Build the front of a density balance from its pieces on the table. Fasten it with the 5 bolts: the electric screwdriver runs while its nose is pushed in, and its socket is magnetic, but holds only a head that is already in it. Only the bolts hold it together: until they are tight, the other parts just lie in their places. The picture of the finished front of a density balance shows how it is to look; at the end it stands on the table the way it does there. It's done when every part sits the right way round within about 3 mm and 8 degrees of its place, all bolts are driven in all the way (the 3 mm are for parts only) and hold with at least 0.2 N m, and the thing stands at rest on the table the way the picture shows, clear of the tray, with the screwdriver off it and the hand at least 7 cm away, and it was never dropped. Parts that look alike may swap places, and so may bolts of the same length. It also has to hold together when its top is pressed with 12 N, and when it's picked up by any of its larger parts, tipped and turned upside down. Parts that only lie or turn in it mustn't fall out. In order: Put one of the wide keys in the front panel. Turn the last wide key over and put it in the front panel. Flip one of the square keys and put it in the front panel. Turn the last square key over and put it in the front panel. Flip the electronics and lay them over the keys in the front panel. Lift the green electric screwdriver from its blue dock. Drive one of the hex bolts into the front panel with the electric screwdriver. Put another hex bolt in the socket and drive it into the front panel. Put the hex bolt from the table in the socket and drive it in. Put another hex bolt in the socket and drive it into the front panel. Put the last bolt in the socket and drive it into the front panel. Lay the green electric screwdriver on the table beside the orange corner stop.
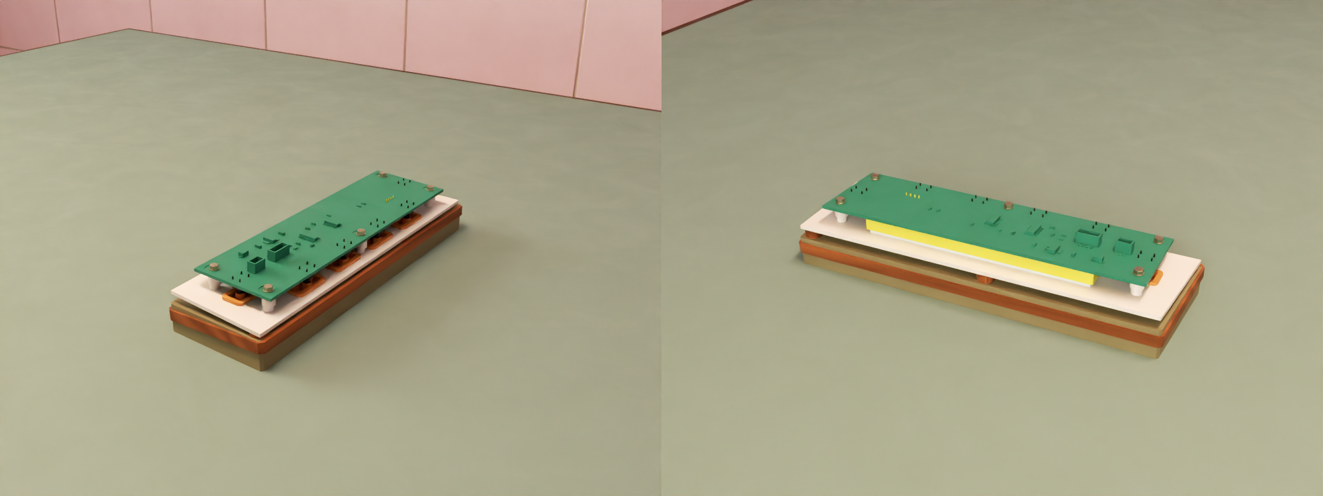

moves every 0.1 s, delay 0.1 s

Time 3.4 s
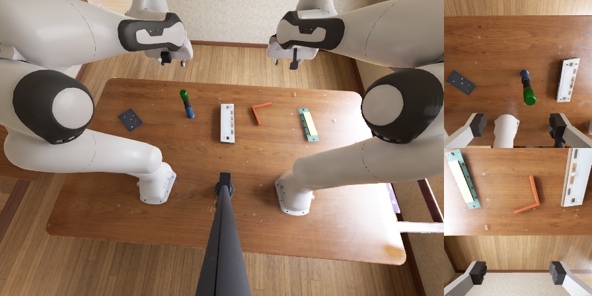C569 R571642408500600501400500508080e588557293 L441642407500600500600500491080e411556296

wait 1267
R501502501500499500500
R503504502500497500460
R508510503500493500500
R512516504500488500500
R517524507500483500500
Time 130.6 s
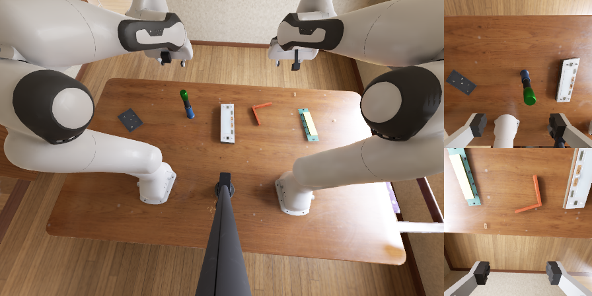C569 R574646409500600501400500497057e588557296 L441642407500600500600500491080e411556296

R521530510500479500500
R527537512500476500500
R529541514501473500500
R530543515501471500500
R531543515500470500500
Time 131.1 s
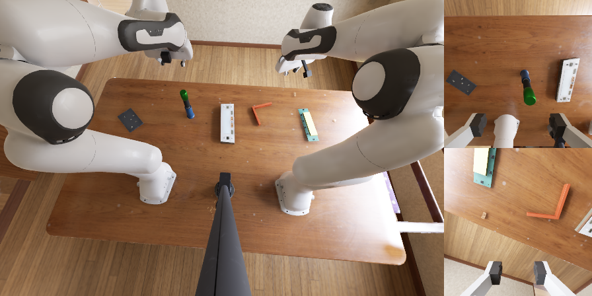C569 R585663415499600500410500457040e589560306 L441642407500600500600500491080e411556295

R532542515500471500500
R531542514501471500500
R531543514501471500500
R531544514501471500500
R530544514501472500500
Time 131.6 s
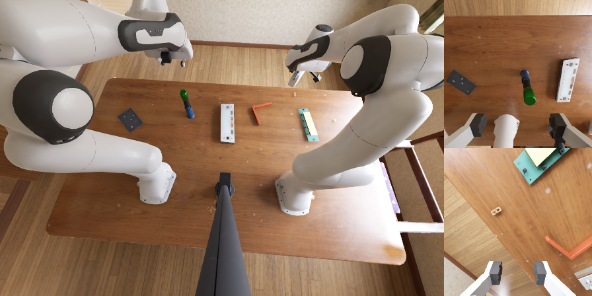C569 R604689423499600499451499413040e595570327 L441642407500600500600500491080e411556295

R528542513501475500500
R523541511501479500500
R519541509501483500500
R513538507501488500500
R509532505501493500500
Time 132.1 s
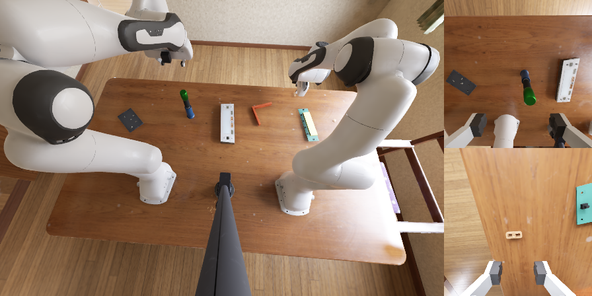C569 R615708427499600499485499401040e602581339 L441642407500600500600500491080e411556295

R504522504501497500500
R502513502
R500506500
hold
R500501500
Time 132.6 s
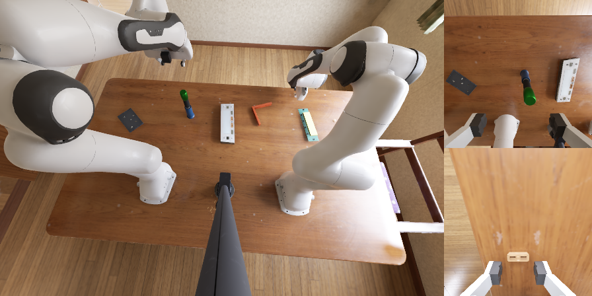C569 R617717428499600500489500401040e604587345 L441642407500600500600500491080e411556296

hold
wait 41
R499501500
R499503500
R499505500
R500505499
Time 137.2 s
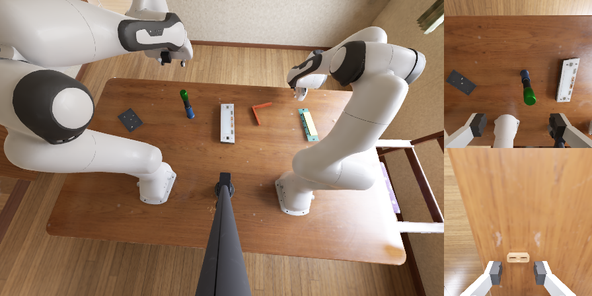C569 R616718428499600500489500401040e604588345 L441642407500600500600500491080e411556296

R500504499
R500503500
R500502500
R500501500
hold
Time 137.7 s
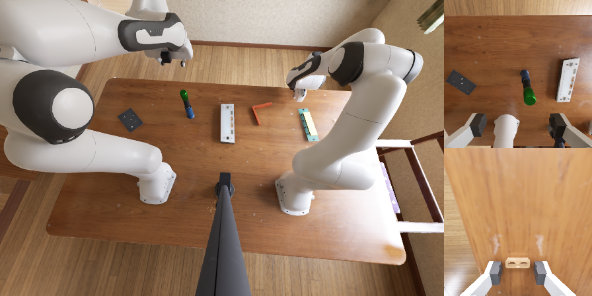C569 R616720428499600500489500401040e605589346 L441642407500600500600500491080e411556296

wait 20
R500501500
hold
hold
R500500500500499500483
hold
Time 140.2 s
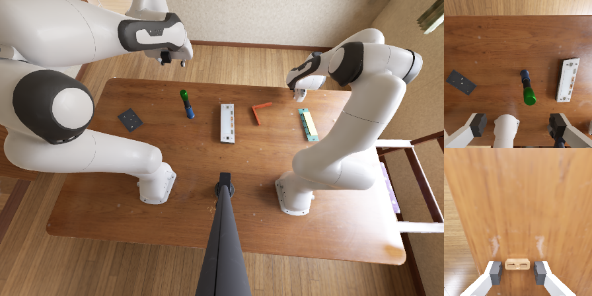C569 R616720428499600500489500401035e605589346 L441642407500600500600500491080e411556296

R500500500500500500500
hold
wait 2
R500500500500500500490
hold
hold
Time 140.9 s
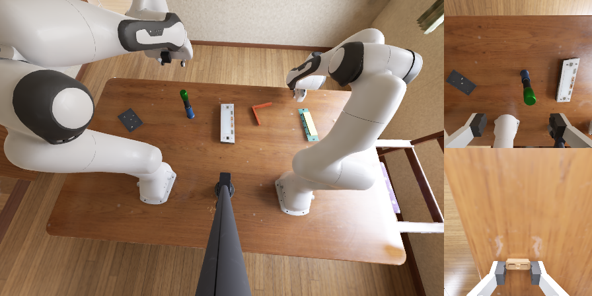C569 R616720428499600500489500401029e605589346 L441642407500600500600500491080e411556296

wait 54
R500498500 L498501500
R500496500 L494502501500500500460
R500489501 L487504502500499500460
R499480501 L479507502500498500460
R495473502500503500500 L471511503500498500500
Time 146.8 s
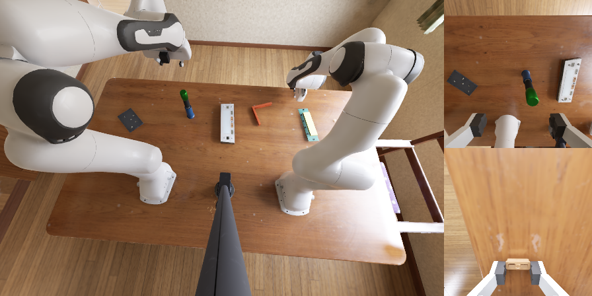C569 R616718428499600500489500401029e605588345 L438643407500600500600500491080e411556296

R490471503500507500500 L463513503500497500500
R482476506500513500500 L456516502500496500500
R475482509500519500500 L452518501501496500460
R466492510499524501500 L450520499500496500467
R460500509499529501500 L450521498500496500500
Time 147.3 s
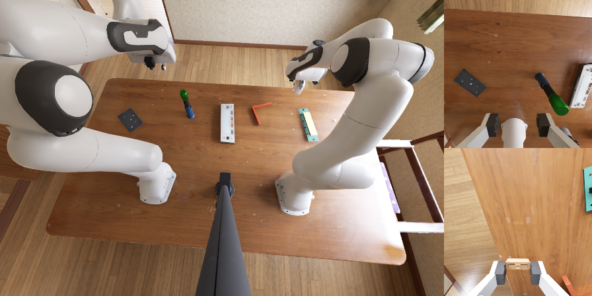C569 R609706431499600500471500404029e600581340 L418650408500600500600500497040e409556297

R456506507499533500500 L451520496500496501500
R454508506500535500500 L452520495500495501500
R454506504500536500500 L453519493501495500500
R454506500499535500500 L454520491501496500500
R453504497499535500500 L454520490500496501500
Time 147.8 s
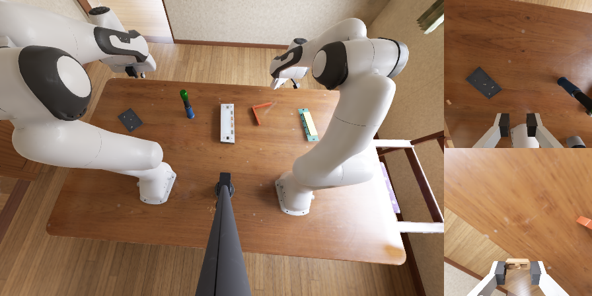C569 R586707435498600500420498440029e587584343 L392661406501600500600499505021e407557301

R452503495500535500500 L454522488500496501500
R453502492500536500500 L455521486500496501500
R455501488499536500500 L456520485500496500500
R456500484498536500500e472497489 L458519484500496500500
R457498480498535500500 L458518483500495501500
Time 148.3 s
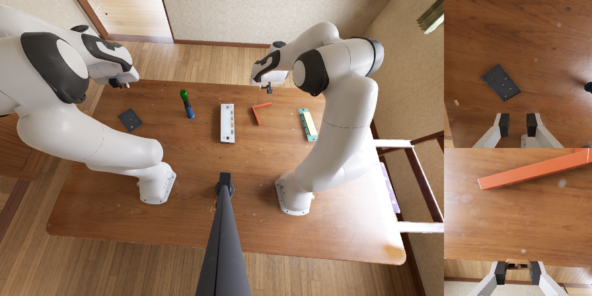C569 R562709432498600501400498503029e573585341 L368672400501600500599499511021e403557307

R457496476499535500500 L459518481500495501500
R458494474499536500500 L459519478500496501500
R458493470499536500500 L459521476500496500500
R460491467498536500500 L460522476500496500500
R461490463498536500500 L462521475500495501500
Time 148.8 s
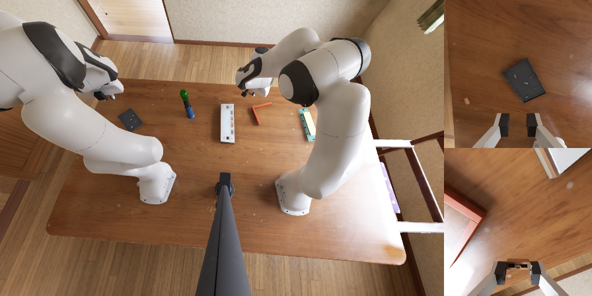C569 R539707419497600500424498565029e560581332 L346682389501600500598499519021e399559314

R462491459498536500500 L464520473500496501500
R464493459498533500500 L465520471500496501500
R469496462498529500500 L464520469500496501500
R475503468499524500500 L464520467500495501500
R480510474499519500500 L464520465500495500500
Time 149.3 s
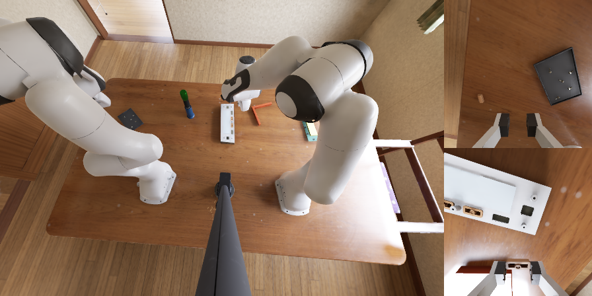C569 R520703399497600499478500598029e554574318 L326693374500600500597500526021e392563322

R486516482499512500500 L467521466500496500500
R492519489499507500500 L470523468500497501500
R496517495 L476526473500497501500
R498512499500501501500 L482529477500497500500
R500506501 L488529484
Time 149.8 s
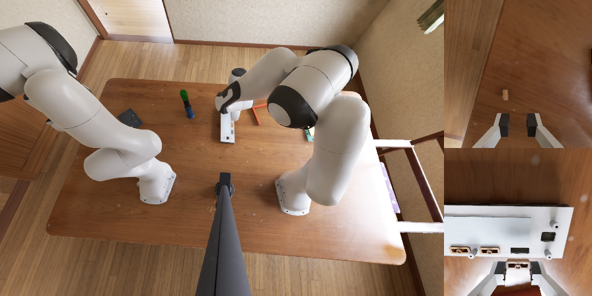C569 R514710390497600499500501600029e548577317 L309705357500600500594500533021e381569330

L493527489500499501500
L496519495
L499512498
R500500500500501500500 L499505500
hold
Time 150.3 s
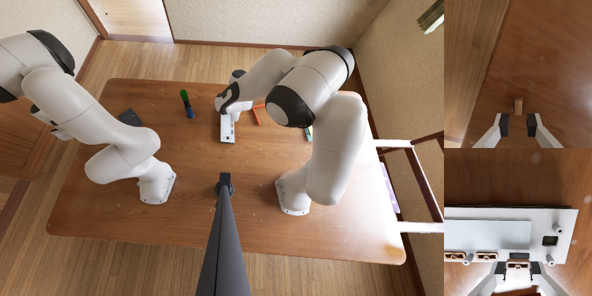C569 R514712390496600499500501600029e547578318 L305717352500600500594500534021e372576335

hold
hold
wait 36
R500500501
R499502502
R499503502
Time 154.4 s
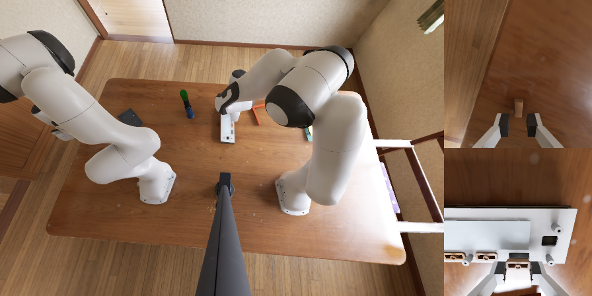C569 R514712390496600499501501600029e547578318 L305717352500600500594500534021e372577335

R499504501
R500503501
R500504500
R500503500
R500502500
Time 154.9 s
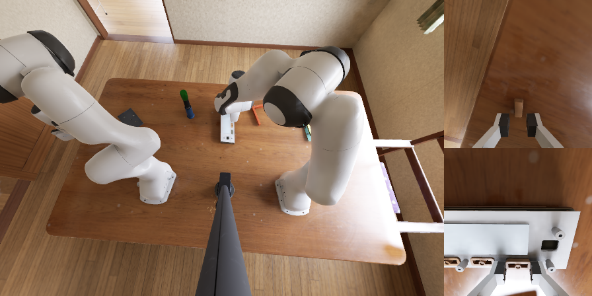C569 R513714391496600499501501600029e546580319 L305717352500600500594500534021e372577335

R500502500
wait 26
R500502500
hold
hold
hold
hold
hold
R500502499
hold
hold
hold
hold
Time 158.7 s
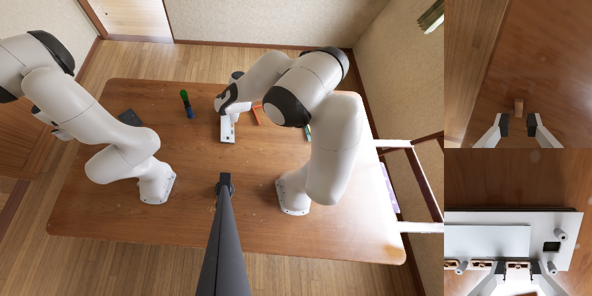C569 R513714391496600499501501600029e546580319 L305717352500600500594500534021e372577335

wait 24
R500500500500500500514
R500500500500500500504
hold
hold
hold
hold
hold
hold
hold
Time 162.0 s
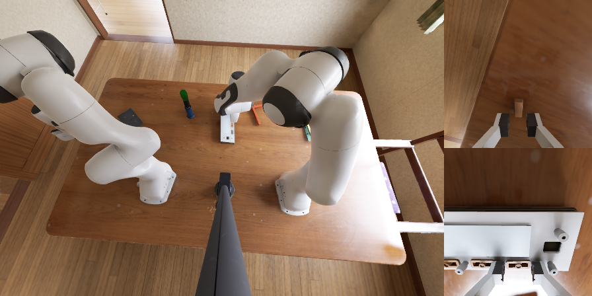C569 R513714391496600499501501600033e546580319 L305717352500600500594500534021e372577335

hold
hold
hold
hold
hold
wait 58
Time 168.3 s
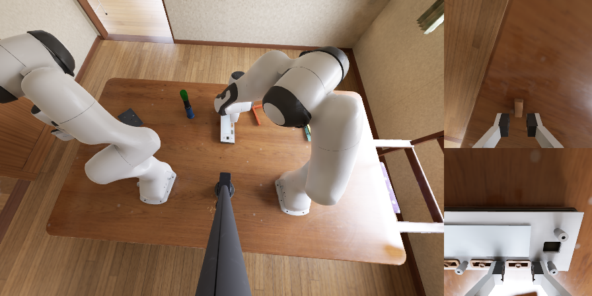C569 R513714391496600499501501600033e546580319 L305717352500600500594500534021e372577335

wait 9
L500501501
L501502501
L501503500500501500500
L500505500500502500500
L500506500500502499500
L500505500
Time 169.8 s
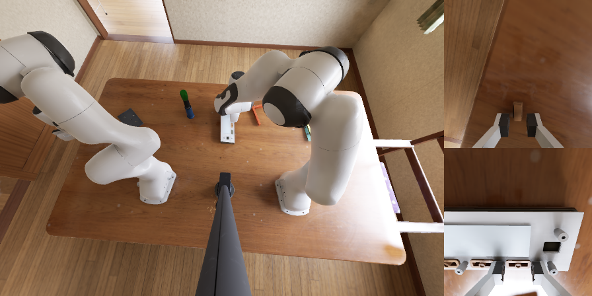C569 R513714391496600499501501600033e546580319 L305719353500600500594500533021e371577335

L499503500500501500500
L500502500
hold
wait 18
L500500500500500500487
hold
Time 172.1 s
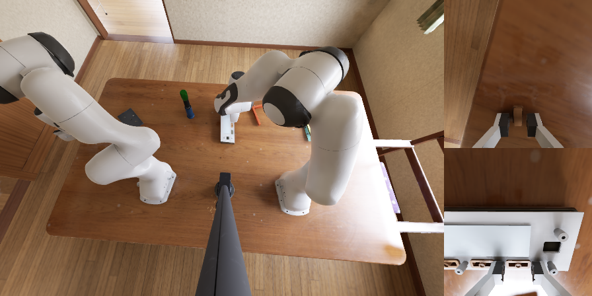C569 R513714391496600499501501600033e546580319 L305720353501600500595499532021e370579336

hold
hold
L500500500500500500497
hold
hold
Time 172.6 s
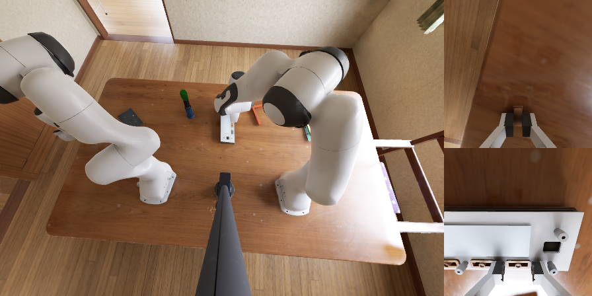C569 R513714391496600499501501600033e546580319 L305720353501600500595499532010e370579336

hold
hold
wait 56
L500499500
L500497500
L501491501
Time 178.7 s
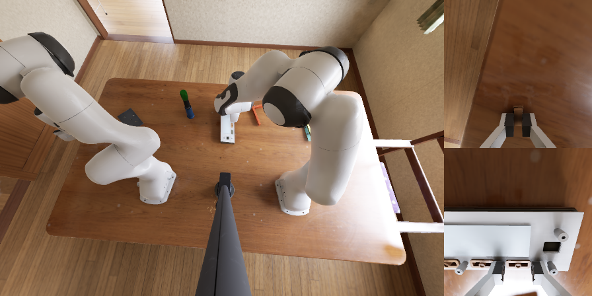C569 R513714391496600499501501600033e546580319 L305720353501600500595499532010e370579336

L502482501
L504472502500499499500
L509466505500498498500
L516464509499497497500
L526465513499495495500
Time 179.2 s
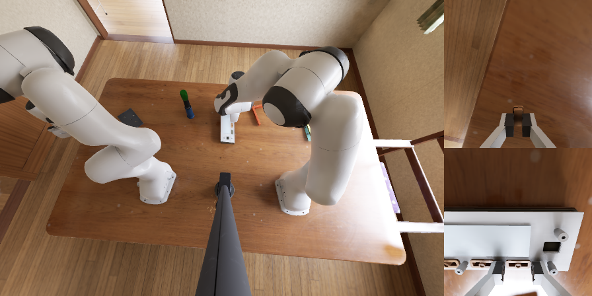C569 R513714391496600499501501600033e546580319 L307709354502600500594498533010e377571331

L535468516499493494500
L544471520498491492500
L550474523498491490500
L553476525498490490500
L555478525497490490500
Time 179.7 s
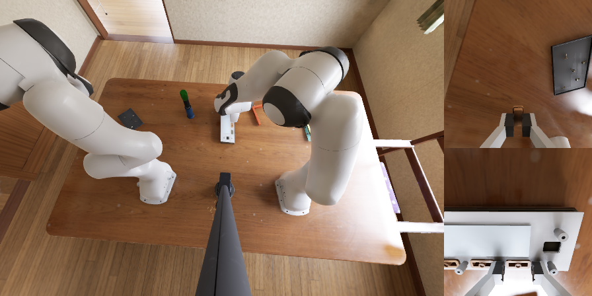C569 R513714391496600499501501600033e546580319 L327693363513599499588489546010e391561317

L555479524497490489500
L555479521497490489500
L555479520496490489500
L555479519496491489500
L554480517496491490500
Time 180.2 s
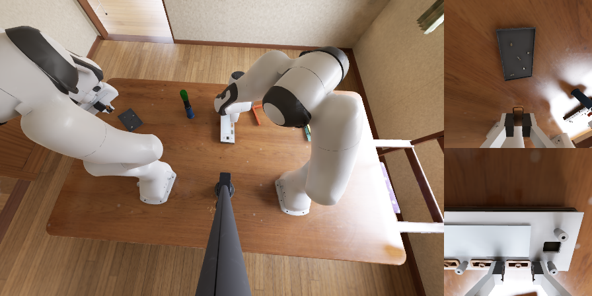C569 R513714391496600499501501600033e546580319 L356682374530595498575478563010e400557305

L553480517495490490500
L553482518495490489500
L553484518495491489500
L553483516494492489500
L553482515494491489500
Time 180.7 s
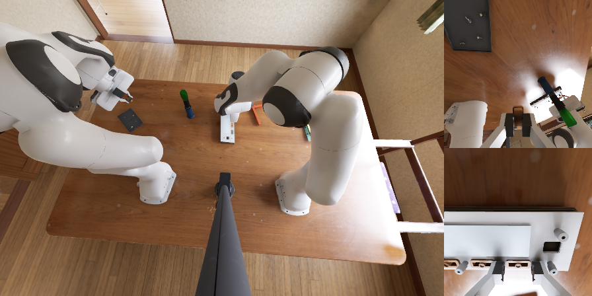C569 R513714391496600499501501600033e546580319 L387671384548588497556472578010e405557297

L553484515494491490500
L553486514494492490500
L553486513493492490500
L552486512493492489500
L552487511493492489500
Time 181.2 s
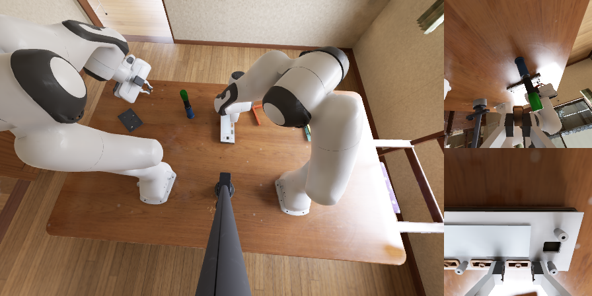C569 R513714391496600499501501600033e546580319 L412664390561579495539474588010e406556296

R500499500 L552488509493492490500
R500497500 L552488507492493490500
R501491500 L552489506492493490500
R503483500500499501500 L552489506492493490500
R505474500500498504506 L552489507491493490500
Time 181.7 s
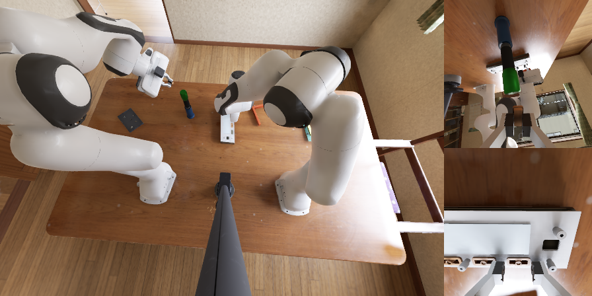C569 R513713390496600499501501600033e547579318 L439657394575566494523483596010e408556298

R509467499501495508500 L552490507491493490500
R513463499502492512500 L553491506491494490500
R517462500503490517500 L552492504491494490500
R520464501504488520500 L550493503491494490500
R522467501506486522500 L548492502491495490500
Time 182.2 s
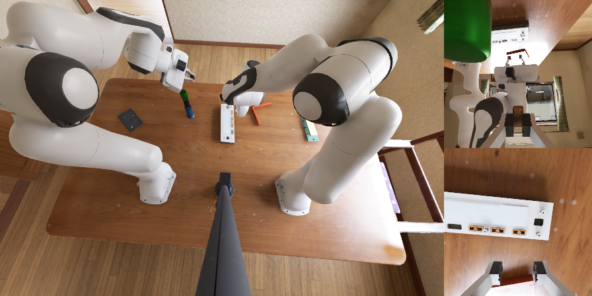C569 R519696390478598501490497599039e563567313 L466652397585552494509497600010e412557303

R522468501507486524500 L547492502491495490500
R523468501509486526500 L548493501490496491500
R524467502511486527500 L549494500490496491500
R525465502513487527500 L551495499490496490500
R526464501514488527500 L552496497489496490500
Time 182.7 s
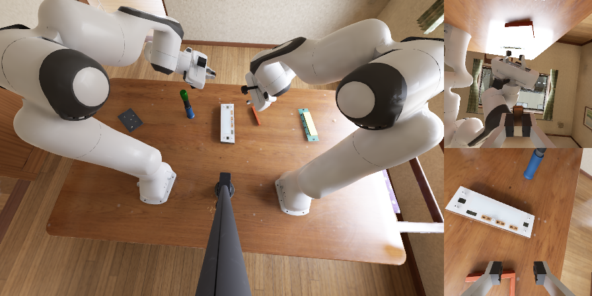C569 R532677391434575506470467590039e583559303 L494647398594535493501516599010e417558312

R526464500515489527500 L551497496489496490500
R527465500516491527500 L549497496489497490500
R528465501517492527500 L548498495489497490500
R527466501517493526500 L548499494489498491500
R520468502515495524500 L546500494490498491500
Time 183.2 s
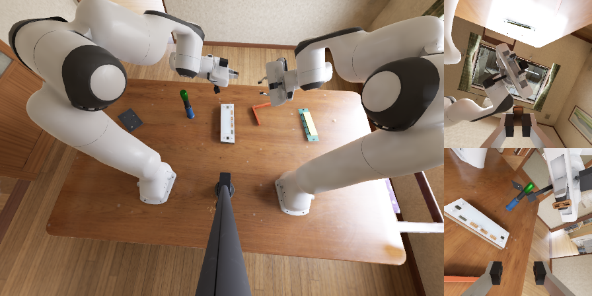C569 R546658391406534509481429568039e592558299 L520646395598517493501536593010e425561321

R512472502513497521500 L542500494491498492500
R502479502511498517500 L535500494492499493500
R495485502508499513500 L527500495494499494500
R491492502504499508500 L517501497496499496500
R491495502502500504500 L511500498498499498500
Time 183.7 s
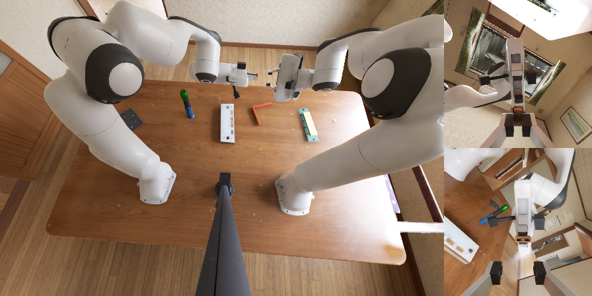C569 R549647391401504509501414551039e592559303 L538645392600505492504548588010e431565326

R494498500501500502500 L505501499
R498500500
L500500500
hold
hold
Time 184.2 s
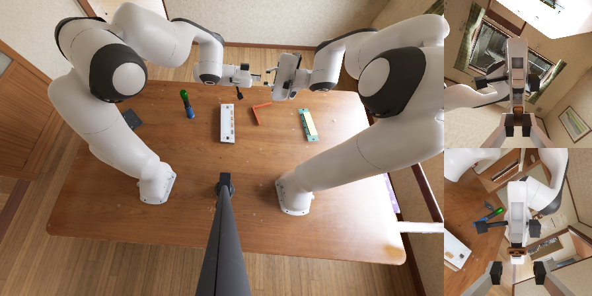C569 R547645392400500509504413549039e592559304 L541645392600503493504549587010e432565327

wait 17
R497500500
R494500500
R490500499
R489500498
R489499499500500501500
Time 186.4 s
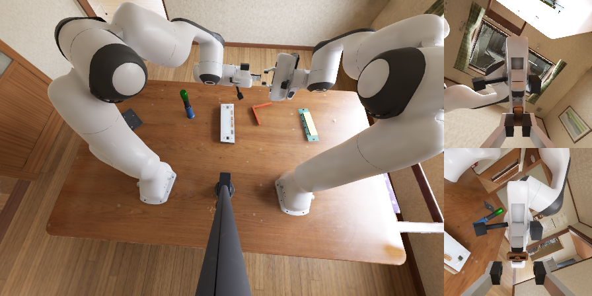C569 R544645392400500509504413550039e591559304 L541645392600503493504549587010e432565327

R492499500
R495500501
R497500501
hold
hold
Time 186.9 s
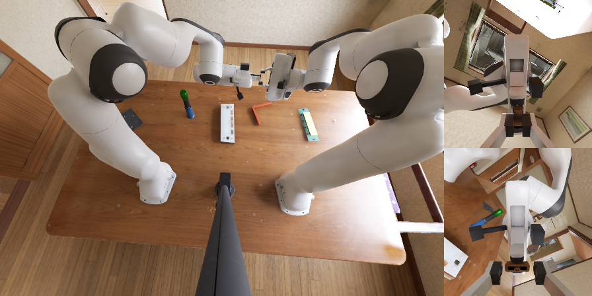C569 R541645392400499509505413550039e590559304 L541645392600503493504549587010e432565327

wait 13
R500500499
R501500498
hold
R501499499
R500499499500499500483
R500500499
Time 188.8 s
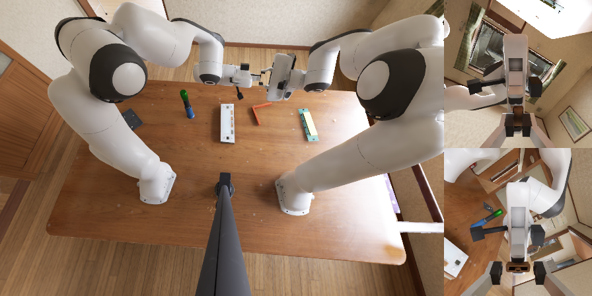C569 R541645391400499509505413550039e591559303 L541645392600503493504549587010e432565327

hold
hold
hold
hold
R500500500500500500490
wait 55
L500500500500500500521
hold
hold
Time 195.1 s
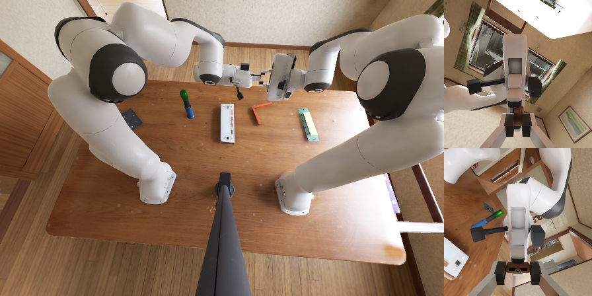C569 R541645391400499508505413550029e591559304 L541645392600503493504549587010e432565327

hold
hold
hold
L499500500
R502500500 L496500501
R503501499502500498500 L490500502
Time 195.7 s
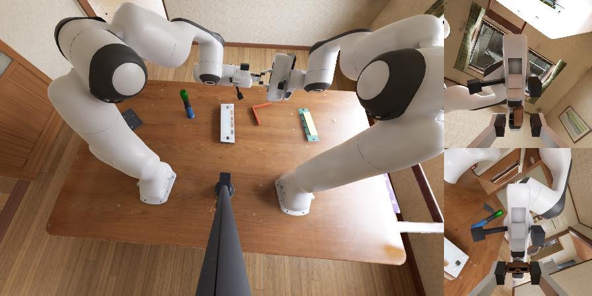C569 R541645391400499508505413550029e591559304 L540645392600503493504549587031e431565327

R503504498504500496500 L481500502
R500507496508500493500 L471499503
R497512494512500490500 L461499505
R494516492516498486500 L454499507
R490521490520497483500 L450500507
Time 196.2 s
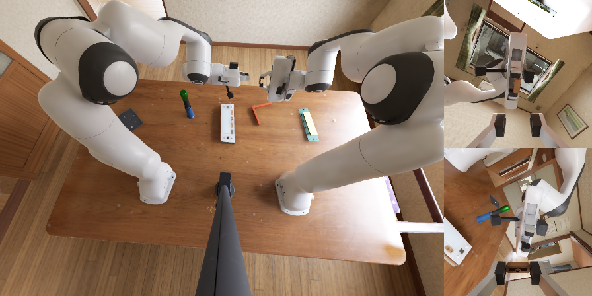C569 R540650388401513508491406533029e591558300 L523645394600503494504549587031e426562323

R487523489524495480500 L449500509
R485526486525493478500 L448501510
R485526485525491477500 L447501512
R485527485524489477500 L447501512
R485526485524487477500 L448500511
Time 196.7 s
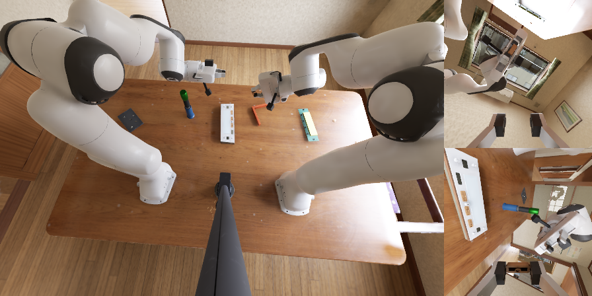C569 R534662382410543507457410490029e590557294 L499645399600503494504549587031e419560320

R484525485522485477500 L449501511
R484524485521483477500 L449501511
R485524484520481478500 L448501511
R486525483519479478500 L448500509
R486526483517478478500 L450501506
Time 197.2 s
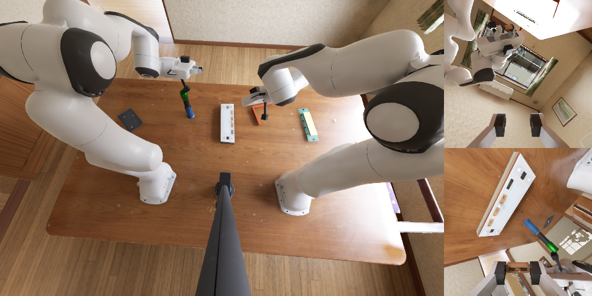C569 R525676373435576505438451438029e584557293 L469646405600503494504549587031e412560322

R486527483515477478500 L454502502
R487526483513476478500 L459501497
R487526482511475479500 L466500493
R487526482509474479500 L474499490
R488527483507474480500 L481500490
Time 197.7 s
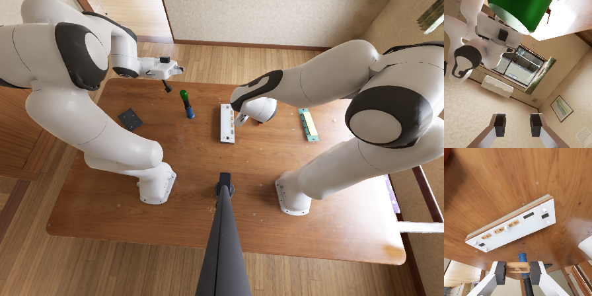C569 R518688365465593503459487410029e576559297 L450646403600503494504549587031e408560322

R489528485505477483500 L489500491
R491530487503480486500e476511516 L495500493
R493532489501484489500
R496532492501489492500 L499500499
R498529496500494495500
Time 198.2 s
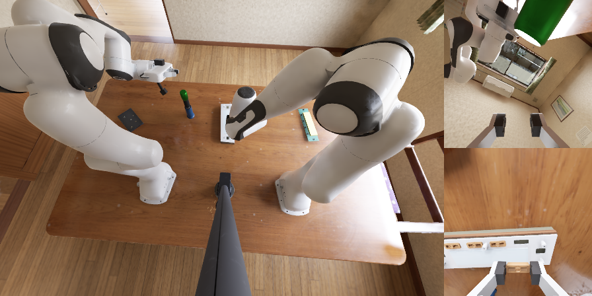C569 R513706357492600501496500400029e562566308 L446646400600503493504549587031e406560320

R498522498500497498500
R499514499
R500507500
hold
hold
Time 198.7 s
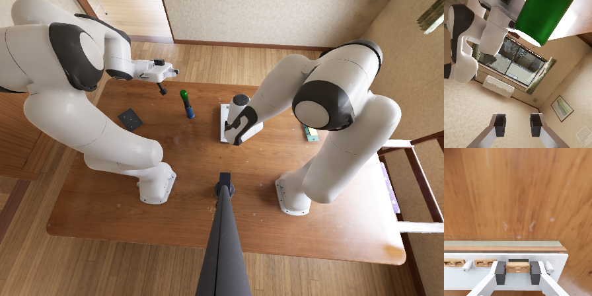C569 R512713357494600500499500400029e557569312 L446646400600503493504549587031e406560320

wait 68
R500501500
hold
R499502499
R499502499
R500502499
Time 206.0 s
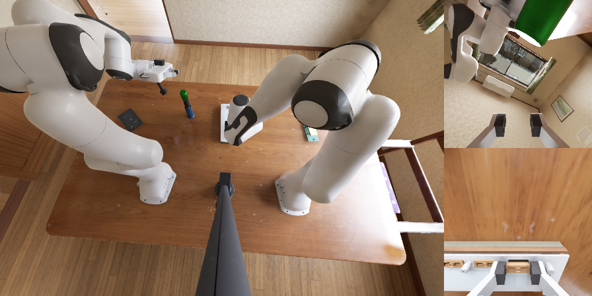C569 R512713357494600500498500400029e557570312 L446646400600503493504549587031e406560320

R501502500
R500502500
R500502500
R500502501
hold
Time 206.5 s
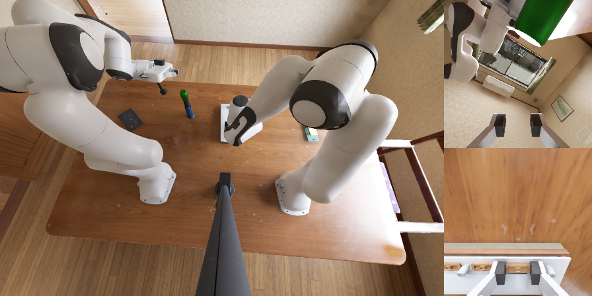C569 R512714357494600500498500400029e556570313 L446646400600503493504549587031e406560320

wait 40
R500500500500500500515
R500500500500500500504
hold
hold
R500500500
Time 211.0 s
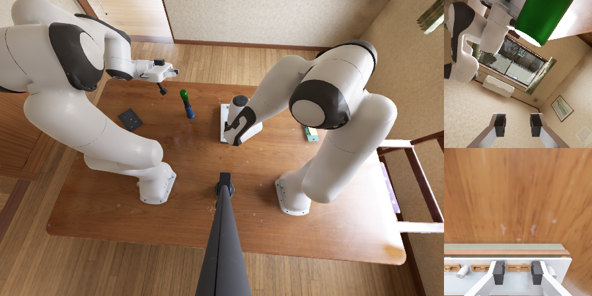C569 R512714357494600500498500400033e556570313 L446646400600503493504549587031e406560320

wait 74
R500497500
R501493500
R503487501500501500500
R506481503500502499492
R512475509500505500500
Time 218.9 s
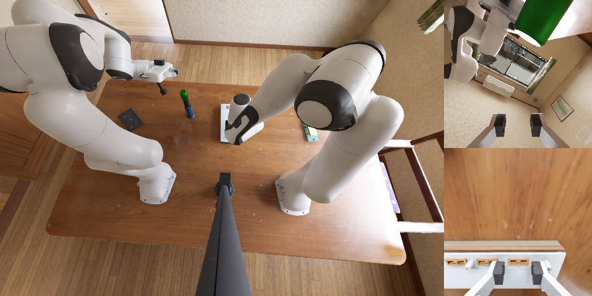C569 R513710357494600500497500400033e558569311 L446646400600503493504549587031e406560320

R519474514500508500500
R527478520499511500500
R533483525499514499500
R541489531499517499500
R545492532499519500500
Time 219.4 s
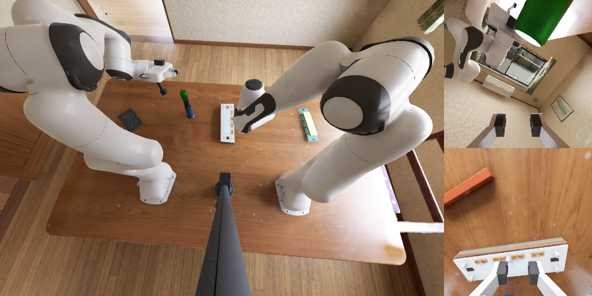C569 R529699369495600501475500403025e571562306 L446646400600503493504549587031e406560320

R547494530499520500500
R547495527499520499500
R548497525499520499500
R548497524499520499500
R547497521499520499500
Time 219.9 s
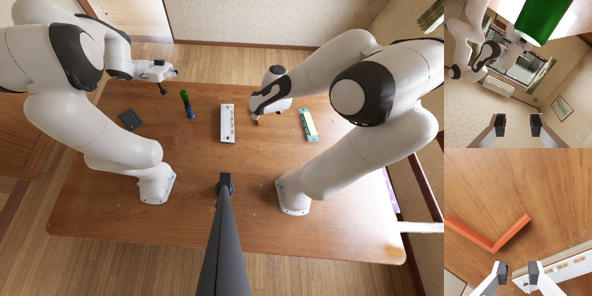C569 R552696382495600501444498417025e577561308 L446646400600503493504549587031e406560320

R547497519500520499500
R547498518500520499500
R546499517499520500500
R546499515499520500500
R547499512500520499500
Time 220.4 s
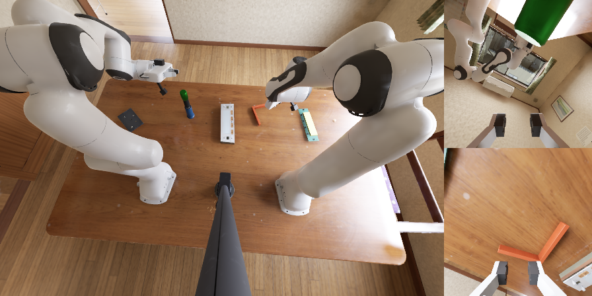C569 R577695392496600500418497443025e582562311 L446646400600503493504549587031e406560320

R548499509500520499500
R548500506499520499500
R547501504499520499500e504503507
R547502503500520499500
R548503501500519499500
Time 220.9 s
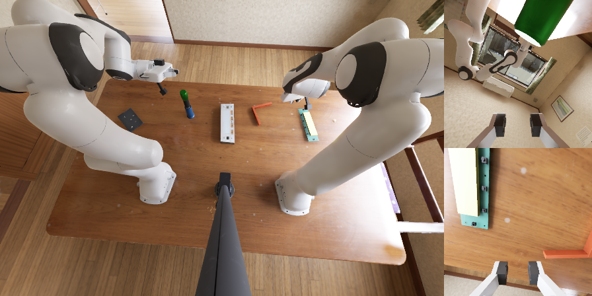C569 R605695396497600501402497481025e586564315 L446646400600503493504549587031e406560320

R549504499500519499500
R546504497500520499500
R545505495499520499500
R545505493500520500500
R546506491500520500500
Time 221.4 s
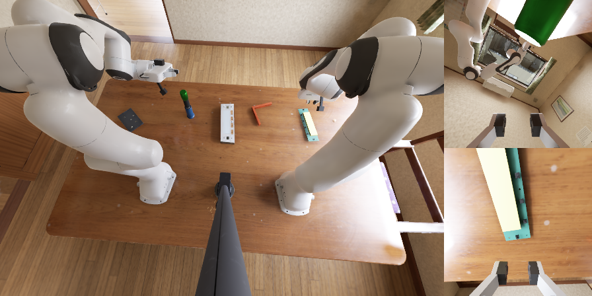C569 R627697394498600501401498514025e589566320 L446646400600503493504549587031e406560320

R547506488500520499500e505508513
R546507486499520499500
R546508484499520499500
R545509484500519499500
R541512484500517499500
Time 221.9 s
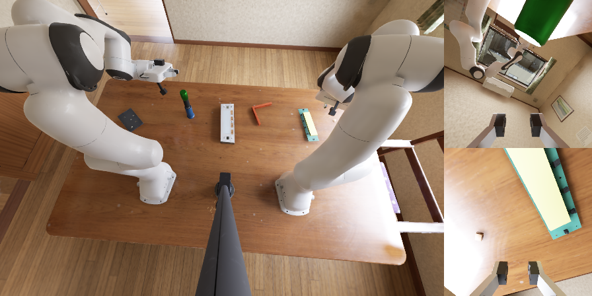C569 R655702386499600501415499552025e595571328 L446646400600503493504549587031e406560320

R536516485500516499500
R530521487500513499500
R523524489500510499500
R515524492500506500500
R509520495500503500500
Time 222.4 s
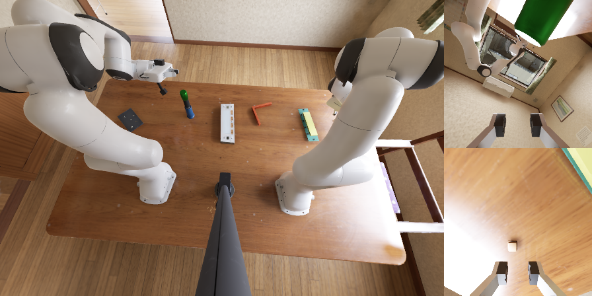C569 R669712380500600500428500569025e600577336 L446646400600503493504549587031e406560320

R504514497
R501508499
hold
hold
hold
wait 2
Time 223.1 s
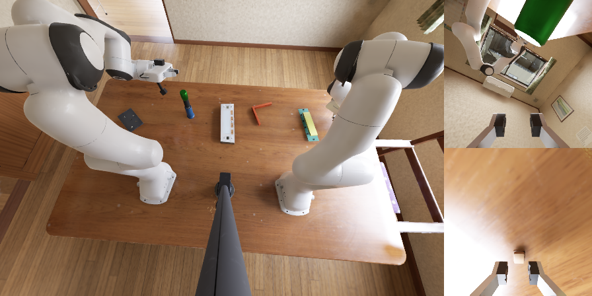C569 R670717379500600500429499570025e604581340 L446646400600503493504549587031e406560320

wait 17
R500501500
R500502500
R500503500
R500504501500501500500
R499505501
R499505500
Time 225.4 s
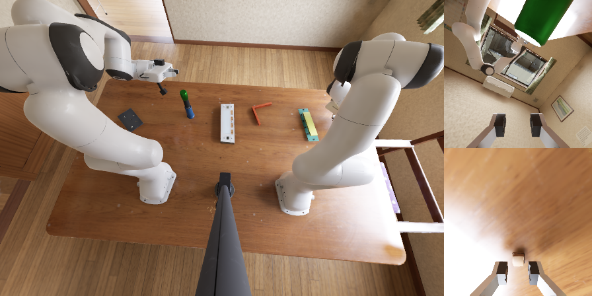C569 R670719379500600500430499571025e604583341 L446646400600503493504549587031e406560320

R500504500
R500503500
hold
hold
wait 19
R500500500500500500485
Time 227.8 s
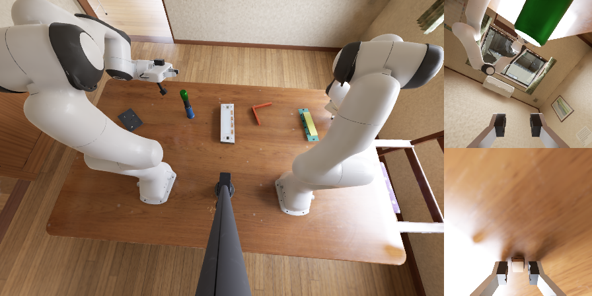C569 R670720379500600500429499571025e604583341 L446646400600503493504549587031e406560320

hold
hold
R500500500500500500495
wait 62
R500499500 L503497502501500500500
R500496500 L506493504502500499500
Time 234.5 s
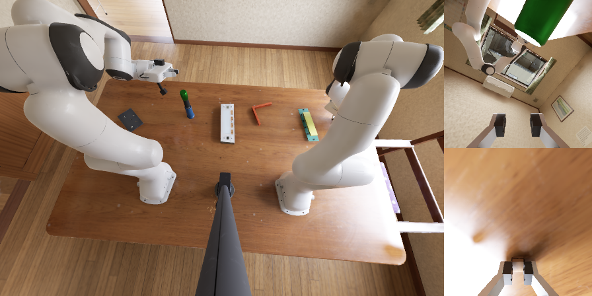C569 R670720379500600500429499571013e604583341 L446646400600503493504549587031e406560320

R500488500 L512486508505501499500
R499480500 L518479513508500500500
R495472502500500502500 L526469519512500500500
R490467503500501504500 L531463522515501499500
R483467506500501506500 L535459525518501498500
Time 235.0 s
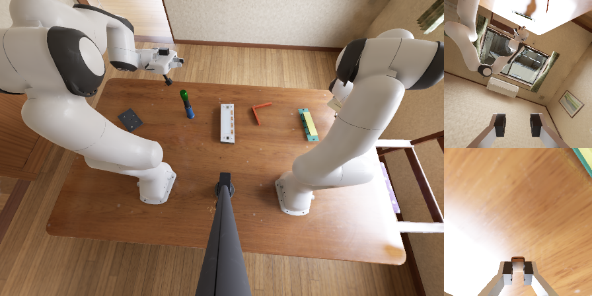C569 R669710380498600501430498571013e602578336 L455635406600503493506536593031e408559317

R476470510500502509500 L538458525519500498500
R467475512500502512500e493486481 L539460524520500498500
R460479513500503515500 L539463522520500498500
R454483514500503517500 L537468520520499498500
R451484514500503518500 L536471518520499498500
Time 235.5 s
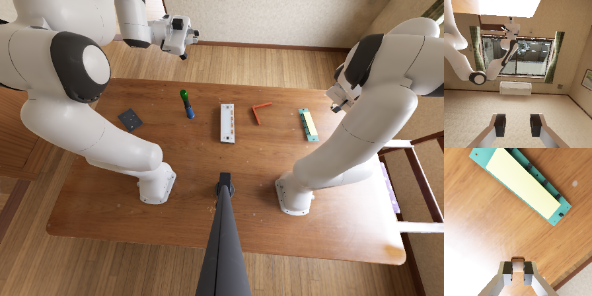C569 R653696385479598502435484574013e598569325 L475614419600502492508501600031e412559316

R448484512500503518500 L534475517520500498500
R448485511500503518500 L533478515520500498500
R448485510500503518500 L531482512519499499500
R448485509499503519500 L530485510519499498500
R449484509499503519500 L527488508520500498500
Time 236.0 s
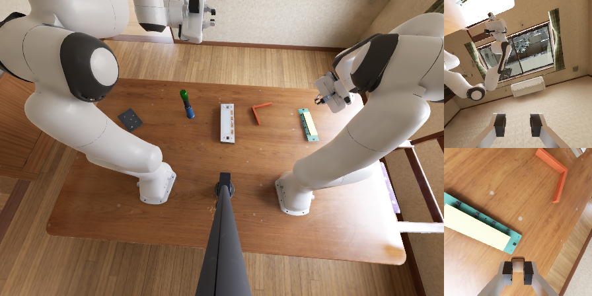C569 R623688392447585505449464578013e597565317 L494601426600502492508461592031e416560321

R450483508499503519500 L525491506520500498500
R449483507499503518500 L523494505520499498500
R449484505499503518500 L524498503519500499500
R449485504499502519500 L523502501519500499500
R449484503499502519500 L521503499519500498500
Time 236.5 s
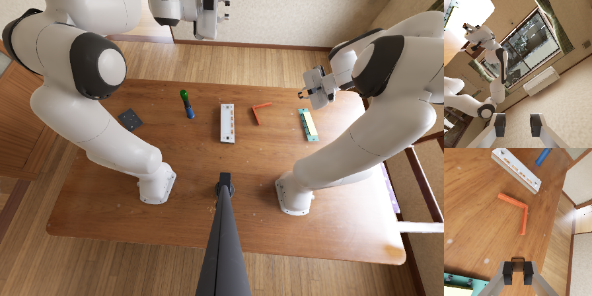C569 R599680395425566507465452581013e596563315 L506598428600502492507433574031e419561324

R449484501498502518500 L520506497519500498500
R450483501498502518500 L518510495519500498500
R450483501498502519500 L516515493520499499500
R449483500498502519500 L514518491520500499500
R448483497498502518500 L513520489519500498500
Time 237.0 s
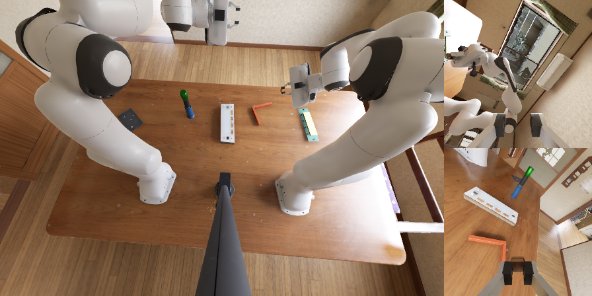C569 R572671396408538508485447584013e594563314 L516603426600501492505410544031e421562326

R448482496498501518500 L511524488518500498500
R451483495498501517500 L512526486519500499500
R456486495498501516500 L510530484519500499500
R464488496499501513500 L509533481519500499500
R471491496499500510500 L507537480519500499500
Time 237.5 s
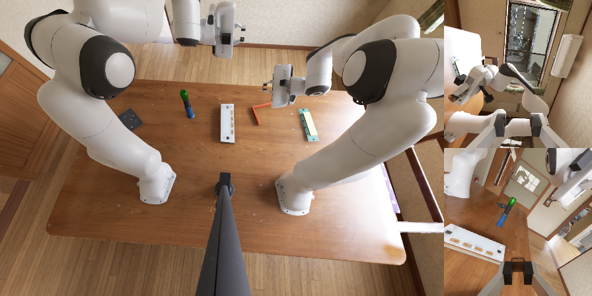C569 R545663393401508509504448586013e589563315 L522619417600501492501400505031e424563327

R480494497499500507500 L506539477519500498500
R487497499499500505500 L504542476519500498500
R494499500 L503545473519501499500
L503548471519501499500
L504546471517500499500
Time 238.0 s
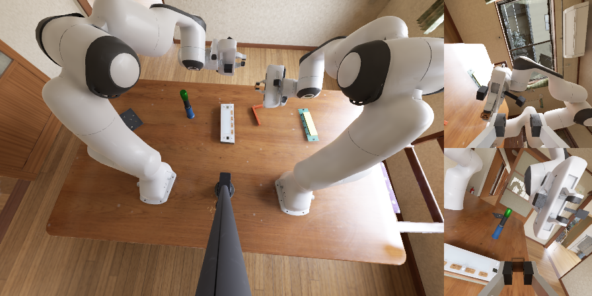C569 R539661392400501509507450586013e588564317 L524639405600500491498404473031e426564329

L507543473515500499500
L512535477512500499500
L517529481509500500500
L517518488506500500500
L513511494e510505504
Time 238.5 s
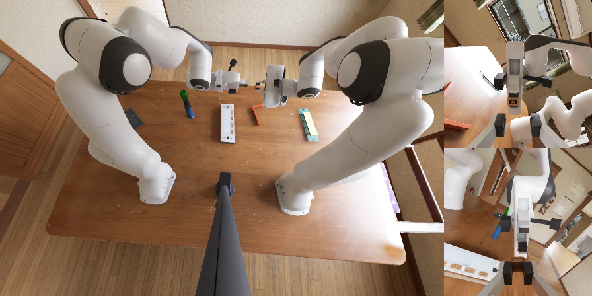C569 R539661392400501509507450586013e588564317 L531659392600500492496414450031e432569335

L507504497
hold
L500500500
hold
hold
hold
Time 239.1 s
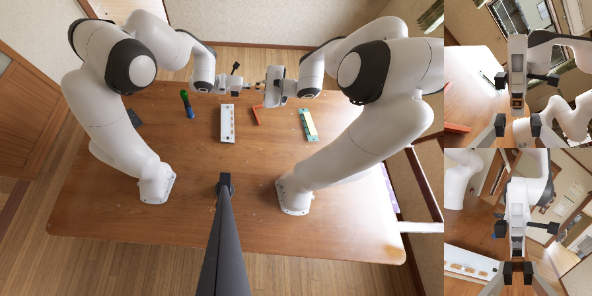C569 R539661392400501509507450586013e588564317 L533660391600500492496414450031e433570335

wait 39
R500500500502500500500
R499500500505500500500
R499500500510500499500
R500500500515500499500
R501500500521500498500
R501500500527500498500
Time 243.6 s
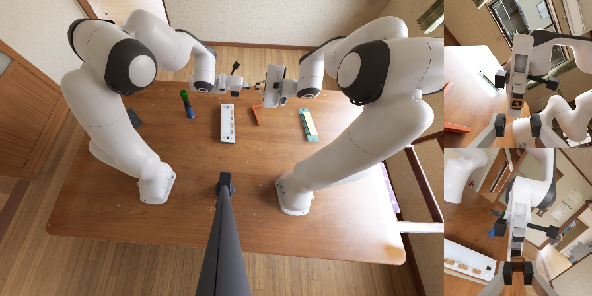C569 R539661393400500509507437578013e588564317 L533660391600500492496414450031e433570335

R500500500532500498500
R500501500536500497500e496500501
R500501500538500497500
R500500500538500497500
R500500500538500497500
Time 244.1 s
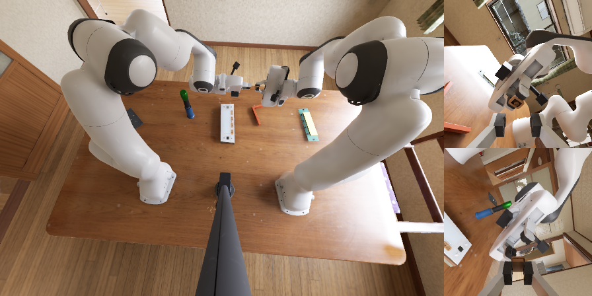C569 R539661393400500509502404527013e587564317 L533660391600500492496414450031e433570335

R500500500538500497500
R500500500538500497500
R500500500538500497500
R500500500538500497500 L500500500499500500500
R500500501538500497500 L500500500496500500500
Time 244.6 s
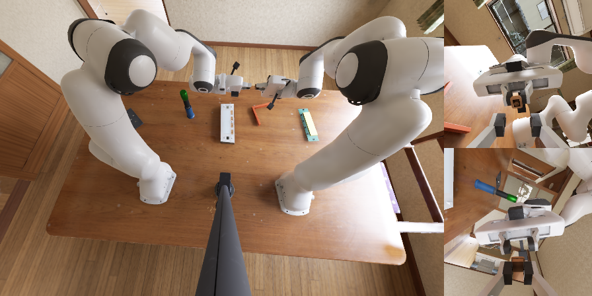C569 R539660392400500509496410456013e587564317 L533660391600500492496414450031e433570335

R500500501538500497500 L500501501491500501500
R500500500538500497500 L500501501486500501500
R500500499536500497500 L500500501482500501500
R500500500533499498500 L500500501479500502500
R500500500528499498500 L501500501479500502500
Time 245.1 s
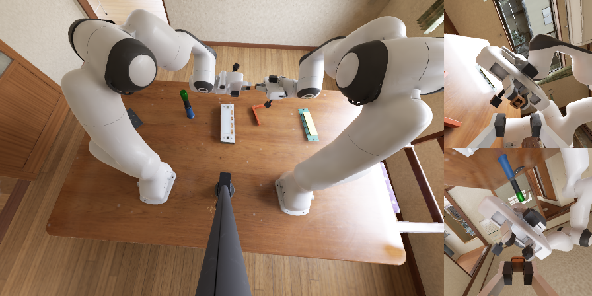C569 R539660392400500509492467406013e587564317 L533660392600500492497404472031e433570336

R500500500522500498500 L501500501481500501500
R500500500516500499500 L500500500486500501500
R500501500510500500500 L500500500491500501500
R500501500505500500500
R500500500 L500501500499500500500
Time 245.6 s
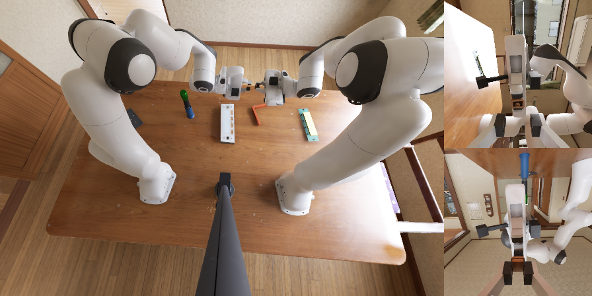C569 R539660392400499508492498400013e587564317 L533660392600500492500400498031e433570336

hold
R500500500500500500500 L500500500
hold
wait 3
R500500500501500500500
hold
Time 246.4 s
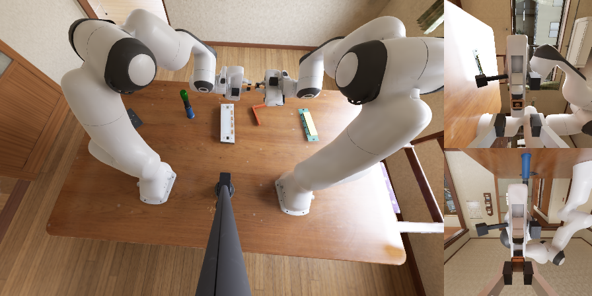C569 R539660392400499508492500400013e587564317 L533660392600500492500400499031e433570336

hold
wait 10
L501500500
L503500500
L507501500
L511500500
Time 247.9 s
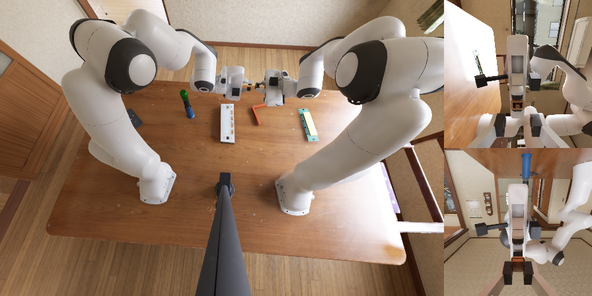C569 R539660392400499508492501400013e587564317 L534660392600500492500400499031e433570336

L512500500
L510499499
L506501500
L504500500
hold
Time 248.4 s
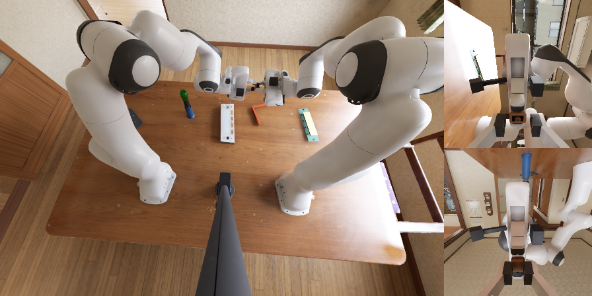C569 R539660392400499508492501400013e587564317 L539661392600500492500400499031e435571337

hold
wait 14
L500500500500500500483
hold
hold
hold
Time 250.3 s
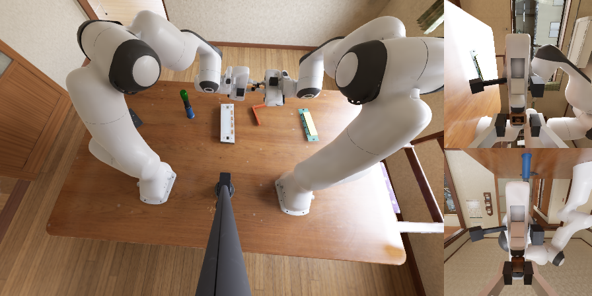C569 R539660392400499508492501400013e587564317 L539661392600500492500400499021e435571337

hold
hold
hold
L500500500500500500490
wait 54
R500500500500500500517
hold
hold
hold
hold
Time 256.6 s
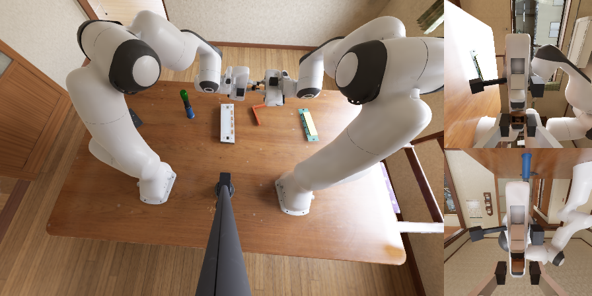C569 R539660392400499508492501400030e587564317 L539661392600500492500400499020e435571337

hold
R501500500
R504499500 L499500501
R509499500 L497499501501500501500
R519500499500500499500 L497498501503500504500
R530502499499500498495 L499496501506500506500
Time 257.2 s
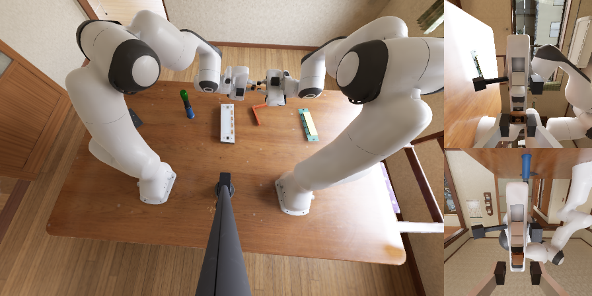C569 R542660391400499508492501400030e588564317 L538660392600501492501400498020e435571337

R542503500498500497500 L504495501510501509500
R550505501497500495500 L507494500514502513500
R554507502497500492500 L510494497517503517500
R555510502496500489500 L510496495520504520500
R555513503494500487500e507502503 L508499492522507522500
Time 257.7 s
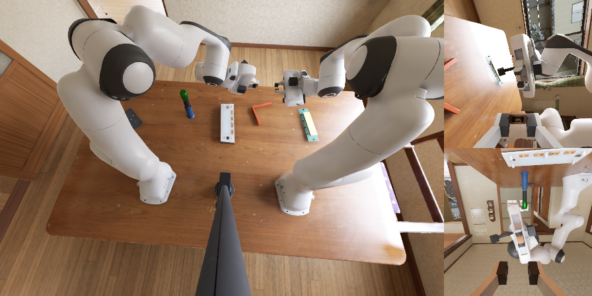C569 R566663392401510508492497400025e593564317 L541658392596525491522406474020e435568331

R555516503493501485500 L505502489522509523500
R553518502494501485500 L501506486521510523500
R553518501494501485500 L498511483520512523500
R553517499494501484500 L492516480519514523500
R553515498494502484500 L488519477518516523500
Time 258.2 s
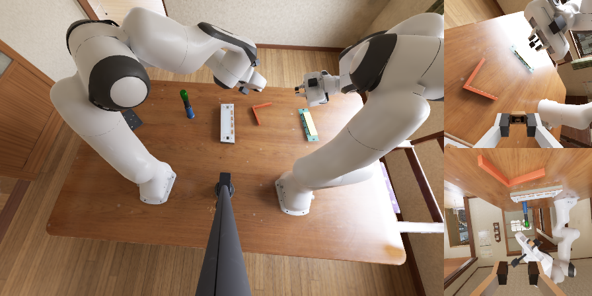C569 R597672392408538507487487402025e598566320 L541662384573568493546443432020e437564321

R553515496494503484500 L482523474517517523500
R551516494494503484500 L477526471515518523500
R550516491495503484500 L473531467513519524500
R549516488495503484500e501502504 L470535464511521524500
R548516486495503484500 L465540462509521524500
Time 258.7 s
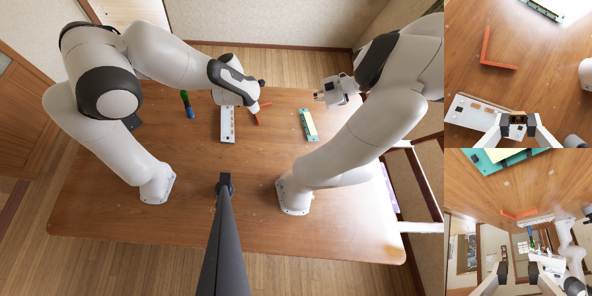C569 R622679388421561507478482404025e601567321 L530675370540592496536480409020e436563316

R547516485494503484500 L462543462507521523500
R548516483495504484500 L463545464504519521500
R547516481495504484500 L465546469502516518500
R547516478496505484500 L471546475501513514500
R545516476496505484500 L478543480501510510500
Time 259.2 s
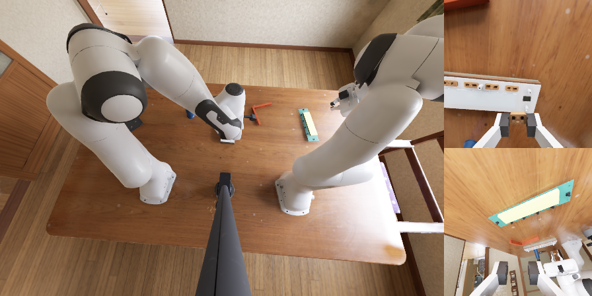C569 R646687379441580505467481408025e603568323 L511698352503600499506498400020e439563315

R544516474496505483500e500502504 L486535486500506506500
R543516472496504483500 L492525492500503503500
R542515470496504484500 L497515497
R542516467497505484500 L500508499
R541516466497505483500
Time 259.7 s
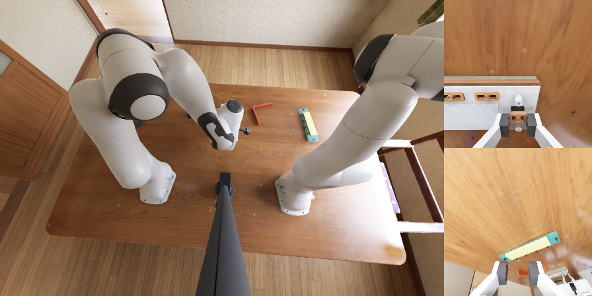C569 R669695364466594503454486412025e604570324 L505713347495600499498499400020e448569319

R539516464497505484500e503508510 L500500500
R535517465498505485500
R531519467498505486500
R525523472498504488500 L500500500
R520526477499503491500
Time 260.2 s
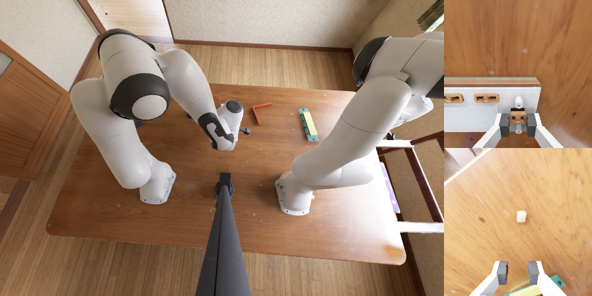C569 R688704346491600501444496417025e608574329 L505713347495600499498499400020e448569319

R514527485499502494500
R508524491499501496500e511518515
R502518497
R501510499
R500504501
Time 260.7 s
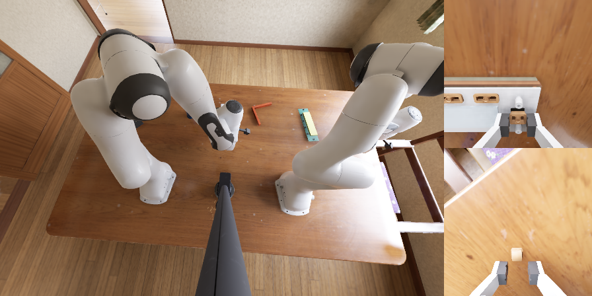C569 R693716340499600500442500419025e614582336 L505713347495600499498499400020e448569319

hold
hold
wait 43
L500501500
L499502500
L499502500
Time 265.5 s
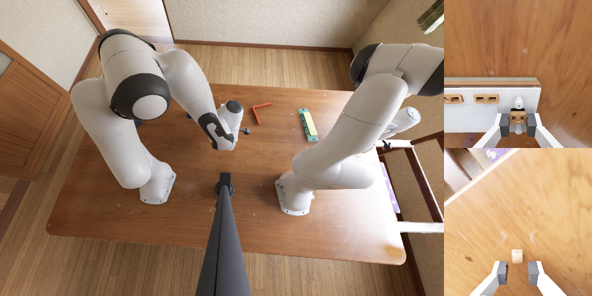C569 R693717341499600500442500419025e615583337 L505713347495600499498499400020e449569319

L500502500
L500502500
L500502500
L499502500
L499502500
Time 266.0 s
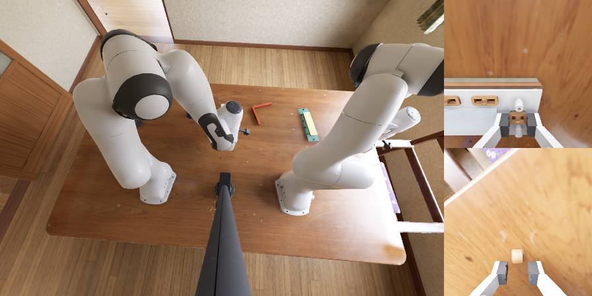C569 R693717341499600500442500419025e615583337 L505714347495600499498499400020e449570320

L500502500
hold
hold
hold
hold
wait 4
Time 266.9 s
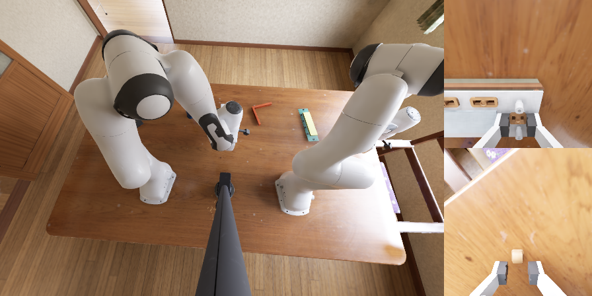C569 R693717341499600500442500419025e615583337 L505715347495600499498499400020e450570320

hold
hold
hold
hold
hold
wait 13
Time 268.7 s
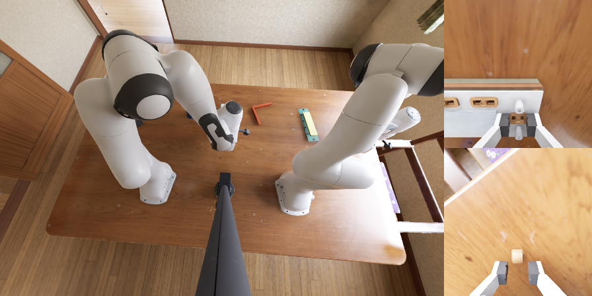C569 R693717341499600500442500419025e615583337 L505715347495600499498499400020e450570320

hold
hold
hold
hold
hold
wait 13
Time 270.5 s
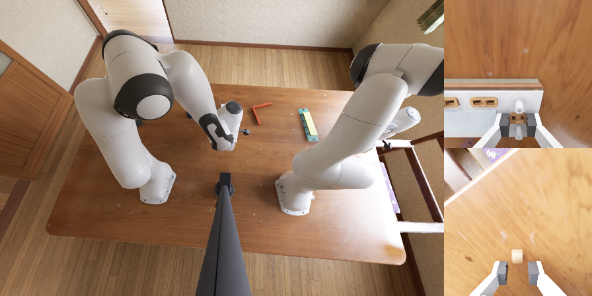C569 R693717341499600500442500419025e615583337 L505715347495600499498499400020e450570320

hold
hold
hold
L500500500500500500515
L500500500500500500504
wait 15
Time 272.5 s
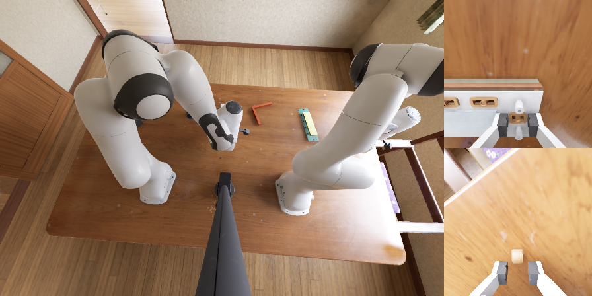C569 R693717341499600500442500419025e615583337 L505715347495600499498499400024e450570320

hold
hold
hold
hold
hold
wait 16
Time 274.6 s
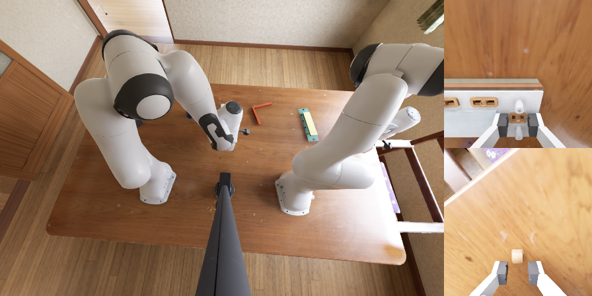C569 R693717341499600500442500419025e615583337 L505715347495600499498499400024e450570320

hold
hold
hold
hold
hold
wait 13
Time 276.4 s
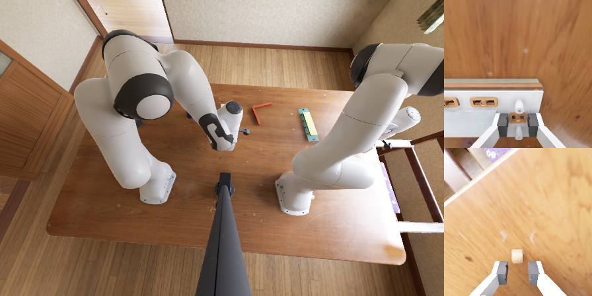C569 R693717341499600500442500419025e615583337 L505715347495600499498499400024e450570320

hold
hold
hold
hold
hold
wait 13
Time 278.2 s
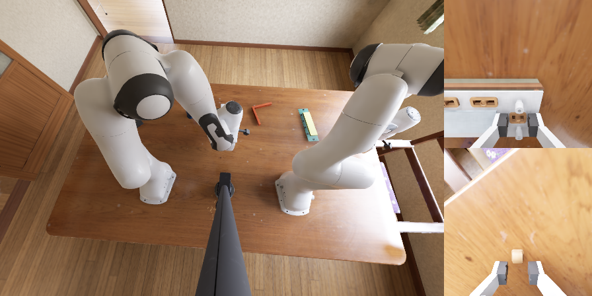C569 R693717341499600500442500419025e615583337 L505715347495600499498499400024e450570320

hold
hold
hold
hold
hold
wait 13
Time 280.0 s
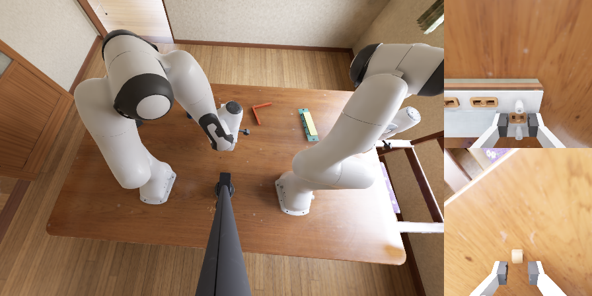C569 R693717341499600500442500419025e615583337 L505715347495600499498499400024e450570320

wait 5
R500501500
R500502500
R500505500
R500507500
R500507500
R500504501
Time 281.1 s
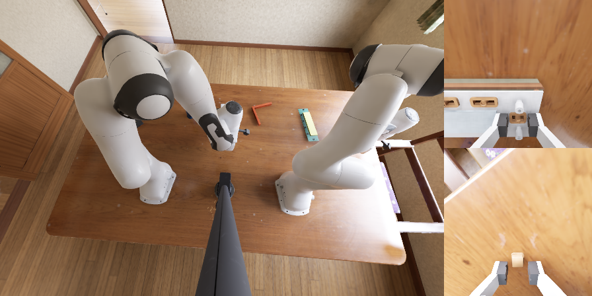C569 R693719341499600500442500419025e616584338 L505715347495600499498499400024e450570320

R500503501
hold
hold
R500500500
hold
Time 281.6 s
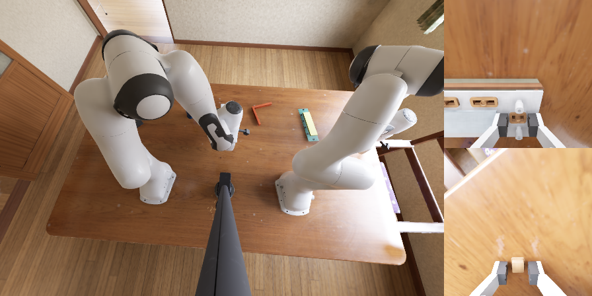C569 R693720341499600500442500419025e617585338 L505715347495600499498499400024e450570320

hold
hold
hold
hold
hold
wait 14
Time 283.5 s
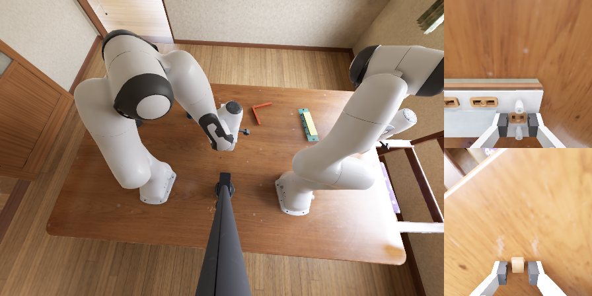C569 R693720341499600500442500419025e617585338 L505715347495600499498499400024e450570320

R500499500
hold
R500499500
R500499500500500500485
hold
hold
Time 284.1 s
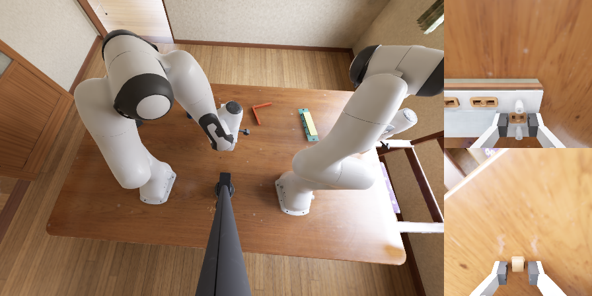C569 R693720341499600500442500419025e616585338 L505715347495600499498499400024e450570320

R499500500500500501495
hold
R500500500500500500500
hold
hold
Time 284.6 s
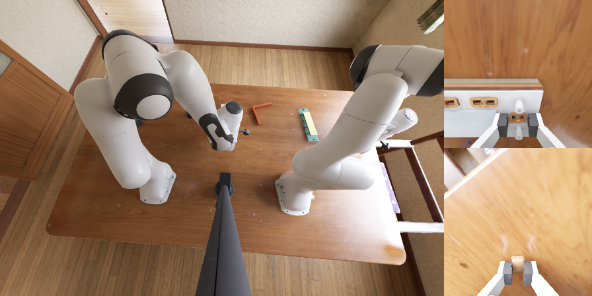C569 R693720341499600500442499419013e616584338 L505715347495600499498499400024e450570320

hold
hold
hold
hold
hold
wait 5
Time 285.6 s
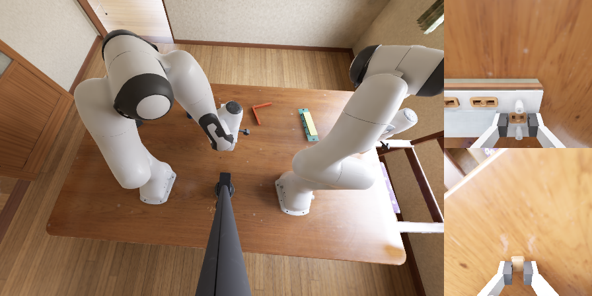C569 R693720341499600500442499419013e616584338 L505715347495600499498499400024e450570320

hold
hold
hold
hold
hold
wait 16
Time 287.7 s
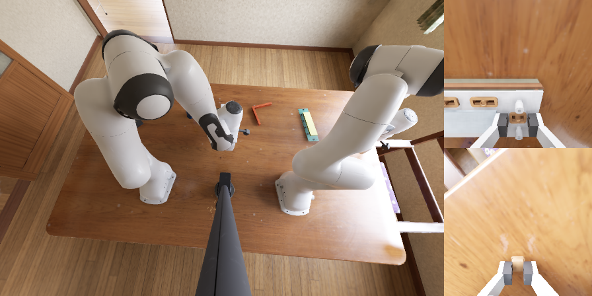C569 R693720341499600500442499419013e616584338 L505715347495600499498499400024e450570320

hold
hold
hold
hold
hold
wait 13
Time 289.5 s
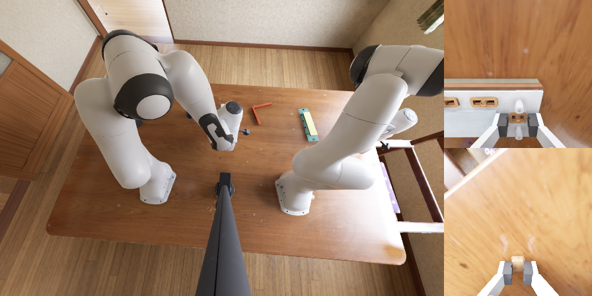C569 R693720341499600500442499419013e616584338 L505715347495600499498499400024e450570320

hold
R500497500
R500493500
R500484500
R498477502
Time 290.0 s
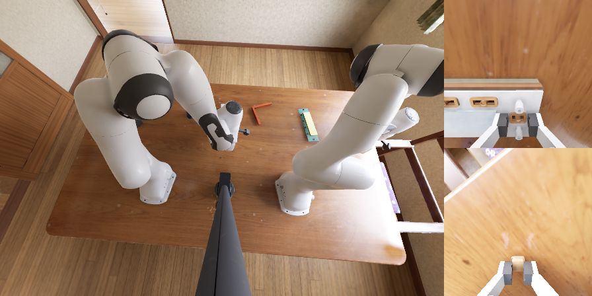C569 R692716341499600500442499419013e615582336 L505715347495600499498499400024e450570320

R494470507500499502500
R489468513500498504500e480480485
R482469519500498506500
R475474525500497509500
R470479530501496511500
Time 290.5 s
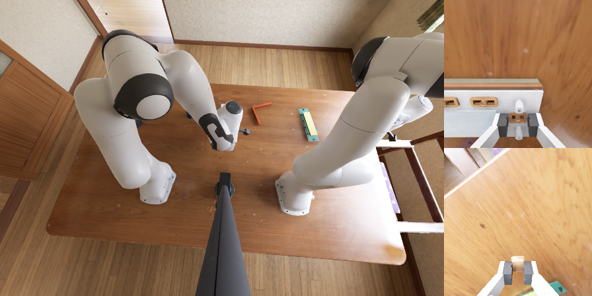C569 R685701349490600501444495417013e606572328 L505715347495600499498499400024e450570320

R466484533501495512500
R462486535501495513500
R460487535502495514500e493496495
R459488535503495515500 L500498500
R458489534503495515500 L500494501
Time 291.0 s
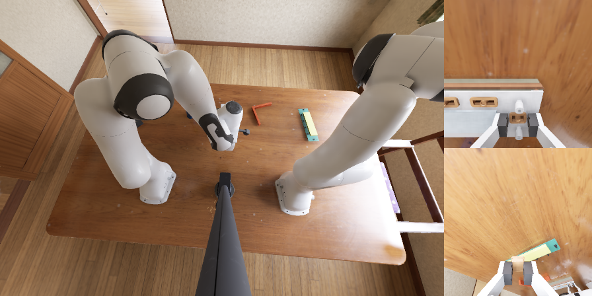C569 R668694365470595501453487413013e602568323 L505715347495600499498499400024e450570320

R458489530503496515500 L502485502500499499500
R457488527503496514500 L505477505500498498506
R456488525503496514500 L511466511500495495500
R455487524504495515500 L517459517499492492500
R454487522504496515500 L523453525498489488500
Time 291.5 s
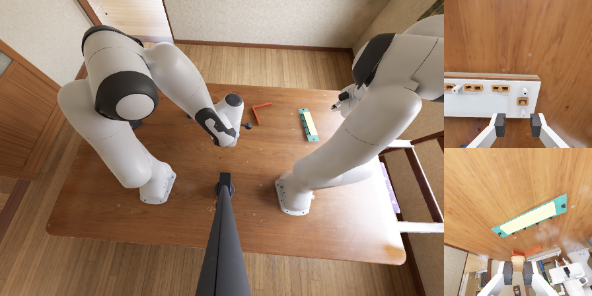C569 R645688379447585502465480409013e601567321 L508703351500600499503499400030e443566317

R453487521504497514500e494499500 L527453530497486485500
R452488519504496514500 L530455535495482481500
R452488517505496515500 L532458538494480479500
R452487516505497515500 L530461538492480478500
R450486514505497514500 L528464535490480477500
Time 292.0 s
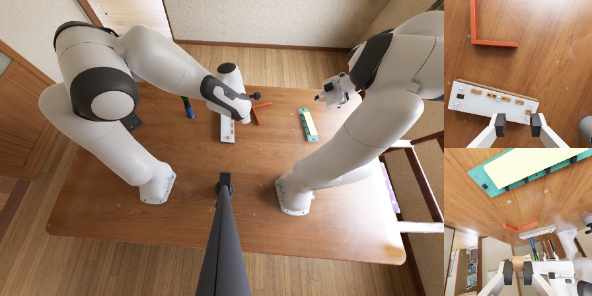C569 R620681389427569503477480405013e598566321 L524679368533594496531485406030e435562315

R449486512505497514500 L523468532488480477500
R449486509505497514500 L518472529487481478500
R449487507505498515500 L512476526485482478500
R448487506505498515500 L508480524484484478500
R448487505505498514500 L504484521482485477500
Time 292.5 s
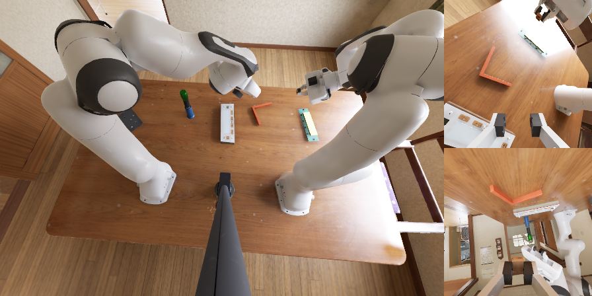C569 R594673395412548504486484402013e596565319 L534663383569572493547448429030e434563319

R448486503505498514500 L500487518481487477500e498502508
R448487501506499514500 L495491515480488478500
R448488499506499514500 L492493511479490478500
R448488496505499514500 L488498508478492478500
R449488495505499514500 L486502505479494479500
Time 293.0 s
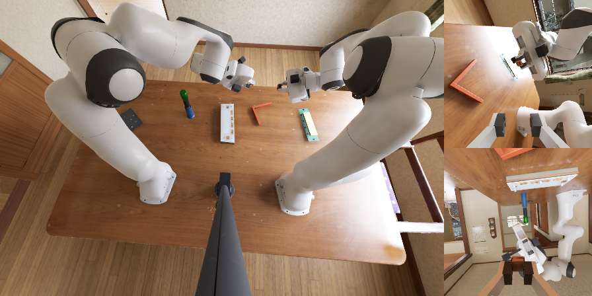C569 R566667396403525504493492401013e592565318 L533657391593535492530411464030e432564324

R451489494505500513500 L487505503481496481500
R455489493505500512500 L493507500483498484500
R463491493504500510500 L500507498486499488500
R472493495503500507500 L506506496490500491500
R481496497502500505500 L508504496494501494500
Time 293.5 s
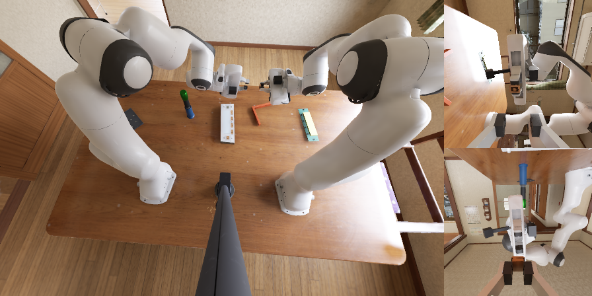C569 R543661392400504504495499400013e588564317 L530659393600504492504400495030e432568332

R489497498501500503500 L507503497497501497500
R495499498 L504501499499500499500
hold
hold
hold
hold
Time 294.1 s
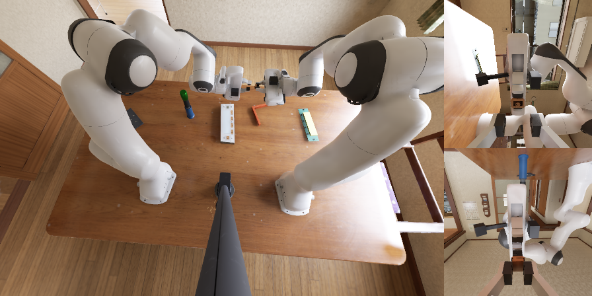C569 R539660391400500504496500400013e587564317 L532660392600500491500400499030e434570335

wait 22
L502500500
L504500500
L508500500500499499500
L512500500500498499500
L512500500
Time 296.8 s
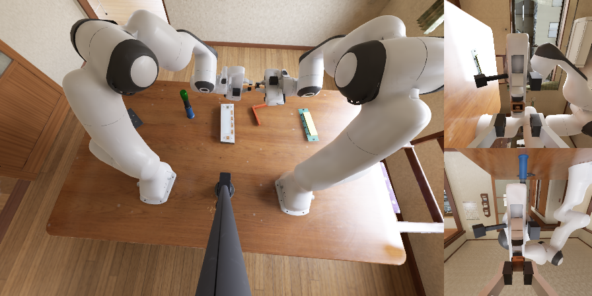C569 R539660391400500504496500400013e587564317 L535660392600499492499400499030e434570336

L510500500500499500500
L506500500
L504500499
hold
L501500500
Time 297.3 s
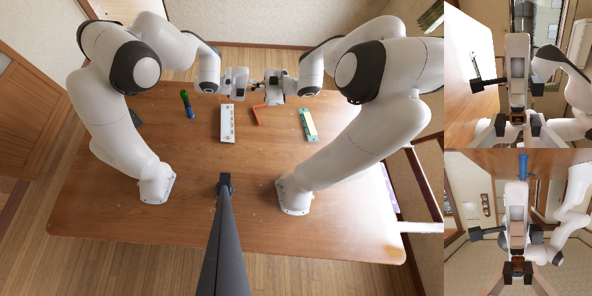C569 R539660391400500504496500400013e587564317 L539660392600499493499400499030e436571336

hold
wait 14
L500500500500500500483
hold
hold
hold
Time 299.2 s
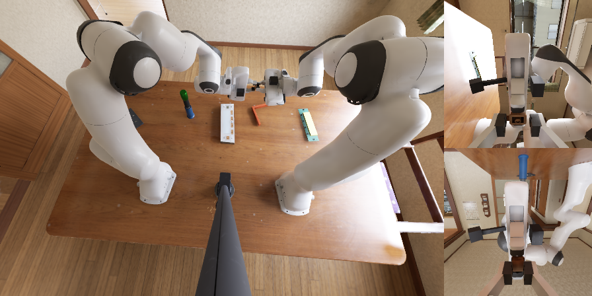C569 R539660391400500504496500400013e587564317 L539660392600499493499400499022e436571336

hold
hold
hold
L500500500500500500490
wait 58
R500500500500500500517
hold
hold
hold
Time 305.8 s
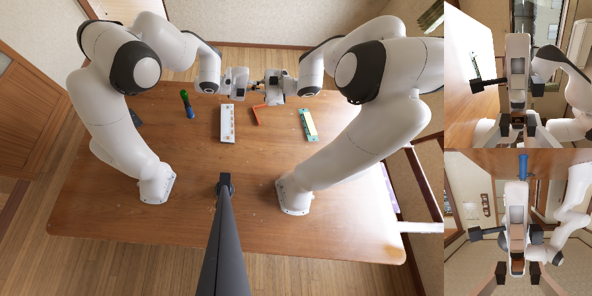C569 R539660391400500504496500400030e587564317 L539660392600499494499400499020e436571336

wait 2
R501500500
R503500500 L499500500
R508500500 L498499501
R517501500499500500500 L497498505503500503500
R526502500498500499540e503500501 L498497509506500506500
R534504500495500495540 L501495514510500509500
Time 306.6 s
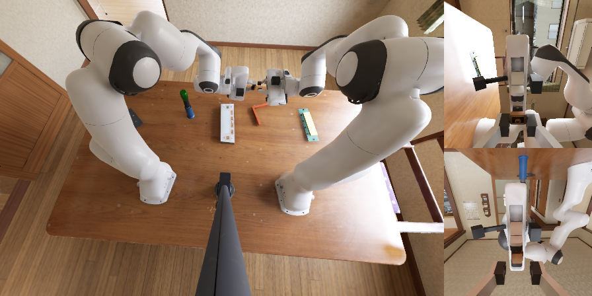C569 R543660391400500505495500400030e588564318 L538660392600501494500400497020e436571336

R539507499492500492540 L505494517513501513500
R543511499488501489534 L507495520517503517500
R543516497485502485500 L507497522520504520500
R541519497481503481500 L505500522522506522500
R539522496479505478500 L504502520522507523500
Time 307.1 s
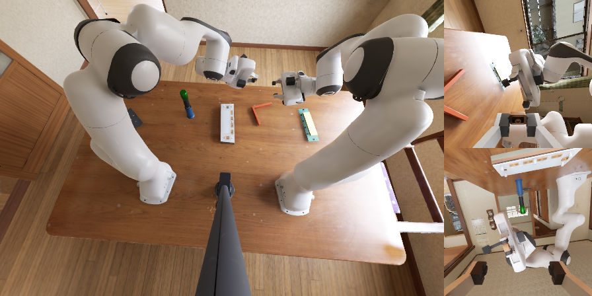C569 R563665390402518505492483402078e592564316 L540658402596527493524408470020e437570333

R539523496478507477500 L500506517522509524500
R539523495478508476500 L497510513521511524500
R539523492479510475500 L492515509520513524500
R539523490480512475500 L488519506519515524500
R540523489482514475500 L483523502517517524500
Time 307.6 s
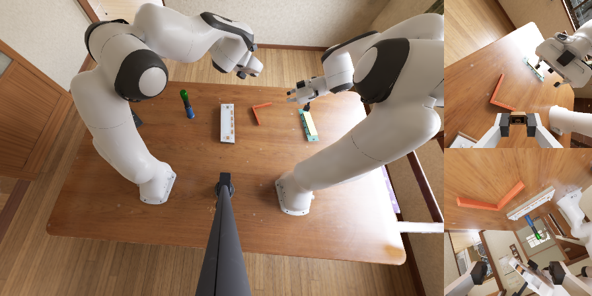C569 R584677388417556502466453418078e594561310 L539662410574567495547443432020e441571332

R541524487483516475500 L479528498515518524500
R540522485485517475500 L475532494513519524500
R540522483486518475500 L472536491511520525500
R540522482488519474500 L468540488509521525500
R540523481489520475500 L466543484507521524500
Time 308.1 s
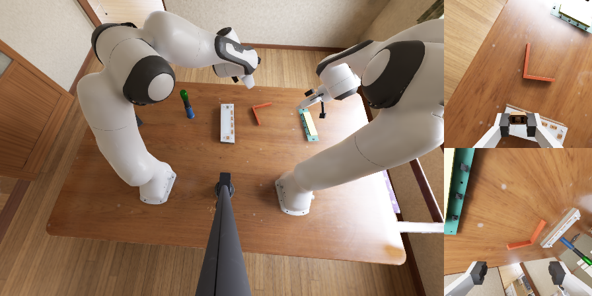C569 R605689380449586500425456451078e596560306 L528677409538593498534485407020e445572331

R536524482492519477500 L465545483505519522500
R533526484494517479500 L466547483503517520500e516509499
R527528486496513482500 L472547485501513516500
R521531488498510486500e486513533 L479544487500510512500
R514529491499507491500 L485537491500506507500
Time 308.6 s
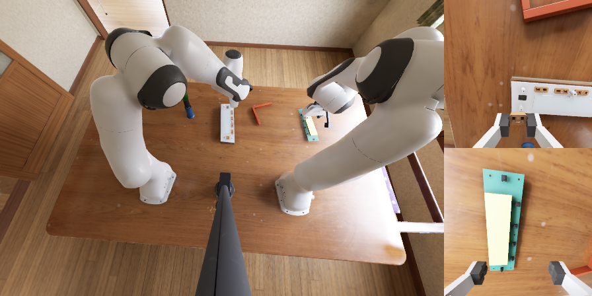C569 R625704371487599497402487486078e593563315 L510702401499600501502501400020e454578331

R508525494499504494500 L490528495500503504500
R503517497500502497500 L496517499
R500511499 L498510500
hold
R500502500 L500502500
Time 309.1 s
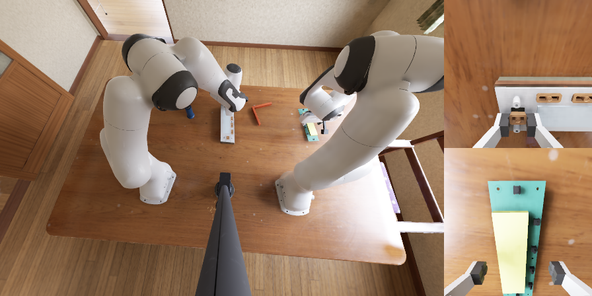C569 R628713369494600497401494492078e591568324 L506713400494600501498501400020e457582333

hold
R500500500 L500500500
hold
hold
hold
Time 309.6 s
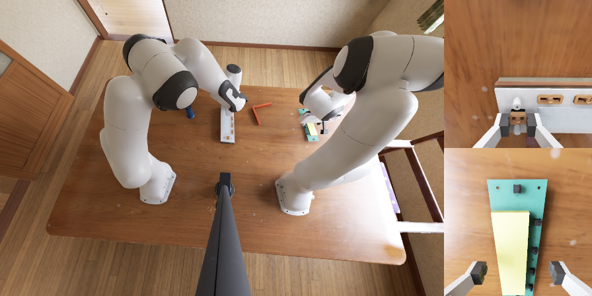C569 R628714369494600497401494492078e591568325 L506713400494600501498501400020e457582333

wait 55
L500501500
hold
L500502500
L500502500
hold
L500501500
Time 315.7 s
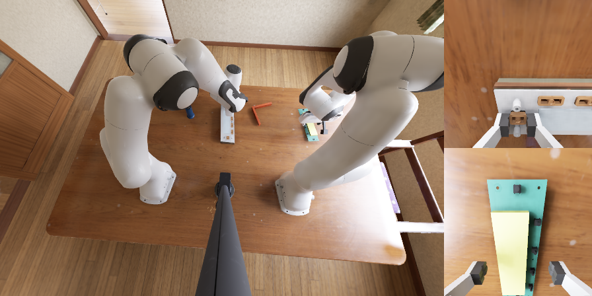C569 R628714369494600497401494492078e591568325 L506714400494600501498501400020e458582334

L499502500
hold
L499502500
hold
hold
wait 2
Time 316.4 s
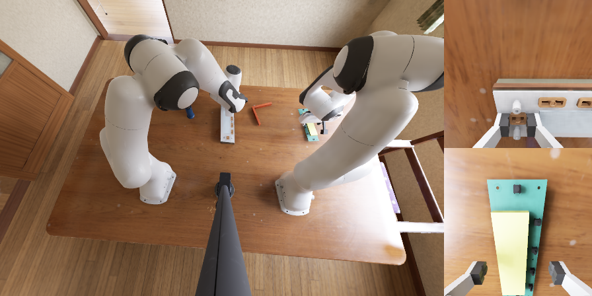C569 R628714369494600497401494492078e591568325 L506715400494600501498501400020e458583334

hold
hold
hold
hold
hold
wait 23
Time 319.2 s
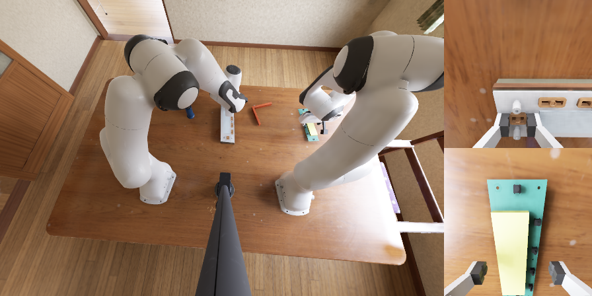C569 R628714369494600497401494492078e591568325 L506715400494600501498501400020e458583334

hold
hold
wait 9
L500500500500500500515
L500500500500500500504
hold
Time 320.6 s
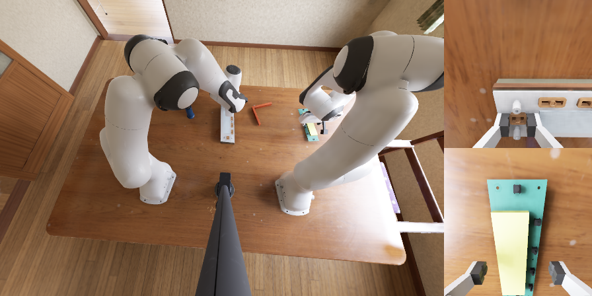C569 R628714369494600497401494492078e591568325 L506715400494600501498501400026e458583334

hold
hold
hold
hold
hold
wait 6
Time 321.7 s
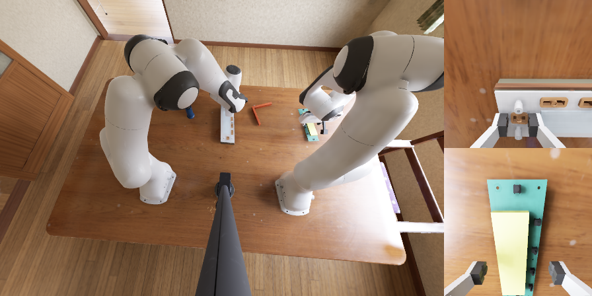C569 R628714369494600497401494492078e591568325 L506715400494600501498501400025e458583334

hold
hold
hold
hold
hold
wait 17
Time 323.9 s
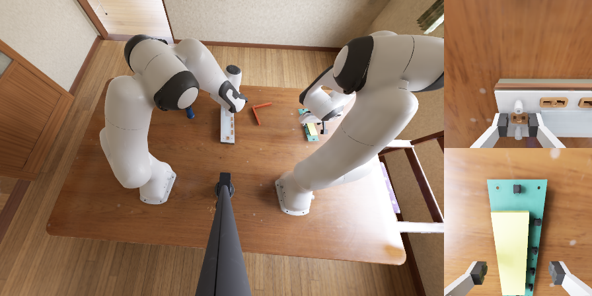C569 R628714369494600497401494492078e591568325 L506715400494600501498501400025e458583334

hold
hold
hold
hold
hold
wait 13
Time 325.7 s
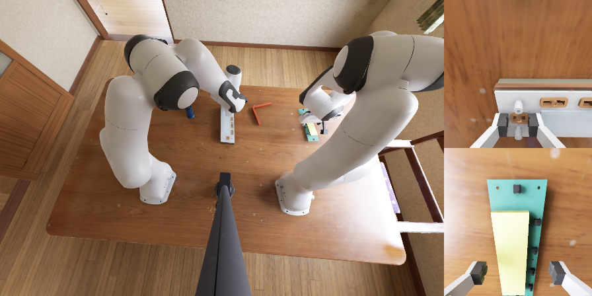C569 R628714369494600497401494492078e591568325 L506715400494600501498501400025e458583334

hold
hold
hold
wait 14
L500499500
L499497500
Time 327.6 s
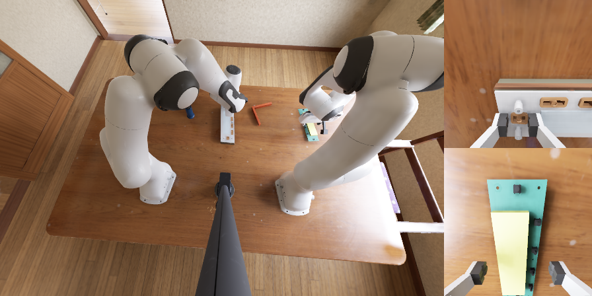C569 R628714369494600497401494492078e591568325 L506715400494600501498501400025e458583334

L499495499
L500495499
L501496499
hold
L500499500
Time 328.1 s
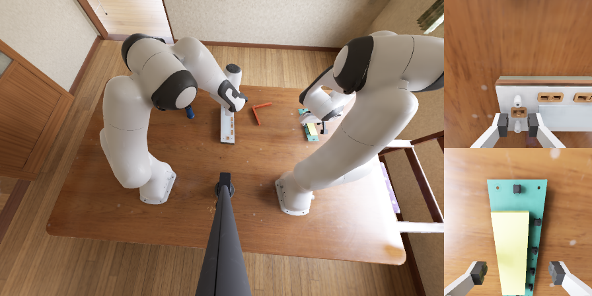C569 R628714369494600497401494492078e591568325 L506713399494600501498501400024e457581333

L500500500500500500482
hold
hold
hold
hold
hold
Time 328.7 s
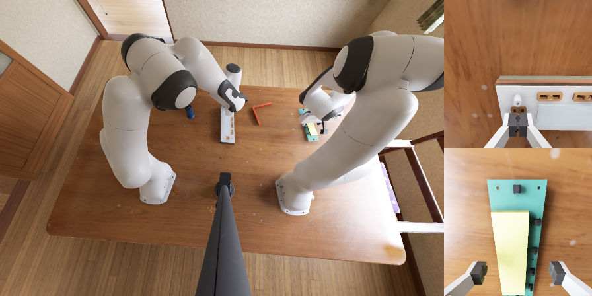C569 R628714369494600497401494492078e591568325 L506713399494600501498501400003e457581333

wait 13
L500501500
L500503500
L500503500
L500503500
hold
hold
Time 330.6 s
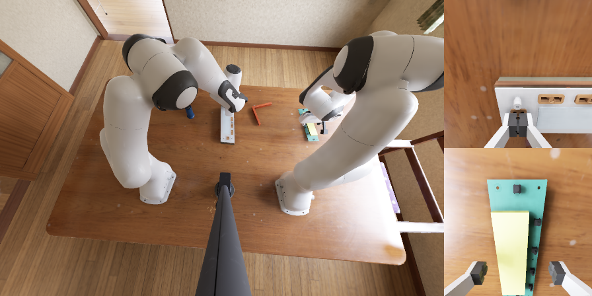C569 R628714369494600497401494492078e591568325 L506714399494600501498501400003e457582334

hold
L500498500
L500497500
L500497500
hold
L500499500
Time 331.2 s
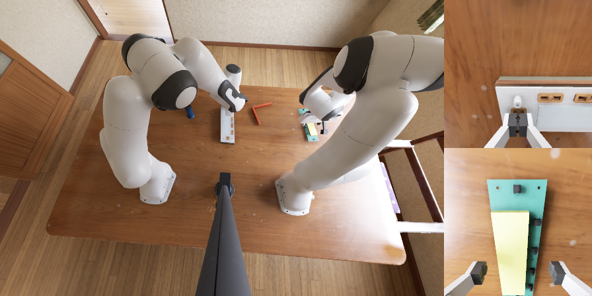C569 R628714369494600497401494492078e591568325 L506713399494600501498501400003e457581333

hold
hold
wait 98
R500502500
R500505500
R500508500
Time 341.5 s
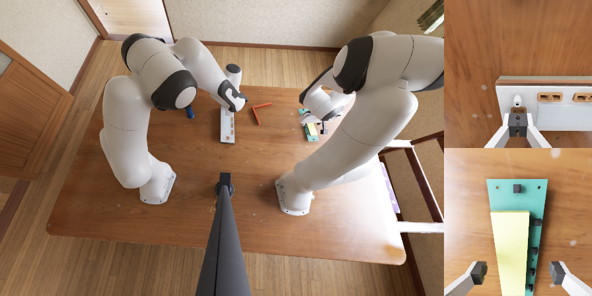C569 R628714369494600497401494492078e591568325 L506713399494600501498501400003e457581333

R499510500
R499511499
R499510500
R500507500
R501504501
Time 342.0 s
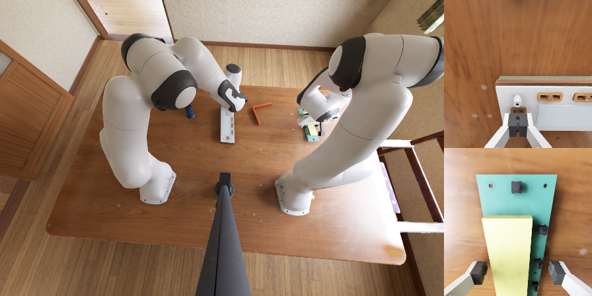C569 R628719369494600497401494492078e591572330 L506713399494600501498501400003e457581333

R501502500
R500502500
R500501500
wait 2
R500501499500500500472
hold
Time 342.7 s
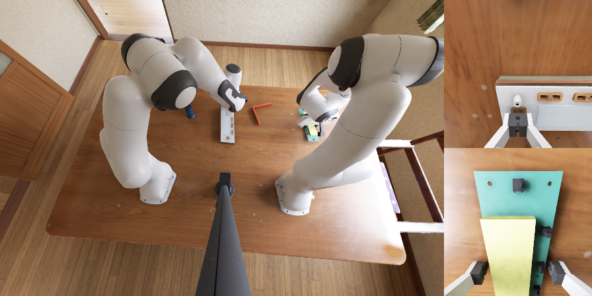C569 R628720369494600497401494492078e592573331 L506713399494600501498501400003e457581333

hold
R500500500
hold
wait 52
R500499500
R500497500
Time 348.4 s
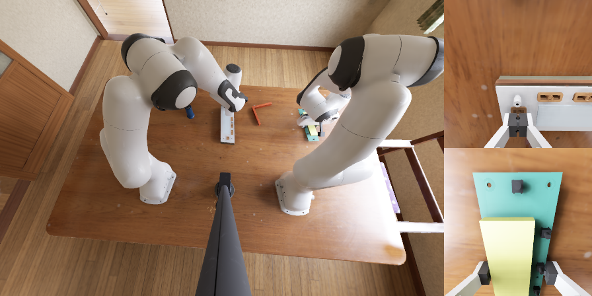C569 R628720369494600497401494492063e592573331 L506713399494600501498501400003e457581333

R499490500 L500499500
R499481501 L500496500
R496472504500500502500 L501488501500499499500
R491466506500500504500 L504478503500498497500
R484464510500501507500 L510467507500495494540
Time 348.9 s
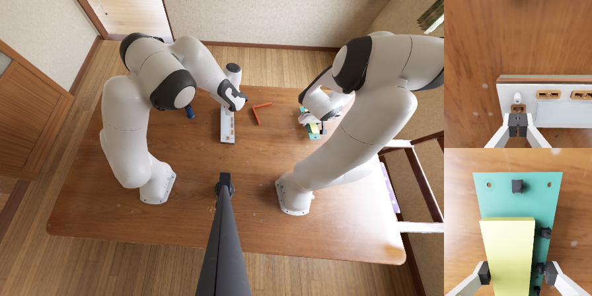C569 R627713369493600497401493492063e591568324 L506711399494600501498501400003e456580333

R477465514500501510500 L515457511499491490540
R470467517501502514500 L521450515498486485540e482485493
R463470520501502518500 L526447518496483481540
R458473522501502520500 L528450518494481479540
R454475521501502522500 L527454519492479477532
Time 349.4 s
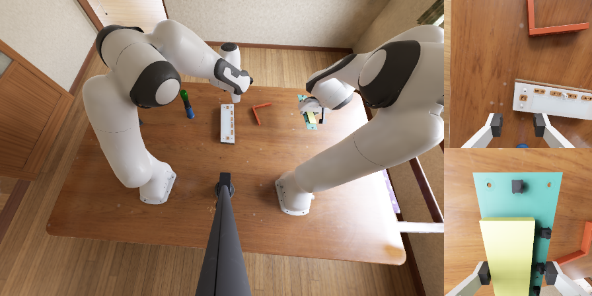C569 R612694378469595499405469495063e595560305 L516685406520598499521494402053e445572330

R452475518501503523500 L524458517490479475500
R452476516501503523500 L520462514488479475500
R452476515502502523500 L517465510487480475500
R452477513502502523500 L513470504485482476500
R452477512501503523500 L509475499483483476500
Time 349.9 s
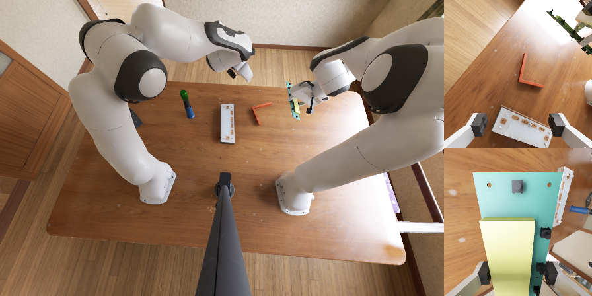C569 R589683386438578502422438498063e594559304 L527666413557582495545464418078e440570331

R452477510500503523500 L505479496481484476500
R451477508501502524500 L501485492480486476500
R451476505501502524500 L496488490479488476500
R451475503500502523500 L493492485478490476500
R451474501500502523500 L489496481477492477500
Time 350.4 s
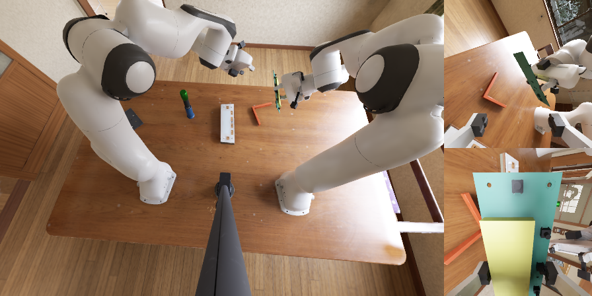C569 R561669391410543506457410500063e591560307 L529655409590543493536418456078e432567330

R454476499501502522500 L488499479477495478500
R460479497501502520500 L490501480480497480500
R467482496500502518500 L496504480483498484500
R474486496500501515500 L503505482487500488500
R482490497500501510500 L508505486491501491500
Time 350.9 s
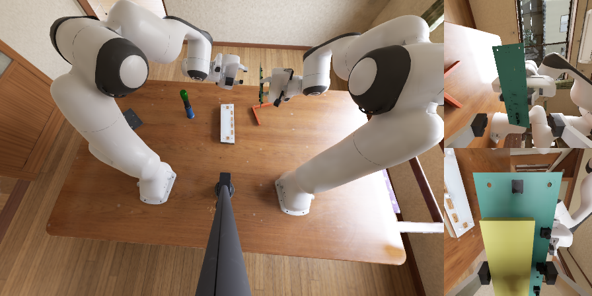C569 R542658390401512508488401500063e589561308 L525654400599509492509401489078e430566331

R489494498500501507500 L509504491495500495500
R495496499 L507502495497500498500
L503501498
R499499501
hold
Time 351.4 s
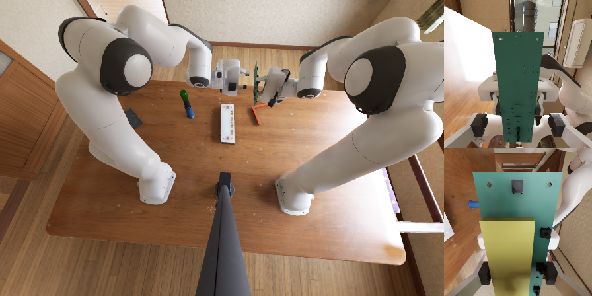C569 R536655389400501509499400500063e587561309 L529655396600500492500400499078e431568333

hold
hold
hold
hold
R500500500
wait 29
L502500500
L505499500
L510499499
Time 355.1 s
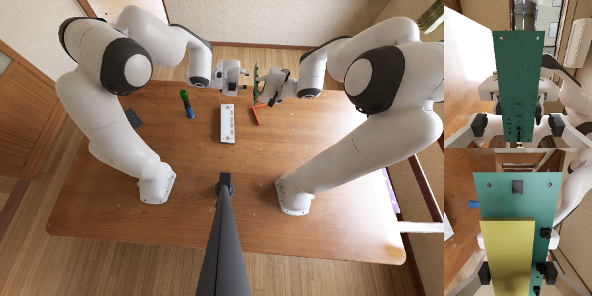C569 R536655389400501509499400500063e587561309 L529655396600500492500400499078e431568334

L514499499e508502500
L516500499
L515500499
L512501499
L509500499
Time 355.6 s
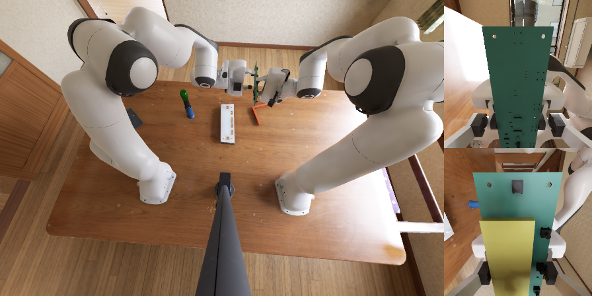C569 R536655389400501509499400500063e587561309 L536655395600500491500400499078e435569334

L505501500
L503500500
hold
L501500500500500499500
L500500500500500499472
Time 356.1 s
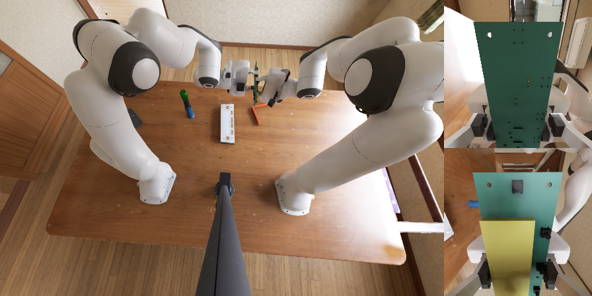C569 R536655389400501509499400500063e587561309 L539655395600500491500400499078e436570335

hold
hold
hold
hold
hold
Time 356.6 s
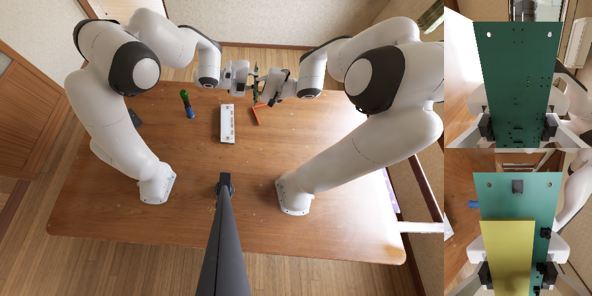C569 R536655389400501509499400500063e587561309 L539655395600499491499400499063e436570335

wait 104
R500500500500500500515
hold
hold
hold
hold
hold
R502500499 L499500500
R505500499 L498500500
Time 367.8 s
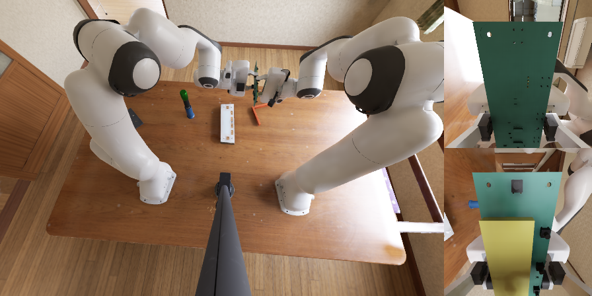C569 R536655389400501509499400500078e587561309 L539655395600499491499400499063e436570335

R512500499 L495502499500500502500
R520501499 L491504498500500505500
R531501500 L488508497500500509500
R541501501 L487511495501500514500
R545501502 L487515492501500518500
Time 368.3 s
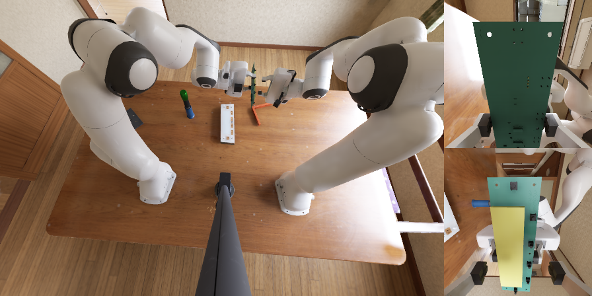C569 R545655388400501510499400500078e590561309 L535657394599506492506400499063e434569333

R542501502e504504511 L486518490501500523500
R536502503 L485522490500500526500
R529501503 L484523489501500528500
R522500503 L484525488501500530500
R515499502 L484524487501499530500
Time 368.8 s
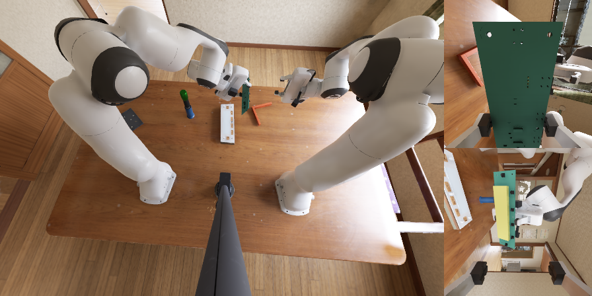C569 R566656389400501510499400500078e593563314 L526669389586551492551414497063e433564323

R508500501 L483524488502499530500
R503500500 L483525488502499530500
L483524488502499529500
L483524487503499529500e510501492
L483523488503499528500
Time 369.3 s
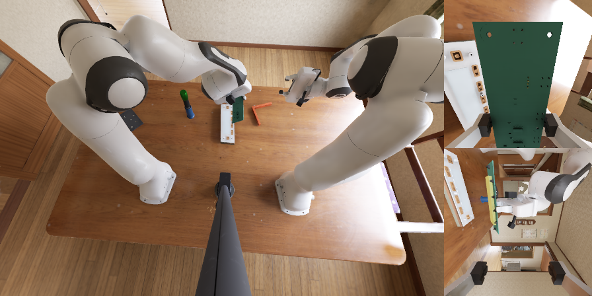C569 R570656390400501509499400500078e593563315 L518681383552585494585448497063e435564320

L483524487502500527500
L483526489502499525500
L486527491502499521500e520508499
L489529493501500516500
L491531495501500511500
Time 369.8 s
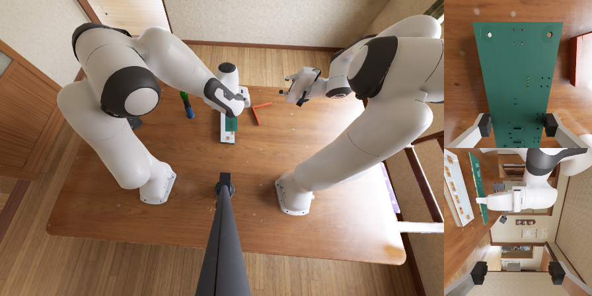C569 R569656390400501509499400500078e593563315 L509696377504600499600496498063e445567319

L494530497501500507500
L497526498
L499519499500500501500
L499512500
L500505501
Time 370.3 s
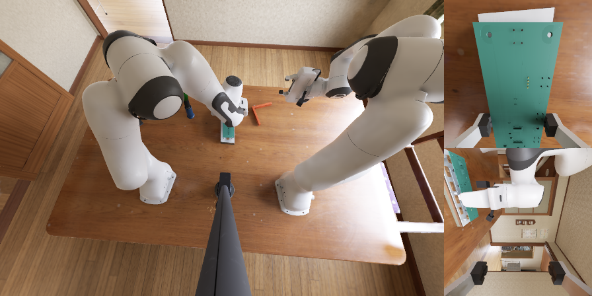C569 R569656390400501509499400500078e593563315 L506709376495600500600505498063e453573322

L499502501
hold
hold
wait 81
L500500500
L500501500
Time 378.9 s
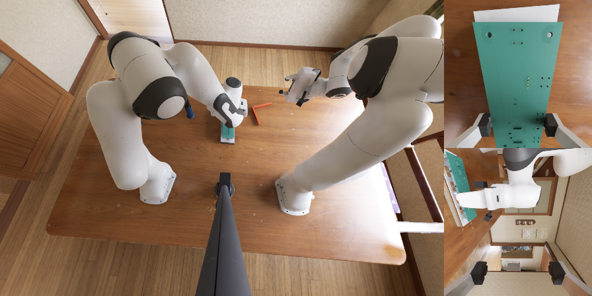C569 R569656390400501509499400500078e593563315 L506710376495600500600505498063e454573322

L499502500500499500500
L499504501
L499504501500499500500
L499503501
L499502500
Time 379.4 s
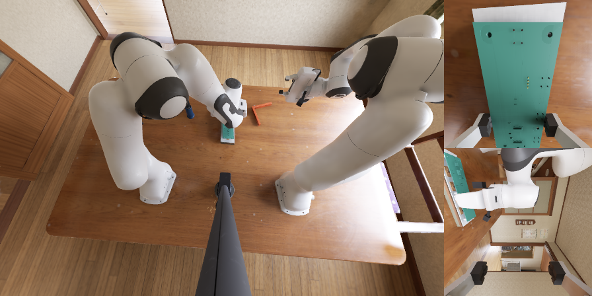C569 R569656390400501509499400500078e593563315 L506712376495600500600505499063e455574323

L500502500
L500502500
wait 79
L499502499
hold
hold
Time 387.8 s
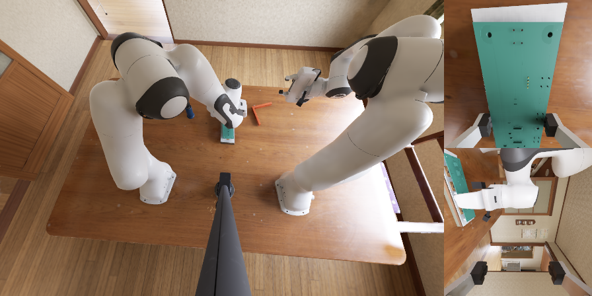C569 R569656390400501509499400500078e593563315 L506712377495600500600505499063e455575323

L498502499
hold
hold
hold
hold
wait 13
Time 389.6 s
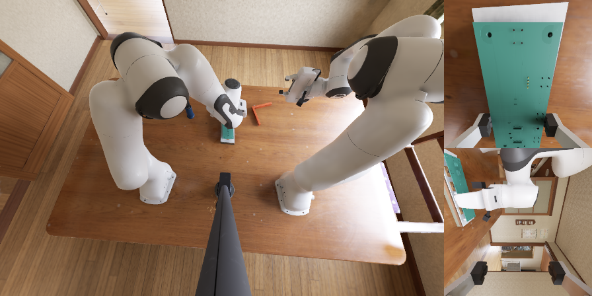C569 R569656390400501509499400500078e593563315 L506712377496600500600504499063e455574323

hold
hold
hold
hold
hold
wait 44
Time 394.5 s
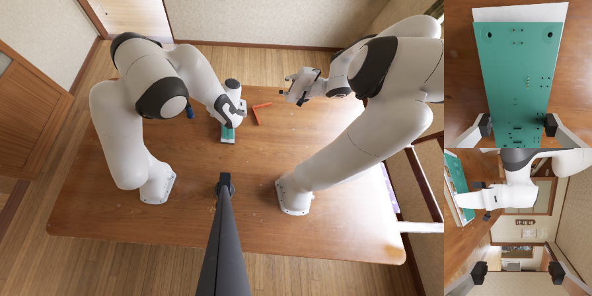C569 R569656390400501509499400500078e593563315 L506712377496600500600504499063e455574323

hold
hold
hold
hold
hold
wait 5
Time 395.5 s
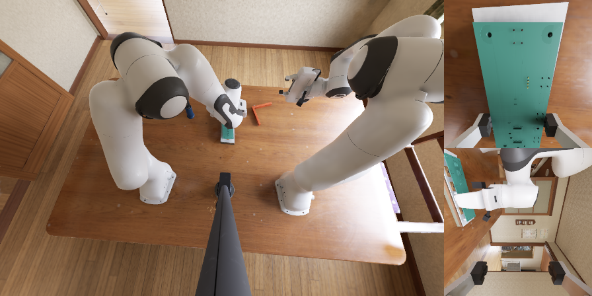C569 R569656390400501509499400500078e593563315 L506712377496600500600504499063e455574323

hold
hold
hold
hold
hold
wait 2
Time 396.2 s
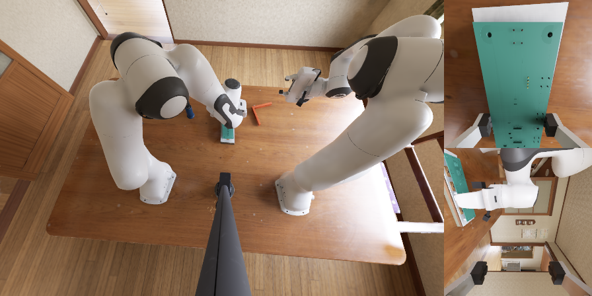C569 R569656390400501509499400500078e593563315 L506712377496600500600504499063e455574323

hold
hold
hold
hold
hold
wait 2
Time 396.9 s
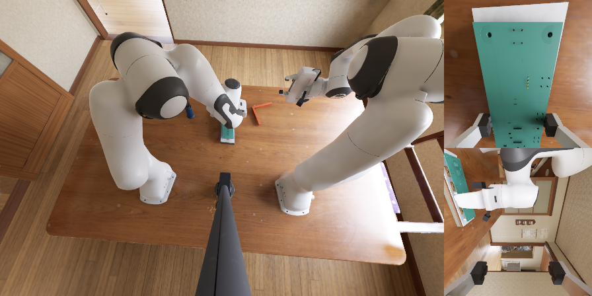C569 R569656390400501509499400500078e593563315 L506712377496600500600504499063e455574323

hold
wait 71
L500503499
hold
hold
L500503500
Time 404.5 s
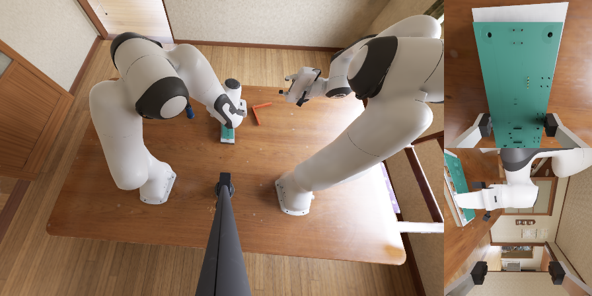C569 R569656390400501509499400500078e593563315 L506712377496600500600504499063e455574323

hold
L499503501
hold
L498503500
L498503498
hold
L499503498
L500503499
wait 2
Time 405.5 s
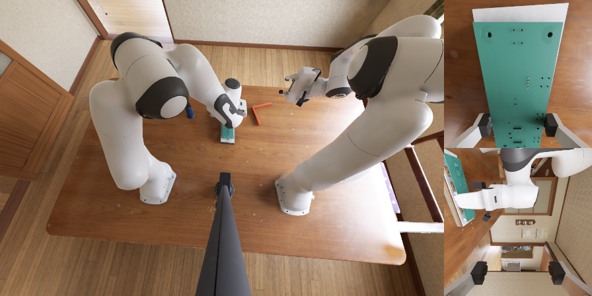C569 R569656390400501509499400500078e593563315 L506712377495600500600505499063e455574323

L499503500
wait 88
L499503499
hold
hold
L499503498
hold
hold
hold
hold
hold
hold
hold
hold
hold
hold
hold
hold
hold
hold
hold
hold
hold
hold
hold
hold
hold
hold
hold
hold
hold
hold
hold
hold
hold
hold
hold
hold
hold
hold
hold
hold
hold
hold
hold
hold
hold
hold
hold
hold
hold
hold
hold
hold
hold
hold
hold
hold
hold
hold
hold
hold
hold
hold
hold
hold
hold
hold
hold
hold
hold
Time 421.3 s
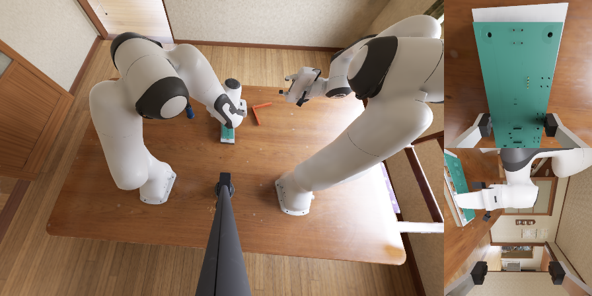C569 R569656390400501509499400500078e593563315 L506712377496600500600504499063e455574323

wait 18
L500503498
hold
L501503498
L500503499
hold
L498503500
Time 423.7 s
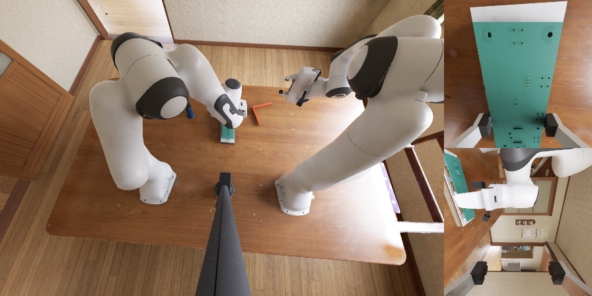C569 R569656390400501509499400500078e593563315 L506712376495600500600505499063e455575323

L498503499
L498503498
hold
L499503498
hold
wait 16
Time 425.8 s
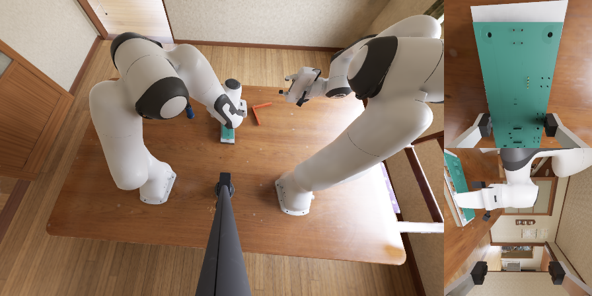C569 R569656390400501509499400500078e593563315 L506712376496600500600504499063e455574323

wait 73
L499503499
hold
L499503500
hold
hold
L498503501
hold
hold
hold
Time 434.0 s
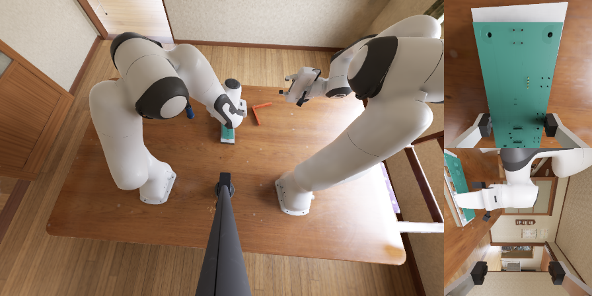C569 R569656390400501509499400500078e593563315 L506712377496600500600504499063e455574323

hold
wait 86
L499502499
L500500499
L500498499
L500497500
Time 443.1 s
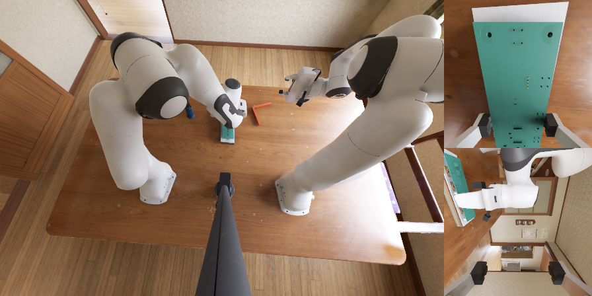C569 R569656390400501509499400500078e593563315 L506712376495600500600505499063e455574323

L500496501
hold
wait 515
L500500500
L501500500500501500500
hold
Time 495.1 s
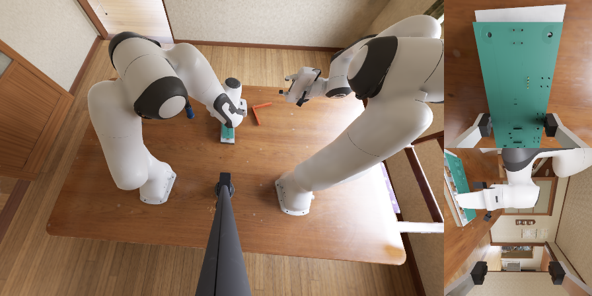C569 R569656390400501509499400500078e593563315 L506711377495600500600505498063e454574323

L501500500
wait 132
L500501500500501500500
hold
hold
L500500500
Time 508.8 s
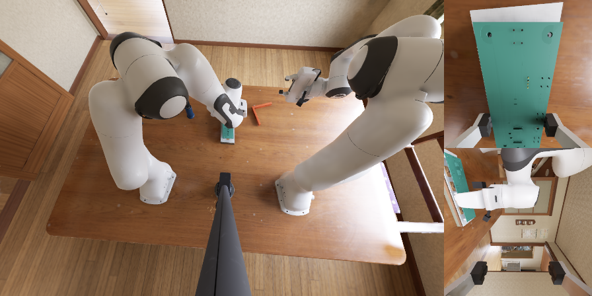C569 R569656390400501509499400500078e593563315 L506712377495600500600505497063e454574323

L500501499
L500502499
L500502500
L500502500
hold
L500501500
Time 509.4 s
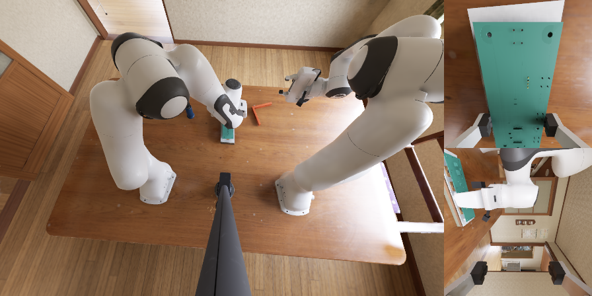C569 R569656390400501509499400500078e593563315 L506713376495600500600505497063e455575323

hold
hold
hold
hold
hold
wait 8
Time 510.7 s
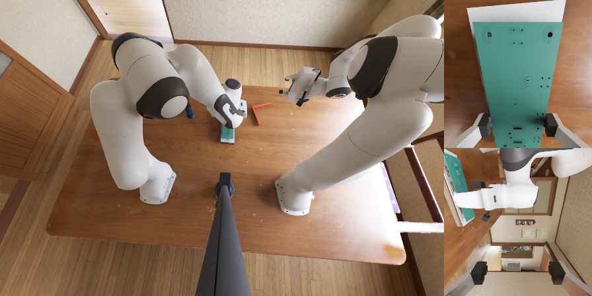C569 R569656390400501509499400500078e593563315 L506713376495600500600505497063e455575323

hold
hold
hold
hold
hold
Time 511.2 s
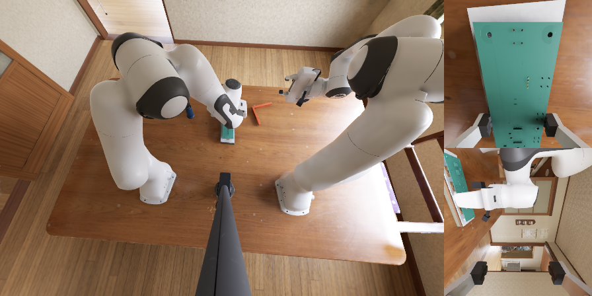C569 R569656390400501509499400500078e593563315 L506713376495600500600505497063e455575323

hold
hold
hold
hold
hold
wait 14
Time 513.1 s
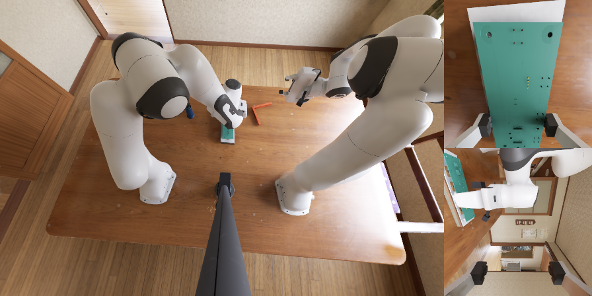C569 R569656390400501509499400500078e593563315 L506713376495600500600505497063e455575323

hold
hold
hold
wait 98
L500500500500500501514
L500500500500500501513
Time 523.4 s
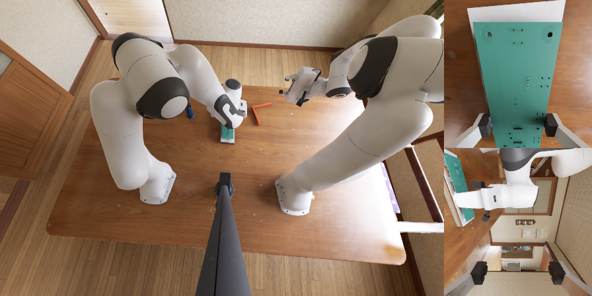C569 R569656390400501509499400500078e593563315 L506713376495600500600505497063e455575323

hold
hold
hold
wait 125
R497500500499500501500 L500499500
R494501501497499501484 L500496500
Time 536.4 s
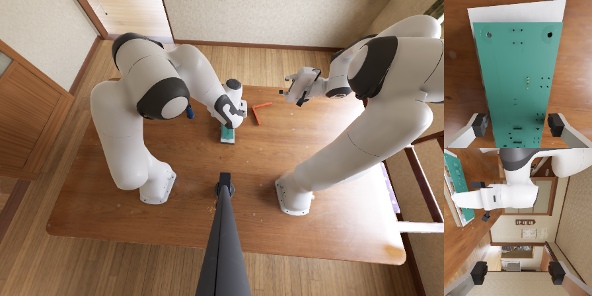C569 R569656390400501509499400500078e593563315 L506713376494600500600506497076e455575323

R487503502494498500500 L500489500
R480504502492497500500 L499481501
R470506503488496501500 L496469503
R462509504484495501500 L492459505
R455511504481494500500 L486451507500500499500
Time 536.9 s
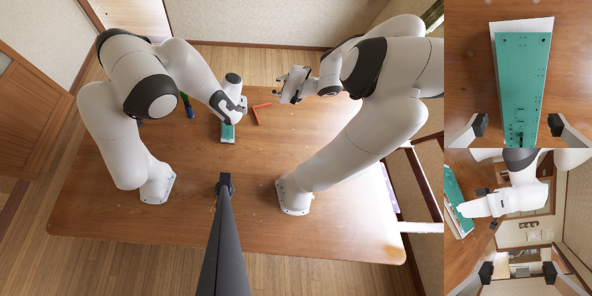C569 R559658391400500504500401516062e590564317 L505702377494600500600506497076e450570321

R451512503479493499500 L480447509
R448512504478493499500 L474448511
R447512504477493498500 L472451513499500500500
R447511504477493497500 L469456515499500500500
R448511504478493497500 L469459516
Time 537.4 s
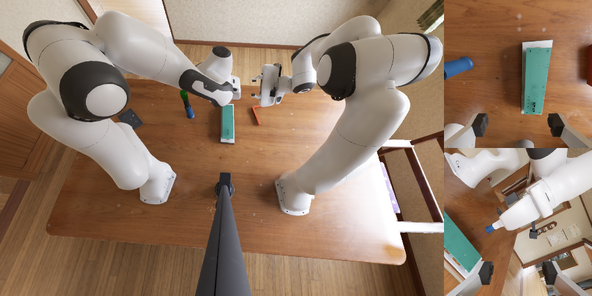C569 R532664394401501490494416554062e581569325 L492676383496600500600504497076e428560313

R448512503478493497500e475515513 L468464514
R448513502478493496500 L467468512500500500500
R447512503478493495500 L466474512
R447512505479493494500 L466480514
R447512504479493494500 L466486514499499500500
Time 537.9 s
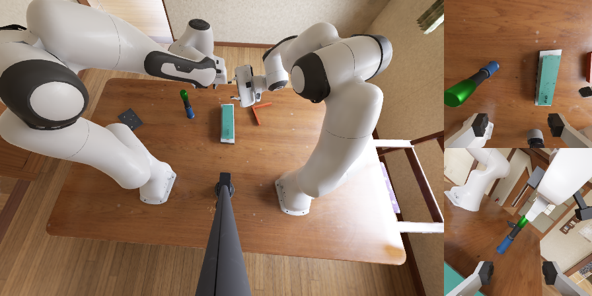C569 R504671396403501475479445581062e568577332 L475659390497600501600503497076e410557306

R448513504479494493500 L467490514
R449514503479494493500e475524510 L467494514500500499500e485501497
R450514503480494493500 L468498513
R454517502483494493500 L468503513
R459519502486496494500 L469509513500500500500
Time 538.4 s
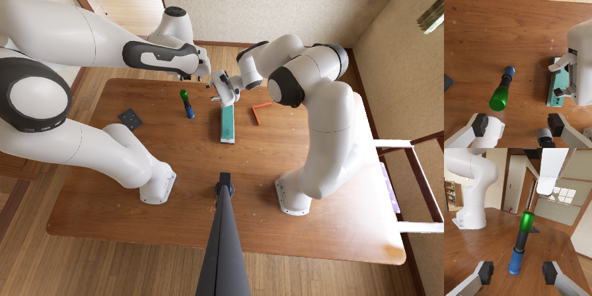C569 R477678397408500462462483591062e556590339 L458655397498600500600502497076e402557303

R465522499490497495500 L468515514
R471522497493498497500 L469519514
R479520497496500498500 L468523513500499500500
R487517497 L468527513500499499500
R494510498 L468530513
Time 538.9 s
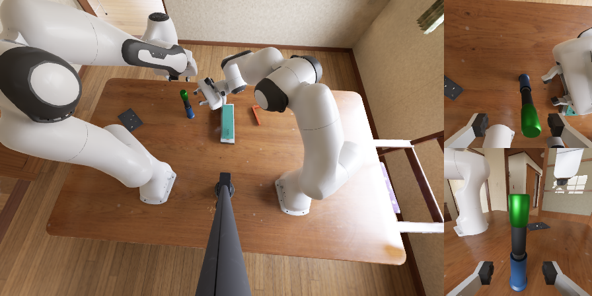C569 R461689396410501457457500590062e549603343 L441665405499600500600501497076e404557306

L471531511
R500500500500500500500 L475529509501500500500
R500500500 L480525508
L486518506
L492512503
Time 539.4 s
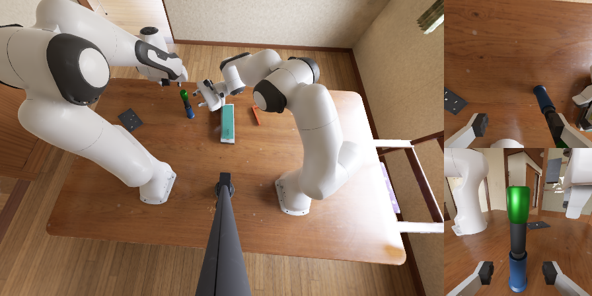C569 R460691396410501457457500590062e548605344 L428680410500600500600500497076e412559316

L496507501
hold
hold
L500500500
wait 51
R499500499
R496500498
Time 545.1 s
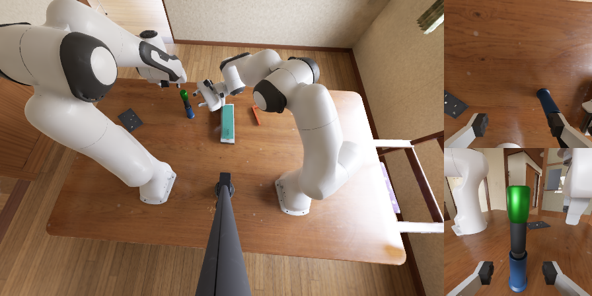C569 R460691396410501457457500590062e548605344 L426682411500600500600500497076e415559318

R492500495
R486500493e492501495
R481499491
R479499491
R480500492
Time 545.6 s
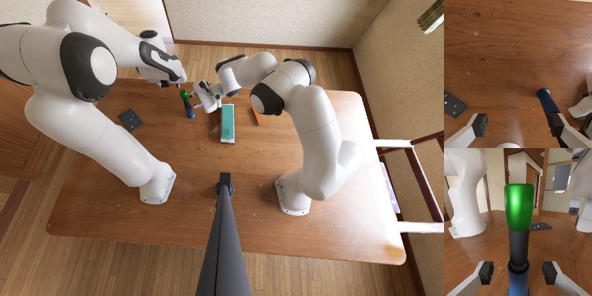C569 R454691393410501457457500590062e545606342 L426682411500600500600500497076e415559318

R483501493
R487500494
R493500496
R496500498
hold
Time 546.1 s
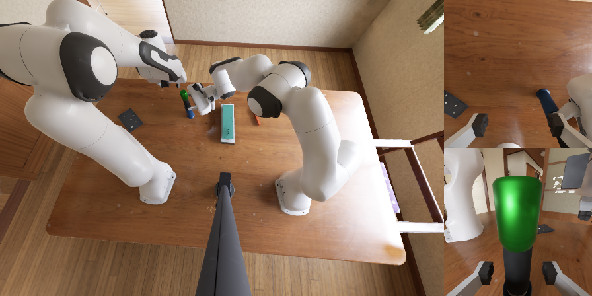C569 R447691390410501457457500590062e542607341 L426682411500600500600500497076e415559318

hold
R500500500500500500460
R500500500500500500460
R500500500500500500460
R500500500500500500460
R500500500500500500460
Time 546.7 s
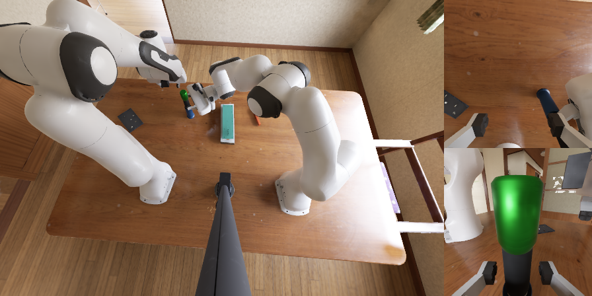C569 R446691390410501457457500590046e542607341 L426682411500600500600500497076e415559319

R500500500500500500468
hold
hold
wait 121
L498500500
L495501500
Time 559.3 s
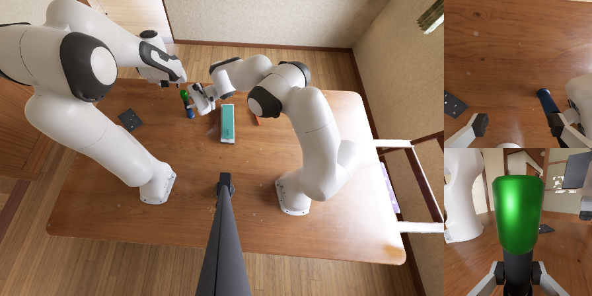C569 R446691389410501457457500590030e542607341 L426682411500600500600500497076e415559319

L489503500500500500460
L482506499500501500460
L473508498500501500460
L465510497500501500460
L459511494500501500460
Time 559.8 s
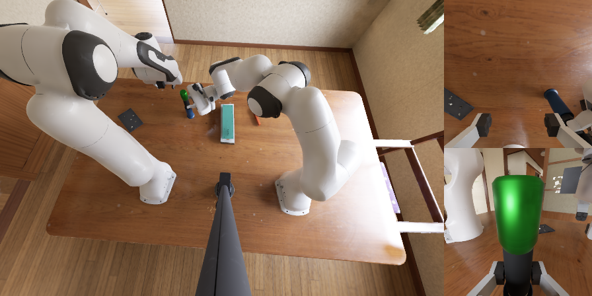C569 R446691389410501457457500590030e542607341 L418684410500600500600500496060e414560320

L454512491500501500466
L451512488
L451513487
L453514485500501500500
L455515482e502504511
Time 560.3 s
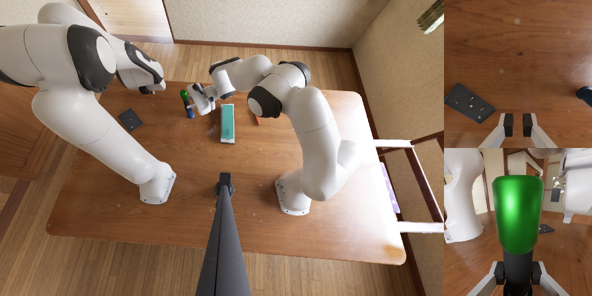C569 R446691389410501457457500590030e542607341 L392691405500600500600500494012e412561324

L456515479500501501500
L456515476500501501500
R500500500 L457513476
L461511477
L466508479500501501500
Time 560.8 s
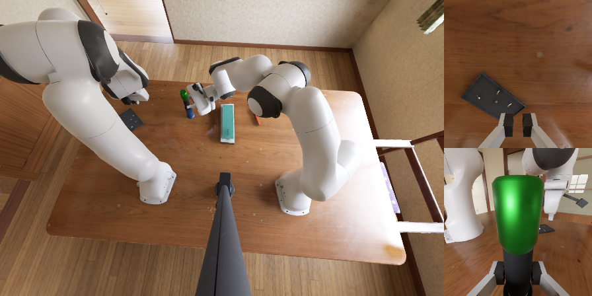C569 R446691389410501457457500590030e542607341 L370698394501600500600499492012e411563328

L473507482
L481505487
L488504490
L493502494
hold
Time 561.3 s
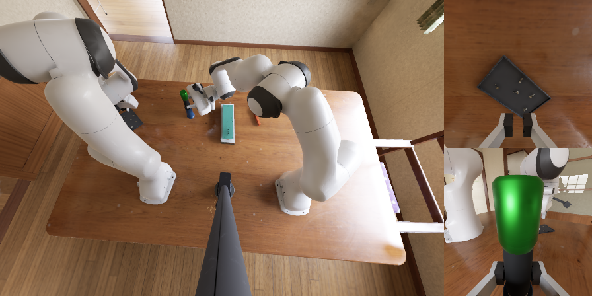C569 R446691389410501457457500590030e542607341 L357701386500600500600500491012e407564331

hold
hold
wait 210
L498501501500498500500
L496503502500495500503
L493506502500489500500
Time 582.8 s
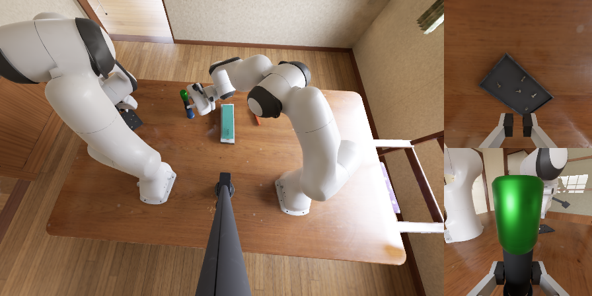C569 R446691389410501457457500590030e542607341 L356702385500600500600500492012e407564331

L489509503500485500500
L486513504500481500495
L485517505500479500500
L485520504500479500500
L486521504500480500500
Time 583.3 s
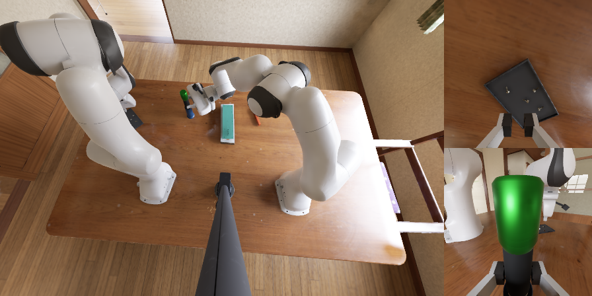C569 R446691389410501457457500590030e542607341 L351708388500600500598500521012e408569341

L488521503500484500500e498519524
L492518503500490500500
L495513501500495500500
L497507500
L500503500
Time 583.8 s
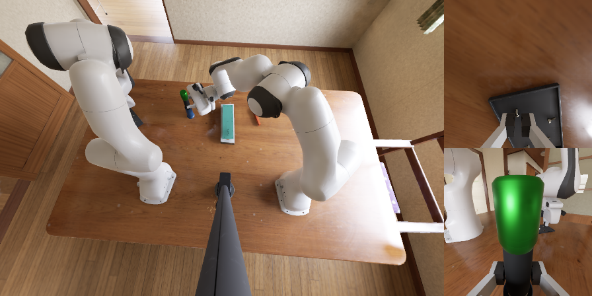C569 R446691389410501457457500590030e542607341 L345718389501600499589500545008e406579353

hold
L500500500
L499500500500499500500
hold
L500500500
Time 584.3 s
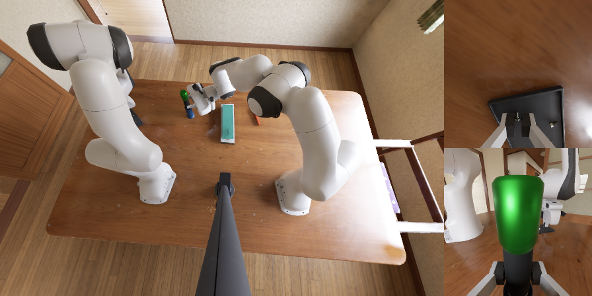C569 R446691389410501457457500590030e542607341 L345718389500600499589500546008e406579353

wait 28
L500501500
L500502500
L500504500
L500505501
L500505500
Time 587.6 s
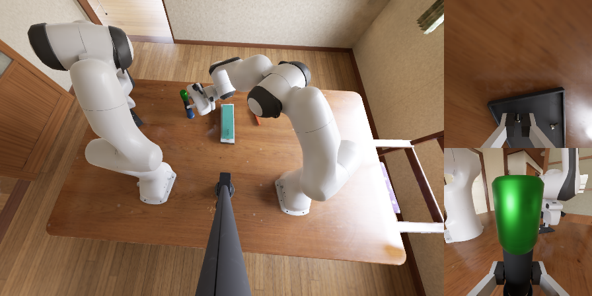C569 R446691389410501457457500590030e542607341 L345719389500600500589500546008e406579353

hold
L499502499
hold
hold
L500500501
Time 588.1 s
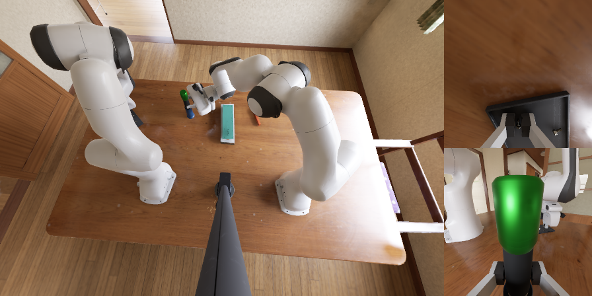C569 R446691389410501457457500590030e542607341 L345721389501600499589500546008e405580355

hold
L500501500500500500492
hold
hold
hold
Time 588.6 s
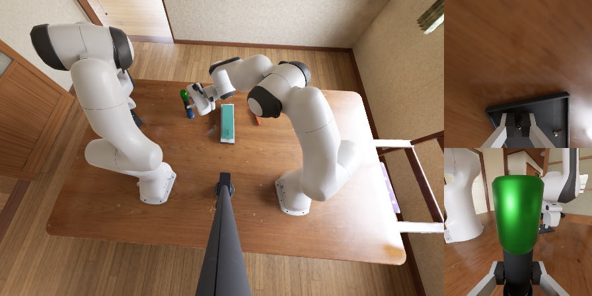C569 R446691389410501457457500590030e542607341 L345721389500600500589500546002e405581355

L500500500
hold
hold
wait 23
R500499500 L500499500
R500495500 L500497500
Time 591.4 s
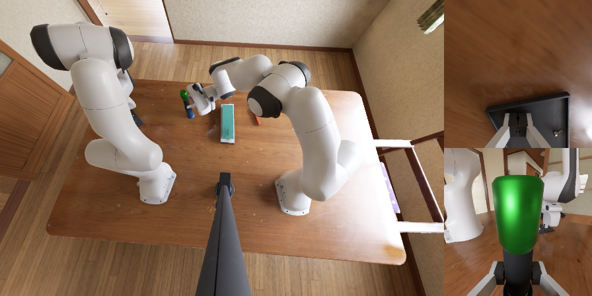C569 R446691389410501457457500590030e542607341 L345721389500600500589500546002e405581355

R500489500 L500492500
R500480500 L501483500
R500472500500500500500 L503474502
R500464499e505477489 L507467506500499498500
R500458499 L514467508499497495500
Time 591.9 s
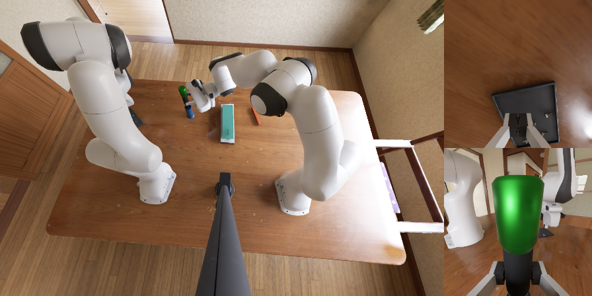C569 R447682389409500458458500591030e544602339 L346712390501600500589499546002e407576350

R500453500 L522471512499495492500
R503453501500501500500 L531477516499494490500
R508454500500502500500 L538482520498493487500
R513456498500502500500 L544485521497492485500
R519457499501503500500e518469479 L548487520496491483500
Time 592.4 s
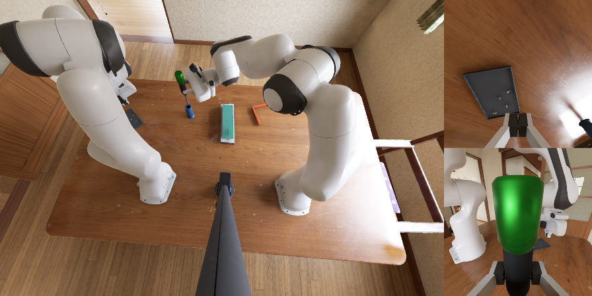C569 R449658389408501460460500592030e550587332 L361699398518598498582486556002e409567338

R525458499501505500500 L550488519496491482500
R532460498500506500500 L550489517496491482500
R535461497500507500500 L550489515495491483500
R536462497500507500500 L550488513494491483500e506501502
R534462498501506500500 L550488512494491482500
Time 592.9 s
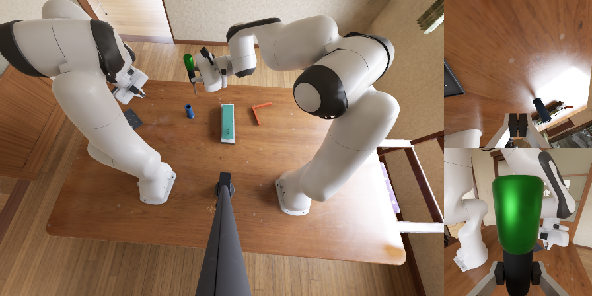C569 R464637387404501471471500596030e562570319 L387693406547588495564470571002e411566336

R531464499501506500500 L550489509494491482500
R527468499500505500500 L550490506493492482500
R523474499500504500500 L550488504493493483500
R518480500500503500500 L550488501492493483500
R511486500501502501500 L550488499491493483500
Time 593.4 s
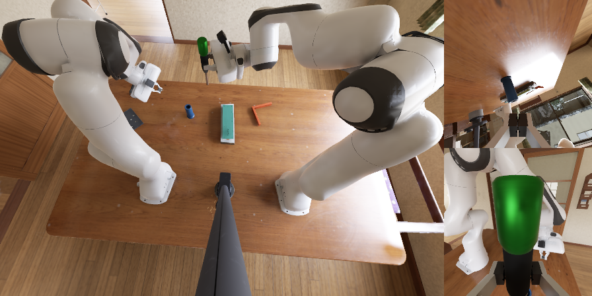C569 R479620386402501480480500598030e576561305 L414687409572569494542464583002e413566336

R506492500 L550489496491493482500
R502497500500501500500 L550488494491494482500
L550488492490495483500
L549488489490495483500
L548488486490496483500
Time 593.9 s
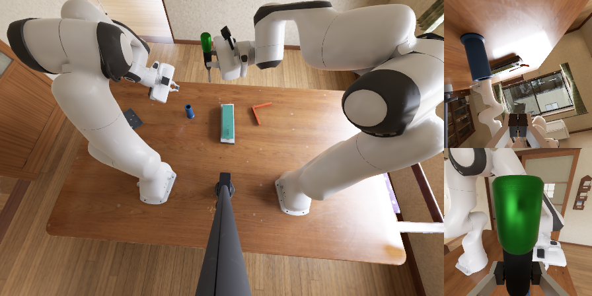C569 R482618387402501482482499598030e579559302 L441680406590543492522471593002e415566336

L548488483489496483500
L548489482489497483500
L548489480489498483500
L547490479489498483500e514504504
L544490479490498484500
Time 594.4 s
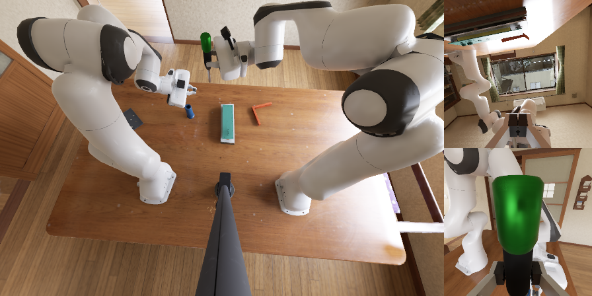C569 R481618387402501482482499598030e579559302 L466673397599513491510486598002e419567336

L539492479491499486500
L532493482493500489500
L524495486495500492500
L515497491497500495500
R500499500 L509499495498500497500
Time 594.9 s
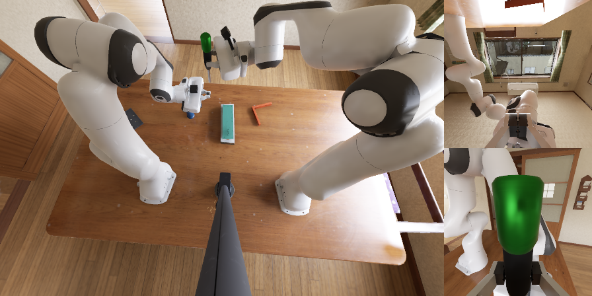C569 R481618387402501482482499598030e579559302 L483669387599492492508498600002e424568336

hold
hold
hold
hold
hold
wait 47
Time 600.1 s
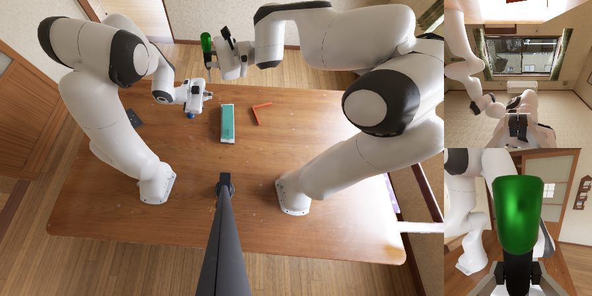C569 R481618387402501482482499598030e579559302 L485669386599490492508499600002e425568337

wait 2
L500500500500501501500
R500500500 L500501500501503502500
R500503500500499500500 L500502500501505505500
R501508500500498500500 L500503500502507507500
R501515500499497500500 L500503500503510509500
R502521499499496501500 L499504500503513511500
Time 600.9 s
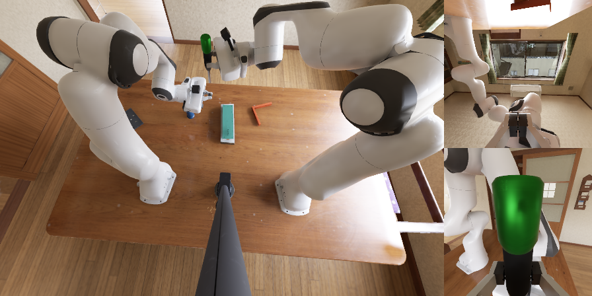C569 R482619387402501481481499598030e579560303 L485670386599496485515498599002e425568336

R502527499500495500500 L498505500503514513500
R503529498500494500500 L498505500503513512500
R502528498499494500500 L499504500503511510500
R502525498499495500500 L499503501502508508500
R501517499 L500502501502506505500
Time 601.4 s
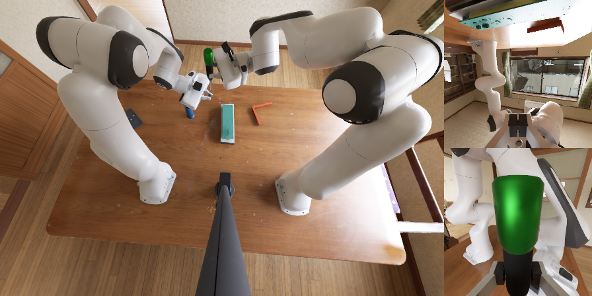C569 R483633386404501472472500596030e574563311 L484673386591517463538498593002e426567335

R501510500500498500500 L500501500501504503500
R500504501
hold
hold
hold
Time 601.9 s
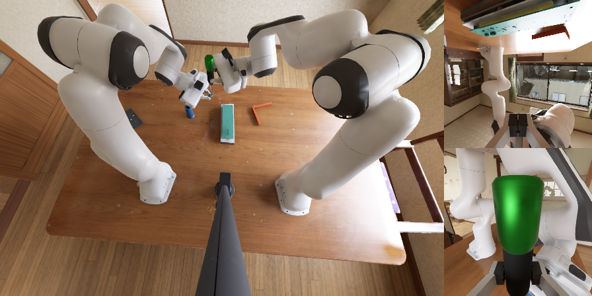C569 R483638386405501469469500595030e571565315 L484673386588522458543499590002e426568335

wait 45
R499500500
R498501500
R496502500
R496503501
R497503501
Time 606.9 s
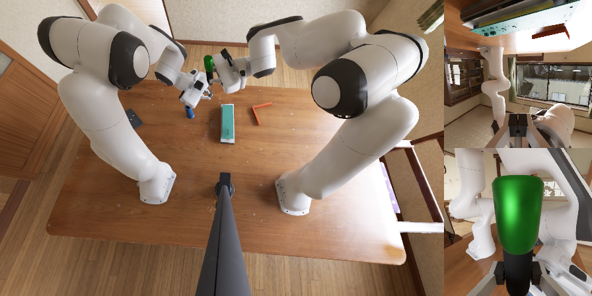C569 R482639386405501468468500595030e571566316 L484673386588522458543499590002e426568335

R499503501
hold
R500501500
hold
hold
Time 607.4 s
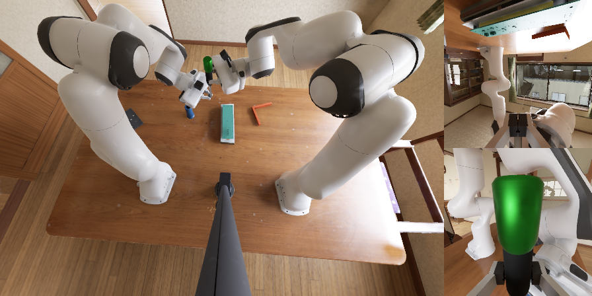C569 R481641386405501469469500595030e570566316 L484673386588522458543499590002e426568335

R500500500
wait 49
L500500500500500500514
L500500500500500500508
hold
hold
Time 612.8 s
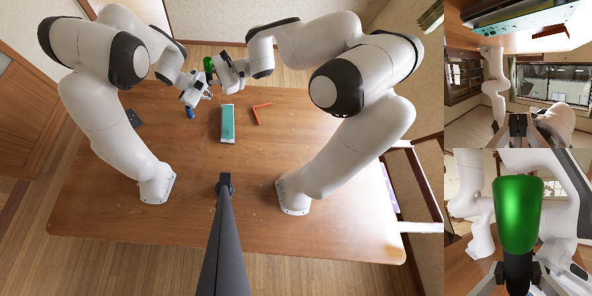C569 R481641386405501469469500595030e570566316 L484673386588522458543499590009e426568335

hold
hold
hold
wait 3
L499500501
L496500502
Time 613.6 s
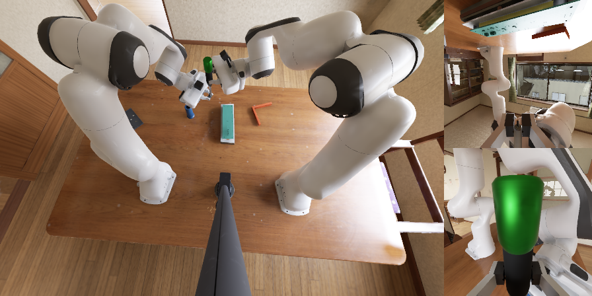C569 R481641386405501469469500595030e570566316 L484673386588522458543499590009e426568335

L491500504500500501500
L483500507
L473500512501500503500
L461500517501499505500
R501500500 L454500520501499508500
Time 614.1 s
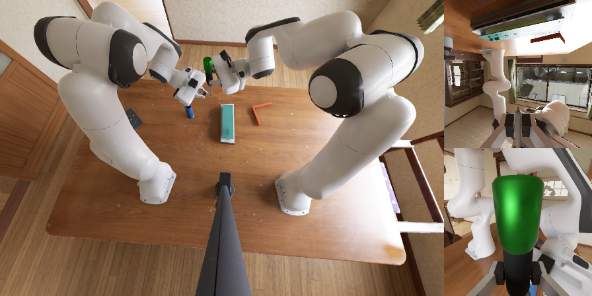C569 R481641386405501469469500595030e570566316 L475673390587525458543500590009e424568336

R503503499 L451504521502499510500
R507507497500501500500 L452509519502499513500
R511512494500502500500 L451514516502499516500
R517517492500503500500 L450516513503498517500e497500500
R523523490500503500500 L448517511504498517500
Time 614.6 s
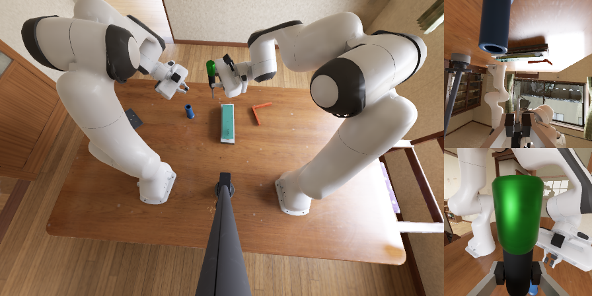C569 R485645384404501471471500596030e571566316 L448677400580546462540506592009e419568338

R528528488500503500500 L449517509504498518500
R531531486499503500500 L449516506503497518500
R532532486499504500500 L450515503504497518500
R530533487500504500500e499504507 L450516500504497518500
R526533489500503500500 L451516498504497518500
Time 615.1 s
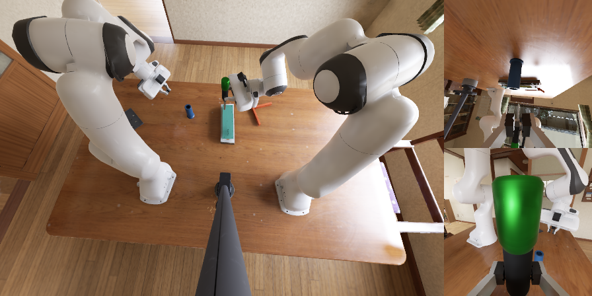C569 R500660377402500478478500598030e574566317 L421686404564571470532511594009e417567337

R521532491499502500500 L451516495505496517500
R517530493499502500500 L450516493505496517500
R511526494 L450517490505496518500
R506520497500501500500 L451516487505496518500
R502512499 L451515484505496517500
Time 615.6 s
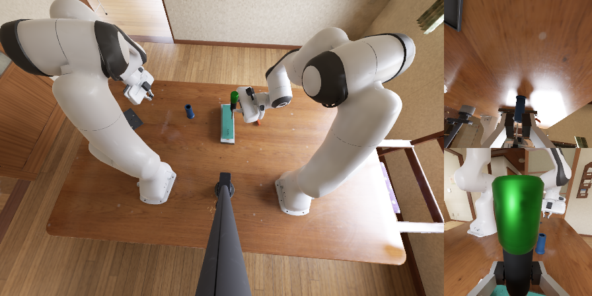C569 R510676373402500482482500598030e571571324 L395694401541589481522511597009e413566335

R501506500 L450514482506495517500e498498496
L450514480506495517500
L453516478506496517500
L456519478506496516500
L461523479505496513500
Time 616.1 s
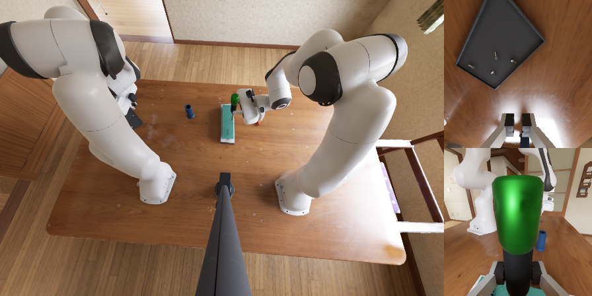C569 R510679373402500482482500598030e570573327 L369702391515599493511505599009e412565334

L467526482504497511500
L475528485503498508500
L484527490502498506500
L492523493
L498515497
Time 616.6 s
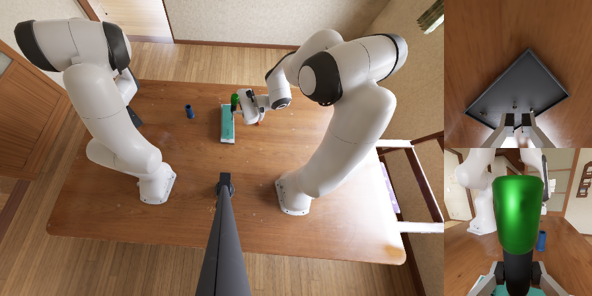C569 R510679373402500482482500598030e570573327 L355716384501600500506500600009e409572345

L499508499500500501500
hold
hold
hold
hold
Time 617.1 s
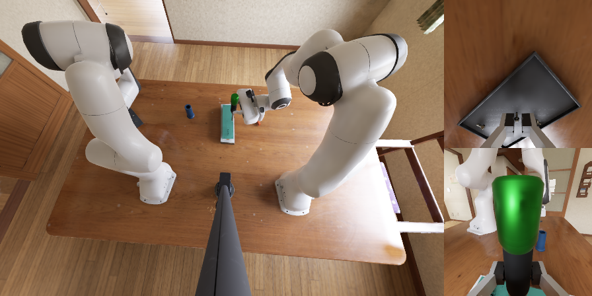C569 R510679373402500482482500598030e570573327 L354719383500600500505500600009e408575349

hold
hold
hold
hold
hold
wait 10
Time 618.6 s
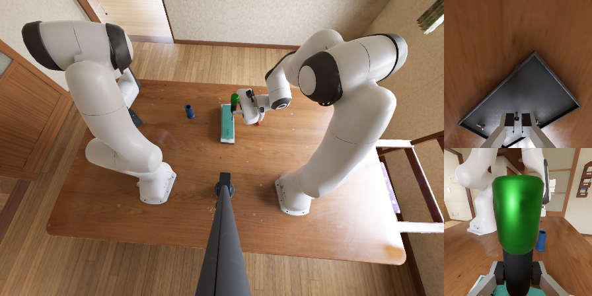C569 R510679373402500482482500598030e570573327 L354719383500600500505500600009e408575349

hold
hold
hold
hold
hold
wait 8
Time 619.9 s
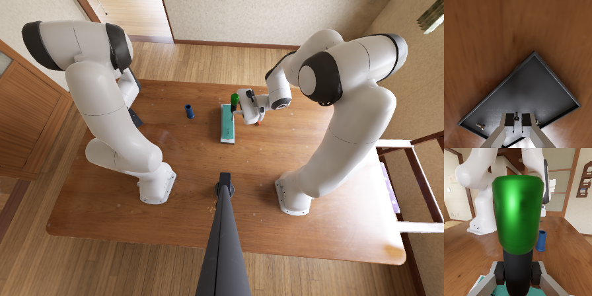C569 R510679373402500482482500598030e570573327 L354719383500600500505500600009e408575349

hold
hold
hold
hold
hold
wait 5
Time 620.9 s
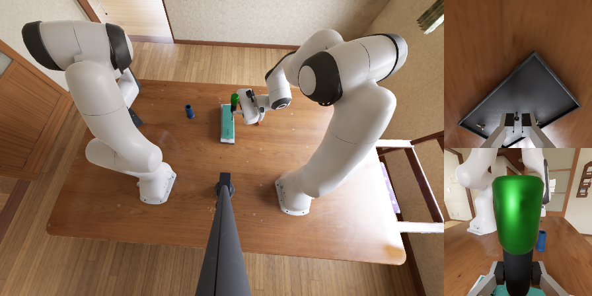C569 R510679373402500482482500598030e570573327 L354719383500600500505500600009e408575349

hold
hold
hold
hold
hold
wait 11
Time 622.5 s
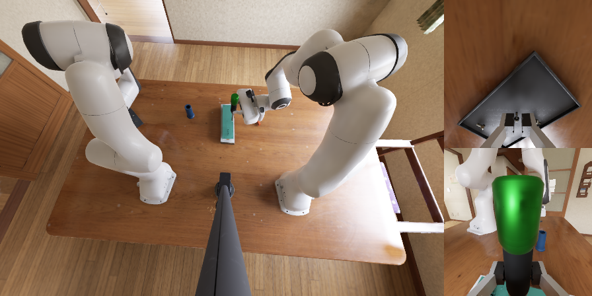C569 R510679373402500482482500598030e570573327 L354719383500600500505500600009e408575349

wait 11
R500500500
hold
R500501500
R500501500
R500502500
R500502500
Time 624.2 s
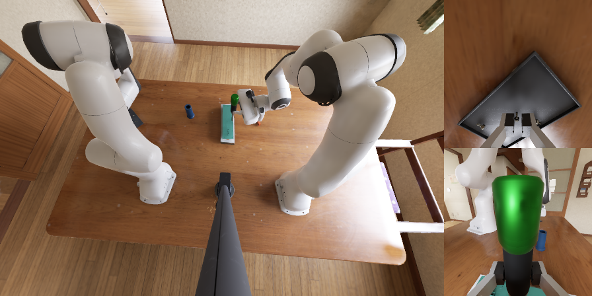C569 R510679373402500482482500598030e570573327 L354719383500600500505500600009e408575349

R500502500
R500502501
hold
R501501500
hold
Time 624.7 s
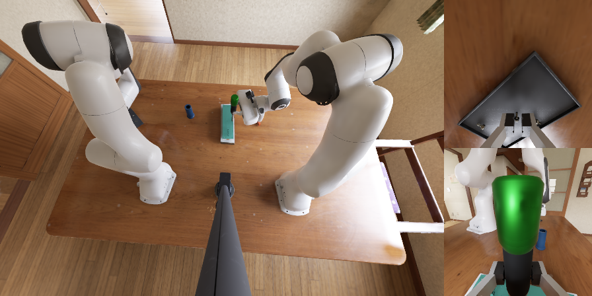C569 R510681373402500482482500598030e570574328 L354719383500600500505500600009e408575349

hold
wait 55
R500500500 L499501499
R500501500 L499503499
R500502500 L499505499
R499502500 L500504499
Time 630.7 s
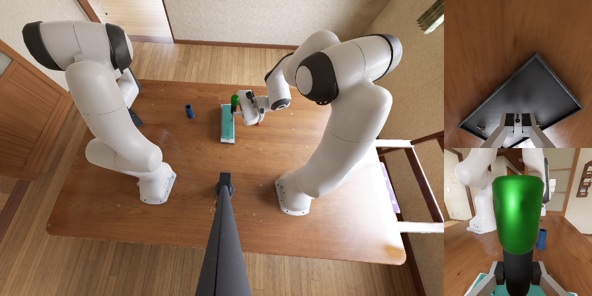C569 R510681373402500482482500598030e569574329 L354719383500600500505500600009e408576349

R499503500 L499503499
R500504500 L500502500
R500504500 L500502500
hold
R500503499 L500501499
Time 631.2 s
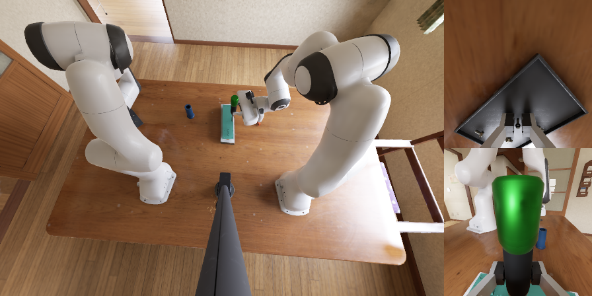C569 R510682373402500482482500598030e569575329 L354721383500600500505500600009e407577351

hold
hold
hold
L500500500500500500491
hold
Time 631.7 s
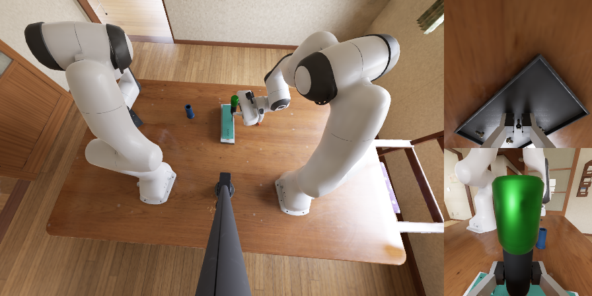C569 R510682373402500482482500598030e569575329 L354721383500600500505500600009e407577351

hold
hold
hold
R499503500
hold
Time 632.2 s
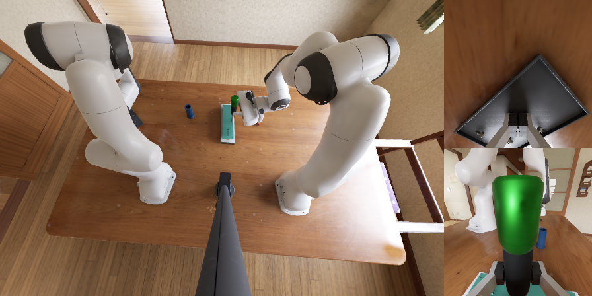C569 R510682373402500482482500598030e569575329 L354721383500600500505500600002e407577351

hold
R500503499
hold
R500502500
hold
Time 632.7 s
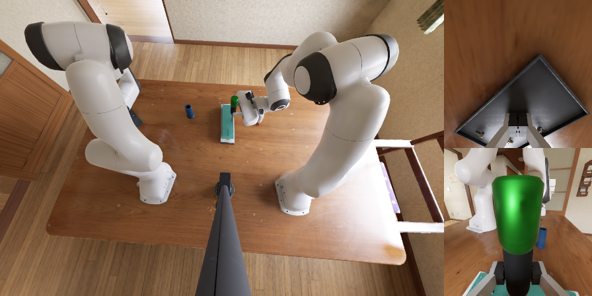C569 R510682373402500482482500598030e569575330 L354721383500600500505500600002e407577351

R500502500
hold
hold
hold
hold
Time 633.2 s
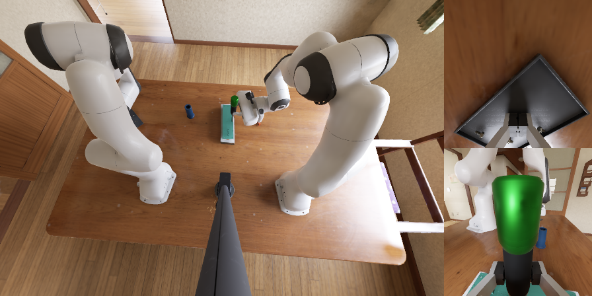C569 R510682373402500482482500598030e569575330 L354721383500600500505500600002e407577351

hold
hold
R500503500
hold
hold
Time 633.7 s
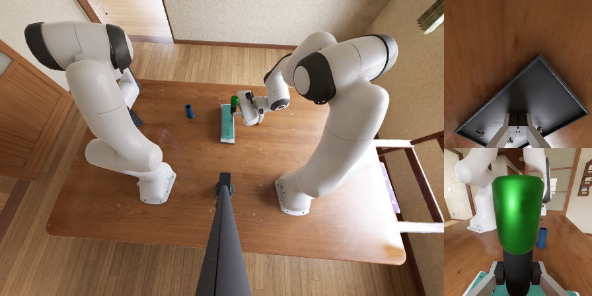C569 R510683373402500482482501598030e569575330 L354721383500600500505500600002e407577351

hold
R500503500
hold
hold
hold
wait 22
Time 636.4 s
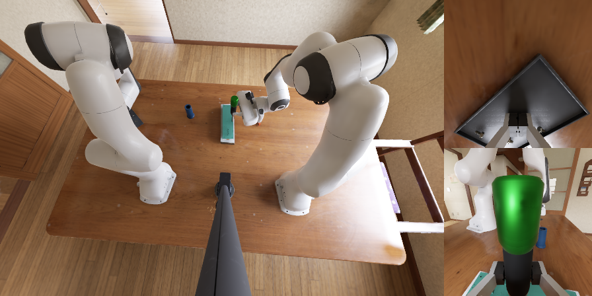C569 R510683373402500482482501598030e569575330 L354721383500600500505500600002e407577351

hold
hold
R500502500501499500500
R501501500501498500500
R501500500501497500500
R501498500501497500500
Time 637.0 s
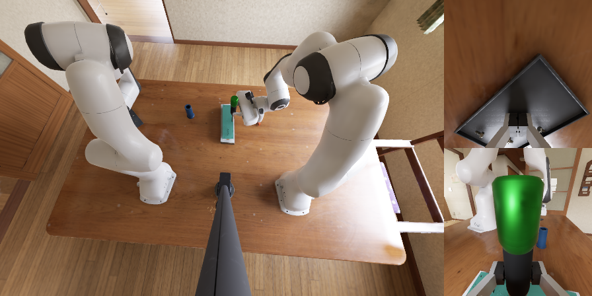C569 R510682373402500480480500598030e569575330 L354721383500600500505500600002e407577351

R501496499
R500496500500499500500
R500495500
hold
hold
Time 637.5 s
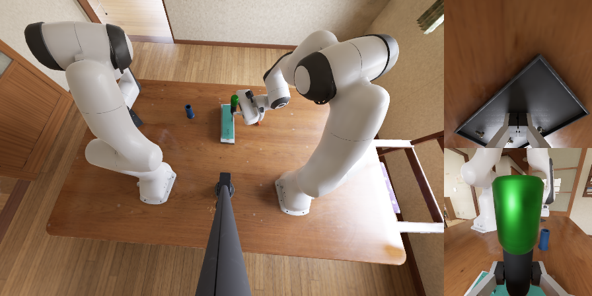C569 R510681373403500477477500597030e569575330 L354721383500600500505500600002e407577351

hold
hold
R500499500
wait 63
R500499500 L500499500
R500496500 L500497500
R499490501 L500493501
R497478502 L500484501
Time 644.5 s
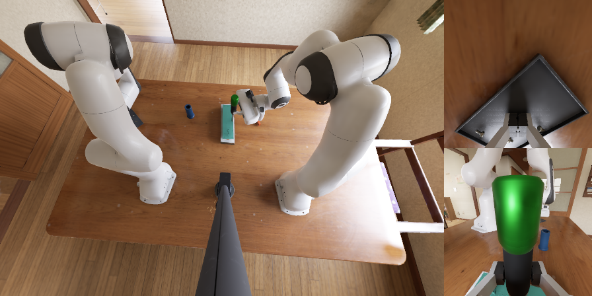C569 R510680373403500477477500597030e569574329 L354720383500600500505500600002e407576350

R493467503 L501475502500500499500
R488459505 L506468505500500498500
R484455507501501500500 L514466507500500495500
R480452509 L523469513500500492500
R476452510 L530475516499500489500
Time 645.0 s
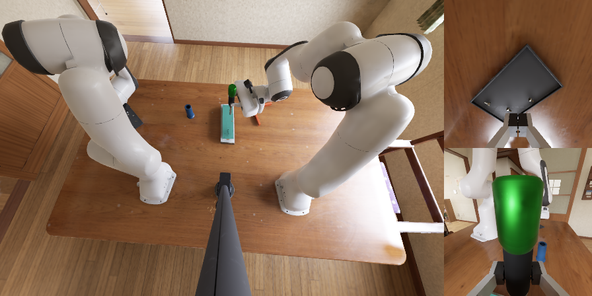C569 R506663375402500478478500598030e574566318 L357707385504600500505500600002e410567338

R475453510500501500500 L539481520498501486500
R475452511500502500500 L545484521499501484500
R474452512501502500500 L550486522499501482500
R474454511501502500500 L551486523499500481500
R477457511 L552487522499500480500
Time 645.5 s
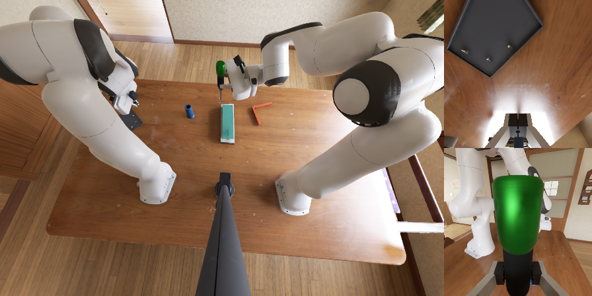C569 R491635382402501480480500598030e579560305 L381696395531595497506501600002e409563328

R481461509 L552487520499500480500
R484469508500501501500 L552488516499500480500
R487476506500502501500 L552488513500500481500
R491485504 L552488510500500481500
R495490503 L551488507500501480500e509503507
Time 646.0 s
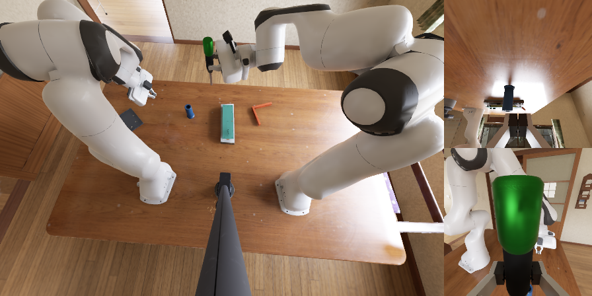C569 R483620386402501481481500598030e579559302 L405690403558581495506501600002e411563330

R498496501 L551488505499501480500
L551488503499500480500
L550487500499500480500
L549487497499500480500
L550487494500499481500
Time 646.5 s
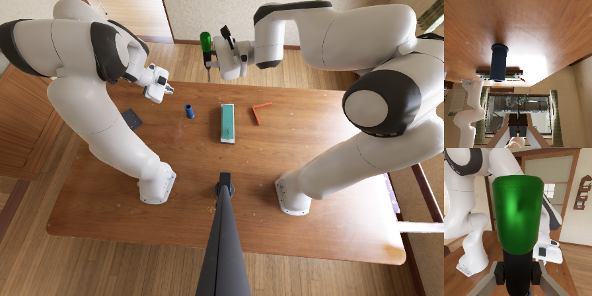C569 R481617386402500482482500598030e579559301 L432683405582557493508501600002e415564332

L550488491500499481500
L550487489500500480500
L548487487499500480500
L547487485499500481500
L545488483499499481500
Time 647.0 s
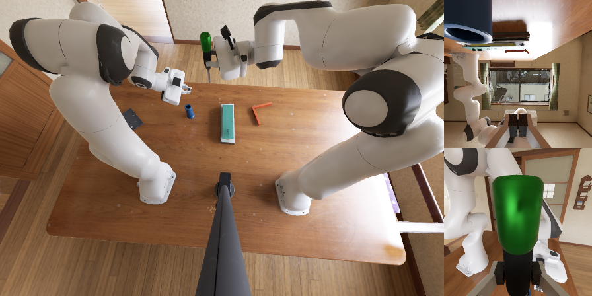C569 R481617386402500482482500598030e579559301 L458676399596526492509500600002e418565334

L543489481499499482500
L539491481499499484500
L532493483500500487500
L524495486500500489500
L516497491500499493500
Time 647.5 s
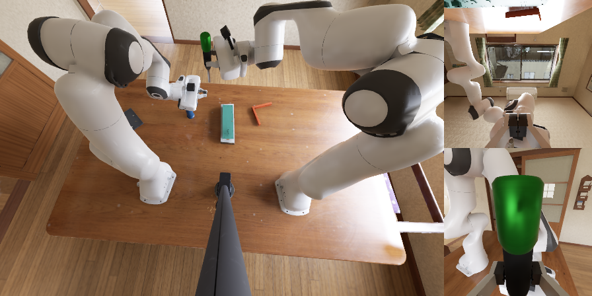C569 R481617386402500482482500598030e579559301 L480670389600497491509499600002e423567336

L510499494499499496500
hold
L501501499500500499500
hold
hold
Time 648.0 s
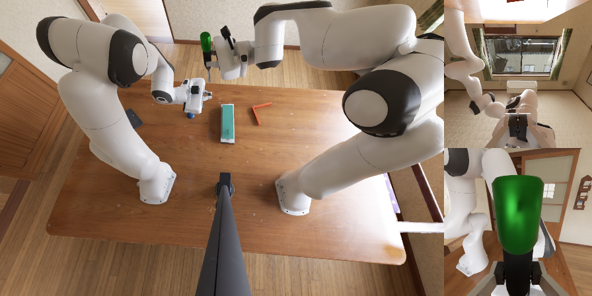C569 R481617386402500482482500598030e579559301 L484669386599489492508499600002e425568337

hold
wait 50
L501500500500500502500
R500501500 L501501500500499504500
R500503500 L500502500500497507500
R501508500 L499503500501496510500
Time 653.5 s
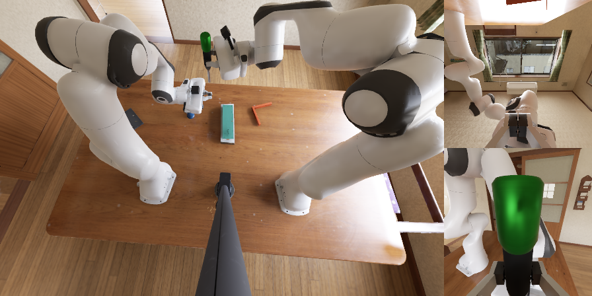C569 R481617386402500482482500598030e579559301 L484669386599492493507499600002e424568336

R502515500 L499504500501495514500
R502522500 L499505500501494517500
R502526500 L499505500500494519500
R502528500 L498505500500494518500
R502527500 L498504500501495515500
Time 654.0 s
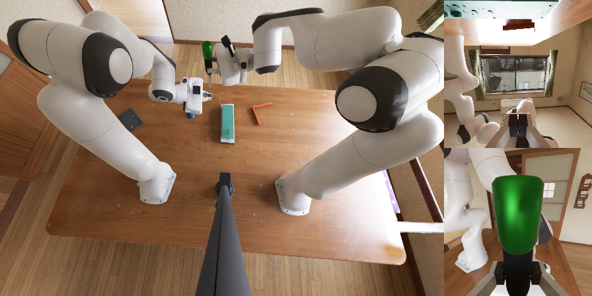C569 R482626386402500482482500598030e577561305 L484672386599517502498499600002e420561324

R502524500 L499503500501496512500
R501517500 L500502500500497509500
R501511499 L499501500500498505500
R500505499
L500500500500500501500
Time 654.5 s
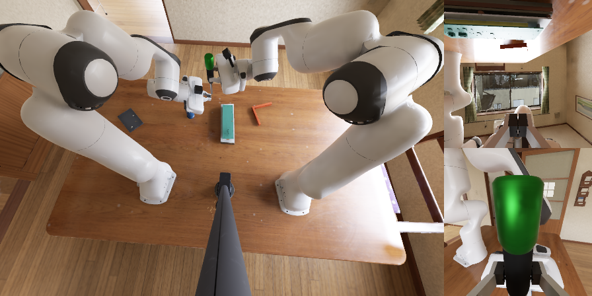C569 R483637386402500482482500598030e574563310 L483673387593535509492497600002e418559316

L501500500
hold
hold
hold
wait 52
R502500500500500501500
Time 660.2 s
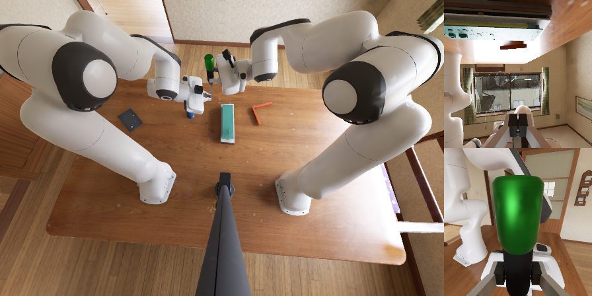C569 R483638386402500482482500598030e574563310 L483673387593536509492497600002e418559315

R504500500500500503500
R507501500500499506500
R508501500501499509500e495504508
R508501501500499508500
R506501500500499506500
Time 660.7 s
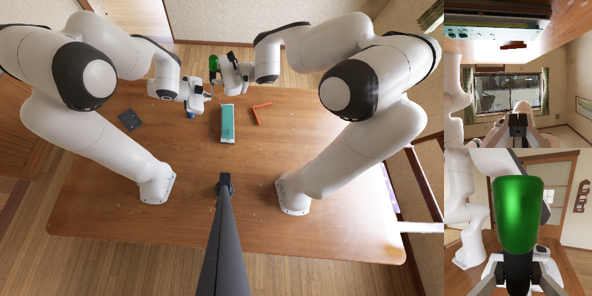C569 R486638386402491482482497598030e573564312 L483673387593536509492497600002e418559315

hold
R501500500
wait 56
R499500500
R498501500
R497502500
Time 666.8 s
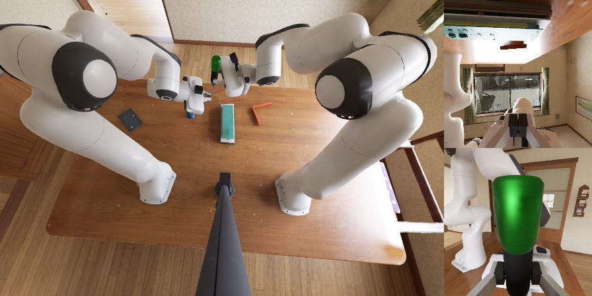C569 R487639386403488481481497598030e572565314 L483673387593536509492497600002e418559315

R496502500
R497502499
hold
R500502500
R500502500
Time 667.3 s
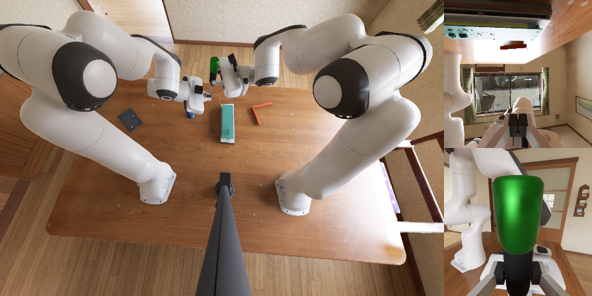C569 R485640386403488481481497598030e572565315 L483673387593536509492497600002e418559315

R500502500
hold
hold
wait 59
L500500500500500500514
L500500500500500500508
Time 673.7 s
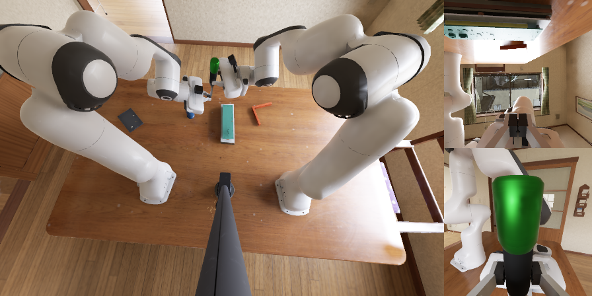C569 R485641386403488481481496598030e571566315 L483673387593536509492497600002e418559315

hold
hold
hold
hold
hold
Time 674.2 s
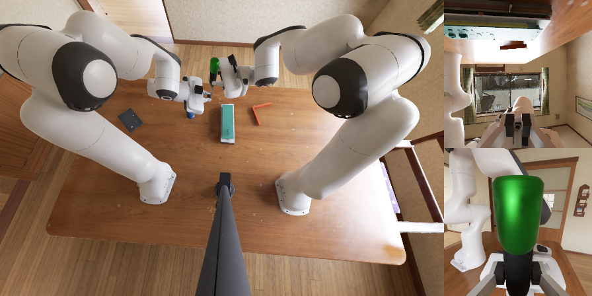C569 R485641386403488481481497598030e571566315 L483673387593536509492497600009e418559315

L498500500
L494499499
L487498500501500500500
L479498501503501501500
L468498503506503504500
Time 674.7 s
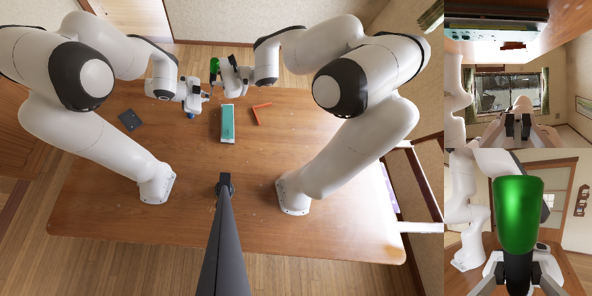C569 R485641386403488481481497598030e571566315 L478673387593536509492495600009e415558314

R500500500 L461498504510505507500
R501502502 L457500508514507509500
R502506503 L456505510518510512500
R505513507500500498500 L456511512522513515500
R508519510499500497500 L456515512525516517500
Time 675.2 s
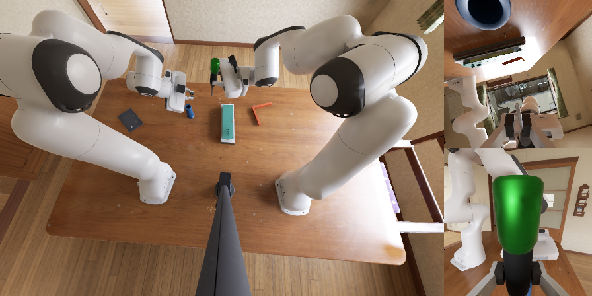C569 R486643387403488481481497598030e571566316 L458674390587548508507471595009e410557311

R513525514499501497500 L456517512526519518500
R516531516500501496500 L457517510525520519500
R517537518500501495500 L457517507523522519500
R517539517500500495500 L456516505522523518500
R515539514499500496500e489519522 L455517503521524518500
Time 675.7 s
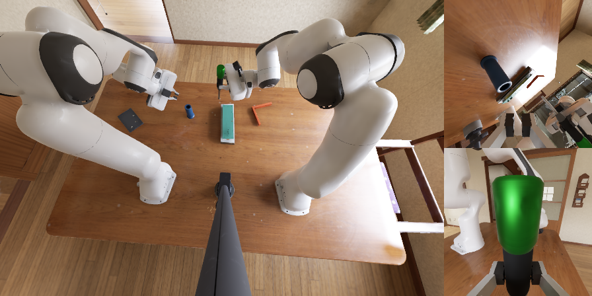C569 R494659395402495482482498598030e568572325 L435682395571570506552442563009e409558314

R512537512499501496500 L454517501520525518500
R508533508 L454518499518527518500
R505527506500501499500 L455518498517528518500
R502518503 L455517494515529518500
R501509501500500499500 L453515491513530518500
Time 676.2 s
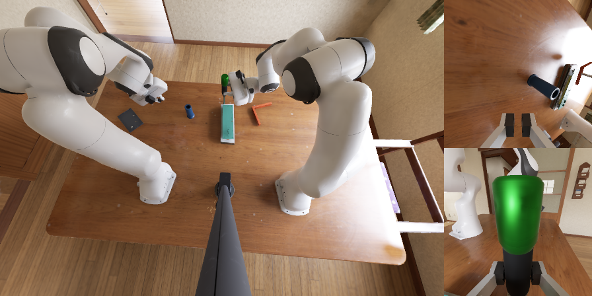C569 R499677400402500482482500598030e564583336 L409692394546589504589454501009e408559318

R500503500 L453515490511530517500
L454516488510531517500
L454517486508532517500
R500499500 L455517485506532517500
L458519484504530515500e503506519
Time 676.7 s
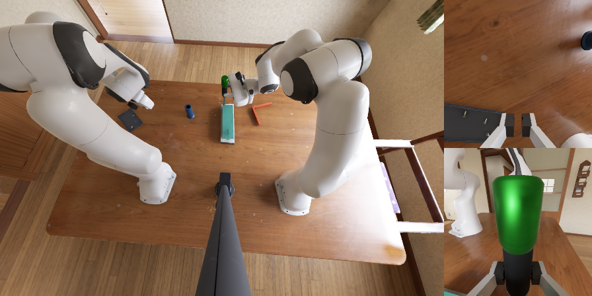C569 R499678400402500482482500598030e564583337 L384701387519598501581485443009e406561323

L462520484502527514500
L468523485501522512500
L475526488500517509500
L483527492500511506500
L490525495500507504500
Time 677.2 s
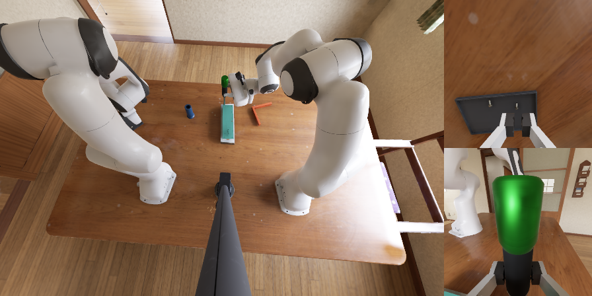C569 R499678400402500482482500598030e564583336 L369711381503600500557498418009e407565333

L496519497
L499512498
hold
hold
hold
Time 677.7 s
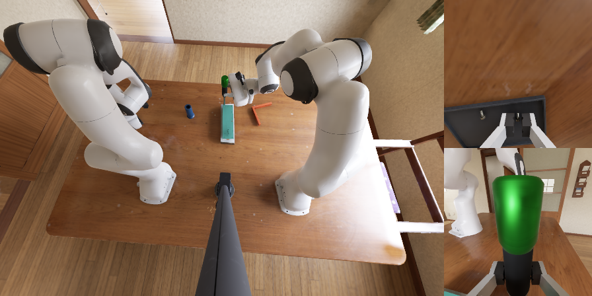C569 R499678400402500482482500598030e564583336 L367718380500600500553500415009e405571343

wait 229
L500501500
hold
L500503500
L500505500500499500500
L500506499
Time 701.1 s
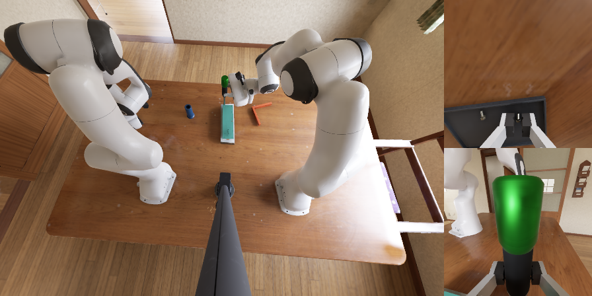C569 R499678400402500482482500598030e564583337 L367719380500600500553500415009e405571343

L500504500
L499502500
L500501500
L500501500
L500501500
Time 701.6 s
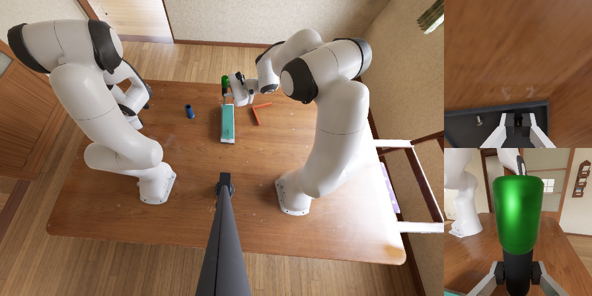C569 R499678400402500482482500598030e564583337 L367721380500600500554500416009e404572345

hold
hold
L500500500500500500491
hold
hold
hold
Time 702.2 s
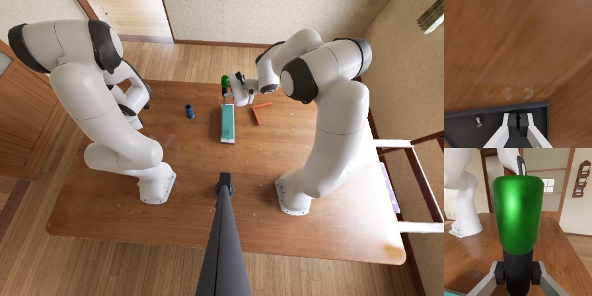C569 R499678400402500482482500598030e564583337 L367721380500600500554500416002e404573345

hold
hold
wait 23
R500498500 L500498500
R500495500 L500495500
R499489499 L501486501
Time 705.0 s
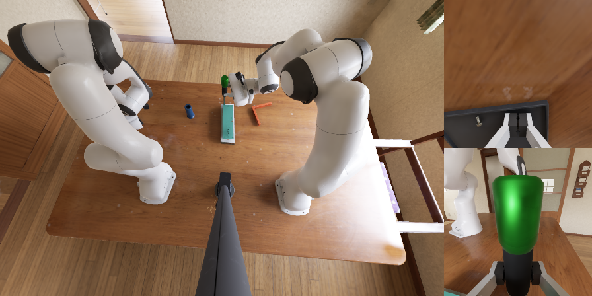C569 R499678400402500482482500598030e564583336 L367720380500600500554500416002e404572345

R498482499 L502477501500499500500
R496470497 L505469504500497498500
R494461494 L511466506499494496500
R491454491501500500500 L520468510499489493500
R488452488 L529473512498485489500
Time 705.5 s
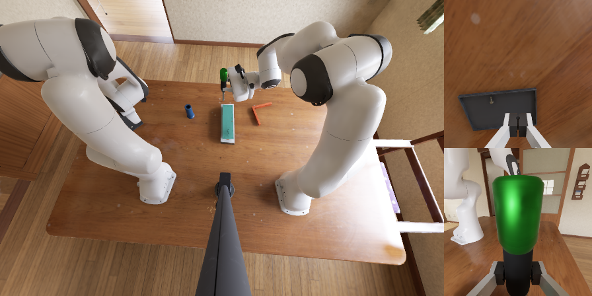C569 R496661397402500483483500598030e568573327 L372705382506600499562496422002e407562327

R485450487 L538478517496480486500
R483449486 L545481521494476483500
R483451487 L550484521492474481500
R484452488 L551486521490473480500
R485456489 L552487519488473480500
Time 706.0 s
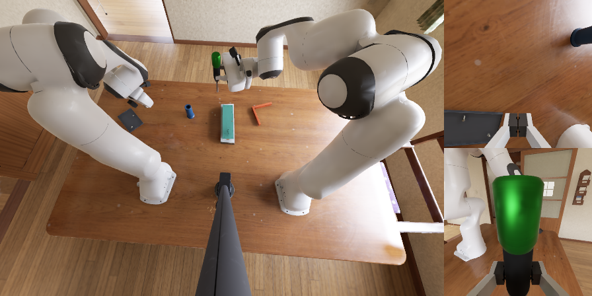C569 R489638391402501482482500598030e574564313 L393696391532595496583470453002e407560321

R486458490 L553487516486474480500
R488465492 L552487513484475481500
R490472493 L551487511483475481500
R493482496 L550487509481477480500
R496489498 L550487507479478480500
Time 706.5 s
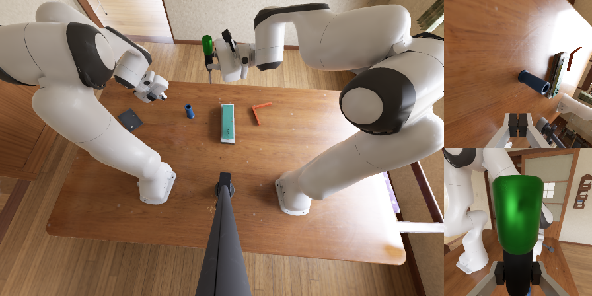C569 R482619387402501482482500598030e579559302 L423688398567574494574434513002e411561325

R498495499 L549487504477480481500
L548486502476481481500
R500499500 L548486500475483481500
L548487498474485481500e512506512
L548487496472487481500
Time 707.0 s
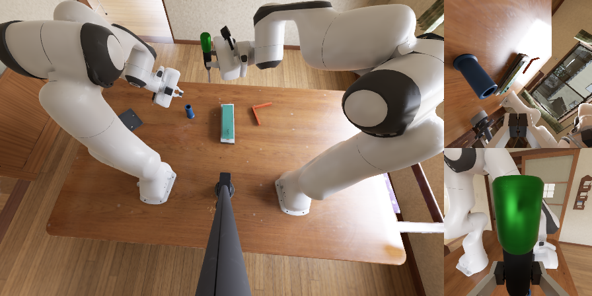C569 R481617386402500482482500598030e579559301 L446681398587548492542433560002e414563329

L547488493471489481500
L546488489471491481500
L546487486471493481500
L542487484472495482500
L538488483474497484500
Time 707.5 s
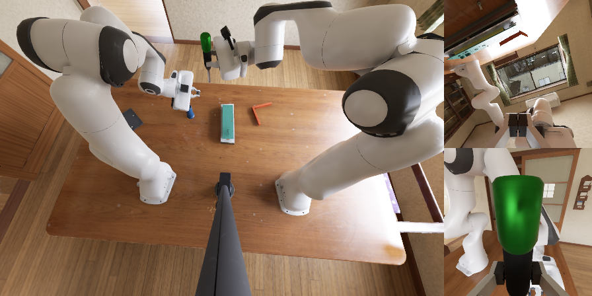C569 R481617386402500482482500598030e579559301 L471674393599513491512468594002e420566334

L531490486479499486500
L524492489483500489500
L516495493489500492500
L510497496493500495500
L505499498
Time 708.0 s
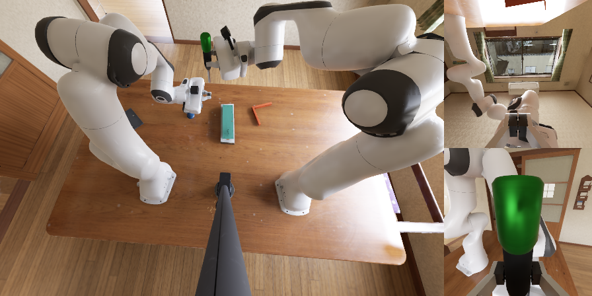C569 R481617386402500482482500598030e579559301 L484669386599491491508497600002e424568337

hold
hold
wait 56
R500500500
R500503500 L500501500500499502500
R501508499500502500500 L499501500500498504500
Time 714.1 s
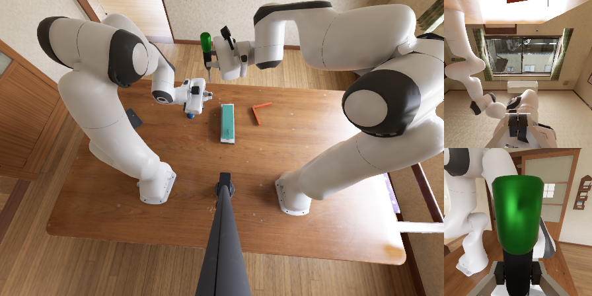C569 R481617386402500482482500598030e579559301 L485669386599490492508499600002e425568337

R501516500500503500500 L499502500500497507500
R501522500500504500500 L499503500500496510500
R501528500499505500500 L499505500499495514500
R502529500500506500500 L499505500500494515500
R503529500500506500500 L499505500500494514500
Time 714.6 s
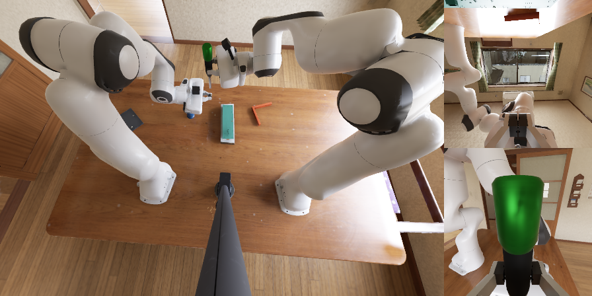C569 R482630386400500490490500600030e577560304 L484672386600509500500500600002e422563327

R503524500500505500500 L499504500500495512500
R502516500 L499502500500497509500
R501509500499502500500 L499501500500498506500
L500501500
R500501500
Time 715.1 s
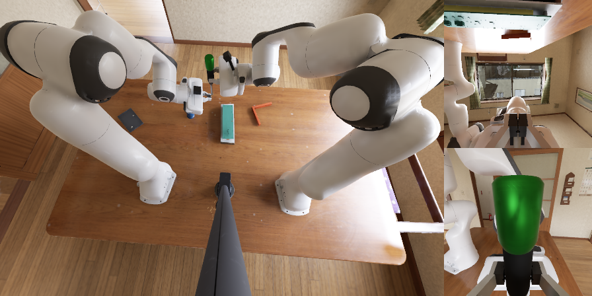C569 R483638386400500496496501600030e576561306 L484673386597523506494500600002e419560321

hold
hold
R500499500501500500500
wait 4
R500499500
hold
hold
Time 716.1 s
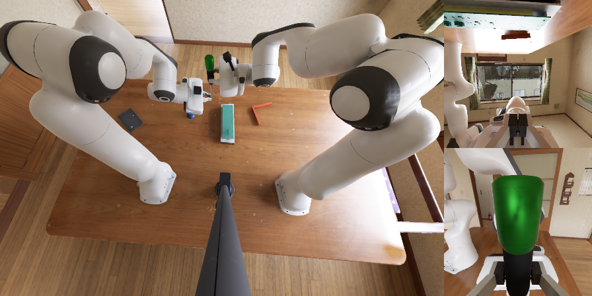C569 R483638386400500496496500600030e576561306 L484673386597523506494500600002e419560321

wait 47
R499500500
R498501500500499500500
R497502500500498500500
R497503500500497500500
R497503500
R498503500
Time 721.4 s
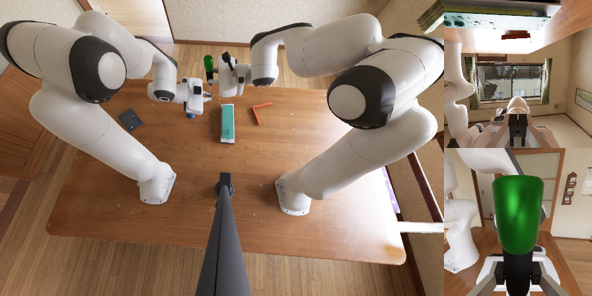C569 R482639386400500494494500600030e574562307 L484673386597523506494500600002e419560321

R499502500
R500503499
R500502499
hold
hold
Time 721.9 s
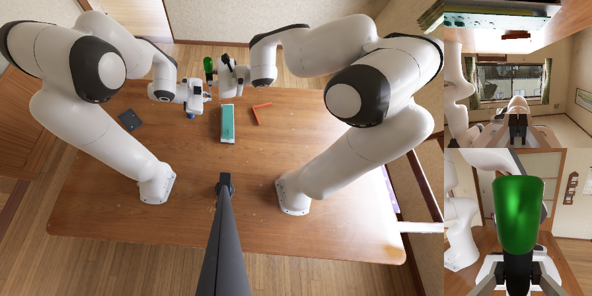C569 R481641386400500493493499600030e574562308 L484673386597523506494500600002e419560321

hold
R500500500
hold
hold
L500499500
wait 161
L500500500500500500514
L500500500500500500508
hold
hold
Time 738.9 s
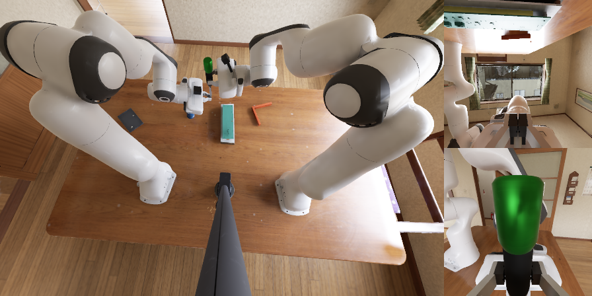C569 R481641386400501493493500600030e574562309 L484673386597523506494500600013e419560321

hold
hold
L499500500
L497500499
L493500500
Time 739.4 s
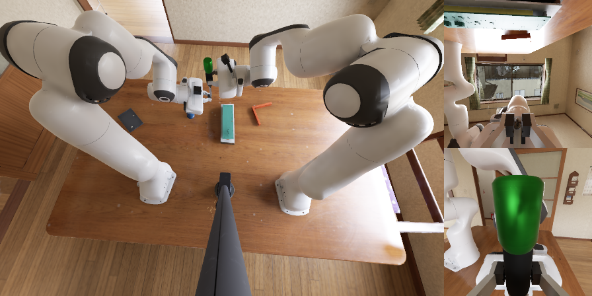C569 R481641386400500493493500600030e574562309 L484673386597523506494500600009e419560321

L488499500502500501500
L484496502504501502500
L482492506508502504500
R500500499 L485490511513504506500
R502502497 L493489515518506509500
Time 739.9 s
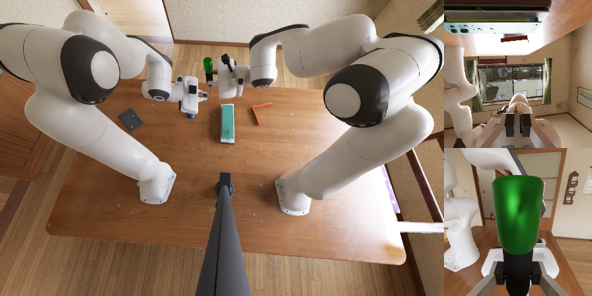C569 R481641386400500493493500600030e574562309 L477671387596526506496493600009e416559318

R505505493500499500500 L503490517522509512500
R509508488 L511491519526511515500
R513512482500498500500 L516493520529513516500
R517517476 L519495519530515516500
R521521472499497500500 L518498517529517517500
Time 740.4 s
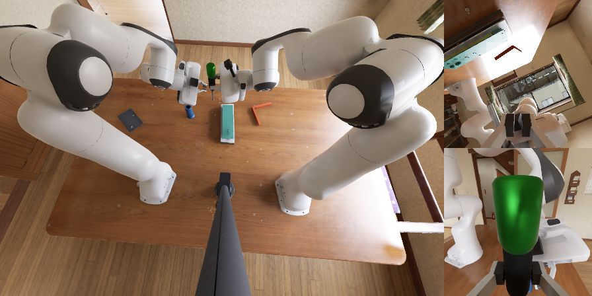C569 R485645381400500492492499600030e575562307 L479666396590544505518453587009e415558314

R523524467499497500500 L516500515528518517500
R524526465500497500500 L514503514527519516500
R524527463500496500500 L513506511526521516500
R525527463499496500500 L511508509525523516500
R524528465500496500500 L509509506523524516500
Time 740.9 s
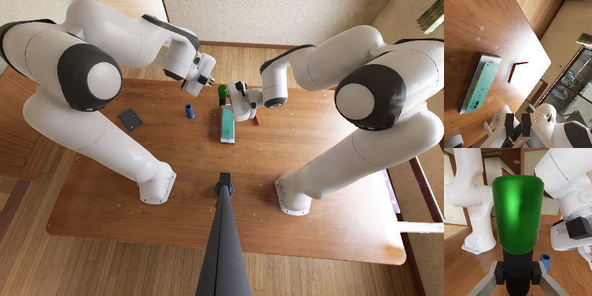C569 R497658364401500488488500599030e578561305 L486667404575566504559430541009e421559317

R523528470500497500500 L507511504522525516500
R520529476499497500500 L505513501521526516500
R515528481e487509518 L504516499519527516500
R510525487 L503518497517528515500
R505520491500499500500 L501520495516529515500
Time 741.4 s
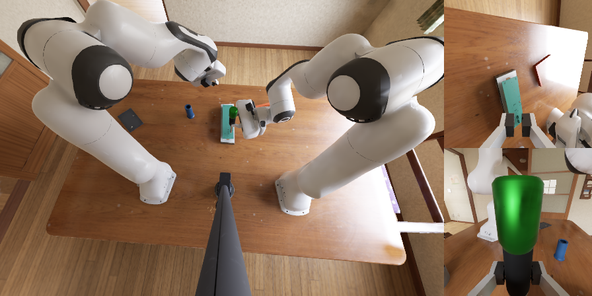C569 R508674348401500483483500599030e574564313 L490674406552585502582450472009e427562321

R502513496 L500520492515530515500
R500506499 L499522490513531515500
L496525488511531515500
R500500500 L494528486509532515500e514506505
L493529484507533514500
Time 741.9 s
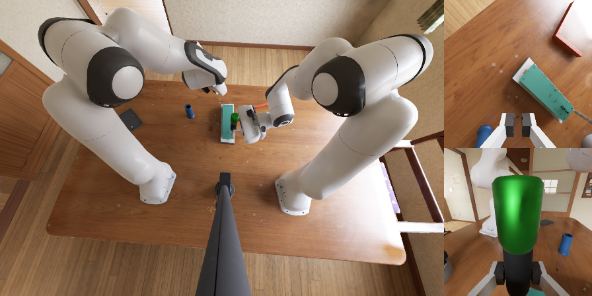C569 R509679347402500482482500598030e572566316 L488686401528596501559484421009e432564323

L492531484505532514500
R500500500 L491533483504529513500
L492534483502525511500
L493535486501520508500
L495535490500515506500
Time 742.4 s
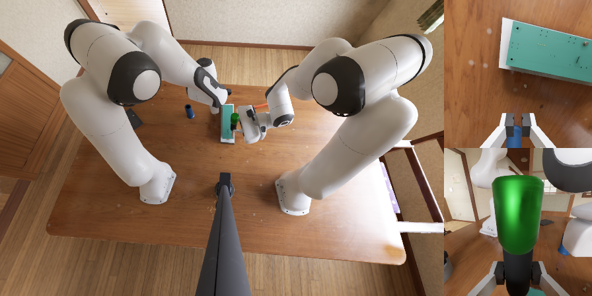C569 R509679347402500482482500598030e572566316 L484703392505600500510499401009e441569328

L496531494500509504500
L497524497500504502500
L498515498
L500508499500500500500
hold
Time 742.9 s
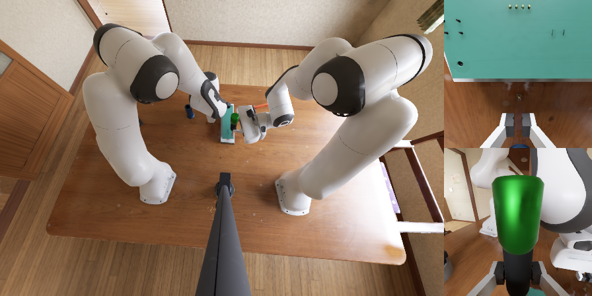C569 R509679347402500482482500598030e572566316 L482716390500600499498499400009e446574333

L500501500
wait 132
L500500500500500500491
R501500500 L500501500
R501501500 L500502499
R501502500 L499503499
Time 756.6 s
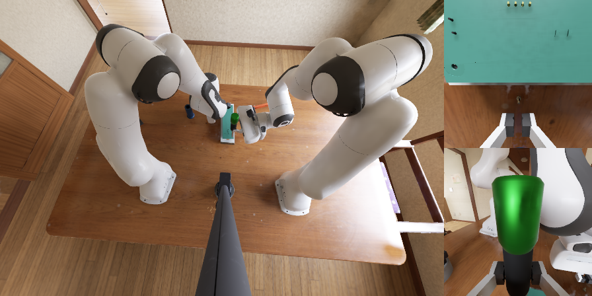C569 R509679347402500482482500598030e572566316 L482717390500600500498500400005e446575334

R500502500 L499504500
R500502500 L500505500
R500502500 L502505500
L504503500
R500501500 L505502500
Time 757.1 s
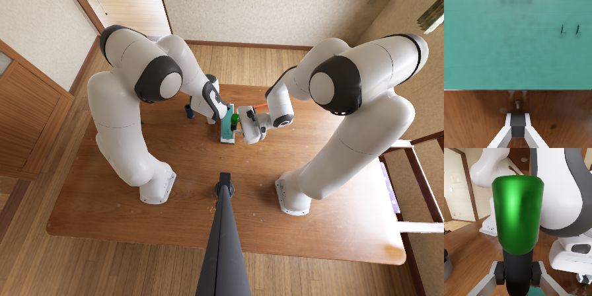C569 R510680347402500482482500598030e571567317 L482719390500600500498500400000e448576335

R500501500 L506501499
R500502500 L507500499
L507499500
L507499500500500500514
L507499500500500500511
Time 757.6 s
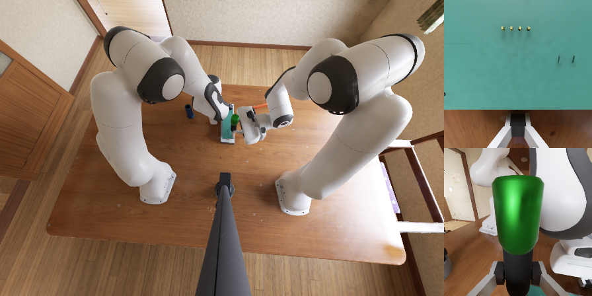C569 R510681347402500482482500598030e571567318 L485720390500600500498500400000e449577335

R499499500 L508498500
L506497501
L505497500
hold
hold
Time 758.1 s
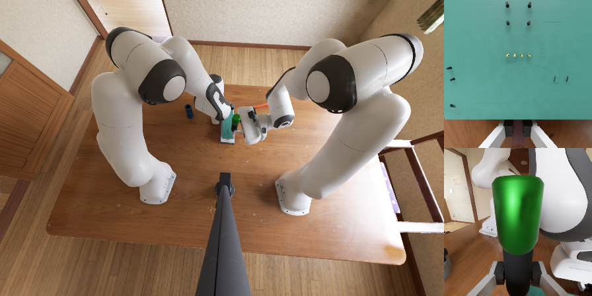C569 R510680347402498483483499598030e571568319 L488719390499600499498499400011e450577334

L502499500
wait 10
R496501501
hold
hold
hold
hold
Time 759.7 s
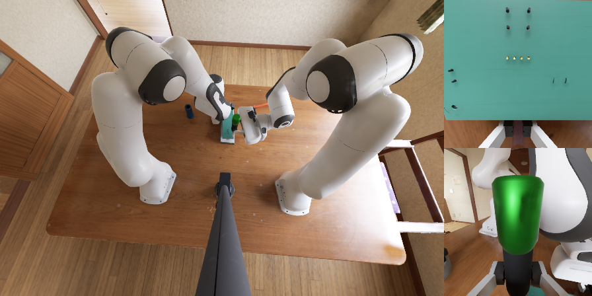C569 R510680347402498483483499598030e571568319 L488719390500600499498499400011e450577335

hold
hold
hold
hold
hold
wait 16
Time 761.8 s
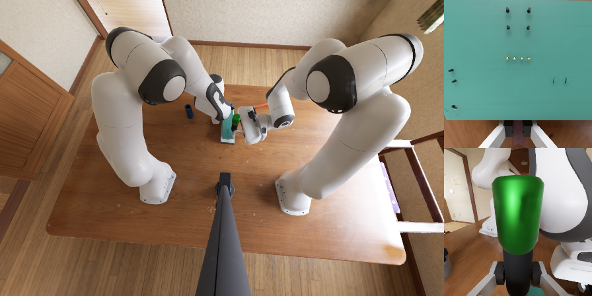C569 R510680347402498482483499598030e571568319 L488719390500600499498499400011e450577335

hold
hold
hold
hold
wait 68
L500498500
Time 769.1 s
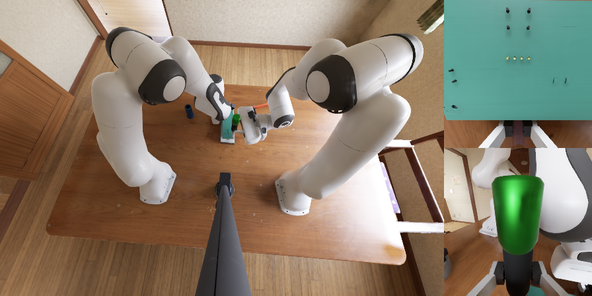C569 R510680347402498482483499598030e571568319 L488719390500600499498499400011e450577334

L498498501
L494497501
L491496500
L489496500
L488497501
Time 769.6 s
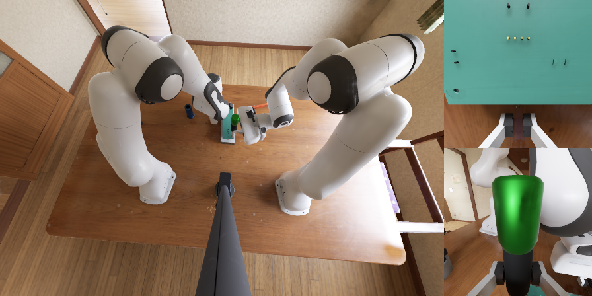C569 R510681347402500482482500598030e571567318 L485718390500600500498500400011e448576334

L491498501
L495498501
hold
hold
hold
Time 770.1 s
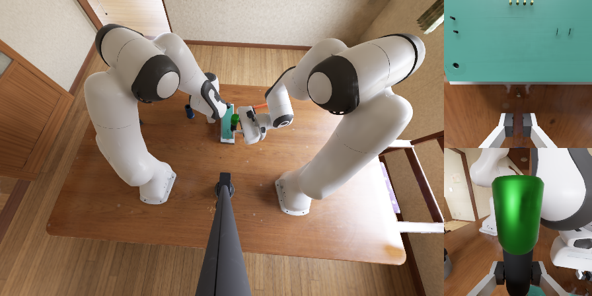C569 R509681347402500482482500598030e571567318 L482717390500600500498500400011e446575334

hold
hold
hold
hold
hold
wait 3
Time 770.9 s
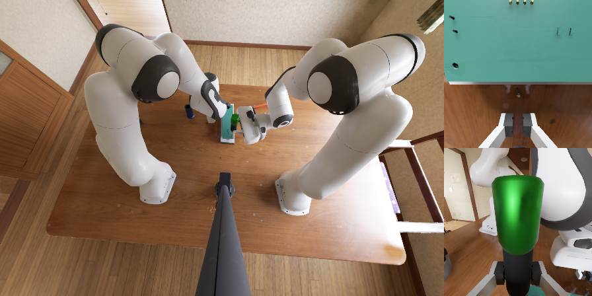C569 R510681347402500482482500598030e571567318 L482717390500600500498500400011e446575334

hold
hold
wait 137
R500500500
R500501500
R500503500
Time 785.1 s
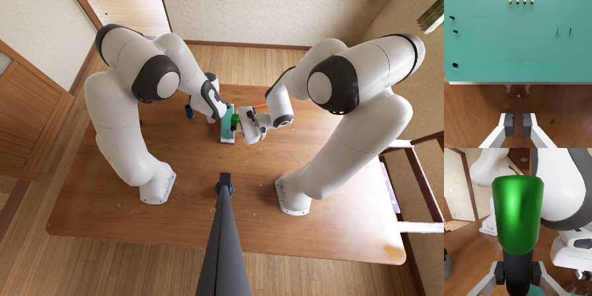C569 R510681347402500482482500598030e571567318 L482717390500600500498500400011e446575334

R500503500
R500504500
R499504500
R499504500
hold
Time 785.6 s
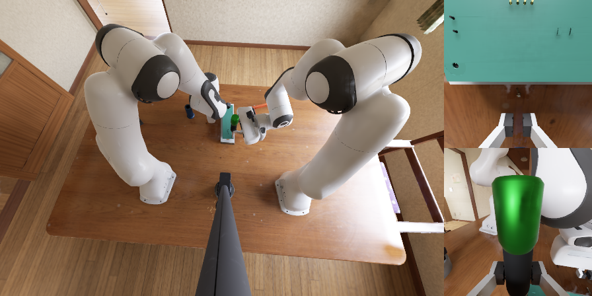C569 R510682347402500482482500598030e570568319 L482717390500600500498500400011e446575334

R500503500
hold
R500503499
hold
hold
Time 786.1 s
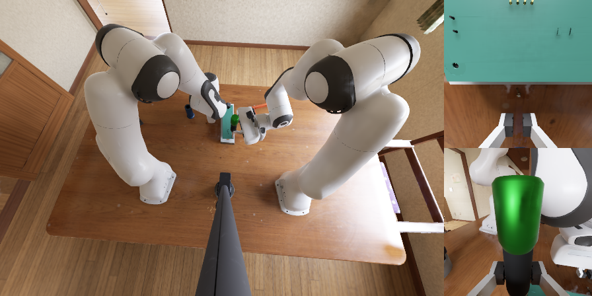C569 R510682347402500482482500598030e570568319 L482717390500600500498500400011e446575334

hold
hold
hold
hold
hold
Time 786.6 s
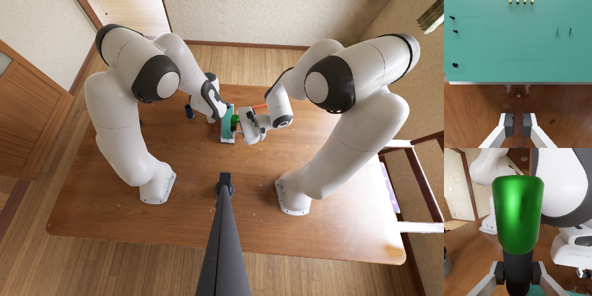C569 R510682347402500482482500598030e570568319 L482717390500600500498500400011e446575334

R500503500
hold
hold
hold
hold
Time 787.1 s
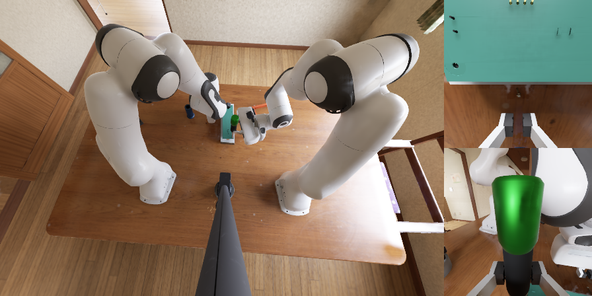C569 R510683347402500482482500598030e570568320 L482717390500600500498500400011e446575334

hold
R500503499
hold
hold
hold
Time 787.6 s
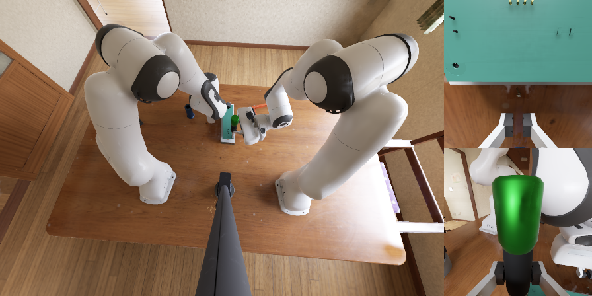C569 R510683347402500482482500598030e570568320 L482717390500600500498500400011e446575334

hold
R500503500
hold
hold
hold
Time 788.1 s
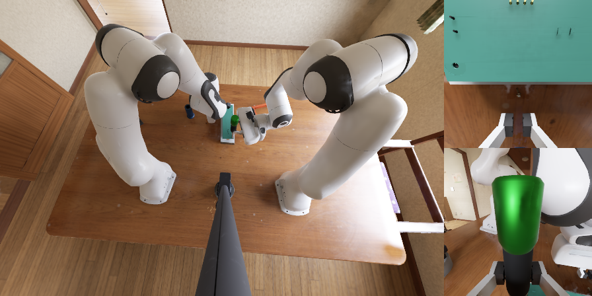C569 R510683347402500482482500598030e570569320 L482717390500600500498500400011e446575334

hold
hold
hold
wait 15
R500502500500499500500
R500501500500497500500
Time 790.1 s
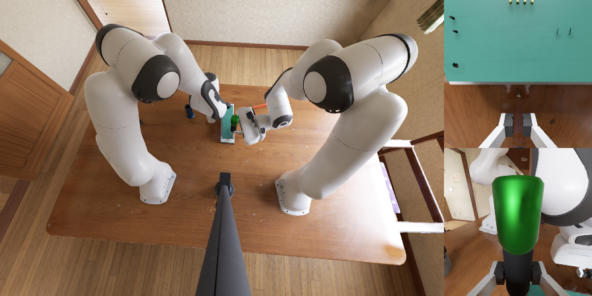C569 R510683347402500482482500598030e570569320 L482717390500600500498500400011e446575334

R500500499501497500500
R500498499501498500500
R500496500500498500500
R500496500
R500495500
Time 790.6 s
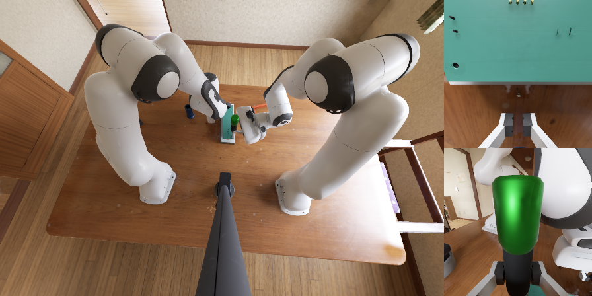C569 R510682347403501477477500597030e570568320 L482717390500600500498500400011e446575334

hold
hold
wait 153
R500498500
R500495500
R501489502
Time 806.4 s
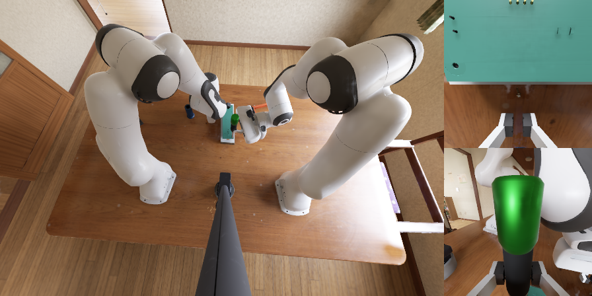C569 R509680347403500477477500597030e571568319 L482717390500600500498500400011e446575334

R505480507
R510472512
R516466517501501500500
R522466522
R528468527500501500500
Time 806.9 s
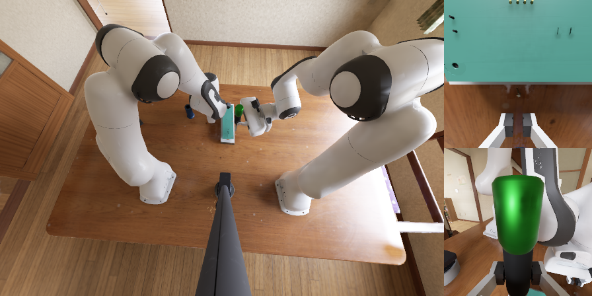C569 R515667352402501479479500598030e579562310 L482717390500600500498500400011e446575334

R531471527500502501500 L501500500
R531473525 L504500500
R528476521 L508501500500501500503
R523480517500501500500 L511502500e508504498
R518486512 L513502500
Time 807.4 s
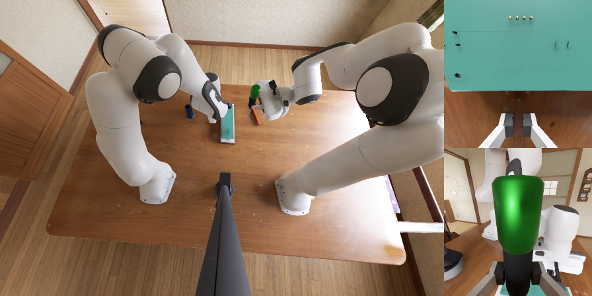C569 R531653365402501481481500598030e589559302 L484717390500600499497499400014e447575334

R512491507 L514502500500500500496
R507495504 L513503500
L511504499
L507504500
hold
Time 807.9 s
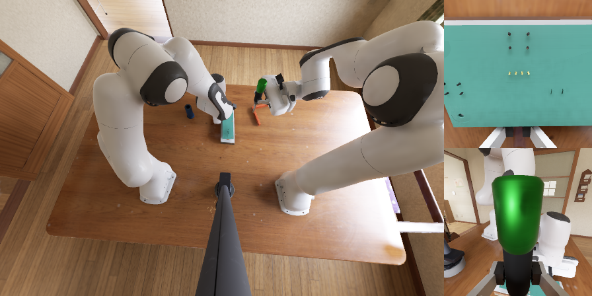C569 R535650368402501482482500598030e591558300 L491719390500600499497499400010e451577334

R500499500
R500499500500501500500
hold
hold
hold
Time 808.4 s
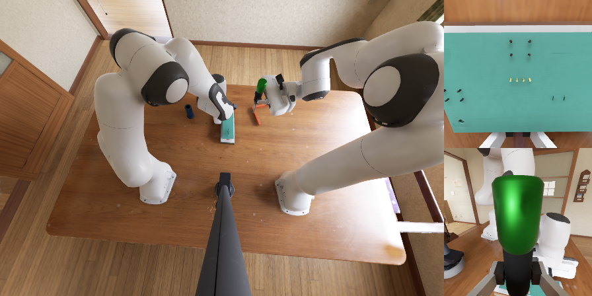C569 R535650368402501483483500598030e592558300 L491719390500600499497499400010e451578334

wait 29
L500501500
L500502500
L500503500500501500500
L500503500
hold
L500502500
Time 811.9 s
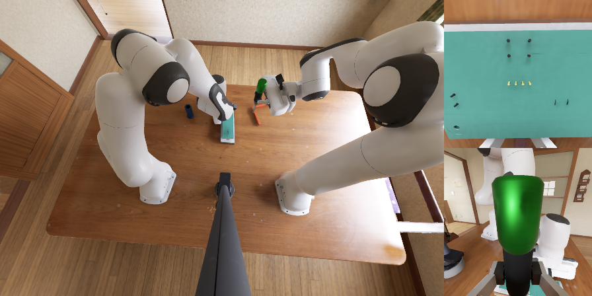C569 R535650368402501483483500598030e592558300 L491720390500600499496499400010e452579335

L500502500
L499503499
hold
L500502500
hold
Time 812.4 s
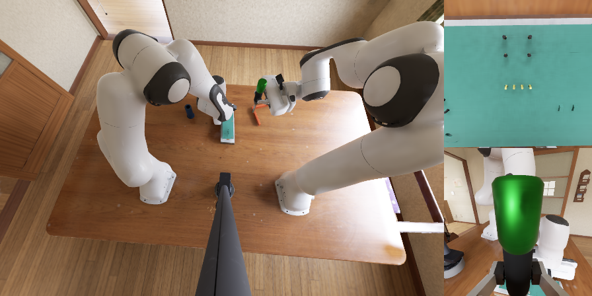C569 R535650368402501483483500598030e592558300 L491721390500600499497499400010e452579335

hold
L500501500
L500501500500500500490
hold
hold
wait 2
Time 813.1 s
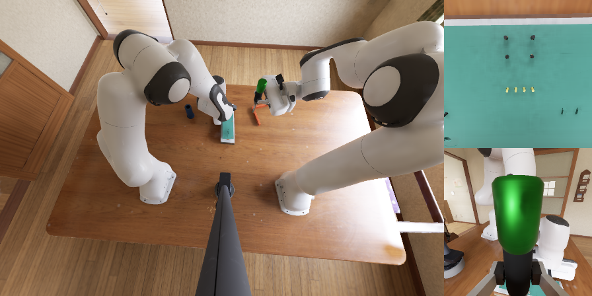C569 R535650368402501483483500598030e592558300 L491722390500600499497499400002e452580336

hold
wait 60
L500499500
L500497500
L500490500
L500481499
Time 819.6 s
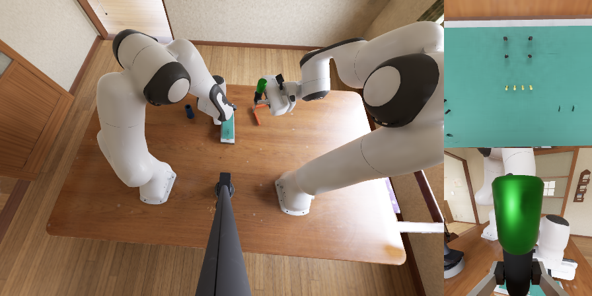C569 R535650368402501483483500598030e592558300 L491721390500600499496499400002e452579335

L503472500500499499500
L507466500500497498500
L512464501499493497500
L515466501497489495500
L515470503495485492500
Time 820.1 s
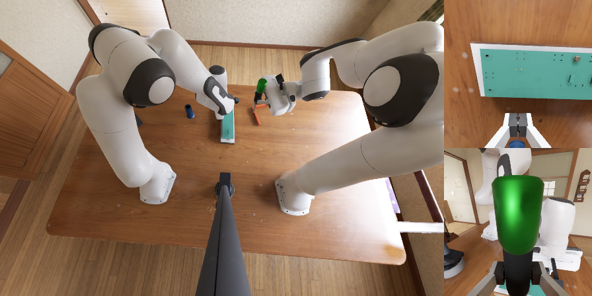C569 R535650368402501483483500598030e592558300 L494705390504600499504499400002e445571329

L514474505493480489500
L511476507491476487500
L507477509489474487500
R499498501 L500475511487472486500
R496496502 L491474513484472486500
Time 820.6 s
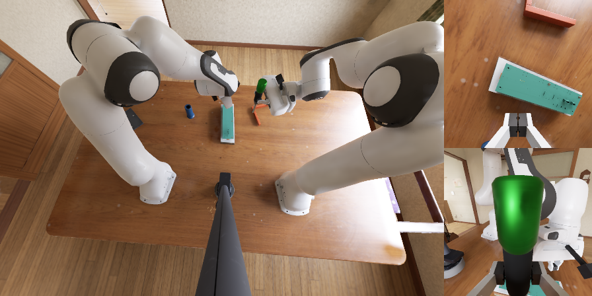C569 R535650368402501483483500598030e592558300 L500691393527596490542479412002e438567326

R491493503 L485473515482472486500
R485490505 L482473516480472487500
R479487508 L481474516478473488500
R473483510 L481475515476474488500
R466479512 L483479511474475489500
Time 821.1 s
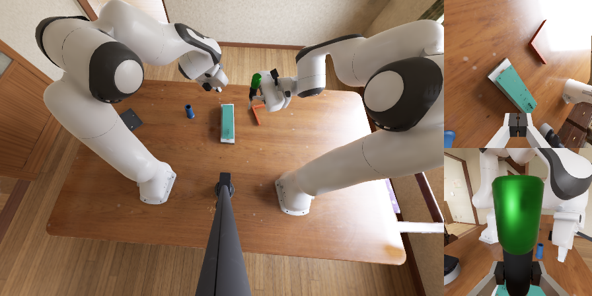C569 R528645371402501482482500598030e591558298 L493677401556580480568441457002e429564325

R460476514 L486482506472477489500
R456475514 L488485501471479489500
R456475514 L490489498470481490500
R457474515 L492493493469483491500
R457473515 L495497489467485491500
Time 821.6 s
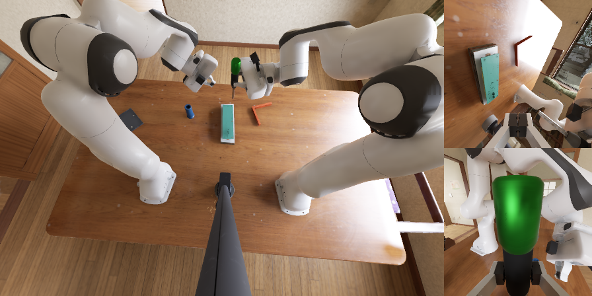C569 R506633378402501482482500598030e587558298 L487668402579555472561424522002e423563328

R459473515 L496500486466486491500
R462476513 L498504483465488491500e503507514
R467479512 L498504483465491491500
R473483509 L498505482464493492500
R480487507 L497504482465495492500
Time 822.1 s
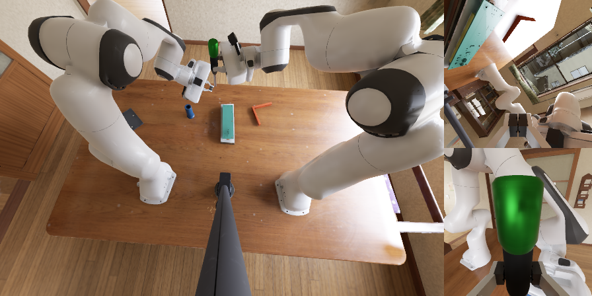C569 R486621385402501482482500598030e581559301 L485668395592522467539449576002e423566334

R487491504 L499503482467498492500
R493495503 L499503484470499493500
L499503488476500495500
L498502491482501496500
L499502494489502497500
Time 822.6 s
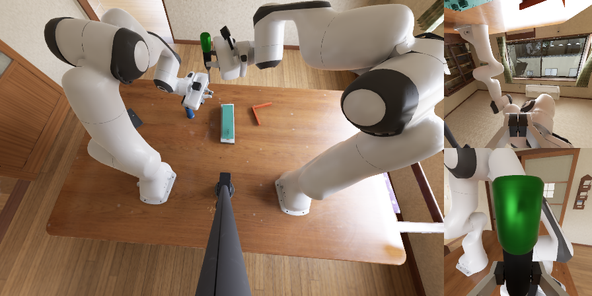C569 R481618387402501482482500598030e579560302 L485669387594494467532492594002e423571342

L499502496494501498500
hold
L500500500499500500500
hold
hold
hold
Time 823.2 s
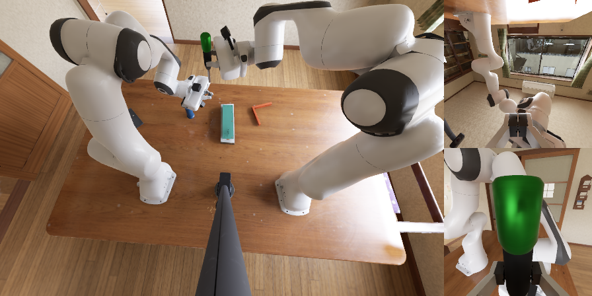C569 R481618387402501483483500598030e579559302 L485670386594489467534499594002e424573345

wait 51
L500500500500499501500
L499501500500498502500
R500501500 L499502500501497504500
R500504499 L499503500501494506500
R500510499 L500502500502491509500
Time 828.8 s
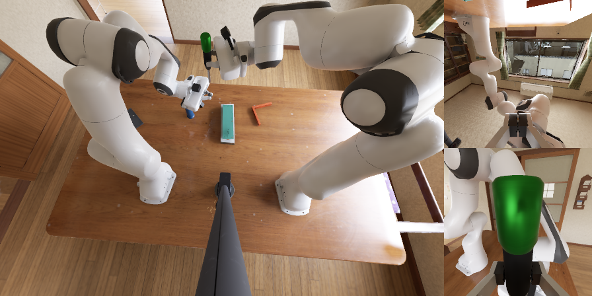C569 R481619387402501482482500598030e579560302 L484670386596494471529500596002e423571342

R501516499 L500504501502489511500
R502523499 L500504501503488513500
R502527498 L499505500503487514500
R502528498 L498504499502487513500
R502525499 L499504499502490511500
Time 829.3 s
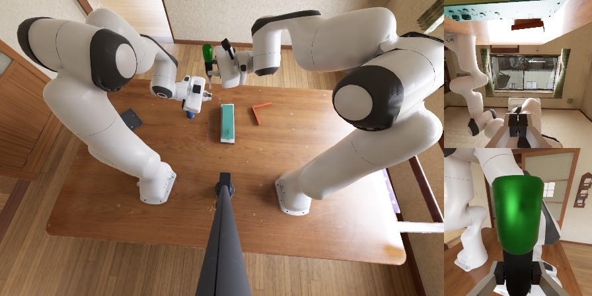C569 R482631386402500483483500598030e576561307 L484673386598516493507500600002e420563327

R503521500 L499502500502493508500
R502515500 L500501500501495505500
R501508501
L500500500500499501500
R500500500 L500500500
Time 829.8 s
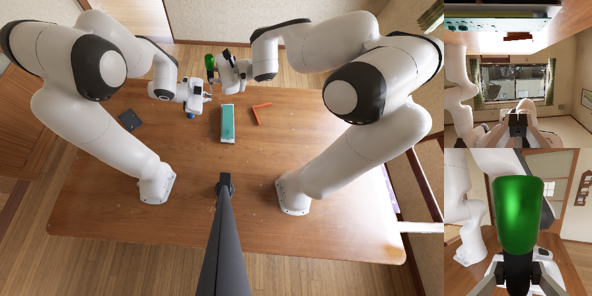C569 R483638386402500482482500598030e574563310 L484674386597524502499498600002e419561322

hold
hold
hold
hold
hold
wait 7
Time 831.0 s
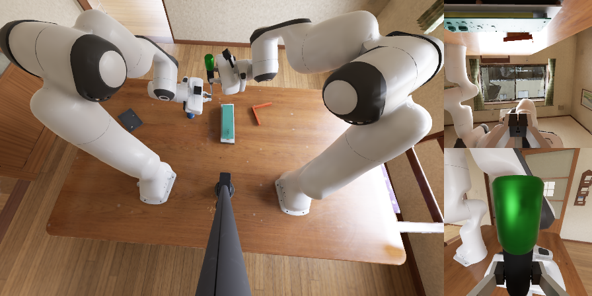C569 R483638386402501483482500598030e574563310 L484674386597524502499498600002e419561322

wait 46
R499501500
R498502500
R496504499
R496504499
R497504500
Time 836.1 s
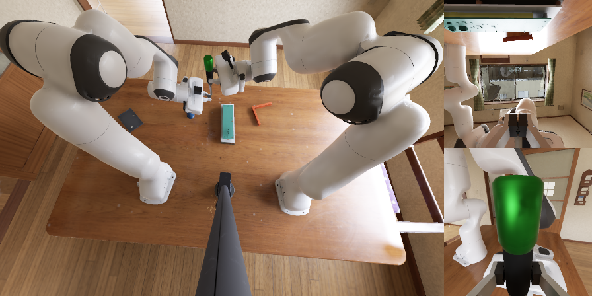C569 R482639386402501482482500598030e573563311 L484674386597524502499498600002e419561322

R499503501
R500503500
hold
R500501499
R500501500
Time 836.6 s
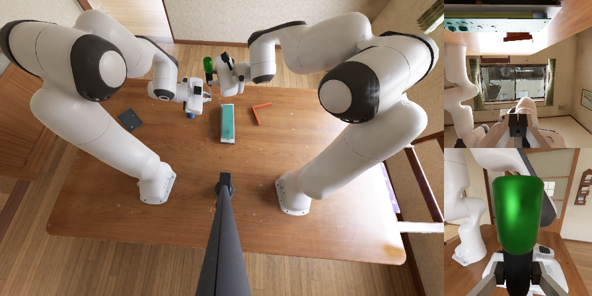C569 R481641386402501483483500598030e573564311 L484674386597524502499498600002e419561322

hold
R500500500
L500499500
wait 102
R500501500
hold
hold
hold
hold
hold
hold
hold
hold
hold
hold
hold
hold
hold
hold
hold
hold
hold
hold
hold
hold
hold
hold
hold
hold
hold
hold
hold
hold
hold
hold
hold
hold
hold
hold
hold
hold
hold
hold
hold
hold
hold
hold
hold
hold
hold
hold
hold
hold
hold
hold
hold
hold
hold
hold
hold
hold
hold
hold
hold
hold
hold
L500500500500500500514
L500500500500500500508
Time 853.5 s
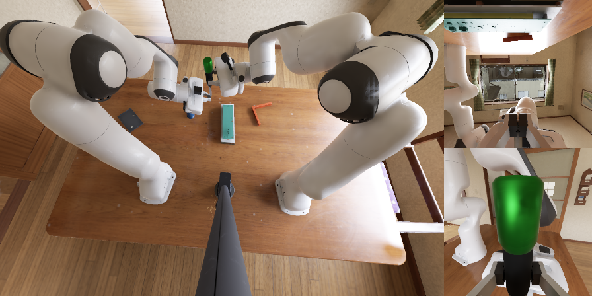C569 R481641386402501483483500598030e572564312 L484674386597525502499498600002e419561322

hold
hold
R500498501
L500500500
L499500500
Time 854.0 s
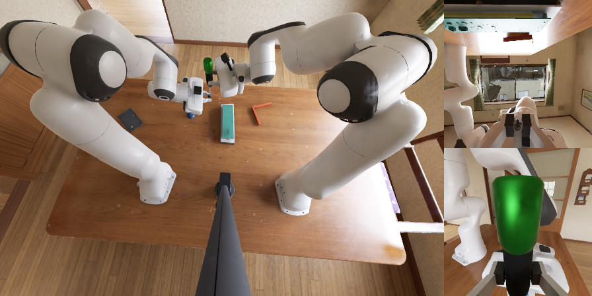C569 R481641386402501482482500598030e572564312 L484674386597525502499498600009e419561322

L497500500
L490500500
L482498501501501501500
L472498504504501502505
L463498507508502505500
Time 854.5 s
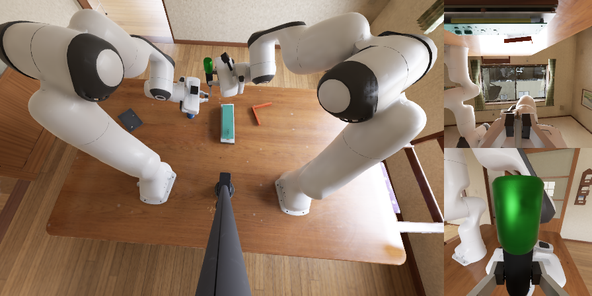C569 R481641386402501483483500598030e572564312 L478673387597525501499497600009e418560321

R501501500e496501499 L457502510512504508500
R503504501 L453506514517506510497
R506509504 L451511517521509513500
R510515507 L451513518524511516500
R514523511 L451514518525513517500
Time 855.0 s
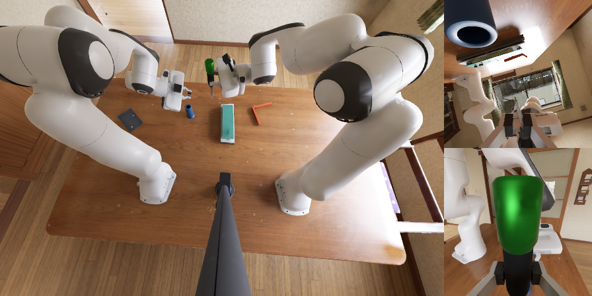C569 R483644387402501482482500598030e571565313 L454676393591541501513468594011e412560320

R518529516 L451515516525515518500
R521535519 L450516513524517518500
R522539518 L451516511523519518500
R521540516 L450517508522520518500
R518538514 L450517507521521519500
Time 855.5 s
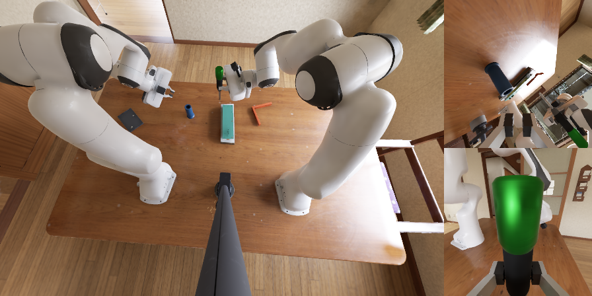C569 R494662396402501482482500598030e567572324 L428684400574567500552442562011e410561323

R514534510 L450517505520522519500
R509529507 L452516502518524518500
R505521505 L451515499517525518500
R502512503 L450515497515526518500
R500505501 L450515495513527518500
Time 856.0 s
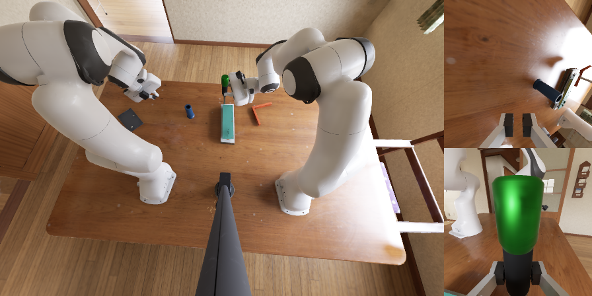C569 R499677400402500482482500598030e565582336 L402692401550587500586451511011e408562326

L451516492512527518500
L451516489510528518500
L452516486508529518500e500504510
R500500500 L453517484506528517500
L456519484504525515500
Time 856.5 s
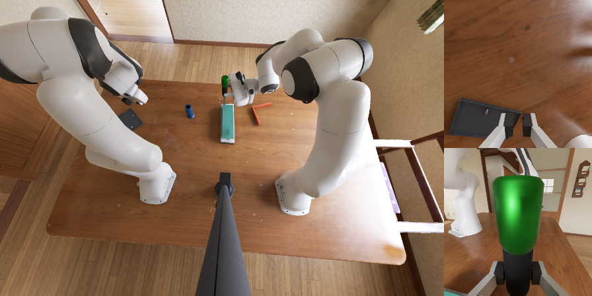C569 R499678400402501483483500598030e564583337 L375701396521598500588481456011e406563330

L463522485502521513500
L471526487501517511500
L480528489500513508500
L488527492500508505500
L494521496500504503500
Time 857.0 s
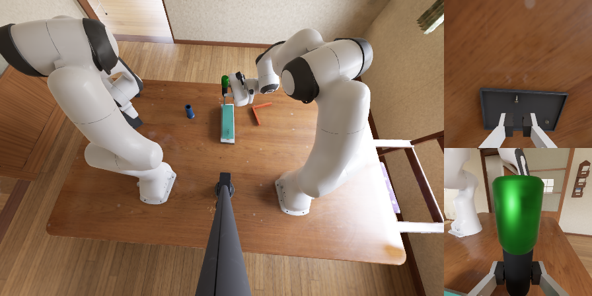C569 R499678400402501483483500598030e564583337 L359713389502600499570498429011e404569340

L498513498500501502500
L500506500
hold
L500501500
hold
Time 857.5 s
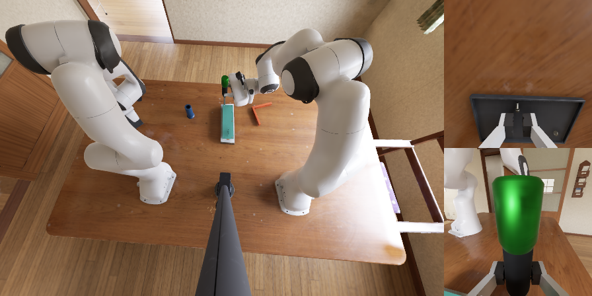C569 R499678400402501483483500598030e564583337 L358718388500600500569500428011e402573346

hold
hold
hold
hold
hold
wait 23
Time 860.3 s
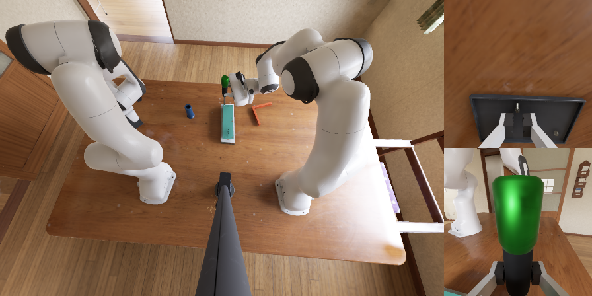C569 R499678400402501483483500598030e564583337 L358718388500600500569500428011e402573346

hold
hold
hold
hold
hold
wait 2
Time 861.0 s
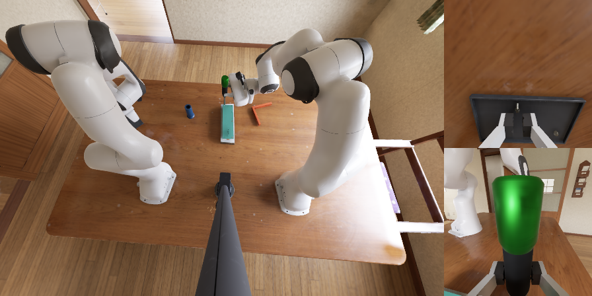C569 R499678400402501483483500598030e564583337 L358718388500600500569500428011e402573346

hold
hold
hold
hold
hold
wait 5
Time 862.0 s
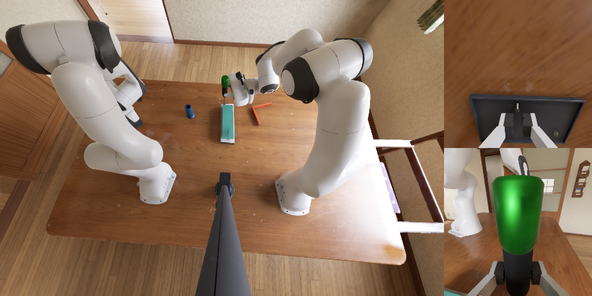C569 R499678400402501483483500598030e564583337 L358718388500600500569500428011e402573346

hold
hold
hold
hold
hold
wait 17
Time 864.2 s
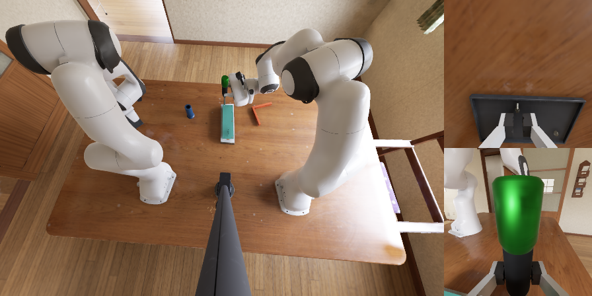C569 R499678400402501483483500598030e564583337 L358718388500600500569500428011e402573346

hold
hold
hold
hold
hold
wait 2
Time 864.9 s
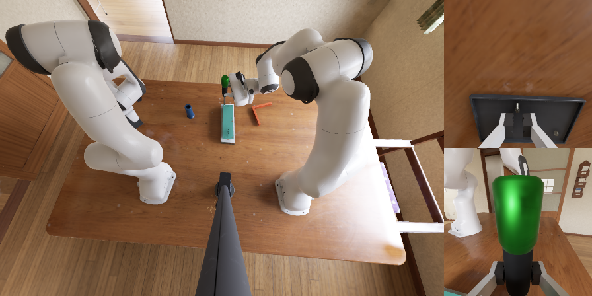C569 R499678400402501483483500598030e564583337 L358718388500600500569500428011e402573346

hold
hold
hold
hold
hold
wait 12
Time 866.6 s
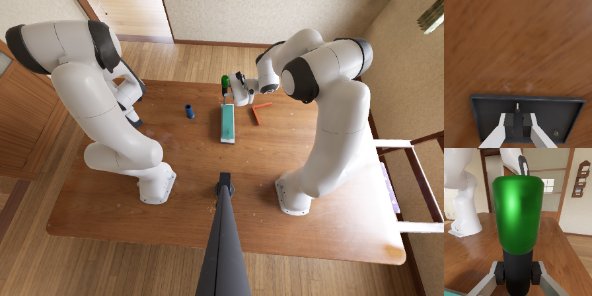C569 R499678400402501483483500598030e564583337 L358718388500600500569500428011e402573346

hold
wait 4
R500500499 L500501500
R500501499 L500503500
R499502500 L499505500
R499503500e495503501 L499505500
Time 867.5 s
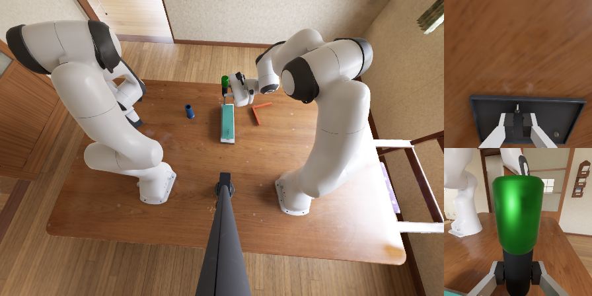C569 R499678400402501483483500598030e564583337 L358719388500600500569500428011e402574346

R500503500 L500504500
hold
R501501500 L500501500
R500501500 L500501500
L500501500500501500500
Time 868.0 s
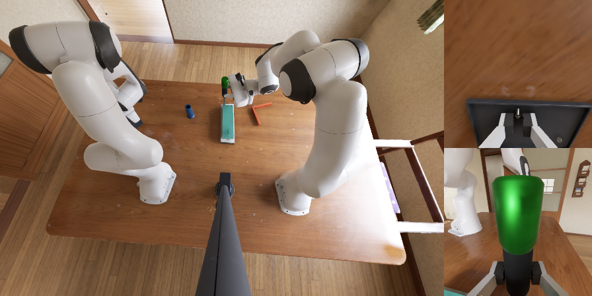C569 R499680400402501482482500598030e563584337 L358720388500600500569500428011e401575348

L500501500
R500500500
hold
L500500500500500500489
hold
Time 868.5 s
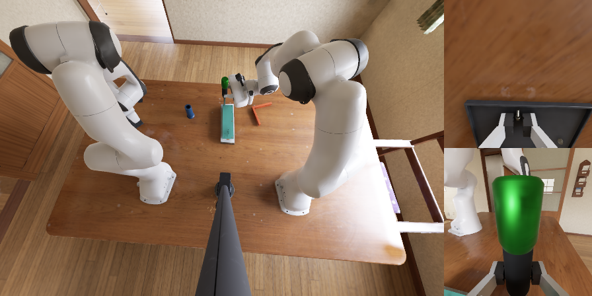C569 R499680400402500482482500598030e563584337 L358721388500600500569500427011e401575348

hold
hold
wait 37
R500500500 L500499499
L499499499
R500501500 L498498498
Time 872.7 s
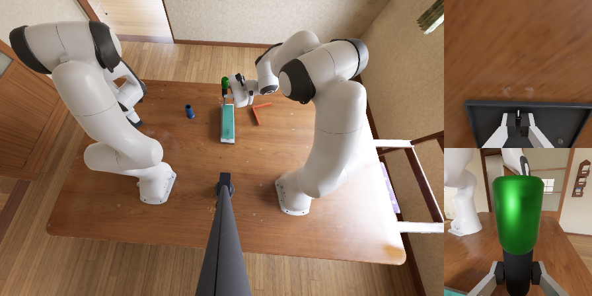C569 R499680400402501482482500598030e563584337 L358721388500600500569500427006e401575348

R500502500 L497499497
R500503500 L496499496
R500504500 L496501496
R500505500 L497501497
R500505499
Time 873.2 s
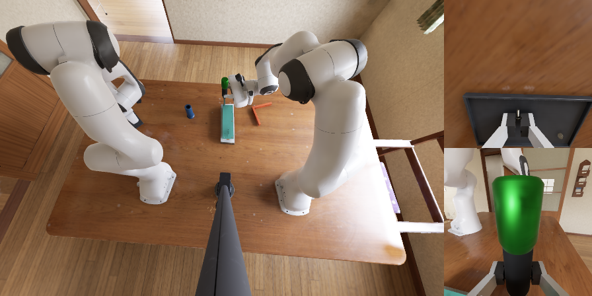C569 R499681400402500482482500598030e563585338 L357720387500600500569500427006e400575347

L499501499
R500504499 L500501500500500500515
L500500500500500500506
hold
hold
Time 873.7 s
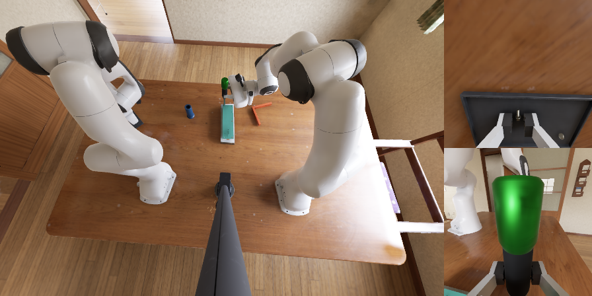C569 R499681400402501482482500598030e563585338 L356721386500600500569500427021e399575347

hold
hold
hold
hold
R500504500
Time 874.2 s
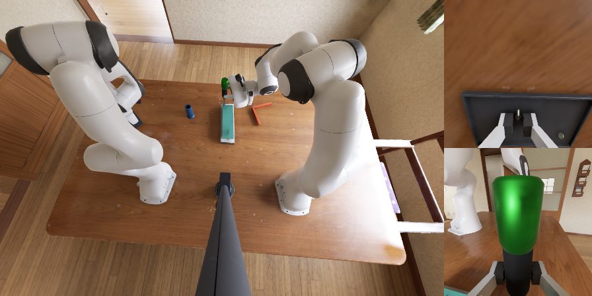C569 R499681400402501482482500598030e563585338 L356721386500600500569500427012e399575347

hold
hold
R500503499
hold
hold
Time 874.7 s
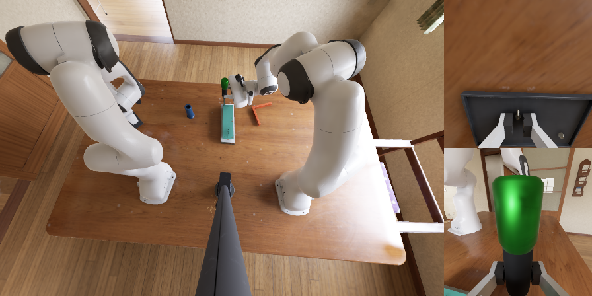C569 R499682400402501482482500598030e562585338 L356721386500600500569500427012e399575347

hold
hold
R500504500
hold
hold
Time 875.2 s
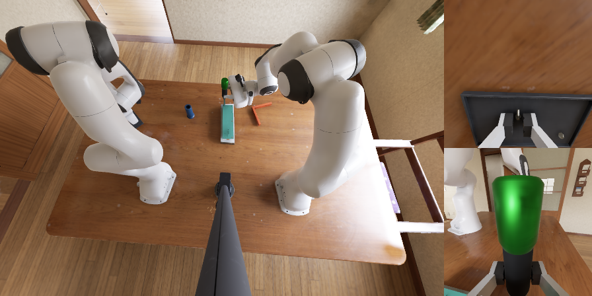C569 R499682400402501482482500598030e562585338 L356721386500600500569500427012e399575347

hold
hold
hold
hold
hold
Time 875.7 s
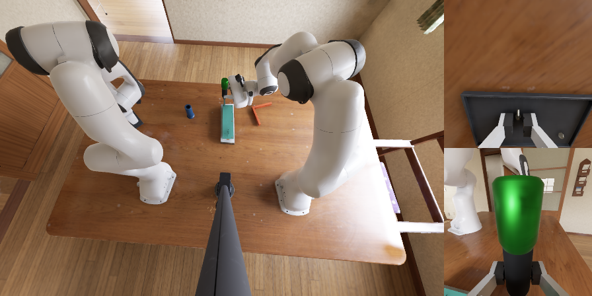C569 R499682400402501482482500598030e562586338 L356721386500600500569500427012e399575347

hold
R500504500
hold
hold
R500503499
hold
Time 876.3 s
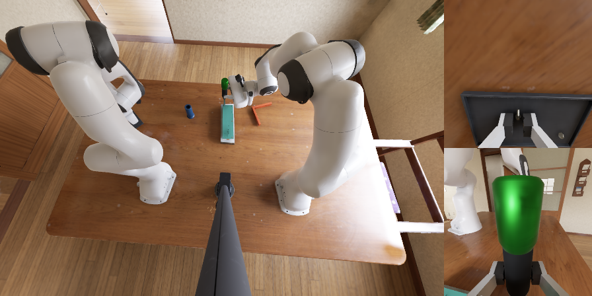C569 R499682400402500482482500598030e562586339 L356721386500600500569500427012e399575347

hold
hold
hold
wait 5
R500503499
hold
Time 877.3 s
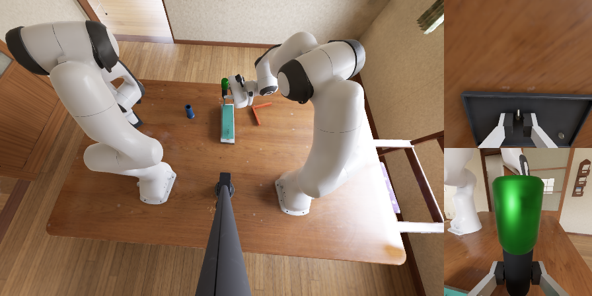C569 R499682400402500482482500598030e562586339 L356721386500600500569500427012e399575347

hold
hold
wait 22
R500503499500499500500
L501500501500499500500
R500502499500498500500 L503500503
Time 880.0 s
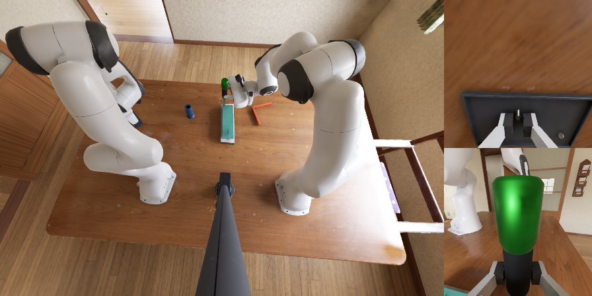C569 R499682400402501482482500598030e562586339 L356721386500600500569500427012e399575347

R500500499500497500500 L504500505500499500500
R500498499500497500500 L505501505500498500500
R501497499500498500500 L505501505
R501496499 L504501504500499500500
R500495499499499500500 L503500502
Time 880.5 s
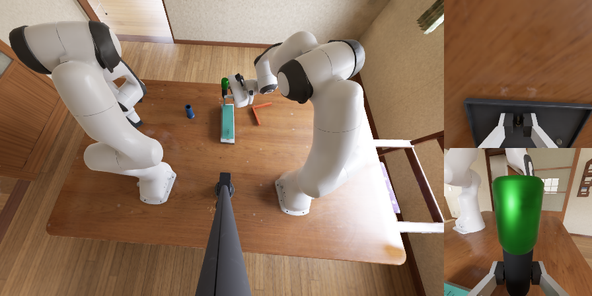C569 R499681400402501478478500598030e563586339 L358721388500600500571500429012e401575348

hold
hold
hold
L500501500500500500488
hold
hold
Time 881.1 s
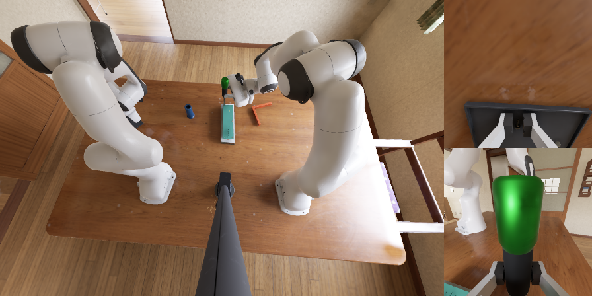C569 R499680399403500477477500597030e563586339 L359721389500600500571500429012e401575348

hold
hold
hold
hold
hold
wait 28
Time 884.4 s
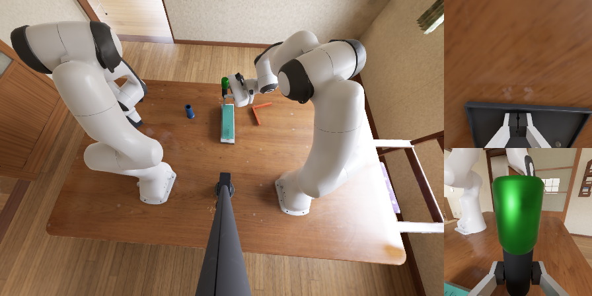C569 R499680399403500477477500597030e563586339 L359721389500600500571500429002e401575348

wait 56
R500499501 L500500500
R500497501 L500499500
R500494500 L500496500
R498484499 L500488500
R496473498 L501479501
R493462495501500500500 L506472503500498498500
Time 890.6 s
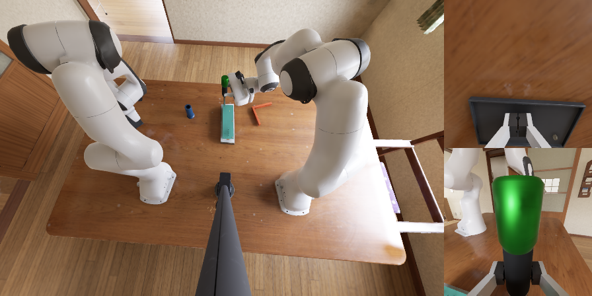C569 R499676399403500477477501597030e564584337 L359718389500600500571500430002e402574346

R491457493501501500500 L511468504500495496500
R488453491 L517468508499491494500
R487452490500501500500 L524471513498488491500
R485452489 L532477517497485488500
R484452488501501500500 L539482519496481485500
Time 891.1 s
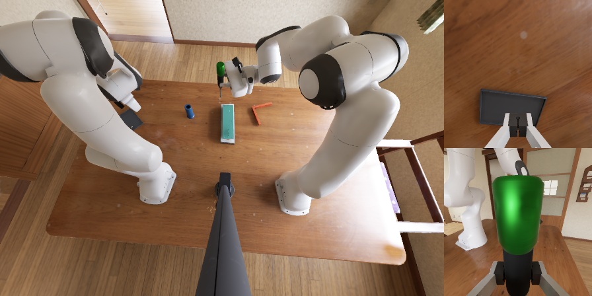C569 R493652395402500479479500598030e569571324 L368702393511599499580490441002e405565332

R485452488 L546486518494478483500
R486451488500501500500 L550487518492477482500
R486455488500501500500 L551488516490477482500
R487460490 L550487515489477482500
R490467493501501500500 L550487513488478481500
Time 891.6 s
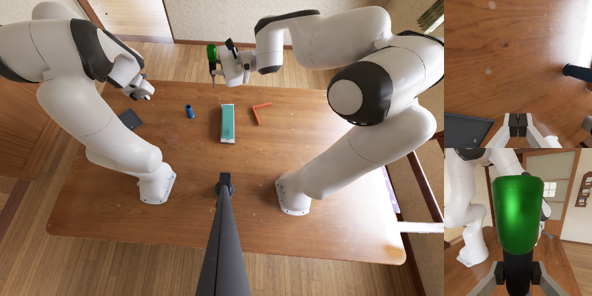C569 R485628389402501481481500598030e576562308 L393695402541591495589459482002e407563329

R492473495500501501500 L551488511487479481500
R494481496500501501500 L551488507485480482500
R496489498 L551488504483481482500
R498494499 L551487503482482482500
L551488501481483482500
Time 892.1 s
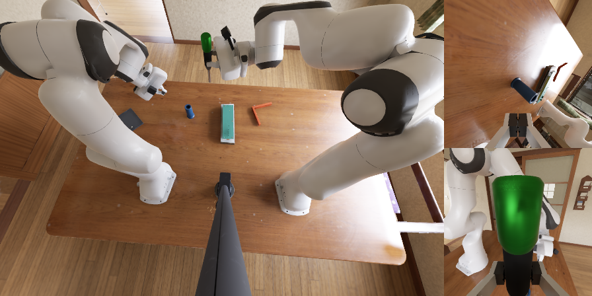C569 R481617387402500482482500598030e579559302 L420688406569572493570435529002e410564331

L550488499480484482500
L548489496479485482500e509504508
L547489493477487482500
L547488489476488482500
R500499500 L547486487476490482500
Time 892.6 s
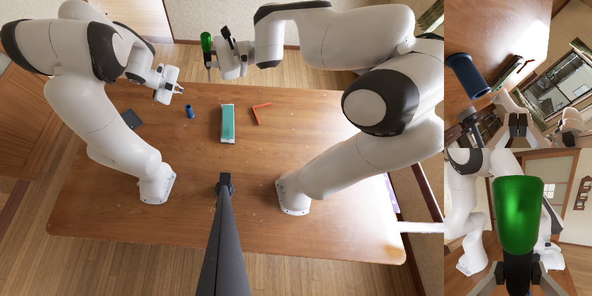C569 R481617387402500482482499598030e579559302 L449680403591541492533442574002e414565334

L547485485476491482500
L547486482475493482500
L546487480475495483500
L543489480476497484500
L538491481478498485500
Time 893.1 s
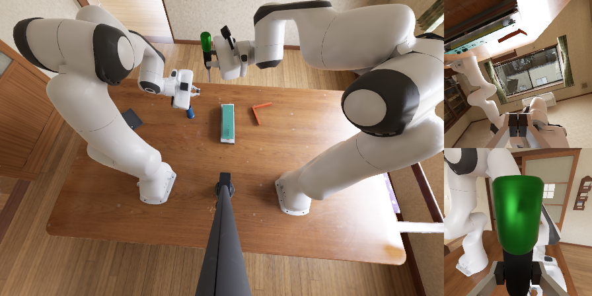C569 R481617387402500482482499598030e579559302 L473672393599508492510475596002e418566335

L531493483482499487500
L524494486486500490500
L517496490490500493500
L511498493493500495500
L505499497
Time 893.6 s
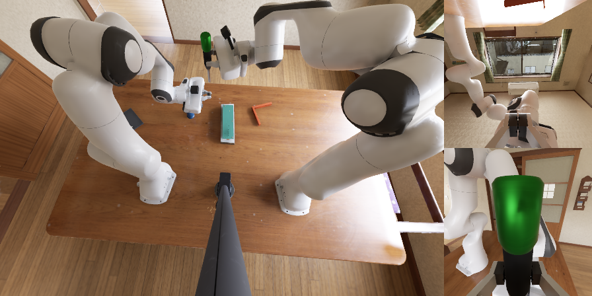C569 R481617387402500482482499598030e579559302 L484669387599490492508498600002e421568338

hold
L500500500500500500500
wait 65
L500500500500501501500
L500501500500502501500
R501501500 L500501500501504503500
R501504500500499500500 L499502500502506505500
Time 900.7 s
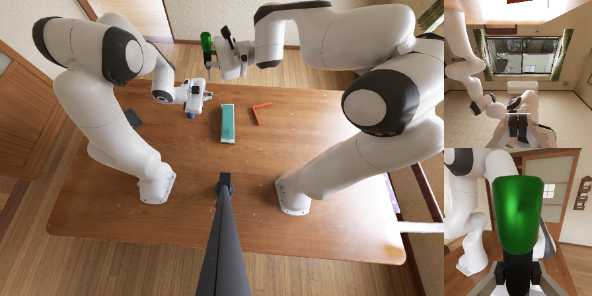C569 R481617387402500482482499598030e579559302 L485670386599491490510499600002e422568338

R501510499499498500500 L499502500502509508500
R501518499499497500500 L499504500503512511500
R501524499500496500500 L500504500504514512500
R502529499500494500500 L500505501504515512500
R503529498500494500500 L500505501503514512500
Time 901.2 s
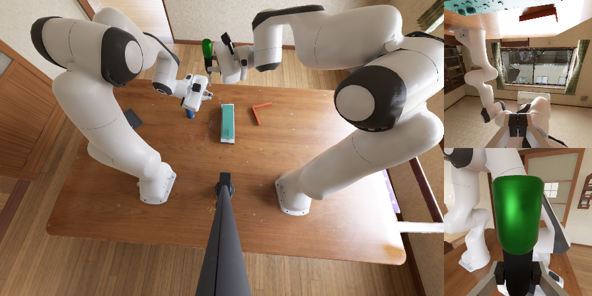C569 R482626386403500477477500597030e576562308 L484671386595508470530497595002e422568337

R503527498500495500500 L499504500503511510500
R502521499500496500500e489507512 L499502500502508507500
R502515500499497500500 L499502500501505504500
R501508500500498500500 L499501500501503503500
R500503500
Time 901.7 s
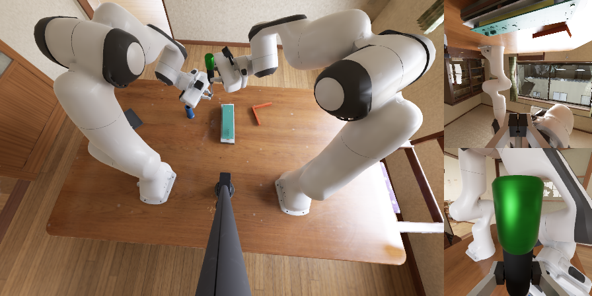C569 R483637386405500469469500595030e571565313 L484673386587522456545499589002e423568336

hold
hold
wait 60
R499500500
R498501500500499500500
R496503500500498500500
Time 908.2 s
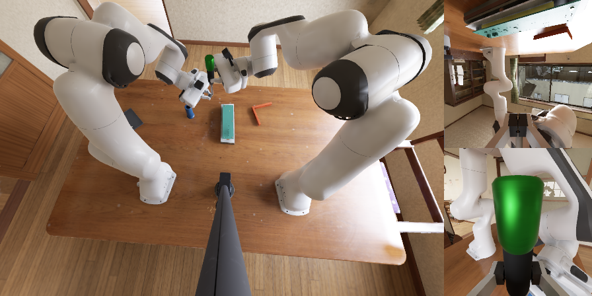C569 R483638386405500469469500595030e571565314 L484673386587523456546499589002e423567336

R496504501500498500500
R497504501
R498503500
R499502500
R500502500
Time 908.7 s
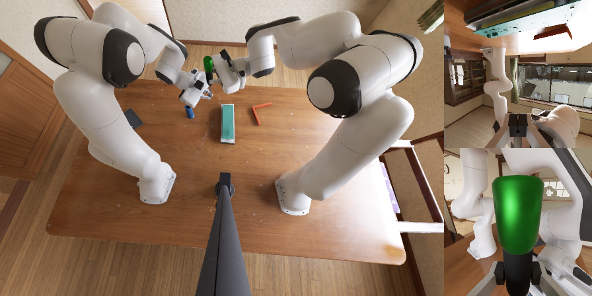C569 R481640386406500467467500594030e569567316 L484673386587523456546499589002e423567336

R500502500
hold
hold
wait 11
R501501501
hold
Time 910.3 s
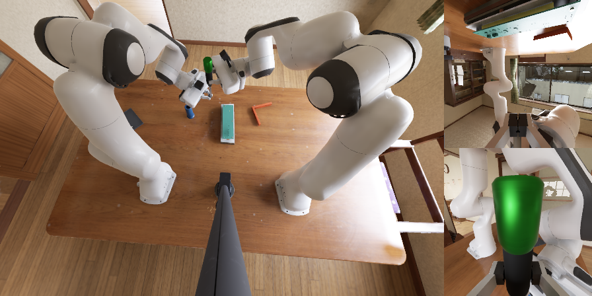C569 R481641386406500467467500594030e569567316 L484673386586524456546499589002e423568336

hold
R500500501
L500500500
hold
hold
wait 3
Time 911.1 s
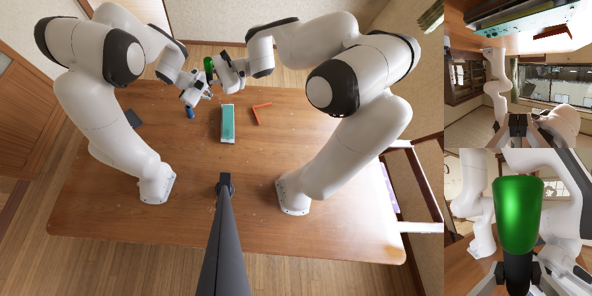C569 R482641386406500467467500594030e569567317 L484673386587523456546499589002e423568336

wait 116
L500500500500500500515
L500500500500500500508
hold
hold
hold
hold
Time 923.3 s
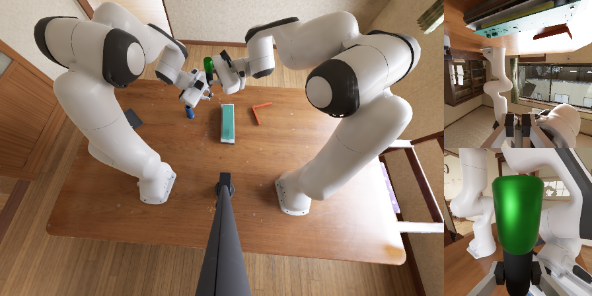C569 R482641386406501467467500594030e569567317 L484673386587523456546499589009e423568336

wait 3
L498500501
L494500503
L486500507
L477500511500500501505
L467500516501500504500
R500500500 L460501518502500507500
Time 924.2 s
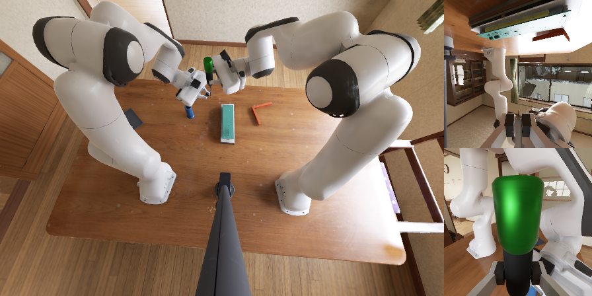C569 R482641386406501467467500594030e569567317 L478673389586524456546499589009e422568337

R501502498 L455503517502499510497
R503504494 L453507515502499512500
R505507489500501500500 L453511511501498515500
R507511484500502500500 L453515507500496518500
R510516477500503500500 L453516504500495519500
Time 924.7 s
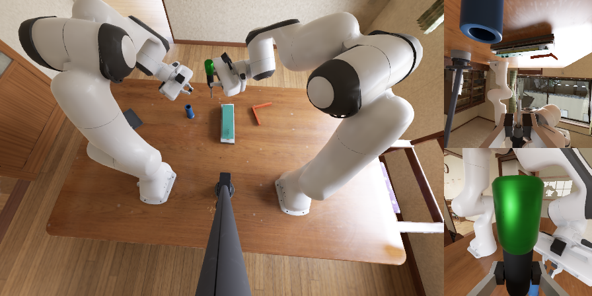C569 R483643384405501467467500595030e570566316 L455676397581541458543505590011e417567337

R512519472500503500500 L453516502499494520500
R514523467499503500500 L453516499498492521500
R514526463499503500500 L453515497497490522500
R515528461500504499500 L452516495496488522500
R515527462500504499500 L453516494496486522500
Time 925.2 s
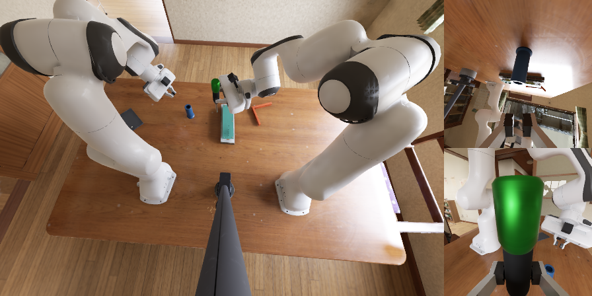C569 R489654368403500474474500597030e573563311 L429685398566567466526521594011e413565333

R515527465500504500500 L453517491496484522500
R513528469500503500500 L452516488496483522500
R511528475499502500500 L451516485496480522500
R509526481499501500500 L451516483497477522500
R507523487500501500500 L451516480497475522500
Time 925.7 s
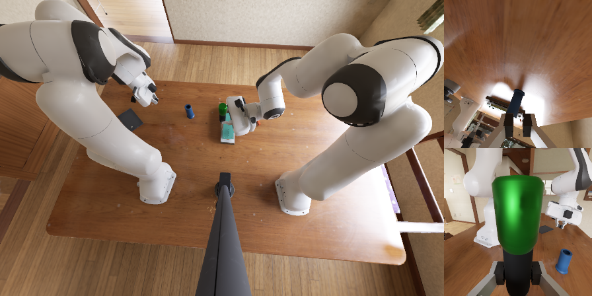C569 R497671350402500481481500598030e572564311 L401694393542588479480531593011e408562326

R504519492 L452514478498473521500
R501513497 L454515476499471520500
R500507499 L455516474500469519500
L457519473501469518500e500502506
L461521474502471515500
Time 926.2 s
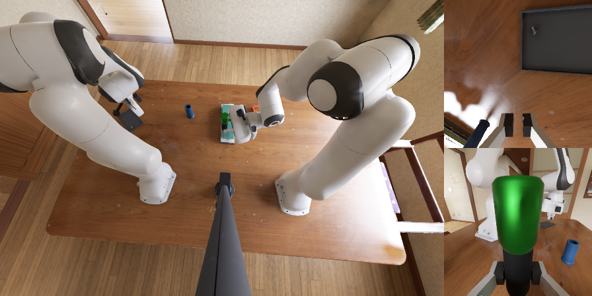C569 R498678347402500482482500598030e568567315 L378701382519598491432520571011e405561322

L469524478503476512500
L475526482503482509500
L484526486501488507500
L490524491501492504500
L497517496
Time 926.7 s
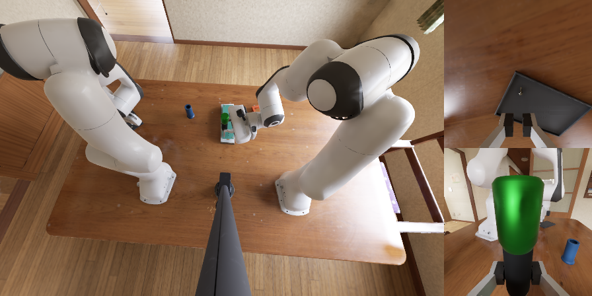C569 R498678347402500482482500598030e568567315 L362713372501600500408501538011e406567336

L499510498
L500504500
hold
hold
hold
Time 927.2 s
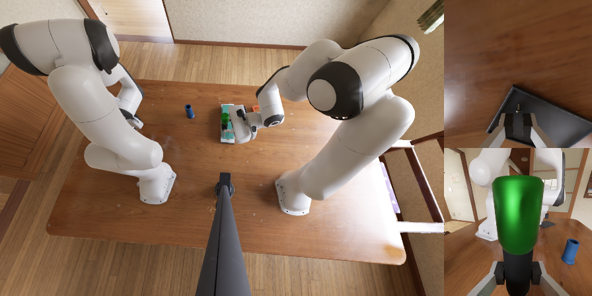C569 R498678347402500482482500598030e568567315 L361718371500600501407500536011e403570342

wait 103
R500500500 L500501500
R500501501 L500502500
R500502501 L500504500
R501502500 L500504500
R501502500 L500504499
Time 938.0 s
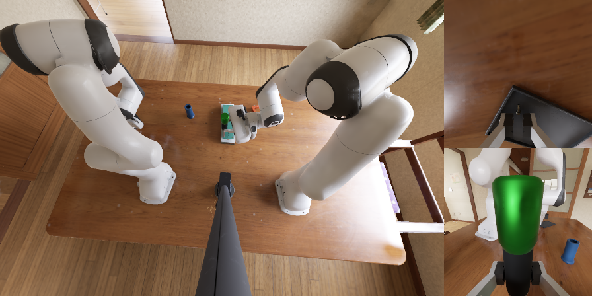C569 R498679347402500482482500598030e568567316 L361720371500600501407500536011e403571343

R500502500 L499502499
R500502500 L499502499
R500502500
L500501501
R500500500
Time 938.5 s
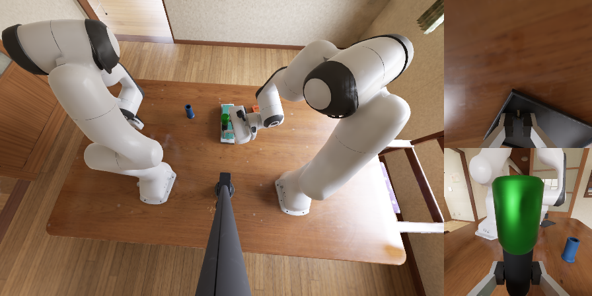C569 R498680347402500482482500598030e567568317 L361721371500600501407500536011e402572344

R500500500
hold
L500500500500500500489
hold
hold
hold
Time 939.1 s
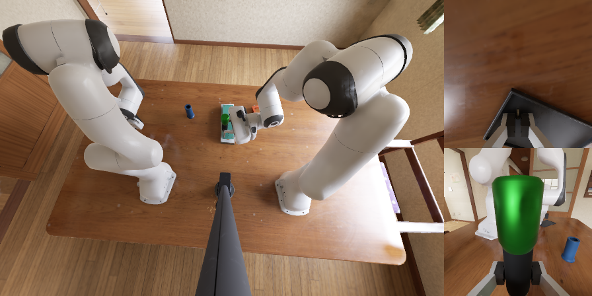C569 R498680347402500482482500598030e567568317 L361721371500600501407500536006e402572344

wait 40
L500500500500501500500
R500500500 L500500500500504500500
R500501500 L500499500500509500500
R500502500e495501500 L500499500500516500500
R500503500 L501499501500522500500
R500504500 L501500501500526500500
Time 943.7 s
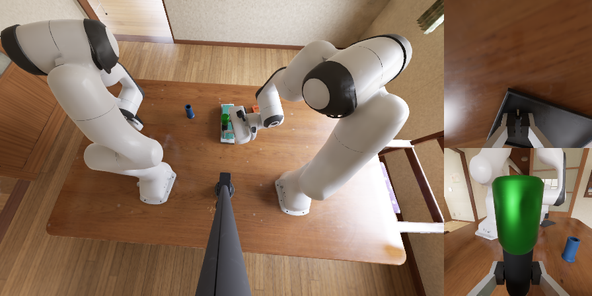C569 R498681347402500482482500598030e567568317 L361720371500600501412500548006e402572344

R500504500 L501501501500524500500
R500504500 L501502500500518500500
R499504500 L501502500500511500500
R499504500 L500501500500505500500
L500501500500501500514
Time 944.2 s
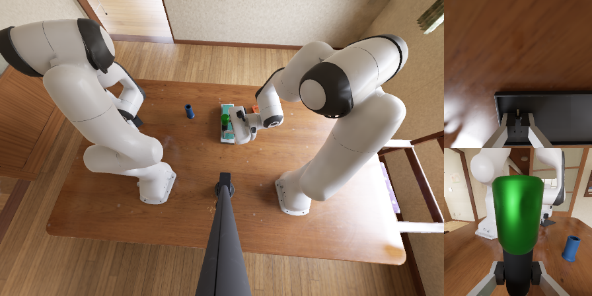C569 R498681347402500482482500598030e566569318 L362721371500600501436500577006e399571343

R500503500 L500501500500500500506
hold
hold
hold
hold
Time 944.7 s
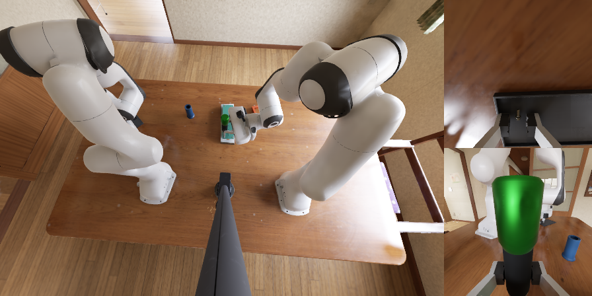C569 R498682347402501482482500598030e565569318 L362721371500600500437500578020e399572343

hold
hold
hold
hold
hold
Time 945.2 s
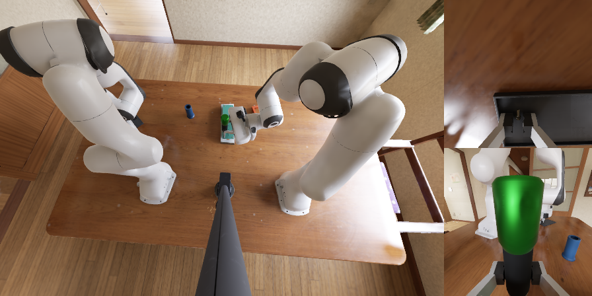C569 R498682347402500482482500598030e565569318 L362721371500600501437500578012e399572343

hold
hold
hold
hold
R500503499
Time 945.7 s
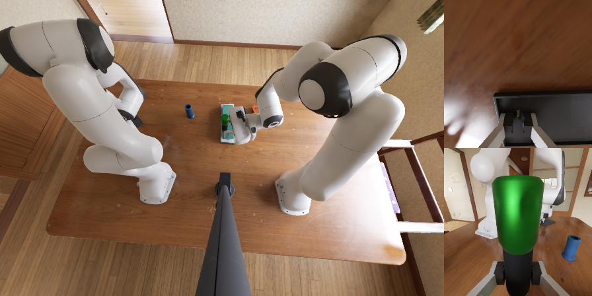C569 R498682347402500482482500598030e565569318 L362721371500600501437500578012e399572343

hold
hold
hold
hold
R500503500
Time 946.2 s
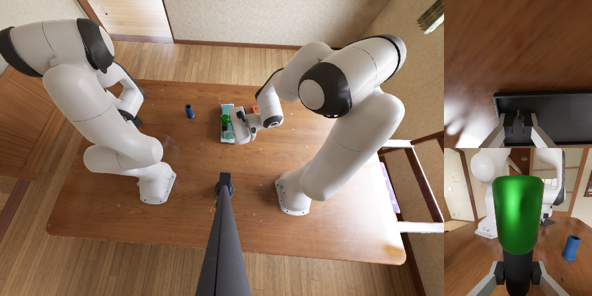C569 R498682347402500482482500598030e565569318 L362721371500600501437500578012e399572343

hold
hold
hold
hold
hold
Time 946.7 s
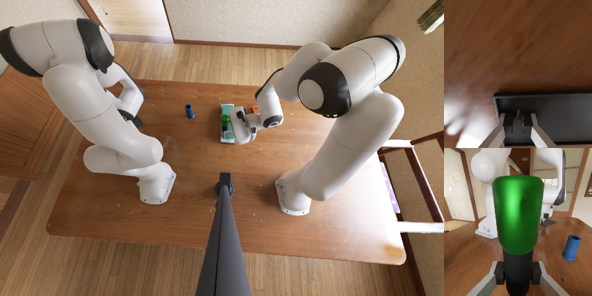C569 R498682347402500482482500598030e565569318 L362721371500600501437500578012e399572343

hold
R500503500
hold
hold
hold
hold
R500503500
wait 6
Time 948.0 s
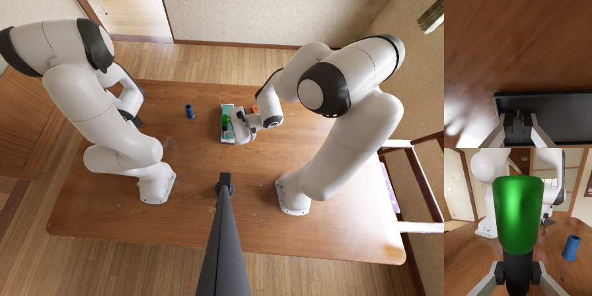C569 R498682347402500482482500598030e565569319 L362721371500600501437500578012e399572343

hold
hold
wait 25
R500502499 L499500499
R500501499500499500500 L497499498
R500501499500497500500 L495499497
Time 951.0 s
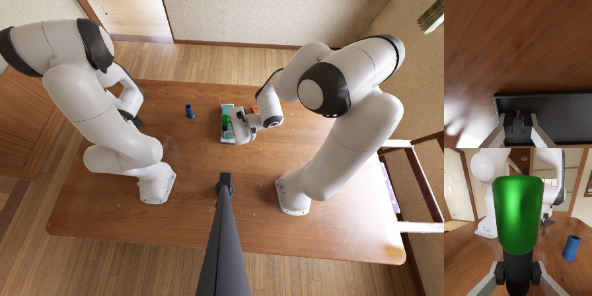C569 R498682347402500482482500598030e565569318 L361721371500600501437500578012e399572343

R500500500500497500500 L494500496
R500498500500497500500 L494501495
R500497499 L495501496
R500497499 L497501497
L498501498
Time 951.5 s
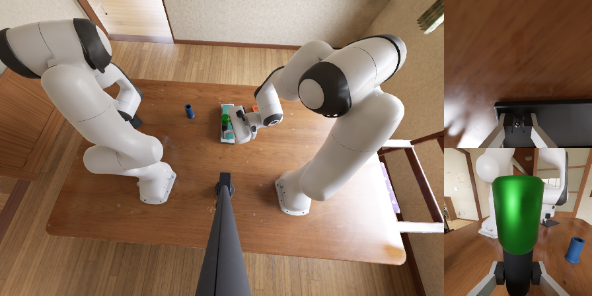C569 R498681347403501477477500597030e566569318 L359721369500600501437500578012e397572343

R499497500
hold
hold
L499501499500500500488
hold
hold
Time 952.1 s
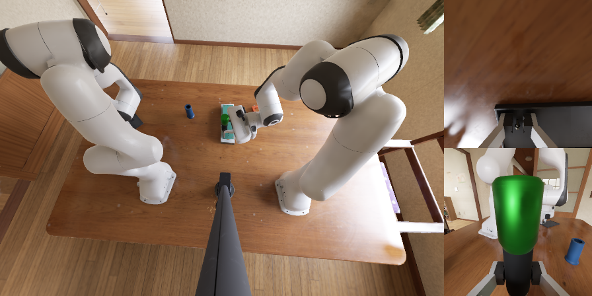C569 R498681347403500477477500597030e566569318 L358721369500600501437500578012e397572342

hold
hold
hold
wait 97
R500497500 L501498500
R500493501 L500495501
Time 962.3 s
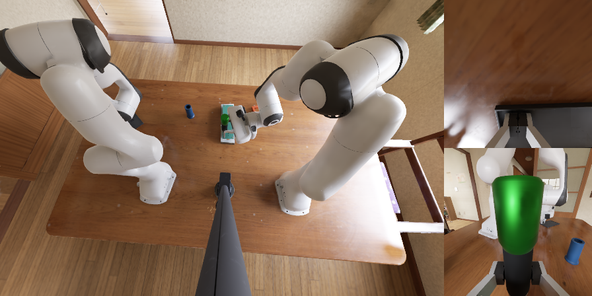C569 R498681347403500477477500597030e566568317 L358721369500600500437500578002e397571342

R499484504 L499486504
R498475507 L499477507
R495465512 L501469515
R493460517 L504468521500501498500
R491458522 L512471529501502495500
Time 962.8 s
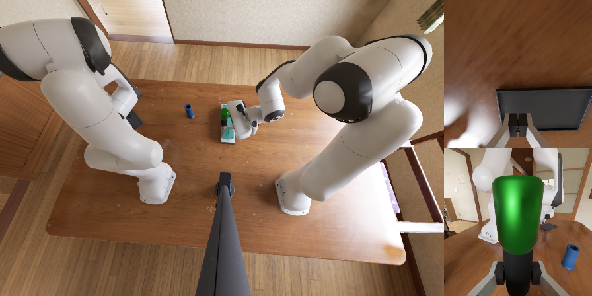C569 R497668351403500477477500597030e574562308 L358710373501600500437500578002e403564331

R489458526501501500500 L519476534502502492500
R488459528501502500500 L529480536503503489500
R487459529500502501500 L537483534504504486500
R487459530500502501500 L546486530505505484500
R487459530 L551487527505506482500
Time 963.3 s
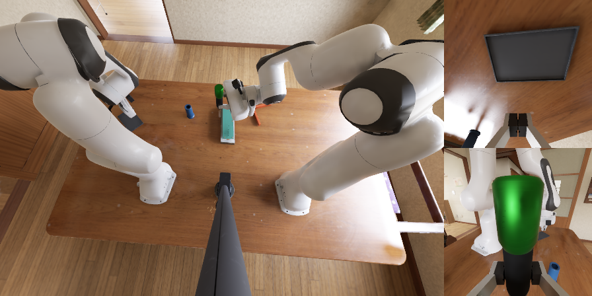C569 R492649363402501479479500598030e579560302 L370700389516599503441507581002e404562325

R486459530501502500500 L554488523506506481500
R486461529 L554487519506506481500
R487463527 L554487515507505481500
R489468524500502501500 L553487514507505481500
R491474519 L551488512507505481500
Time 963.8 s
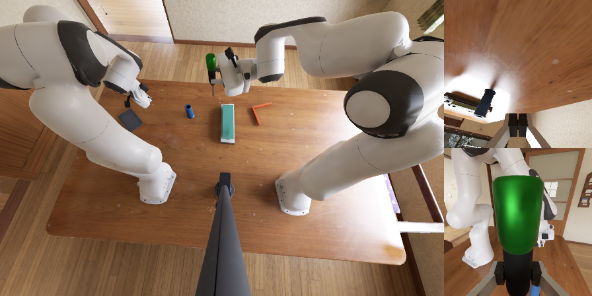C569 R485628379402501480480500598030e580559301 L398693400547588509454516587002e407561323

R493479515 L550488509507505480500
R495485511 L550489506508504480500
R497491507 L550489503508503481500
R499496503500501500500 L551488501508503481500
L552488499508503481500
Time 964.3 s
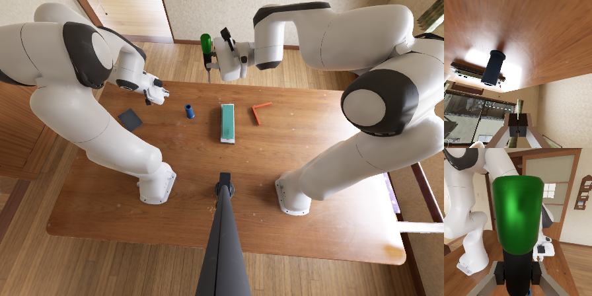C569 R481618386402500482482500598030e579560302 L425686404574566514467518593002e409561324

L551487495509503481500
L549486492509503482500
L547486490509502482500
L548487488509502481500
L547487485509501481500
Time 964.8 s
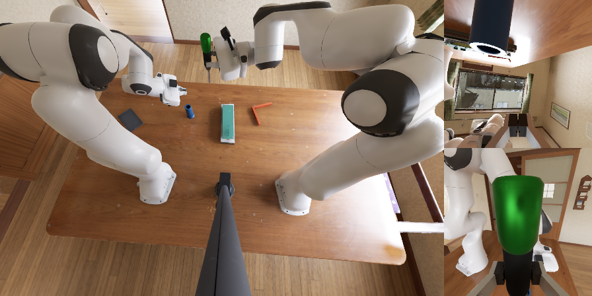C569 R481618386402500482482500598030e579559302 L454678400593532517479511597002e413562326

L547487483509500482500
L544488482509500483500
L541489482508500484500
L533492483507500486500
L525494486505500489500
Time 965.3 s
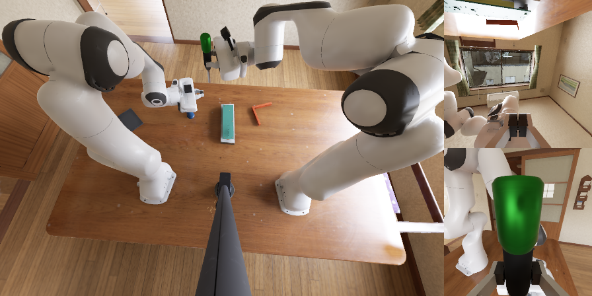C569 R481618386402500482482500598030e579559302 L476672392598503518482503598002e418563329

L517496490503500493500
L511498493502499496500
L505499497
L501500499500500499500
hold
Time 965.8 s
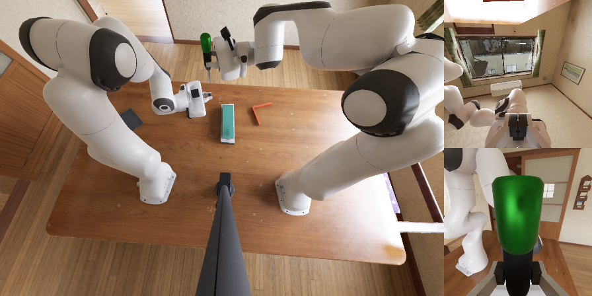C569 R481618386402500482482500598030e579559302 L484669387598490518482499598002e421565331

hold
hold
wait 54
R500502500 L500501500500500501500
R500506500 L500502500500501503500
R501514500 L500503500499503507500
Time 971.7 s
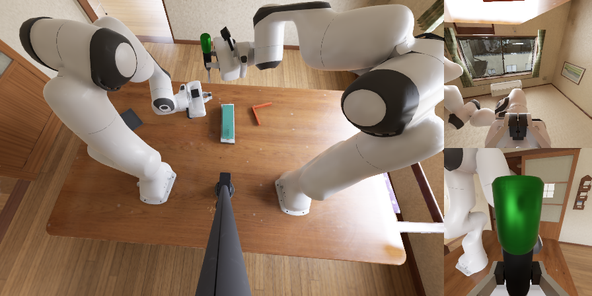C569 R481619386402500482482500598030e579560302 L484670387598491517483499598002e421565331

R501520500 L500503500499504510500
R501526499 L500504500499506513500
R502528499 L499505499498507515500
R503527499 L499505500499506514500
R503524500 L499504500499505513500
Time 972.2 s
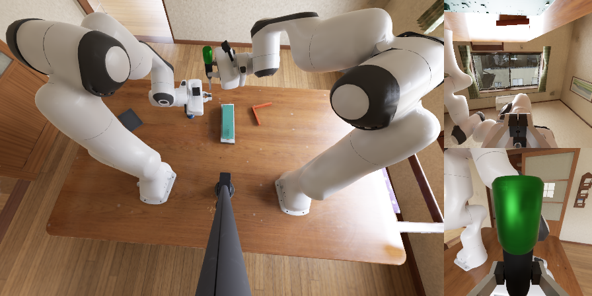C569 R482631386402500483483500598030e576561306 L484672387599511508492499600002e419562326

R502518500 L500503499499503509500
R502511500 L500502499500502506500
R501505500
L500500500
hold
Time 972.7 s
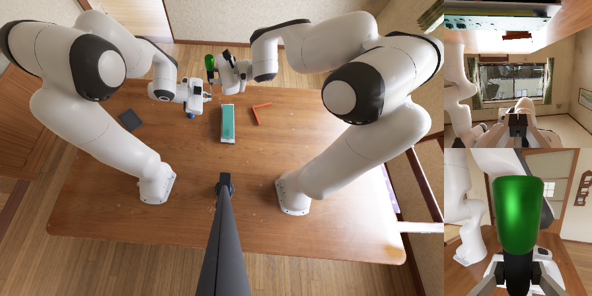C569 R483638386402500482482500598030e574563310 L484673386597523503497499600002e419561322

hold
L500500500
hold
hold
hold
R500500500
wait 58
R500500500
R499501500
R498502500
R497503500
R497504500
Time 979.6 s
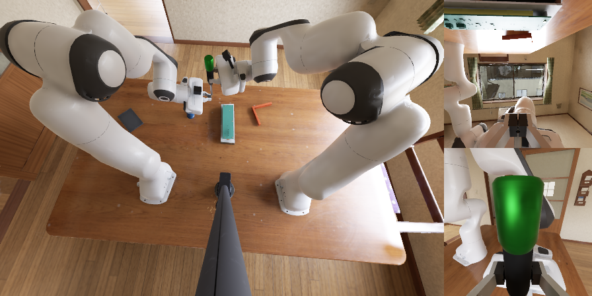C569 R482639386402500482482500598030e573563311 L484673386597523503497499600002e419561322

R498504500
R499503500
hold
R500501500
hold
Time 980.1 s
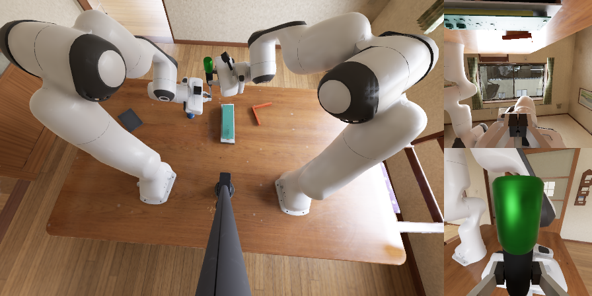C569 R482641386402500482482500598030e572564311 L484673386597523503497499600002e419561322

hold
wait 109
L500500500500500500514
L500500500500500500508
hold
hold
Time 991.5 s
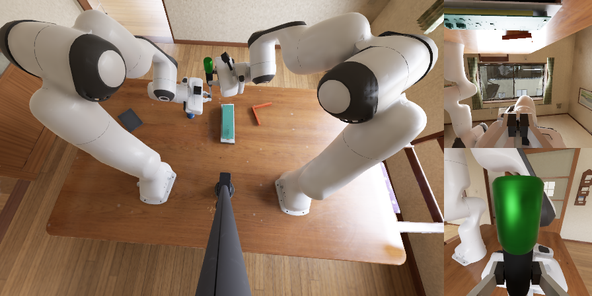C569 R482641386402500482482500598030e572564312 L484673386597523503497499600012e419561322

hold
hold
hold
L498500500
L495500500
L488499500
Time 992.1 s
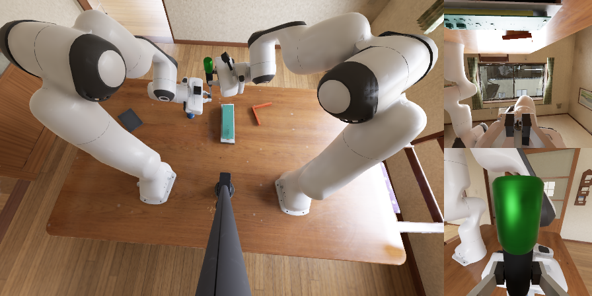C569 R482641386402500482482500598030e572564312 L483673386597523503497499600009e419561322

L479498501500500500521
L469496505
R500500500 L462495509
R502502501 L458496514
R504504502 L457499517
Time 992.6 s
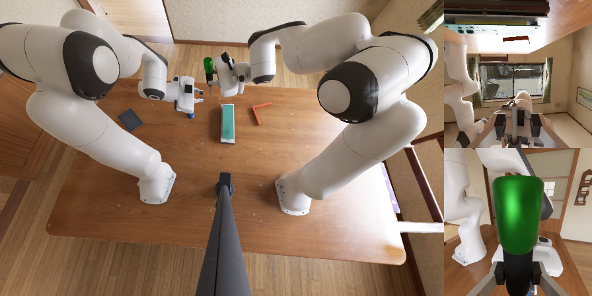C569 R482641386402500482482500598030e572564312 L471672388597523504496499600030e415560321

R509508504 L460501518
R514513506 L464502518
R520520510e494507512 L470501516
R525525512 L476501512
R530529515 L484501508
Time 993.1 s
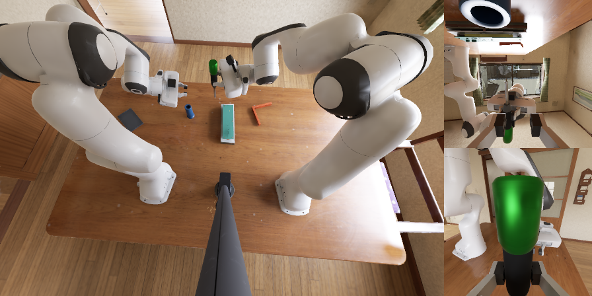C569 R488647389402500483483500598030e571566315 L451672397597523504497499600030e410562327

R533533518 L490501506
R532535517 L495501503
R528535514 L498500501
R524533512
R519531509
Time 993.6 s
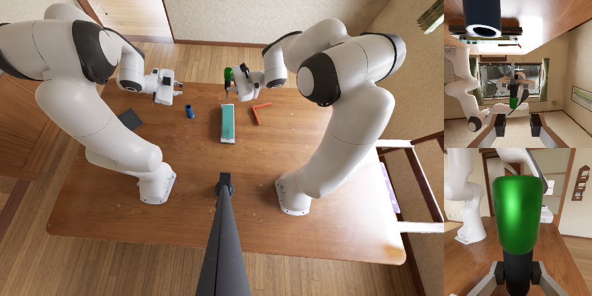C569 R504664397402500482482499598030e569574328 L446672400597523503497499600030e409563329

R514527507
R508523504
R504516502
R501509500
hold
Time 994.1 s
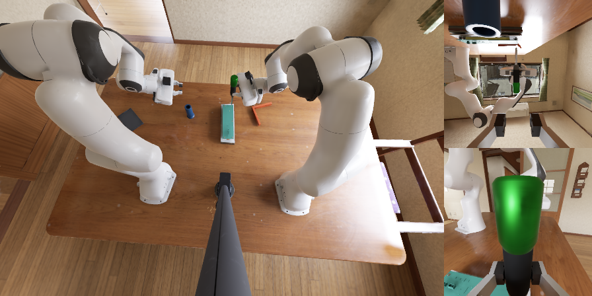C569 R510678400402500482482500598030e568582337 L446672400597523504497499600030e409563329

hold
hold
hold
hold
hold
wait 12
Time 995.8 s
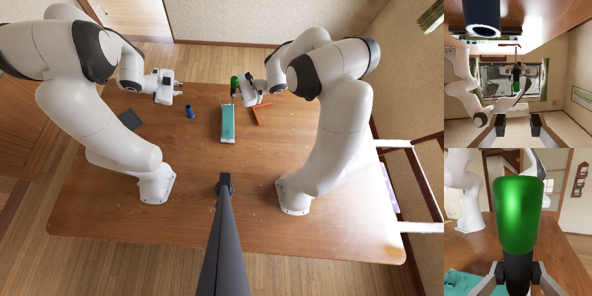C569 R510679400402500482482500598030e568582338 L446672400597523503497499600030e409563329

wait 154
R500500500
hold
R500501499
R500502499
R500502500
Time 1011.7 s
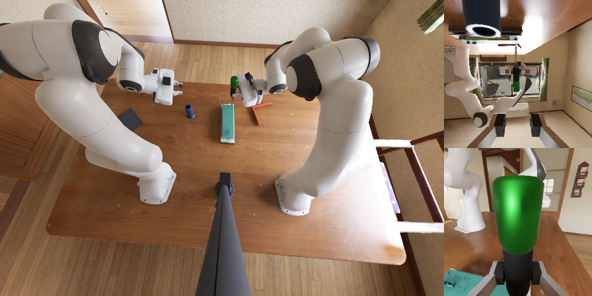C569 R510679400402500482482500598030e568582338 L446672400597523503497499600030e409563329

R500502500
R501502500
R501502500
R500501500
R500501500
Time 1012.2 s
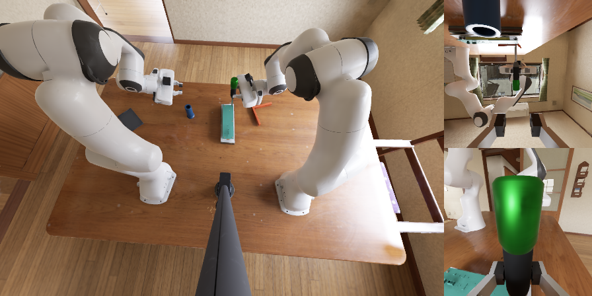C569 R511680400402500482482500598030e568583338 L446672400597523503497499600030e409563329

hold
hold
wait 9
R500500500
R500501500
R500502500
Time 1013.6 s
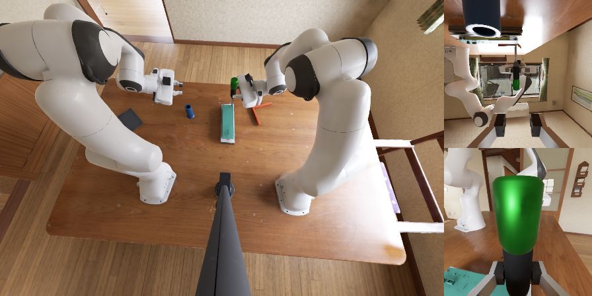C569 R511681400402500482482500598030e567584339 L446672400597523503497499600030e409563329

R500502500
R500503500
R500504500
R500504500
R500504500e495504501
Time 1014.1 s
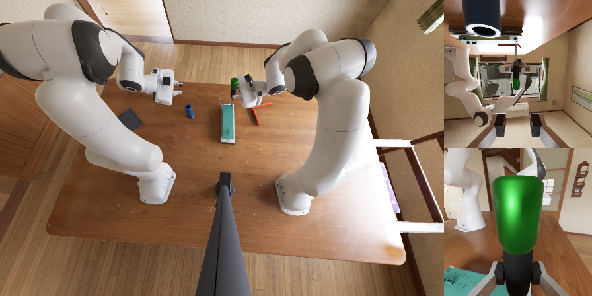C569 R511682400402500482482500598030e567584339 L446672400597523503497499600030e409563329

R500504500
hold
R500504499500500500500
hold
hold
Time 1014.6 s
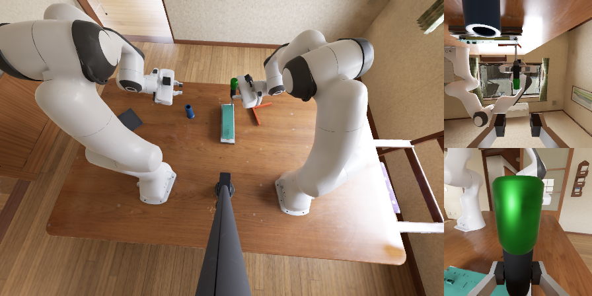C569 R511682400402500482482500598030e566585339 L446672400597523503497499600030e409563329

R499504500
hold
hold
hold
R500504499
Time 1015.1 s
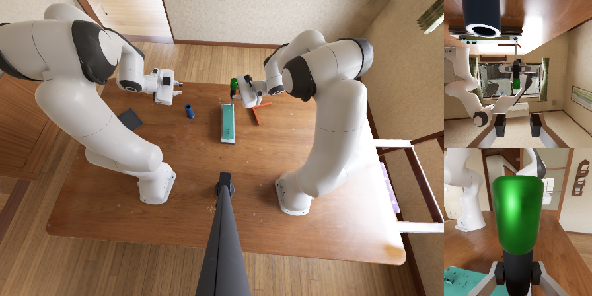C569 R510682400402501482482500598030e566585339 L446672400597523503497499600030e409563329

hold
hold
hold
hold
hold
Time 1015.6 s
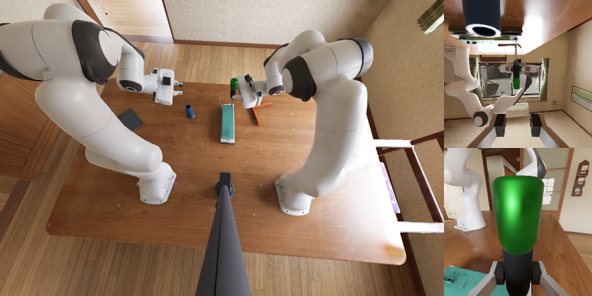C569 R510682400402501482482500598030e566585339 L446672400597523503497499600030e409563329

hold
R500504499
hold
hold
R500504499
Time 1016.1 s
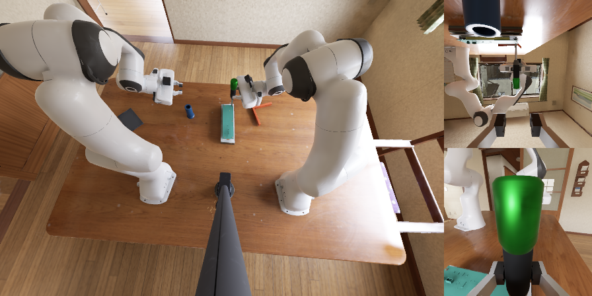C569 R510683400402500482482500598030e566585339 L446672400597523503497499600030e409563329

hold
hold
hold
hold
hold
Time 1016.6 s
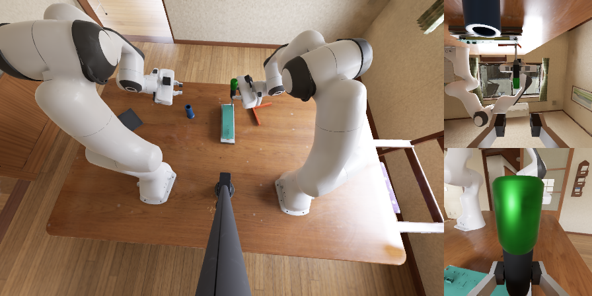C569 R510683400402501482482500598030e566585339 L446672400597523503497499600030e409563329

R501504499
hold
hold
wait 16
R500502500500498500500
R500501499500497500500
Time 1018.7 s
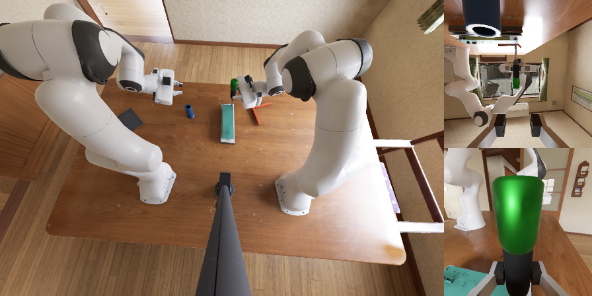C569 R511683400402500482482500598030e566585340 L446672400597523503497499600030e409563329

R500500499500497500500
R500499500500497500500
R500497500
R500497500
R500496500
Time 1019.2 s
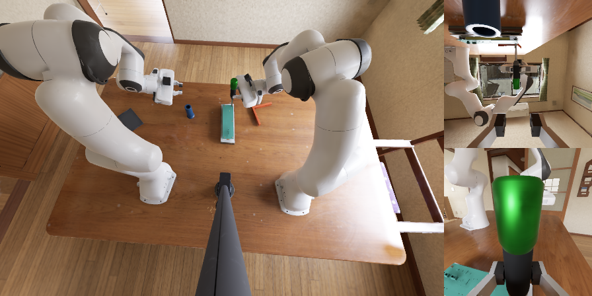C569 R511682400403500477477500597030e566586340 L446672400597523503497499600030e409563329

hold
hold
hold
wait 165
R501497500
R502493500
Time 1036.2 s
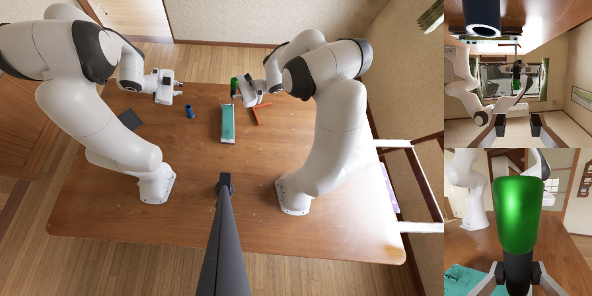C569 R510681400403500477477500597030e566585340 L446672400597523503497499600030e409563329

R507488499503500497500
R513485498505499493500
R524488498509499489500
R533496497512498485500
R544506496514497481500
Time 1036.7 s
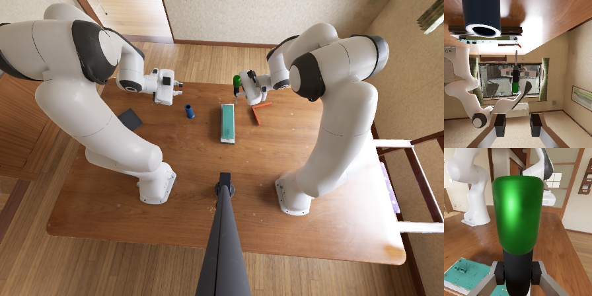C569 R516676399403511477477495597030e569578334 L446672400597523503497499600030e409563329

R550514494516495477500
R554517495517494476500
R554516497517493476500
R555515497517492475500
R554516495516491474500e506488481
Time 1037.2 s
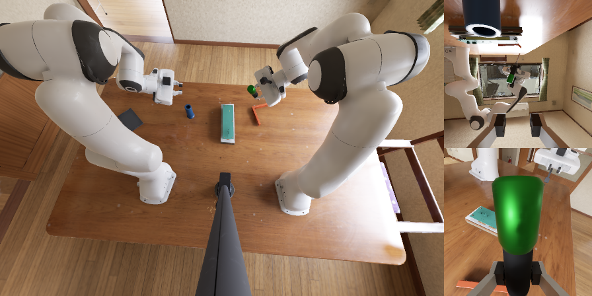C569 R546683396420557480461477589030e577568321 L446672400597523503497499600030e409563329

R555516496515490474500
R556517497514489474500
R557517497513489475500
R555518495512488474500
R553519495511488475500
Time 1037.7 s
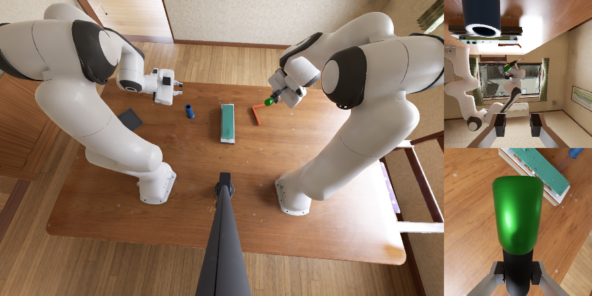C569 R572690394453587487438478575030e579564316 L446672400597523503497499600030e409563329

R549520497509489477500
R541523497507491480500
R532526498505492484500e480512518
R522530498503494489500
R514533498502497492500
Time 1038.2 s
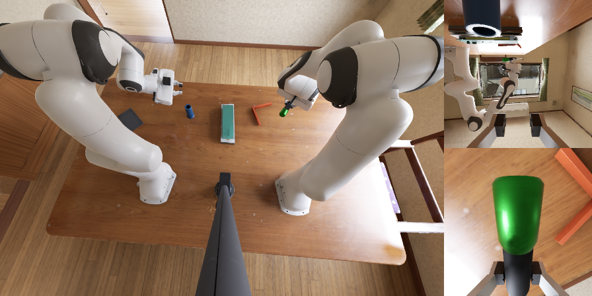C569 R596703392493600496419496558030e574568322 L446672400597523504497499600030e409563329

R507531499
R502526499
R501517500
R500510500
R500504500
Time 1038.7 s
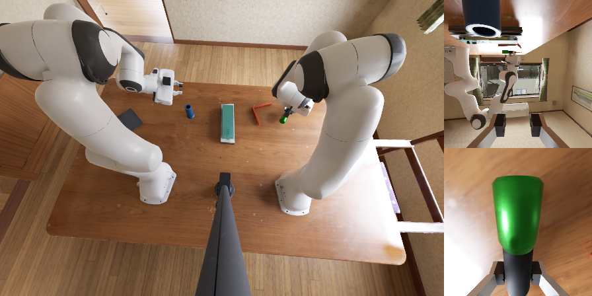C569 R599716392498600497418500557030e570575330 L446672400597523504497499600030e409563329

hold
hold
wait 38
R500500500
R500501500
R500502500
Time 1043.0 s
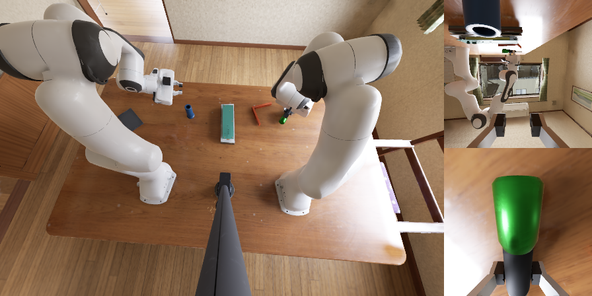C569 R599717392498600497418500557030e570576331 L446672400597523503497499600030e409563329

R500502500
R500502500
R500502500
hold
R500500500
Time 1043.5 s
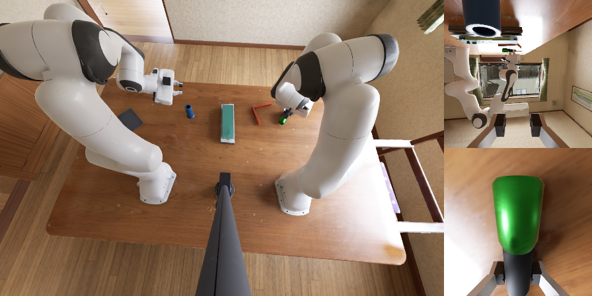C569 R599719392498600497418500557030e570577333 L446672400597523503497499600030e409563329

R500500501
hold
hold
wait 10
R500500500500500500522
hold
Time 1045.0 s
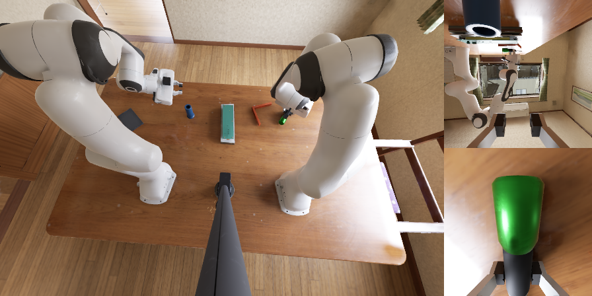C569 R599719392498600497418500557030e570577333 L446672400597523503497499600030e409563329

hold
hold
hold
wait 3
R500498500
R500492500
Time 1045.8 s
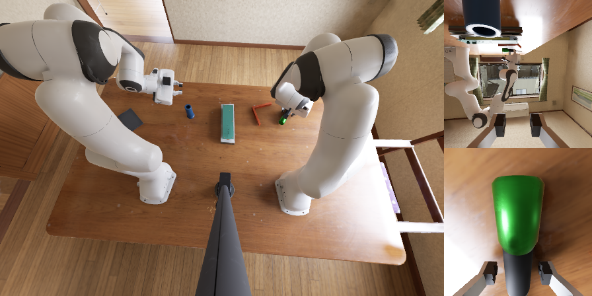C569 R599719392498600497418500557052e570577333 L446672400597523503497499600030e409563329

R500481500
R499467500
R499456500
R499452500
R500457499
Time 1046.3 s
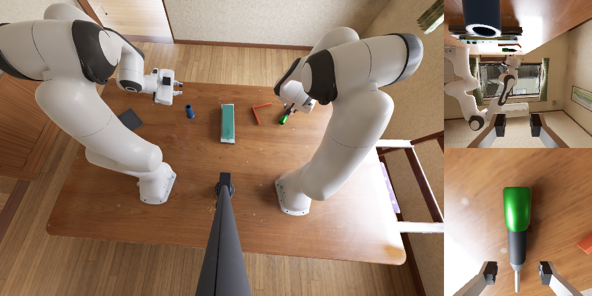C569 R599706392498600497418500557052e573569323 L446672400597523503497499600030e409563329

R500468499
R500480500
R500491500
hold
hold
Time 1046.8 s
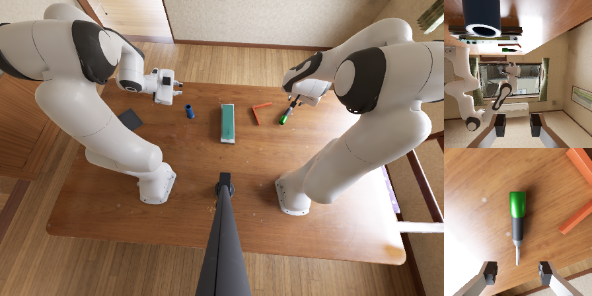C569 R599691392498600497418500557052e583561309 L446672400597523503497499600030e409563329

hold
hold
hold
hold
hold
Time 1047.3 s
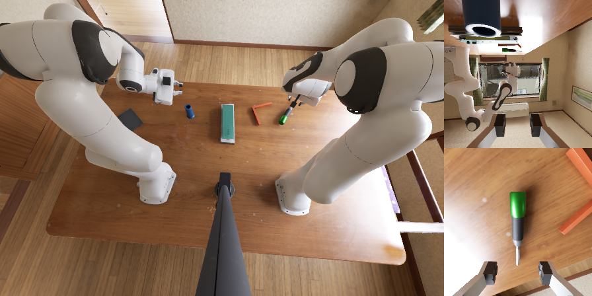C569 R599691392498600497418500557052e583561310 L446672400597523503497499600030e409563329

hold
hold
hold
hold
hold
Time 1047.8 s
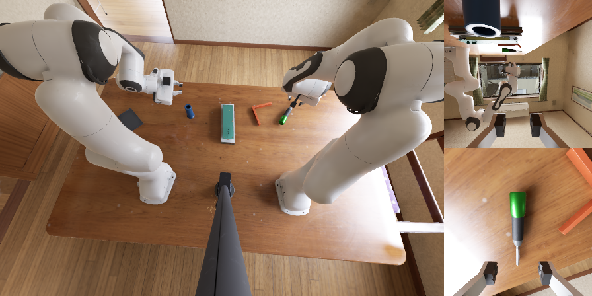C569 R599691392498600497418500557052e583561310 L446672400597523503497499600030e409563329

done
